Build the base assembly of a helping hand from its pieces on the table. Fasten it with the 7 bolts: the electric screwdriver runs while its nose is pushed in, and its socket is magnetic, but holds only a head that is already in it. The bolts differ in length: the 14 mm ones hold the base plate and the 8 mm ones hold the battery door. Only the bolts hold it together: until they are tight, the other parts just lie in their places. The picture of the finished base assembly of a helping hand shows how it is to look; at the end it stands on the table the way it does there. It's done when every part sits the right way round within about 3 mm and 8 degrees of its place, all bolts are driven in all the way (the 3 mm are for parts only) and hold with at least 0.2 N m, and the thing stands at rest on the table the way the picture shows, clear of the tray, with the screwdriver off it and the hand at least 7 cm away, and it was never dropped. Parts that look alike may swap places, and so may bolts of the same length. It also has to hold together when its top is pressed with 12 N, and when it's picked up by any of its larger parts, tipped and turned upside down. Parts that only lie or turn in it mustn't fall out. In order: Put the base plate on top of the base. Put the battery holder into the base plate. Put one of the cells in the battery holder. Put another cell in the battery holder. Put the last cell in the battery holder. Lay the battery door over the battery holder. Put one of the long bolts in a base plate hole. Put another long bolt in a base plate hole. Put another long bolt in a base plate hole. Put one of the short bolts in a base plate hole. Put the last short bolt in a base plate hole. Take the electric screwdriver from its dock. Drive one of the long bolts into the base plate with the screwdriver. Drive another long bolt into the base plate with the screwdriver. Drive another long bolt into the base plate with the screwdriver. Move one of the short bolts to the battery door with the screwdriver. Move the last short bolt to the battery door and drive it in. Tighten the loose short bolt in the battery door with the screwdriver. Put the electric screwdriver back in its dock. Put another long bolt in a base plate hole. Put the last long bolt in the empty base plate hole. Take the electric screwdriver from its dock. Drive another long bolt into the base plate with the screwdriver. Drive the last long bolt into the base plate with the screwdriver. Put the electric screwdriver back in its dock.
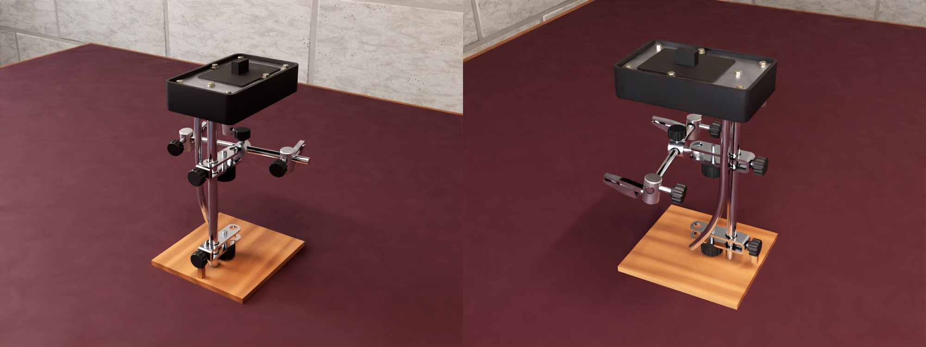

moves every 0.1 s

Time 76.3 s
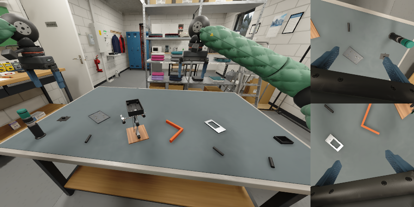C529 R549538390500600499401500511110e645537328 L379542361501600500401501510110e319507253

R501499499 L501498498
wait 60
L501498499
L501496499
L501494499
R501499498e499499502 L500492498
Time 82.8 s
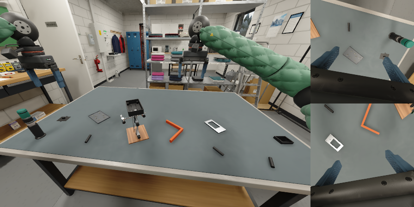C529 R549538390500600499401500511110e645537328 L379541361501600500401501510110e319506253

L500490498
Re500496502 L501489498e501485505
L501489498
Re500495502 L501485499e502482505
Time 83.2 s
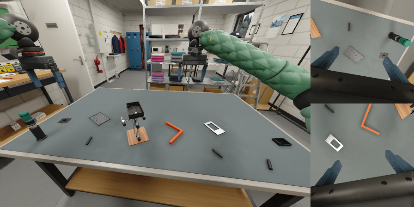C529 R549542390500600499401500511110e646540328 L379542361501600500401501510110e319506252

R501501499 L501485499
Re501493501 L501482499e502479505
L501483498e501479505
L501479498
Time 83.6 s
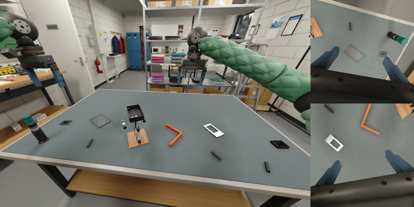C529 R549549390500600499401500511110e647543327 L379541361501600500401501510110e319506252

Re501495502 L501481498e501478505
Re501493501 L500479499e501475506
Re501490501 L500476499e500472506
Re501492501 L501478498e500474506
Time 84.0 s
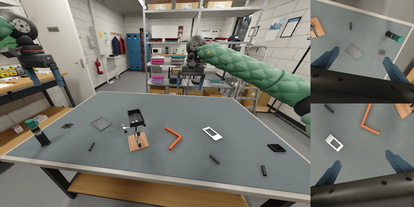C529 R549557390500600499401500511110e649546326 L379541361501600500401501510110e319505252

Re501491501 L501476498e501473506
Re501492501 L501476498e501472506
Re501491501 L501475498e501472506
Re500491501 L501475498e501472506
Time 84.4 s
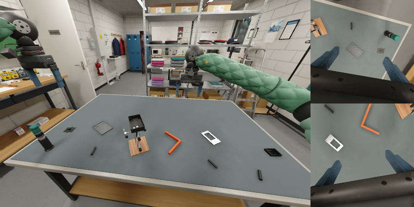C529 R549567389500600499401500511110e650552325 L379541361501600500401501510110e319506252

R501499499e500490501 L501474499e501471506
Re500490501 L501475499e501471506
Re500490500 L501475498e501471506
Re500490501 L501475498e501471505
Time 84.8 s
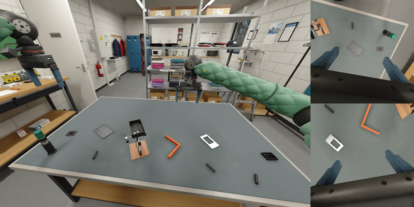C529 R549577389500600499401500511110e652557324 L379541361501600500401501510110e319506252

Re499490500 L501475498e501471506
Re499491500 L500476498e501472506
Re499491500 L500477498e501473506
Re499491500 L501477498e501472506
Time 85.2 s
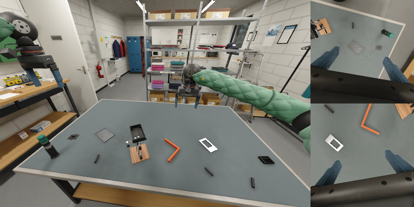C529 R549587389500600499401500511110e653562323 L379541361501600500401501510110e319506252

Re498491501 L501477498e502473506
Re498492501 L501478498
Re498492501 L501479499e502476506
L501481498
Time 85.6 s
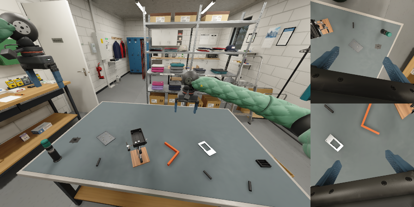C529 R549596389500600499401500511110e653567323 L379542361501600500401501510110e319507252

Re498493501 L501482498e503478506
R501498499 L501484498e502479506
L501483499
L501487498e502483506
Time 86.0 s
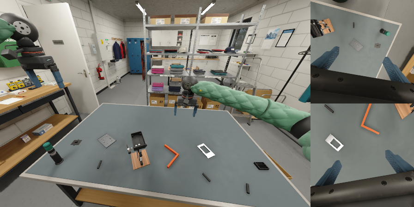C529 R549602389500600499401500511110e654569322 L379542361501600500401501510110e318507252

L501489498
L501488498
L501492498e503488506
L501492498
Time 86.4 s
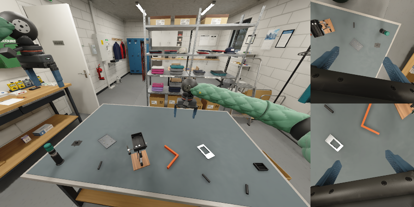C529 R549605389500600499401500511110e654571321 L379541361501600500401501510110e319506252

R501497498 L501494498
hold
hold
hold
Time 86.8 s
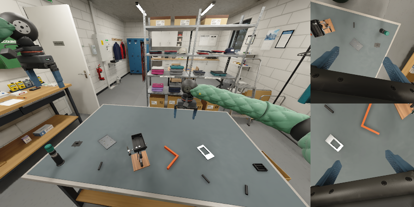C529 R549606389500600499401500511110e654571321 L379541361501600500401501510110e319506252

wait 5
L500499499
L499502500501501501500
L498505501503501501500e500497504
L497507502504501501500
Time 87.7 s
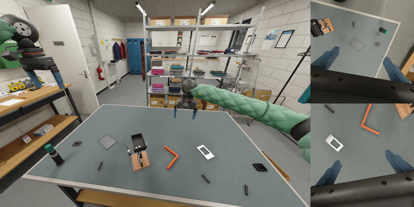C529 R549607389500600499401500511110e654571321 L379543362501600502401501511110e318508252

L495509504504502502500
L494514505504503503500e500503504
L493515507506504503500e500503503
L493517508507505504500
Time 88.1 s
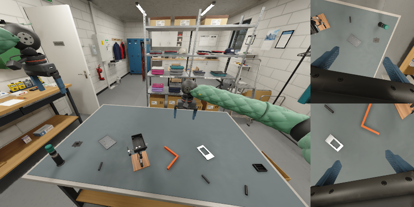C529 R549607389500600499401500511110e654572321 L376550365498600508401496515110e317511251

L493519509508505504500e497508503
L493522510509506505500
L493523512509507505500e497512503
L494524513510509505500e497513503
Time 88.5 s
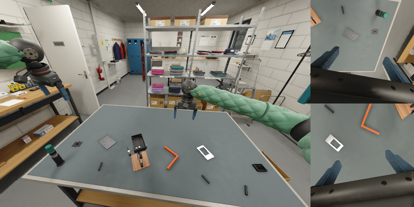C529 R549607389500600499401500511110e654572321 L372560370492598521404488523110e314518250

L497524513511510506500
L499525514512511507500
L502526514512513507500
L506525515512515508500
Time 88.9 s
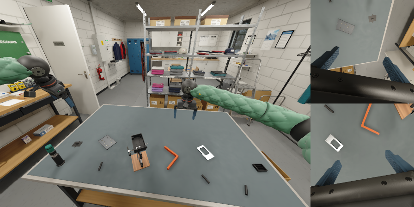C529 R549607389500600499401500511110e654572321 L372571377489592538410474536110e312527249

L511524515513516508500
L516524515514517509500e495529509
L521519515515519509500e495536511
L526515517517520509500e495539512
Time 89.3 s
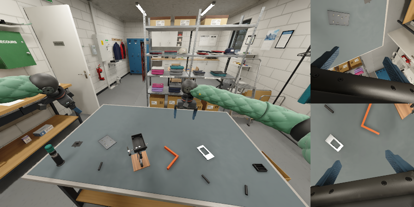C529 R549607389500600499401500511110e654571321 L378581385490581558426455550110e310534250

L529506520520521509500e496538512
L530495523522523510500
L530483525524524510500e498530511
L530473524527524510500
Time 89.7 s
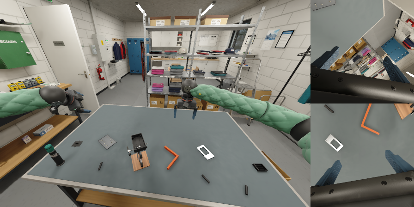C529 R549606389500600499401500511110e654571321 L390580395502559581451430552110e309543253

L532464520528525511500e499524508
L533459513528525512500
L536455506529525513500
L538456498529525514500e499519507
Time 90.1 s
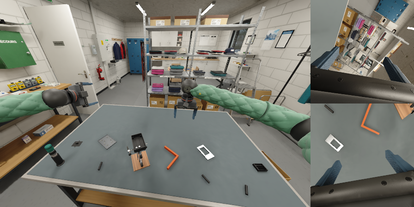C529 R549606389500600499401500511110e654571321 L404564402527526593482407531110e309546253

L539461490527526515500
L540467484526526517500
L540474477526527519500
L539482471525527520500
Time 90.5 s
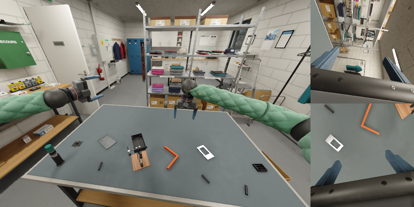C529 R549607389500600499401500511110e654571321 L420552396557503582512401495110e309550254

L537490466524527521500
L534500463523527522500
L528509463521526523500
L522517462519525524500
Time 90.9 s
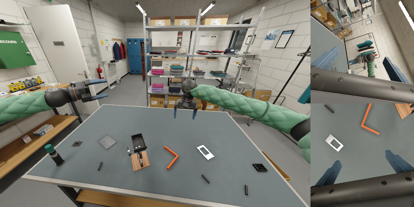C529 R549607389500600499401500511110e654571321 L435551382583504555533417455110e309552255

L516523463518524525500
L510528466516523525500
L504533468515523526500
L497535472513521527500
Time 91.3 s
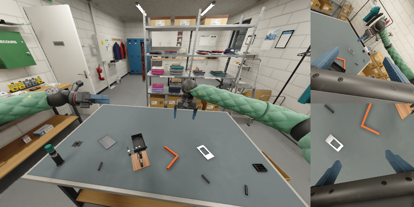C529 R549607389500600499401500511110e654571321 L440564368592527528538445426110e309553256

L491536476512520527500
L485535480510518526500
L480535483509517526500
L476533487508516526500e502513513
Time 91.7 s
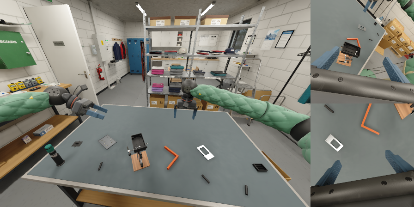C529 R549607389500600499401500511110e654571321 L435580359581558511532472409110e309554257

L473530490507515526500
L471526492505513525500
L469523494504511524500e502512512
Re496505504 L468518497504509522500
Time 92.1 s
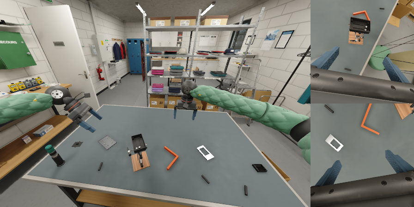C529 R549608389500600499401500511110e654572321 L422594356557582503520490402110e309557259

L467515498503508521500e502510511
Re496506504 L468513499502508521500
L471505500502506519500e502505512
Re496507503 L473507499501505517500
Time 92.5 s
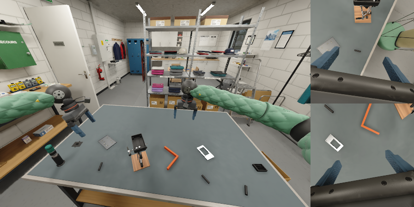C529 R549608389500600499401500511110e654572321 L409600356532595500511497401110e310559260

L473502500502505516500e502500509
L476506499501504515500
L479499500501503513500
L483500500500502511500
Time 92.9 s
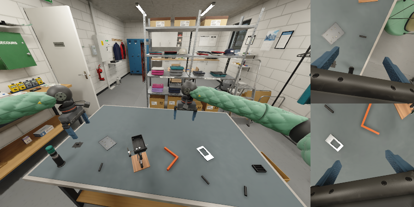C529 R549609389500600499401500511110e654573321 L398603356511599501505500400110e310559261

L486498500500501508500
L489498499500501507500
L493498499500501505500
L497498499500501503500
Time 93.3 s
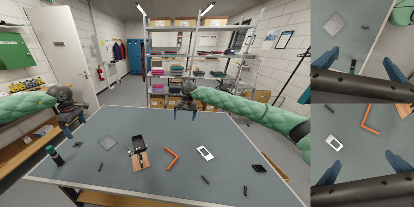C529 R549609389500600499401500511110e654573321 L393603356501600500503500400110e310560262

L499498499
hold
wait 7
R502496499
R503493499500501500500
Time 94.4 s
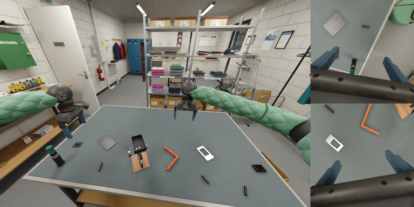C529 R549609389500600499401500511110e654573321 L393603356500600500503500400110e310560262

R507494498500504500500
R513499497500507500460
R522508498500511500460
R529518499500514500460
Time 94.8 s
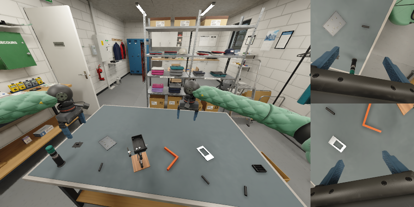C529 R555609389500600499402500521085e657573318 L393603356500600500503500400110e310560262

R533527499500516500460
R536533498501518500464
R535536497501519500500
R535539497500519500500
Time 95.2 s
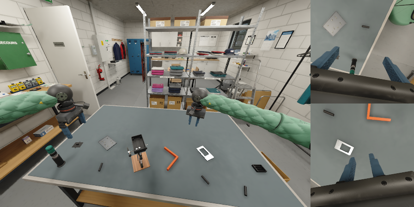C529 R568623389500600500411500546034e665579308 L393603356500600500503500400110e310560262

R533540497500518500500
R532541498500518500500
R532542498501518500500
R532539497501517500500
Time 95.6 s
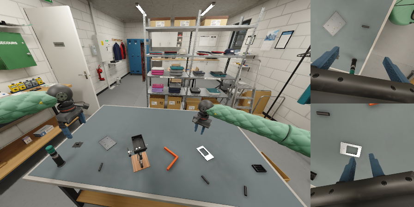C529 R582641388500600499426500568034e671586298 L393603357500600500503500400110e310560262

R533539497500516500500
R534540497500516500500
R532541498501516500500
R529540498501515500500
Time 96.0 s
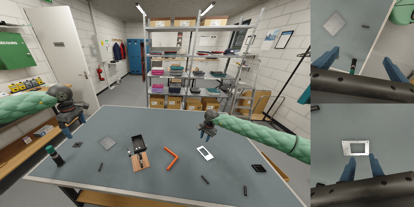C529 R595659388500600500445500583034e675592290 L392603357500600500503500400110e309560262

R524537498500512500500e501510493
R520534497500510500500
R515527498501507500500
R510521498501505500500
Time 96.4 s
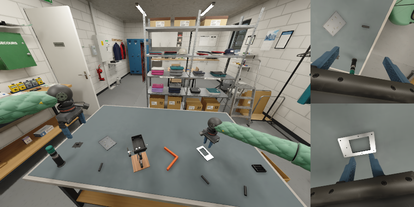C529 R604673387500600500458500591034e676595286 L392603357500600500503500400110e309560262

R506516498500503500500
R503509499
R502504500
hold
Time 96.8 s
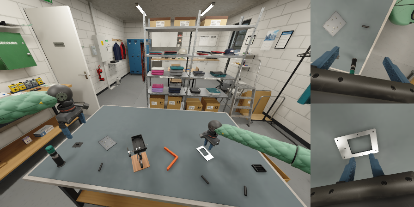C529 R605678387500600500460500592034e676597285 L392603357500600500503500400110e309560262

hold
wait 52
R499500498
R497504497
R494509496
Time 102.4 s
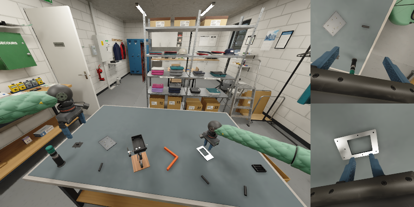C529 R605679387500600500460500592034e676598286 L392603357500600500503500400110e309560262

R491514495
R490516494
R492515494
R495512496
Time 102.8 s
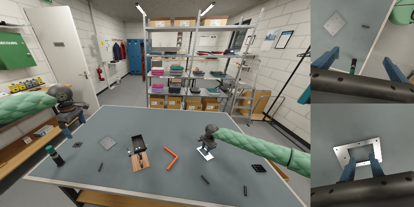C529 R601686385500600499460500592034e674601286 L392603357500600500503500400110e309560262

R498509498
R500507499
R501506499
R501504499
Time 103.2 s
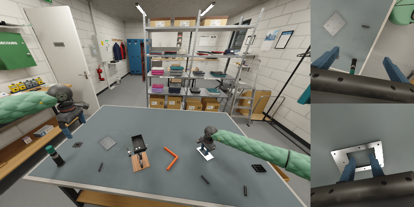C529 R600690385500600500460500592034e673603287 L392603357500600500503500400110e309560262

R500502499
R500500499501501500524
hold
R501498499500500501500
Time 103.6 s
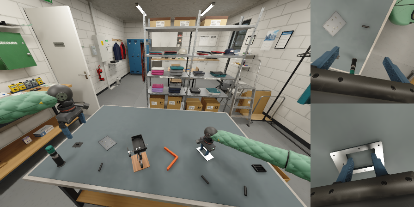C529 R600691385500600500461500592046e673603286 L392603357500600500503500400110e309560262

hold
hold
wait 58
R501497499
R501493499 L501495498
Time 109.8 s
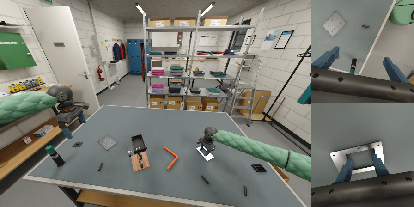C529 R600690385499600500461500592047e673603286 L392603357500600500503500400110e309560262

R500488499 L501493498
R496482498 L502498498
R491477498 L503507497500500500460
R481472498 L504519497500500500460
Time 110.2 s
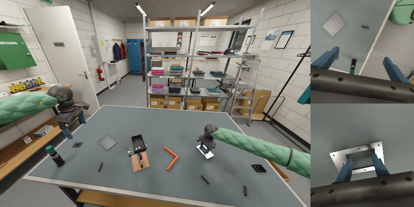C529 R597683385499600500461499592047e674601286 L393605356500600500503500400102e309560262

R470469497 L505530496500500500460
R461468496500501500500 L506542496500500500473
R455468495 L506551497
R454471493 L506552497
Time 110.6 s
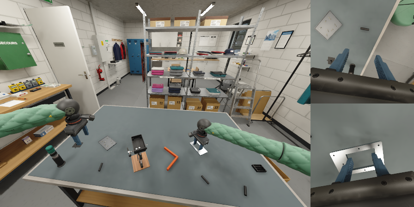C529 R580670383499600500462499592047e670600293 L395624355500600500503500400064e310562263

R455473492e483498526 L505550497
R453472491500501500500 L505550496
R452472492 L504550495
R452474493 L504552495501500500500
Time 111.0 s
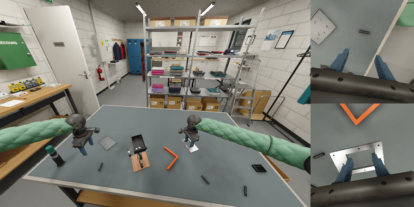C529 R560659380499600500462499593047e664599303 L397646354500600500503500400064e310568265

R451476493 L504554496
R451476494500501500500 L505552496
R450474494 L506549495
R451476494 L505542496
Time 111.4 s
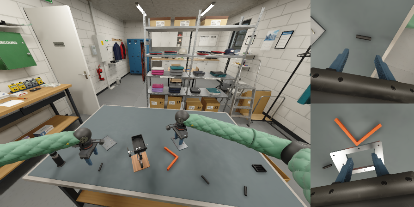C529 R539649377500600501463499593047e652599315 L399668353500600500503500400064e312577267

R451476493500501500500 L504535497
R453477493 L503527498
R453477493 L503521499
R452478494 L501514499
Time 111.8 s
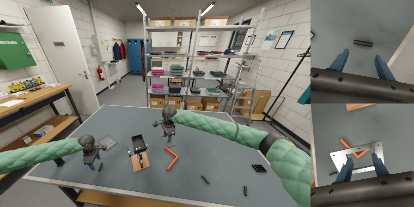C529 R519641375500600501464499593047e638599327 L400680352500600500503500400064e314584269

R450479494500501501500 L501507499
R450480494 L501502499
R450479493499501500500
R451479492e454489526
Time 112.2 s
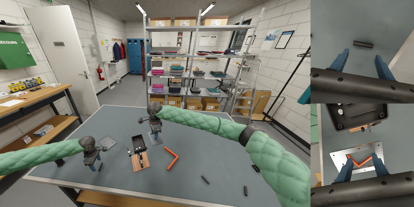C529 R497633372500600500466500594047e620597338 L400682352500600500503500400064e315585269

R456482493500501500500e461475524
R462487494
R467491496
R475498496
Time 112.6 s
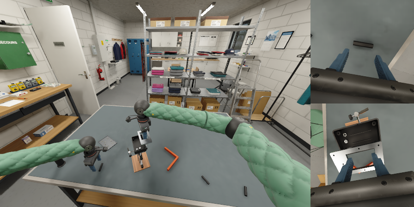C529 R481629370500600500466500594047e606591346 L401683352500600501503501400064e315585269

R482501497
R490504497
R496503498
hold
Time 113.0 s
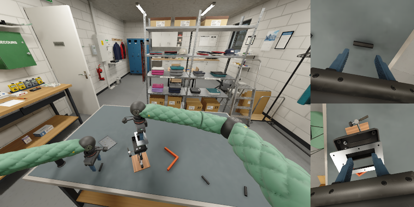C529 R477631370500600500466500594047e601592347 L401682352500600501503501400064e315585269

hold
hold
hold
R501498499
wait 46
R501498498
R500500498500500501500
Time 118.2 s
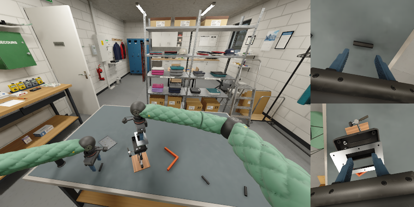C529 R477632370499600500466500594047e601592347 L401682352500600501503501400064e315585269

R498501497499500501500
R497502497499500501500
R497502497499500501500
R497503497499500502500
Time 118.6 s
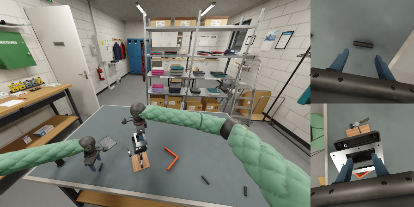C529 R476633369498600499466501594047e600594347 L401682352500600501503501400064e315585269

R497502497498500502500
R497502497
R497502497499500501500
R497503497499500501500
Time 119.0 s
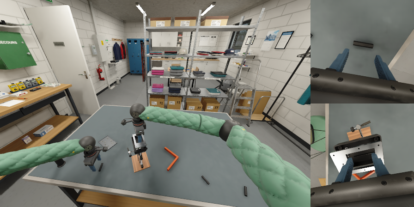C529 R474636368496600496466502594047e600596347 L401682352500600501503501400064e315585269

R498502497499500502500
R498502497499500502500
R498503498498500501500
R497503498498500501500
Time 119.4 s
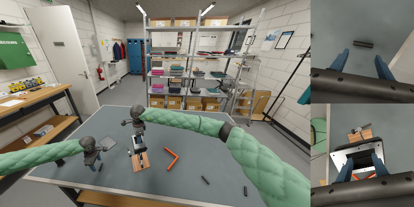C529 R473638368494600494466503594047e599598346 L401682352500600501503501400064e315585269

R499502498
R501501498
R501500499
R501499499
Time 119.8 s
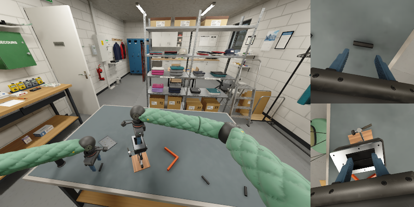C529 R472639368493600494466504594047e599599346 L401682352500600501503501400064e315585269

hold
R500498500
hold
R500497500
R501498499501500501500
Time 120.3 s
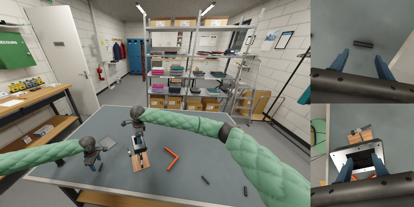C529 R472639368493600494466504594047e599599346 L401682352500600501503501400064e315585269

R501499499502500501500
R501500499502500501500
R501499499502500501500
R502499499
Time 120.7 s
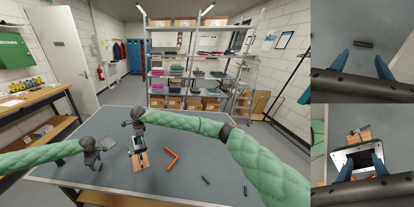C529 R472640368492600497466500594047e600599345 L401682352500600501503501400064e315585269

R503498499501500500500
hold
R503498498
R502499498500500499500
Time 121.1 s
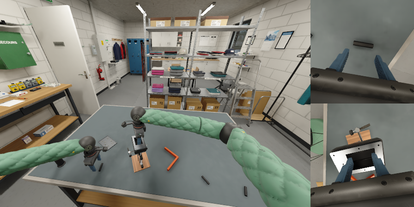C529 R473640368492600498466499594047e601599345 L401682352500600501503501400064e315585269

R502500499500500498500
R501500499501500498500
R501500499501500498500
R501500498501500497500
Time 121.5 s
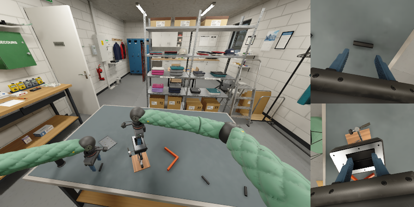C529 R473641368495600499466500594047e600598346 L401682352500600501503501400064e315585269

R502500499501500496500
R501501498501499496500
R500501498501499497500
R500500498
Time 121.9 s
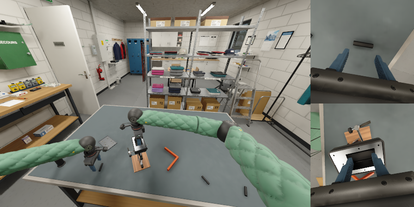C529 R473642368500600500466500594047e597597347 L401682352500600501503501400064e315585269

R501499499
R501499499
R501499499
hold
R501499498
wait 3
R501499498500500500490
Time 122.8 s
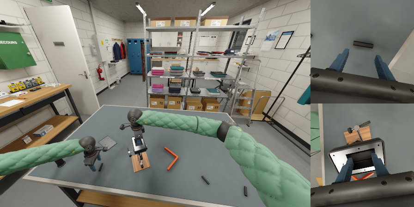C529 R473642368500600500466500594047e597597347 L401682352500600501503501400064e315585269

hold
hold
hold
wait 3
R501498499500500500504
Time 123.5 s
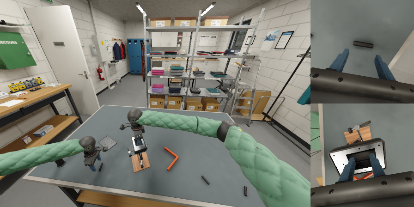C529 R473642368500600500466500594037e597597347 L401682352500600501503501400064e315585270

hold
hold
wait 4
R501499499500500500503
hold
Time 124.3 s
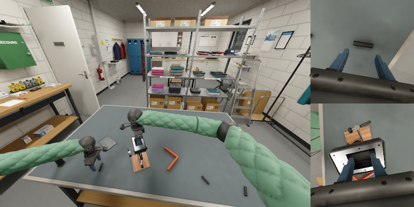C529 R473642368500600500466500594043e597597347 L401682352500600501503501400064e315585270

R500499499500500500495
hold
hold
R501498498500500500504
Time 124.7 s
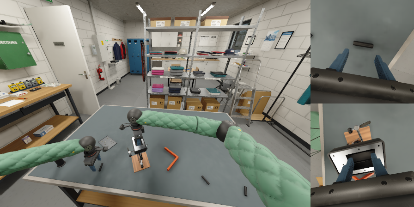C529 R473643368500600500466500594044e597597347 L401682352500600501503501400064e315585270

hold
hold
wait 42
R501497499
R502493499
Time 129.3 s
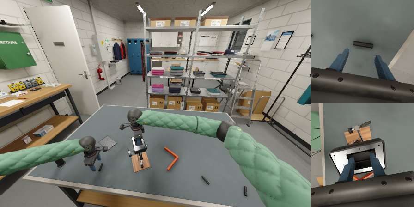C529 R473642368500600500466500594038e597597347 L401682352500600501503501400064e315585270

R502488499
R502484499
R507483498501501500500
R518488498
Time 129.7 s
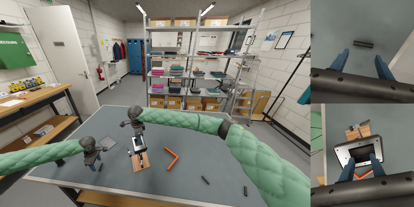C529 R475636368501600501466499594038e598594348 L401682352500600501503501400064e315585269

R530493497500501500500
R541496495500502500500
R549499494500502501481
R553501494500502501500
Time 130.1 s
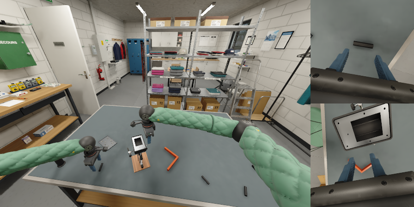C529 R492636367500600501469499595038e613593343 L401682352500600501503501400064e315585270

R555502495499503500500
R555503496
R554505497500502499500
R553506497500502500500
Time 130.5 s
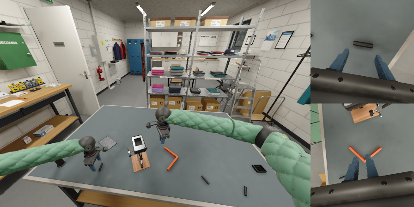C529 R515638366500600501472499596019e633593332 L400682352500600501503501400064e315585270

R553506496500503500500
R553506495500503500500
R554507494
R553508493500502500500
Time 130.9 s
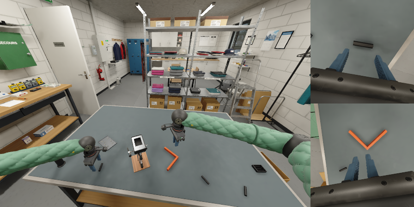C529 R537641364500600501475499597019e652592318 L400682352500600501503501400064e315585270

R554508494500503500500
R554507494
R555508494500502500500
R555508495500503500500
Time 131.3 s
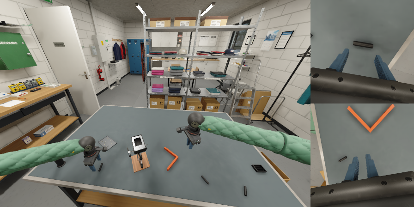C529 R560645362499600501479499598019e668590301 L400682353500600501503501400064e314585270

R556507495500503500500
R553508495500502500500
R555511494500502499500
R555512494500502500500e521491464
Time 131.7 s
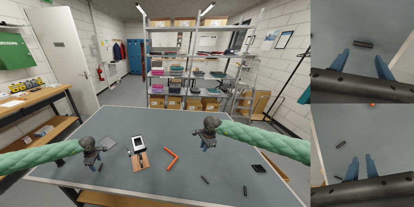C529 R582649361500600501482499598019e680587284 L399682353500600501503501400064e314585270

R556512495500503500500 Le502503505
R553511495500503500500
R552511494500502500500
R551511495500502500500
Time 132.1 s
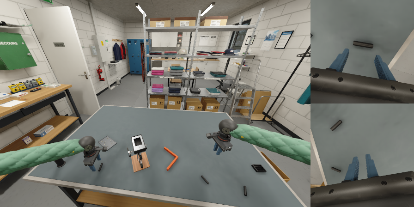C529 R605655359499600500485500599019e688583268 L399682353500600501503501400064e314585271

R553510496500503500500
R552510496
R553511496500502500500
R553510496500503500500
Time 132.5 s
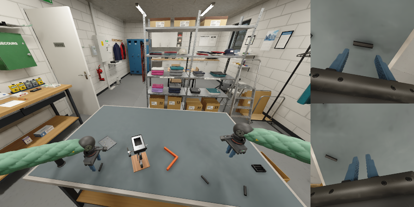C529 R627659358499600500489500599019e692579254 L399682353500600501503501400064e314585271

R555510496
R553512495500502499500
R551513494501502499500
R551512494501503500500
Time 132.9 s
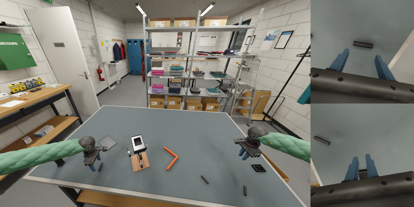C529 R649665357499600501492499600019e695577244 L399682353500600501503501400064e314585271

R553512494500503500500e503494489
R554512496500502500500
R553513496500502500500
R549514494500502500500
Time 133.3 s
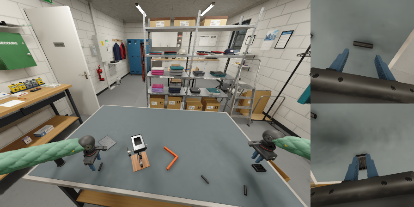C529 R672670355498600500496500600019e696573238 L399681353500600501503501400064e313584271

R543514494500502499500
R538513495501502499500
R532513495
R523512496500501500500
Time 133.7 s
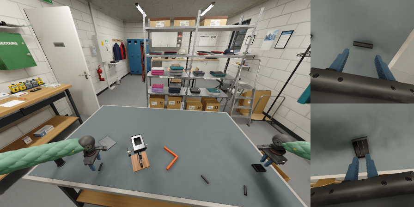C529 R687677354499600501498499600019e696573236 L399681353500600501503501400064e313584271

R516511497
R508508499
R503504499
hold
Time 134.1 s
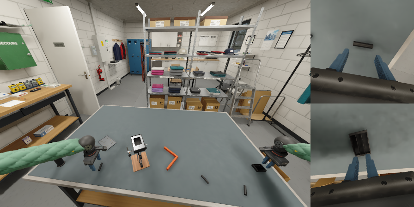C529 R690680353499600500498500600019e696575237 L399681353500600501503501400064e313584271

hold
hold
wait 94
R499499500
R497500500
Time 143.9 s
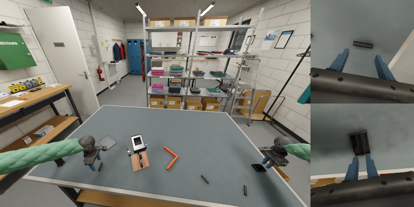C529 R690680353499600500498500600019e696575237 L399681353500600501503501400064e313584271

R495500500
R495501500500501500500
R495501500
R494501500
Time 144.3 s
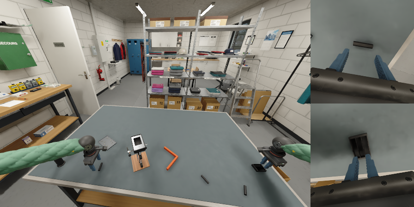C529 R688682354499600500499500600019e696575238 L399681353500600501503501400064e313584271

R494501500
R494502500
R494502499500501499500
R494502499
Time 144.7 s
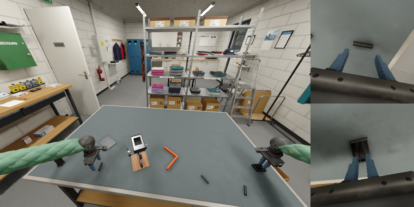C529 R686683354499600500500500600019e695576238 L399681353500600501503501400064e313584271

R495502499
R495502500
R495502500
R495502499
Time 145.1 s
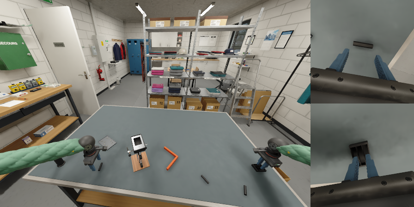C529 R684685354500600500500500600019e695577239 L399681353500600501503501400064e313584271

R496503499500501500500
R496504499
R497504499
R498503499
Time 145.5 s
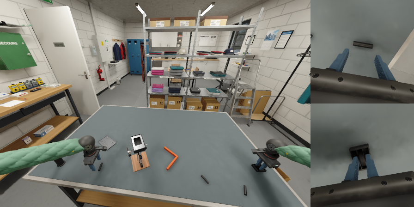C529 R683687354499600500501500600019e695578240 L399681353500600501503501400064e313584271

R499502500
hold
hold
R500498499501500500491
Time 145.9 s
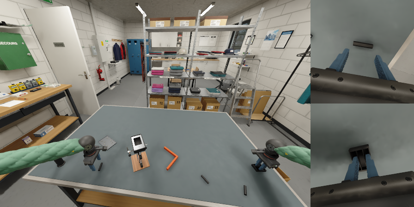C529 R683688354499600500501500600019e695578240 L399681353500600501503501400064e313584271

hold
R499498499500500500500
hold
hold
R500498499500500500494
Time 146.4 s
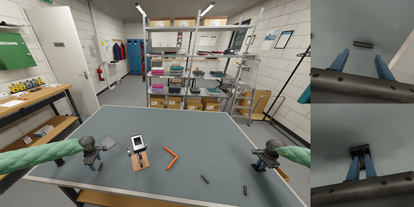C529 R683688354499600500501500600014e695578240 L399681353500600501503501400064e313584271

R500498499500500500504
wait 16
R499496499
R499492500
R498487500
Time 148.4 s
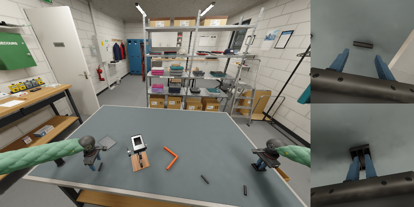C529 R683686354499600500501500600015e695578240 L399681353500600501503501400064e313584271

R494482500500501500500
R485479501500502500500e500494503
R473477501500504500500
R460475503500506500500
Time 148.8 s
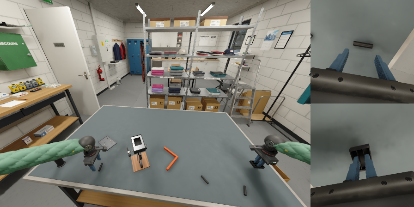C529 R675678355499600500505500600015e695576239 L399682353500600501503501400064e313585271

R451477504500508500500
R446477505500508500500
R446480503500508500500
R447483502500508500500
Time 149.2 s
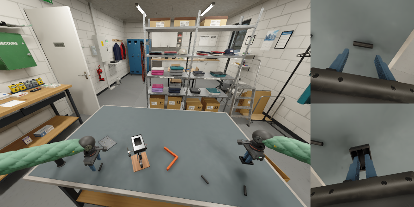C529 R653670357500600501517499598015e695576242 L399682353500600501503501400064e314585271

R447483501500509501500
R450483501500509501500e495505522
R449483502500508500500
R449484503500508500500
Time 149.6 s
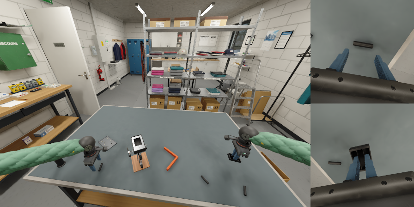C529 R630663358500600501530499596015e693579250 L399682353500600501503501400064e314585271

R450485503500508500500
R452485504500508500500
R450485503500509500500e489509534 L500498499
R448485503500509501500
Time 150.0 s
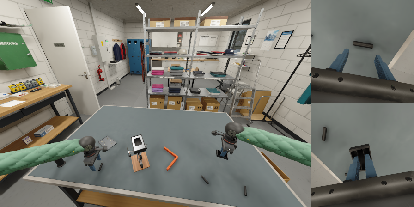C529 R610657359500600501542499591015e690582261 L399682353500600501503501400064e314585271

R449486503500508501500
R448486503499508500500
R450486502500508500500
R449485502500509500500e480510541
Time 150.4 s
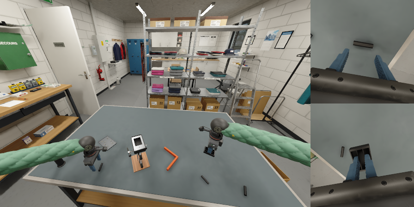C529 R588652360500600500552500585015e684587275 L399682353500600501503501400064e314585270

R449486503500509500500
R448487504500508500500
R447487504500508501500
R448487503500508501500
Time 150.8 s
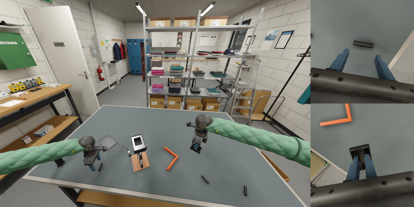C529 R565646362500600500563500578015e674591293 L399682353500600501503501400064e314584270

R450488501500509500500e468508541
R450487500500509500500
R449486502501508500500
R448487503501508500500
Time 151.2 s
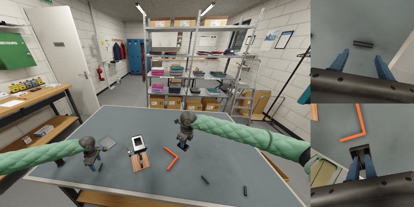C529 R543641363500600501572499569015e660594309 L400682353500600501503501400064e314585270

R448488503500509500500
R448488503500509501500
R449487502500508501500
R446485501500509501500e452501537
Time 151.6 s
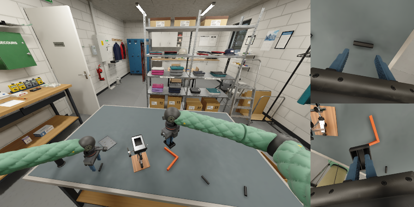C529 R521637364500600500580500559015e643597324 L400682352500600501503501400064e315585270

R445485501501509500500
R445485501501508500500
R447486502500508500500e451483532
R447488501500509501500e451478531
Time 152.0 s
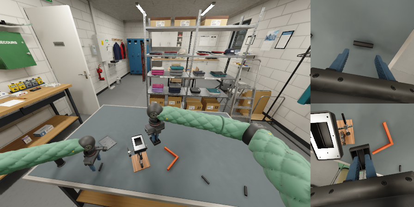C529 R498631365501600500587499549015e623594338 L400682352500600501503501400064e315585270

R450492502501509501500
R455497501500508501500
R460497502500507500500
R467499501500505500500
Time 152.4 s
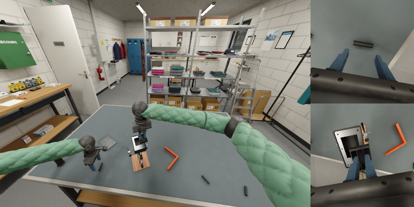C529 R479629366501600500592499538015e605590347 L401681352500600501503501400064e315584270

R474502500501504500500
R482504500501503501500
R491505499
R497504500500501500500
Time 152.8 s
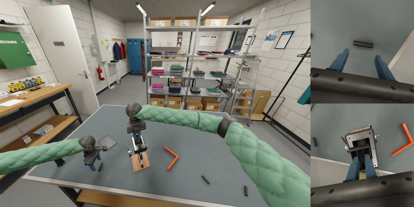C529 R472632367500600501594500535015e597592348 L401681352500600501503501400064e315584270

hold
hold
hold
hold
hold
hold
hold
R501499499
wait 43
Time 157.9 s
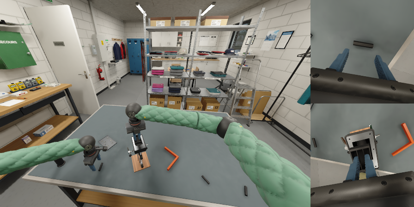C529 R472632367501600501594499535015e596592349 L401681352500600501503501400064e315584270

R502501500498500501500
R502503501497500502500
R502503502497500503500
R502503502497500503500
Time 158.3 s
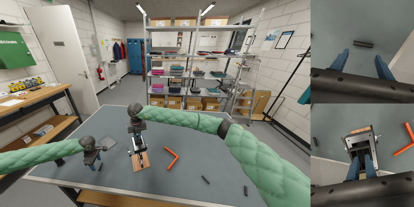C529 R473633368498600497594503535015e597594348 L401681352500600501503501400064e315584270

R502504501496500503500
R502504501496500502500
R502503501497500502500
R502502500498499502500
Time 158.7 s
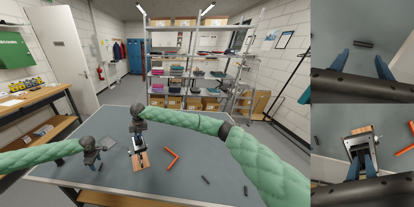C529 R473636369495599491593508535015e598597347 L401681352500600501503501400064e315584270

R501502500
R500502500
hold
R501502499
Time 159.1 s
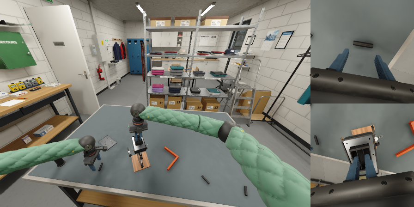C529 R473637369494599491593509535015e599598346 L401681352500600501503501400064e315584270

R501502500
R501501501
R502500501
hold
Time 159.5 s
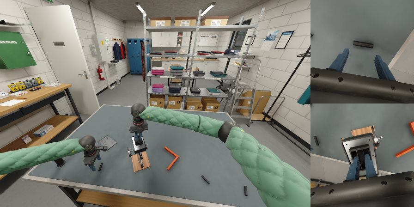C529 R473637370494599491593509535015e599598346 L401681352500600501503501400064e315584270

R502501500
R501502500501501499500
R501503500502501498500
R501504499503500498500
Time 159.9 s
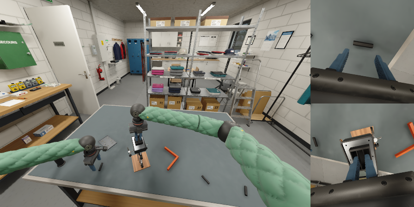C529 R473637370496600493594507535015e598597347 L401681352500600501503501400064e315584270

R501505498504500498500
R501499500500500500500
hold
hold
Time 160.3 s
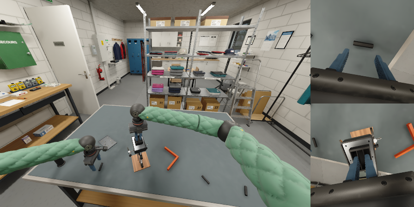C529 R473637370496600493594506535015e598597347 L401681352500600500503501400064e315584270

hold
hold
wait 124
R502498499
R502496499
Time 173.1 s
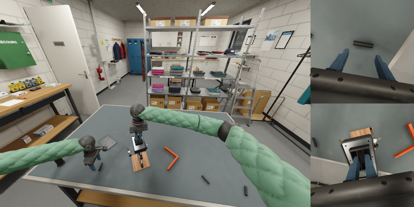C529 R473637370496600493594506535015e598597347 L401681352500600501503501400064e315584270

R501494498499500501500
R500495496497499502500
R500497494495499502500
R499498495495499502500
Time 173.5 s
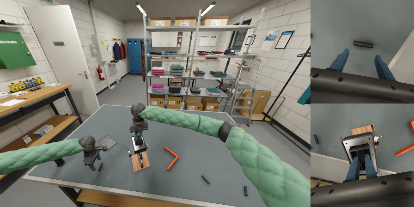C529 R473636369494599488593510535015e599597346 L401681352500600501503501400064e315584270

R499498496496500501500
hold
R501498498
hold
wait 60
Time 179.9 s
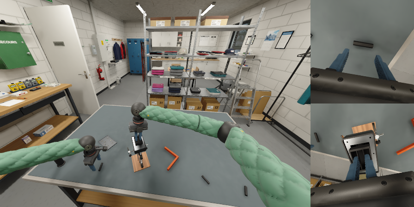C529 R473636369494599486593511535015e598598346 L401681352500600501503501400064e315584270

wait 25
R500500498
hold
R500501499
R501501499
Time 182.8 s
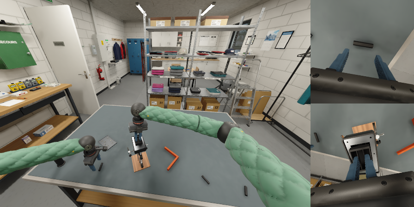C529 R473637368494599486593511535015e598599346 L401681352500600501503501400064e315584270

R501501499
R502500500
R502499501
R502499501
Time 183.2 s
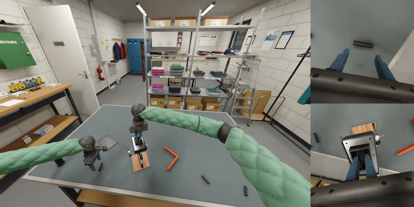C529 R473637369494599486593511535015e598599346 L401681352500600501503501400064e315584270

R501499501
R501500500501499500500
R501501500502499499500
R501501499503500498500
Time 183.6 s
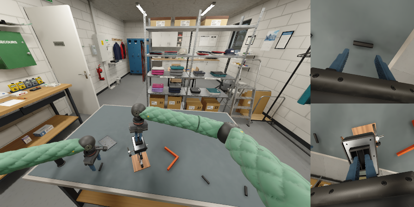C529 R473638369494599487593511536015e598599346 L401681352500600501503501400064e315584270

R501501499504500498500
R501502499504500498500
R501503498505500497500
R501504497505499497500
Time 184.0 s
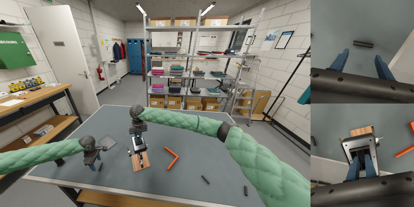C529 R473639369497600492593505535015e597598347 L401681352500600501503501400064e315584270

R502504498503499498500
R502503499501500499500
R502502499
R501501499
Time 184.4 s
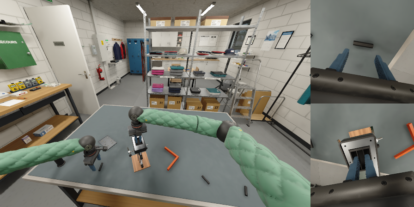C529 R473641369499600495593503536015e597597347 L401681352500600501503501400064e315584270

hold
R501500499
R501500499
hold
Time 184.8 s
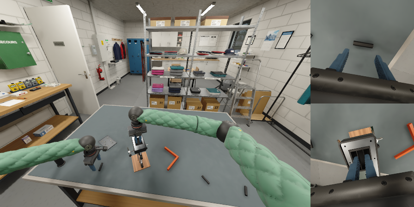C529 R473641369499600495593503536015e597598347 L401681352500600501503501400064e315584270

hold
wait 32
R501501499500500500515
R501501499500500500503
hold
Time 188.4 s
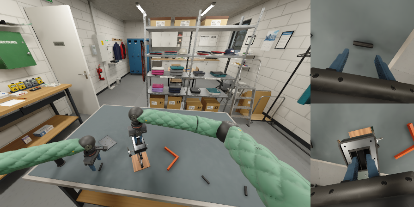C529 R473642369499600495593503536023e597598347 L401681352500600501503501400064e315584270

hold
hold
hold
hold
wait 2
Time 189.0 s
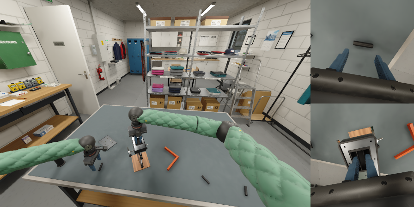C529 R473642369499600495593503536018e597598347 L401681352500600501503501400064e315584270

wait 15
R501498499
R501495499
R501491499
R502483498
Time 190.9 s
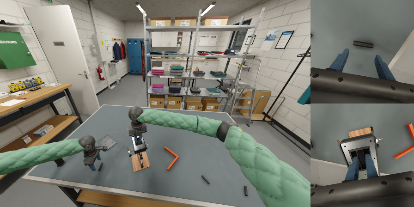C529 R473641369499600495593503536018e597597347 L401681352500600501503501400064e315584270

R504475497501499500500
R511474495501495500500
R520478492500491501540
R533489490500486501540
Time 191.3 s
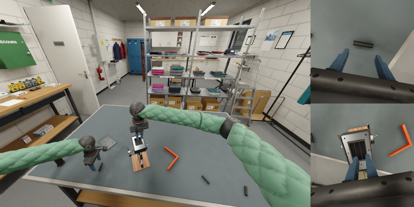C529 R477631367499600496591503542018e602592347 L401681352500600501503501400064e315584270

R544498489501482501540
R549506487501479501540
R549510486500479501540
R550514484500478500540
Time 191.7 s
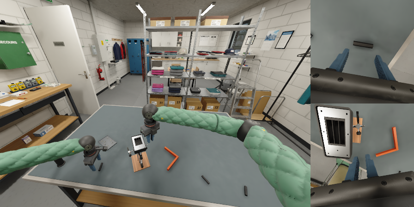C529 R496633363499600497575503566021e620591340 L400681352500600501503501400064e315584270

R551515482501478500540
R549517483501479501522
R549519487500479501500
R549519489500479500500
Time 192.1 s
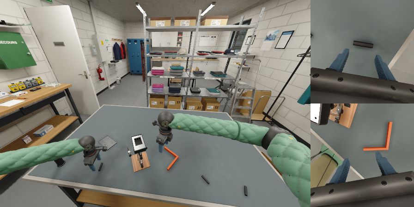C529 R517641357498600497550503587065e640592328 L400681352500600501503501400064e315584270

R548517489500479500500
R547518486501479500500
R546520483501479501500
R546521483500480500500
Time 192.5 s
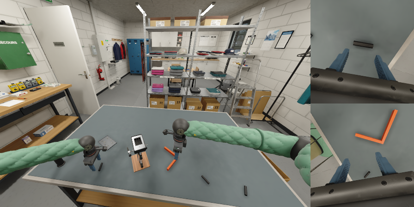C529 R537650351499600498521502598065e657592313 L400681352500600501503501400064e314584270

R545521486500480500500
R545520487501480500500
R546521486501480500500e530493463
R548522486501480500500
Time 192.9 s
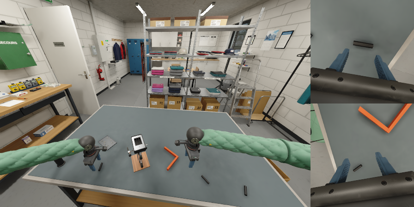C529 R556659346499600498491502600065e671590297 L400681353500600501503501400064e314584270

R547522487501480500500
R545522488500481500500
R543524489500482500500
R537524490500484500500
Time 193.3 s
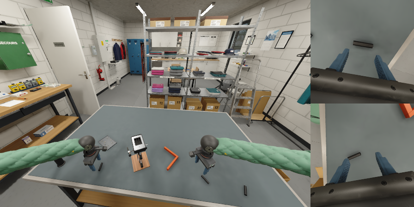C529 R574669342499600499464501593065e682588280 L399681353500600501503501400064e314584270

R530523491501487500500
R522519493501491500500
R515517495500494500500e503499494
R509513497500496500500
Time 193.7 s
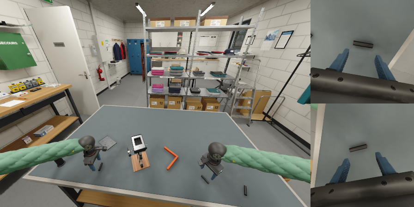C529 R584678339499600499450500587065e685587272 L399681353500600501503501400064e314584271

R504509497
R501505497
hold
hold
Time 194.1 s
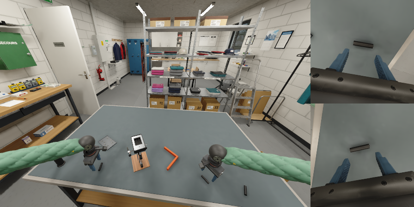C529 R585681338499600499449500586065e685587272 L399681353500600501503501400064e314584271

hold
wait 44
L501499499500500501500
L502500499500500504500
L504502499500499509500
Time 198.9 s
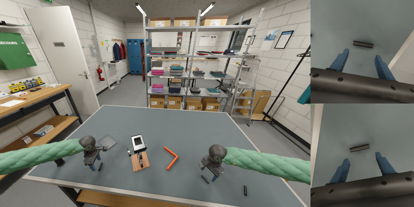C529 R585681338499600499449500586065e685587272 L400682353497600500503501400064e314585271

L506503500499498515500
L508503500499498520500
L509504500499498522500
L510505500499498523500
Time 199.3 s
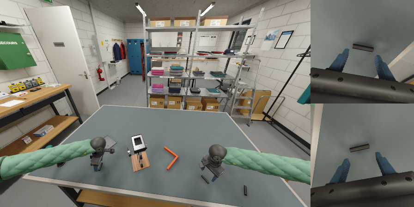C529 R585681338499600499449500586065e685587272 L402684353472596498505500400064e321599280

L509503500499499521500
L508503499500499518500
L504503499500499514500
L501504499500499509500
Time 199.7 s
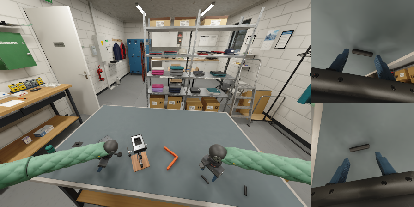C529 R585681338499600499449500586065e685587271 L405686353449586497507501400064e329610289

L498504499500500504500
L497503499
hold
L500500499500500500485
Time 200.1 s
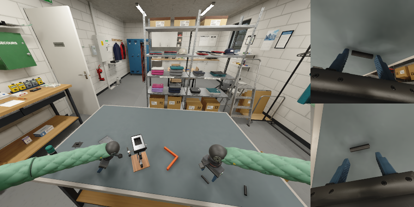C529 R585681338499600499449500586065e685587271 L404688353446584497507501400064e330612290

L500499499
hold
hold
hold
L500499499500500500495
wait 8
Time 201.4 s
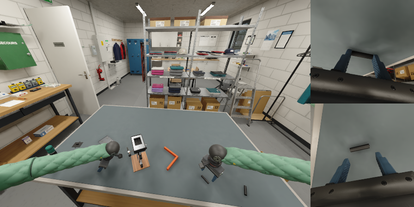C529 R585681338499600499449500586065e685587271 L404688353446584497507501400052e330612290

L500495499
L501491499
L501489500500500498500
L501489500501500495500
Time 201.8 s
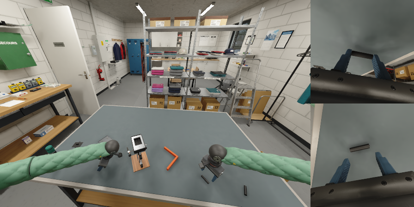C529 R585681338499600499449500586065e685587271 L405685353447585497507500400052e329611290

L504487500501499489500
L509483500501499481500
L518475503502498476500
L526465505503497473500
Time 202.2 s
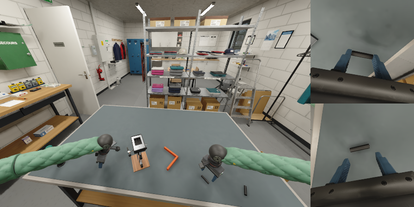C529 R585681338499600499449500586065e685587272 L410677355472596498510501400052e324603285

L533460506503496477500
L538457505502495482500
L540459506501495488500
L541459508501495492500
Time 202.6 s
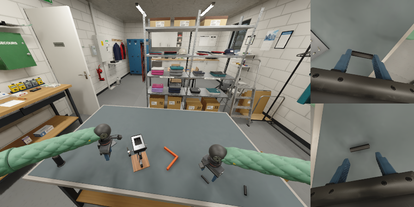C529 R585681338499600499449500586065e685587272 L426659358496600500517501401052e323599286

L541459507500495495500
L542461505500494498500
L541462505500494499500
L542464507500494500500
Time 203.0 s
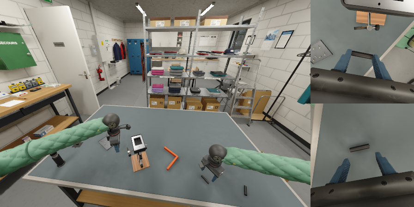C529 R585681338499600499449500586065e685587271 L443643361499600500525501403052e332606299

L541465507500495500500
L538468508500495500500e535509542
L534472507500495500500e529495539
L530478506500496500500e522483536
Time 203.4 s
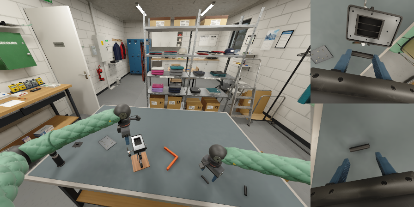C529 R585681338499600499449500586065e685587271 L459631364499600500532501405052e345609315

L525486504500497500500e516479529
L519495502500497499500e512483522
L512502501500498499500e506488513
L505505500e503492507
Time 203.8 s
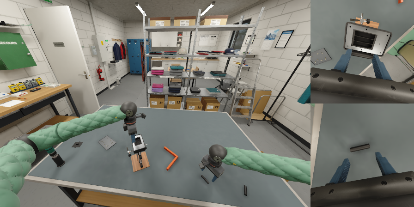C529 R585681338499600499449500586065e685587271 L466630366499600500535500406052e349601325

L500503500
hold
hold
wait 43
L500500499
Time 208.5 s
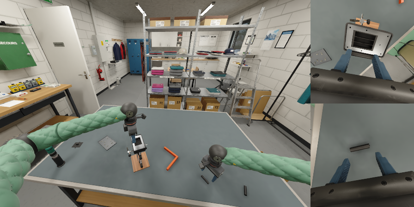C529 R585681338499600499449500586065e685587271 L466631366499600500535500406052e349600325

L502502500499500500500
L503503500498499500500
L503504500498499499500
L502504500498500499500
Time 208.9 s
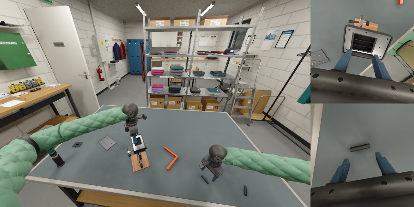C529 R585681338499600499449500586065e685587271 L467633366500600497536498407052e350601325

L502504499498500499500
L502504499498500499500
L502505500498500499500
L502504500498500500500
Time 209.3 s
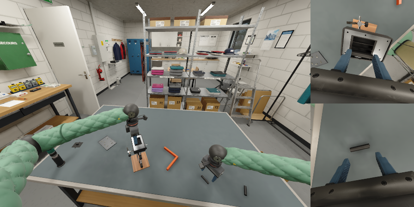C529 R585681338499600499449500586065e685587271 L468635367501600494536494407052e351603326

L502503500498500500500
L501502500
L500503499
L499503499
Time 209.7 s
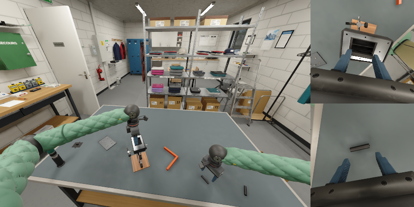C529 R585681338499600499449500586065e685587271 L469637367501600493536493407052e352604326

L499502500
L499501501
L498501502
L499501501502500500500
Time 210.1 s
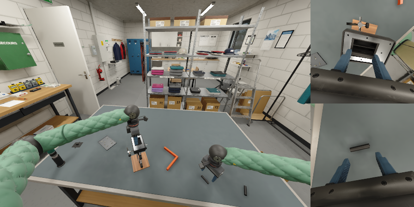C529 R585681338499600499449500586065e685587271 L469638368501600493536493407052e352604326

L500501499503500501500
L500501499504500501500
L499501499505500501500
hold
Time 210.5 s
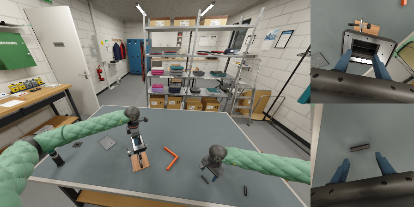C529 R585681338499600499449500586065e685587271 L469639368499600499536499407052e352604326

L499500498
L499501498
hold
L499501498
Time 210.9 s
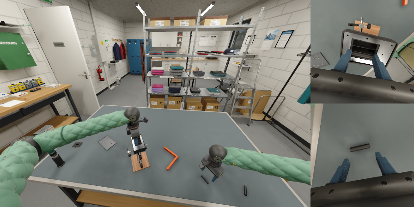C529 R585681338499600499449500586065e685587271 L469640367499600500536500407052e351604325

hold
hold
L499499499
hold
hold
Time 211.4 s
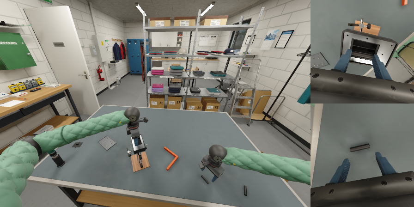C529 R585681338499600499449500586065e685587271 L469639367499600499536500407052e351604325

hold
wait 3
L499499498500499501515
L499499498500499501508
L500499499500500500500
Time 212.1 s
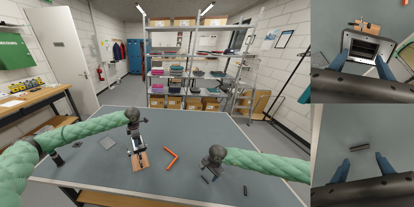C529 R585681338499600499449500586065e685587271 L469639367498600499537500407064e352604326

hold
hold
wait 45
L499498499
L499494499
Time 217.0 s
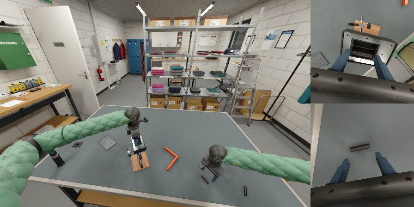C529 R585681338499600499449500586065e685587271 L469639367498600499536500407060e352604326

L498489500
L494485501
L487484502500501500500
L476490505
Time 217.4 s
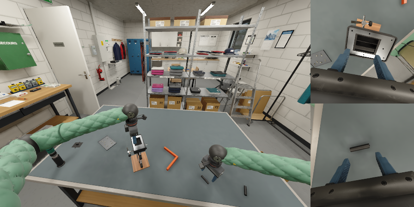C529 R585681338499600499449500586065e685587271 L465634368498600499535500407060e350602325

L464497507500502500462
L455503509500503500500
L451505509500503500500
L448509510500503500500
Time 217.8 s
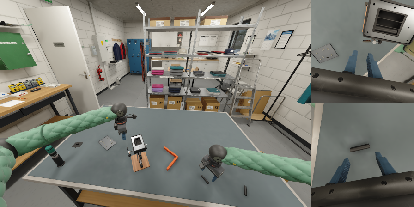C529 R585681338499600499449500586065e685587271 L447636372498600499532500405022e339596314

L448511510500503500500
L448511511501503500500
L449510511501503500500
L451509510500502500500
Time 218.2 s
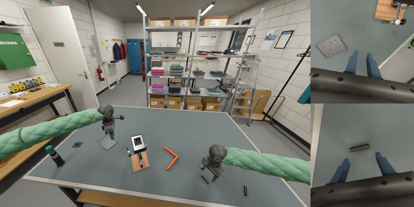C529 R585681338499600499449500586065e685587271 L425641377499600500528500404022e327590300

L451510510500502500500
L451512510500503500500
L450514511501503500500
L451514512501503500500
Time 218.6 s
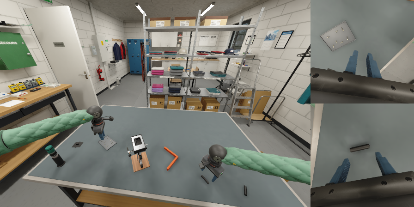C529 R585681338499600499449500586065e685587271 L404647382499600500524500403022e321584289

L450514513501503500500
L450513510500503500500
L448513508500503501500
L450513509e495492492
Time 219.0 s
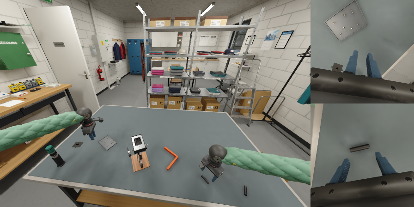C529 R585681338499600499449500586065e685587271 L382653387499600500520500402022e317580282

L451514510501502500500
L455514509501503500500
L453516508500503501500
L454517510500503501500
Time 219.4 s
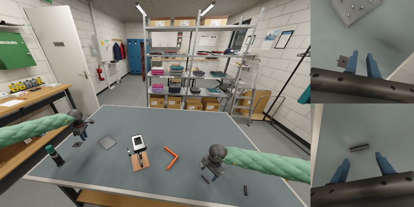C529 R585681338499600499449500586065e686587271 L362660391499600500516500401022e315577278

L452518512501503500500
L452518512501503500500
L452518511500503500500
L456517510
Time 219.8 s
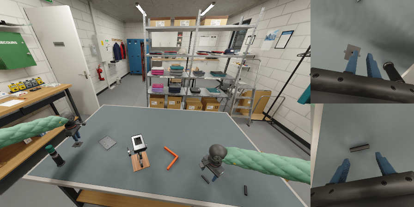C529 R585681338499600499449500586065e686587271 L341668396500600500512500401022e315578278

L460518508501502501500
L468518505501502501500
L474517503501502501500
L481515504
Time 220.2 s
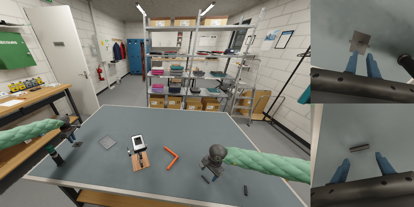C529 R586681338499600499449500586065e686587271 L328677398500600500509501400022e316581279

L488513503
L494509502
L497505500
L499501499500501500500
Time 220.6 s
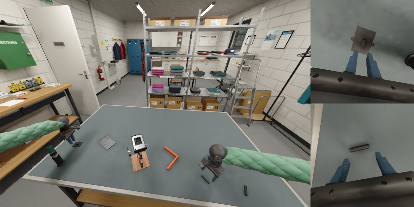C529 R586681338499600499449500586065e686587271 L325681399499600501509501400022e317583281

hold
hold
hold
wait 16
R500501498502500497500
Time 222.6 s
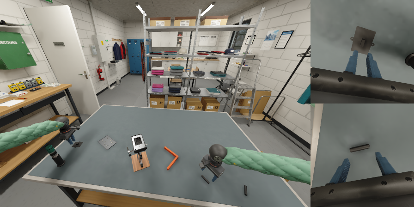C529 R586681338499600499449500586065e686587271 L325681399500600500508500400022e317584281

R498502497504500493500
R495504495507500488500
R494505494510500484500
R493506494512499482500
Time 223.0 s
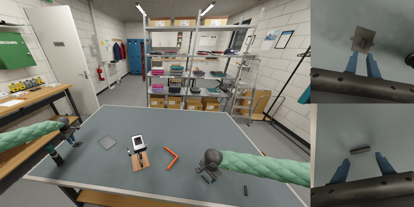C529 R584683336515598509449500586065e683591277 L325681399500600500508500400022e317584281

R493505494512499481500
R494504494511500482500
R495504495509500484500e478516528
R498505497507500488500
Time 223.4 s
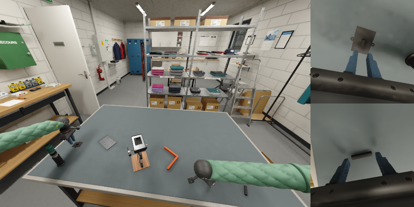C529 R581685334539589524448500585065e675599287 L325681399500600500508500400022e318584281

R500504499505500493500
R503505500502500496500
R503504501
hold
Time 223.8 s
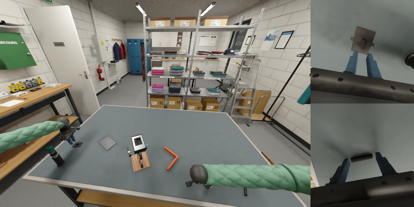C529 R582688335545585528448500585065e672601290 L325682399500600500508500400022e318584281

R501500499500500500484
hold
hold
hold
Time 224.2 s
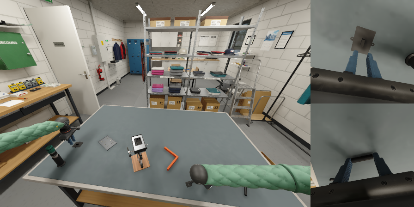C529 R582689335546585528448500585053e672601290 L325682399500600500508500400022e318584281

hold
hold
R501499499500500500495
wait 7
R501496499
R501493499
R501491499500500502500
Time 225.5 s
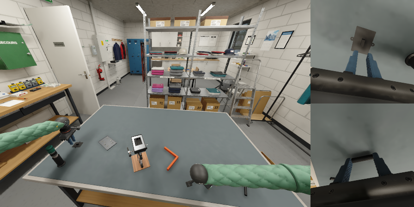C529 R582687335546585528448500585052e673601290 L325682399500600500508500400022e318584281

R500491498499500503500
R496490499496500508500
R491488501492500514500
R483481503489501518500
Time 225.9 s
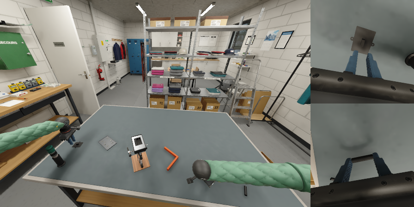C529 R580683335536591522448500585052e676597287 L325682399500600500508500400022e318584281

R472474506488501520500
R463470508490502519500
R457469510492502515500e488495524
R454469511494502512500
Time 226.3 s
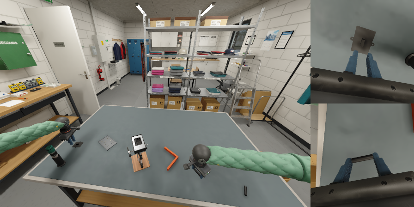C529 R565672338512599507450499587052e675594290 L325682399500600500508500400022e318584281

R453469513495502509500
R454471514496502506500
R456474513497502505500
R457475513498502504500
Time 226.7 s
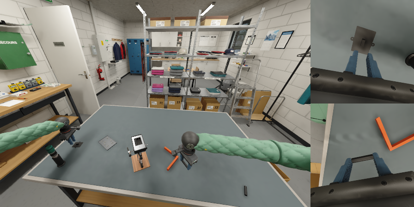C529 R546660344502600501453500588052e664594304 L325682399500600500508500400022e318584280

R459473514499503502500e466497539
R458473515500503501500
R456474516500502501500
R456476515500502501500
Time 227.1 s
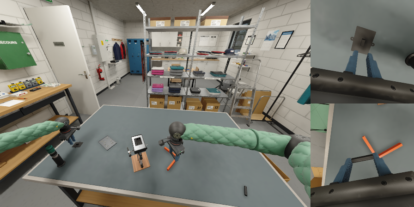C529 R528649350500600499456500590052e650593320 L326682399500600500508500400022e318584280

R456475514501502501500
R456475514501502500500
R455475515500503500500
R455477515500503500500
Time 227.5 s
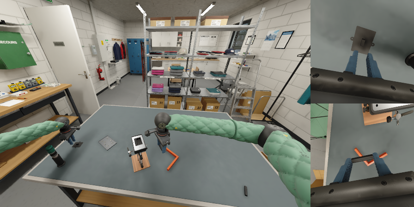C529 R508639357500600499459500591052e633591333 L326682399500600500508500400022e318583280

R454479516501502501500
R456481516501502501500
R457482515500503500500
R462486514
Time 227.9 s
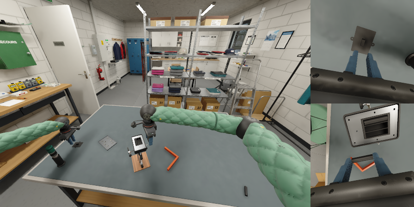C529 R489632364500600499463500593052e614587344 L326682399500600500508500400022e318583280

R466490512501502501500
R472495509
R478500506
R487504504500501500500
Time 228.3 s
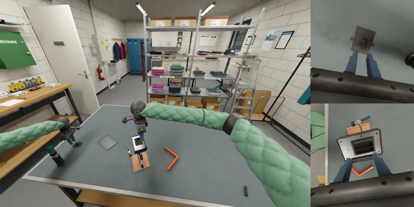C529 R477630368499600500465500594052e602586348 L326682399500600500508500400022e319583280

R495505501
R500503500
hold
R501499498
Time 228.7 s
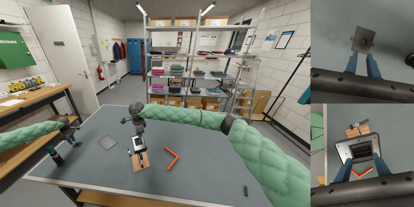C529 R475632369499600500465500594052e600587348 L326682399500600500508500400022e318583280

hold
hold
hold
hold
hold
R501498499
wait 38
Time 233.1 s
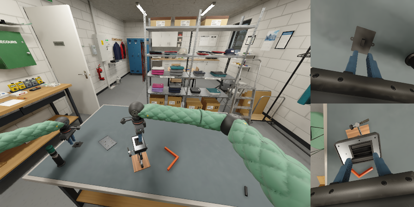C529 R475632369499600500465500594052e600587348 L326682399500600500508500400022e318583280

R500500499
R499501498502500501500
R499503498
R499503498502499501500
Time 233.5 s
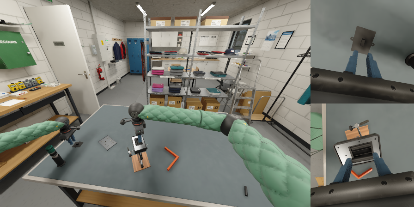C529 R475633369498600502465498594052e600588348 L326682399500600500508500400022e318583280

R498504498502499501500
R498504498503500501500
R498504499503500501500
R498504498502500501500
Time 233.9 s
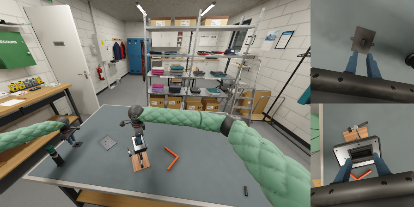C529 R473635368497600505465494593052e600589348 L326682399500600500508500400022e318583280

R497503498502500501500
R498503498
R499502499
R500502499
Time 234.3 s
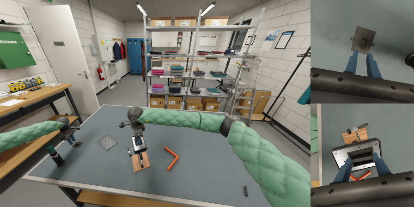C529 R472637368496600507465493593052e600590348 L326682399500600500508500400022e318583280

R501502498
R502501497
R502499497
R502499498498500499500
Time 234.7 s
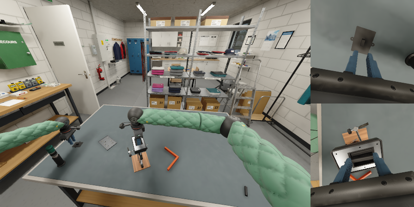C529 R473638368497600506465493593052e600590348 L326682399500600500508500400022e318583280

R501501499496500499500
R501501500496500499500
R501501500496500499500
R501500500
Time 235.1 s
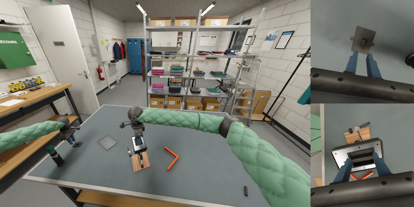C529 R473639368498600500465499594052e599591348 L326682399500600500508500400022e318583280

R501500499499500499500
R501501499
R501502499
hold
R501499499 L501498499
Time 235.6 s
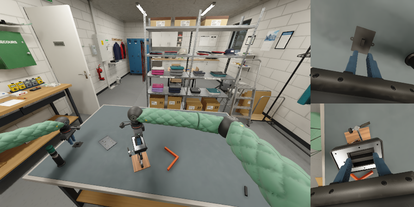C529 R473639368499600500465499594053e598591348 L326682399500600500508501400022e318583280

hold
hold
hold
hold
hold
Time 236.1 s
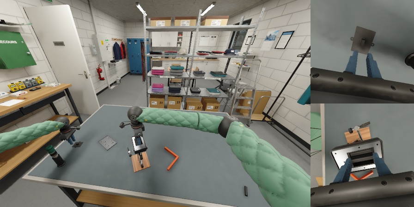C529 R473639368499600500465500594052e598591348 L326682399500600500508500400022e318583280

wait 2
R501498499
hold
R502498498502500501500
R502498497504500502500
hold
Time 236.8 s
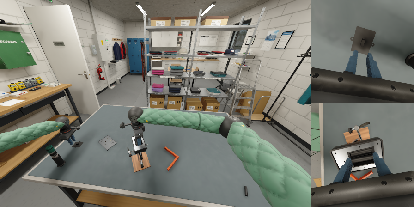C529 R473639368498600503465496593052e600591348 L326682399500600500508500400022e318583280

R501499498
R501500499498500499500
R500501499497500498500
R500501499497500499500
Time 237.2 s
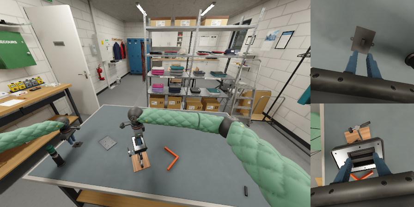C529 R473639368499600500465499594052e599591348 L326682399500600500508500400022e318583280

R500501499
hold
R502499499
R502500499
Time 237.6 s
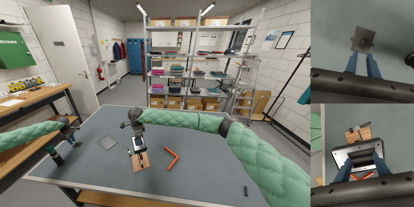C529 R473640368499600500465500594052e599591348 L326682399500600500508500400022e318583280

hold
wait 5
R501501499501500500515
R501501499501500500508
R501501499500500500500
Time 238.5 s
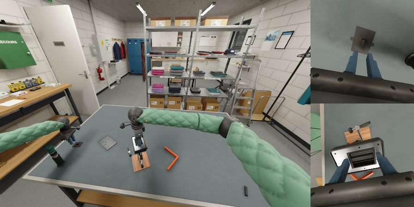C529 R473640368499600500465500594067e599591348 L326682399500600500508500400022e318583280

R501501499
hold
hold
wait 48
R501497498
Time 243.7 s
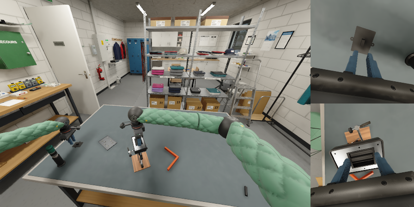C529 R473640368499600500465500594060e599591348 L326682399500600500508500400022e319583280

R501493498
R504487497
R509484496500501500500
R520486493500503500500
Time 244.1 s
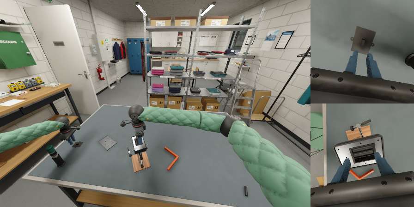C529 R476635367499600500466500594060e600589348 L327682399500600500508500400022e319583279

R531492490500505500504
R543498487500507500500
R551501484500508500500
R553503483500508500500
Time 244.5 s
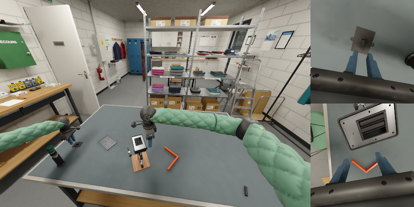C529 R494635362499600500475499597064e616589342 L326681399500600500508500400022e318583280

R554504483500508500500
R552504484500508500500
R550505485499508500500
R549507486499508499500
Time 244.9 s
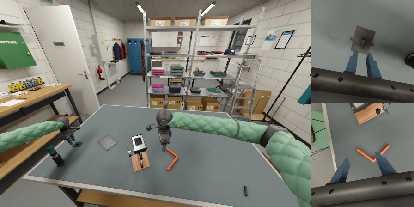C529 R515637356499600500487500599064e637590331 L326682399500600500508501400022e318583280

R551511485500508499500
R552511483500508500500
R552510482500508500500
R553510482500508500500
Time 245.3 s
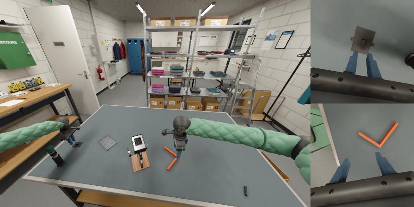C529 R537642350499600501499499600064e656591315 L326682399500600500508501400022e318583280

R553511482500508500500
R553509483500508500500
R553509483499508499500
R554509483499508499500e533490453
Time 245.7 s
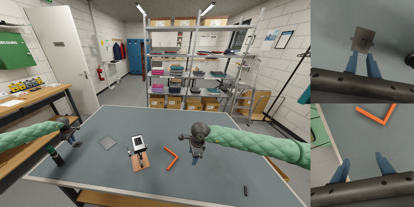C529 R559647343499600500511500599064e673590294 L325682399500600500508501400022e318584281

R554511483500508500500
R554512483500508500500
R552513483500508500500
R551512484500508500500
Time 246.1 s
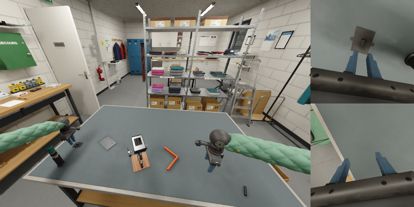C529 R581653337499600500522500597064e686586272 L325682399500600501508501400022e317584281

R552513484500508500500
R552514484500508500500
R553514483500508499500
R552515483500508499500
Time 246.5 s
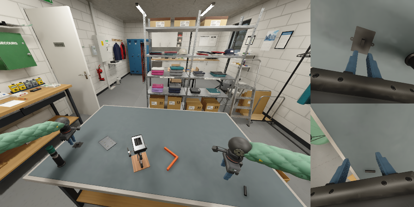C529 R603659330500600500534500594064e694579249 L325682400500600501508501400022e317584281

R550516484500507500500
R550516484500507500500
R550516484500508500500
R547519485500508500500
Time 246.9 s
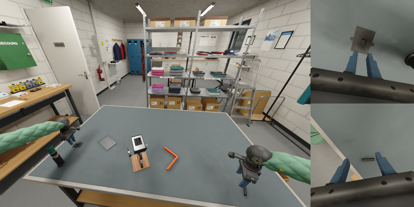C529 R624667324499600500544500590064e697572231 L325682400500600500508501400022e317584282

R545523484500507500500
R538523487500506500500
R531522490500505500500
R522520493501503500500
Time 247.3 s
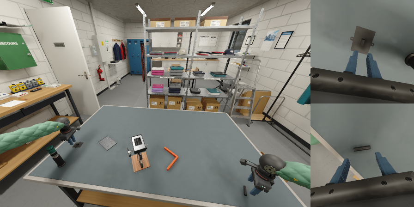C529 R638677320499600500552500586064e698568222 L325682400500600500508501400022e317584282

R515519496501502500500
R509514498
R504510499
R501505499
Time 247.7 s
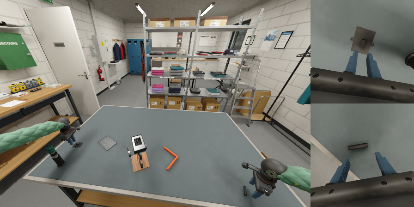C529 R641683319499600501553500585064e698569222 L325682400500600500508500400022e317584282

hold
R500499499
hold
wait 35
R500499499499500499500
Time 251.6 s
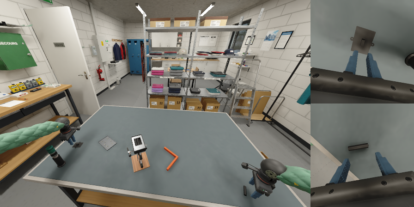C529 R641683319499600501553500585064e698569222 L325682400500600500508500400022e317584282

R499500499498501497500
R497501501496501494500
R495503502493501489500e498517530
R493503503490501485500
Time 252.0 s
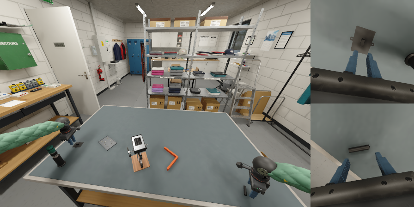C529 R640683320511599493554500584064e697572228 L325682400499600500508500400022e317584282

R491503504488502482500
R490504502487502481500
R492505502488502483500
R493504502490502484500
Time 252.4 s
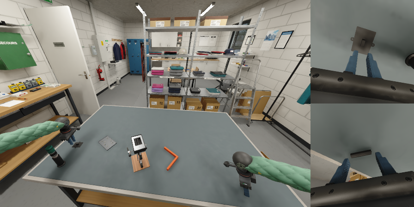C529 R636685321534591475556501583064e694583246 L325682400500600500508500400022e317584281

R495504501492501487500
R498505500495500491500
R502506498497500496500
R503505497
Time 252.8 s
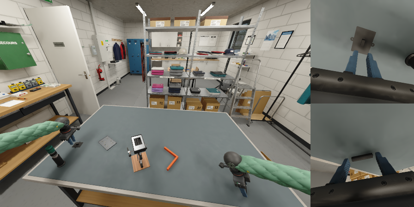C529 R635688321544584469557500582064e691589254 L325682399500600500508500400022e317584281

R503503497
R502501498500500500485
hold
hold
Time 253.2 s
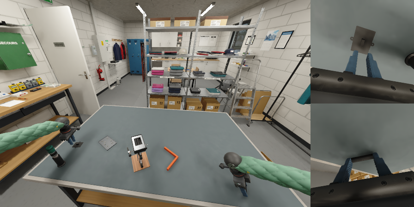C529 R636689321544584469557500582053e691589255 L325682400500600500508500400022e317584281

hold
hold
R501499499501500500495
hold
R501499499500500500500
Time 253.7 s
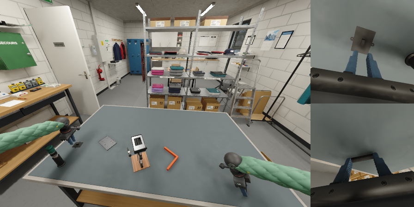C529 R636688321544585470557500582053e691589254 L325682400500600500508500400022e317584281

hold
hold
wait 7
R500496499
R500492499
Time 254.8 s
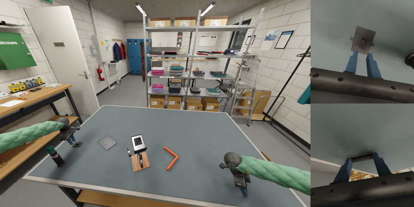C529 R636688321544584469557500582052e691589254 L325682399500600500508500400022e317584281

R500490500501500501500
R499492500503501504500
R494490502507502508500
R488487505511504513500
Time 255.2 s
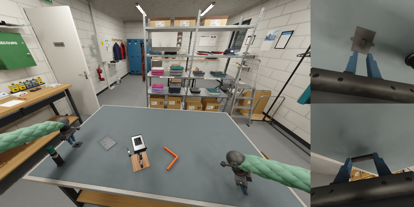C529 R634684322539588473558499581052e692586251 L325682399500600500508500400022e317584281

R476481508514508515500
R464476509515512515500
R456474511514515513500e501494501
R454476512512517510500
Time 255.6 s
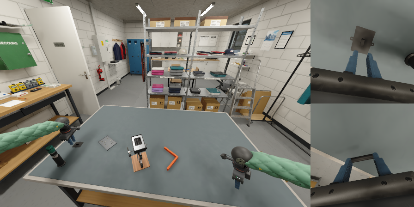C529 R620675326517598488571496571052e694582246 L325682400500600501508501400022e317584282

R452477513509519508500
R451478513507519506500
R449478515505519505500
R449479516504518504500e486515541
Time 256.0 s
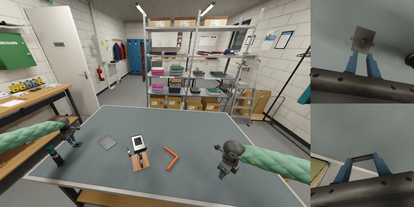C529 R599666332506600496588497548052e692586255 L325682400500600500508500400022e318584281

R449479516503519503500
R450479514503519502500
R452480514502519502500
R453481516502519502500e476516547
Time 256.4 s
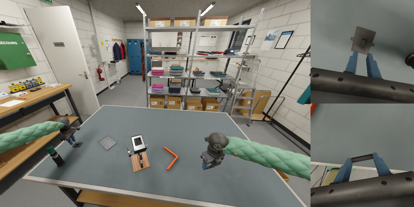C529 R578657339502600499598499522052e684593272 L325682399500600500508500400022e318584281

R454482515501519502500
R452481514501519501500
R452483513501519501500
R451484513501519500500
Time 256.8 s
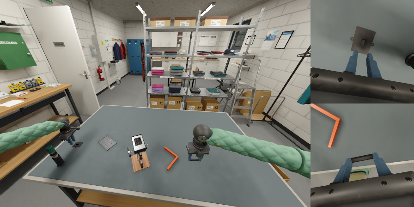C529 R557650345500600500600500493052e672599291 L325682399500600500508500400022e318584281

R451484513500519500500e460512549
R452482512500519500500
R451481512500520500500
R450481511501520500500
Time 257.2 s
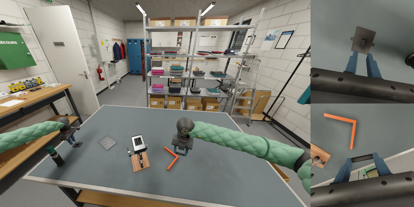C529 R537643351500600500594499465052e655603310 L326682399500600500508500400022e318584280

R448481512501519501500e452499545
R447483513500519501500e452485546
R448484514500519500500
R449483512500520500500e452480540
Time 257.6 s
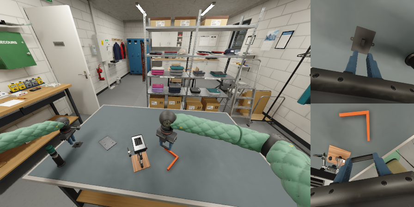C529 R514636356501600500580499440052e636600328 L326682399500600500508500400022e318584280

R450485512500520501500e452478537
R453485514501519501500
R453489514501519501500
R455490513501519500500
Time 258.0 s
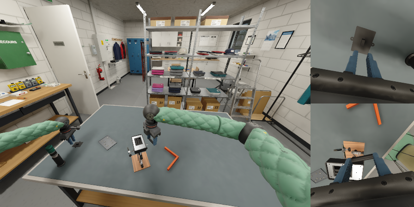C529 R494630362500600500560500420052e617594341 L326681399500600500508500400022e318583280

R458493512500517500500
R464496510500514500500
R470499508501512501500
R478501507501509501500
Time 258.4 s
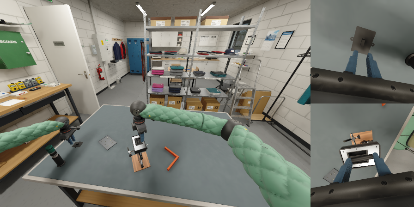C529 R477629367501600500540500408052e600595346 L327682399500600500508500400022e319583279

R488504504500506500500
R495505501
R500504499
hold
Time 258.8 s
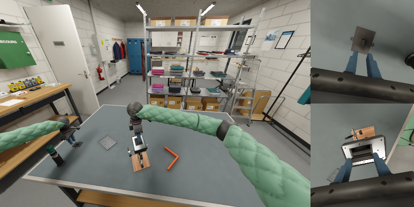C529 R474631368501600500535499406052e597596347 L327681399500600500508500400022e318583279

hold
hold
hold
hold
R501498499
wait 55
R501499499
R503502500499500500500
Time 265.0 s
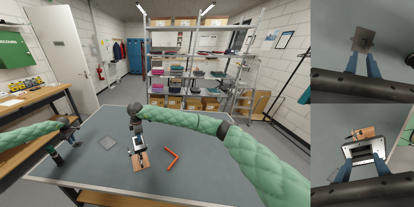C529 R474631368501600500535499406052e597596347 L326681399500600500508500400022e318583280

R506505501498501500500
R507507502497501500500
R507507502497500499500
R505505501497500499500
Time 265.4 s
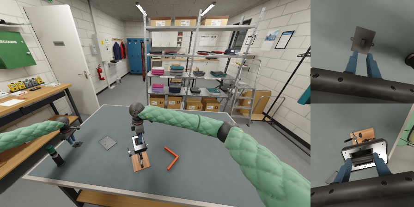C529 R476635370501600496535495406052e598598346 L326681399500600500508500400022e318583280

R503503500
R502501499499500500500
hold
hold
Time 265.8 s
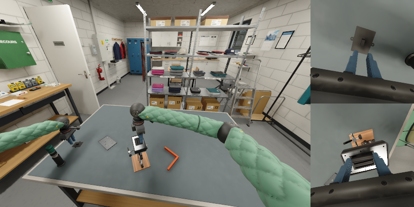C529 R477636370502600494535493406052e598599346 L326681399500600500508500400022e318583280

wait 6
R501499498
R500499498
R500500498
R501502498
R502502498
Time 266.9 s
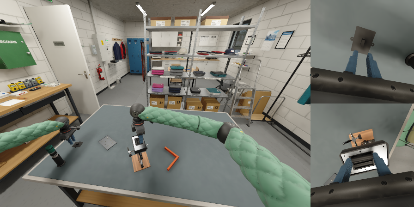C529 R477637370502600494535493406052e598599346 L326681399500600500508500400022e318583280

R501502499
R500501500
R500500502
R500499501501500500500
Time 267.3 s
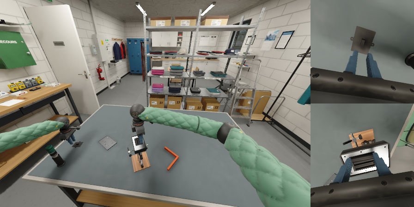C529 R477638370502600494535493406052e598600346 L326681399500600500508500400022e318583280

R501500500503500501500
R501501498505500501500
R501501498505500502500
R501500498
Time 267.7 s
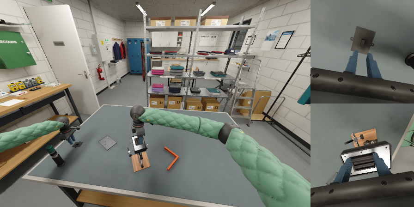C529 R477639370500600500535500406052e599600345 L326681399500600500508500400022e318583280

R502501498
hold
R501501499
hold
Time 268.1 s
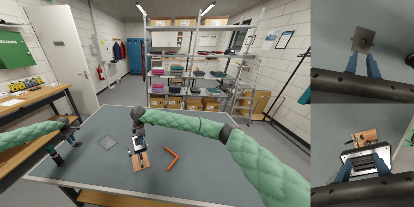C529 R477640370500600499535500406052e600600345 L326681399500600500508500400022e318583280

R501500499
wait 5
R501500499500500500515
R501500499500500500508
hold
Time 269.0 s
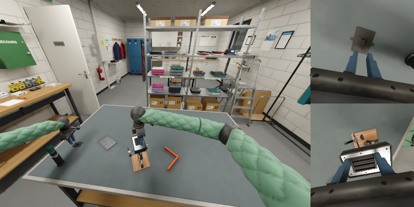C529 R477640370500600500535500406060e600600345 L326681399500600500508500400022e318583280

hold
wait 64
R501498498
R500494498
R502486499
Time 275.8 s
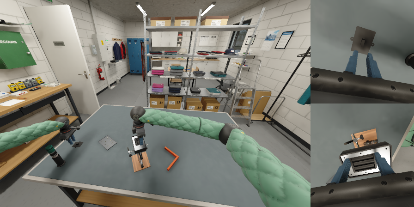C529 R477639370500600500535500406060e600600345 L326681399500600500508500400022e318583280

R507478500500498500500
R516472500500495500500
R527471500500492500500
R537474502500489500500
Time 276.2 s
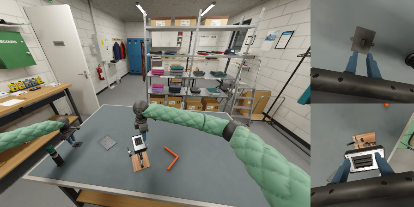C529 R483629370500600500541500409060e606595345 L327681399500600500508500400022e319583279

R545475504500486500500e535480492
R548478504500484500500e540465491
R550479503500484500500e542464489
R549481502500485500500
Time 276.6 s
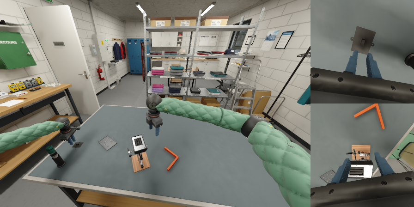C529 R502621373500600500560500420060e623582340 L326682399500600500508501400022e318583280

R550483500500484500500
R550483500500484500500
R552487502500484500500
R551489503500484500500
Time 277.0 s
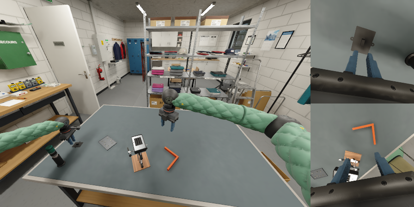C529 R523614374499600500577501436060e641577331 L326682399500600500508500400022e318583280

R550489503500484500500
R550490503500484499500
R548493503500485499500e527492477
R543496502500486500500
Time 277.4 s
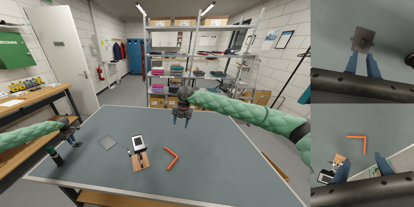C529 R543611376500600500590500456060e655574319 L326682399500600500508500400022e318583280

R538499501500488500500
R530504500500490500500
R521507501500493500500
R514509501500496500500
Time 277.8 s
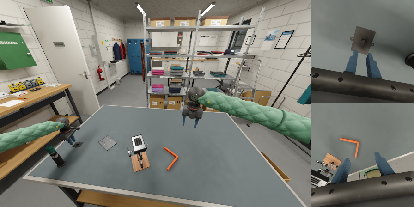C529 R556613377499600500595501470060e664574311 L325682399500600500508500400022e318584280

R507508500
R503505500
hold
hold
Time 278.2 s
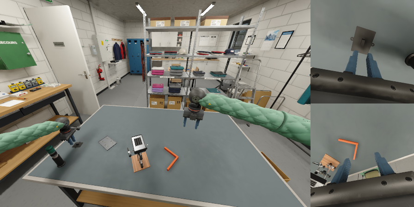C529 R557615377500600500596500471060e665575310 L325682399500600500508500400022e318584280

hold
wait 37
L503499500500501500500
L506501501500502500500
L511503502500503500500
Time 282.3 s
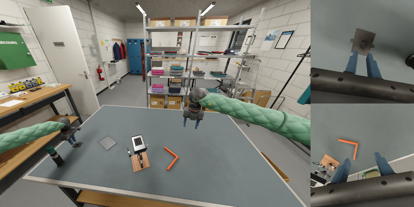C529 R557615377500600500596500471060e665575310 L327683399500600500506500400022e318584281

L515505502500504500500
L513506502
L509507501500502500500
L504506500
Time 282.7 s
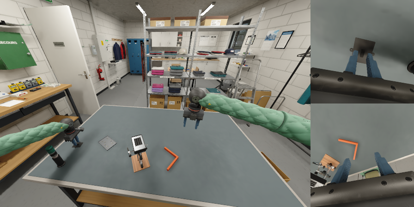C529 R557615377500600500596500471060e664575310 L331687400500600500502500400022e319587283

L502506499
L501505499
L501504499
hold
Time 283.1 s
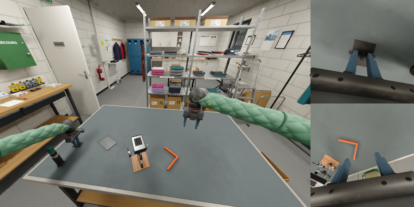C529 R557615377500600500596500471060e664575310 L332689400500600500502500400022e320588283

hold
L500498499501500500478
hold
hold
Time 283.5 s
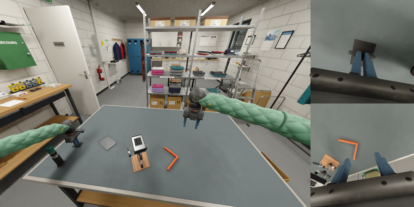C529 R557615377500600500596500471060e664575310 L331690400500600501502501400007e320588283

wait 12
L501496499
L501492499
L502487499500501501500
L505481498
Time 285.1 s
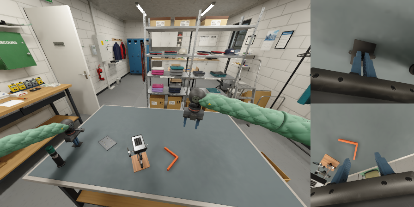C529 R557615377500600500596500471060e665575310 L332687400499600501502501400007e319587283

L513476496500503500500
L523471494500506500500
L534470493500508500500
L542470491499510500500
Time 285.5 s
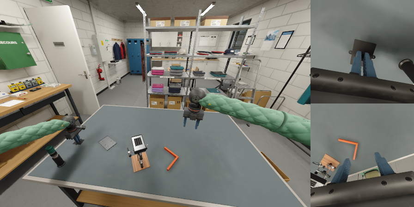C529 R557615377500600500596500471060e665575310 L341677399499600501494501400007e318583280

L546471490499511499500
L547473489500511499500
L546476488500511500500
L546477488500512500500
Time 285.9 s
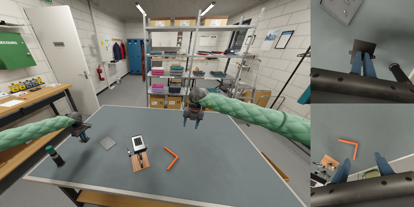C529 R557615377500600500596500471060e664575310 L359666395499600501478501402007e317580280

L547476489500512500500
L546476489500511500500
L548477489499512499500
L548479489499512499500
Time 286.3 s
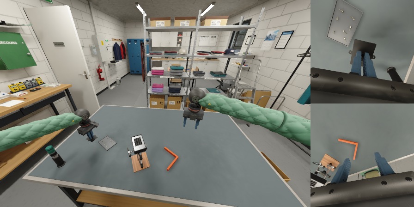C529 R557615377500600500596500471060e664575310 L379657390500600501461501408007e318581282

L550479488500512500500
L551479487500512500500
L549480487500512500500e511508522
L547481487500511500500
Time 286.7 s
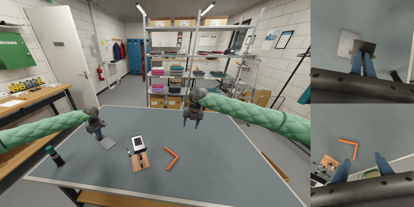C529 R557615377500600500596500471060e664575310 L399649386500600501445501416007e320583288

L548479487500512500500
L549478489500512500500
L549479490499512500500
L550481489499512500500
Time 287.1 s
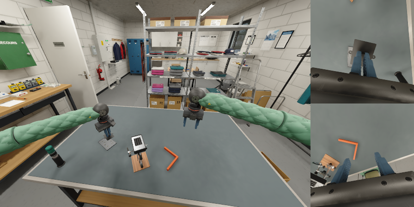C529 R557615377500600500596500471060e664575310 L419641381500600501432500427007e326587298

L550481488500512500500
L549480488500512499500
L548480488500512499500
L549481486500512500500
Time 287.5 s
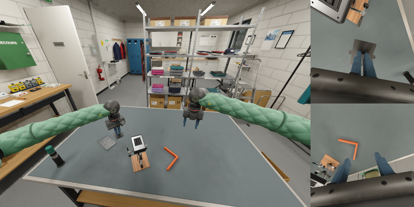C529 R557615377500600500596500471060e664575310 L439633377501600501420501440007e334591310

L548484486500512500500e530508536
L549486487500512500500
L544490490500511500500
L540493492500510500500
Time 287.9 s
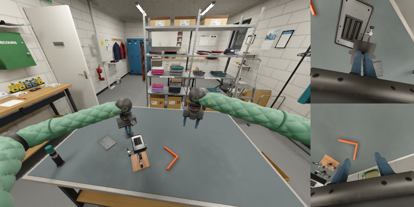C529 R557614377500600500596500471060e663575310 L459627372500600501411500455007e346593323

L531497493500507500500
L525502493500506500500
L516504494500504499500
L508505496500502499500
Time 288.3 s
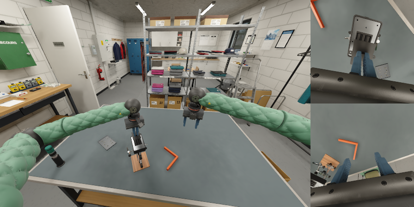C529 R557615377499600500596500471060e663575310 L469628370500600500407500463007e353596330

L503503498
R500499499
hold
hold
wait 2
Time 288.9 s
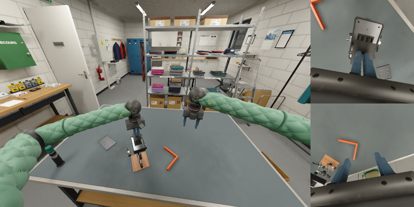C529 R557615377499600500596500471060e663575310 L470629370501600500407501464007e354597330

hold
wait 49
L500500498500500501500
L501502498
L501503497500500502500
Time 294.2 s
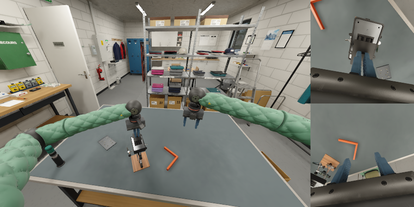C529 R557615377499600500596500471060e663575310 L470630370500600500407500464007e354597330

L501504497499500502500
L501504497
L501505497499500501500
L501504496500500502500
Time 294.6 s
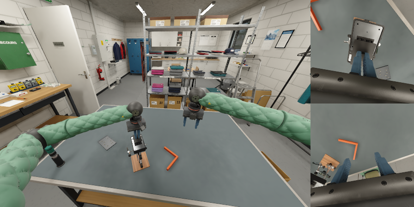C529 R557615377499600500596500471060e663575310 L471632369498600499407497464007e355598331

L501504496500500502500
L501503496499500502500e504498504
L500503497
L500503497500500501500e503496504
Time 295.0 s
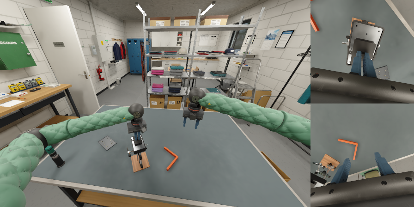C529 R557615377499600500596501471060e663575310 L471635368495600498407495464007e356598331

L500504496500500502500e503494505
L500502497
L500502499e503496504
L500503499499500500500
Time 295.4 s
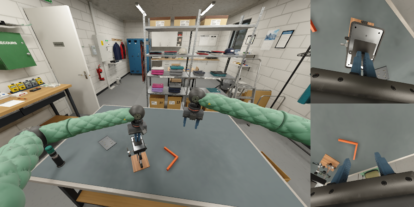C529 R557615377499600500596500471060e663575310 L471637367493600498407493464007e356595332

L500501499
L500500499
L501500499
L501500499
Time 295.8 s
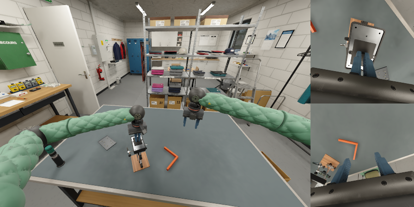C529 R557615377499600500596500471060e663575310 L471637367493600497407493464007e356595332

L501500500
L501499500
L501499499501500499500
L501499499502500497500
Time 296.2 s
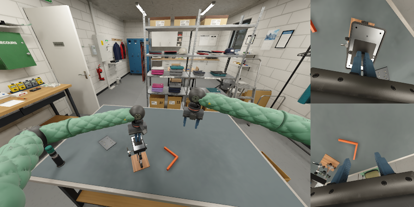C529 R557615377499600500596501471060e663575310 L471638367494600498407494464007e356595332

L500500499502500496500
L500500498501500497500
L500500498501500497500
hold
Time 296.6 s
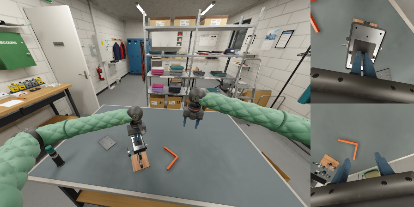C529 R557615377499600500596501471060e663575310 L471638367499600500407499464007e353596330

L500500499
hold
L500500499500500500500
hold
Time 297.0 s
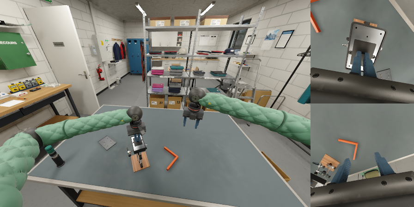C529 R557615377499600500596501471060e663575310 L471638367500600500407500464007e353596330

hold
hold
hold
hold
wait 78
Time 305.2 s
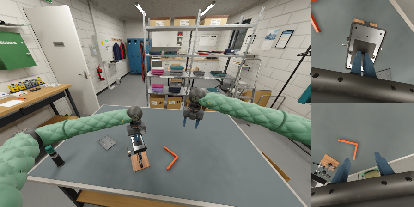C529 R557615377499600500596501471060e663575310 L471638367500600500407500464007e353596330

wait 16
L500499499
L500498499
L499497499
hold
hold
hold
L500499499
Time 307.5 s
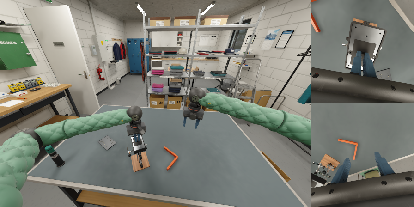C529 R557615377499600500596500471060e663575310 L471638367500600500407500464007e353596330

L500500500
L500501500500501500500
hold
L500498499500500500500
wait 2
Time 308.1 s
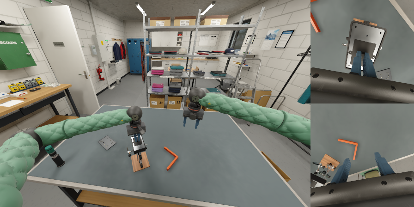C529 R557615377499600500596500471060e663575310 L470638368500600500407500464007e353596329

hold
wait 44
L501499498
L502498497
hold
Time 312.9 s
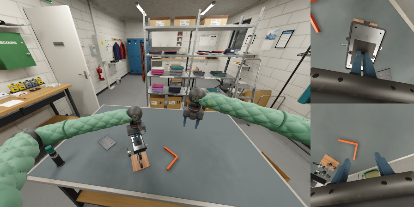C529 R557615377499600500596500471060e663575310 L471638367500600500407500464007e353596330

hold
hold
hold
hold
hold
hold
hold
hold
hold
hold
hold
hold
hold
L499498499
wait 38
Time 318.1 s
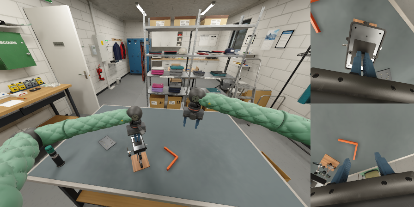C529 R557615377499600500596500471060e663575310 L471638367500600500407500464007e353596329

hold
hold
hold
hold
hold
hold
hold
hold
hold
hold
hold
hold
hold
hold
hold
L501499499
L501500499
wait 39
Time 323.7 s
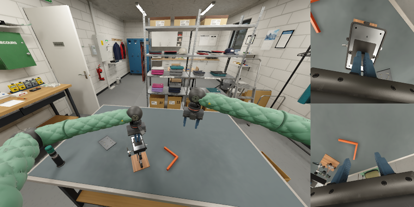C529 R557615377499600500596501471060e663575310 L471638367500600500407500464007e353596330

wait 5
L500499499500500500514
L500499499500500500509
hold
hold
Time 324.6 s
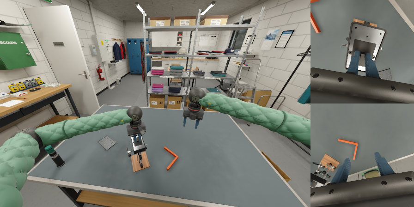C529 R557615377499600500596500471060e663575310 L471638367500600500407500464016e353596329

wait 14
L500497499
L500493500
L499489500
L498483500500499500500
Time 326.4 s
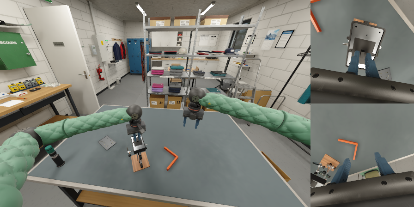C529 R557615377499600500596500471060e663575310 L470636368500600500407500464016e353595330

L493481501500496500500
L484485506500489501500
L474494511499482502494
L464502517499476503500
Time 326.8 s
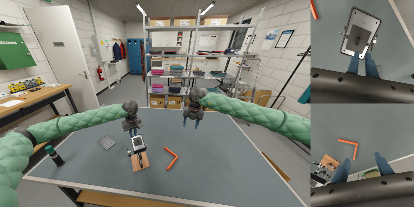C529 R557615377499600500596501471060e663575310 L462631371498600499415498447016e349592327

L458508521500473503500
L454512522500471504500
L453514521500470504500
L456516520500470504500
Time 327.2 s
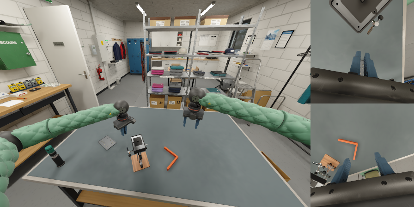C529 R557615377500600500596500471060e664575310 L444637381494600496445494416010e341591319

L456517520501471504500
L455516520501471505500
L456515521501471505500
L456515521502471505500
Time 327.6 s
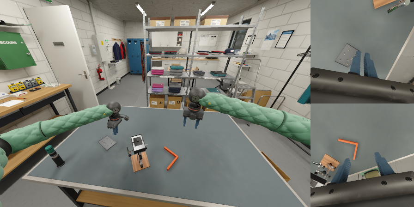C529 R557615377500600500596500471060e664575310 L425645390489599493486492401010e336590312

L456517520502471505500
L456519520502472505500
L458521519502473506500
L463521517503475506500e502504501
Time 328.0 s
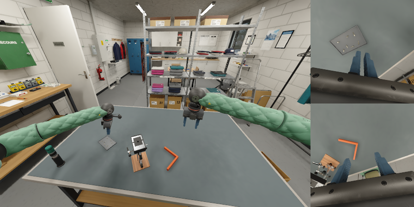C529 R557615377500600500596500471060e664575310 L407654399485598490528495404010e333591308

L467522516503477505500
L472522513503481504500
L478522510502484504500
L486519507502489503500
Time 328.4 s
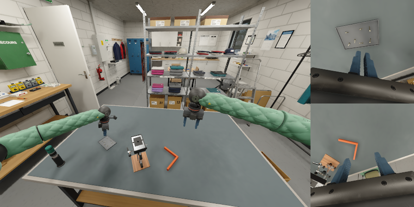C529 R557615377500600500596500471060e664575310 L396664404482598489553500415010e333593307

L491515505501493502500
L496510502
L499506501
L500502499501500500500
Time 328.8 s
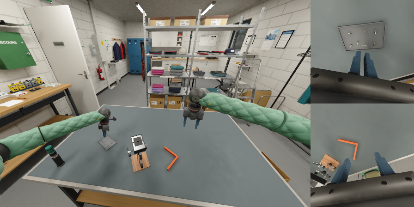C529 R557615377500600500596500471060e664575310 L394669406482598488556501417010e334595307

hold
hold
hold
hold
hold
hold
hold
hold
hold
L501498499
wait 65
L501497499500499500500
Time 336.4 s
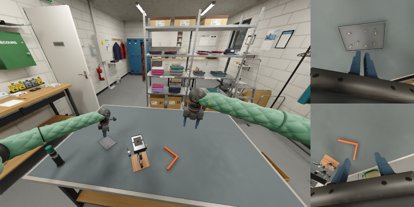C529 R557615377500600500596500471060e664575310 L394669406482598489556501417010e334595307

L501496499501496500500
L501496498502491501500
L501497497504483501500
L502499496506475501500
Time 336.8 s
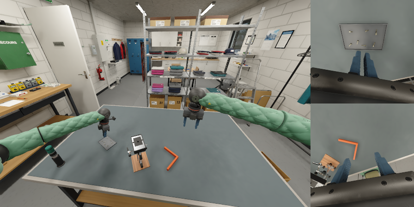C529 R557615377500600500596500471060e664575310 L394668405482598489567504426010e333595306

L503501496507467501500
L504503495507461501500
L504503495507459500500
L504503496508458500500
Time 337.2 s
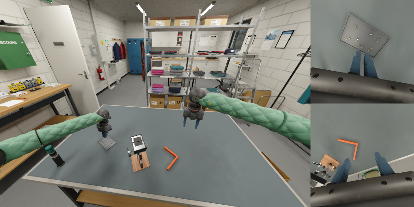C529 R557615377500600500596500471060e664575310 L395670405487599491595510472010e332597304

L504503496507459500500
L505503495506458500500
L504504495506458500500e502507499
L504505496505458499500
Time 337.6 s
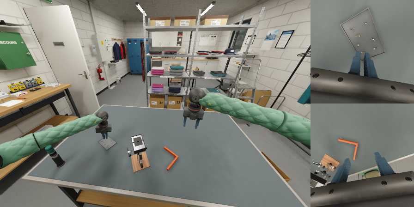C529 R557615377500600500596500471060e664575310 L396672404491599493594511532010e331599301

L504504496505457498500
L504504495504458498500
L504505495504458499500
L504504496504458498500
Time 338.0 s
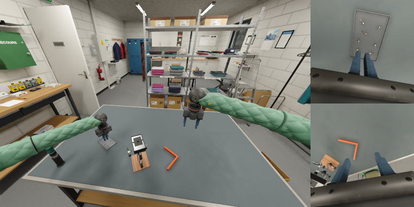C529 R557615377500600500596500471060e664575310 L397674402496600496558505582010e330602297

L504505496503457497500
L503505496502457497500
L504506495502459497500
L504506495502460497500e502508498
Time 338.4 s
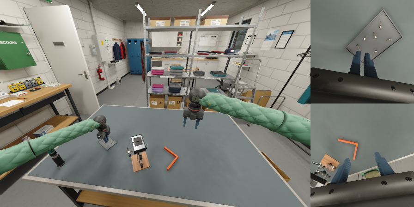C529 R557615377500600500596500471060e664575310 L398677401502600499499501600010e330605294

L504505496501464497500
L504504497500468497500
L503504497500474497500
L502504497500481498500
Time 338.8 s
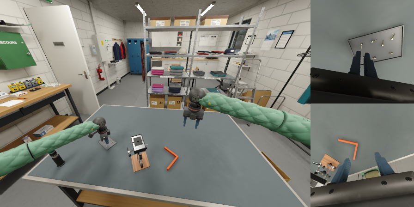C529 R557615377500600500596500471060e664575310 L399680399506600502453501589010e329606292

L502505498500487499500
L502506499500492499500
L502506499
L501505499
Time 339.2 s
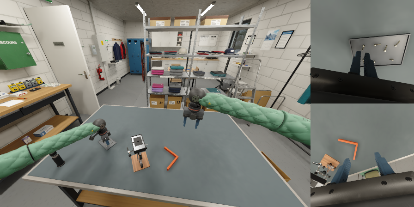C529 R557615377500600500596500471060e664575310 L399683399507600503442502582010e330608291

hold
hold
hold
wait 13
L500499499
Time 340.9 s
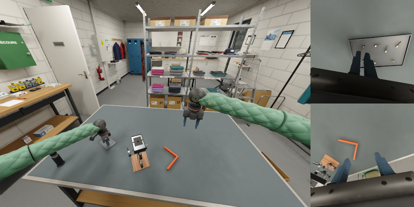C529 R557615377500600500596500471060e664575310 L399684399507600503442502582010e330608291

L500501499
L501503498
L501504498501501501500
L501504499
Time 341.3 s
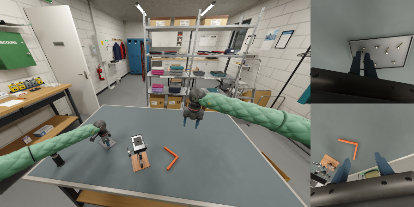C529 R557615377500600500596500471060e664575310 L399686399506600503443501582010e330609291

L501504499
L500504498
L500503498
L500502498
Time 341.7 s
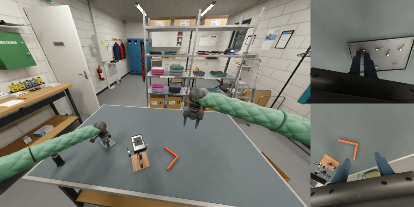C529 R557615377500600500596500471060e664575310 L399688399506600503443501582010e330610291

L501501499
L501500499
L501501500
L500502499
L501498499500500500497
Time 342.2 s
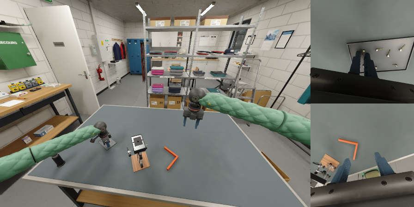C529 R557615377500600500596500471060e664575310 L399689399506600503443501582010e330610291

hold
hold
L501498499500500500497
hold
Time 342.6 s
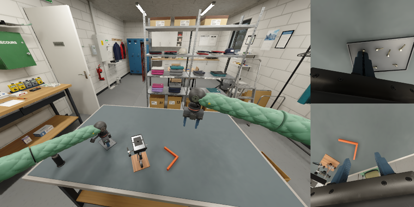C529 R557615377500600500596500471060e664575310 L399689399506600503443501582002e330610291

hold
hold
hold
L500498499501500500507
hold
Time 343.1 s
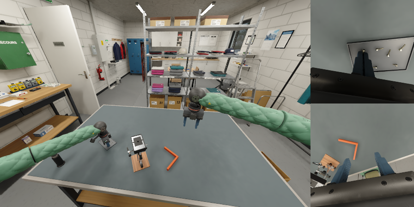C529 R557615377500600500596500471060e664575310 L399689399506600504443501582002e330610291

hold
hold
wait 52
R500497499 L501497499500500500505
R499494498 L501492498
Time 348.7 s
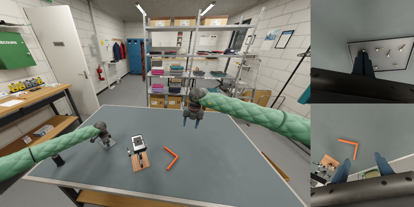C529 R557614377500600500596500471060e664575310 L399688399506600503443501582002e330610291

R493490498499501501500 L500484497500502500500
R482486499498502503500 L499474496502507500500
R469486501496504504495 L500467494504516499500
R457489501494505505500 L504465490507527497500
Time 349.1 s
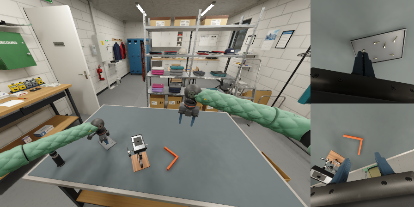C529 R547609378495600496594503467058e659574315 L399678397508599506457498590002e327605289

R450494501493505506500 L507468485509534497500
R445498503493506507495 L507469482512539498500
R446500503493506506500 L507471482513540498500
R446502501493506506495 L508471482514540499500
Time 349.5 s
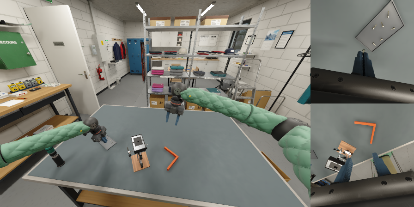C529 R524609379486598486591507459045e644578328 L403666391518597516512481597002e320594280

R448504500493506506500 L508473482514538500500
R447505500492506507495 L507473482516539502500
R446504501492506507500 L506475483517538503500
R447504501492506506495 L506475484518538503500
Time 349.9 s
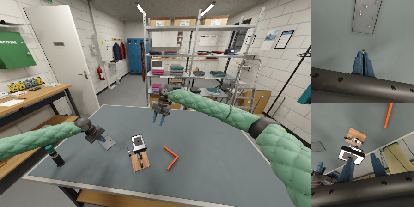C529 R501612380476594476586509450035e628584337 L406655384527593526562463569002e315582271

R447505501492506505500 L505475484519537504500
R447506502492506505495 L506476483520536505500
R448508503492506506500 L507477483521536506500
R449507503492505506495 L507478483522535508500
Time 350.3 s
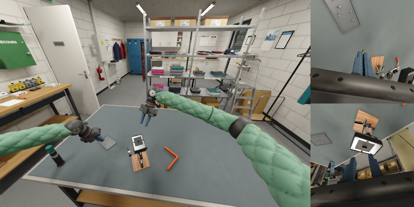C529 R479615381467588466581508442025e611590344 L409645377536586536589457514002e311568263

R448506502491505505500 L508477484523535509500
R447505501491505505495 L509477484523534509500
R447507501492505505500 L510479486522531509500
R447508502492505505496 L510481488522528509500
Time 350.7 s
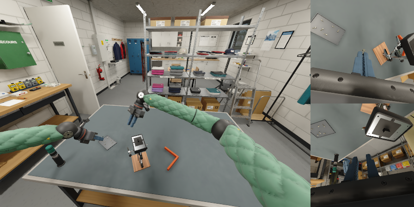C529 R456618382459581458576505435016e592596348 L413637371544578544587474459002e310556256

R450509501492505504500 L510484491520524509500
R451510498492505504500 L511487493517520508500
R454510495493504503500 L512491497514516506500
R461509494495503503500 L513495503510511504500
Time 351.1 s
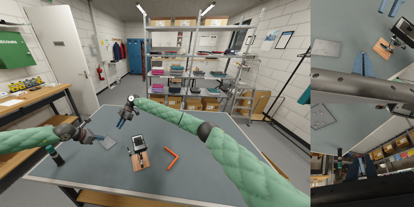C529 R436623382453573451572501431016e575601349 L418633369549572549574495433002e310552253

R469509492496503502500 L514498508507506503500
R478510491 L516502511
R486510492499501501500 L514503511
R493508493 L511503508500500500500
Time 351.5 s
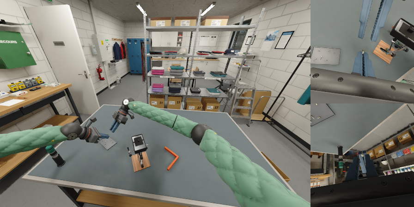C529 R427628379450571450570499429016e567605348 L423634373549571550572500430002e311561258

R497504495 L506501504
hold
hold
hold
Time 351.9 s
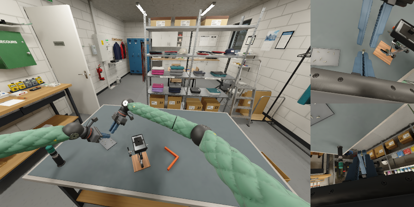C529 R426629378450571450570499429016e566606348 L424635374549571550572500430002e311563260

R501499499
R501499499
hold
hold
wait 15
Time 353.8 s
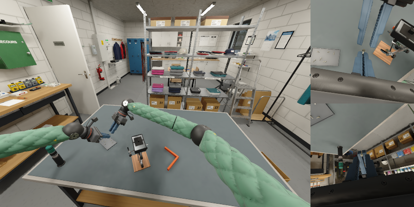C529 R426629378450571450570499429016e566606348 L424635374549571550572500430002e311563260

R498500497
R496502496
R496503495
R497502495
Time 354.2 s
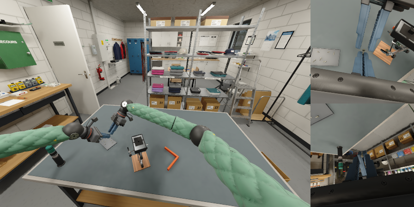C529 R425630377450571450570499429016e565606348 L424635374549571550572499430002e311563260

R498502495
R499501496
R500500498
hold
R501498499500500500495
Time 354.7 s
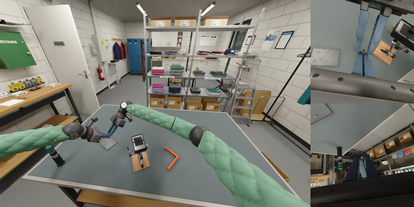C529 R424632376450571450570499429016e565607348 L424635374549571550572500430002e311563260

hold
hold
hold
R501499499500500500497
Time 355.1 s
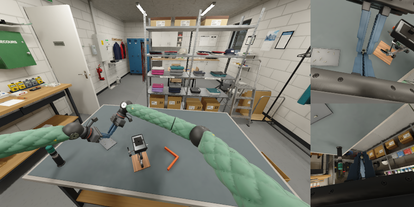C529 R424631376450571450570499429007e565607348 L424635374549571550572500430002e311563260

hold
R501498499500500500497
hold
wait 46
L502499499500500500514
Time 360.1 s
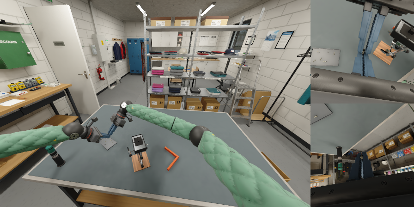C529 R424631376450571450570499429006e565607348 L424635374549571550572500430002e311563260

L502499499500500500511
hold
R500498498
hold
hold
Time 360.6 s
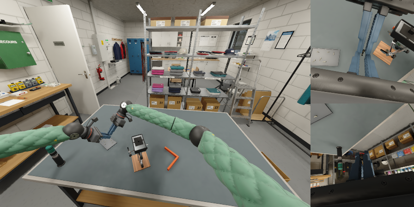C529 R424631376450571450570499429006e565607348 L424635374549571550572499430013e311564260

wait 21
R501498499 L500498498
R504496501 L498496496
R508492503501500500500 L495494493
R517488504504499498500 L490490489500500501500
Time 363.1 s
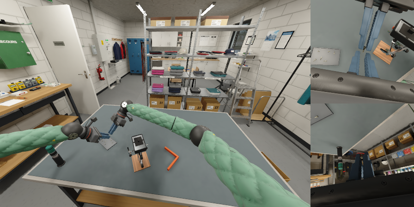C529 R425630377450571450570499429006e566606348 L423634373549571550572499430013e311561258

R527487503507497496500 L486489487499501502500
R539489501512494492500 L482496491497501504500
R547493497517491488500e525473507 L480507500495502507496
R552497495518490486500 L477518513492502512500
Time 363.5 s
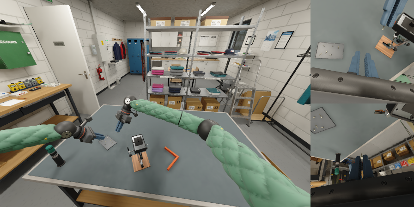C529 R440626378462583460576503435006e577597351 L415633371546576547571501429009e310554255

R550500495517490486500 L475525524489503515500
R544502496515491487500 L475531530488503516500e509554536
R538505495513491489500 L475536533487504517500
R528510494509493491500 L476537535486504518500
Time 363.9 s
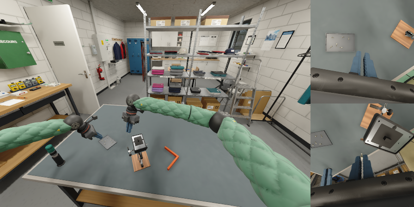C529 R458627376483596476584502447006e589585352 L404645382530590531567503425008e312571266

R517512496505496494500 L478536534487504517500
R508510497 L479536530488504516500
R503505497 L479538529488504516500
L482537526488503515500e531543542
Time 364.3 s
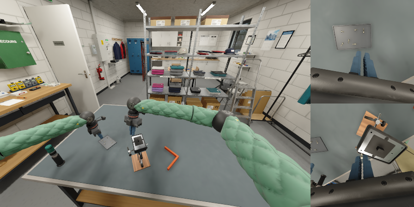C529 R462631375488597480586500450006e591584351 L395662396510599511561502421008e321590283

R501500498 L485533523490503513500
L488533519491502511500
L490531516494502509500
L494526510497501505500
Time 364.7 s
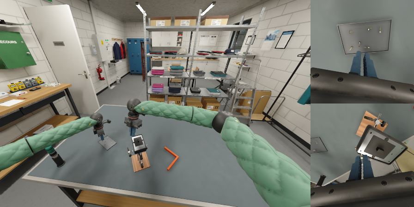C529 R462633374488597480586500450006e591585351 L389677404496600497557500418008e331602295

L497520505499500503500
L498513500
L499507499
R501498499
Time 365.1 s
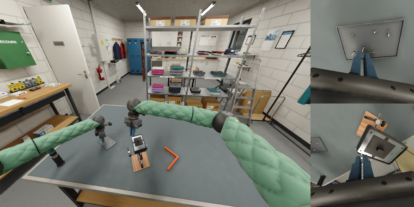C529 R462633374488597480586500450006e591585351 L388684405494600496557500418008e333605297

L501499499
hold
hold
L500498499
hold
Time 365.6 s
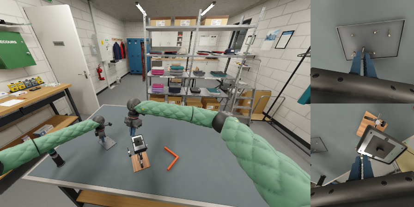C529 R462633375488597480586500450006e591585351 L387685405493600496557501418008e333605297

hold
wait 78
R501499499501500500500
R501501499
R500502499501500500500
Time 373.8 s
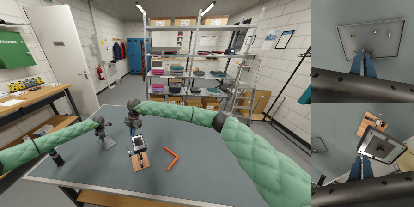C529 R462633375489597481586500450006e591585351 L387685405493600496557501418008e333605297

R500502499501500500500
R500502498502500500500
R501501498
R501500499
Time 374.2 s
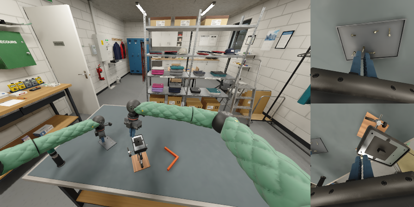C529 R462635374489598483586501450006e591586351 L387685405493600496557501418008e333605297

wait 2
R501499499
hold
R500499499
R500499499
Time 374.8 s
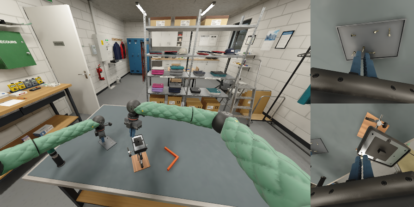C529 R462635375489598483586501450006e591586351 L387685406493600496557501418008e333605297

R500500498
hold
R501499498
R502499498
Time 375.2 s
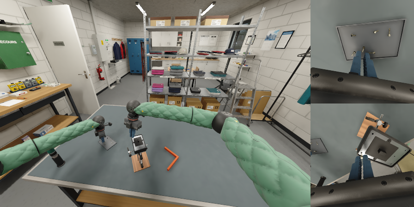C529 R462636374489598483586501450006e591586351 L387685405493600496557501418008e333605297

hold
R502499499
R502499500
hold
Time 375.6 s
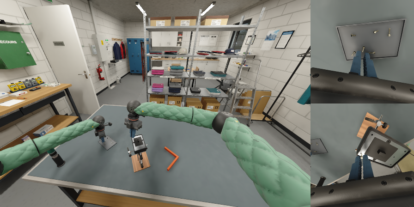C529 R462636375489598483586501450006e591586351 L387685406493600496557501418008e333605297

R500500499
hold
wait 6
R501500498
hold
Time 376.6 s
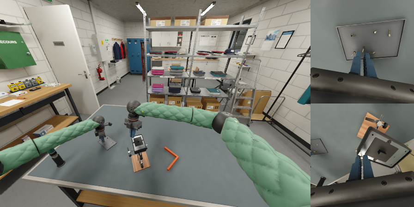C529 R462636375489598483586501450006e591586351 L387685406493600496557501418008e333605297

hold
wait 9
R501500499
hold
R501500500
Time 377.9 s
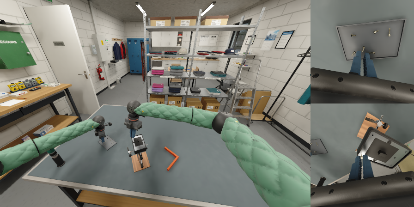C529 R462637375489598483586501450006e591586351 L387685406493600496557501418008e333605297

R500498500
R500498499
R500499498
R500500497
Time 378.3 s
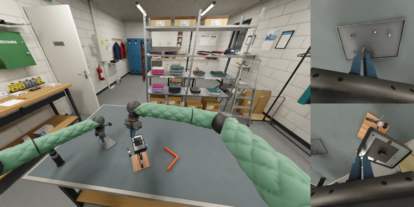C529 R462637375489598483586501450006e591586351 L387685406493600496557501418008e333605297

hold
R501499497
R502499498
hold
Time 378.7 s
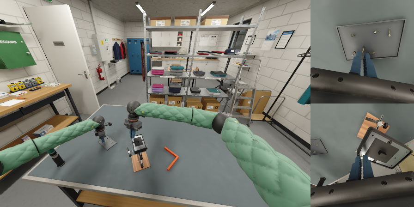C529 R462637375489598483586501450006e591587350 L388685405493600496557501418008e333605297

R502499499
hold
R501500499
hold
hold
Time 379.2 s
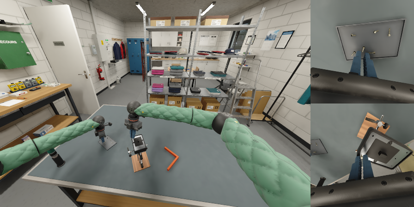C529 R462638375489598483586501450006e591587350 L387685406493600496557501418008e333605297

hold
R501499499
hold
R501500499
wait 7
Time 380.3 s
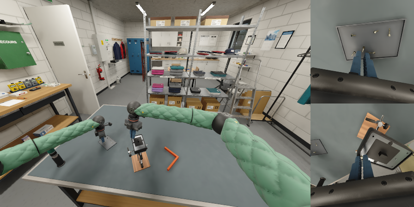C529 R462638375489598483586501450006e591587350 L387685406493600496557501418008e333605297

Re494498502
hold
hold
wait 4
R500499498
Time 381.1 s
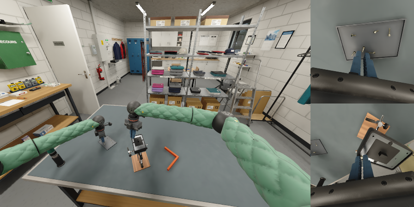C529 R462638375489598483586501450006e591586351 L387684406493600496557501418008e333605297

R500500498500500500506
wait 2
R501499499
hold
R501497499
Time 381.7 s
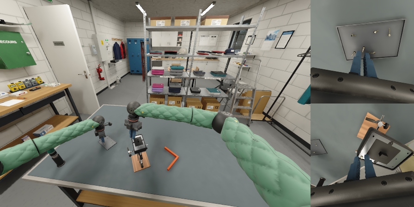C529 R462638375489598483586501450012e591586351 L387684406493600496557501418008e333605297

R501495499
R501494499
R501493499
R501492499
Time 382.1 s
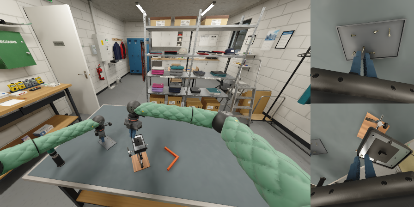C529 R462636375489598483586501450012e591585351 L387684405493600496557501418008e333605297

R501492499
R500493499
R500495498
hold
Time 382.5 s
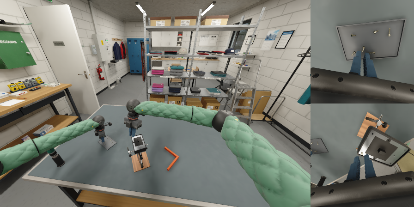C529 R462634375489598483586501450012e591584351 L387684406493600496557501418008e333605297

R501498499
hold
hold
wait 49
L501500499
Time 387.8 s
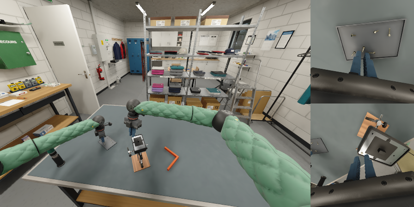C529 R462634375489598483586501450012e591584351 L387684405493600496557501418008e333605297

L500503498500499500500
L500504497
L500504497500499500500
L500503498500499500500
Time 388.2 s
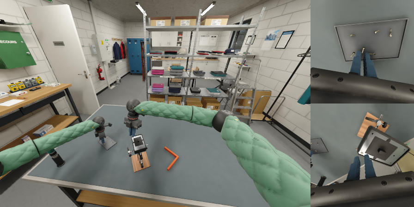C529 R462634375489598483586501450012e591584351 L387687405494600496558500419008e333606297

L500503499
L500502499
L501501499
L501500499
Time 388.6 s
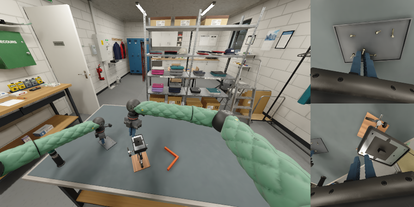C529 R462634375489598483586501450012e591584351 L387688405494600496559500419008e333607297

L501500498
L501500498
L501500498
L501501498500500500497
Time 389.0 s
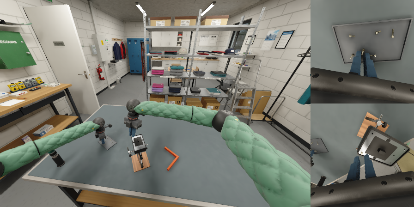C529 R462634375489598483586501450012e591584351 L387689405494600496559501419009e333607297

L501498499
hold
L501498499500500500497
hold
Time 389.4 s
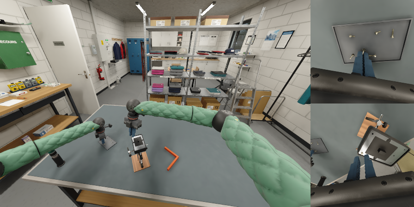C529 R462634375489598483586501450012e591584351 L387689405494600496559501419002e333607297

hold
L500498499500500500507
hold
hold
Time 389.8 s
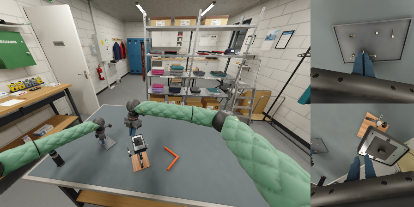C529 R462634375489598483586501450012e591584351 L387689405494600496559500419002e333607297

L501498499
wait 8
L501498499500500500505
R500496499 L501495499
R499492499499500501504 L501490498
R492488499497502503500 L501481496501500500500
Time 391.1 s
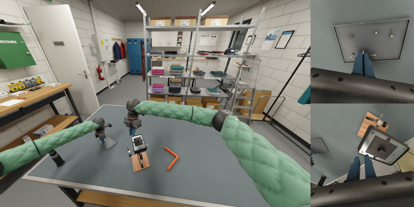C529 R462633375488598482586501450012e590584351 L387687405494600496559500419002e333606296

R482485501494505506500 L503471494502499498500
R470484503489507510500 L507463488505498495500
R462485506485509513500 L511459479508498492500
R456487506482510514500 L515457473510497489500
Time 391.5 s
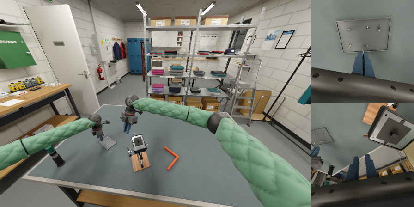C529 R450627377474591469581503441016e583589351 L390673400500600503560503420002e326598289

R455489506482509514500 L518457470511497487500
R458493504484508513500 L520458467512497485500
R462497502485507511500 L522457464513496484500
R471502498490505507500 L523458463513496484500
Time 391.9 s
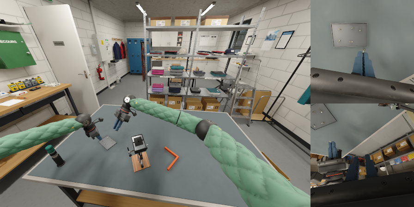C529 R432624379454575452573501431016e571600350 L398656387519596521565504424002e316582272

R481508494495503504500 L522459463513497484500
R488508493498501502500 L523459464513497483500
R495506495 L523462468512497483500
R498502497 L523468474511497485500
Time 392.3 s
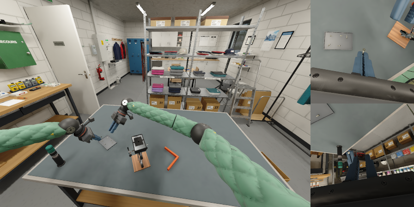C529 R426628378451571450571500430016e566604349 L407640373537584539570503428002e310558257

L524473480510498487500
L525482490508499490500
L524492499505499493500
L522500507503499496500
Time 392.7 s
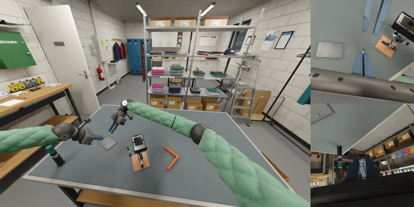C529 R425628378451571450571500430016e565604349 L417633369548573549572500430002e310552254

L518504511
L514504510
L510502507500500500500
L506499503
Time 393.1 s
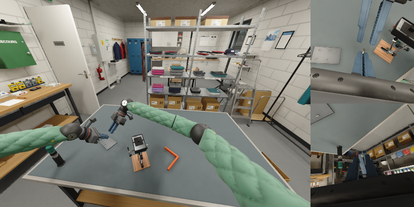C529 R425629377451571450571500430016e566604349 L422635373549571550572500431002e311561258

hold
hold
hold
hold
hold
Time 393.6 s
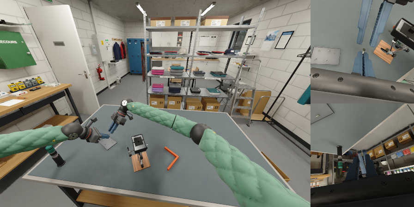C529 R425628377451571450571500430016e566604349 L423635373549571550572500431002e311562259

L501499499
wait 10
R500499498
R499501496
R498503494
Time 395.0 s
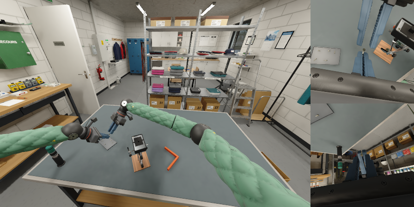C529 R425629377451571450571500430016e566604349 L423635373549571550572500431002e311562259

R497504494
R498503496
R498502497
hold
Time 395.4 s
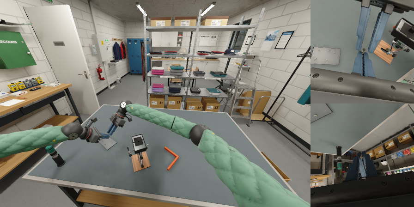C529 R423631375451571450571500430016e565605348 L423635373549571550572500431002e311562259

R500499498
R501499498500500500495
hold
R501498499
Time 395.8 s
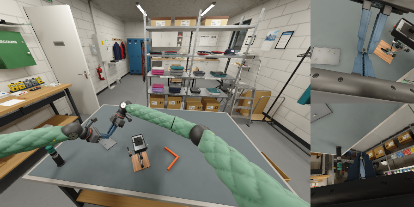C529 R423631375451571450571500430011e565606348 L423635373549571550572500431002e311562259

R501498499500500500497
hold
R501498499500500500497
hold
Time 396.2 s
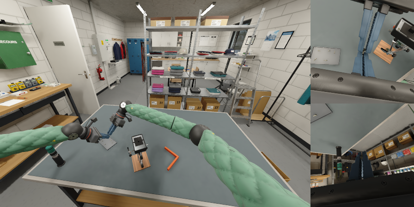C529 R423631375451571450571499430006e565605348 L423635373549571550572500431002e311562259

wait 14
L501498498500500500514
L501498498500500500511
hold
hold
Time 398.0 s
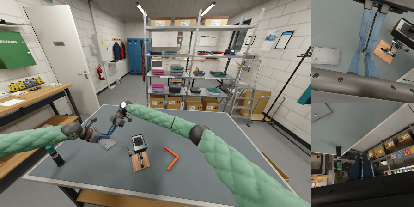C529 R423631375451571450571499430006e565605348 L423635373549571550572500431013e311562259

L501499499
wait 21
R501498499500500501490 L501498498
R503495501 L499496497
R507492503501500500500 L496494494
R517487502502500498500 L492491490500501501500
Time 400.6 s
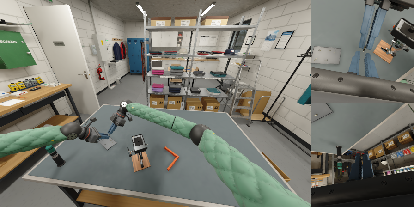C529 R425630376451571450571500430005e566605348 L422634372549571550572500431013e310560257

R528484500504498497500 L488490488501502503500
R540484494508496495500e526487503 L485495492501505507500
R549486486511495493500 L483504499501510512496
R553490481511494492500 L482515510502516518500
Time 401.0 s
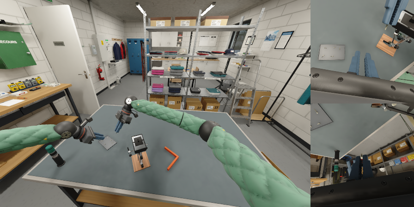C529 R440624374458579456574503433005e579599350 L415633370545576547566507425013e310553254

R554493480511494491500 L481524519502521523500
R555497478512493491500 L479532525501525527500
R554499476512492490500 L478535527499528528500
R552501475511493490500 L479535528497530526500e516556540
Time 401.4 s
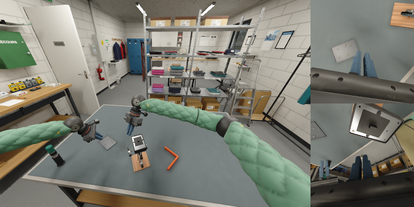C529 R462623366472590468581504441005e598590349 L406646379530589535529526408008e312571264

R551502476511493490500 L480537530496531526500
R545506479509494491500 L482536530495531524500
R536512483507495492500 L483535527494530521500
R525516488505496495500 L484535526493528518500
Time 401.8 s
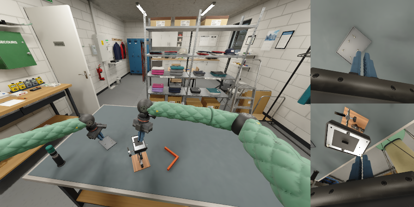C529 R481626357486597479586501448005e612584345 L397662392511598517477520405008e319590280

R515516492503498497500 L485536525492525516500
R507513496501499498500 L488534521493520513500
R501509499 L490531515495515510500
L493526507497509506500
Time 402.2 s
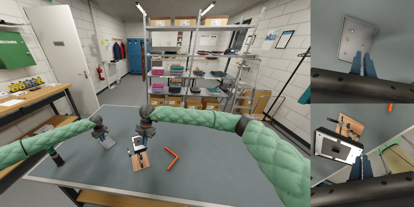C529 R484632355490598481587500450005e614585344 L391677400497600506447503416008e328601291

L496521503499505503500
R501498498 L498514500
L499507500
L500502500
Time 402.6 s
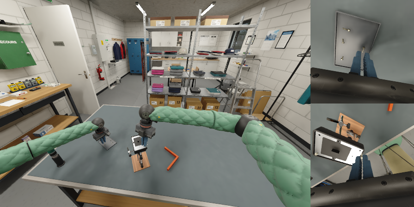C529 R484633355490598482587500450005e614585344 L389684402495600504443501418008e330603293

R501499499
hold
hold
hold
hold
hold
hold
L501498499
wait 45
R501500499501500501500
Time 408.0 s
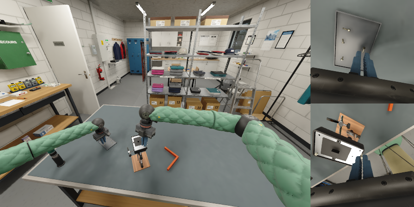C529 R484633355490598481587500450005e614585344 L389684402495600505443501418008e330604293

R500502500
R500504501
R500504501501500500500
R500504500
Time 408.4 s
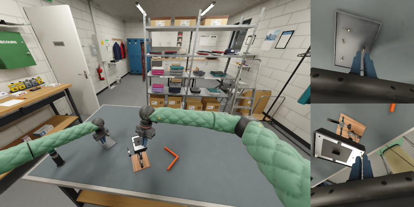C529 R484635356489598482587501450005e614586343 L389684402495600505443501418008e330604293

R501503499
hold
R501500499
R501500499
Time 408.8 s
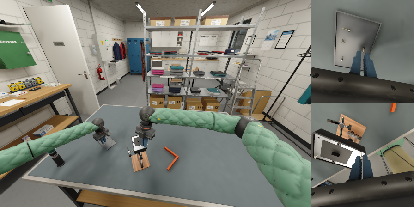C529 R484636356489598483587501450005e614587343 L389684402495600505443501418008e330604293

R501500499
R500500499
R500500499
R500500498
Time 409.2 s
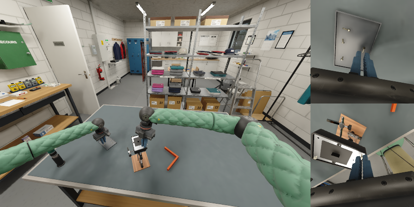C529 R484636356489598483587501450005e614587343 L389684402495600505443501418008e330604293

hold
R501500498
R501500498
R502500498
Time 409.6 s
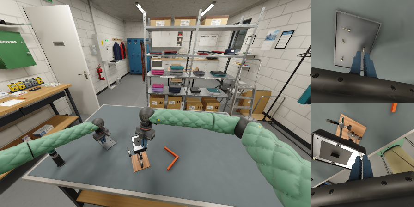C529 R484637356489598483587501450005e614588343 L389684402495600505443501418008e330604293

R502500498
R502500499
hold
R501500499
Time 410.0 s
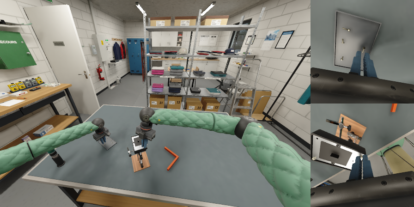C529 R484637356489598483587501450005e615588343 L389684402495600505443501418008e330604293

hold
R500500499
R501500499
R501500498
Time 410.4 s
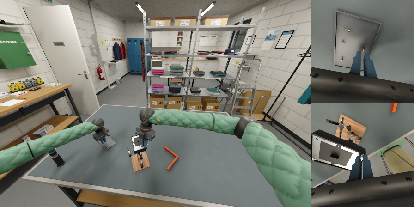C529 R484638356489598483587501450005e614588343 L389684402495600505443501418008e330604293

hold
hold
hold
hold
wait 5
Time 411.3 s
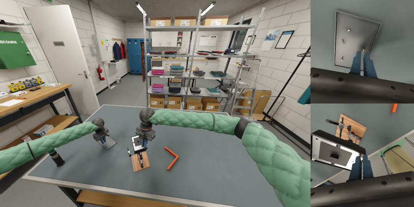C529 R484638356489598483587501450005e614588343 L389684402495600505443501418008e330604293

Re494527495
hold
hold
R500500499
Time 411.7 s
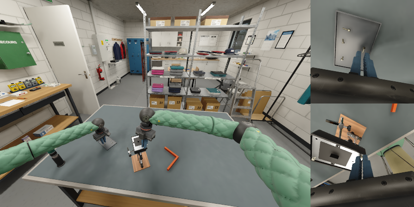C529 R484638356489598483587501450005e614595342 L389685402495600505443501418008e330604293

hold
hold
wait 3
R501500499500500501514
R500500499500500501507
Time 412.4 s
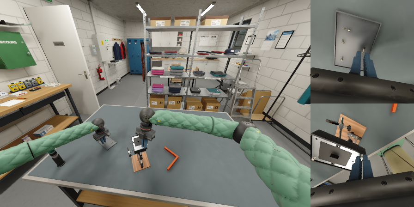C529 R484638356489598483587501450009e614595342 L389685402495600505443501418008e330604293

R500499499
R500497499
R500495499
R501491498
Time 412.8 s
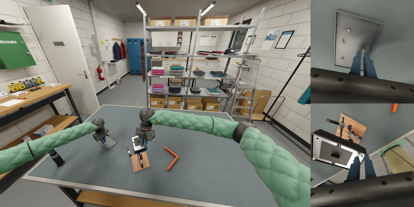C529 R483637356488598483587502450012e614594342 L389685402495600505443501418008e330604293

R501489498
R501490498
R501493499
R501495500
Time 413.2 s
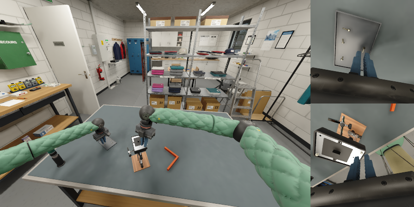C529 R484634356488598483587502450012e614593342 L389685402495600505443501418008e330604293

hold
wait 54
L500499499
L499501499500499501500
L498503499500497501500
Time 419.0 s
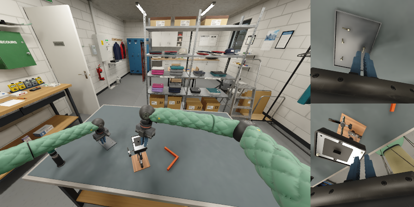C529 R484634356488598483587502450012e614593342 L389685402494600505443501418008e330604293

L499504499
L499504500500498500500
L499504500
L500503499
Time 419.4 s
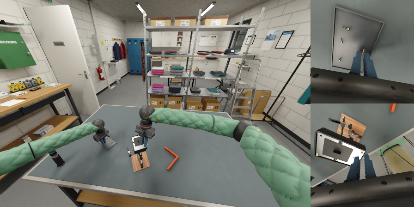C529 R484634356488598483587502450012e614593342 L388688402494600504446500416008e330605293

L500501499
L501500499
L501500499
L501500498
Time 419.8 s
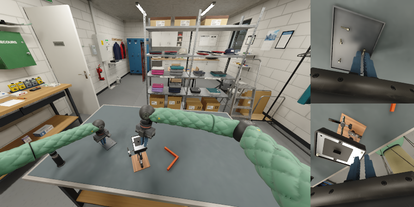C529 R484634356488598483587502450012e614593342 L389689402494600504446500416008e331605294

L500500499
L500500499500500500497
L501498499
hold
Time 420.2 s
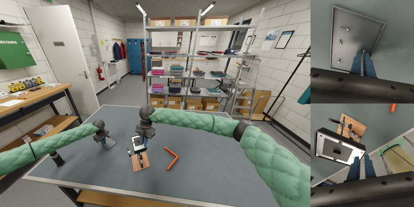C529 R484634356488598483587502450012e613593342 L389689402494600504446500416002e331605294

hold
L500498499500500500497
hold
hold
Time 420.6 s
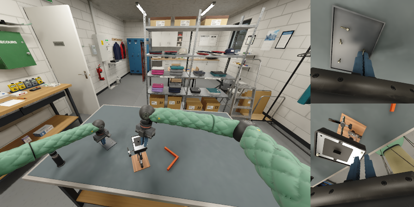C529 R484634356488598483587502450012e614593342 L388689402494600504446500416002e331605294

L501498499500500500507
hold
hold
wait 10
R501498499 L501497498501500501505
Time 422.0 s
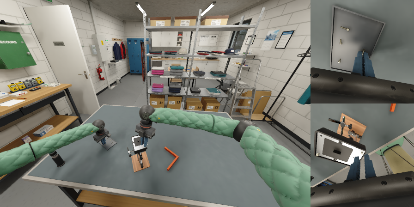C529 R484634356488598483587502450012e614593342 L389689402494600504446500416002e331605294

R500494499 L501493498
R498489500499501501500 L501487498500500500500
R489484505497502503500 L501478497501497498500
R479482510495503505504 L503469493503494497500
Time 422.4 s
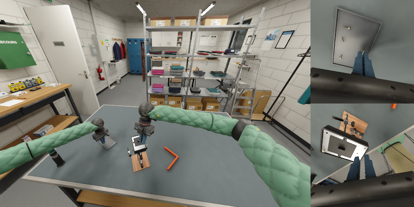C529 R480629358485597480586503449012e612592343 L389683401495600506448502414002e329603293

R467482516493504507500 L509460485505487493500
R458485520491506508500 L514456478507480488500
R453488521489507509500 L517455473508474485500
R451490521488507510500 L520455469509471482500
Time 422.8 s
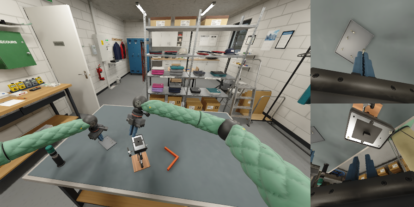C529 R462624367472591468581504441016e599595347 L395665392508598517479518404002e321593282

R452492522488507510500 L521457467508470479500
R451493523488507510500 L520457466506470477500
R452497521488506509500 L520458466504470475500
R455499517489506508500 L521459466503471474500
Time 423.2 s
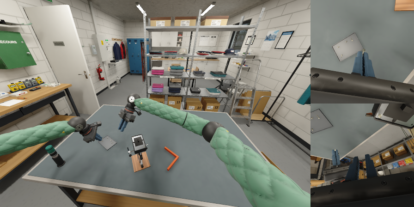C529 R441622377458579455575502433016e581601349 L404648378528590534529525408002e313574266

R460504512490505507500 L522460469502472473500
R468507507492504506500 L522464473500475474500
R476510500495503504500 L522471478499479476500
R482511495 L523477483499483479500
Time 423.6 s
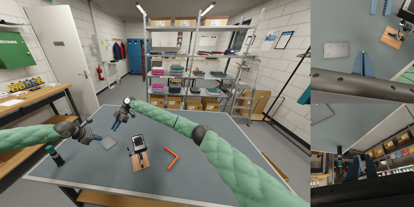C529 R429626379451571450571500430016e568606348 L413635369544577546565509424002e310553254

R489509494 L523487494499489485500
R495505495 L521496503499493491500
R499502497 L519503510500497495500
L516505512
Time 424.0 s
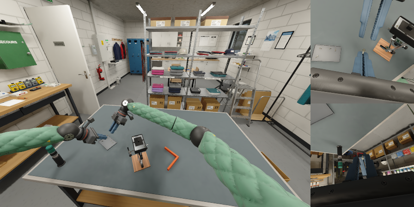C529 R426628378450571450571500430016e566608348 L421634371549571550572500430002e310556256

L512504509
R501498498 L509502505
hold
hold
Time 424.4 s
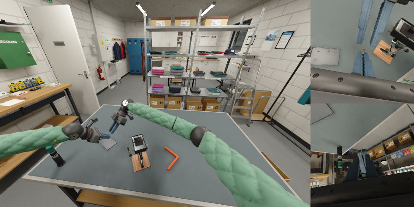C529 R426628377450571450571500430016e566608347 L424635373549571550572500430002e311563259

hold
hold
hold
hold
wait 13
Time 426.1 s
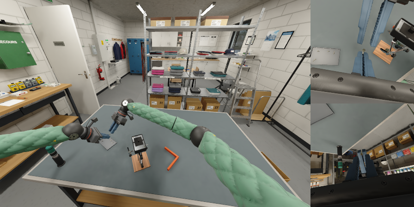C529 R426628377450571450571500430016e566608347 L424635373549571550572500430002e311563259

R500500498
R498502496
R496504495
R496505495
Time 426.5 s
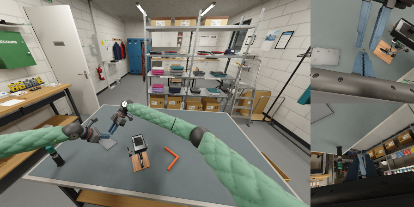C529 R425630376450571450571500430016e565608347 L424635373549571550572500430002e311563259

R497504495e489508497
R498503496
R499502497
hold
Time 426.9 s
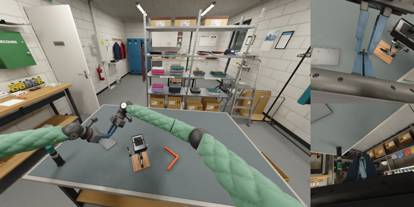C529 R424632375450571450571500430016e564611346 L424635373549571550572500430002e311563259

R501499498500500500495
hold
R501498499
R501498499500500500497
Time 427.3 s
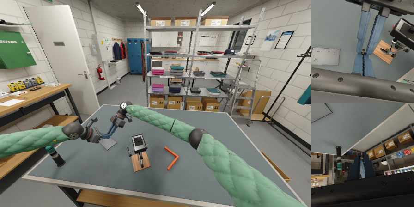C529 R424632375450571450571500430007e564611346 L424635373549571550572500430002e311563259

hold
R501498499500500501497
hold
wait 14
L502499499500500500514
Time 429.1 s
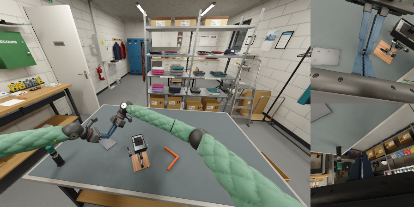C529 R424632375450570450571500430006e564611346 L424635373549571550572500430002e311563259

L502499499500500500511
hold
hold
hold
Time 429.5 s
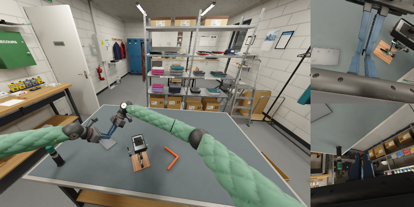C529 R424632375450570450571500430006e564611346 L424635374549571550572500430013e311563259

hold
hold
hold
hold
hold
hold
hold
hold
L501498498
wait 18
R501498499 L500498498
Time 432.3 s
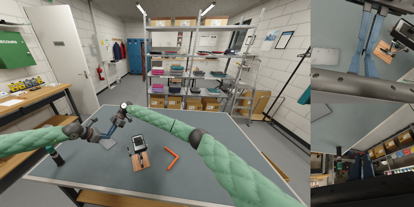C529 R424632375450570450571500430006e564611346 L424635373549571550572500430013e311563259

R503494501 L499496495
R507490504501500499500 L496494492
R517487506503499498500 L491490489499499500500
R527486506505498497500 L487489488498498500500
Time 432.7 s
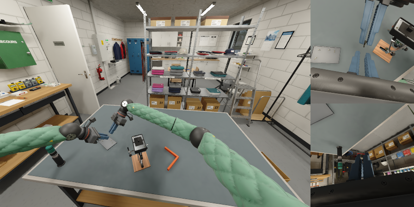C529 R427629377451572451571500430006e566608347 L422633371549572550572499431013e310558256

R541488505509496494500 L485494492494495500500
R551490504513494491500 L484502500489491499496
R556494503515492489500 L483512513483486498500
R557499502515492488500 L482520523479481498500
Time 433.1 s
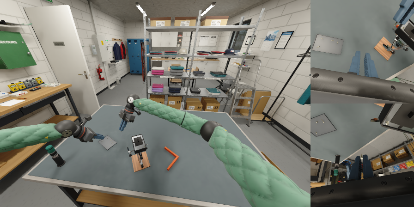C529 R446625380463585461577504436006e581598350 L414634372544578545580488442008e310556256

R556501501514491488500 L481527531476476498500
R552503499513491488500 L482530535475474499500e513562539
R546504497511492490500 L484531536475472501500
R537506496509494491500 L485530535477472503500
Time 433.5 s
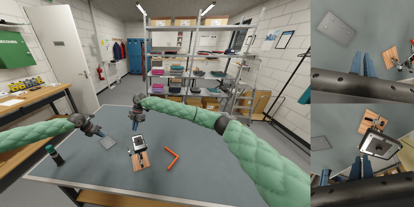C529 R467626380482595475584502446006e596588349 L406646387533590528594472481008e314577269

R527510497507496493500 L486532535479471505500
R516513499504497496500 L486532535480471506500
R507512500 L485533533482471507500
R502507500 L485534531483472508500
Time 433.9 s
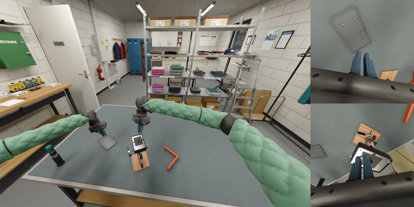C529 R475632380489598481587500450006e601587348 L399660402518598510593479530008e324596286

L486533528486474508500
R501499498 L489532526488477508500
L493528520492482508500
L496524515495487506500
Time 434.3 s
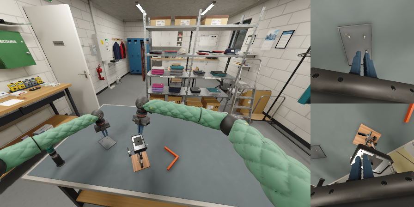C529 R475633379489598481587500450006e601587348 L394675413508600496579497561008e335607299

L498521510497492504500
L498517506499496502500
L500512502
L499507500500500501500
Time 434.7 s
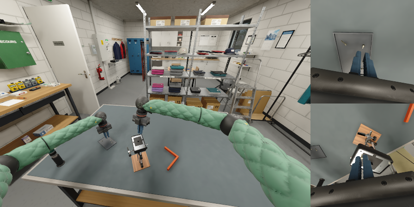C529 R475632379489598481587500450006e600587348 L393683416505600493574501567008e339611303

hold
hold
hold
hold
L501498499
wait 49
R501499499
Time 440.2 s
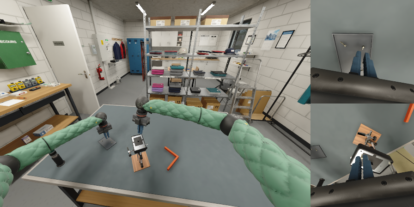C529 R475632379489598481587500450006e601587348 L393684416504600493575502567008e339611303

R501501499501500500500
R500504499
R500505499501500499500
R501504499
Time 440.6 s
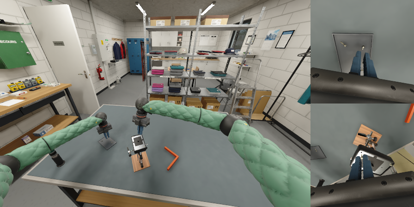C529 R475634379490598482587500450006e600588348 L393684416504600493575502567008e339611303

R501504499501500500500
R501503499
R501501499
R501500499
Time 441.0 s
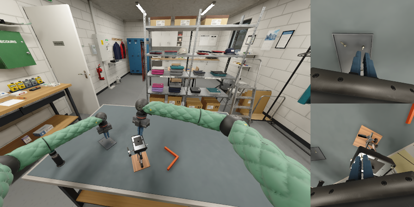C529 R475636380490598483587500450006e600589348 L393684416504600493575502567008e339611303

R501500499
R501500500
R500500499
hold
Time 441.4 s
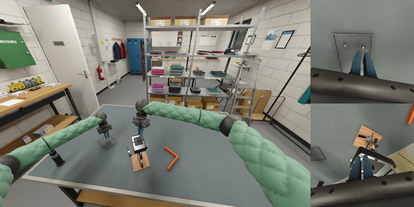C529 R475637380490598482587500450006e600589348 L393684416504600493575502567008e339611303

R500500498
hold
R501499498
R501499498
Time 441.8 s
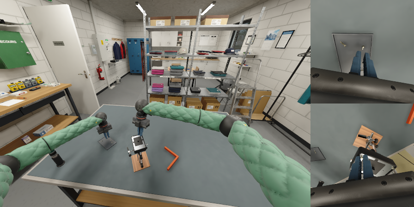C529 R475637379490598483587500450006e600589347 L393684416504600493575502567008e339611303

R502500498
R502500499
R502500499
R501500499
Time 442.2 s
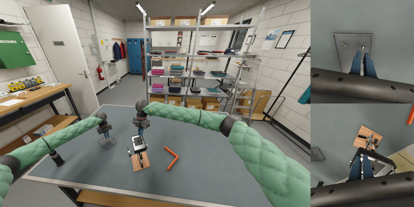C529 R475637379490598483587500450006e601589347 L393684416504600493575502567008e339611303

hold
hold
R500500499
hold
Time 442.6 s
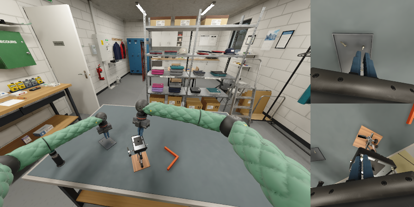C529 R475637380490598483587500450006e600589347 L393684416504600493575502567008e339611303

hold
hold
hold
hold
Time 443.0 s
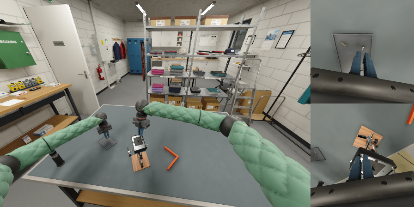C529 R475637380490598483587500450006e600589348 L393684416504600493575502567008e339611303

hold
hold
hold
hold
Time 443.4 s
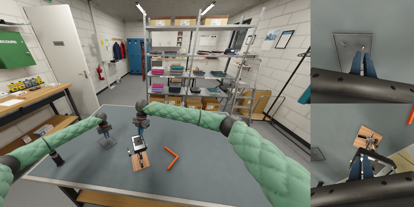C529 R475637380490598483587500450006e600589348 L393684416504600493575502567008e339611303

hold
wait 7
R500501499500500500506
hold
hold
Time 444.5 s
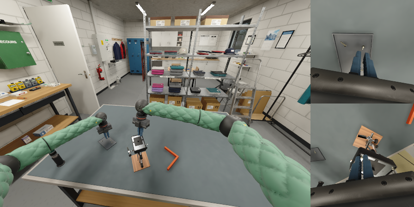C529 R475638380490598483587500450007e600589348 L392684417504600493575502567008e339611303

hold
R501499499
hold
hold
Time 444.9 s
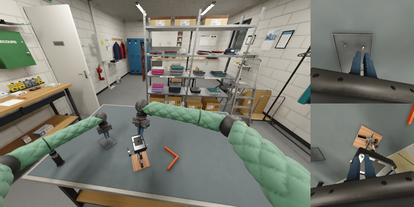C529 R475637380490598482587500450012e600589348 L393684417504600493575502567008e339612303

hold
hold
hold
R501498499
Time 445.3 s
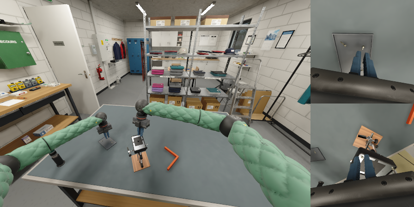C529 R475637380490598482587500450012e600589347 L393684416504600493575502567008e339611303

R501497499
R500494499
R500491498
R501489498
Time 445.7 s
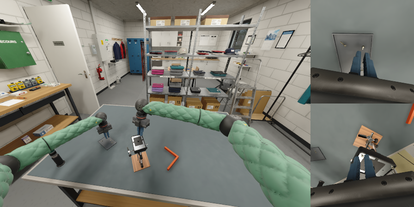C529 R475636380490598482587500450012e600589348 L393684416504600493575502567008e339611303

R501490498
R501492499
hold
hold
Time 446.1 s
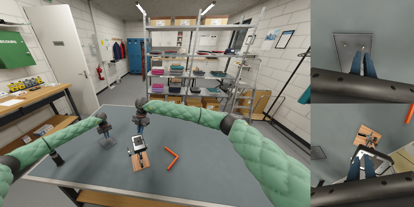C529 R475633380490598483587500450012e600587348 L393684416504600493575502567008e339611303

hold
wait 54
L501499499
L500501499
L500503499501499500500
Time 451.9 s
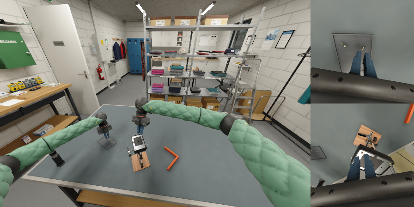C529 R475633380490598482587500450012e600587348 L392685416504600493575502567008e339612303

L499504499
L499504499500499501500
L500504499500499501500
L501503499
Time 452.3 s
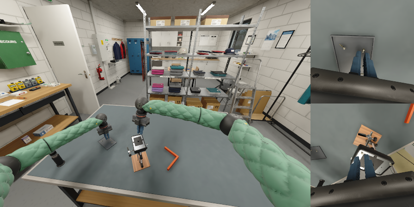C529 R475633380490598482587500450012e600587348 L392687416504600493574502568008e340612303

L500502499
L500501499
L501500498
L501500498
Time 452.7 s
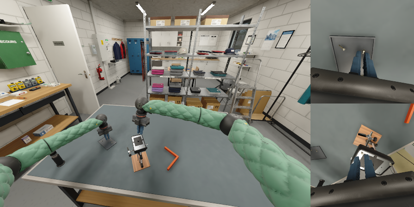C529 R475633380490598482587500450012e600587348 L392688416504600493574502568008e340613303

L501500499
L501501499500500500497
L501498499
hold
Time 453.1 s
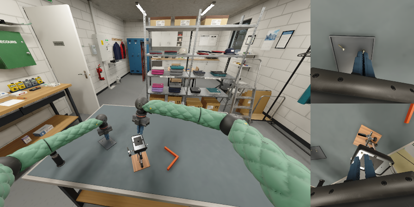C529 R475633380490598482587500450012e600587348 L392688417504600493574502568002e340613303

L500498499500500500497
hold
hold
L501498498500500500507
hold
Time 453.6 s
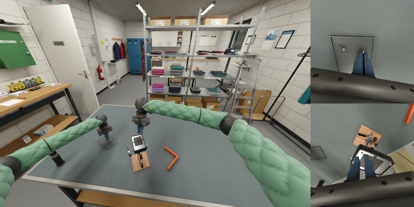C529 R475633380490598482587500450012e600587348 L392688416504600493574502568002e340613303

hold
hold
hold
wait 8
R501497498 L501497499500500500505
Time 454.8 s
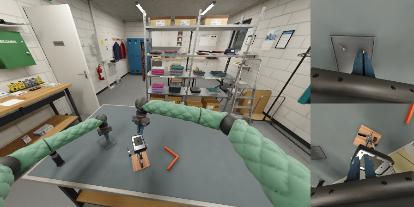C529 R475633380490598482587500450012e600587348 L392688416504600493574502568002e340613303

R500494498 L501493500
R495490498499501502504 L501486499501501500500
R486485499496503504500 L502476496502503499500
R475483499493505506500 L503468490503506498500
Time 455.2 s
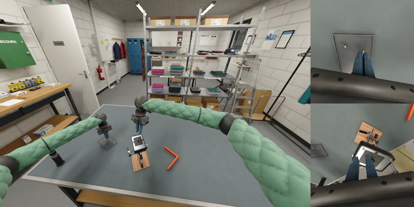C529 R472630379487597480586501449016e598587348 L392683416504600494575501566002e338611302

R463483500490506509500 L506462481507513495500
R454487501487508512500 L510458473511521493500
R449490501485509513500 L511458467513526492500
R449493500485508512500 L512460465515528492500
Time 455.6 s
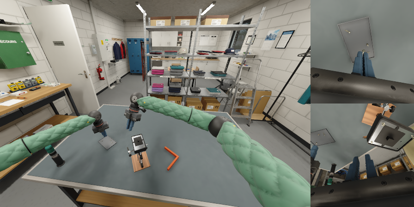C529 R454625380470589465579503439016e586593350 L396667406512599506589486543002e328601290

R450495500485508511500 L513463464517528493500
R453497498486507510500 L516465462519529494500
R459501496489506509500 L517465460520529495500
R467504494492504507500 L518464459522530496500
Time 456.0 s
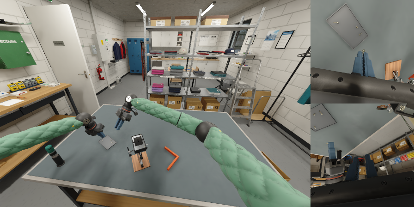C529 R434624380455575452573501431016e571602349 L403653390526593524596473498002e316583273

R477508493495503504500 L518462460524530498500
R486508492498501502500 L518462462524528499500
R494507493 L519465465524525500500
R498504495 L519470470523522501500
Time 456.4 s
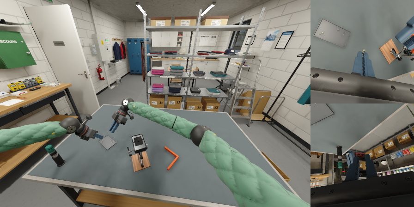C529 R427628378451571450571500430016e566607348 L410638374540582541586482452002e310559258

L519477477520519502500
R500500499 L518484486516515502500
L517492497511510501500
L517499505507506500500
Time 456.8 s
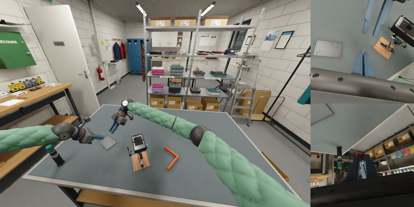C529 R426629378451571450571500430016e565607348 L417631368548572550573498432002e310551253

L516504511
L514505511
L512504508
L508501503
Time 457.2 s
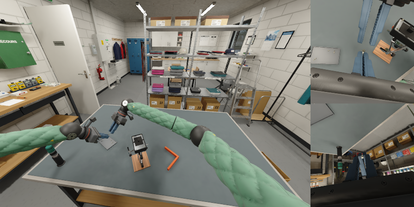C529 R426629377451571450571500430016e566607348 L423634373550571550572499430002e311561258

hold
hold
hold
hold
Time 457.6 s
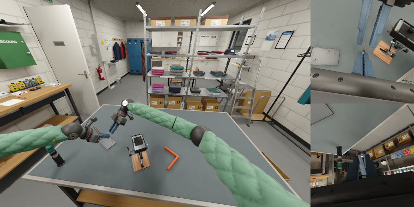C529 R426629377451571450571500430016e566607348 L424634373549571550572499430002e311562259

hold
hold
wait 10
R500499497
R498500495
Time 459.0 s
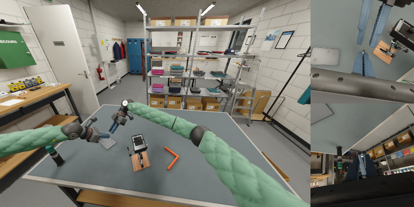C529 R426629377451571450571500430016e566607348 L424634373549571550572499430002e311562259

R496501494
R496501494
R496501495
R497501496
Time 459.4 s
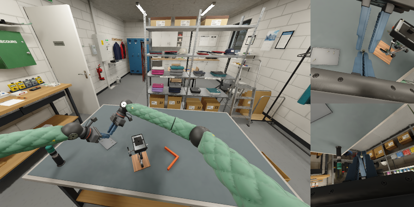C529 R424630375451571450571500430016e565608347 L424634373549571550572499430002e311562259

R498500497
hold
R501498499500500500495
hold
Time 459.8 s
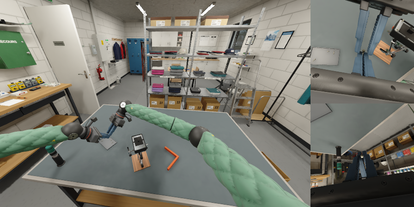C529 R423630375451571450571500430016e564608347 L424634373549571550572499430002e311562259

hold
R501499498
R501499498500500500497
hold
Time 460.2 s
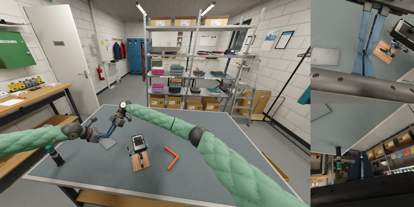C529 R423630375451571450571500430007e564608347 L424634373549571550572499431002e311562259

R501498499500501500497
hold
hold
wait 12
L501498499500500501514
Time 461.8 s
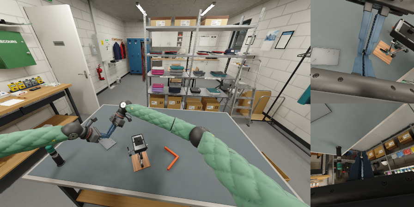C529 R423630375451571450571499429006e564608347 L424634373549571550572499431002e311562259

L501498499500500501511
hold
hold
hold
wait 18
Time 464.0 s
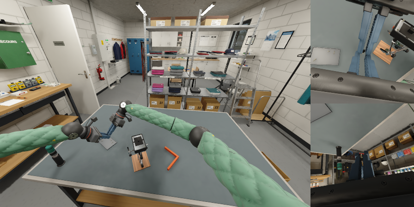C529 R423630375451571450571499429006e564608347 L424634373549571550572500431013e311562259

R503496500 L500497497
R505493502 L497495494
R512489502501499500500e499498501 L493491490
R520486500503498499500 L490489488500499499500
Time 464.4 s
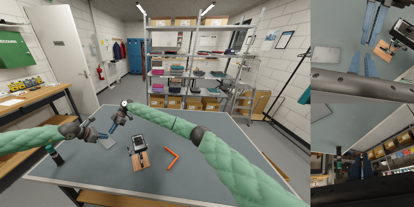C529 R427628376451572450571500430006e566607347 L421632371549571550572500431013e310558257

R530487494506496497500 L489492491496496499500
R539490486508494496500 L488499497492493498496
R542495479509492494500 L489507507486488497500
R543497476510491493500 L490514515481483497500
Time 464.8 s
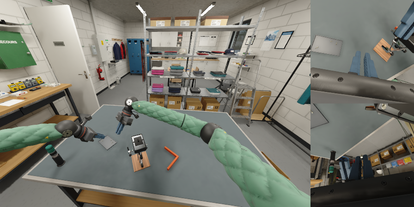C529 R442625370461581456578503437006e578603349 L416633372545577546581487442008e310554255

R544497474511490493500 L491521522477478497500
R545499473511489493500e529488499 L491527528475474497500
R544500472510489492500 L491531530474470498500e515563540
R540502473509490492500 L492533529474468500500
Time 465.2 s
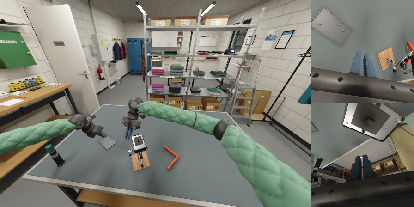C529 R460624359475590464586504449006e594596348 L411644384534589530594469485008e313575267

R534505476507491493500 L493531528476468502500
R529508480506492494500 L494532530477467503500
R521511486504495496500 L494532532479467505500
R513513491502497497500 L494535533480465507500
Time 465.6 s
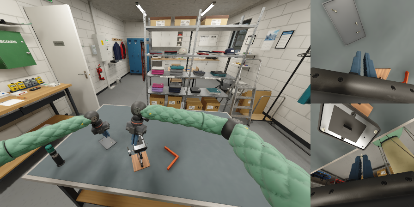C529 R471628352485594470591501458006e602593347 L408659398520597512589477540008e323595284

R506512495 L494536531483467508500
R502509497 L495535530485470508500
R500504498 L496532524489475508500
L497528516492481507500
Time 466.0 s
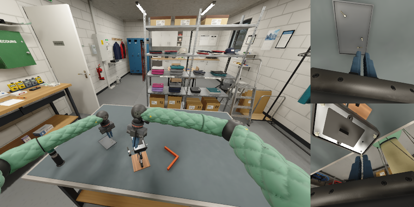C529 R471632351486594470591500459006e602595345 L405674409508600497567497575008e336609299

L497524508496488505500
L498521503498494503500
L499515499
L500508499
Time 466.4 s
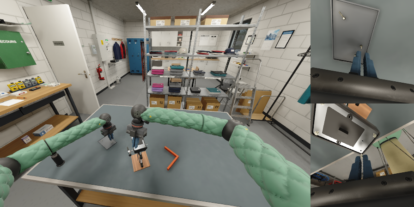C529 R471632351486594470591500459006e602595346 L404683411505600494560502580008e340614302

L500503499
hold
L501498499
hold
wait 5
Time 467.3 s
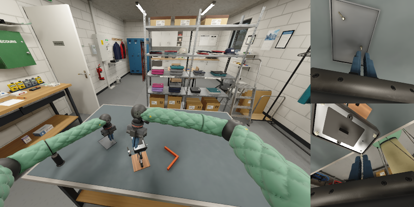C529 R471632351486594470591500459006e602595346 L404683411505600494560502580008e340614302

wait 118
R501499499
R501501498501500501500
R500503498
R500505498501500502500
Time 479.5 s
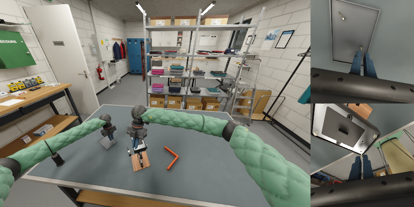C529 R471633351485594470591501459006e603595345 L404683411505600494560502580008e340614302

R500504499
R501504499501500501500
R501503498
R501502498
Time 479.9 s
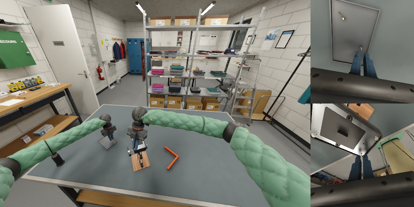C529 R471636351484594471591503459006e603597345 L404683411505600494560502580008e340614302

R501501499
hold
R501500499
R500500499
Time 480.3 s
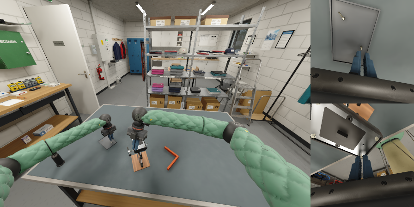C529 R471636351484594471591503459006e603597344 L404683411505600494560502580008e340614302

hold
hold
R500499498
R501499498
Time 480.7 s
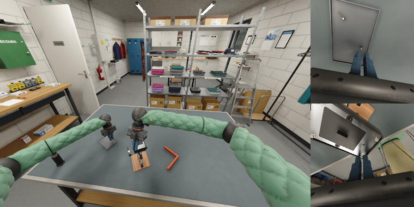C529 R471636351484594471591503459006e603597344 L404683411505600494560502580008e340614302

hold
R502499498
R502500499
hold
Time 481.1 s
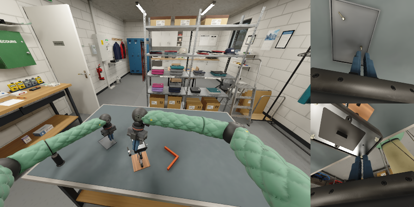C529 R471637351484594471591503459006e604597344 L404683411505600494560502580008e340614302

R501500499
hold
R500500499
hold
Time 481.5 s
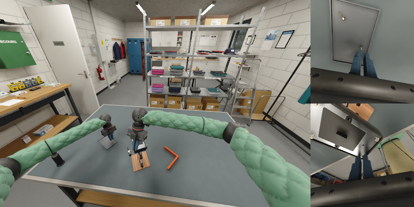C529 R471637351484594471591503459006e603598344 L404683411505600494560502580008e340614302

hold
hold
hold
hold
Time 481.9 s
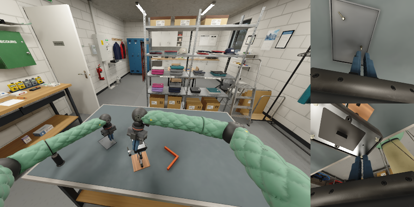C529 R471637351484594471591502459006e603598345 L404683411505600494560502580008e340614302

hold
hold
hold
hold
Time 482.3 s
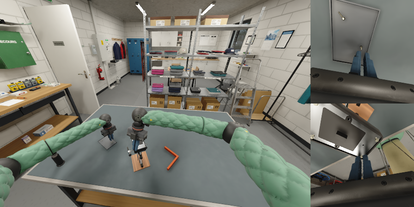C529 R471637351484594471591502459006e603598345 L404683411505600494560502580008e340614302

hold
Re498498500
hold
hold
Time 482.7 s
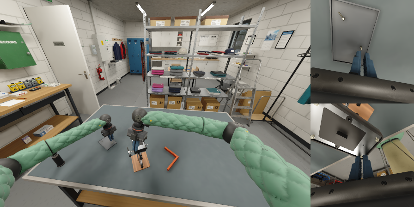C529 R471638351484594471591503459006e603597344 L404684411505600494560502580008e340614302

hold
hold
R501499499500500501506
hold
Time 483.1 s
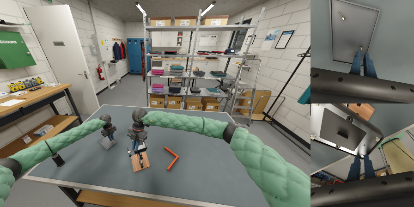C529 R471638351484594471591503459012e603598344 L404684411505600494560502580008e340615302

R501498499
R501496499
R501493499
R501490498
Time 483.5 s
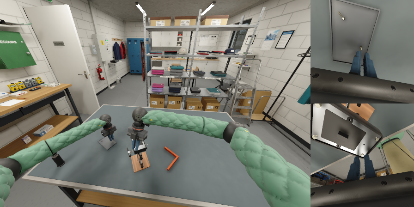C529 R471636351483594471591503459012e604597344 L404684411505600494560502580008e340614302

R501490498
R501492498
R501495499
hold
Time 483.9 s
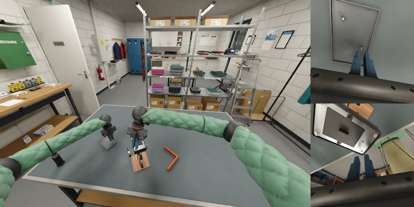C529 R471634351484594471591503459012e604596345 L404684411505600494560502580008e340614302

R501498499
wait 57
L501498499500499500500
L500500497500498500500
L499502496500497500500
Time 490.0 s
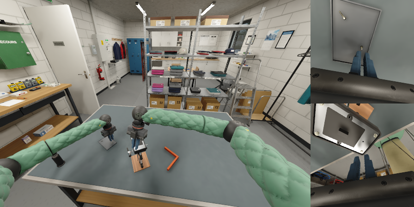C529 R471634351483594471591503459012e604596345 L404685411505600494559502581008e340615302

L499503496501497500500
L500503497501497500500
L500503497
L500503498
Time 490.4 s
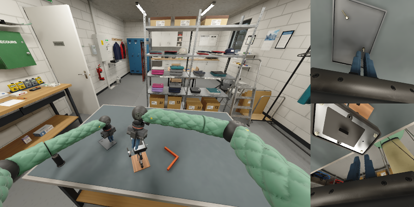C529 R471634351484594471591503459012e604596345 L403687410506600495556501583008e340615301

L500502499
L501501499
L501501499
L500501499
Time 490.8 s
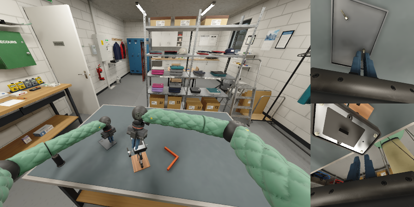C529 R471634351483594471591503459012e604596345 L403688410505600495556501583008e340616301

L500501499500499500500
L501500499
L501498499500500500500
hold
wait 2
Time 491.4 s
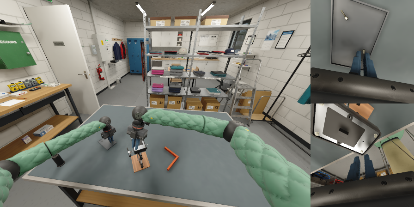C529 R471634351484594471591503459012e604596345 L403689410506600495556501583008e340616301

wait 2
L500498499500500500497
hold
L501498499500500501500
L501498499500500501497
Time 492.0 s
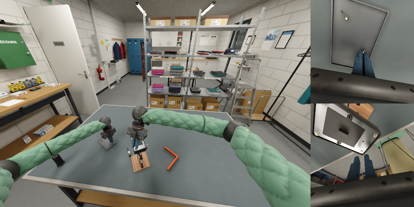C529 R471634351484594471591503459012e604596345 L403689410505600495556502583002e340616301

hold
hold
L501498499500500500507
hold
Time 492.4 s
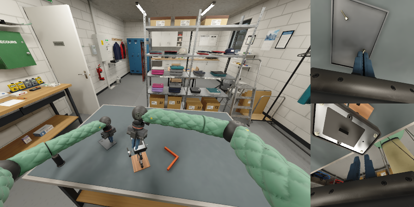C529 R471634351484594471591503459012e604596345 L403689410505600494556502583002e340616301

hold
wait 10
R501498499 L500498499500500500505
R500494499 L500494498
R499489501499501501504 L500489498501500500500
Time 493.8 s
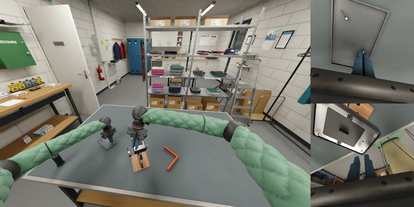C529 R471633351483594471591503459012e604595345 L403688410505600494556502583002e340616301

R491484507498503502500 L501479496502502499500
R481482514496505504500 L501469492503506498500
R470484521493507506500 L502462485506515496500
R462487528490510507500 L504458478510524493500
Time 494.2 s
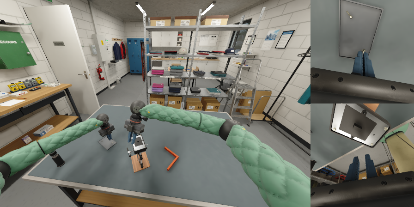C529 R463627357476591466588505452016e598595347 L404677406508600499564496576002e334610297

R457490530489511508500 L505457472514530492500
R455491530489511508500 L505457468517534493500
R454494531488511508500 L507459465520536494500
R455496531488510507500 L508463465521535495500
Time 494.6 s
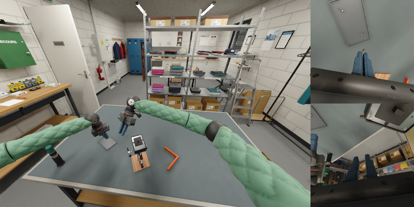C529 R444624370461581456579504438016e582600349 L407660394521597516590475535002e322595281

R458500527489509506500 L507463464523535496500
R465502519492507505500 L506465464523534498500
R474507508494505504500 L507464464525534500500
R484509498497503502500 L510466467526531502500
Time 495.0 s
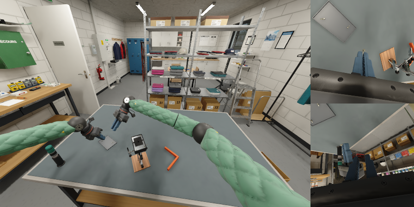C529 R429625379451572450572500431016e568604349 L410645379535587533593471478002e312571263

R491509494 L512469472525528503500
R495506494 L512473478523524503500
R497503496 L511478484520520503500
L511483489516516503500
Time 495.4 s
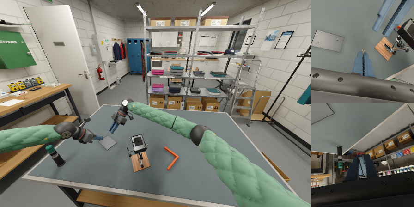C529 R426628378450571450571500430016e565606348 L414634369546576547579490440002e310551254

L513490497511511502500
L516496503507506501500
L516501509504503501500
L514505512
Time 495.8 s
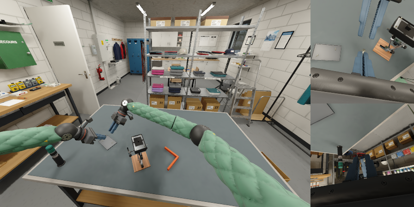C529 R425629378450571450571500430016e565606348 L420632370549571550572499430002e310555255

L512505509501500500500
L508503505
L504500501
hold
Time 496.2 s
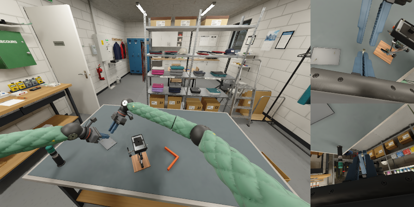C529 R426628378450571450571500430016e566606348 L423635373549571550572500430002e311562258

hold
hold
hold
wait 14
R500499498
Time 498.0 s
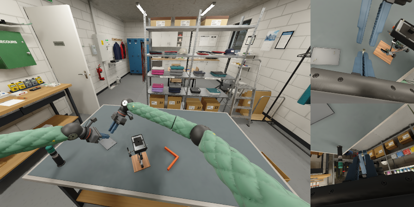C529 R426628378450571450571500430016e565606348 L423634373549571550572500430002e311562259

R499501496
R497502494
R496502493
R497502494
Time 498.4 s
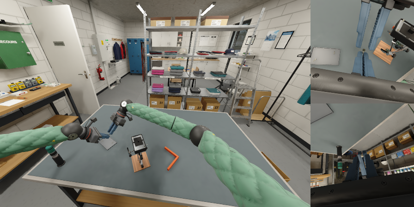C529 R424630376450571450571500430016e565607348 L423634373549571550572500430002e311562259

R499503495
R500502496
hold
hold
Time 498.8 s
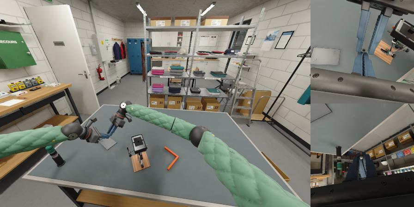C529 R423631375450571450571500430016e565608348 L423634373549571550572500430002e311562259

R501499499500500501495
hold
hold
R501498498500500500497
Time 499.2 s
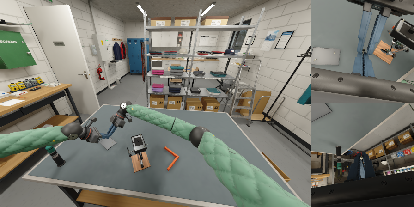C529 R423631375450571450571500430011e565608347 L423634373549571550572500430002e311562259

hold
R501498498500500500497
hold
hold
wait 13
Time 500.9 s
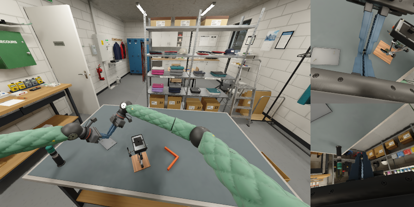C529 R423631375450571450571500429006e565608347 L423634373549571550572500430002e311562259

L501498499500500500514
L501498499500500500511
hold
hold
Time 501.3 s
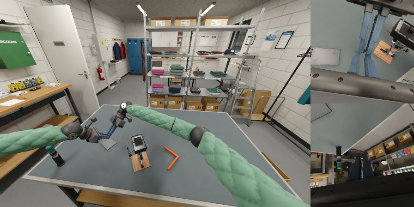C529 R423631375450571450571500430006e565608347 L423634373550571550571499430013e311562259

hold
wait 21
R502496500e492502499 L500497498
R504494502 L498495496
R510490502501500499500 L493490492500500501500
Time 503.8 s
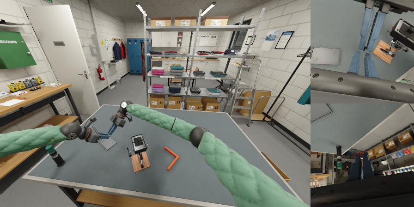C529 R424630375450571450571500430006e565608347 L422634372550571550572499430013e310560258

R519487502502499498500 L486485488499500501500
R530485498505497497500 L476483485497500503500
R540487491507496496500 L464486485495500506500
R546492484509494494500 L454489486493500508540e501466480
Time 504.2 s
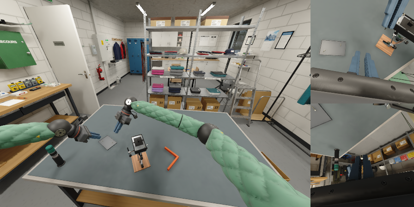C529 R438625374456577454574502433006e575603349 L409628367545576546572500430013e310544250

R548496480510493493500 L449493488492500508540
R547498478510493492500 L446496490491500509540
R547499476509493492500 L444498491490500510526
R546501477509493492500e531490496 L445498493490500510500
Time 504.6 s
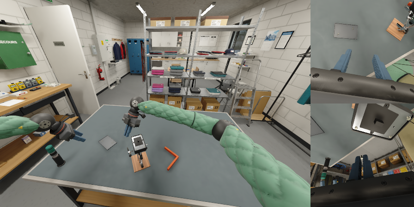C529 R458625365469587463581503441006e592597348 L386626363534587535572500430056e311529242

R545504478508493492500 L447498494490500510500
R540507480507493493500 L446499496490500510500
R534509482506494494500 L445501497490500511500
R525513486504495495500 L445503497490500511500
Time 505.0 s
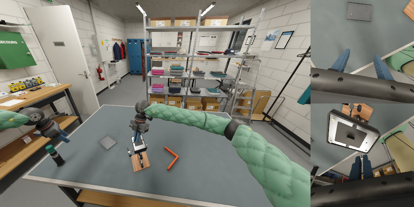C529 R473629358480593470586501448006e605594346 L363627362522595522571500430060e313524240

R515515492503497497500 L446504495490500511500
R508514495501498498500 L447506495490500511500
R505510498 L451507496490500510500
R503504499 L456509496491500509500
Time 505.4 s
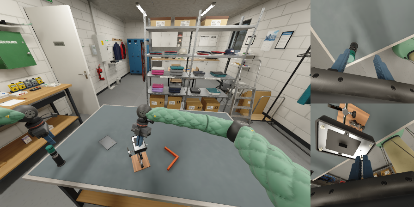C529 R476634356483594471587500451006e608595344 L341630360508599508571499430060e313523242

L461511496493500508500
L470512495495500507500
L480513495496500505500
L488512496498500503500
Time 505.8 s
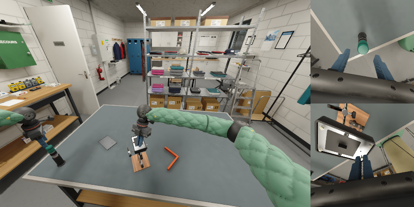C529 R477634356483594471587500451006e609595344 L329636359501600500571500430060e313525245

R501499499 L495509498499500502500
L499504499
hold
L500498498
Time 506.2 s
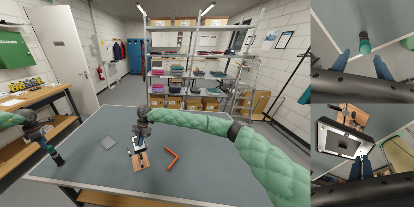C529 R477635356483594470587500451006e609595344 L328638359499600499571500430060e312527246

hold
hold
hold
hold
hold
hold
hold
L501498499
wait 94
R501499499501500500500
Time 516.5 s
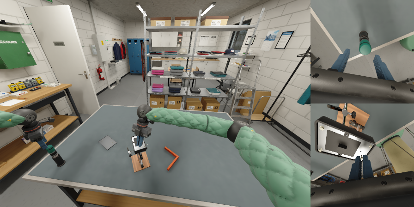C529 R477635356483594470587500451006e609595344 L328638359499600500571500430060e312527246

R501500500502500499500
R501502500504500497500
R501504500504500496500
R501505499504500496500
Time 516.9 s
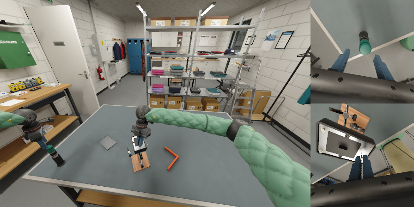C529 R477636357487596475587499450006e608593345 L328638359499600500571500430060e312527246

R501504499
R501503499502500499500
R501502499
hold
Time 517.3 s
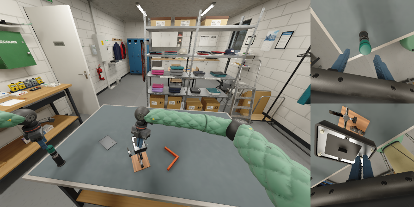C529 R477638357489597477587498450006e607593345 L328638359499600500571500430060e312527246

R501500499
R501500499
R501500499
R500500499
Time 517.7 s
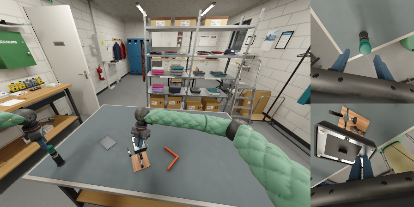C529 R477638357489597477587498450006e607593345 L328638359499600500571500430060e312527246

R500500498
R500500498
R501501498
hold
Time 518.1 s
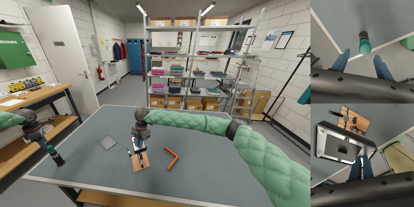C529 R477639357489597478587498450006e607593345 L328638359499600500571500430060e312527246

R501500498
R502500498
hold
R502500499
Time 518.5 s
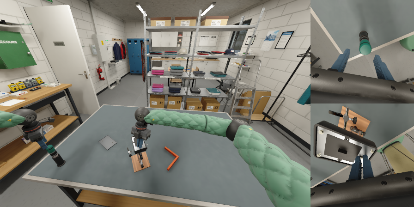C529 R477639357489597478587499450006e607594345 L328638359499600500571500430060e312527246

R501500499
hold
hold
hold
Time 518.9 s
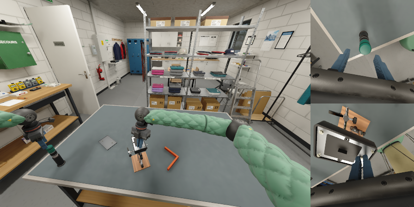C529 R477639357489597477587498450006e607594345 L328638359499600500571500430060e312527246

hold
hold
hold
hold
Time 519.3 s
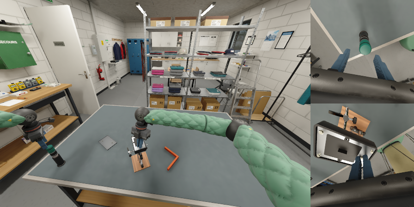C529 R477639357489597477587498450006e607594345 L328638359499600500571500430060e312527246

hold
hold
hold
hold
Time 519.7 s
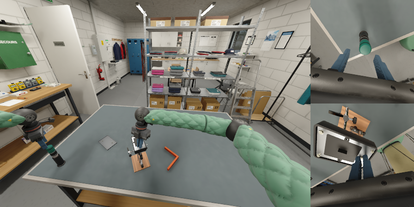C529 R477639357489597477587498450006e607594345 L328638359499600500571500430060e312527246

Re494506500
hold
hold
hold
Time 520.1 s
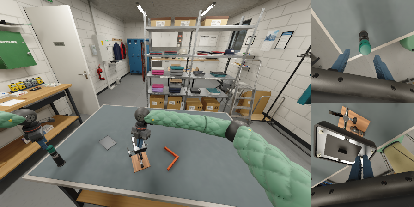C529 R477639357489597477587498450006e607595345 L328639359499600500571500430060e312527246

hold
R501500498500500500506
R501499498
R501498498
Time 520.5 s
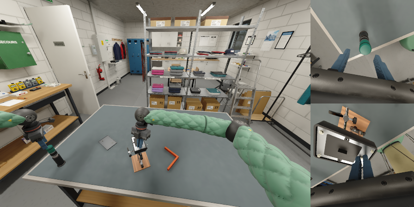C529 R477639357489597478587498450006e607595345 L328639359499600500571500430060e312527246

R501496499
R500494499
R500490499
R500490499
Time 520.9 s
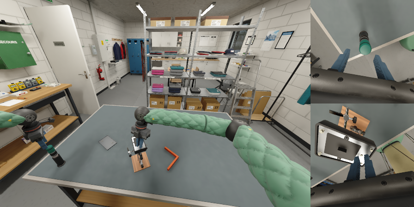C529 R477637357489597477587498450012e607594345 L328638359499600500571500430060e312527246

R501492499
R501494498
hold
hold
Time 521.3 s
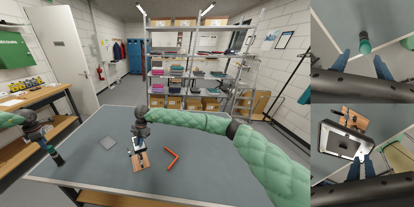C529 R477635357489597477587498450012e607593346 L328638359499600500571500430060e312527246

R501499499
hold
hold
hold
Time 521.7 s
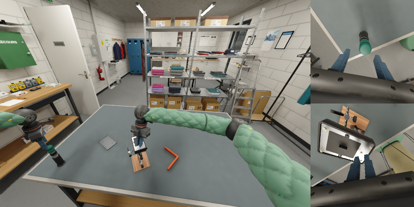C529 R477635357489597477587498450012e607593345 L328639359499600500571500430060e312527246

hold
hold
hold
hold
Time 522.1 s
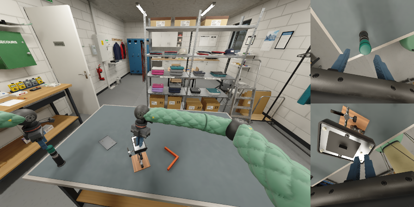C529 R477635357489597477587498450012e607593345 L328639359499600500571500430060e312527246

hold
hold
hold
hold
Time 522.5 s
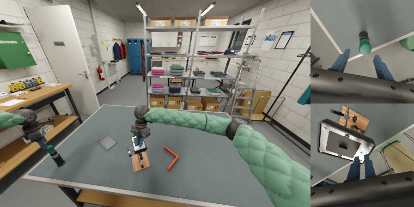C529 R477635357489597477587498450012e607593345 L328639359499600500571500430060e312527246

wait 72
R501497499
R502492499
R506485500500499500500
R515479502
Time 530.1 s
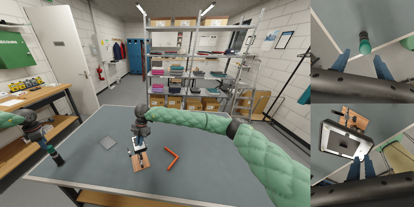C529 R477632357489597477587498451012e607591346 L328639359499600500571500430060e312527246

R526475505500498501500
R538475507501497501500
R545478508501496501500
R549481508500495501500
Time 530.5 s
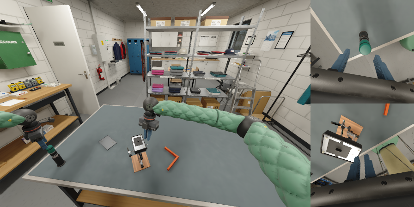C529 R491623360489597478589500454012e620586342 L328638359499600500571500430060e312527246

R552481510500495501500
R551482511500495501500
R551483512500495501500
R551484512501495501500
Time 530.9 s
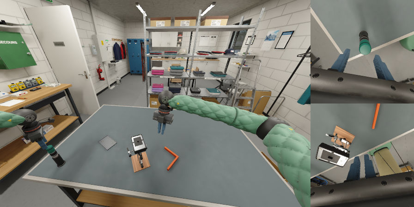C529 R512616365489597477592502461012e636582334 L327638359499600500571500430060e312527246

R552486510501496501500
R553487510501496500500
R555488511500495500500
R553491510500495501500
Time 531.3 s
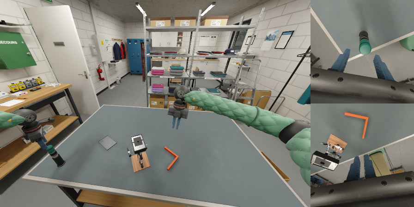C529 R535610371489597477595503467012e651578324 L327638359499600500571500430060e312527246

R548495509500496501500
R542499508501496501500
R533503506501497500500
R526508504500498500500
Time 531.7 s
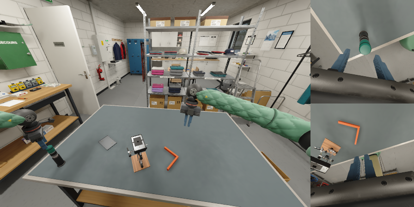C529 R552610375489597477596505473012e660577314 L327638359499600500571500430060e311527246

R517510502500498500500
R509510501
R504506499
hold
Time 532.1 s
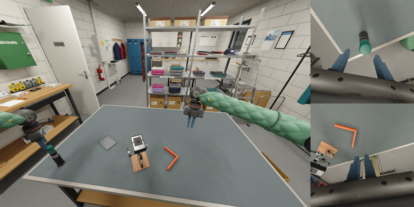C529 R556614376489597477597505474012e662579312 L327639359499600500571500430060e311527246

hold
hold
R501499499
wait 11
L502499499
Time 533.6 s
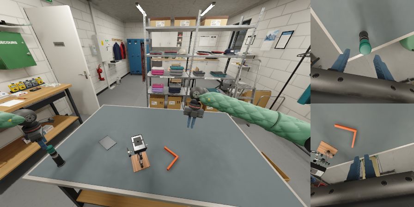C529 R556614376489597477597505474012e663579312 L327639359499600500571500430060e312527246

L504501499501500500500
L506505499
L507511499501500500500
L506517499
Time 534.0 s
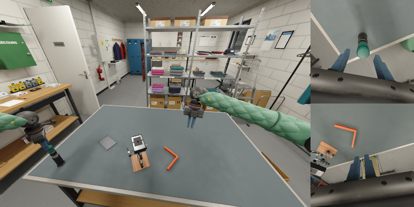C529 R556614376489597477597505474012e662579312 L329643359499600501571501430060e311529247

L504524498
L502528498
L501528498
L501525498
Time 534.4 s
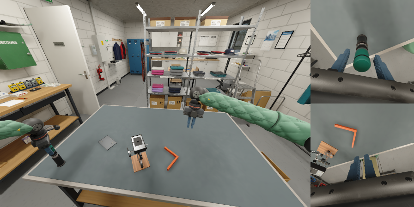C529 R556614376489597477597505474012e663579312 L330655359500600501571501430060e310535250

L501520498
L501515499
L501509499
L501504499
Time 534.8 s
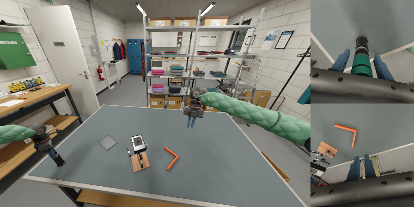C529 R557614376489597477597505474012e663579312 L330661359499600501571501430060e310540252

hold
hold
L501498499501500500460
L501498499501500500460
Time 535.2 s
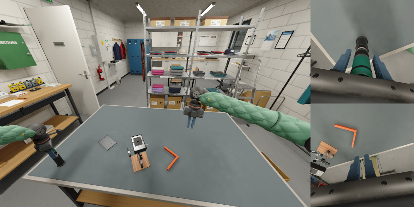C529 R556614376489597477597505474012e663579312 L330662359499600501571501430043e310540252

L500498498500500501460
L501498498500500500490
L502498498500500500490
L502498498500500500490
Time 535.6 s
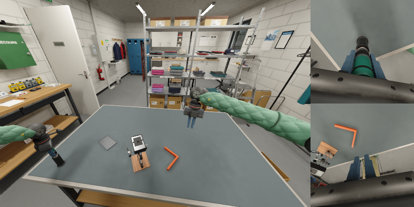C529 R557614375489597477597505474012e663579312 L330661359499600502571502430034e310540251

hold
hold
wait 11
L501495497
L501490497
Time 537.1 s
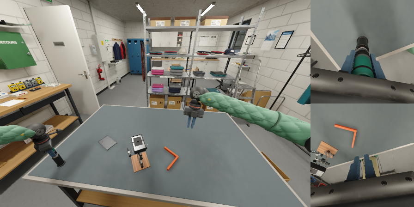C529 R557614375489597477597505474012e663579311 L330661359499600502571502430034e310539251

L501479498
L501469499
L499462499
L499460498e501492493
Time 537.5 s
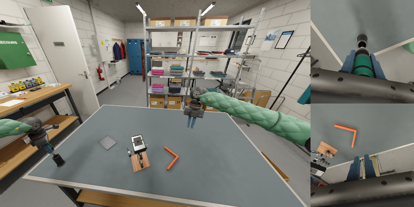C529 R557614375489597477597505474012e663579312 L330649359499600502572502430034e311532249

L499460498
L499462499
L501467500
L505471499499500500500
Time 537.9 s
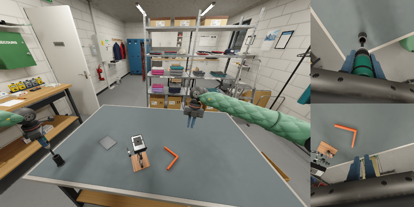C529 R556614376489597477597505474012e663579312 L329634359499600501571502430034e312525245

L515475500
L526476501
L538478503
L547477505
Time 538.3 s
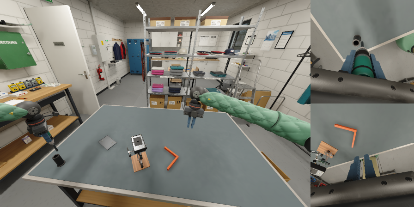C529 R557614376489597477597505474012e663579312 L342625360499600501571501430034e312524244

L551479505
L553481503
L553483503
L551483504
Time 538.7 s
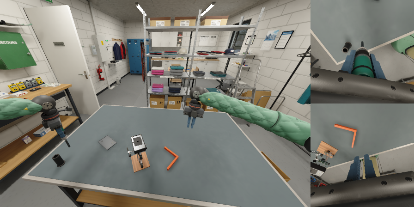C529 R556614376489597477597505474012e662579312 L363618362499600501571501430034e310532249

L549484504
L548485503
L548487503
L546489504e511599541
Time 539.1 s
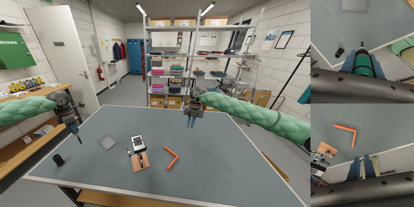C529 R556614376489597477597505474012e662579312 L383613365499600501571501430034e309557259

L548490504
L549490504
L552489504
L553486505
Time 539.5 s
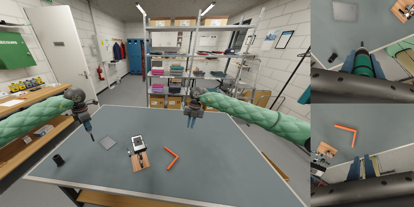C529 R556615375489597477597505474012e662579311 L404610367499600501571501430034e318589277

L554485505
L553486505e537532556
L551488505e532514551
L552489505e530502549
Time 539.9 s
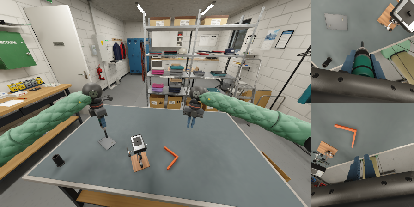C529 R556614375489597477597505474012e662578311 L425604370498600501571502430034e331601299

L552490504e529495546
L554492504e529489546
L553493505e527481544
L548495505e524478539
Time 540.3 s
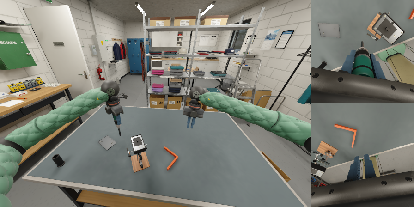C529 R556615375489597477597505474012e662579311 L447603372498600501571502430034e341596317

L543497504e523480534
L534502503e519485526
L527506502e515487519
L516511500e507488510
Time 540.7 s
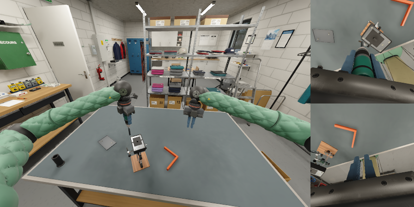C529 R556614375489597477597505474012e661579311 L461605374498600501571502430034e348588328

L507511499e501488504
L502510499e499491502
L501506499
hold
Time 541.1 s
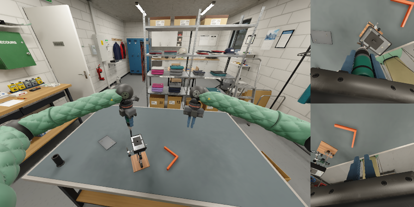C529 R556614375489597477597505474012e662578311 L462608374499600501571501430034e347583328

hold
hold
L500498499
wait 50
L501500500
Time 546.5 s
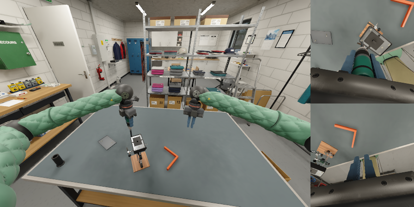C529 R556614375489597477597505474012e661578311 L462608374499600501571501430034e347583328

L502502501
L502503501
L501503500
L501503499
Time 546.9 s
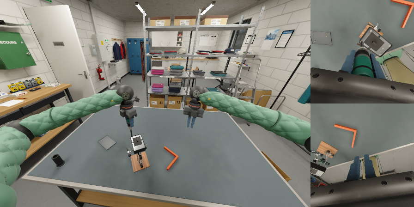C529 R556614375489597477597505474012e661578311 L462610375499600501571501430034e348584328

L500503498
hold
L500501499
hold
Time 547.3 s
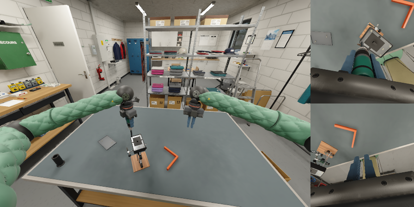C529 R556614375489597477597505474012e661578311 L462610375499600502571502430034e348584328

hold
L500502498
hold
hold
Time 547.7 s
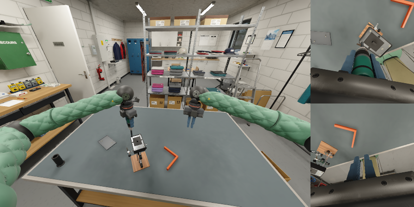C529 R556614375489597477597505474012e661578312 L462610375499600500571501430034e348584329

L500501499500500500500
hold
hold
hold
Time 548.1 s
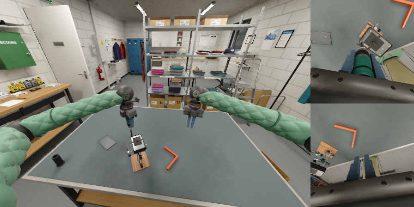C529 R556614375489597477597505474012e661578312 L462610375499600500571501430034e348584329

hold
hold
hold
hold
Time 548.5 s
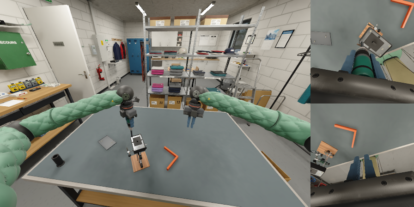C529 R556614375489597477597505474012e661578311 L462610375499600500571501430034e348584328

hold
hold
hold
L501502498
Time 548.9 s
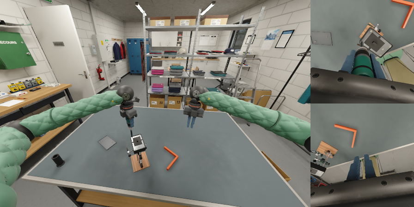C529 R556614375489597477597505474012e661578311 L462610375499600501571502430034e348584328

hold
hold
hold
hold
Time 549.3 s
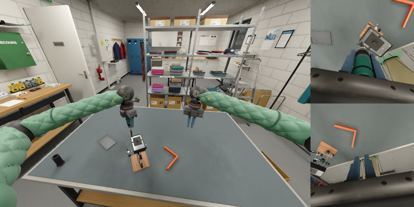C529 R556614375489597477597505474012e661578312 L462610375498600500571502430034e348584329

hold
hold
hold
hold
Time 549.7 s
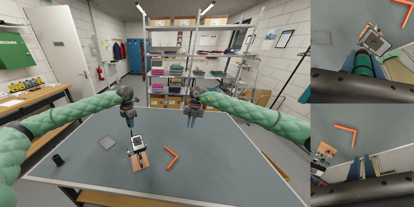C529 R556614375489597477597505474012e661578312 L462611375499600500571501430034e348584329

L500501499
hold
hold
L500502498
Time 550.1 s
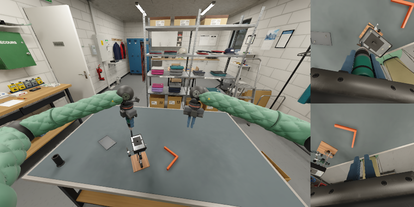C529 R556614375489597477597505474012e661578311 L462610375499600500571501430034e348584328

hold
hold
hold
hold
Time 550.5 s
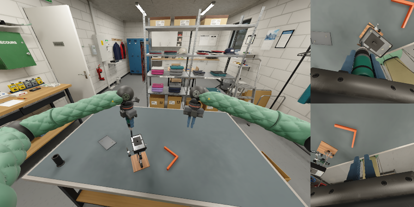C529 R556614375489597477597505474012e661578311 L462611375499600501571501430034e348584328

hold
hold
L500501498
hold
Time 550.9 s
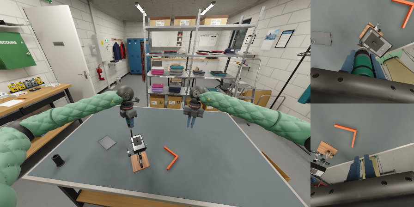C529 R556614375489597477597505474012e661578311 L462611375499600501571501430034e348584328

hold
hold
L500502499
hold
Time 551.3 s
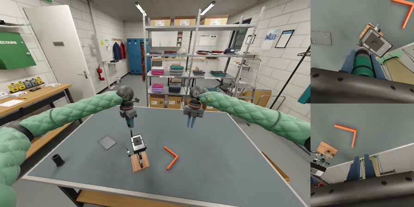C529 R556614375489597477597505474012e661578311 L462611375499600501571501430034e348584328

hold
hold
hold
hold
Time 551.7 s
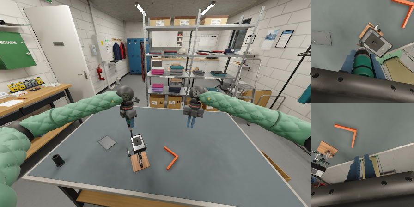C529 R556614375489597477597505474012e661578311 L462611375499600501571501430034e348584328

hold
hold
hold
L500501498
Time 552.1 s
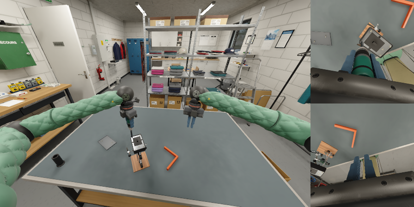C529 R556614375489597477597505474012e661578311 L462611375499600501571501430034e348584328

L500502498
hold
hold
hold
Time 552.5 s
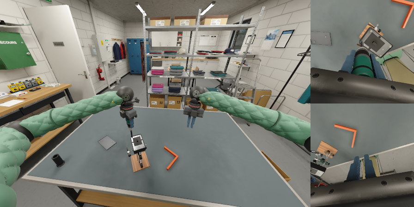C529 R556614375489597477597505474012e661578311 L462611375499600501571501430034e347585328

hold
hold
hold
hold
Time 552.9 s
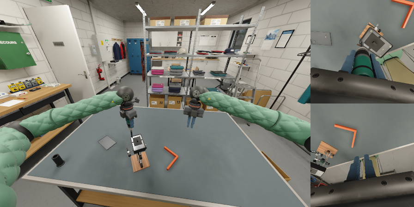C529 R556614375489597477597505474012e661578311 L462611375499600501571501430034e347585328

hold
hold
hold
L501502499
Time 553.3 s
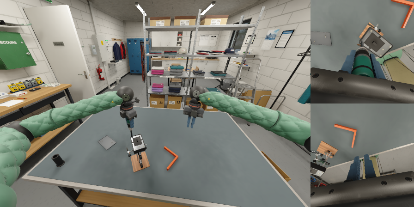C529 R556614375489597477597505474012e661578311 L462612375499600501571501430034e347585328

hold
L500501498
hold
hold
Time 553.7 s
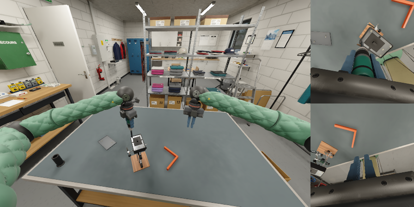C529 R556614375489597477597505474012e661578311 L462612375499600501571501430034e347585328

hold
L500502499
hold
hold
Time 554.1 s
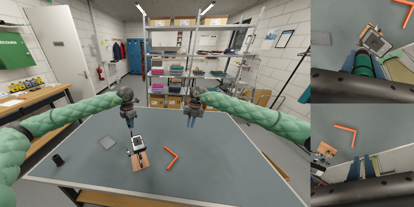C529 R556614375489597477597505474012e661578311 L462612375499600501571501430034e347585328

hold
hold
hold
hold
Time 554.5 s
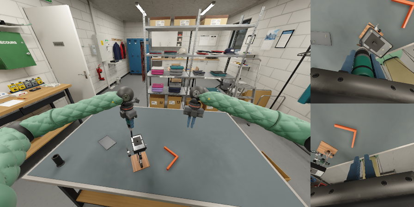C529 R556614375489597477597505474012e661578311 L462612375499600501571501430034e347585328

hold
hold
hold
Le518549500
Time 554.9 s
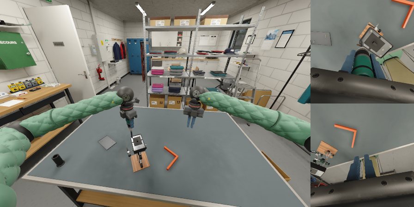C529 R556614375489597477597505474012e661578311 L462612375499600501571501430034e347585328

hold
hold
L500502498
hold
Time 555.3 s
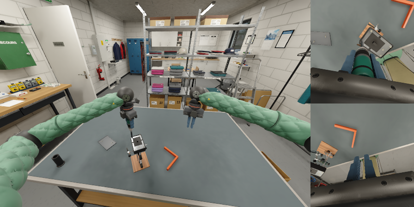C529 R556614375489597477597505474012e661578311 L462613375499600500571501430034e351597328

L500501498500500500500
hold
L501502499
hold
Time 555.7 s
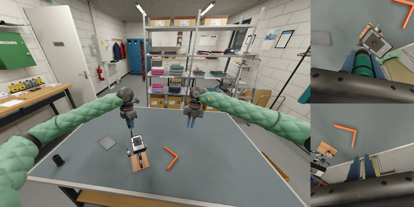C529 R556614375489597477597505474012e661578311 L462613375499600501572501430034e351597328

hold
hold
hold
hold
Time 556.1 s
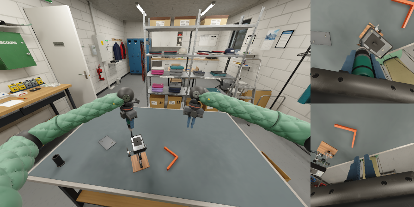C529 R556614375489597477597505474012e661578311 L462613375499600500571501430033e351597328

hold
hold
hold
hold
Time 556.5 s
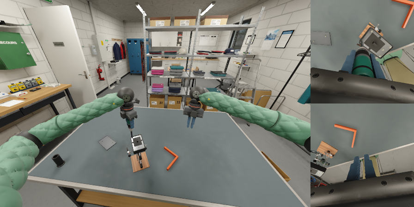C529 R556614375489597477597505474012e661578312 L462613375499600500571501430033e351597328

hold
hold
hold
L500502499
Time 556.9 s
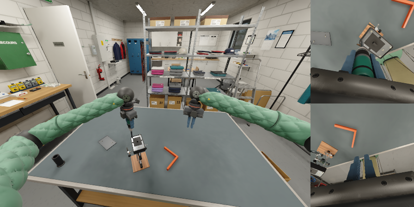C529 R556614375489597477597505474012e661578311 L462613375499600500571501430033e351597328

hold
hold
hold
hold
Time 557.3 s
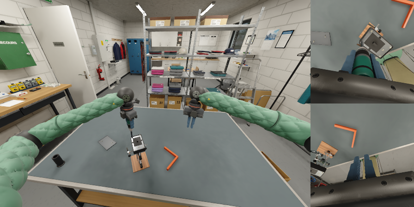C529 R556614375489597477597505474012e661578312 L462613375499600500571501430033e351597328

hold
hold
hold
hold
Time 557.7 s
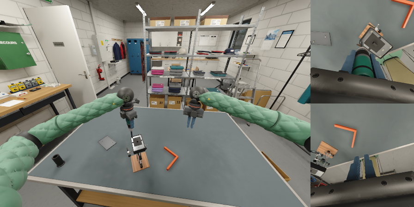C529 R556614375489597477597505474012e661578312 L462613375499600500571501430033e351597328

hold
hold
hold
hold
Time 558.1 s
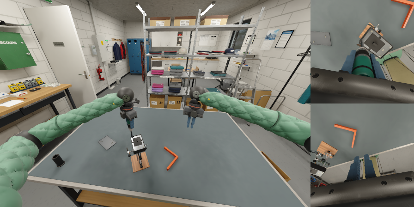C529 R556614375489597477597505474012e661578312 L462613375499600500571501430033e351597328

hold
hold
hold
hold
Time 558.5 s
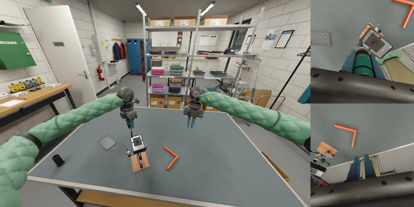C529 R556614375489597477597505474012e661578312 L462613375499600500571501430033e351597328

hold
L500500498
L500498498e501498502
L499497498
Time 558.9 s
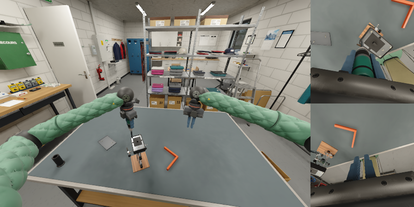C529 R556614375489597477597505474012e661578311 L462612375499600501571501430033e351596328

hold
L500493498e501492504
L500482498e499479507
L502477496e500475508
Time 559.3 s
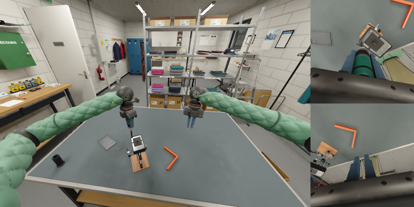C529 R556614375489597477597505474012e662578311 L462610375499600500571501430033e350592328

L506484493e502482508
L511494488e503486508
L517499481500500499500e504481510
L523498476e507476512
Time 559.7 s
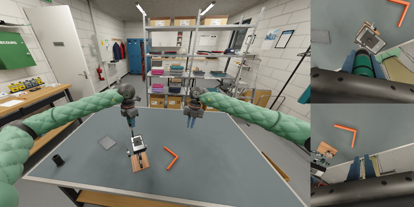C529 R556614375489597477597505474012e662578311 L466606370499600501571501430033e350582331

L527498473e514484516
Re497499503 L529496473
L528498474
L523497478
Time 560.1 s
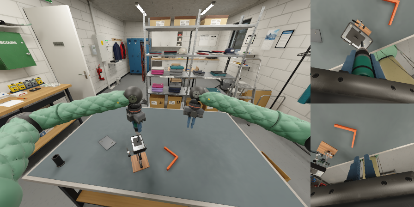C529 R556614375489597477597505474012e661578311 L478606360500600501571501430033e356578337

L517502483
L511503489
L505504495
L501503498
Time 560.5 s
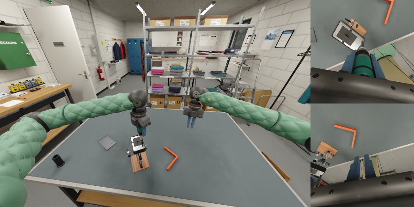C529 R556615375489597477597505474012e661578311 L483608355500600500571501430033e360580340

hold
hold
hold
hold
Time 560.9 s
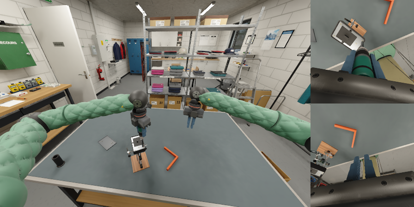C529 R556614375489597477597505474012e661578311 L483609355500600500571501430033e360580340

hold
hold
hold
hold
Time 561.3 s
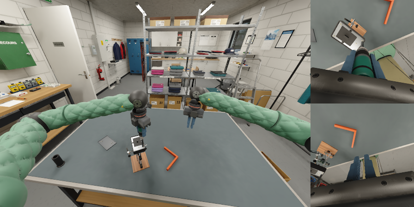C529 R556615375489597477597505474012e661578311 L483609355500600500571501430033e360580340

hold
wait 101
L502500500
L503502501
L503504501
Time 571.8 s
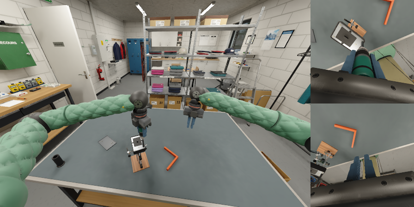C529 R556615375489597477597505474012e661578311 L484610356500600500571501430033e360581340

L501503500
L500503499
L500503498
hold
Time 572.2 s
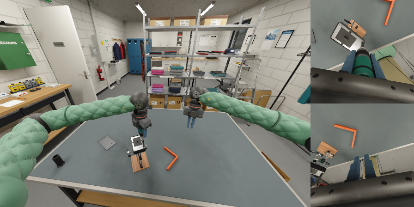C529 R556615375489597477597505474012e661578311 L484611356499600501571501430033e360582341

hold
L500501499500500500500
hold
hold
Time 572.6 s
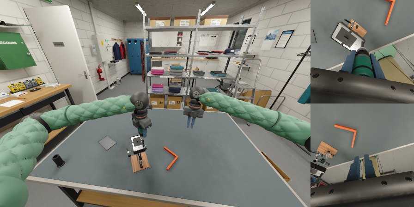C529 R556615375489597477597505474012e661578311 L484611356499600501571501430033e361582341

hold
L500501498
hold
hold
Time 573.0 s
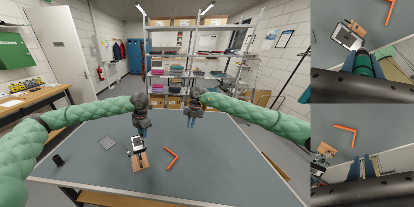C529 R556615375489597477597505474012e661578311 L484611356499600501571501430033e361582340

L500501499
L500502499
hold
hold
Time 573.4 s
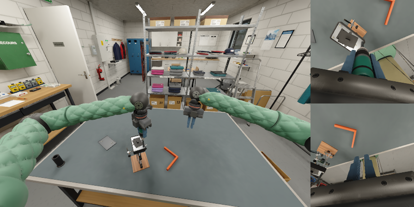C529 R556615375489597477597505474012e661578311 L484612356499600501571501430033e360582340

hold
hold
L501502498
hold
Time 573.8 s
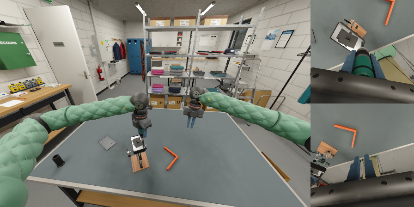C529 R556615375489597477597505474012e661578311 L484612356499600501571501430033e361582340

hold
hold
hold
hold
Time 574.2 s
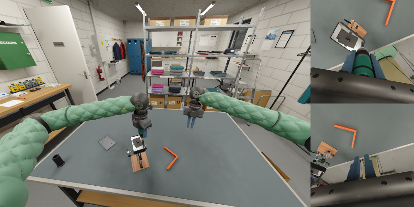C529 R556615375489597477597505474012e661578311 L484612356499600501571502430033e361582341

hold
hold
L500502498
hold
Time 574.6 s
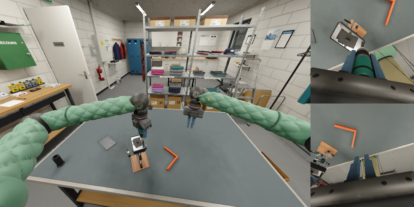C529 R556615375489597477597505474012e661578311 L484612356499600501571501430033e361582341

hold
hold
hold
hold
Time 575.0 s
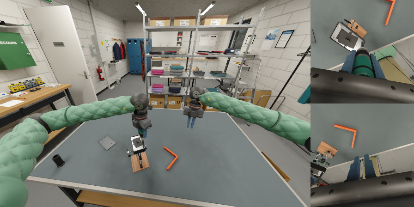C529 R556615375489597477597505474012e661578311 L484612356499600501571501430033e361582340

L500502499
hold
hold
hold
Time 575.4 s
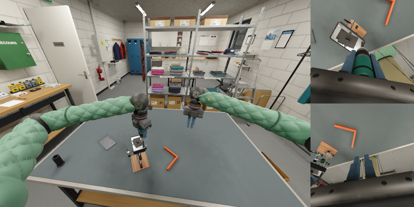C529 R556615375489597477597505474012e661578311 L484612356499600501571501430033e360582340

hold
hold
L501502498
hold
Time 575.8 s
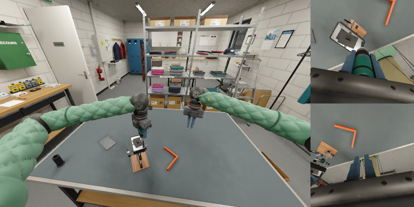C529 R556615375489597477597505474012e661578311 L484613356499600501571501430033e361582340

hold
hold
hold
L500502499
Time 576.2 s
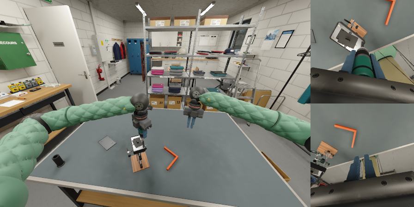C529 R556615375489597477597505474012e661578311 L484613356499600501571501430033e361582341

hold
hold
hold
hold
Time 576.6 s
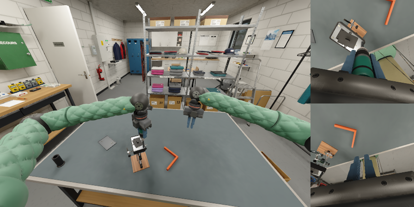C529 R556615375489597477597505474012e661578311 L484613356499600500571501430033e361582340

hold
L500502498
hold
hold
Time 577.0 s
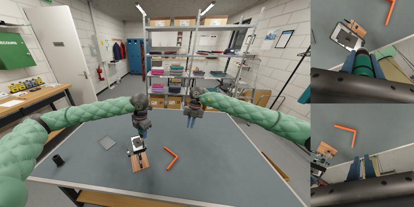C529 R556615375489597477597505474012e661578311 L484613356499600501571501430033e360583340

hold
hold
L501502499
hold
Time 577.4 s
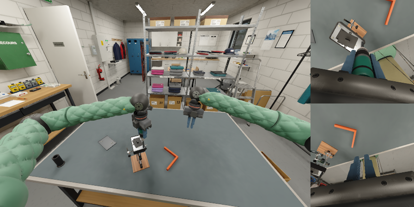C529 R556615375489597477597505474012e661578311 L484613356499600500571501430033e361583340

hold
L500502498
hold
hold
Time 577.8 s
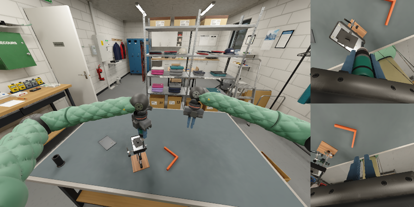C529 R556615375489597477597505474012e661578311 L484613356499600501572501430033e360583340

hold
hold
hold
hold
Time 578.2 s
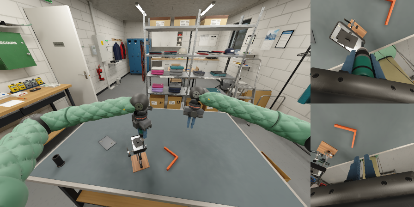C529 R556615375489597477597505474012e661578311 L484613356499600501571501430033e360583340

hold
hold
hold
hold
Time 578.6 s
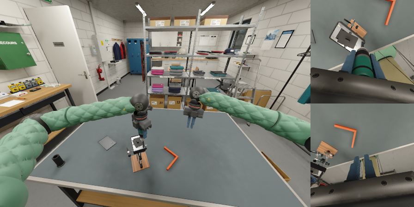C529 R556615375489597477597505474012e661578311 L484613356499600501571501430033e360583340

hold
hold
hold
hold
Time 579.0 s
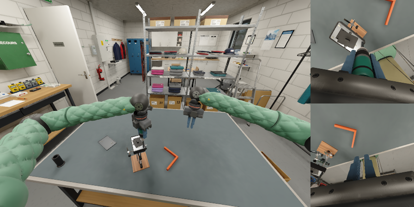C529 R556615375489597477597505474012e661578311 L484613356499600501571501430033e360583340

hold
hold
hold
hold
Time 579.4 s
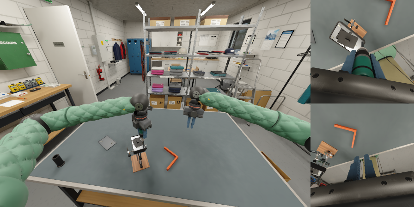C529 R556615375489597477597505474012e661578311 L484613356499600501571501430033e360583340

hold
hold
hold
hold
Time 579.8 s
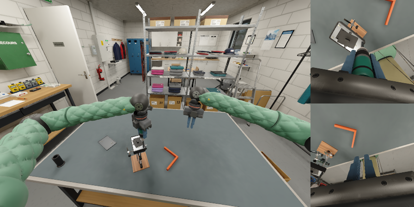C529 R556615375489597477597505474012e661578311 L484613356499600501571501430033e360583340

hold
Le520569494
hold
L500502498e512543495
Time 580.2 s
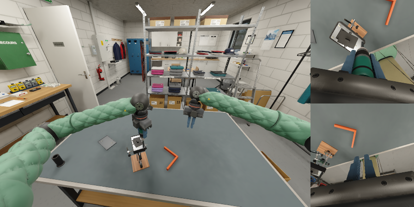C529 R556614375489597477597505474012e661578311 L484613356499600501572502430033e364595340

L500498498e501505498
hold
L500499497
L500491498e499488504
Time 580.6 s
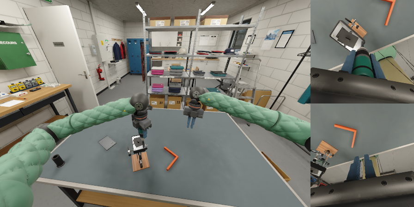C529 R556614375489597477597505474012e661578311 L484612356499600501571502430033e364596339

L500481498e498473507
L499480501e497472506
L497489505e495480502
L493497512e493483499
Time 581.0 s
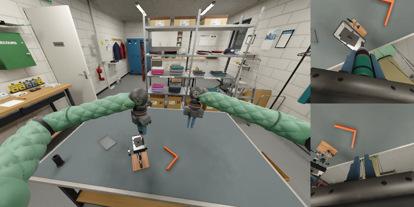C529 R556614375489597477597505474012e661578311 L483607358499600500571501430033e362585341

L490497520e491479498
L488496527
L486496531e495492497
L486497530
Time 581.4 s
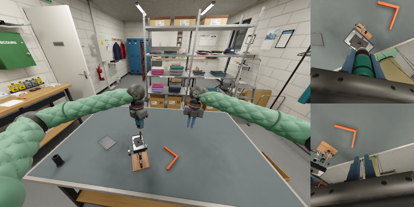C529 R556614375489597477597505474012e661578311 L478606370499600500571500430033e358579339

L487498525500500500500
L490500519
L494501515
L497503508
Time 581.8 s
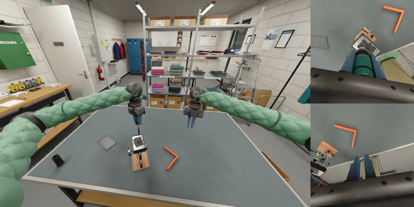C529 R556614375489597477597505474012e662578311 L474607378500600500571500430033e356578337

L499504502
L501502499
hold
hold
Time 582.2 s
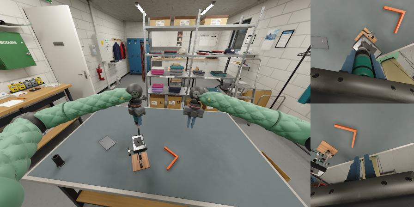C529 R556614375489597477597505474012e661578311 L474609378499600500571500430033e356579337

hold
L500498499
hold
hold
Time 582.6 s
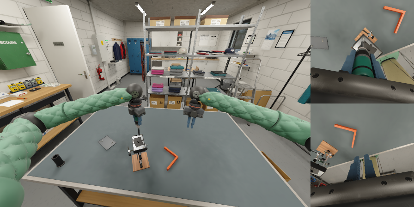C529 R556614375489597477597505474012e661578311 L474609378499600500571500430033e356579337

hold
hold
hold
hold
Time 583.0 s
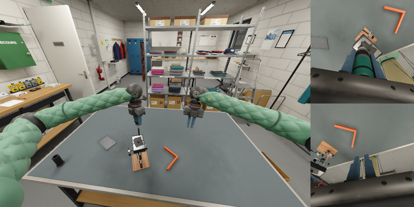C529 R556614375489597477597505474012e661578311 L474609378499600500571500430033e356579337

hold
hold
hold
hold
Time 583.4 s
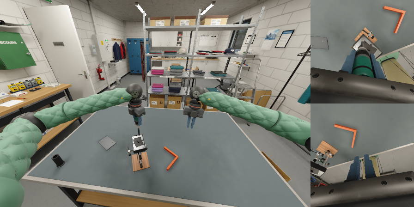C529 R556614375489597477597505474012e661578311 L474609378499600500571500430033e356579337

hold
hold
hold
hold
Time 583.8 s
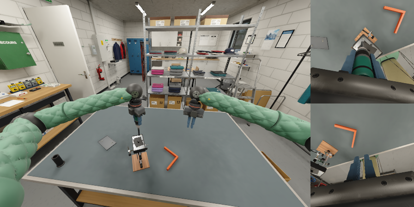C529 R556614375489597477597505474012e661578311 L474609378499600500571500430033e356579337

hold
hold
hold
hold
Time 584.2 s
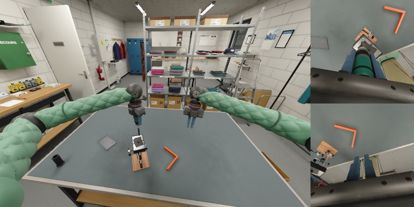C529 R556614375489597477597505474012e661578311 L474609378499600500571500430033e356579337

hold
hold
hold
hold
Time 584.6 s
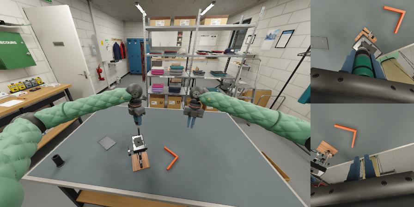C529 R556614375489597477597505474012e661578311 L474609378499600500571500430033e356579337

hold
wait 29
L500496499
L500493499
L502490500
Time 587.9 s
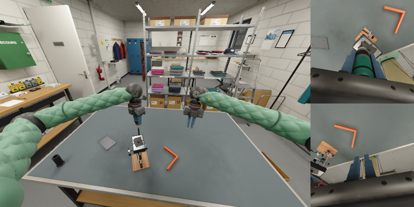C529 R556614375489597477597505474012e661578311 L474608378499600500571500430033e356579337

L504489500
L506493501
L506500501
L504505500
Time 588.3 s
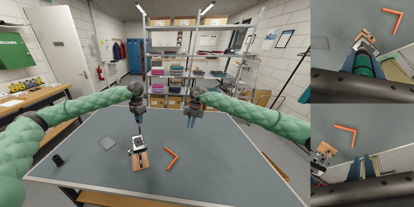C529 R556614375489597477597505474012e661578311 L476606379499600500571500430033e358578339

L502505499
L500502499
hold
hold
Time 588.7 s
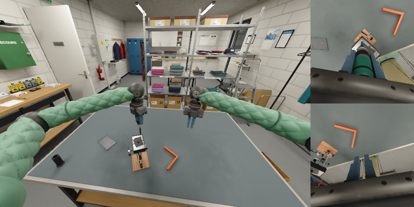C529 R556614375489597477597505474012e661578311 L476608379499600500571500430033e358579339

L500498498
hold
hold
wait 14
L501499500
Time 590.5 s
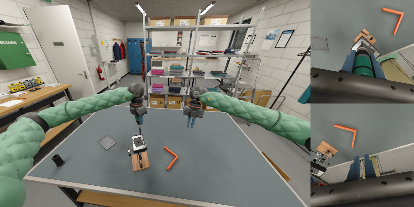C529 R556614375489597477597505474012e661578311 L476609379499600500571500430033e358579339

L503501502
L504503503501500501500
L503503501
L501503499500500500500
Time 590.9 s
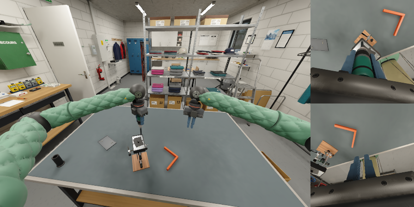C529 R556614375489597477597505474012e661578311 L477610380499600500571501430033e360580340

L500503498
hold
hold
hold
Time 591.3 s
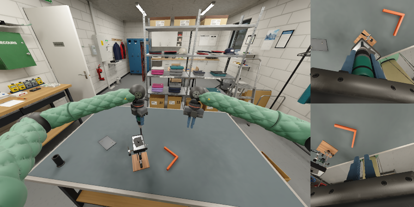C529 R556614375489597477597505474012e661578311 L477611381499600500571501430033e360580340

hold
L500502499
hold
hold
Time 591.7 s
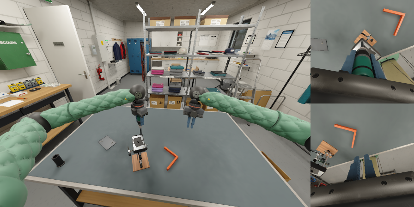C529 R556614375489597477597505474012e661578311 L477611381499600500571501430033e360581340

hold
hold
L501501498
hold
hold
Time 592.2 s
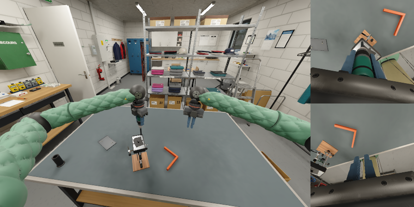C529 R556614375489597477597505474012e661578311 L477611381498600500571501430033e360581340

L500501499
hold
hold
L501502498
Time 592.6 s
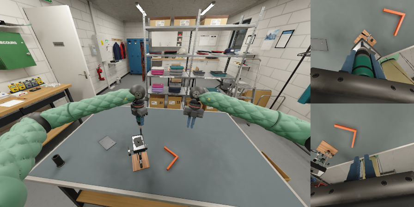C529 R556614375489597477597505474012e661578311 L477611381499600500571501430033e360581340

hold
hold
hold
hold
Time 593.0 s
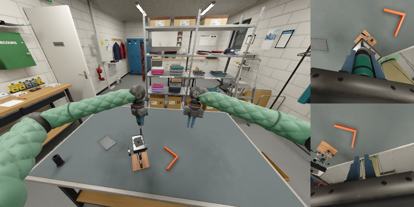C529 R556614375489597477597505474012e661578311 L477612381498600500571501430033e360581340

hold
hold
hold
hold
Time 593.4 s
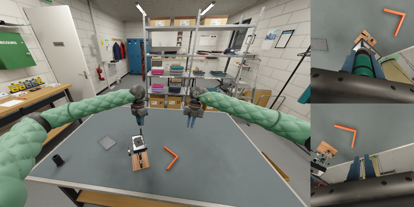C529 R556614375489597477597505474012e661578311 L477612381498600500571501430033e360581340

L500502499
hold
hold
hold
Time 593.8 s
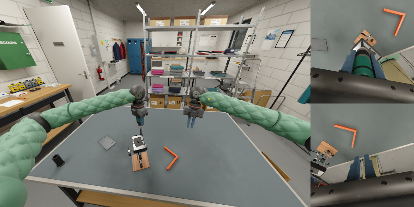C529 R556614375489597477597505474012e661578311 L477612381499600500571501430033e360581340

hold
hold
hold
hold
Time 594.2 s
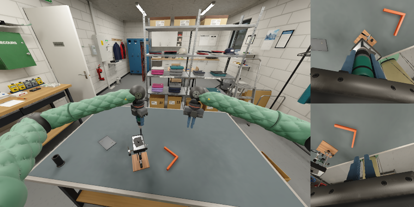C529 R556614375489597477597505474012e661578311 L477612381499600500571501430033e360581340

L501502498
hold
hold
hold
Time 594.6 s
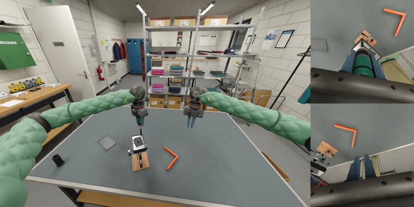C529 R556614375489597477597505474012e661578311 L477612381498600500571501430033e360581340

hold
hold
hold
hold
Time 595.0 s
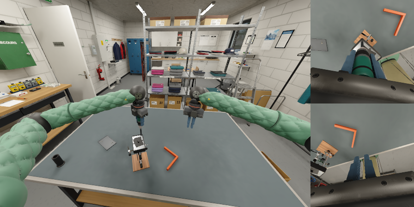C529 R556614375489597477597505474012e661578311 L477612381498600500571501430033e360581340

hold
L500502499
hold
hold
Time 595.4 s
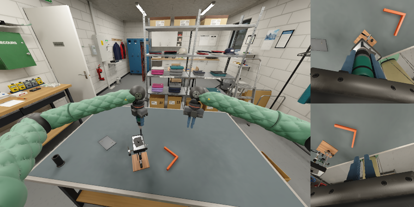C529 R556614375489597477597505474012e661578311 L477612381499600500571501430033e360581340

L501501498
hold
hold
hold
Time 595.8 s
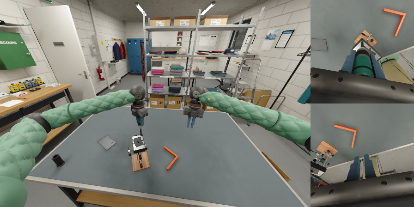C529 R556614375489597477597505474012e661578311 L477612381498600500571501430033e360581340

L500502499
hold
hold
hold
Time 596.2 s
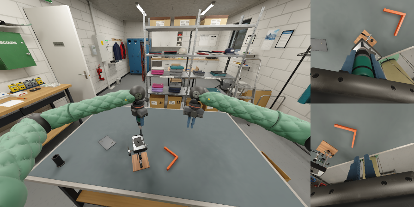C529 R556614375489597477597505474012e661578311 L477613381499600500571501430033e360581340

hold
hold
hold
hold
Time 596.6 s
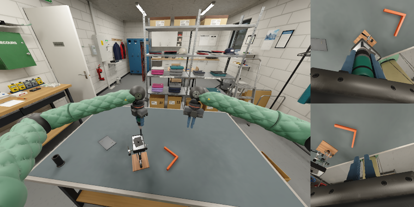C529 R556614375489597477597505474012e661578311 L477613381499600500572501430033e359581340

L501502498
hold
hold
hold
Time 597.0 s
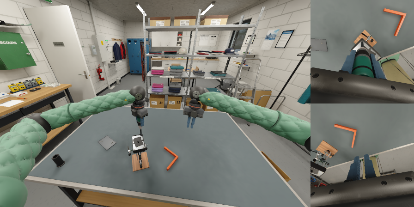C529 R556614375489597477597505474012e661578311 L477613381498600500572501430033e360581340

hold
hold
hold
hold
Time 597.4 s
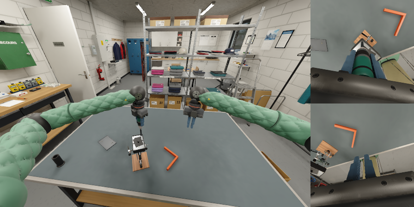C529 R556614375489597477597505474012e661578311 L477613381498600500571501430033e360581340

hold
hold
hold
hold
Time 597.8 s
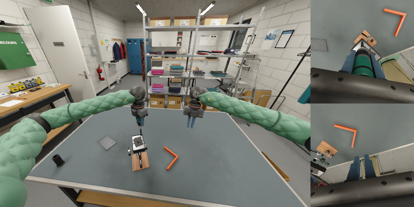C529 R556614375489597477597505474012e661578311 L477613381498600500571501430033e360581340

hold
hold
hold
hold
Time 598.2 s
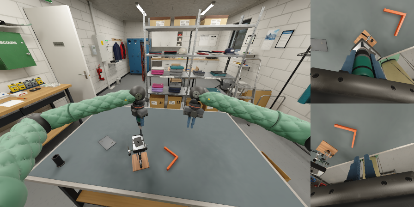C529 R556614375489597477597505474012e661578311 L477613381498600500571501430033e360581340

hold
hold
hold
hold
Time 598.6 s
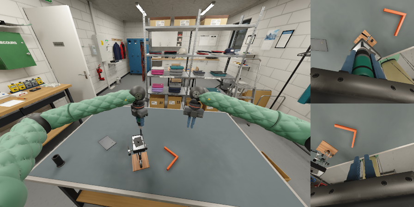C529 R556614375489597477597505474012e661578311 L477613381499600500571501430033e360581340

L501502498
hold
hold
Le517554497
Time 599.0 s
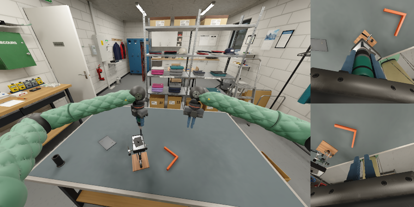C529 R556614375489597477597505474012e661578311 L477613381498600500571501430033e360581340

hold
hold
L500502499
hold
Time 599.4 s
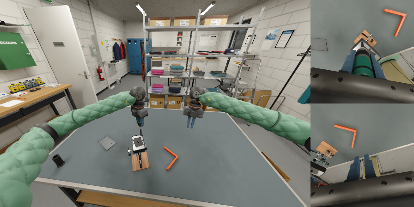C529 R556615375489597477597505474012e661578311 L477613381498600500572501431033e363594339

hold
hold
hold
hold
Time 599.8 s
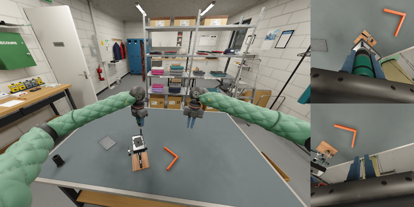C529 R556615375489597477597505474012e661578311 L477613381499600500571501430033e363594339

L501499498e501498503
L501497498e500493503
hold
L501496498
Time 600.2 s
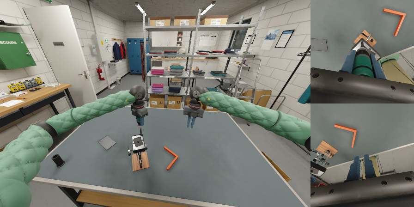C529 R556614375489597477597505474012e661578311 L477612381498600500571501430033e363591339

L501487498e501486505
R499498499 L501478498e499473507
R498494498 L501476498e500474506
R495489498501499500500 L499481498e499479504
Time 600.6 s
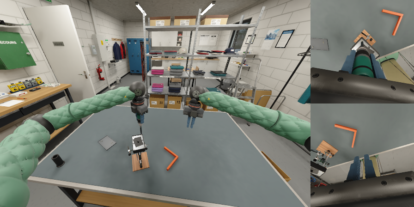C529 R555614375489597477597505474012e661578311 L477606380499600500571501430033e361583340

R484485498502497500500 L493480497e494475501
R471485496503495500510 L483478495e485469494
R457488494504493500500 L468477490e472462483
R449495492505491500500e468502530 L457481485
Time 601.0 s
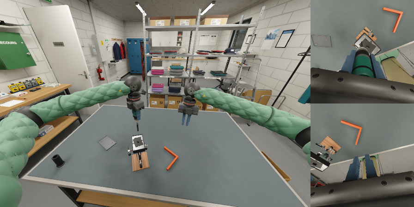C529 R544607374490598481598506481022e655575318 L470598378499600500571501430033e353568336

R447501491505490499500 L450486482
R447500492505490499500 L448487481
R446507491505490500500 L447494480
R446507492505490500500 L449495480
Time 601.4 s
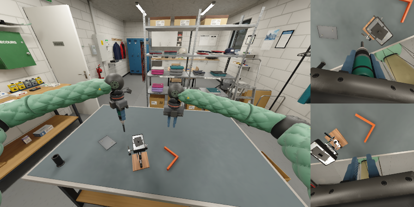C529 R522609370494599486600505496022e641576330 L450594371499600500571501430033e337564319

R446508492505490500500 L450496480
R448509492505490499500 L452496480
R449511492505490499500 L452497481e472493453
R451511493505490499500 L453499481
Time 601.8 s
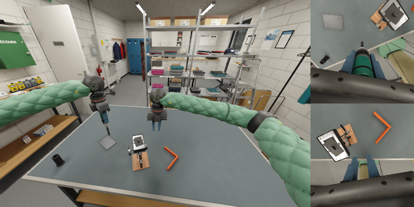C529 R500614367497600492599504511022e623578341 L429593363499600500571501430033e323562297

R451515493505491499500 L451501482
R454517492505492499500 L453504483
R460519492504492499500 L458507484
R470520494503494500500 L467509486
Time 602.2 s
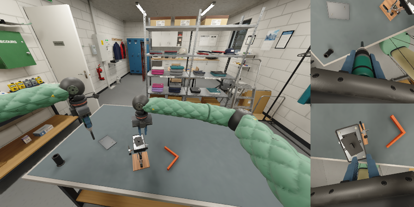C529 R480621365500600499597500524022e605580349 L409596356500600500571500430033e314559275

R483520497502497500500 L478511491
R493520498501498500500 L487512494
R499514498 L493510496
R501508498 L498505498
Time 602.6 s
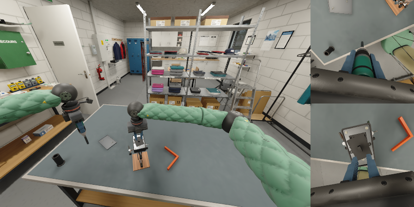C529 R475629364500600500596500528022e601584349 L402601354499600500571500430033e312559266

R501503499
hold
hold
hold
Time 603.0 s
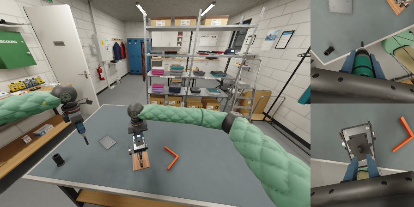C529 R475630364500600500596500528022e601584349 L402602354499600500571501430033e312559265

L501498499
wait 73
R501499499500499500500
R500501500500497500500
R499503502500494500500
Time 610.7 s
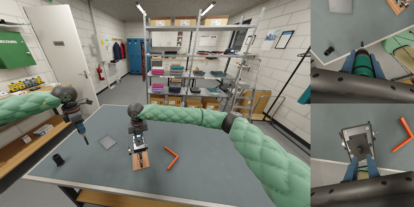C529 R475631364500600500596500530022e600584349 L402602354499600500571501430033e311559265

R499505505500490501500
R499506506500488501500
R499507504500490500500
R498507501500494500500
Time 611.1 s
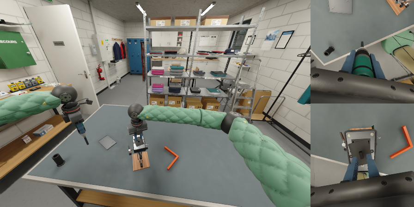C529 R474634367500600500590500543022e600585349 L402602354499600500571501430033e311559265

R500507499500497500500
R501507499
R501506499
R501504499
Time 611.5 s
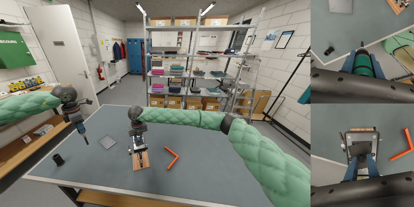C529 R474637367500600500589500545022e599587349 L402602354499600500571501430033e312559265

hold
hold
R501499499500500501478
hold
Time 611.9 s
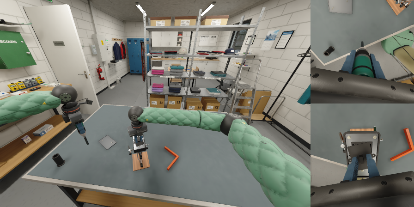C529 R474638367499600500589501545022e600587349 L402602354499600500571501430033e312559265

hold
hold
hold
hold
hold
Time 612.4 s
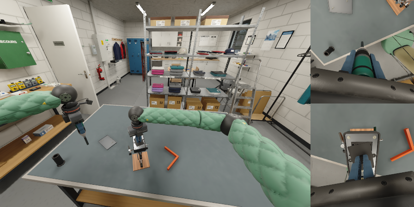C529 R474638367499600500589501545007e600587349 L402602354499600500571501430033e311559265

hold
R501498498
hold
hold
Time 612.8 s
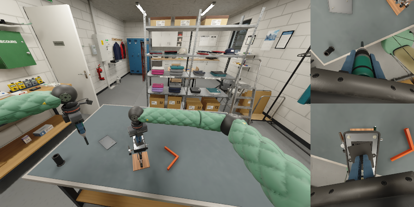C529 R474638367499600500589501545007e600587349 L402602354499600500571501430033e312559265

hold
hold
hold
hold
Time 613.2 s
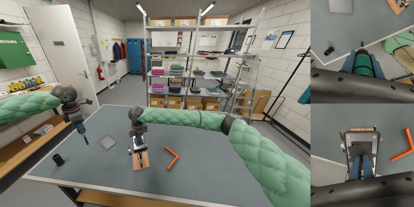C529 R474638367499600500589501545007e600587349 L402602354499600500571501430033e311559265

hold
hold
R500498499
hold
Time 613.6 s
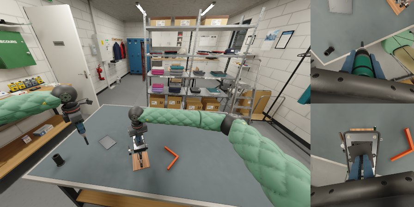C529 R474638367499600500589501545007e600587349 L402602354499600500571501430033e311559265

R501498499501502500500
R501498499501503500500
R501498500500504500500
R500498500500505500500
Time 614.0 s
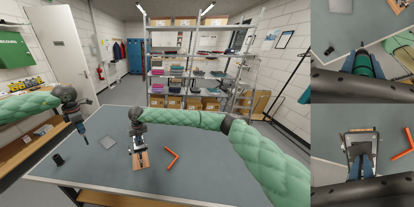C529 R474638367499600500591501542007e600587349 L402602354499600500571501430033e311559265

R500498500500506500500
R500498500500505500500
R501499500500505500500
R501499499500505500500
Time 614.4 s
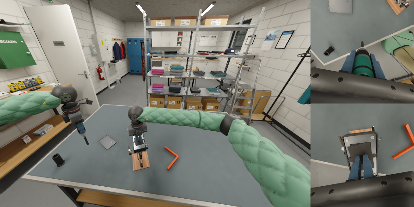C529 R474638368499600500594500535007e599588349 L402602354499600500571501430033e312559265

R501498500500505500500
R500498500500505500500
R500498500500505500500
R500498500500504500500
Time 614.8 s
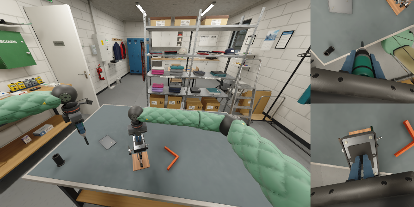C529 R474638368500600500596500528007e599588349 L402602354499600500571501430033e311559265

R501498500
R501498499500501500500
R501499500
hold
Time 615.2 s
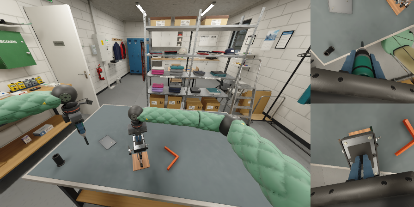C529 R474638369500600500597500526007e599588349 L402602354499600500571501430033e312559265

hold
R501499499
hold
hold
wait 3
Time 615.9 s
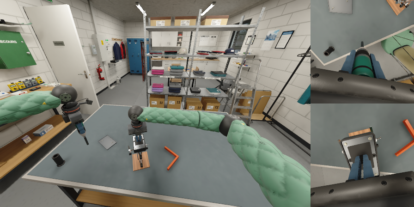C529 R474638369500600500597500526007e599589349 L402602354499600500571501430033e312559265

hold
hold
hold
hold
hold
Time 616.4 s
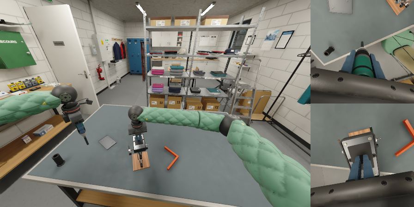C529 R474638369500600500597500526007e599589349 L402602354499600500571501430033e312559265

hold
hold
hold
hold
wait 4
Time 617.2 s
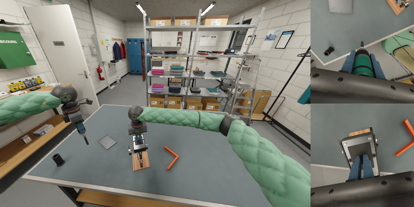C529 R474638369500600500597500526007e599589349 L402602354499600500571501430033e312559265

hold
hold
hold
hold
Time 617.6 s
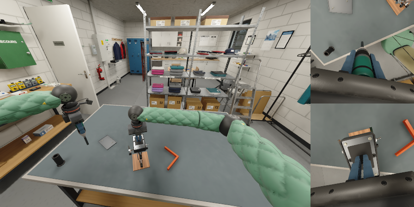C529 R474638369500600500597500526007e599589349 L402602354499600500571501430033e312559265

hold
hold
hold
hold
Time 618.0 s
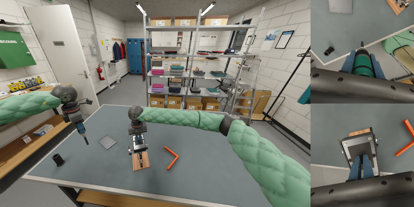C529 R474638369500600500597500526007e599589349 L402602354499600500571501430033e312559265

hold
hold
hold
hold
hold
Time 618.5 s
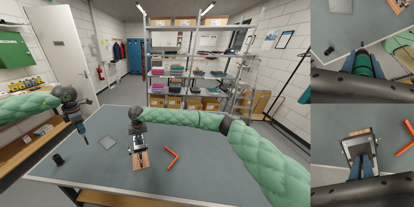C529 R474638369500600500597500526007e599589349 L402602354499600500571501430033e312559265

hold
hold
hold
hold
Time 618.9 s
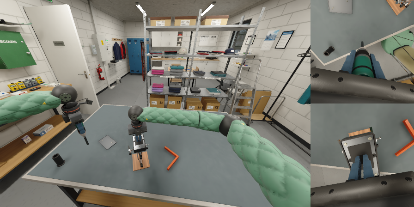C529 R474638369500600500597500526007e599589349 L402602354499600500571501430033e312559265

hold
hold
hold
hold
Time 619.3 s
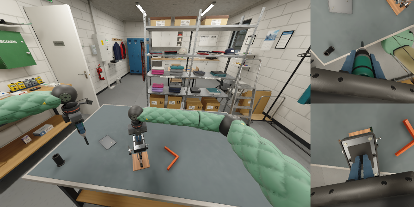C529 R474638369500600500597500526007e599589349 L402602354499600500571501430033e312559265

hold
hold
hold
hold
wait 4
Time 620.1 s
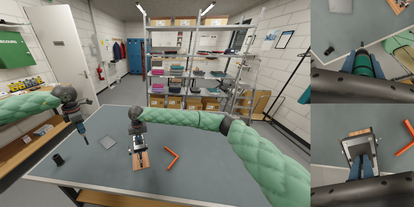C529 R474638369500600500597500526007e599589349 L402602354499600500571501430033e312559265

hold
hold
hold
R501498499501500500514
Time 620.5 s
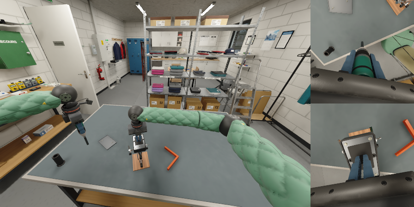C529 R474638369500600500597500526007e599589349 L402602354499600500571501430033e312559265

R501498499501500500509
R501498498500500500500
hold
hold
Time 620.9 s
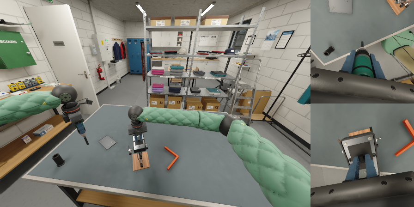C529 R474638369500600500597500526016e599588349 L402602354499600500571501430033e312559265

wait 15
R501495499 L502493499
R501491499 L504489499
R502483499 L512485499
R505476499 L523483498
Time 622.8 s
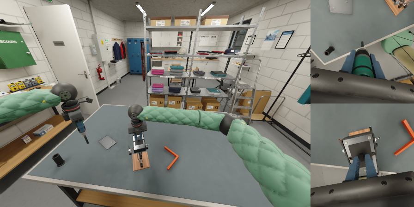C529 R474635369500600500597500526016e599587349 L404599354499600500571500430033e312559267

R515472501 L537484499
R527472501 L547488499
R539474502 L553493498
R546477502 L554495495
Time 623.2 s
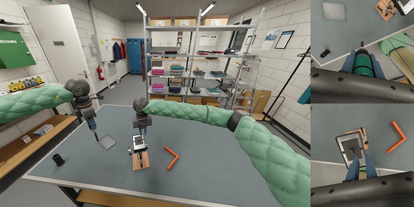C529 R484624370500600500597500526016e608581347 L421595354499600500571501430033e318561285

R550481502 L553498494
R552482502 L552500495e526507549
R552484502 L552502497
R553485502 L554503496
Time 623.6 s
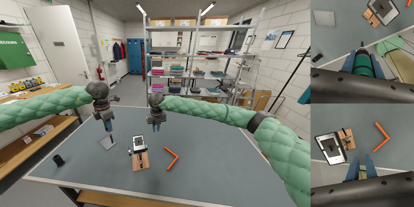C529 R505618371499600500597500526016e627578339 L443598352499600500571501430033e328566306

R553487502 L553507496
R552485504 L549509497e535511544
R552487504 L541512497
R553489505 L533514497
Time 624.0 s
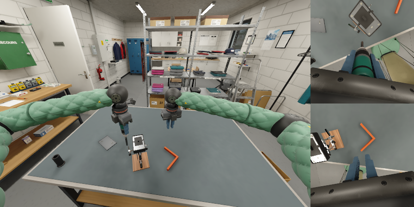C529 R526613373499600500597500526016e643574328 L463602351499600500571501430033e342570324

R553490505 L523516497
R550493503 L512517497
R543497502 L504513498
R535501503e519498481 L501508498
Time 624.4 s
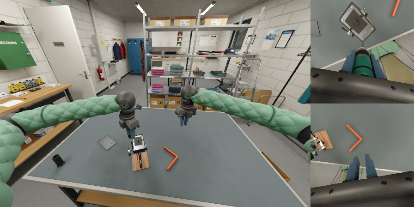C529 R547610375499600500597501526016e657572316 L469609351499600500571501430033e346575329

R528505503 L500503499
R521508501
R513510499
R506507499
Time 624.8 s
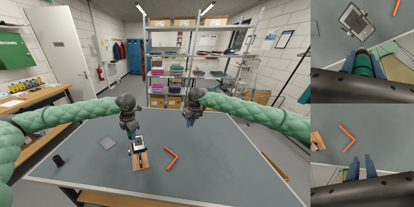C529 R556614377500600500597500526016e663573310 L469611351499600500571501430033e346575329

R502504499
hold
hold
L501498499
hold
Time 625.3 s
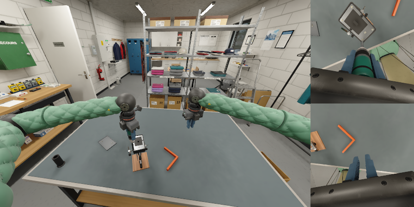C529 R557615377500600500597500526016e664574310 L469611351499600500571501430033e346575329

hold
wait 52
L501498500
L504499503
L505501504
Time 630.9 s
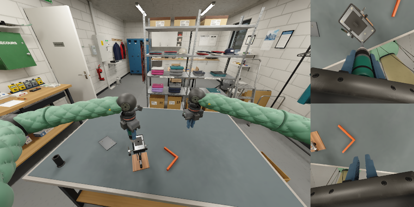C529 R557615377500600500597500526016e664574310 L470612352499600500571501430033e347576329

L504502502
L502501499
L500501498
L500501498
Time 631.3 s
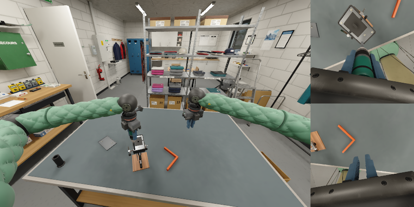C529 R557615377500600500597500526016e663574310 L470613353499600500571501430033e347576330

hold
L500500499
hold
hold
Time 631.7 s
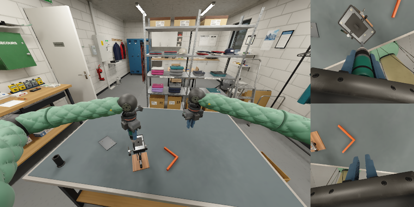C529 R557616377500600500597500526016e663574310 L470613353499600500571501430033e347576330

hold
R500498499
hold
hold
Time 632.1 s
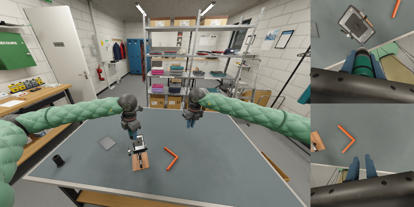C529 R557615377500600500597500526016e663574310 L470613353499600500571501430033e347577330

hold
hold
hold
hold
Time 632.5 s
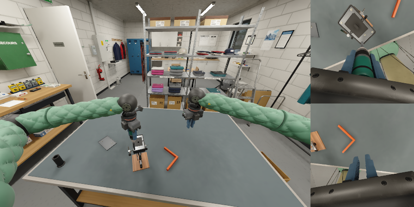C529 R557615377500600500597500526016e663574310 L470613353499600500571501430033e347576330

L501499499
hold
L500500499
hold
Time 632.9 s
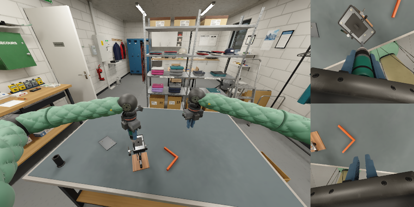C529 R557615377500600500597500526016e663574310 L470612353499600500571501430033e347576330

hold
hold
hold
hold
hold
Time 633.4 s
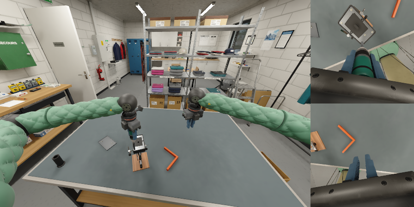C529 R557615377500600500597500526016e663574310 L470612353499600500571501430033e347576330

hold
hold
hold
hold
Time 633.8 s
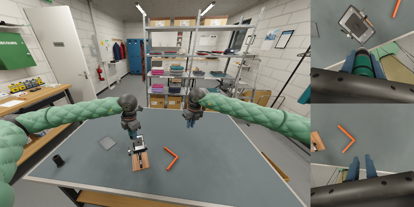C529 R557615377500600500597500526016e663574310 L470612353499600500571501430033e347576330

hold
hold
hold
Le514557500
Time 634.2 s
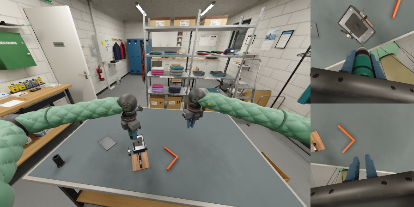C529 R557615377500600500597500526016e663574310 L470613353499600500571501430033e347577330

hold
L500501499
L501501500500499500500
L501500499
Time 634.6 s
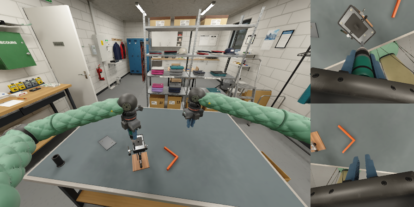C529 R557614377500600500597500526016e663573310 L470612353499600500572500430033e351590329

L500500498
L499501498
L500501498
L500501498
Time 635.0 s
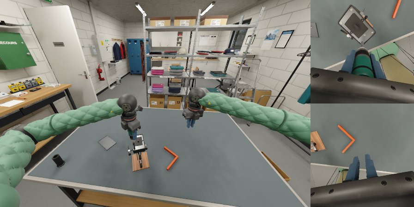C529 R557615377500600500597500526016e663573310 L470612353499600501572501430033e350590329

L501501498
L502501498
L502501499
hold
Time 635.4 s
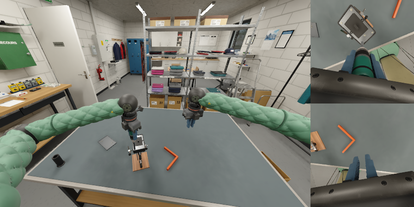C529 R557615377500600500597500526016e663573310 L471613353498600501572502430033e351590330

hold
L500501499
L500502499
hold
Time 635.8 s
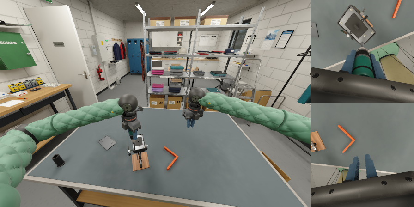C529 R557615377500600500597500526016e663573310 L470613353499600500572501430033e351590330

hold
hold
hold
L500500498e506518499
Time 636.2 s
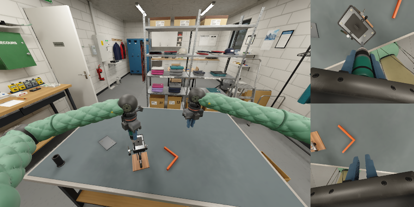C529 R557615377500600500597500526016e663573310 L471613353499600501572501431033e350590330

hold
L500500498
L500497499e499493502
L500497499
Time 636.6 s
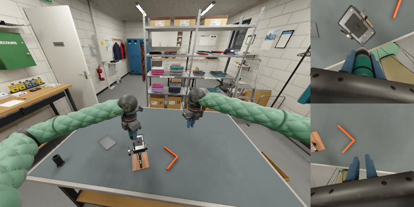C529 R557615377500600500597500526016e663573310 L471613353499600501572501430034e351593329

hold
L500497498e501496502
L500495498e500491503
L501491498e500487504
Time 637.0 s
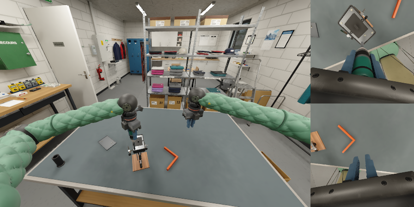C529 R557615377500600500597500526016e663573310 L470612353499600501572501430034e350590329

L501489498e501486505
L501487498e501485506
L501488499e501486505
L500489501e500486503
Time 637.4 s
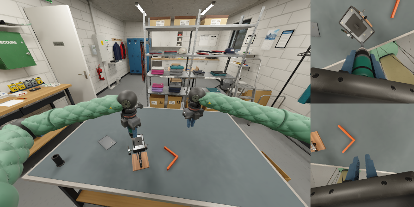C529 R557614377500600500597500526016e663573310 L471607353499600500572501430034e350582331

L498493505e498487501
L495497510e496487499
L491496516
L490495520e496493498
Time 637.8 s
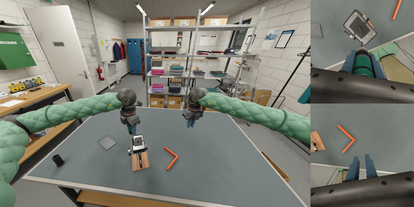C529 R557615377500600500597500526016e663573310 L469607357499600500572501430034e347577330

L491496521
L493497517
L494500512
L497502507
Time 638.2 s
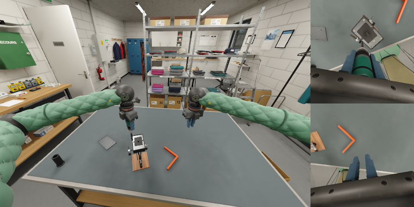C529 R557614377500600500597500526016e663573310 L465606365499600500572501430034e346575329

L500503502
L501502499
hold
hold
hold
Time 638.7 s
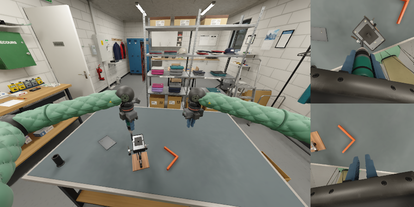C529 R557614377500600500597500526016e663573310 L465608366499600500572501430034e346576328

hold
hold
hold
hold
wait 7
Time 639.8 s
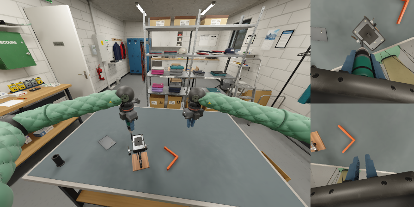C529 R557614377500600500597500526016e663573310 L465608366499600500572501430034e346576328

hold
hold
hold
hold
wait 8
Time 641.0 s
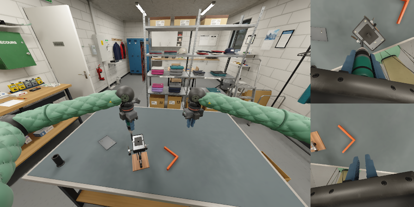C529 R557614377500600500597500526016e663573310 L465608366499600500572501430034e346576328

hold
hold
hold
hold
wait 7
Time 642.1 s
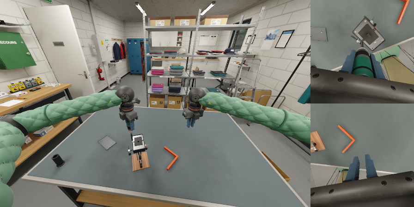C529 R557614377500600500597500526016e663573310 L465608366499600500572501430034e346576328

hold
hold
hold
hold
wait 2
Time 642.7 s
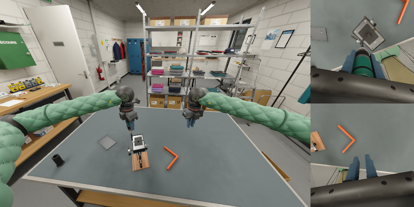C529 R557614377500600500597500526016e663573310 L465608366499600500572501430034e346576328

hold
hold
hold
hold
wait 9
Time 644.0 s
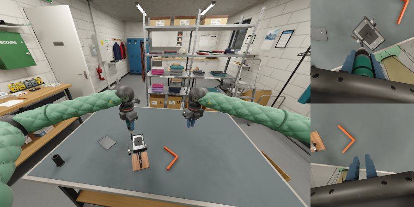C529 R557614377500600500597500526016e663573310 L465608366499600500572501430034e346576328

hold
hold
hold
hold
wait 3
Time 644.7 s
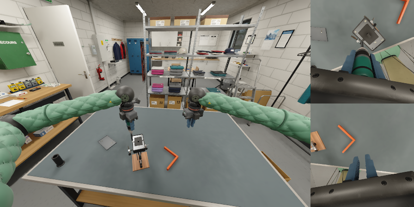C529 R557614377500600500597500526016e663573310 L465608366499600500572501430034e346576328

hold
hold
hold
hold
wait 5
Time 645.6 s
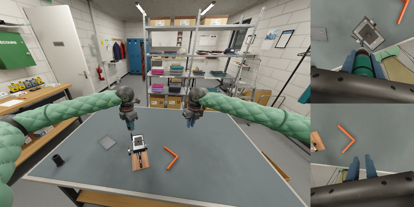C529 R557614377500600500597500526016e663573310 L465608366499600500572501430034e346576328

hold
hold
hold
hold
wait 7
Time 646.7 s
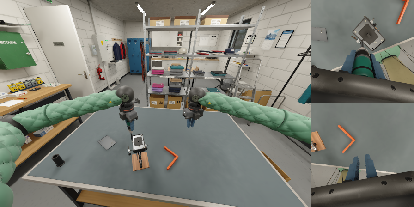C529 R557614377500600500597500526016e663573310 L465608366499600500572501430034e346576328

hold
hold
hold
hold
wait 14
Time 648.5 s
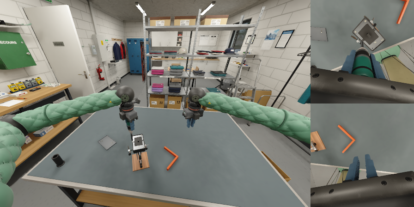C529 R557614377500600500597500526016e663573310 L465608366499600500572501430034e346576328

hold
hold
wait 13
R500498499 L501497499
R499494498 L501493499
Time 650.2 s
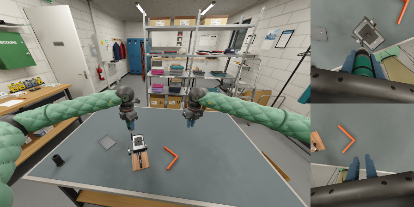C529 R556614377500600500597500526016e663573310 L465607366499600500572501430034e346576329

R495489497 L500487499
R484486496 L495480499
R471487494500500500506e480495521 L487476498
R458492491 L473477494
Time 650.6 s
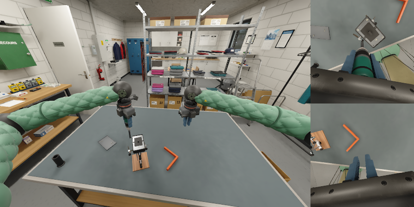C529 R548611375500600500597500525018e659573314 L461602365499600501572501430034e344574327

R451496490 L460481491
R446503490 L451488489
R446503492 L449491490
R447505493 L450496490
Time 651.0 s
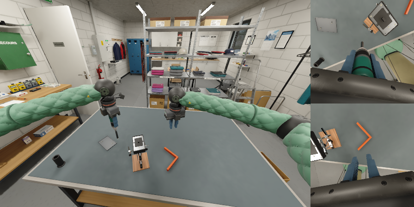C529 R526612372500600500597500526022e646574327 L441598361499600501572501430034e331570311

R447506493e457506531 L450497491
R448507492 L450498491e473494454
R447508492 L449498490
R447507492501501501500 L451498490
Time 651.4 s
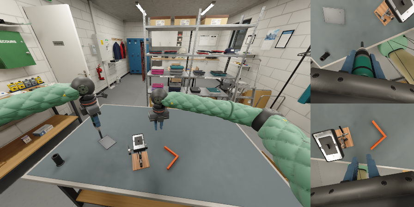C529 R503613369500600500597500525022e628574339 L420595358500600500572501430034e319563288

R448509491 L455502488
R449513490 L460505490e486490460
R453516490 L467507492
R461519492 L479510495
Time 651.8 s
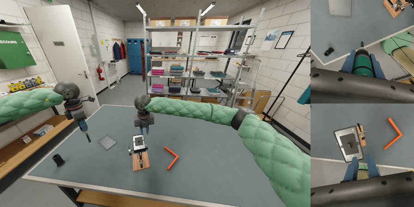C529 R483621366500600500597500525022e610578348 L404600355500600500572501430034e313560270

R470522493 L488512496
R482520497 L496508498
R491518498 L499505499
R497513498
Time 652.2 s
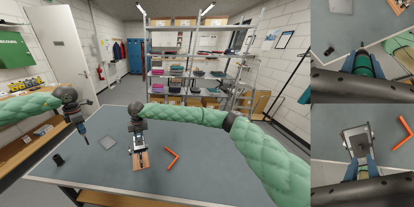C529 R475629364500600500597500525022e601583349 L402604354499600500572501430034e312559266

R500508498 L501498498
L501497498
hold
hold
hold
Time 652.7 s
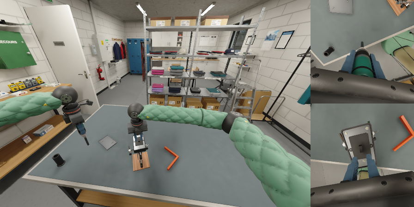C529 R475631364500600501597500525022e601585349 L402604354499600500572501430034e312559265

hold
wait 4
R501499499
hold
hold
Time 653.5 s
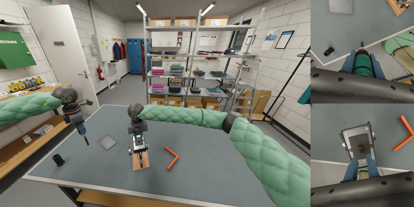C529 R475631364500600501597500525022e601585349 L402604354499600500572501430034e312559265

hold
hold
hold
hold
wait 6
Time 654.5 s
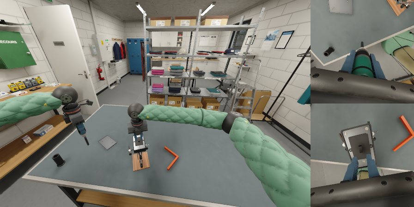C529 R475631364500600501597500525022e601585349 L402604354499600500572501430034e312559265

hold
hold
hold
hold
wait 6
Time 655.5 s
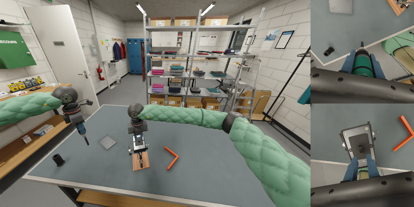C529 R475631364500600501597500525022e601585349 L402604354499600500572501430034e312559265

hold
hold
hold
hold
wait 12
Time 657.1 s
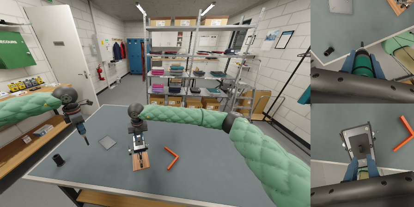C529 R475631364500600501597500525022e601585349 L402604354499600500572501430034e312559265

hold
hold
hold
hold
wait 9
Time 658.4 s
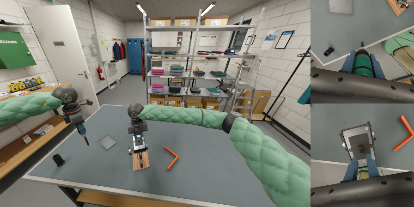C529 R475631364500600501597500525022e601585349 L402604354499600500572501430034e312559265

hold
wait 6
R500501502
R498504505500501500500
R497507507500502500500
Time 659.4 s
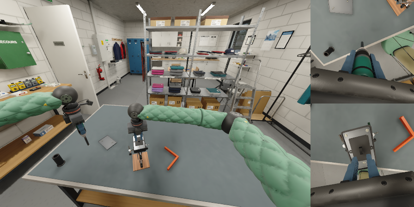C529 R475632366500600500597500524022e600585349 L402604354499600500572501430034e311559266

R497508507500502500500
R498509504
R500509501
R501508499
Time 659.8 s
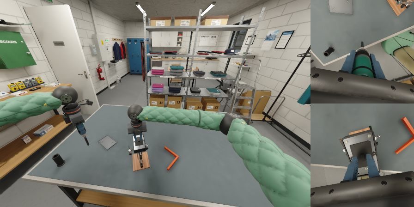C529 R474636368500600500597500522022e599587349 L402604354499600500572501430034e312559265

R501506499
hold
hold
R501498498500500500478
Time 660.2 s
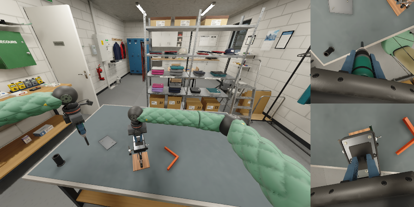C529 R473638368500600500597500522022e599588349 L402604354499600500572501430034e311559265

hold
hold
R501499499
hold
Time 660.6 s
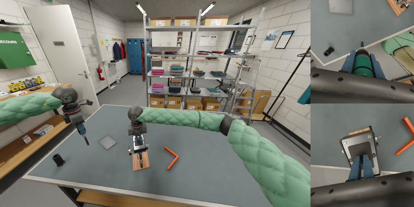C529 R474638368500600500597500522007e599588349 L402604354499600500572501430034e311559265

hold
hold
hold
hold
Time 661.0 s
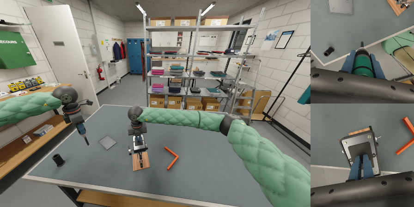C529 R474638368500600500597500522007e599588349 L402604354499600500572501430034e311559265

hold
hold
hold
hold
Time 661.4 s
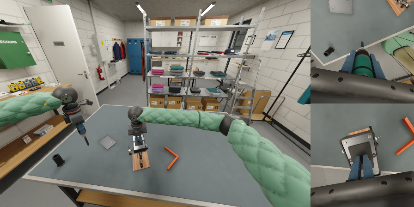C529 R474638368500600500597500522007e599588349 L402604354499600500572501430034e311559265

hold
hold
hold
hold
hold
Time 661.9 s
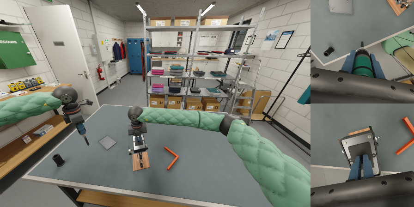C529 R474638368500600500597500522007e599588349 L401604354499600500572501430034e311559265

R500498498
R501498499
R501497501500498500500
R501497502
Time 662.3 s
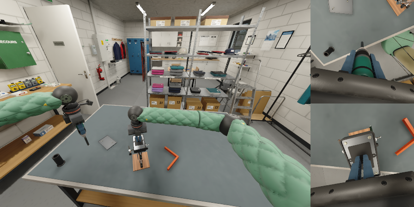C529 R474638369500600500597500524007e599588349 L402604354499600500572501430034e311559265

hold
hold
R502500499
hold
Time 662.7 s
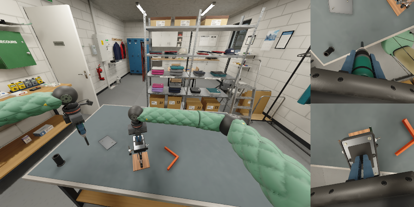C529 R474638369500600500597500524007e599588349 L402604354499600500572501430034e312559265

hold
hold
hold
hold
hold
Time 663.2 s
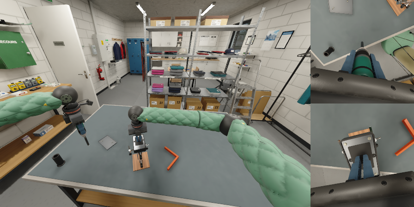C529 R474638369500600500597500524007e599588349 L402604354499600500572501430034e312559265

hold
hold
hold
hold
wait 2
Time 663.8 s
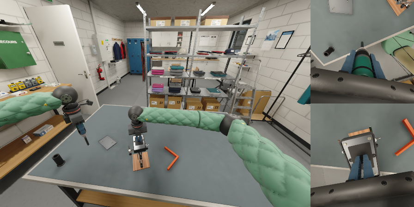C529 R474638369500600500597500524007e599588349 L402604354499600500572501430034e312559265

hold
hold
hold
hold
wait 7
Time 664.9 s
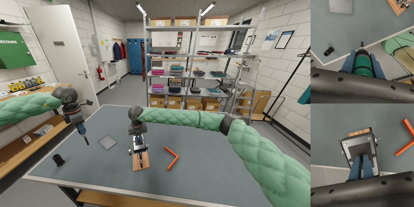C529 R474638369500600500597500524007e599588349 L402604354499600500572501430034e312559265

hold
hold
hold
hold
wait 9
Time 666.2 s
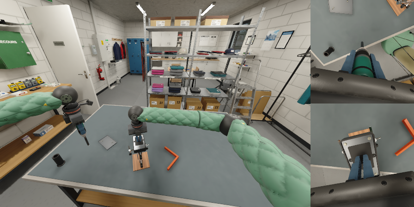C529 R474638369500600500597500524007e599588349 L402604354499600500572501430034e312559265

hold
hold
hold
hold
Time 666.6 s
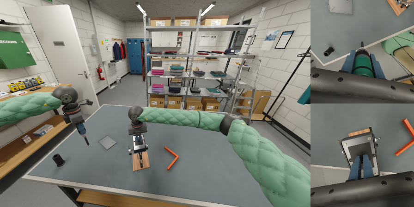C529 R474638369500600500597500524007e599588349 L402604354499600500572501430034e312559265

hold
hold
hold
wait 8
R500498499500499500500
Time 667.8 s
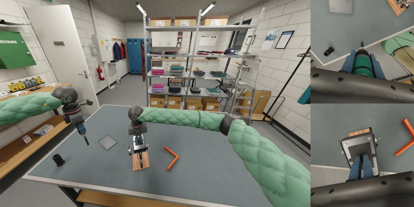C529 R474638369500600500597500524007e599588349 L402604354499600500572501430034e312559265

hold
hold
hold
hold
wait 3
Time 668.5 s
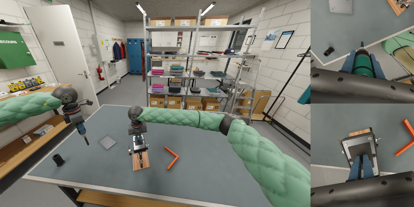C529 R474638369500600500597500525007e599588349 L402604354499600500572501430034e312559265

hold
hold
hold
hold
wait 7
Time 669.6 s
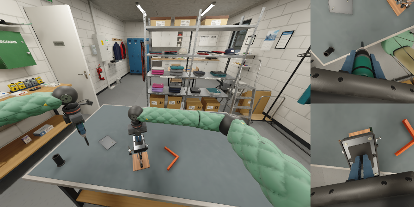C529 R474638369500600500597500525007e599588349 L402604354499600500572501430034e312559265

hold
hold
hold
hold
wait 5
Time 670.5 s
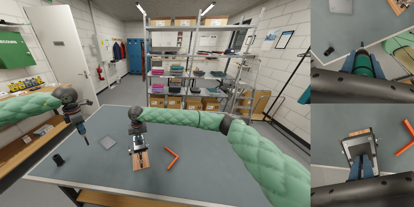C529 R474638369500600500597500525007e599588349 L402604354499600500572501430034e312559265

hold
hold
hold
hold
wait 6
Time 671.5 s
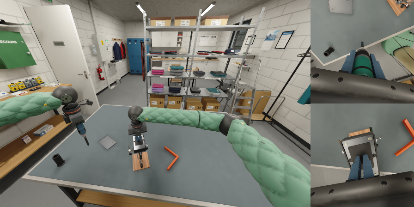C529 R474638369500600500597500525007e599588349 L402604354499600500572501430034e312559265

hold
hold
hold
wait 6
R501499499500500500515
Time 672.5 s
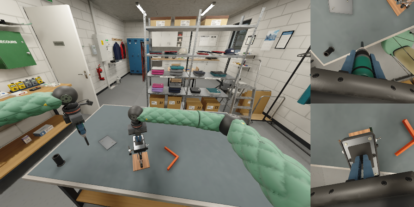C529 R474638369500600500597500525007e599588349 L402604354499600500572501430034e312559265

R501499499500500500509
hold
hold
hold
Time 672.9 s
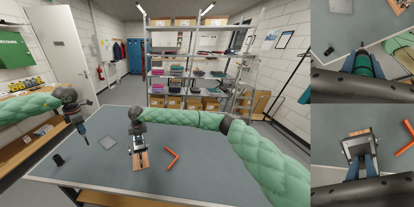C529 R474638369500600500597500525016e599588349 L402604354499600500572501430034e312559265

hold
hold
hold
hold
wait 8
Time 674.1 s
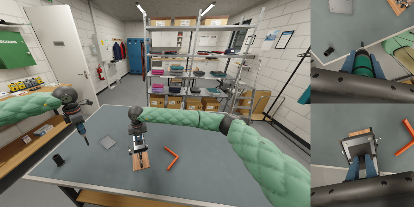C529 R474638369500600500597500525016e599588349 L402604354499600500572501430034e312559265

hold
hold
R501497498 L501496499
R500493498 L502492499
R501487498 L506487499
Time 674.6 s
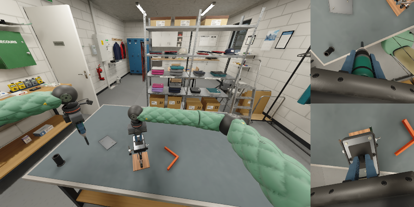C529 R474637369500600500597500525016e599587349 L402603354499600500572501430034e312559266

R503480498 L516482501
R510475499 L527481503
R522472502 L538483505
R535471504 L546486507
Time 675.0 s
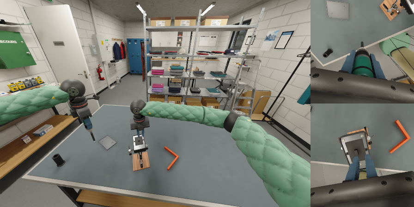C529 R480627370500600500597500525016e603582349 L414596356499600500572501430034e315562277

R544475504 L551490509
R548479503 L552493509
R550482504 L552496509e529510555
R550485503 L551498509
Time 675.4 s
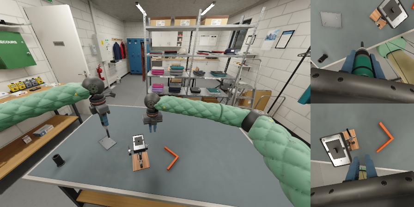C529 R499619371500600500597500525016e619578343 L435595361499600500572501430034e324567300

R553487503 L552500508
R555489503 L553503506
R554489502 L551505506
R553488502 L546509506e534510539
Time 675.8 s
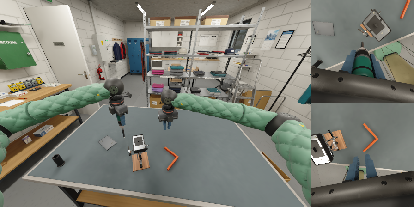C529 R522615373500600500597500525016e638575332 L456598364499600500572501430034e339571320

R554488502 L537513505
R554489502 L527516502
R552492502 L516517500
R546495502e528496475 L507515499
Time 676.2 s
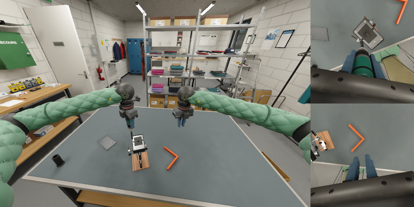C529 R543611375500600500597500525016e654572320 L465605366499600500572501430034e346575329

R539498502 L501510499500500500500
R533501502 L500505499
R525506501 L500500499
R517510501
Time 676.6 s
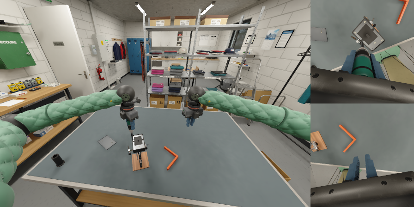C529 R556612376500600500597500525016e663571311 L466607366499600500572501430034e347576329

R508508500
R503505500
hold
hold
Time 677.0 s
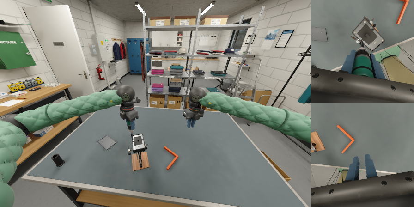C529 R557614377500600500597500525016e664572310 L466607366499600500572501430034e347576329

hold
hold
hold
hold
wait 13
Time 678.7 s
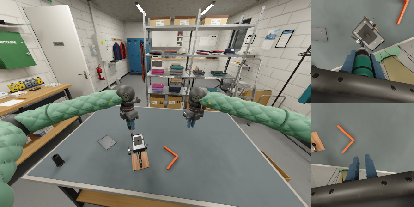C529 R557614377500600500597500525016e664572310 L466607366499600500572501430034e347576329

hold
hold
hold
hold
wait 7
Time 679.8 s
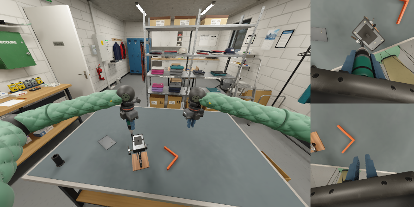C529 R557614377500600500597500525016e664572310 L466607366499600500572501430034e347576329

hold
hold
hold
hold
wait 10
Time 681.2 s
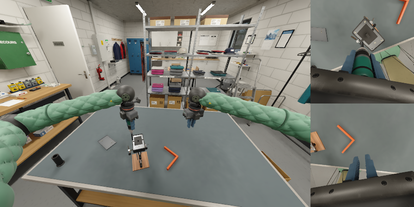C529 R557614377500600500597500525016e664572310 L466607366499600500572501430034e347576329

hold
hold
hold
hold
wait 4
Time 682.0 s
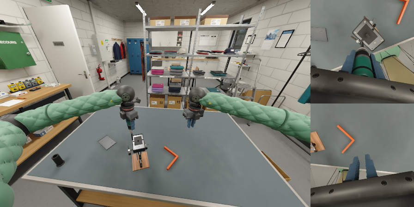C529 R557614377500600500597500525016e664572310 L466607366499600500572501430034e347576329

hold
hold
hold
hold
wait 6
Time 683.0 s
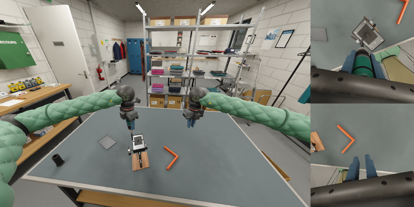C529 R557614377500600500597500525016e664572310 L466607366499600500572501430034e347576329

hold
hold
hold
hold
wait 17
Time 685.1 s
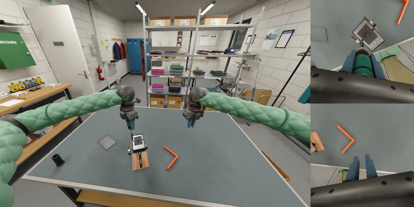C529 R557614377500600500597500525016e664572310 L466607366499600500572501430034e347576329

hold
hold
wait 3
L502499500
L504501502
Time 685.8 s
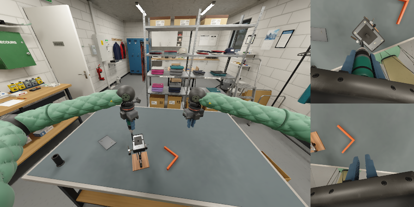C529 R557614377500600500597500525016e664572310 L466607366499600500572501430034e347576329

L503503502
L502503501
L501503499
L500502498
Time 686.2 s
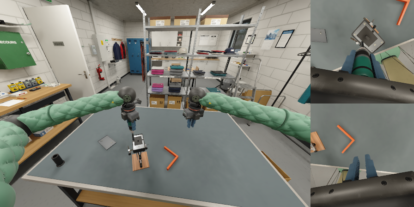C529 R557614376500600500597500525016e664572310 L467609367499600500572501430034e348577330

L500502499
hold
hold
L500501499
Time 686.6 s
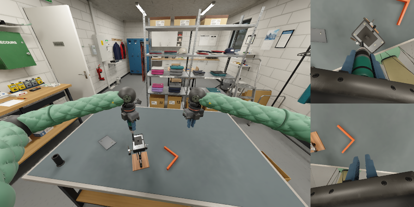C529 R557614377500600500597500525016e664572310 L466610367499600500572501430034e348578330

L499502499
L499501498
L500501498
L501501497
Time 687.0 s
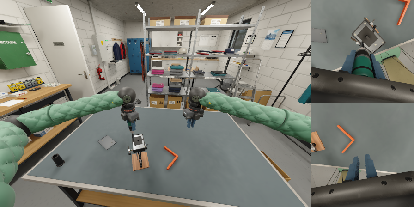C529 R557614377500600500597500525016e664572310 L466610367499600501572501430034e347578330

hold
L502501498499500500500
L501500499
L501500499
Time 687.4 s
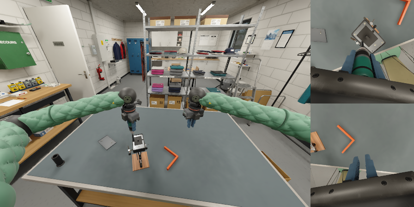C529 R557614377500600500597500525016e664572310 L467610367498600500572501430034e348578330

L500500499
L500501499
hold
hold
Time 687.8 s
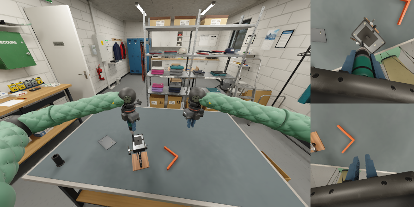C529 R557614377500600500597500525016e664572310 L466611367499600500572501430034e348578330

hold
L500501498
hold
L500501499
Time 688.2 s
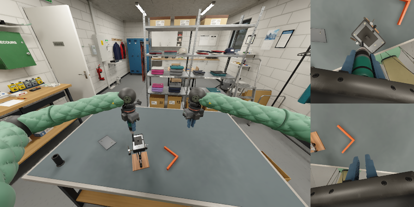C529 R557614377500600500597500525016e664572310 L466611367499600500572501430034e348578330

hold
hold
hold
hold
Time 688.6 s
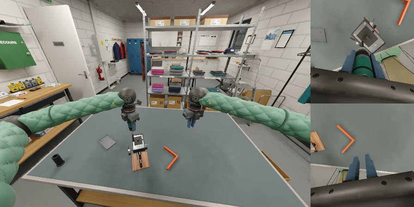C529 R557614377500600500597500525016e664572310 L466611367499600500572501430034e348578330

Le512540500
hold
L500501498
L501498498e501499502
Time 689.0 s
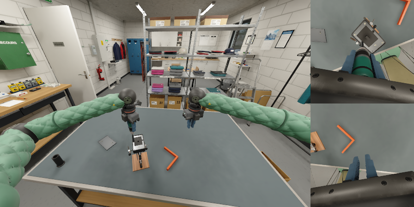C529 R557615377500600500597500525016e664572310 L466612367499600500572501430034e350588329

L501496498
hold
L500491499e501491503
L500479499e499478505
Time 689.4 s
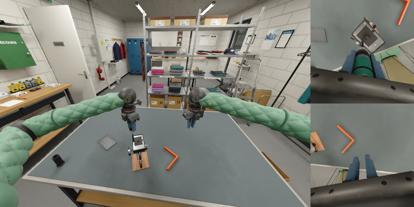C529 R557615376500600500597500525016e664572309 L467610367499600500572501430034e349585330

L501477496e500475506
L505488492e502484506
L511499486
L517503480
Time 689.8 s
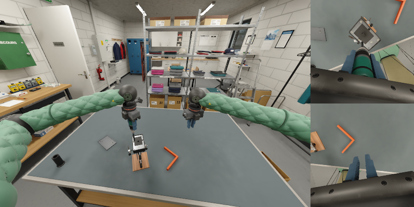C529 R557615377500600500597500525016e664572310 L469606363499600500572501430034e349577332

L519504479
L517504481
L512504486e508504507
L506505492
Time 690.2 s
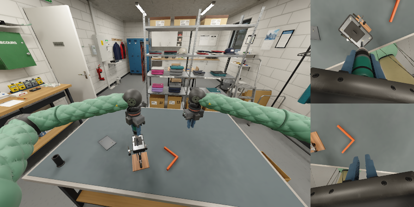C529 R557615376500600500597500525016e664572310 L475609357499600500572501430034e353579335

L502503497
hold
R500499499
hold
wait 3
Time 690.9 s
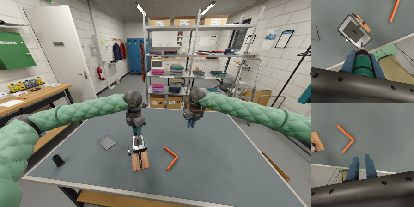C529 R557615376500600500597500525016e664572310 L476610357499600500572501430034e354580335

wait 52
L500498499
L502500501501500500500
L503501502
L502502500
L500502499
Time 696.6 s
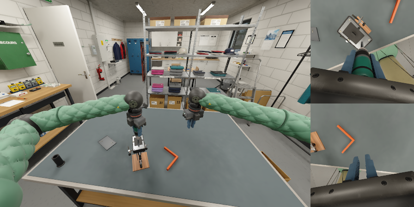C529 R557615377500600500597500525016e664572310 L476611358499600500572501430034e354580336

L500501499
L500501499
hold
L500500499
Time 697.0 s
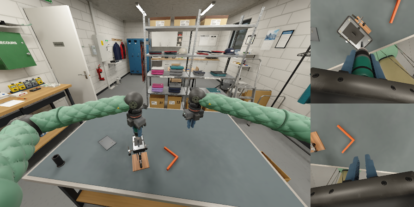C529 R557615377500600500597500525016e664572310 L476612358499600501572501430034e354581336

hold
hold
hold
hold
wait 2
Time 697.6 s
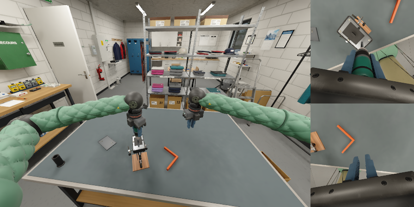C529 R557616377500600500597500525016e664572310 L476612358499600500572501430034e354581336

hold
hold
hold
hold
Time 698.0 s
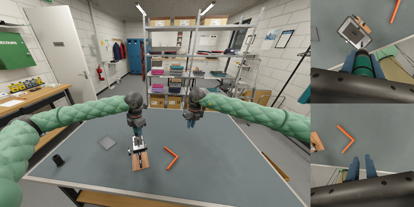C529 R557616377500600500597500525016e664572310 L476612358499600500572501430033e354581336

hold
hold
L500499499
hold
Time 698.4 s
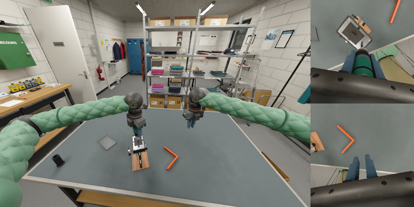C529 R557615377500600500597500525016e664572310 L476612358499600500572501430033e354581335

hold
L500500499
hold
hold
hold
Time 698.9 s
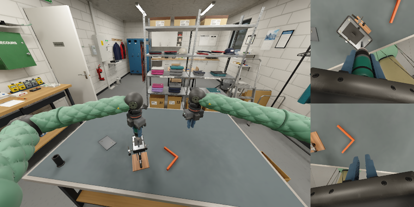C529 R557616377500600500597500525016e664572310 L476612358499600500572501430033e354581335

hold
hold
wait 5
Le513545498
hold
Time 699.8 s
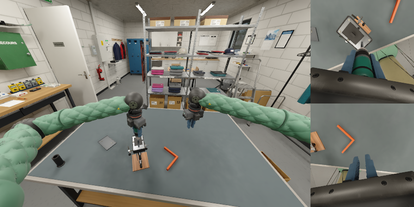C529 R557616377500600500597500525016e664573310 L476613358499600500572501430033e355586335

hold
L500498499e502502501
L501497498e500492503
L501495498e499489503
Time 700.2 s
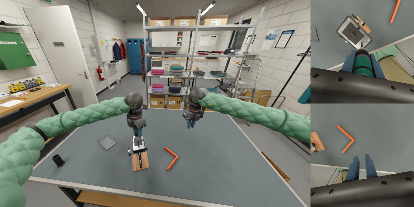C529 R557616377500600500597500525016e664572310 L477613357499600500572501430033e357590335

Le499488503
L500495499e498488502
L500495499e498489502
L500494499e498489502
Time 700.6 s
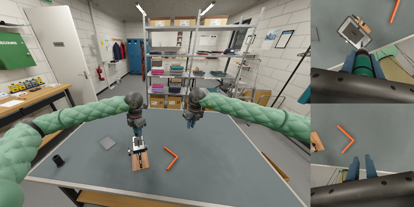C529 R557616376500600500597500525016e664573309 L476612357499600500572501430033e355585335

L499494499e498489502
L500494498
L501493498
L501493499
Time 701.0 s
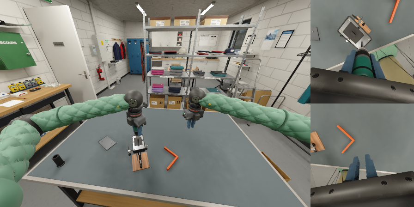C529 R557616377500600500597500525016e664572310 L477609357499600501572501430033e355581336

L501493499
L501491499
L501490499
L501492502
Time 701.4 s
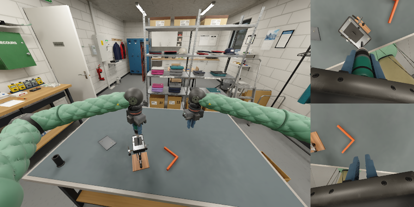C529 R557616376500600500597500525016e664572309 L477607358499600501572501430033e355580337

L503496507
L505498514e505492506
L506498520e506483508
L506498521
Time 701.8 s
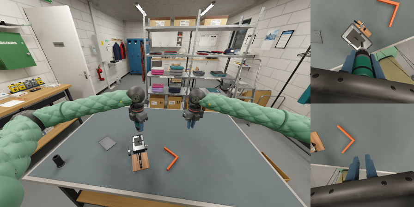C529 R557616377500600500597500525016e664572309 L479607365498600500572501430033e357576338

L505500518500500499500e507497507
L503502511
L501503505
L500502500
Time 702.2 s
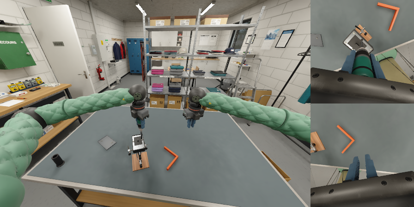C529 R557615376500600500597500525016e664572309 L480608369499600500572501430033e358574340

hold
hold
hold
hold
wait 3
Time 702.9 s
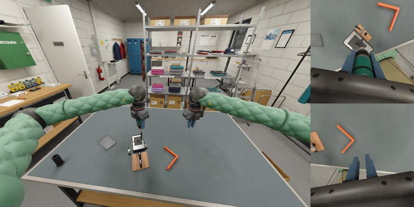C529 R557615376500600500597500525016e664572309 L480608369499600500572501430033e358574340

hold
hold
hold
hold
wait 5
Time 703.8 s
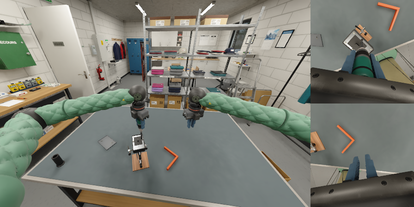C529 R557615376500600500597500525016e664572309 L480608369499600500572501430033e358574340

hold
hold
hold
hold
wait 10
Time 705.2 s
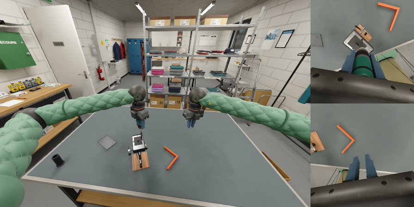C529 R557615376500600500597500525016e664572309 L480608369499600500572501430033e358574340

hold
hold
hold
hold
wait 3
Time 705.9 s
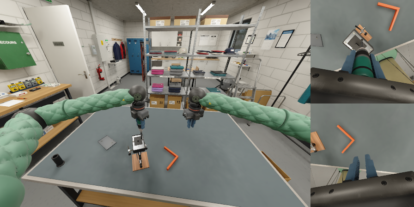C529 R557615376500600500597500525016e664572309 L480608369499600500572501430033e358574340

hold
hold
hold
hold
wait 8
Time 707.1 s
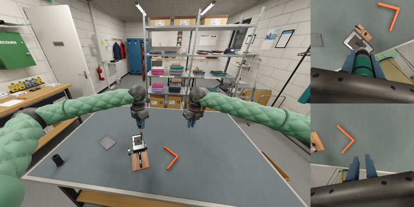C529 R557615376500600500597500525016e664572309 L480608369499600500572501430033e358574340

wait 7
L501499500
L503501502
L504503503500500501500
L503503502
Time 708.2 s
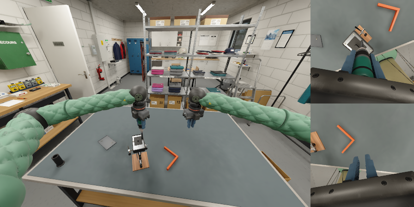C529 R557615376500600500597500525016e664572310 L481609370499600500572501430033e359575341

L501503500
L500503499
hold
hold
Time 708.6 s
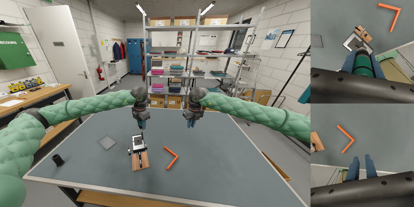C529 R557615377500600500597500525016e664572310 L481610371498600500572501430033e360575341

hold
L499501499
hold
L500500498
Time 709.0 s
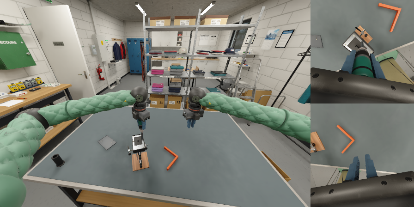C529 R557615376500600500597500525016e664572310 L481611371498600500572501430033e359575341

L500500497
L500501497
hold
L501501498
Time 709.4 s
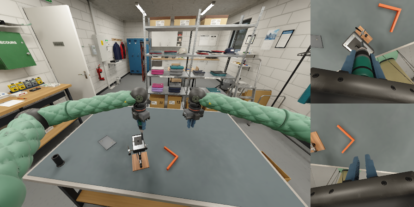C529 R557615377500600500597500525016e664572310 L481611370498600501572502430033e359576341

hold
L501501499
hold
hold
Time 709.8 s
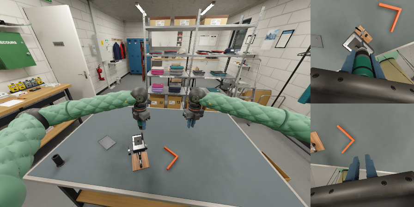C529 R557615377500600500597500525016e664572310 L481611371498600500572502430033e360576341

L500501498
hold
hold
L500501498
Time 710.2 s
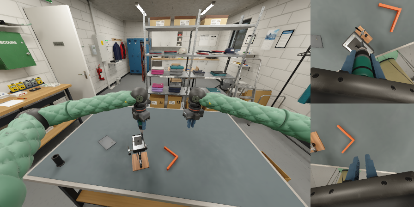C529 R557615377500600500597500525016e664572310 L481611371498600501572502430033e360576341

hold
hold
L500502498
hold
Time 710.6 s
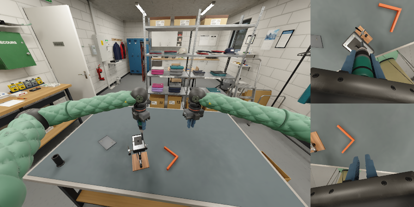C529 R557615377500600500597500525016e664572310 L481611371498600501572502430033e359576341

L500501498
hold
hold
hold
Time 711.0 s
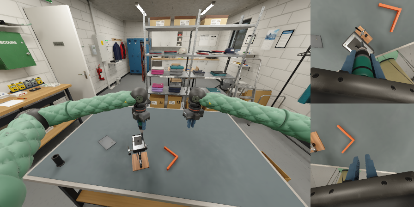C529 R557615377500600500597500525016e664572310 L481611371498600501572502430033e359576341

hold
L500502498
hold
hold
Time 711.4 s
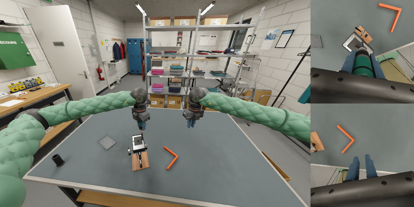C529 R557615377500600500597500525016e664572310 L481612371498600501572502430033e359576341

hold
hold
hold
hold
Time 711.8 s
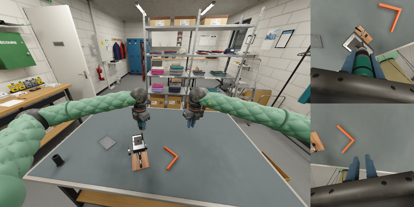C529 R557615377500600500597500525016e664572310 L481612371498600501572502430033e359576341

hold
hold
L500502498
hold
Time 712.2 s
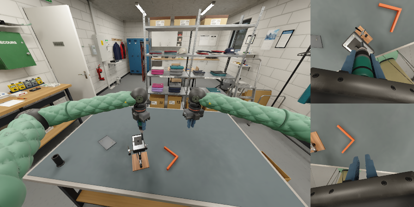C529 R557615377500600500597500525016e664572310 L481612371498600501572502430033e359576341

hold
hold
hold
hold
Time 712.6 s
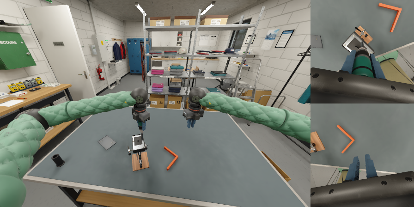C529 R557615377500600500597500525016e664572310 L481612371498600501572502430033e359576341

hold
hold
hold
L500502499
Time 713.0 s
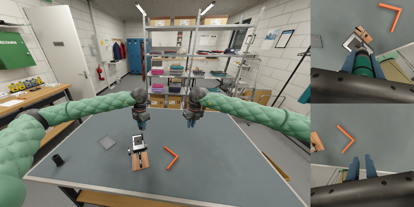C529 R557615377500600500597500525016e664572310 L481612371498600501572502431033e359576341

hold
hold
L501501498
hold
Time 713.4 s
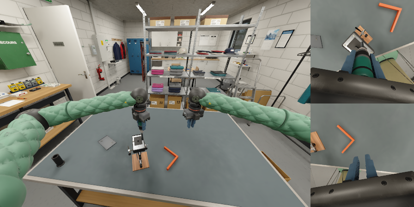C529 R557615377500600500597500525016e664572310 L481612371498600501572502431033e359576341

hold
hold
L500502498
hold
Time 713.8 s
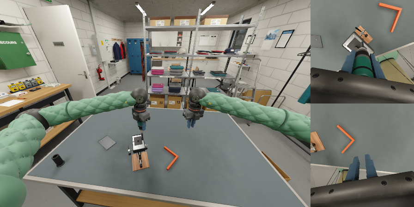C529 R557615377500600500597500525016e664572310 L481612371498600501572502431033e360576341

hold
hold
hold
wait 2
Le518569496
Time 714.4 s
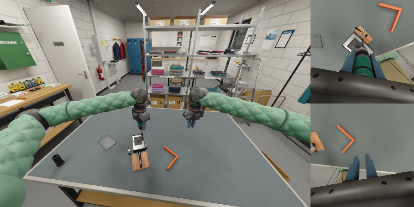C529 R557615377500600500597500525016e664572310 L481612371498600501572502430033e359576341

L500501498
L500501499e511543496
L499498499e501507498
hold
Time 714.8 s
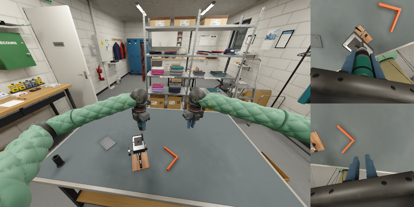C529 R557616376500600500597500525016e664572309 L481613370499600500572501431033e363591339

L500497498
L500487498e500486505
L499477498e498472506
L496480497e495473503
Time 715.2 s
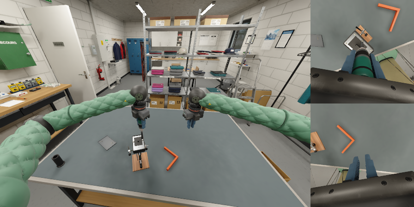C529 R557616376500600500597500525016e664573309 L480607370499600500572501430033e362585340

L492492496e491483498
L484499494e484485491
L477499493499500499500e478482485
L474499492
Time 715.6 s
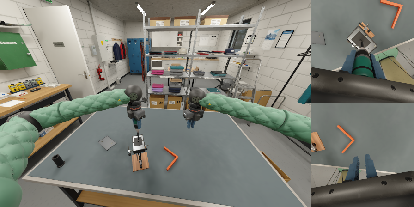C529 R557616376500600500597500525016e664572309 L473608368499600499572500430033e354577336

L475501492
L481500494
L486501495
L493503496
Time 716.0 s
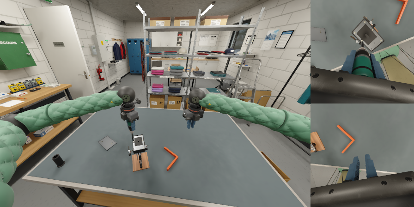C529 R557616377500600500597500525016e664573310 L466609366500600499572500430033e347576329

L498503497
L500501498
hold
hold
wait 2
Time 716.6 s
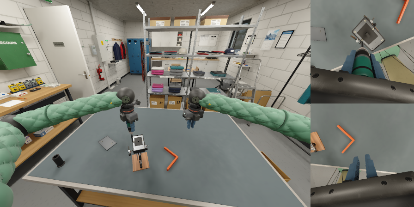C529 R557616377500600500597500525016e664573310 L465610366499600499572500430033e346576328

L501498499
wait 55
L502499500
L504501502
L504503503
L503503501501500500500
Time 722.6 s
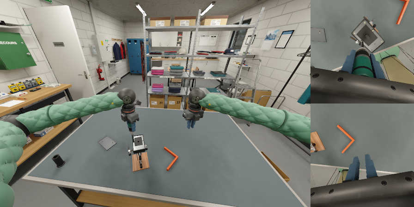C529 R557616377500600500597500525016e664573310 L466611367499600499572500430033e347577329

L501503499
L501504499
L501502499
L501501499
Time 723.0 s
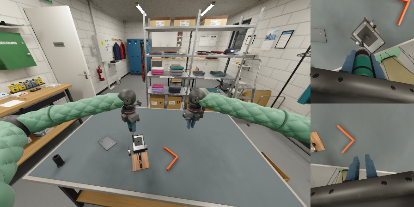C529 R557616377500600500597500525016e664573310 L466612367499600500572501431033e347577330

hold
hold
hold
hold
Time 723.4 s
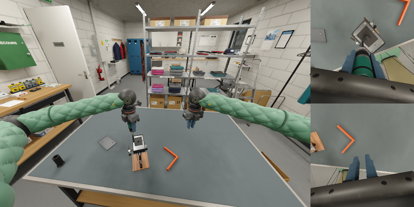C529 R557616377500600500597500525016e664573310 L467612367499600500572501431033e347578330

L500501498
hold
hold
L501501498
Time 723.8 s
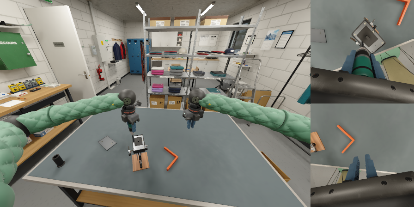C529 R557616377500600500597500525016e664573310 L466612367499600500572501431033e347578329

hold
hold
L501501499
L501502499
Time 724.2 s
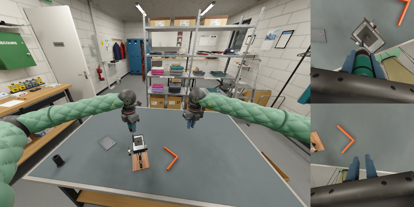C529 R557616377500600500597500525016e664573310 L466613367499600500572501431033e347578330

hold
hold
hold
hold
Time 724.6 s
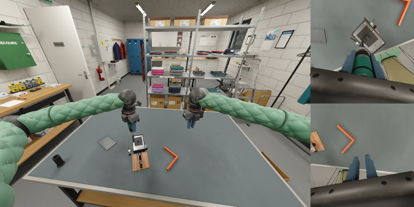C529 R557616377500600500597500525016e664573310 L467613367499600500572501431033e347578330

hold
hold
hold
L501502498
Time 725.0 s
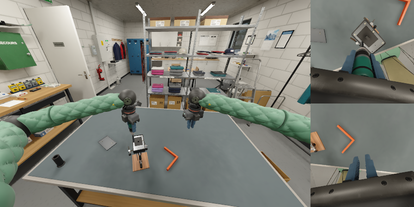C529 R557616377500600500597500525016e664573310 L467613367499600500572501431033e347578330

hold
hold
hold
hold
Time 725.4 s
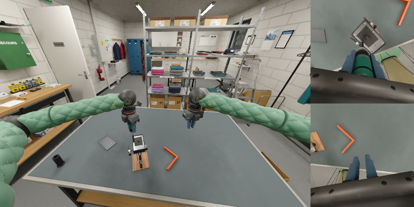C529 R557616377500600500597500525016e664573310 L467613367499600500572501431033e347578330

hold
hold
hold
L500502498
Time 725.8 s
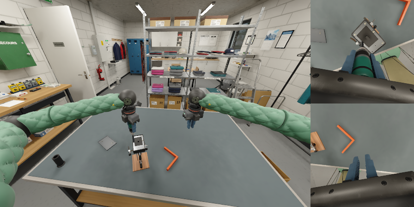C529 R557616377500600500597500525016e664573310 L467613367499600500572501431033e347578330

hold
hold
hold
hold
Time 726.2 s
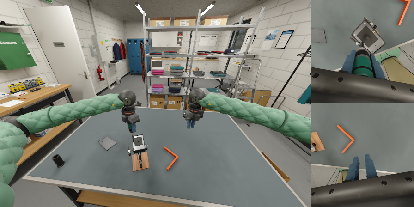C529 R557616377500600500597500525016e664573310 L466613367499600501572501431033e347578329

hold
L501502499
hold
hold
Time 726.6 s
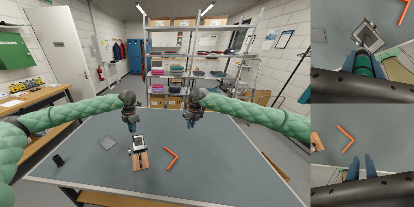C529 R557616377500600500597500525016e664573310 L466613367499600500572501431033e347578329

hold
hold
hold
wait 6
Le518566499
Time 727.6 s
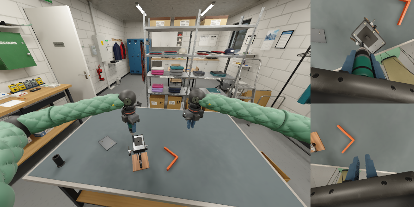C529 R557616377500600500597500525016e664573310 L466613367499600500572501431033e347578329

hold
hold
hold
hold
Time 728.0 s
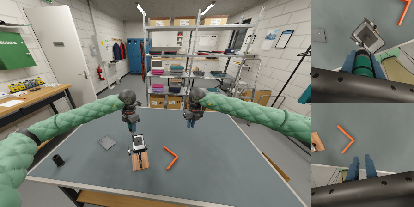C529 R557616377500600500597500525016e664572310 L466613367499600500572500431033e351593329

L501499498e501499502
L501497498e500493503
L501497498
L501497499
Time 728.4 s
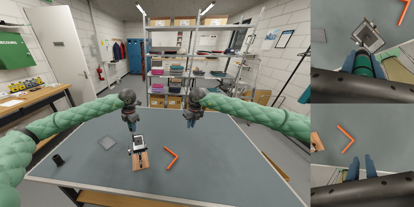C529 R557615377500600500597500525016e664572310 L467612367499600500572501431033e350590329

L501488498e501489504
L501477498e499476506
L501475497e499474507
L500481498e500480505
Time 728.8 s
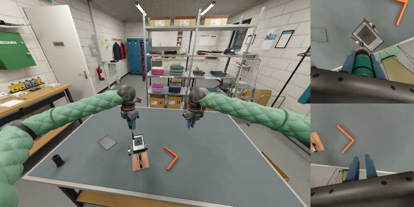C529 R557615376500600500597500525016e664572309 L467606367499600500572501430033e349582330

L495485499e496480501
L489485499e491476495
L477488497
L467490497
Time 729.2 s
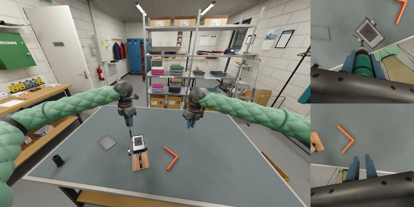C529 R557616376500600500597500525016e664573309 L462601366499600500572501430033e344574327

L456496497
L450498498
L446502497
L447504495
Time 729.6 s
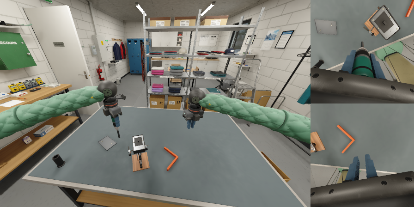C529 R557616377500600500597500525016e664573310 L442602366500600500572500430033e331572310

L447506495
L449507496
L451508497
L452508497
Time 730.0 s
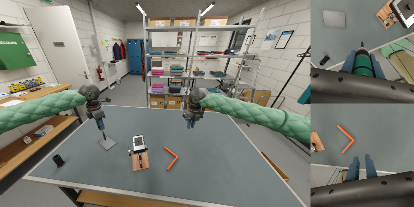C529 R558616377500600500597500525016e665573310 L420606365500600500572500430033e319568289

L453507497
L453507497
L452508497
L449508497
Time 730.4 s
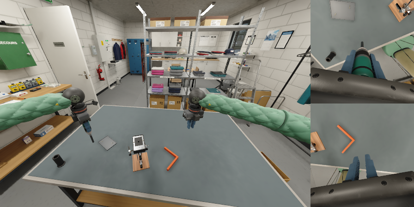C529 R558616377500600500597500525016e665573310 L399610364500600500572500430033e312563271

L448508495500501501500
L448509494
L449509494e495492471
L452507496
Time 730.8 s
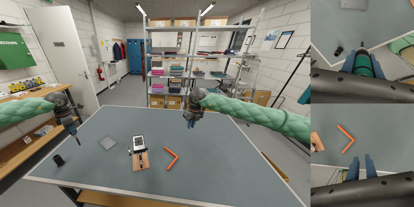C529 R558616377500600500597500525016e665573310 L377614362499600500571500430033e309556255

L453507496
L450508495
L450512495e499495483
L449514497
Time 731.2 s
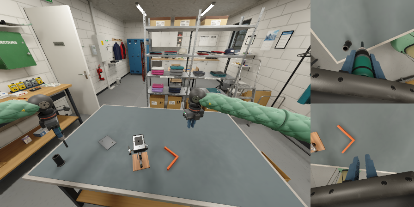C529 R558615377500600500597500525016e665572310 L356618361500600500571500430033e308550244

L454515498
L458514497
L465515496
L470515496
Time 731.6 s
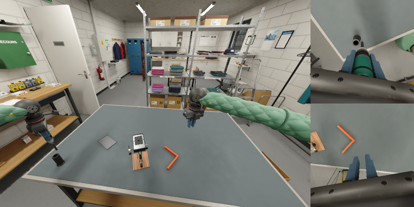C529 R558614377500600500597500525016e665572310 L338625360500600500571500430033e308547239

L478514497e499506504
L486512498
L493510500
L498508498
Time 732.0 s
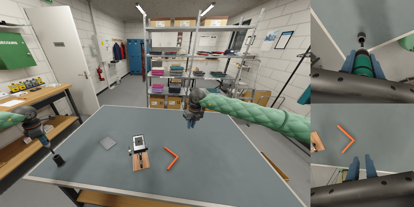C529 R558616377500600500597500525016e665573310 L330634360500600500571500430033e308550238

L501501499
hold
hold
L501497498
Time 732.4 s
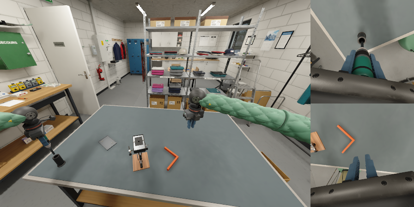C529 R558616377500600500597500525016e665573310 L330635359499600500571500430033e308550238

hold
hold
hold
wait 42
L500501499
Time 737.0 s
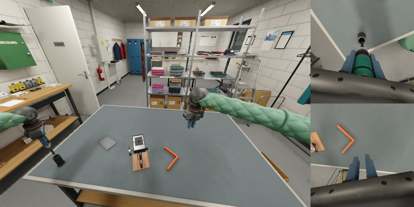C529 R558616377500600500597500525016e665573310 L330635359499600500571500430033e308550238

L500506500
L500515500
L500523499
L500529498
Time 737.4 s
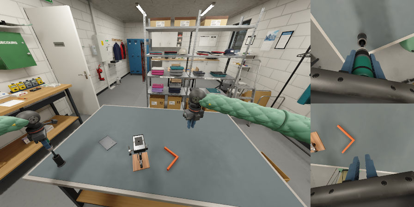C529 R558616377500600500597500525016e665573310 L330643360499600500571500430033e308550240

L501532498
L501529499
L500524499
L500518499
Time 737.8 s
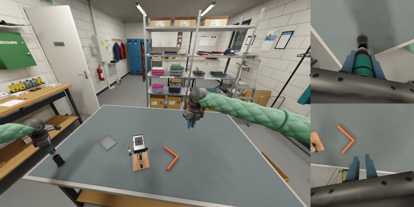C529 R558616377500600500597500525016e665573310 L330656359499600500571500430033e308552244

L501514498
L501509499
L501505500
L501501500
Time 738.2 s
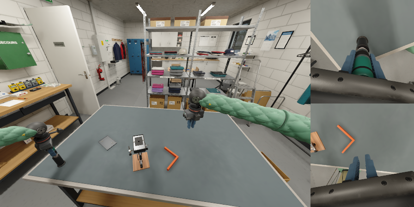C529 R558616377500600500597500525016e665573310 L330661360499600500571500430033e308554246

hold
hold
hold
hold
hold
L500498499
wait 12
Le501500508
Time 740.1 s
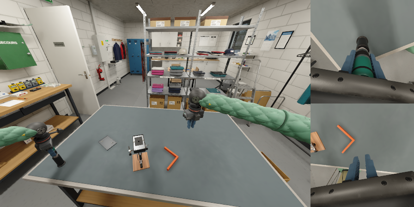C529 R558616377500600500597500525016e665573310 L330661360500600500571500430033e308554246

hold
hold
hold
hold
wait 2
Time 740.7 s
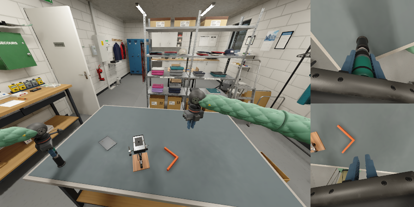C529 R558617377500600500597500525016e665573310 L330662360500600500571500430033e308554247

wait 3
L501498499501500500527
L501499499
hold
hold
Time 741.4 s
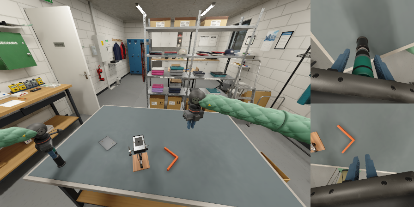C529 R558617377500600500597500525016e665573310 L330662360500600500571500430060e308554247

hold
L500495499
L500490499
L501481499
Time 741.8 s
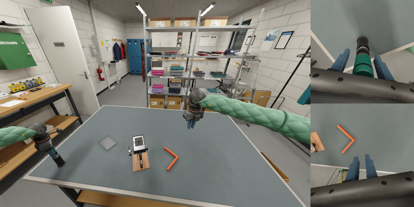C529 R558617377500600500597500525016e665573310 L330660360500600500571500430060e308553246

L502473499
L502467500
L501465499
L500464499
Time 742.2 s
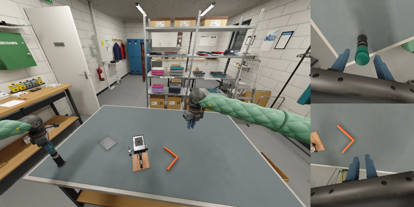C529 R558617377500600500597500525016e665573310 L330647360500600500571501430060e308550242

L500463500
L503468501500498500500
L506475502500495500500
L511484505500488500500
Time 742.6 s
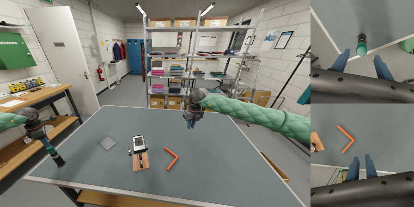C529 R558617377500600500597500525016e665573310 L331635361500600501575501434060e308548240

L518492509500479500460
L525500513500470500460
L531505516500464500460
L535510518500459499460
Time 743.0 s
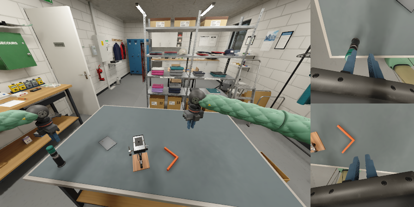C529 R558617377500600500597500525016e665573310 L342636368500600500597500474021e308552246

L537513519501458499481
L536516520501458499500
L535517520500458499500
L535518520500457499500
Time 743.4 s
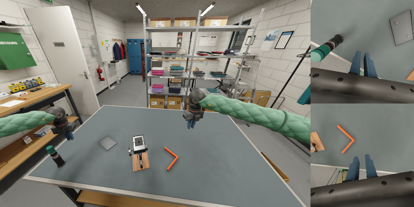C529 R558617377500600500597500525016e665573310 L356644377501600500594499535010e309560259

L534518519500457499500
L535519520500457499500e510523538
L535518520500458499500
L536516520501458499500
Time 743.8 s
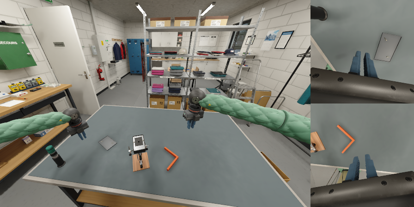C529 R558617377500600500597500525016e665573310 L370652386502600501555498583010e313568272

L537519517500457499500
L537520518500457498500
L538521519500457498500
L537521520500458498500
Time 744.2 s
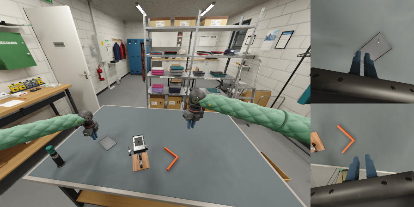C529 R558617377500600500597500525016e665573310 L385662395503600502495498600010e318577285

L538522521499458498500
L536522521499459498500
L535524520500460498500e524526534
L526519514500469498500
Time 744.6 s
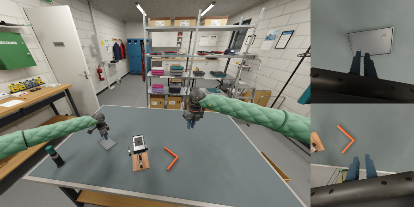C529 R558617377500600500597500525016e665573309 L399672403505600503440501580010e326588298

L513510507500484499500
L504503502501494500500
L503501500501496500500e507512505
L504501500500497500500
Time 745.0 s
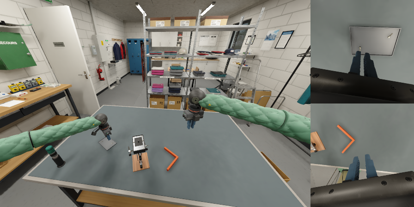C529 R557617377500600500597500525016e665573310 L401675404505600504432501573010e329592300

L508501503500498500500e511523505
L513500506501499500500e516540503
L513500504501499500500e519552498
L506501501500497500500e521557492
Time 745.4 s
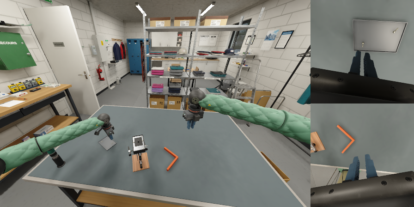C529 R557617377500600500597500525016e664573309 L405676407505600504430501572010e333605299

L496504497500495500500e521558486
L492505495500494500500e519547487
L497505497500495500500e517536494
L502502501500496500500e517525502
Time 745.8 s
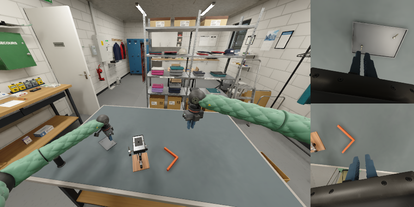C529 R557617377500600500597500525016e665573310 L403678406506600504425502566010e339623293

L504502501500497500500e517523503
L504502501500497500500e516521502
L503507501500496501500e519525502
L504514502500495500500e525532501
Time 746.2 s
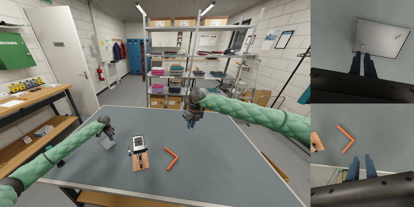C529 R557617377500600500597500525016e664573310 L404681407505600504422502562010e344632292

L504516501500495500500e524529500
L504512500
L502504500
hold
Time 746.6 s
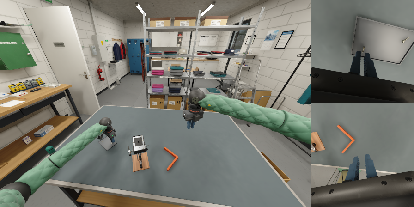C529 R557617377500600500597500525016e664573310 L405686407505600504419502559010e349639291

hold
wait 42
L501500500
L501502501
L501503501
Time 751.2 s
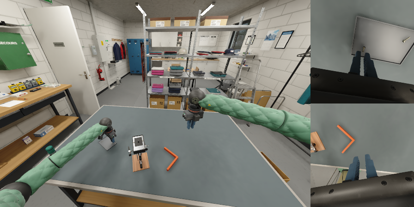C529 R557617377500600500597500525016e664573310 L406687408505600504420502559010e349639291

L501504500
L501504499
L501503499
L501501499
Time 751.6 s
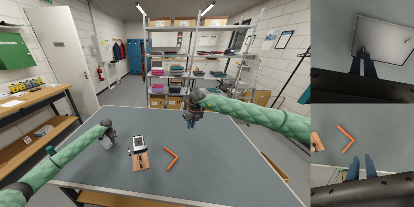C529 R557617377500600500597500525016e664573310 L406689408505600504420502559010e350640291

L501500499
L500500499
L500501500
hold
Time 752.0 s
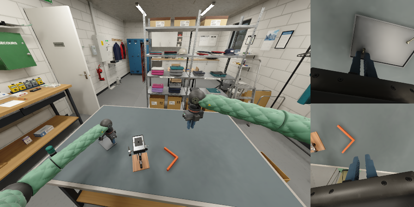C529 R557617377500600500597500525016e664573310 L406690408505600504420502559010e350640291

L500500499
L500500499501500501497
L501498499500500500500
hold
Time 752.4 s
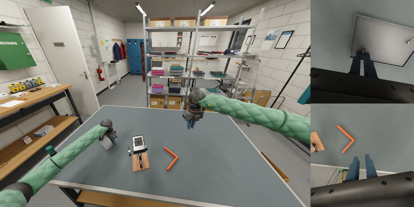C529 R557617377500600500597500525016e664573310 L406690408505600504420502559009e350640291

hold
L500498499500500500497
hold
hold
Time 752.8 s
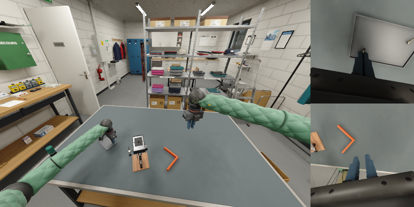C529 R557617377500600500597500525016e664573310 L406690408506600504420502559002e350640291

L501498499
hold
L501498499500500500507
hold
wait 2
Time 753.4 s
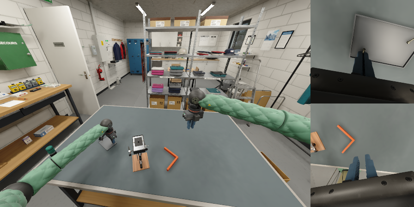C529 R557617377500600500597500525016e664573310 L406690408506600504420502559002e350640291

hold
hold
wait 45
R501498499 L500497499501500500505
R499495499 L501494500
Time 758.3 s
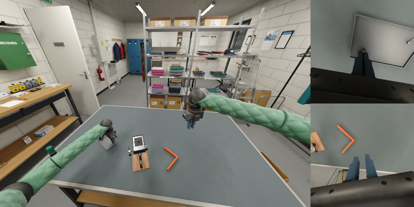C529 R557617377500600500597500525016e664573310 L406690408506600504420502559002e350640291

R495491499499501501500 L502488499500501500500
R485487500498504502500 L503478496501506500500
R474486501497507503500 L502470493503512499500
R461490502495509505500 L502467488505523498500
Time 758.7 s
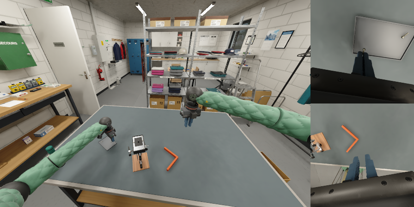C529 R551613377498600497598503519016e660572314 L406682407506600506425501566002e347637290

R452494502493511506500 L501467483508533497500
R447498504492512506500 L501470481510538498500
R444500505492513506500 L501473481511540498500
R445502504492513505500 L502475481512540499500
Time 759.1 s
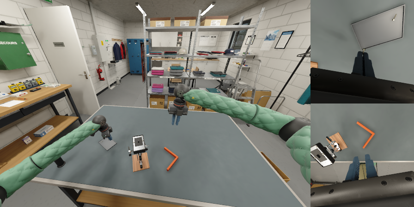C529 R529612379488598487599512501016e646576327 L407670401514598514468491594002e336626283

R447503503492513505500e460511527 L502476480513540500500
R448504502492513505500 L503476479514539501500
R447505502491513505500 L503477478515539502500
R448505502491512505500 L503479479516538503500
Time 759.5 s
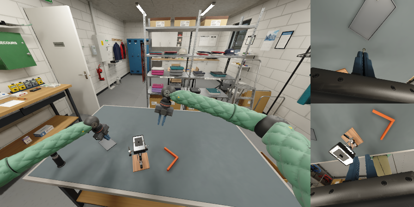C529 R507614381479595478597517480016e630581337 L409661393523595522525472593002e325613274

R447504503491512505500 L503479479517539504500
R447504502490512504500 L503477480518538505500
R445505500490512503500 L503475480519537506500
R446504500490511503500 L503477480519536506500
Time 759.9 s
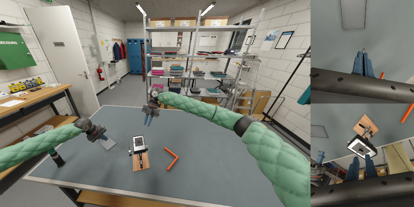C529 R483617382469590469590518461016e613587344 L411652384531590531571456555002e317596265

R447503500490511503500 L503478480520536507500
R448504499489511503500 L503479480522536508500
R448506497489511503500 L503480481522535509500
R446507497489510503500 L504480482523534510500
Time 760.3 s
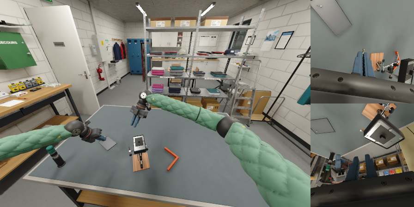C529 R461619382460583460582513445016e596592349 L413644376540583539591458497002e311571259

R447508499489509502500 L505480483523532510500
R448510499489509501500 L506481485523530511500
R454510499491509501500 L506483488521526510500
R460510496492507501500 L508486492518522508500
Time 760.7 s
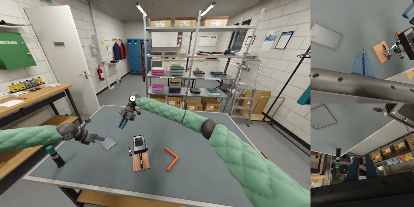C529 R439624382453575453574504433016e577597350 L415637370546576546583481448002e311548258

R467510493493505501500 L510489494515518507500
R477511492496503501500 L511494499511512506500
R486510492499502501500 L513498504508508504500
R492508492 L516502509
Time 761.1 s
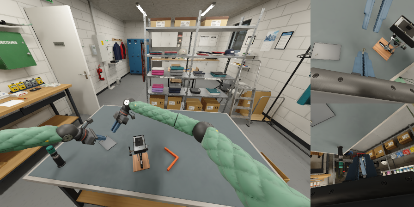C529 R428629379450571450571500429016e569602350 L420635370549572549572498430002e311550258

R496505494500501500500 L515503511
L511503509501500500500
R501499498 L507501505
L504499501
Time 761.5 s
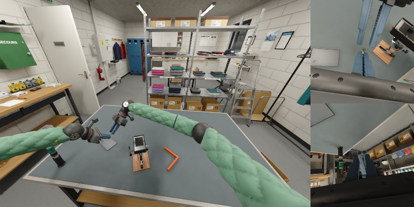C529 R427631378450571450570500429016e568603349 L424636374550571550571499429002e311569259

hold
hold
hold
R500499499
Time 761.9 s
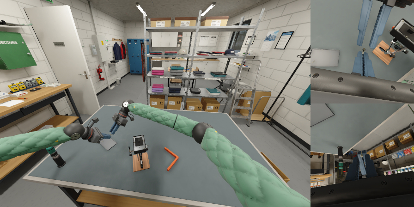C529 R427631378450571450570500429016e568603349 L424636374550571550571499430002e311570259

hold
hold
hold
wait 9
R499499498
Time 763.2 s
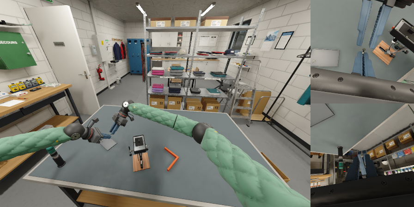C529 R427631378450571450570500429016e568603349 L425636374550571550571499430002e311570259

R498500497
R498500496
R499500496
R499501496
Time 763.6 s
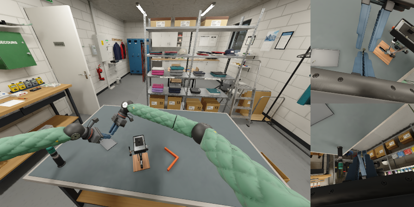C529 R425632377450571450570500429016e567603349 L425636374550571550571499430002e311570259

hold
R500499498
R501498499500500500495
hold
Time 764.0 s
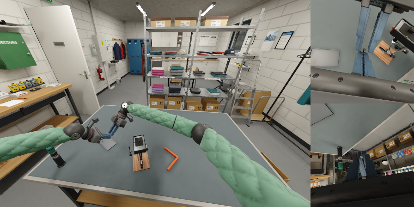C529 R425632377450571450570499429011e567604349 L425636374550571550571499430002e311570259

hold
R501499498500500500497
hold
R501498499500500500497
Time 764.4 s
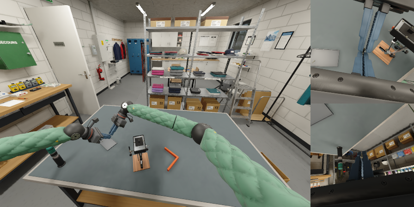C529 R425632376450571450570499429006e567604349 L425636374550571550571499430002e311570259

R501498499
hold
R501498499501500500505 L501499498
hold
hold
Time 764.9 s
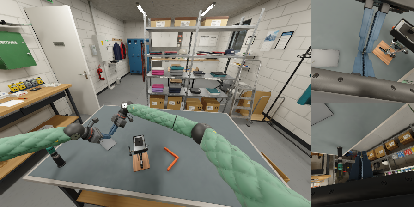C529 R425632377450571451570500429006e567603349 L425636374550571550571499430002e311570259

R501498499500500501500
hold
hold
R500498499500500500500
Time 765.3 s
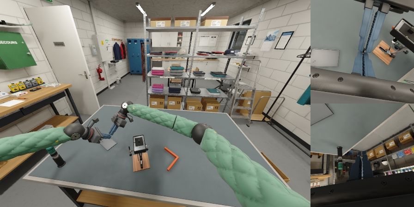C529 R425632377450571450570500429006e567604349 L425636374550571550571499430002e311570259

hold
hold
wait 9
L501498498500500500514
L501498498500500500511
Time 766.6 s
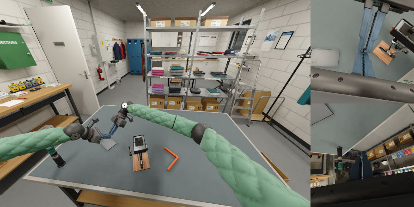C529 R425632377450571450570500429006e567603349 L425636374550571550571499430002e311570259

R501498499
hold
hold
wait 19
R501498499500500500490
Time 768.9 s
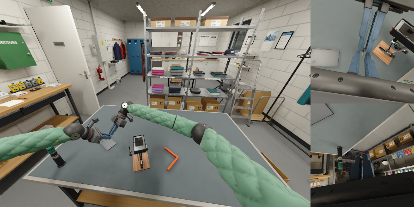C529 R425632377450571450570500429006e567604349 L425636374550571550571499430013e311570259

R503495501 L498496496
R506492503 L495494493
R514488501502499499500 L490491489500500501500
R524485497505498497500 L485490487499501502500
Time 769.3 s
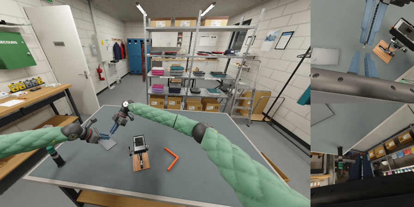C529 R428630378451572451571500429005e570602349 L422635372550571550571499430013e311559258

R536486488509496494500e523485503 L480496493498502507500
R545489479512494492500 L477505500497503512496
R543493477512494491500 L476512508495505515500
R536494478510494492500 L476516513494506516500
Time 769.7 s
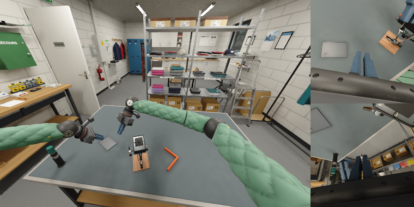C529 R444626371461583460575504434005e584594351 L412637373541580544567506426008e310553259

R530496480509494492500 L478518515494505515500
R530497479510494492500 L477521519493506517500
R532499476510494491500 L478523522492507519500
R532501475509494491500 L479525525491508520500
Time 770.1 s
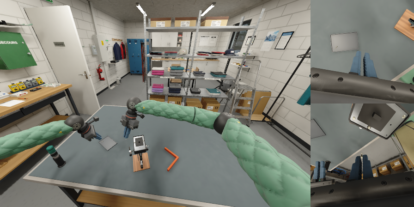C529 R457625363475592470581503441005e594586351 L403646380524592532557513419008e314585262

R532503476509494491500 L477529528490509522500
R530506477509494492500 L475532530488510523500
R524512481506495494500 L475534530487510523500
R516516487504497496500 L476533530487510522500
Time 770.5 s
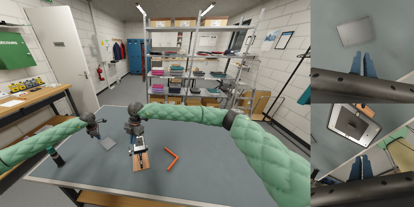C529 R468629354487597480586501448005e601580350 L392660393498599514541513410008e325607279

R508515493 L478534529487510520500
R502509497501499499500 L480533527487509518500
R500504498 L482532523489507516500
L486529518492505512500
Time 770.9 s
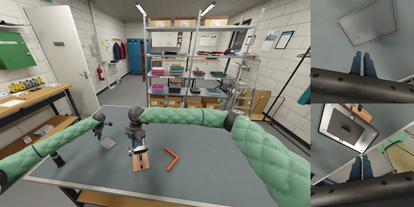C529 R470634352489598482586500450005e602582349 L382675403474597496526503404008e336616294

L492525511495504507500
L496521506498502504500
L498513502
L499507500
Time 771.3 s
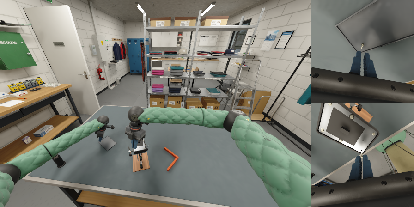C529 R470634352489598482586500450005e602582349 L380685407468594493523500403008e341619298

L501502500
hold
hold
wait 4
L500498499
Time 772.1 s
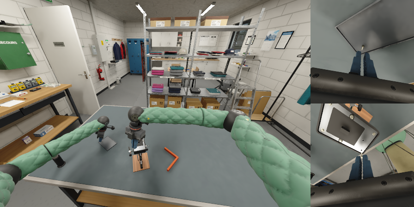C529 R470634352489598482586500450005e602582349 L380686407468594493523501403008e341620299

Le506507504
hold
hold
hold
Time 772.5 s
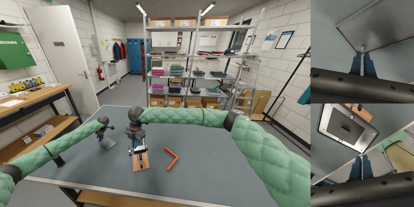C529 R470633352489598482586500450005e602581349 L380685407468594493523501403008e341620298

hold
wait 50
R501500499
R501501499
R501503499500500501500
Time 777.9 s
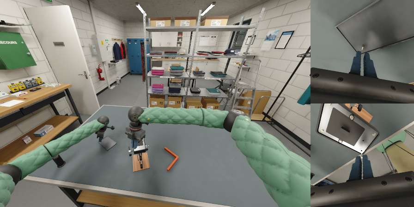C529 R470634352489598482586500450005e602582349 L380685407468594493523501403008e341620298

R501503498
R501503498501500501500
R500503498
R500503499
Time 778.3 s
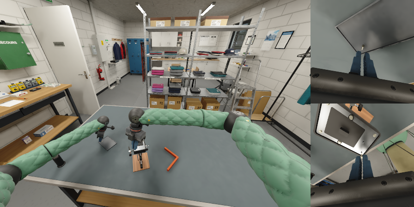C529 R470636352488598482586501450005e602583348 L380685407468594493523501403008e341620298

R501501499
hold
hold
R501499500
R500500500
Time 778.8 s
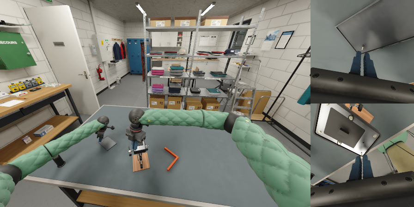C529 R470637352488598483586502450005e602584348 L380685407468594493523501403008e341620298

R500500499
R500500498
R501500497
hold
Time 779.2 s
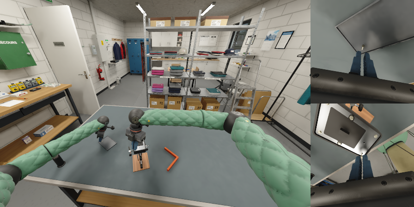C529 R470637352488598483586502450005e602584348 L380685407468594493523501403008e341620298

R502500498
hold
hold
R501500500
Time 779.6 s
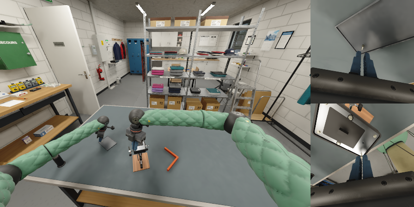C529 R470637352488598483586502450005e602584348 L380685407468594493523501403008e341620299

hold
hold
hold
hold
R500499498
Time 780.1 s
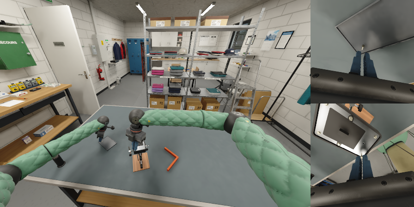C529 R470638352488598483586502450005e602584348 L380685407468594493523501403008e341620298

hold
R500500499
hold
hold
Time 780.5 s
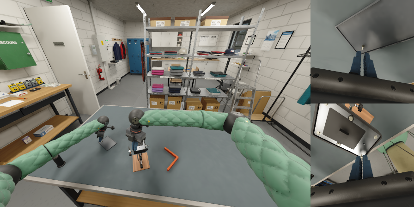C529 R470638352488598482586501450005e602584348 L380685407468594493523501403008e341620298

R501499498
hold
hold
R501499499
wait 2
Re496524496
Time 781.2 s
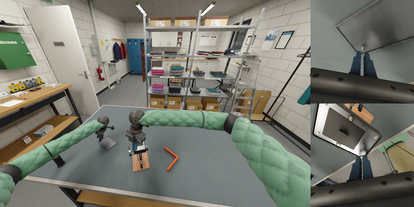C529 R470638352488598482586502450005e602584348 L380685407468594493523501403008e341620298

hold
hold
hold
hold
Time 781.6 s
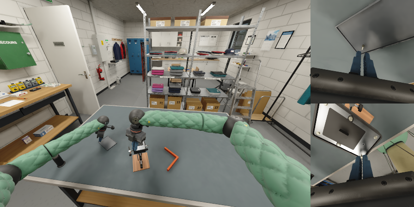C529 R470638352488598482586502450005e602590347 L380685407468594493523501403008e341620298

hold
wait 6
R500499498
R500500498
hold
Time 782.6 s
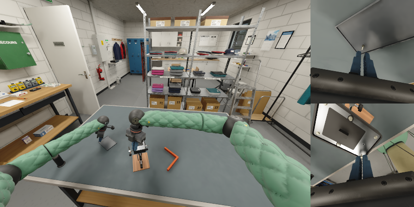C529 R470638352488598483586501450005e602590347 L380685407468594493523501403008e341620298

R501500499
R500499499
hold
R500499498
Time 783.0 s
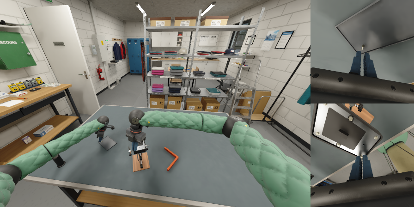C529 R470638352488598482586501450005e602590347 L380685407468594493523501403008e341620298

hold
R500500498
hold
R501499497
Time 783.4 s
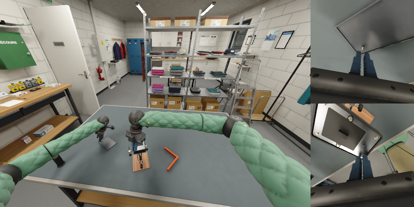C529 R470639352488598483586501450005e602590347 L380685407468594493523501403008e341620298

R501499498
hold
R501500498
hold
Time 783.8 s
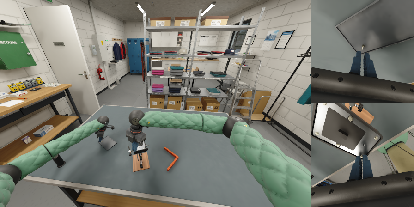C529 R470639352488598483586502450005e602590347 L380685407468594493523501403008e341620298

hold
hold
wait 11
Re495516497
hold
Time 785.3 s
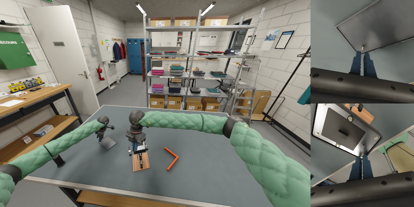C529 R470639352488598483586502450005e602592346 L380685407468594493523501403008e341620299

hold
R500500499
hold
R500500498500500500514
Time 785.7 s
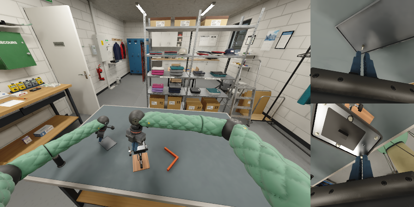C529 R470639352488598483586501450005e601594346 L380685407468594493523501403008e341620299

R500499498500500500507
R500498498
R500496499
R501493500
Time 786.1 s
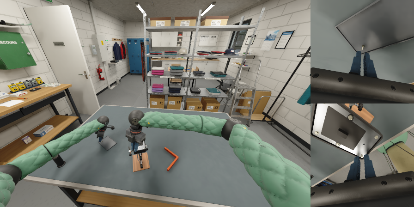C529 R470639352488598482586501450012e601593346 L380685407468594493523501403008e341620298

R502491500
R502490499
R501492499
R501494498
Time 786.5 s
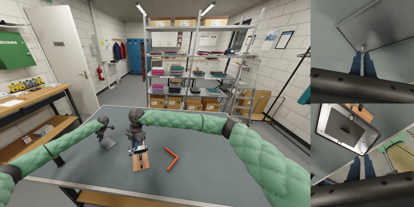C529 R470636352488598482586501450012e601592347 L380685407468594493523501403008e341620298

hold
R501498499
hold
hold
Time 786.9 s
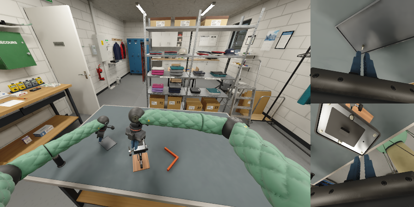C529 R470635352488598482586501450012e601592347 L380685407468594493523501403008e341620298

hold
hold
hold
hold
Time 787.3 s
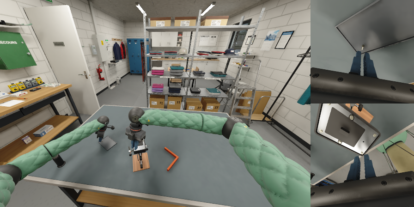C529 R470635352488598482586501450012e601592347 L380685407468594493523501403008e341620298

hold
hold
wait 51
L501500499
L500503500
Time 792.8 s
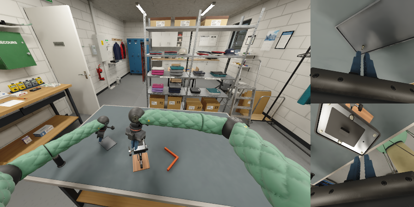C529 R470635352488598482586501450012e601592347 L380686407468594493523501403008e341620299

L500504500
L500504500500501501500
L500504499
L500503499500500500500
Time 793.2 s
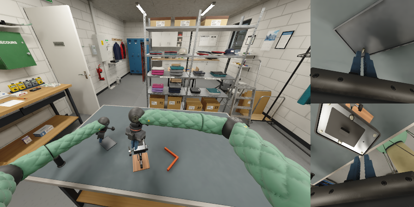C529 R470635352488598482586501450012e601592347 L379688408467594493522501402008e342621299

L501502499
L501501499
L501500498
L501500499
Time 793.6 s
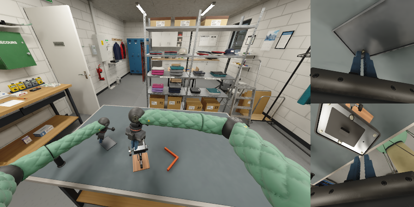C529 R470635352488598482586501450012e601592347 L380690408467594493522500403008e342622299

L501501499
L500501499
L500498499
hold
hold
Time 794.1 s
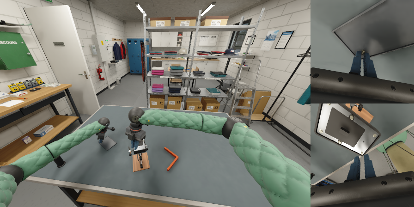C529 R470635352488598482586501450012e601592347 L379690408467594493522500403008e342622299

hold
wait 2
L501498499500500500497
hold
hold
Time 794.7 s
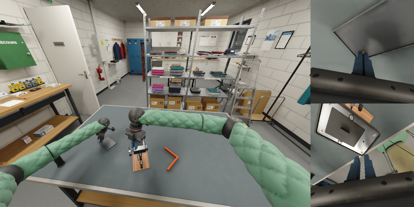C529 R470635352488598482586501450012e601592347 L380690408468594493522500403002e342622299

L500498499500500500497
hold
hold
L501498499501500500507
hold
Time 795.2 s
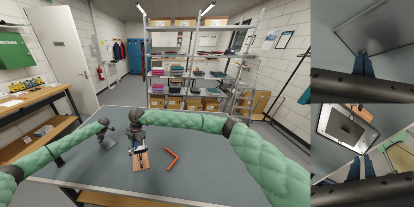C529 R470635352488598482586501450012e601592347 L379690408468594493522500403002e342622299

hold
hold
hold
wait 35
L501498499500500501505
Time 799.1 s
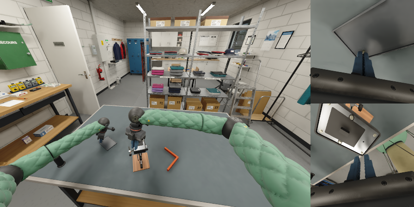C529 R470635352488598482586501450012e601592347 L379690408468594493522501403002e342622299

R500496499 L501496499
R500492500500500501504 L500492498500500500500
R494487505498502502500 L501483497
R485484512495504505500 L503473495502499498500
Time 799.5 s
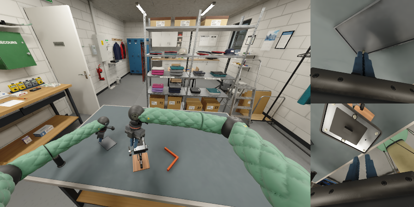C529 R468632354486597481585502448016e601591347 L380685407468594494522501403002e341620298

R473483519491505508500 L508465490505497494500
R464486525489506510500 L514461483508495490500
R457488530487508511500 L519459476511493487500
R457492532486508511500 L521462470512491484500
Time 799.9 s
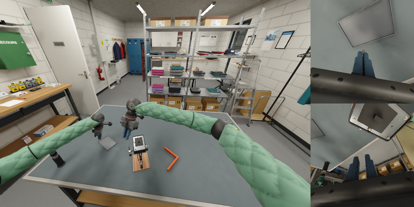C529 R452627365470589466580503439016e591595348 L386670400482598505531510405002e333614290

R456494532486508511500 L522462467513490481500e474483462
R457495528486508511500 L523464466513490480500
R462497522488507509500 L524466466512490480500
R468500517490505508500 L524465466511490479500
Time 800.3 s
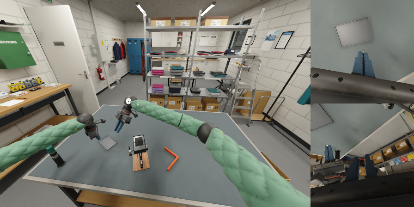C529 R435625377455576453573501432016e575603349 L396655386507597522548516414002e321602272

R475503510492504506500 L524467469510491479500
R481507502 L524470473510492480500
R487509497498501502500 L524472476509493481500
R492507496 L522475479507493482500
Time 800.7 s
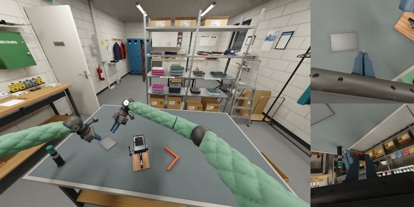C529 R427629378451571450571500430016e567607348 L406643376529588537562512422002e312576260

R497504497 L520477481506494484500
R499501497 L520478482506495484500e499434498
R500500497e492503498 L523479483506495484500
L524482487505495486500
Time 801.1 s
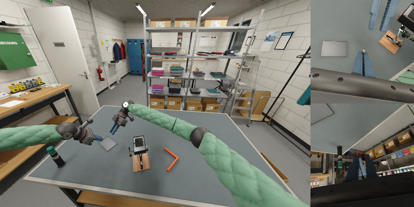C529 R426631378450571450571500430016e566608347 L414636370544577547570504428002e311546258

L523493496503497490500
R500496500 L520496507502499494500
L517505511501499497500
L514506511
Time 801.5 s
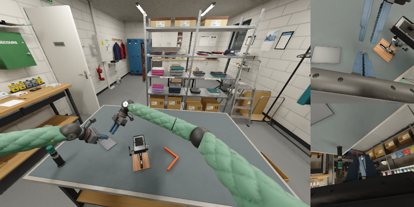C529 R426631378450571450571500430016e566609347 L422636373549572550572500430002e311558258

L510503508
L507501503
hold
hold
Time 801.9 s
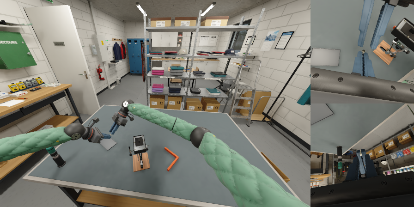C529 R427630377450571450571500430016e566609347 L424637375549572550572500430002e311571259

hold
hold
hold
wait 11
R500499498
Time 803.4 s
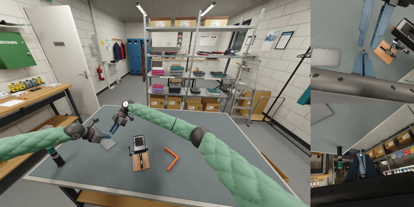C529 R426630377450571450571500430016e566609347 L424637375549572550572500430002e311571259

R498501497
R497503497
R497503497
R497503497
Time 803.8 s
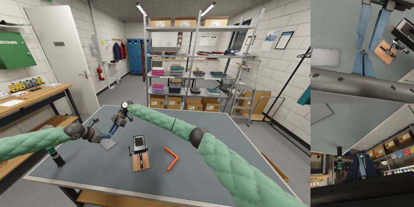C529 R425632377450571450571500430016e565609347 L424637375549572550572500430002e311571259

R498502497
R499501497
hold
R501499498500501500495
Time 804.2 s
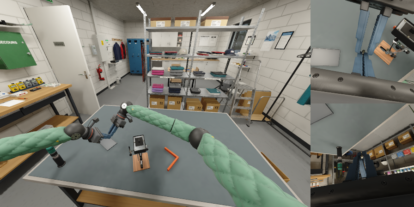C529 R424633376450571450571500430016e564610347 L424637375549572550572500430002e311571259

R501498499
R501498499500500500500
R501498499500499500497
hold
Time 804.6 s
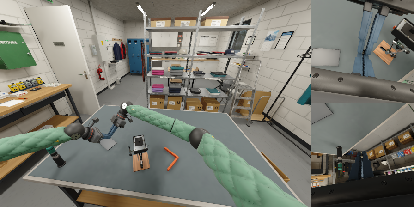C529 R424633376450571450571500429006e564610347 L424637375549572550572500430002e311571259

R501498499500500500497
hold
hold
R501499499500500500505
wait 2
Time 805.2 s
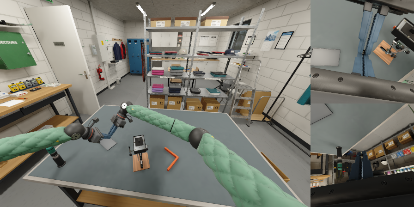C529 R424633376451571449571499430006e564610347 L424637375549572550572500430002e311571259

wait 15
L501498498500501500515
L501498498500501500511
hold
hold
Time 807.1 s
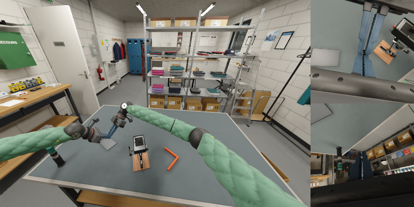C529 R424633376451571449571499430006e564610347 L424637375549572549571500430002e311571259

hold
hold
hold
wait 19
R502497499501500500490 L499497498
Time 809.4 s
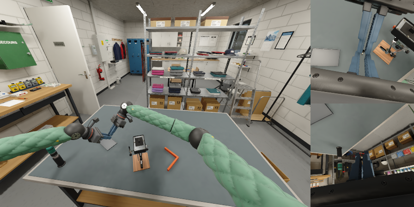C529 R424633376451571449571499429006e564610347 L424637375549572549571500430013e311571259

R504494501 L497494495
R509491503 L493490491
R517488503501499500500 L487485487500499501500
R526487499503498499500 L478483485498499503500
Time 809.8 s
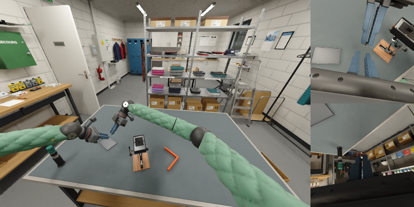C529 R428631378451571450571500430005e567608347 L421634372549572550571500430013e311555258

R536487493505496497500 L465484485495500505500e505432492
R543489486506494495500 L455488486493500507540
R547491481507493495500 L449493487492500508540
R548494478507493494500 L450496489491501509540
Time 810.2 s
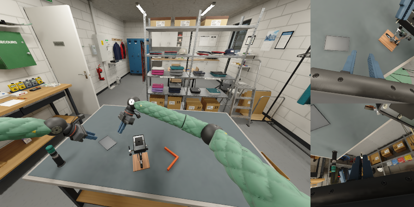C529 R444626373458578454576502435005e582603348 L403628366541580543572500430040e314522253

R548496476507493494500 L450497491491501509520
R546496476507492494500 L448497493490500510500
R545499475506492494500 L445500493490500510500
R541503477505493495500e527497493 L444503492490500511500
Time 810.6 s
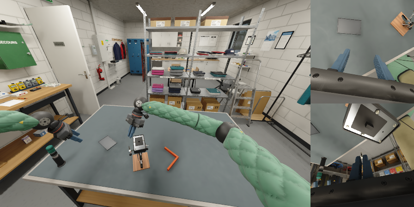C529 R464625364470586459583502444005e599599346 L380628364530590531571500430060e317512249

R535507480504494495500 L444505492490500511500
R528510484504495496500 L444505493489500511500
R519513490 L444505494489500510500
R510514494501498499500 L445505495490500511500
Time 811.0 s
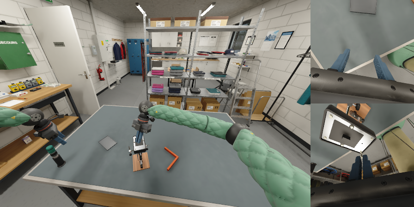C529 R475630358477589462586501449005e608599343 L356630361517597517572500430060e318508249

R504510497 L450506496491500510500
R501505499 L453508496491500510500
L459510494492500508500
L467511493494500507500
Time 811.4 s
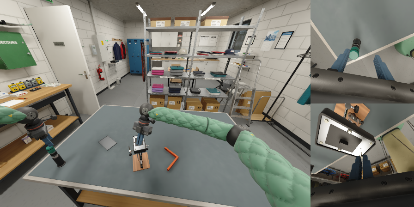C529 R476633357478590462587500450005e609600342 L336634359505600504572500430060e319507252

L477511494496500505500
L486510496497500504500
L494508497
L499505498
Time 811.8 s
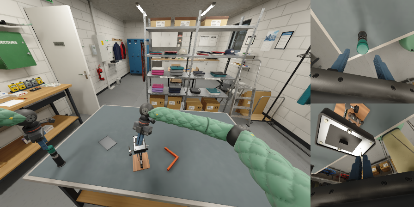C529 R476633357478590462587500450005e609600342 L329639358499600500572500430060e319510255

hold
hold
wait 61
R501500499
R501501499499500501500
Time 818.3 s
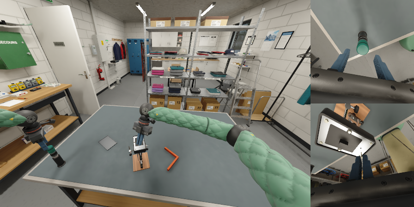C529 R476633357478590462587500450005e609600342 L329640358499600500572500430060e319510255

R502502499
R502502499499500501500
R501502498499500501500
R501501498
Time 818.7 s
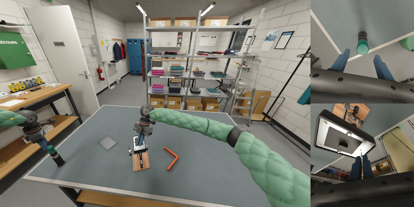C529 R476635357476588460587501450005e610602341 L329640358499600500572500430060e319510255

R501500499
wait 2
R501499499
hold
R500499499
hold
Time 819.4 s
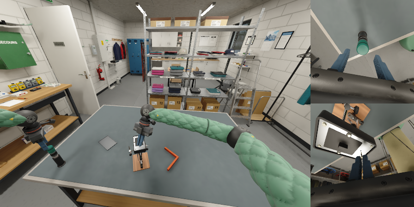C529 R476635357476588460587501450005e610602341 L329640358499600500572500430060e319510255

R500500498
hold
R501499498
R502499498
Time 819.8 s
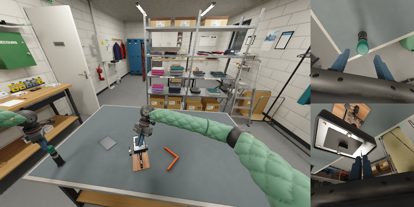C529 R476635357476588460587501450005e610603341 L329640358499600500572500430060e319510255

hold
R502499499
R502499500
R501499500
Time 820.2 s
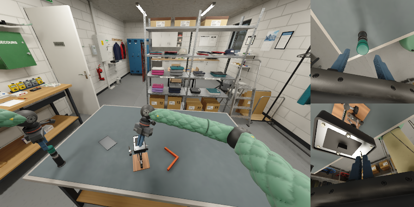C529 R477636357476588460587501450005e610603341 L329640358499600500572500430060e319510255

R500500499
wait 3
R501499499
hold
R501500499
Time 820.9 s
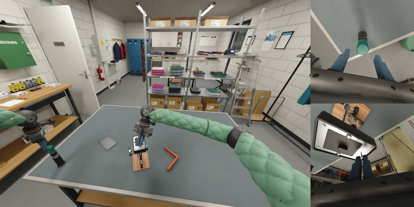C529 R476636357476588460587501450005e610603341 L329640358499600500572500430060e319510255

hold
hold
hold
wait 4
Re498486505
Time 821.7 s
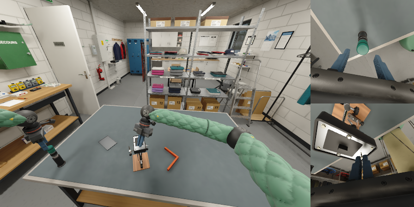C529 R476637357476588460587501450005e610603341 L329640358499600500572500430060e319510255

hold
hold
hold
hold
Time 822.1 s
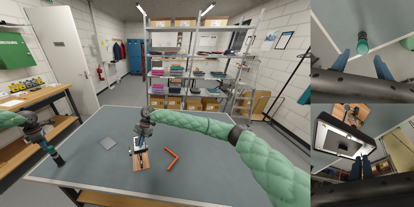C529 R477637357476588460587501450005e611600342 L329640358499600500572500430060e319510255

hold
hold
hold
R500499498
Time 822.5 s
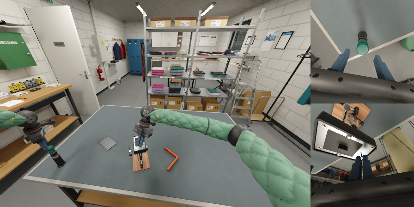C529 R476637357476588460587501450005e610600342 L329640358499600500572500430060e319510255

hold
R500500499
hold
R500499499
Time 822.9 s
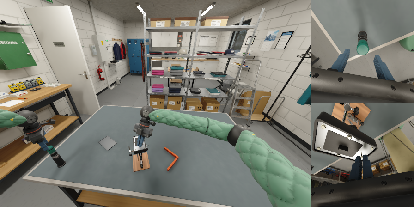C529 R476638357476588460587500450005e610600342 L329640358499600500572500430060e319510255

R499499499
hold
R500499498
R500500497
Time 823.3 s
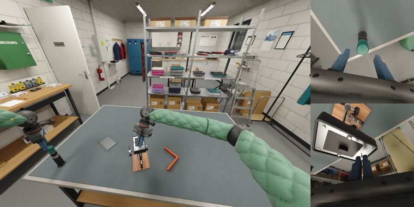C529 R476638357476589460587500450005e610600342 L329640358499600500572500430060e318510255

R501500497
hold
R502499498
hold
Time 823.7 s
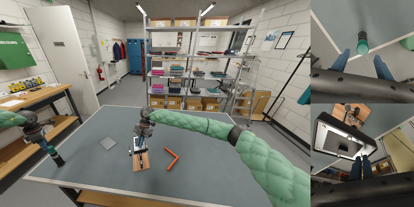C529 R476638357476589460587501450005e610600342 L329640358499600500572500430060e319510255

R501499499
R501500499
R500500499
hold
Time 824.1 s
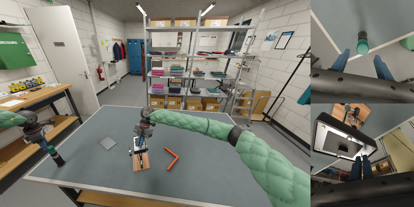C529 R476638357476588460587501450005e610600342 L329640358499600500572500430060e319510255

R500499498
hold
R500500498
hold
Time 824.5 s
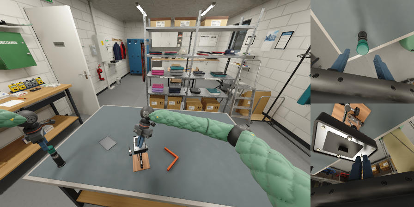C529 R476639357476589460587500450005e610600342 L329640358499600500572500430060e318510255

hold
hold
hold
R500500499
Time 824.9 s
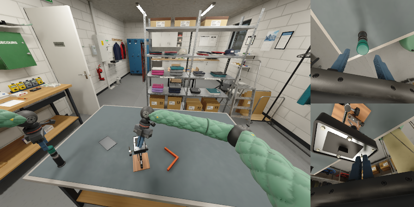C529 R476639357476589460587501450005e610600342 L329640358499600500572500430060e318510255

hold
hold
hold
hold
Re497493504
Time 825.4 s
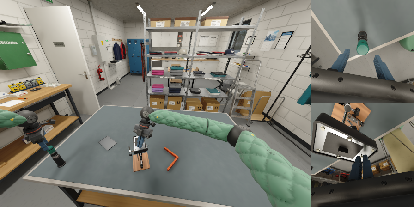C529 R476639357476588460587500450005e610601342 L329640358499600500572500430060e318510255

hold
hold
hold
R500499498500500501515
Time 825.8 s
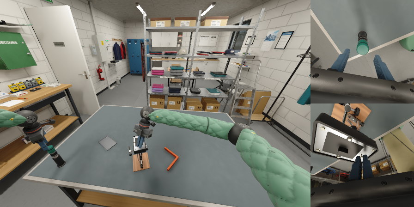C529 R476639357476588460587500450005e610598343 L329640358499600500572500430060e318510255

R501499499500500501507
R501498499
R501496499
R501494498
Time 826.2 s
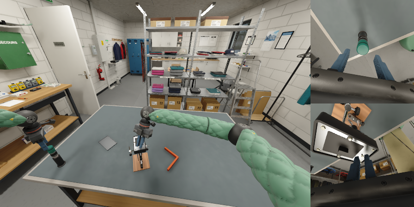C529 R476638357476588459587501450012e611598342 L329640358499600500572500430060e319510255

R502492498
R501491499
R501491499
R501493499
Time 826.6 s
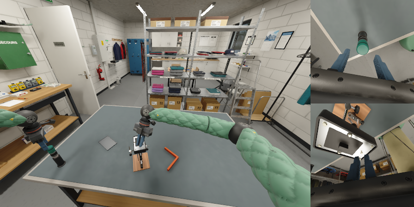C529 R476635357476588460587501450012e611597343 L329640358499600500572500430060e319510255

R501495499
hold
hold
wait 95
R501496498
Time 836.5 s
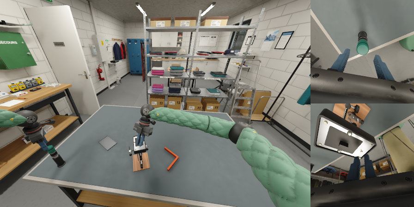C529 R476634357476588460587501450012e611596343 L329640358499600500572500430060e319510255

R502492498
R508486500
R516480503
R527476506500499500500
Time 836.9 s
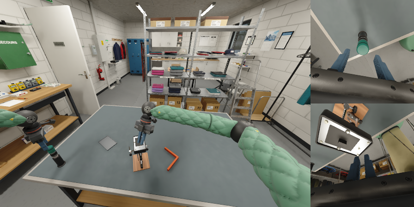C529 R479629357476588460587501450012e614593343 L329640358499600500572500430060e319510255

R539476509501498501500
R548477509501497501500
R553479509501498501500
R552482508500498501500
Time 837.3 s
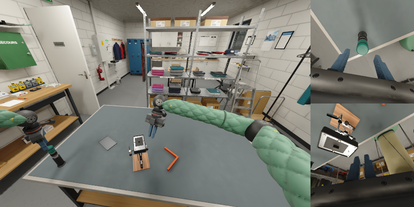C529 R498620362476588460588503453012e628588337 L329640358499600500572500430060e318510255

R554484509500497501500
R553486509500497501500
R551485509501497501500
R552485508501497501500
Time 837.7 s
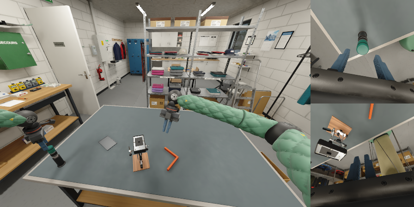C529 R519614366476588460590505456012e643584328 L329640358499600500572500430060e318510255

R552487507
R552490507500498501500
R551492508501497501500
R547496508501497501500
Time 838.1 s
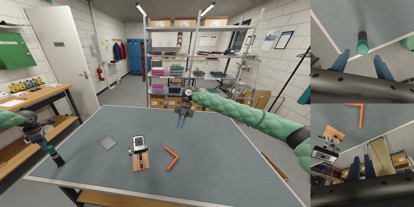C529 R541610370475588460591507459012e656581318 L328640358499600500572500430060e318510255

R540498507
R532502505500498500500 L500499499
R524507503
R515511501
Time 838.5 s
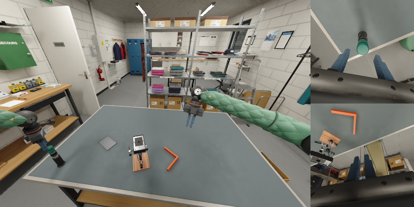C529 R554612373476588459592508462012e662581312 L328640358499600500572500430060e317511256

R508509500
R504506499
hold
hold
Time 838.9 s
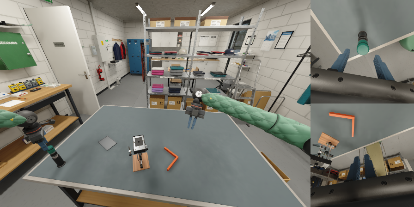C529 R556615373476588459592508462012e663582310 L328640358499600500572500430060e318511255

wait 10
R501499499
hold
L502499499
L504503501499500500500
L505510502
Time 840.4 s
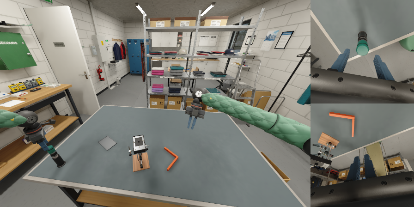C529 R556615373476588459592507462012e663582311 L329641359499600499572500430060e317512256

L503520501
L503527499
L502530499
L502529498
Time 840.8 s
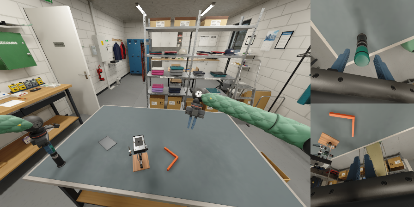C529 R556615373476588459592507462012e663582311 L330652359500600499572499430060e315521259

L501526498
L501519498
L501512499
L501506499500501500500
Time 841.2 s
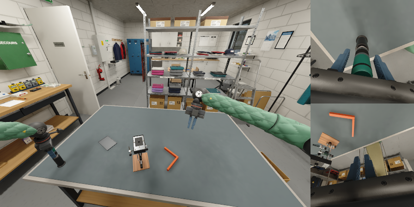C529 R556615373476588459592507462012e663582310 L330661359499600499572500430060e313529260

hold
L501499499500500500500
L501498499500500500460
L501498498500500500460
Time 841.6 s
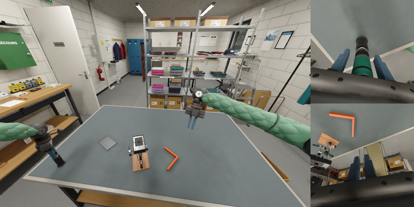C529 R556615373476588459592507462012e663582310 L330662359500600498571499430060e313530260

L500497498500500500460
hold
L501498499500500500460
hold
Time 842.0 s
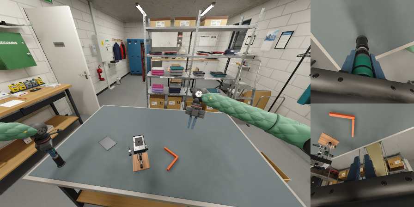C529 R556615373476588459592507462012e663582311 L330662359500600498571499430033e313530260

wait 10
L501496499
L501492499
L502483499
L501472499e503485501
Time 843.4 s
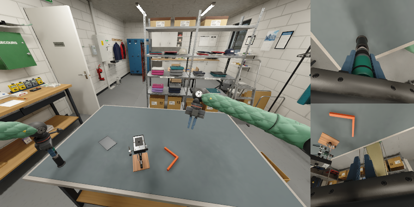C529 R556615373476588459592507462012e663582310 L330660359500600498571499430033e314528260

L501462499
L502456499
L501458499
L499461500
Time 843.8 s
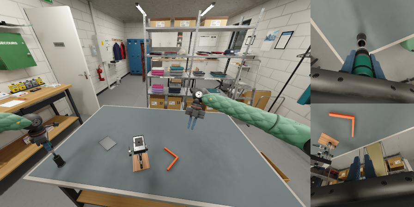C529 R556615373476588459592508462012e663582310 L330645359500600499571499430033e316515258

L500466500
L504471499
L514474498501500500500
L527474498
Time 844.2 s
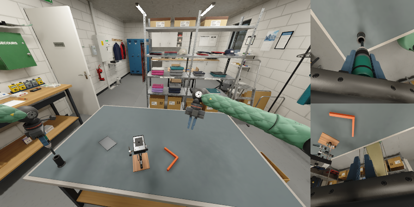C529 R556615373476588459592507462012e663582310 L332633359500600499571499430033e319507255

L540474497501500501500
L547477496
L551479496
L552480497e505496513
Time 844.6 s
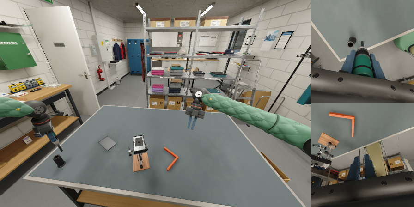C529 R556615373476588459592508462012e663582310 L350624359499600500571501430033e322501255

L553482498
L554483497
L554482496e507496520
L554481494
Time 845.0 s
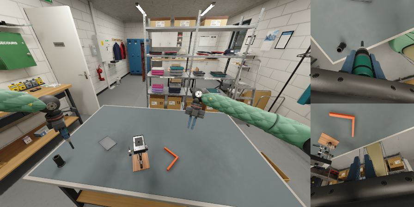C529 R556615373476588459592507462012e663582310 L373617358498600500571501430033e325496260

L553482494
L553485494e512492528
L554488494
L554489495
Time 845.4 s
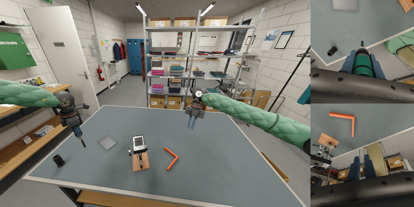C529 R556615373476588459592507462012e662582311 L395611356498600499571501430033e330491269

L554489495e523485538
L555489495
L556489495
L555489494
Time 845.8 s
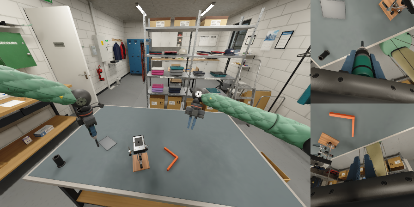C529 R556615373476588459592507462012e662582310 L418607355498600500571501430033e340483282

L555489495
L556490495e534488541
L554491495e526501541
L554492494e517514541
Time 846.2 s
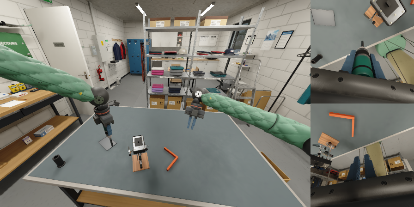C529 R555615373476588459592507462012e661582310 L440604353498600500571501430033e352477296

L552492494e514523543
L551494495e517522544
L547497496e521519543
L539502497e519521539
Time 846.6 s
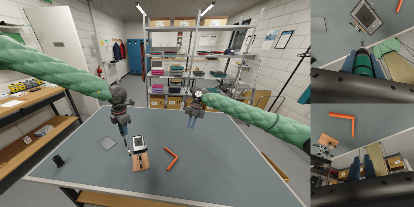C529 R556615373476588459592507462012e662582310 L461602351498600500571501430033e359484311

L528507498e513523533
L514513499
L506514499
L501510499
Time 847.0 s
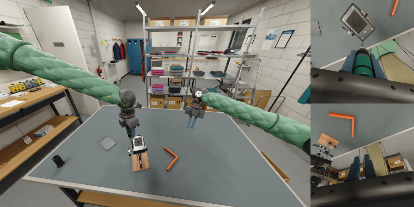C529 R555615373476588459592508462012e662582310 L469607351498600499571501430033e363489320

L500504499
L500501499
hold
hold
hold
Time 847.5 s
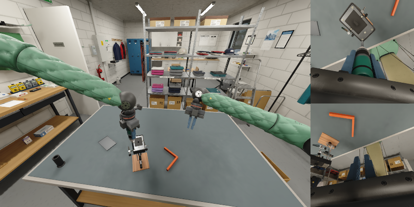C529 R555615373476588459592508462012e662582310 L469609351499600500571501430033e364489321

hold
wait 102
L501499500
L503501503
L503502503
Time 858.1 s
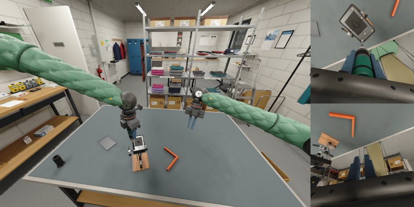C529 R556615373476588459592508462012e662582310 L470610352499600500571501430033e365490322

L502503501
L500503499
L499502499
L499502499
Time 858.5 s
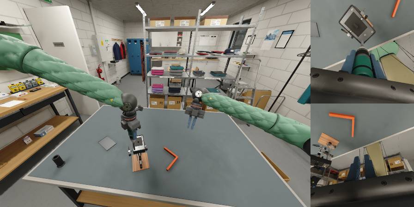C529 R555615373476588459592508462012e662582310 L470612352499600500571501430033e366490323

L500501499500500501500
hold
L500501499
hold
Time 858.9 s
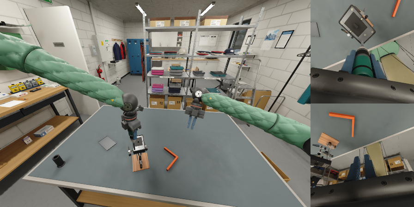C529 R555615373476588459592508462012e661582310 L470612353498600500571501430033e367490324

L499502498
hold
hold
hold
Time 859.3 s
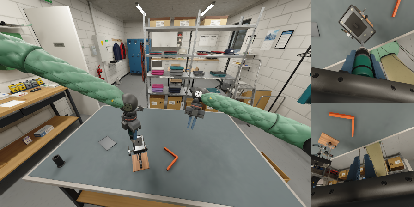C529 R555615373476588459592508462012e661582310 L470612353498600500571502430033e367490324

L499501499
hold
hold
hold
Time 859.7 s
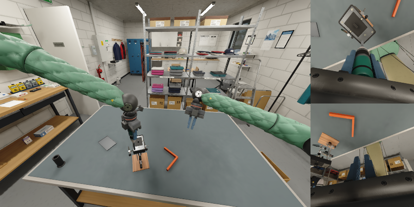C529 R555615373476588459592508462012e661582310 L470612353498600500571501430033e367490324

L499502498
hold
hold
hold
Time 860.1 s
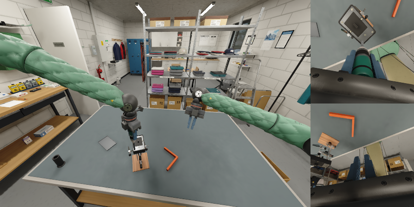C529 R555615373476588459592508462012e661582310 L470612353498600500571501430033e367490324

hold
hold
hold
L499502499
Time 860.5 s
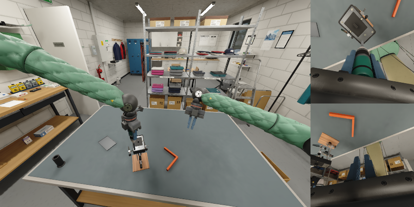C529 R555615373476588459592508462012e661582310 L470612353498600500571501430033e367490324

hold
hold
hold
hold
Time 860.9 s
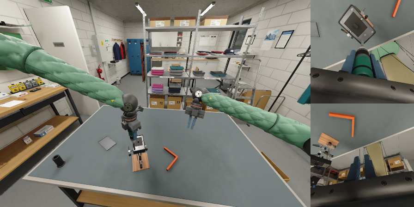C529 R555615373476588459592508462012e661582310 L470613353498600500571501430033e367490325

hold
L499502498
hold
hold
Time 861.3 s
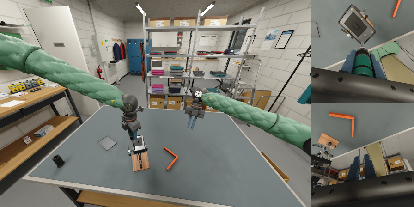C529 R555615373476588459592508462012e661582310 L470613353498600500571501430033e367490325

hold
hold
hold
hold
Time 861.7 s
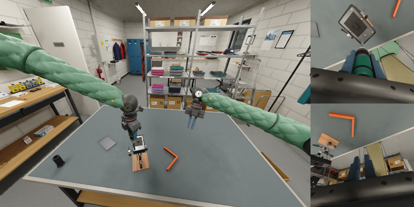C529 R555615373476588459592508462012e661582310 L470613353498600500571501430033e367490325

L499502499
hold
hold
hold
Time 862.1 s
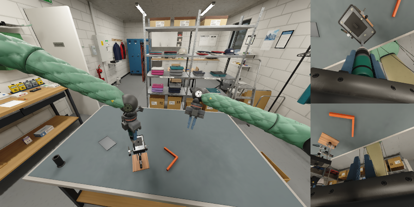C529 R555615373476588459592508462012e661582310 L470613353498600500571501430033e367490325

hold
L499502498
hold
hold
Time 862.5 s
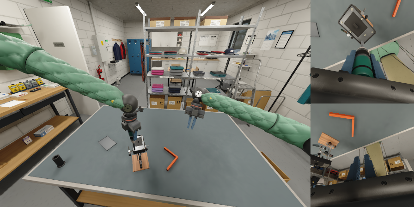C529 R555615373476588459592508462012e661582310 L470613353498600500571501430033e367490325

hold
hold
hold
hold
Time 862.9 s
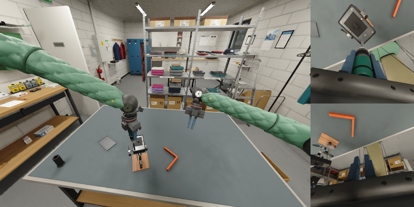C529 R555615373476588459592508462012e661582310 L470613353498600500571501430033e367490325

L499502499
hold
hold
hold
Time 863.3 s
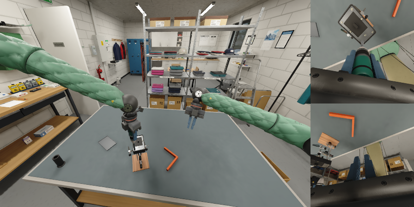C529 R555615373476588459592508462012e661582310 L470613353498600500571501430033e367490325

L499502498
hold
hold
hold
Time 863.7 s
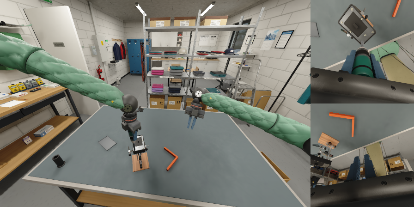C529 R555615373476588459592508462012e661582310 L470614353498600500571501430033e367490325

hold
hold
L499502499
hold
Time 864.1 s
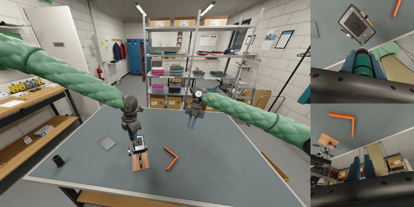C529 R555615373476588459592508462012e661582310 L470614353498600500571501430033e367490325

hold
L499502498
hold
hold
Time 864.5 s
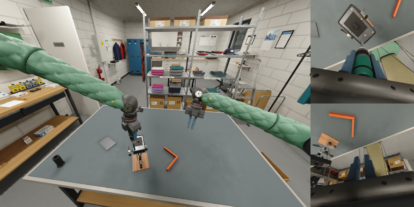C529 R555615373476588459592508462012e661582310 L470614353498600500571501430033e367490325

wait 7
L499503499
L499502499
hold
L499502498
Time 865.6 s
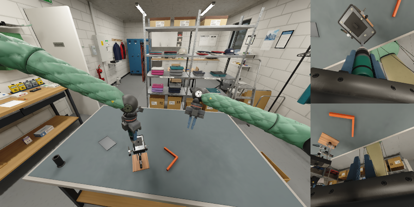C529 R555615373476588459592508462012e661582310 L470614353498600500571501430033e367491325

hold
hold
hold
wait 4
Le555444495
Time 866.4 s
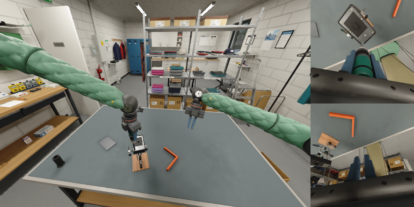C529 R556615373476588459592507462012e662582310 L470614353498600500571501430033e367490325

L499501499
L500498499e527476499
L499497498e501506505
L498498499
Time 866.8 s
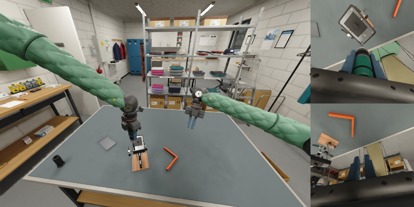C529 R555615373476588459592508462012e661582311 L470613353497600500571502430033e378476322

L498497499
L499486498e487511501
L501477497e481515499
L504481500e486517505
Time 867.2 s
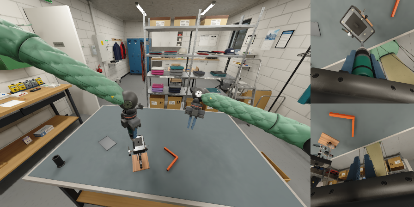C529 R556615373476588459592508462012e662582310 L471608352498600500571501430033e373479320

L508491504e496518513
L511499508e500522519
L511502509500500499500e500525520
L507505505
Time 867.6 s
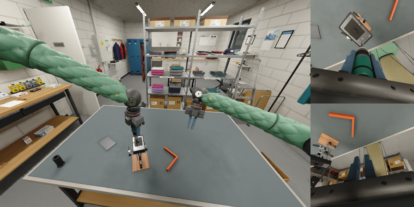C529 R555615373476588459592508462012e661582310 L475608356498600500571501430033e370487325

L502505500
hold
hold
hold
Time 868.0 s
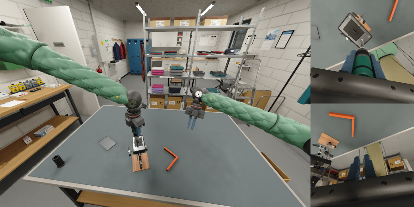C529 R555615373476588459592508462012e662582310 L475610355499600500571501430033e371488326

hold
hold
hold
hold
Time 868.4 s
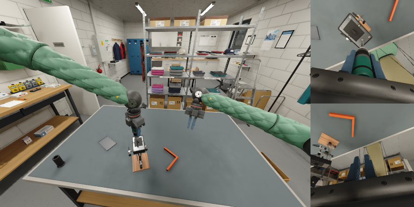C529 R555615373476588459592508462012e661582310 L475610356499600500571501430033e371488326

hold
hold
hold
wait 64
L500499500
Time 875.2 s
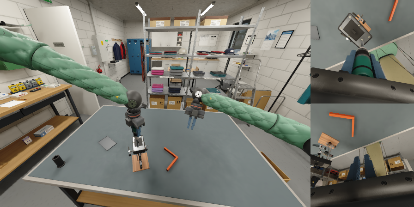C529 R555615373476588459592508462012e662582310 L475610356499600500571501430033e371488326

L502501502
L503502503
L503503502
L501502500
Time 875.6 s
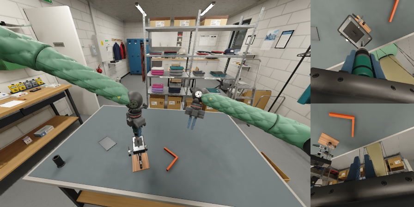C529 R555615373476588459592508462012e662582310 L476611357499600500571501430033e372489328

L500502499
L499502498500500500500
hold
hold
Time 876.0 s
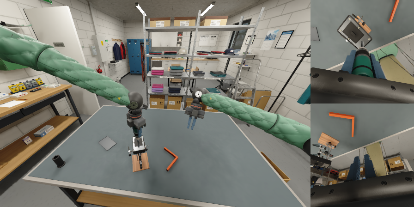C529 R555615373476588459592508462012e661582310 L476612357498600500571501430033e373489328

hold
hold
hold
L499501499
hold
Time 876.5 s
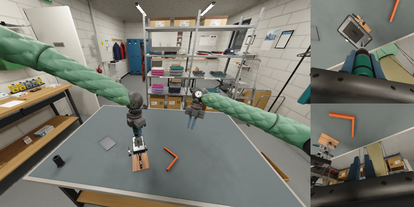C529 R555615373476588459592508462012e661582310 L476612357498600500571501430033e373489329

L500501499
hold
hold
L499501498
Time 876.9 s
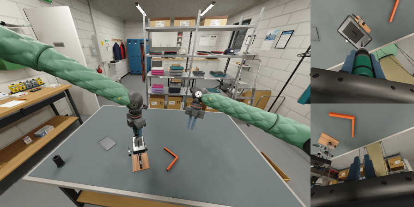C529 R555615373476588459592508462012e661582310 L476612357498600500571501430033e373489329

hold
hold
L499502499
hold
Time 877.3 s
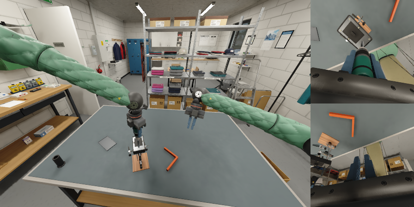C529 R555615373476588459592508462012e661582310 L476613357498600500571501430033e373489329

hold
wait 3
L499501498
hold
hold
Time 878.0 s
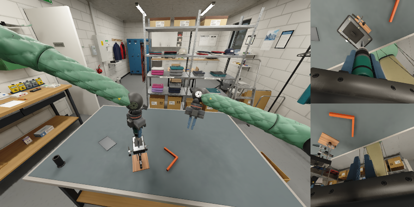C529 R555615373476588459592508462012e661582310 L476613357498600500571501430033e373489329

hold
L500502498
hold
L499501499
hold
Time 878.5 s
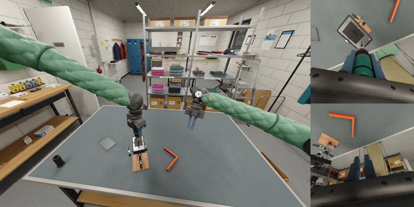C529 R555615373476588459592508462012e661582310 L476613357498600500571501430033e373489329

L499501498
hold
L499502498
hold
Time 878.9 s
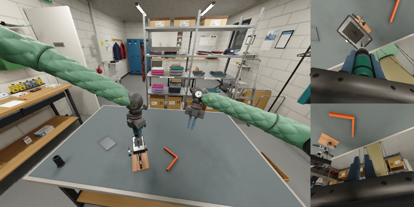C529 R555615373476588459592508462012e661582310 L476613357498600500571501430033e373489329

hold
hold
hold
hold
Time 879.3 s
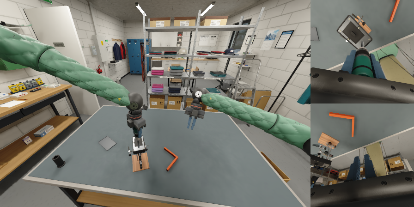C529 R555615373476588459592508462012e661582310 L476613357498600500571501430033e373489329

hold
hold
hold
hold
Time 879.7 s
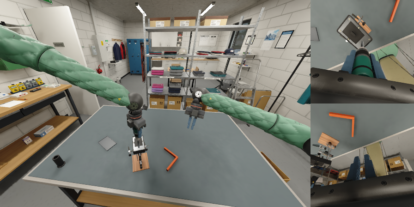C529 R555615373476588459592508462012e661582310 L476613357498600500571501430033e373489329

L499502498
hold
hold
hold
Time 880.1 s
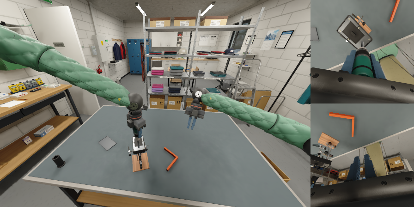C529 R555615373476588459592508462012e661582310 L476613357498600500571501430033e373489329

hold
hold
hold
hold
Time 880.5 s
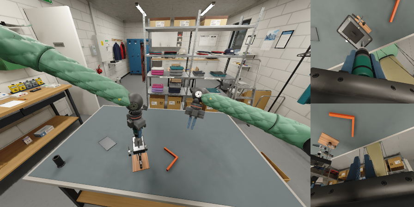C529 R555615373476588459592508462012e661582310 L476613357498600500571501430033e373489329

L499502499
hold
hold
hold
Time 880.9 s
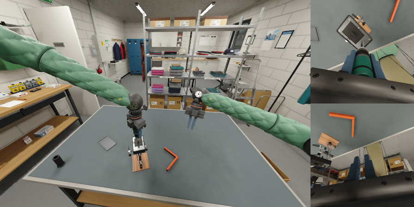C529 R555615373476588459592508462012e661582310 L476614357498600500571501430033e373489329

hold
hold
hold
L499502498
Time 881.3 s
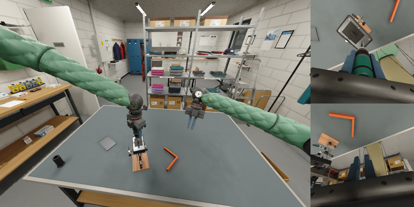C529 R555615373476588459592508462012e661582310 L476614357498600500571501430033e373489329

hold
hold
hold
hold
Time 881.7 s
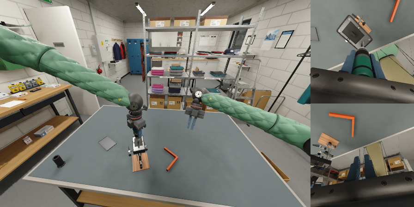C529 R555615373476588459592508462012e661582310 L476614357498600500571501430033e373489329

hold
hold
hold
hold
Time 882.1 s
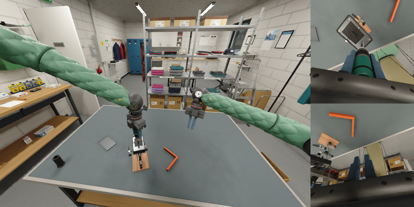C529 R555615373476588459592508462012e661582310 L476614357498600500571501430033e373489329

L499502498
hold
hold
hold
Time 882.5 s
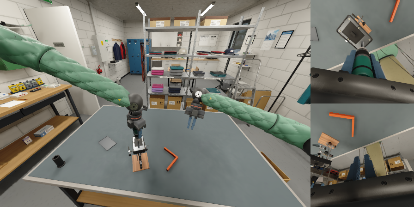C529 R555615373476588459592508462012e661582310 L476614357498600500572501430033e373489329

hold
hold
hold
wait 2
L499502499
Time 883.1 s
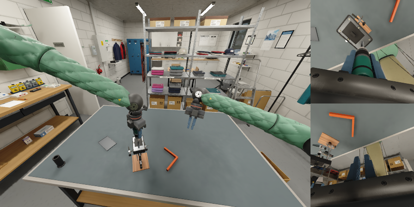C529 R555615373476588459592508462012e661582310 L476614357498600500571501430033e373489329

hold
hold
hold
hold
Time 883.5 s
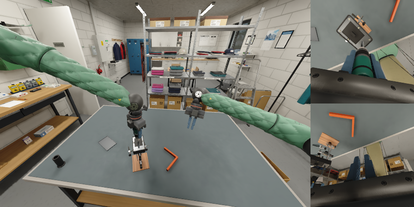C529 R555615373476588459592508462012e661582310 L476614357498600500571501430033e373490330

hold
Le534469498
hold
L501500498
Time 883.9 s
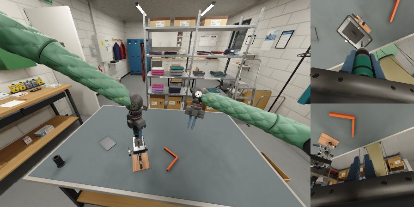C529 R555615373476588459592508462012e661582310 L476614357499600500571501430033e381480327

L500499498e500510507
L499497498e494515507
hold
L499497498e496511506
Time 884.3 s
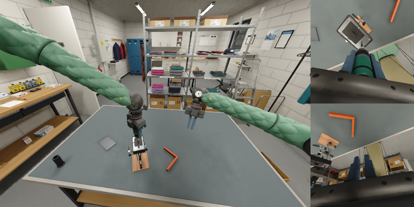C529 R555615373476588459592508462012e661582310 L476613357498600500571501430033e379482327

L500488498e489513503
L500478498e482517500
L497480496e481518500
L494488494e485516502
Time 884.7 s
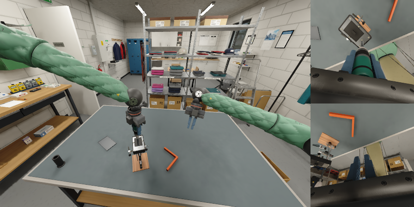C529 R555615373476588459592508462012e661582310 L476607356498600500571501430033e372486326

L492494493
L491494492
L492494492
L495495494
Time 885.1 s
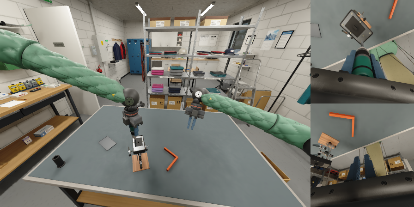C529 R555615373476588459592508462012e662582310 L472606353499600500571501430033e367488323

L498496496
hold
hold
hold
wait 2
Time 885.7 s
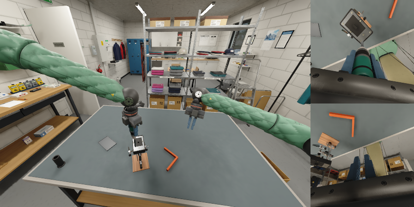C529 R555615373476588459592508462012e662582310 L472606353498600499571501430033e366488322

hold
hold
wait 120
L497495499
L493491499
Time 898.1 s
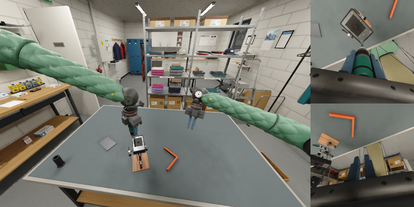C529 R555615373476588459592508462012e661582310 L471605353499600499571501430033e366488321

L482488499e484507490
L471488499
L457492499
L448497501e458524471
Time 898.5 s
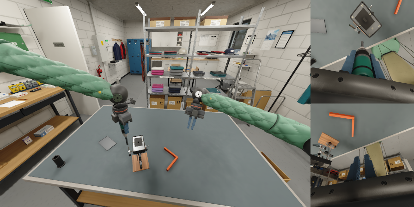C529 R555615373476588459592508462012e661582310 L457601353499600500571501430033e353490312

L445502504
L447504505
L447505504e463531470
L445507501
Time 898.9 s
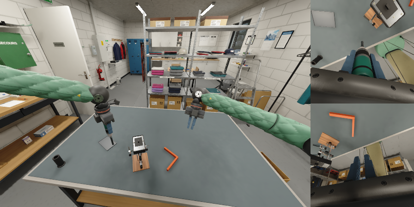C529 R556615373476588459592507462012e662582310 L435604355499600499571500430033e334504296

L445508500
L444506500e467543464
L444506500
L445508501
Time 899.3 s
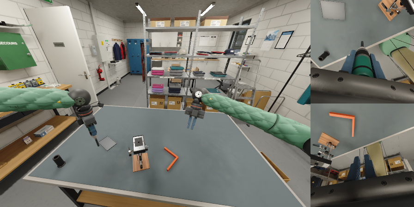C529 R556615373476588459592508462012e662582310 L412608356499600500571500430033e318524277

L445509502e478555466
L447510501
L449508501
L451507500
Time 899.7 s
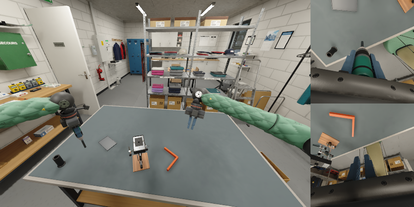C529 R556615373476588459592507462012e663582310 L390613357500600499571500430033e310556260

L450507500e498556476
L448509500
L446510500
L446510502
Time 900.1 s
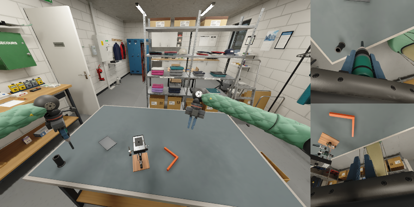C529 R556615373476588459592508462012e663582310 L368617357500600499571500430033e310583248

L445511503500499502500e503520485
L448511503
L449512503500500501500
L451514503
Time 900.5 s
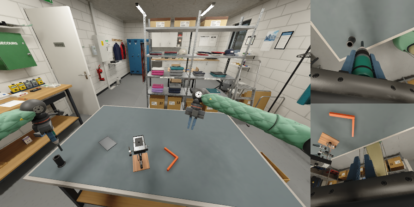C529 R556616373476588459592507462012e663582311 L346624359499600499571500430033e312595240

L456515501
L463516499
L473515499
L481515499
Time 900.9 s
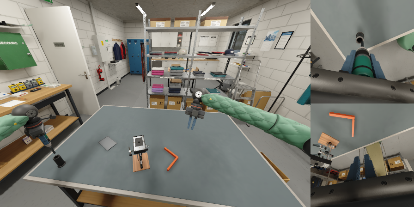C529 R556615374476588459592507462012e663582311 L332632359499600499571500430033e314599236

L490511499e497493502
L497506499
L500501500
hold
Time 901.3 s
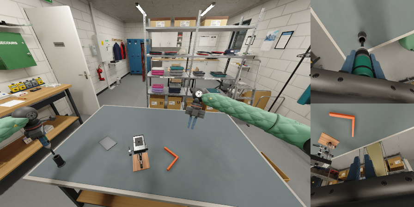C529 R556615374476588459592507462012e663582311 L330635359499600499571500430033e313598235

hold
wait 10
L501499499
L501504500
L501511500
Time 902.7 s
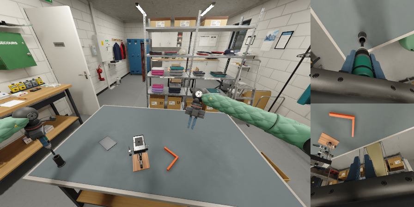C529 R556615374476588459592507462012e663582311 L330636360499600499571500430033e313598236

L501520500
L501526499
L501531499
L501530499
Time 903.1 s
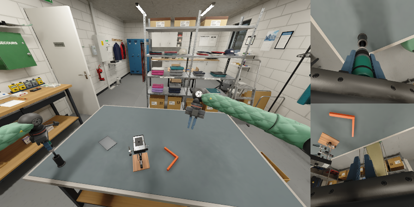C529 R556615374476588459592507462012e663582311 L330648360499600499571500430033e314600235

L501526499
L501520498
L501516498
L501511499
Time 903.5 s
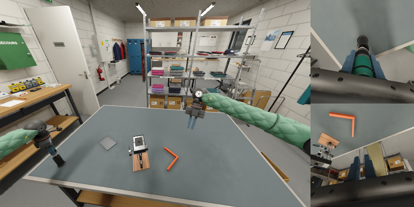C529 R556615374476588459592507462012e663582311 L330659360499600499571500430033e314601235

L501507499
L501504498
hold
hold
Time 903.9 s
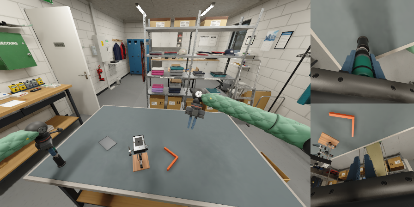C529 R556615374476588459592508462012e662582311 L329660361498600500571501430033e314602235

hold
hold
hold
hold
hold
L501504498
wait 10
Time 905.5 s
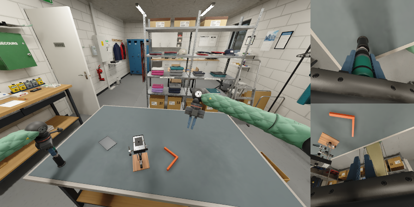C529 R556615374476588459592507462012e662582312 L329660361499600500571501430033e314601235

Le498492506
hold
hold
hold
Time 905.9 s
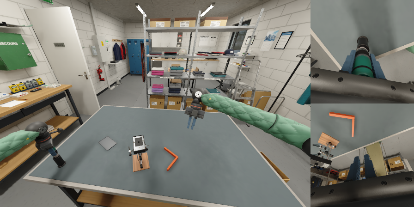C529 R556615374476588459592507462012e662582312 L329661361498600500571501430033e314600236

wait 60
L501503498
L500502498
L501502497
L501502495
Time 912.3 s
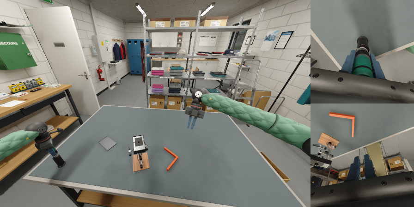C529 R556615374476588459592507462012e662582311 L329660360499600500571501430033e314600235

hold
hold
hold
hold
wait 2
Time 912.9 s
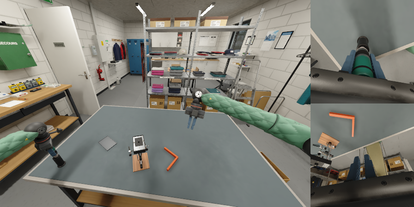C529 R556615374476588459592507462012e662582311 L329660360499600501571502430033e314601234

hold
hold
L501499498
L502498499
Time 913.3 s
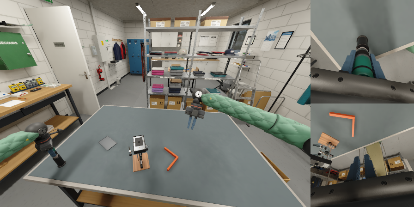C529 R556615374476588459592507462012e663582311 L330662359499600499571500430033e314601234

L502499498
L501499498
L501500499
L500500499
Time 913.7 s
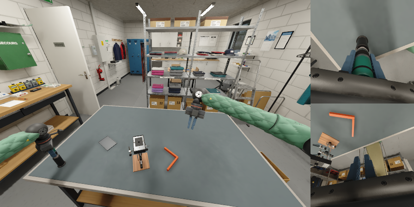C529 R556615374476588459592507462012e663582311 L330663359498600499571501430033e314601234

L500497498
L501496499
hold
L501497499
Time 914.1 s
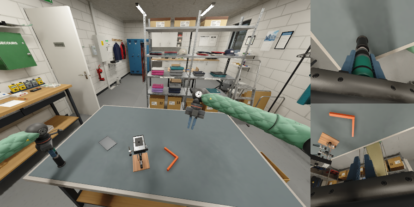C529 R556615374476588459592507462012e663582311 L330663359499600499571500430033e314601234

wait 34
L501498499
hold
hold
hold
L501498499
hold
hold
hold
hold
hold
L501499499501500500527
hold
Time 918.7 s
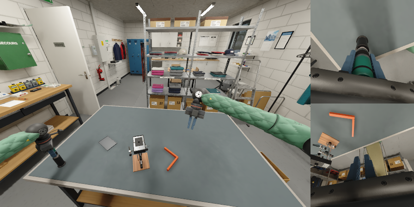C529 R556615374476588459592507462012e663582311 L330663359499600499571501430033e314601234

hold
hold
hold
hold
hold
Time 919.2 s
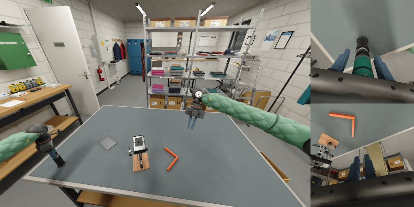C529 R556615374476588459592507462012e663582311 L330663359499600500571501430060e314601234

L501495498
L501491498
L501483499
L501475500
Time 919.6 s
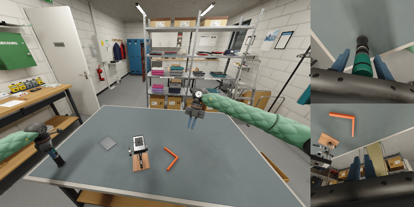C529 R556615374476588459592507462012e663582311 L330660359499600500571501430060e314601234

L501467500
L501461499
L501458498
L502456499
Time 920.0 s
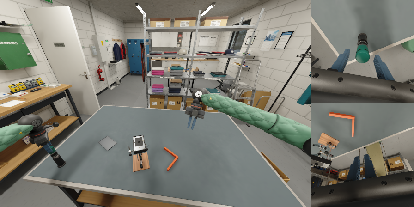C529 R556615374476588459592507462012e663582311 L330645359499600500571501430060e314599234

L502459499
L501463499
L501469499
L501476499
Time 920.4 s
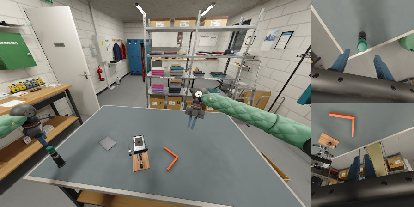C529 R556615374476588459592507462012e663582311 L330630360499600500571501430060e313597236

L501484498
L500489498
L500493498
hold
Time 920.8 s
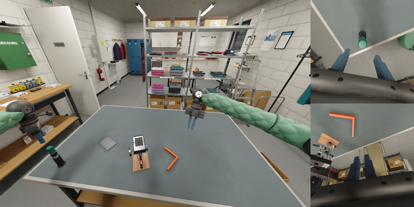C529 R556615374476588459592507462012e663582311 L330626359499600500571501430060e313596237

hold
hold
hold
hold
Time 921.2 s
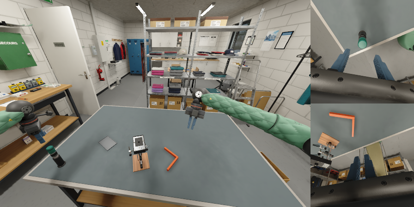C529 R556615374476588459592507462012e663582311 L330625359499600500571501430060e313596237

hold
hold
hold
hold
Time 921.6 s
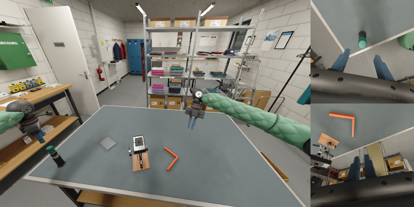C529 R556615374476588459592507462012e663582311 L330625359499600500571501430060e313596237

done
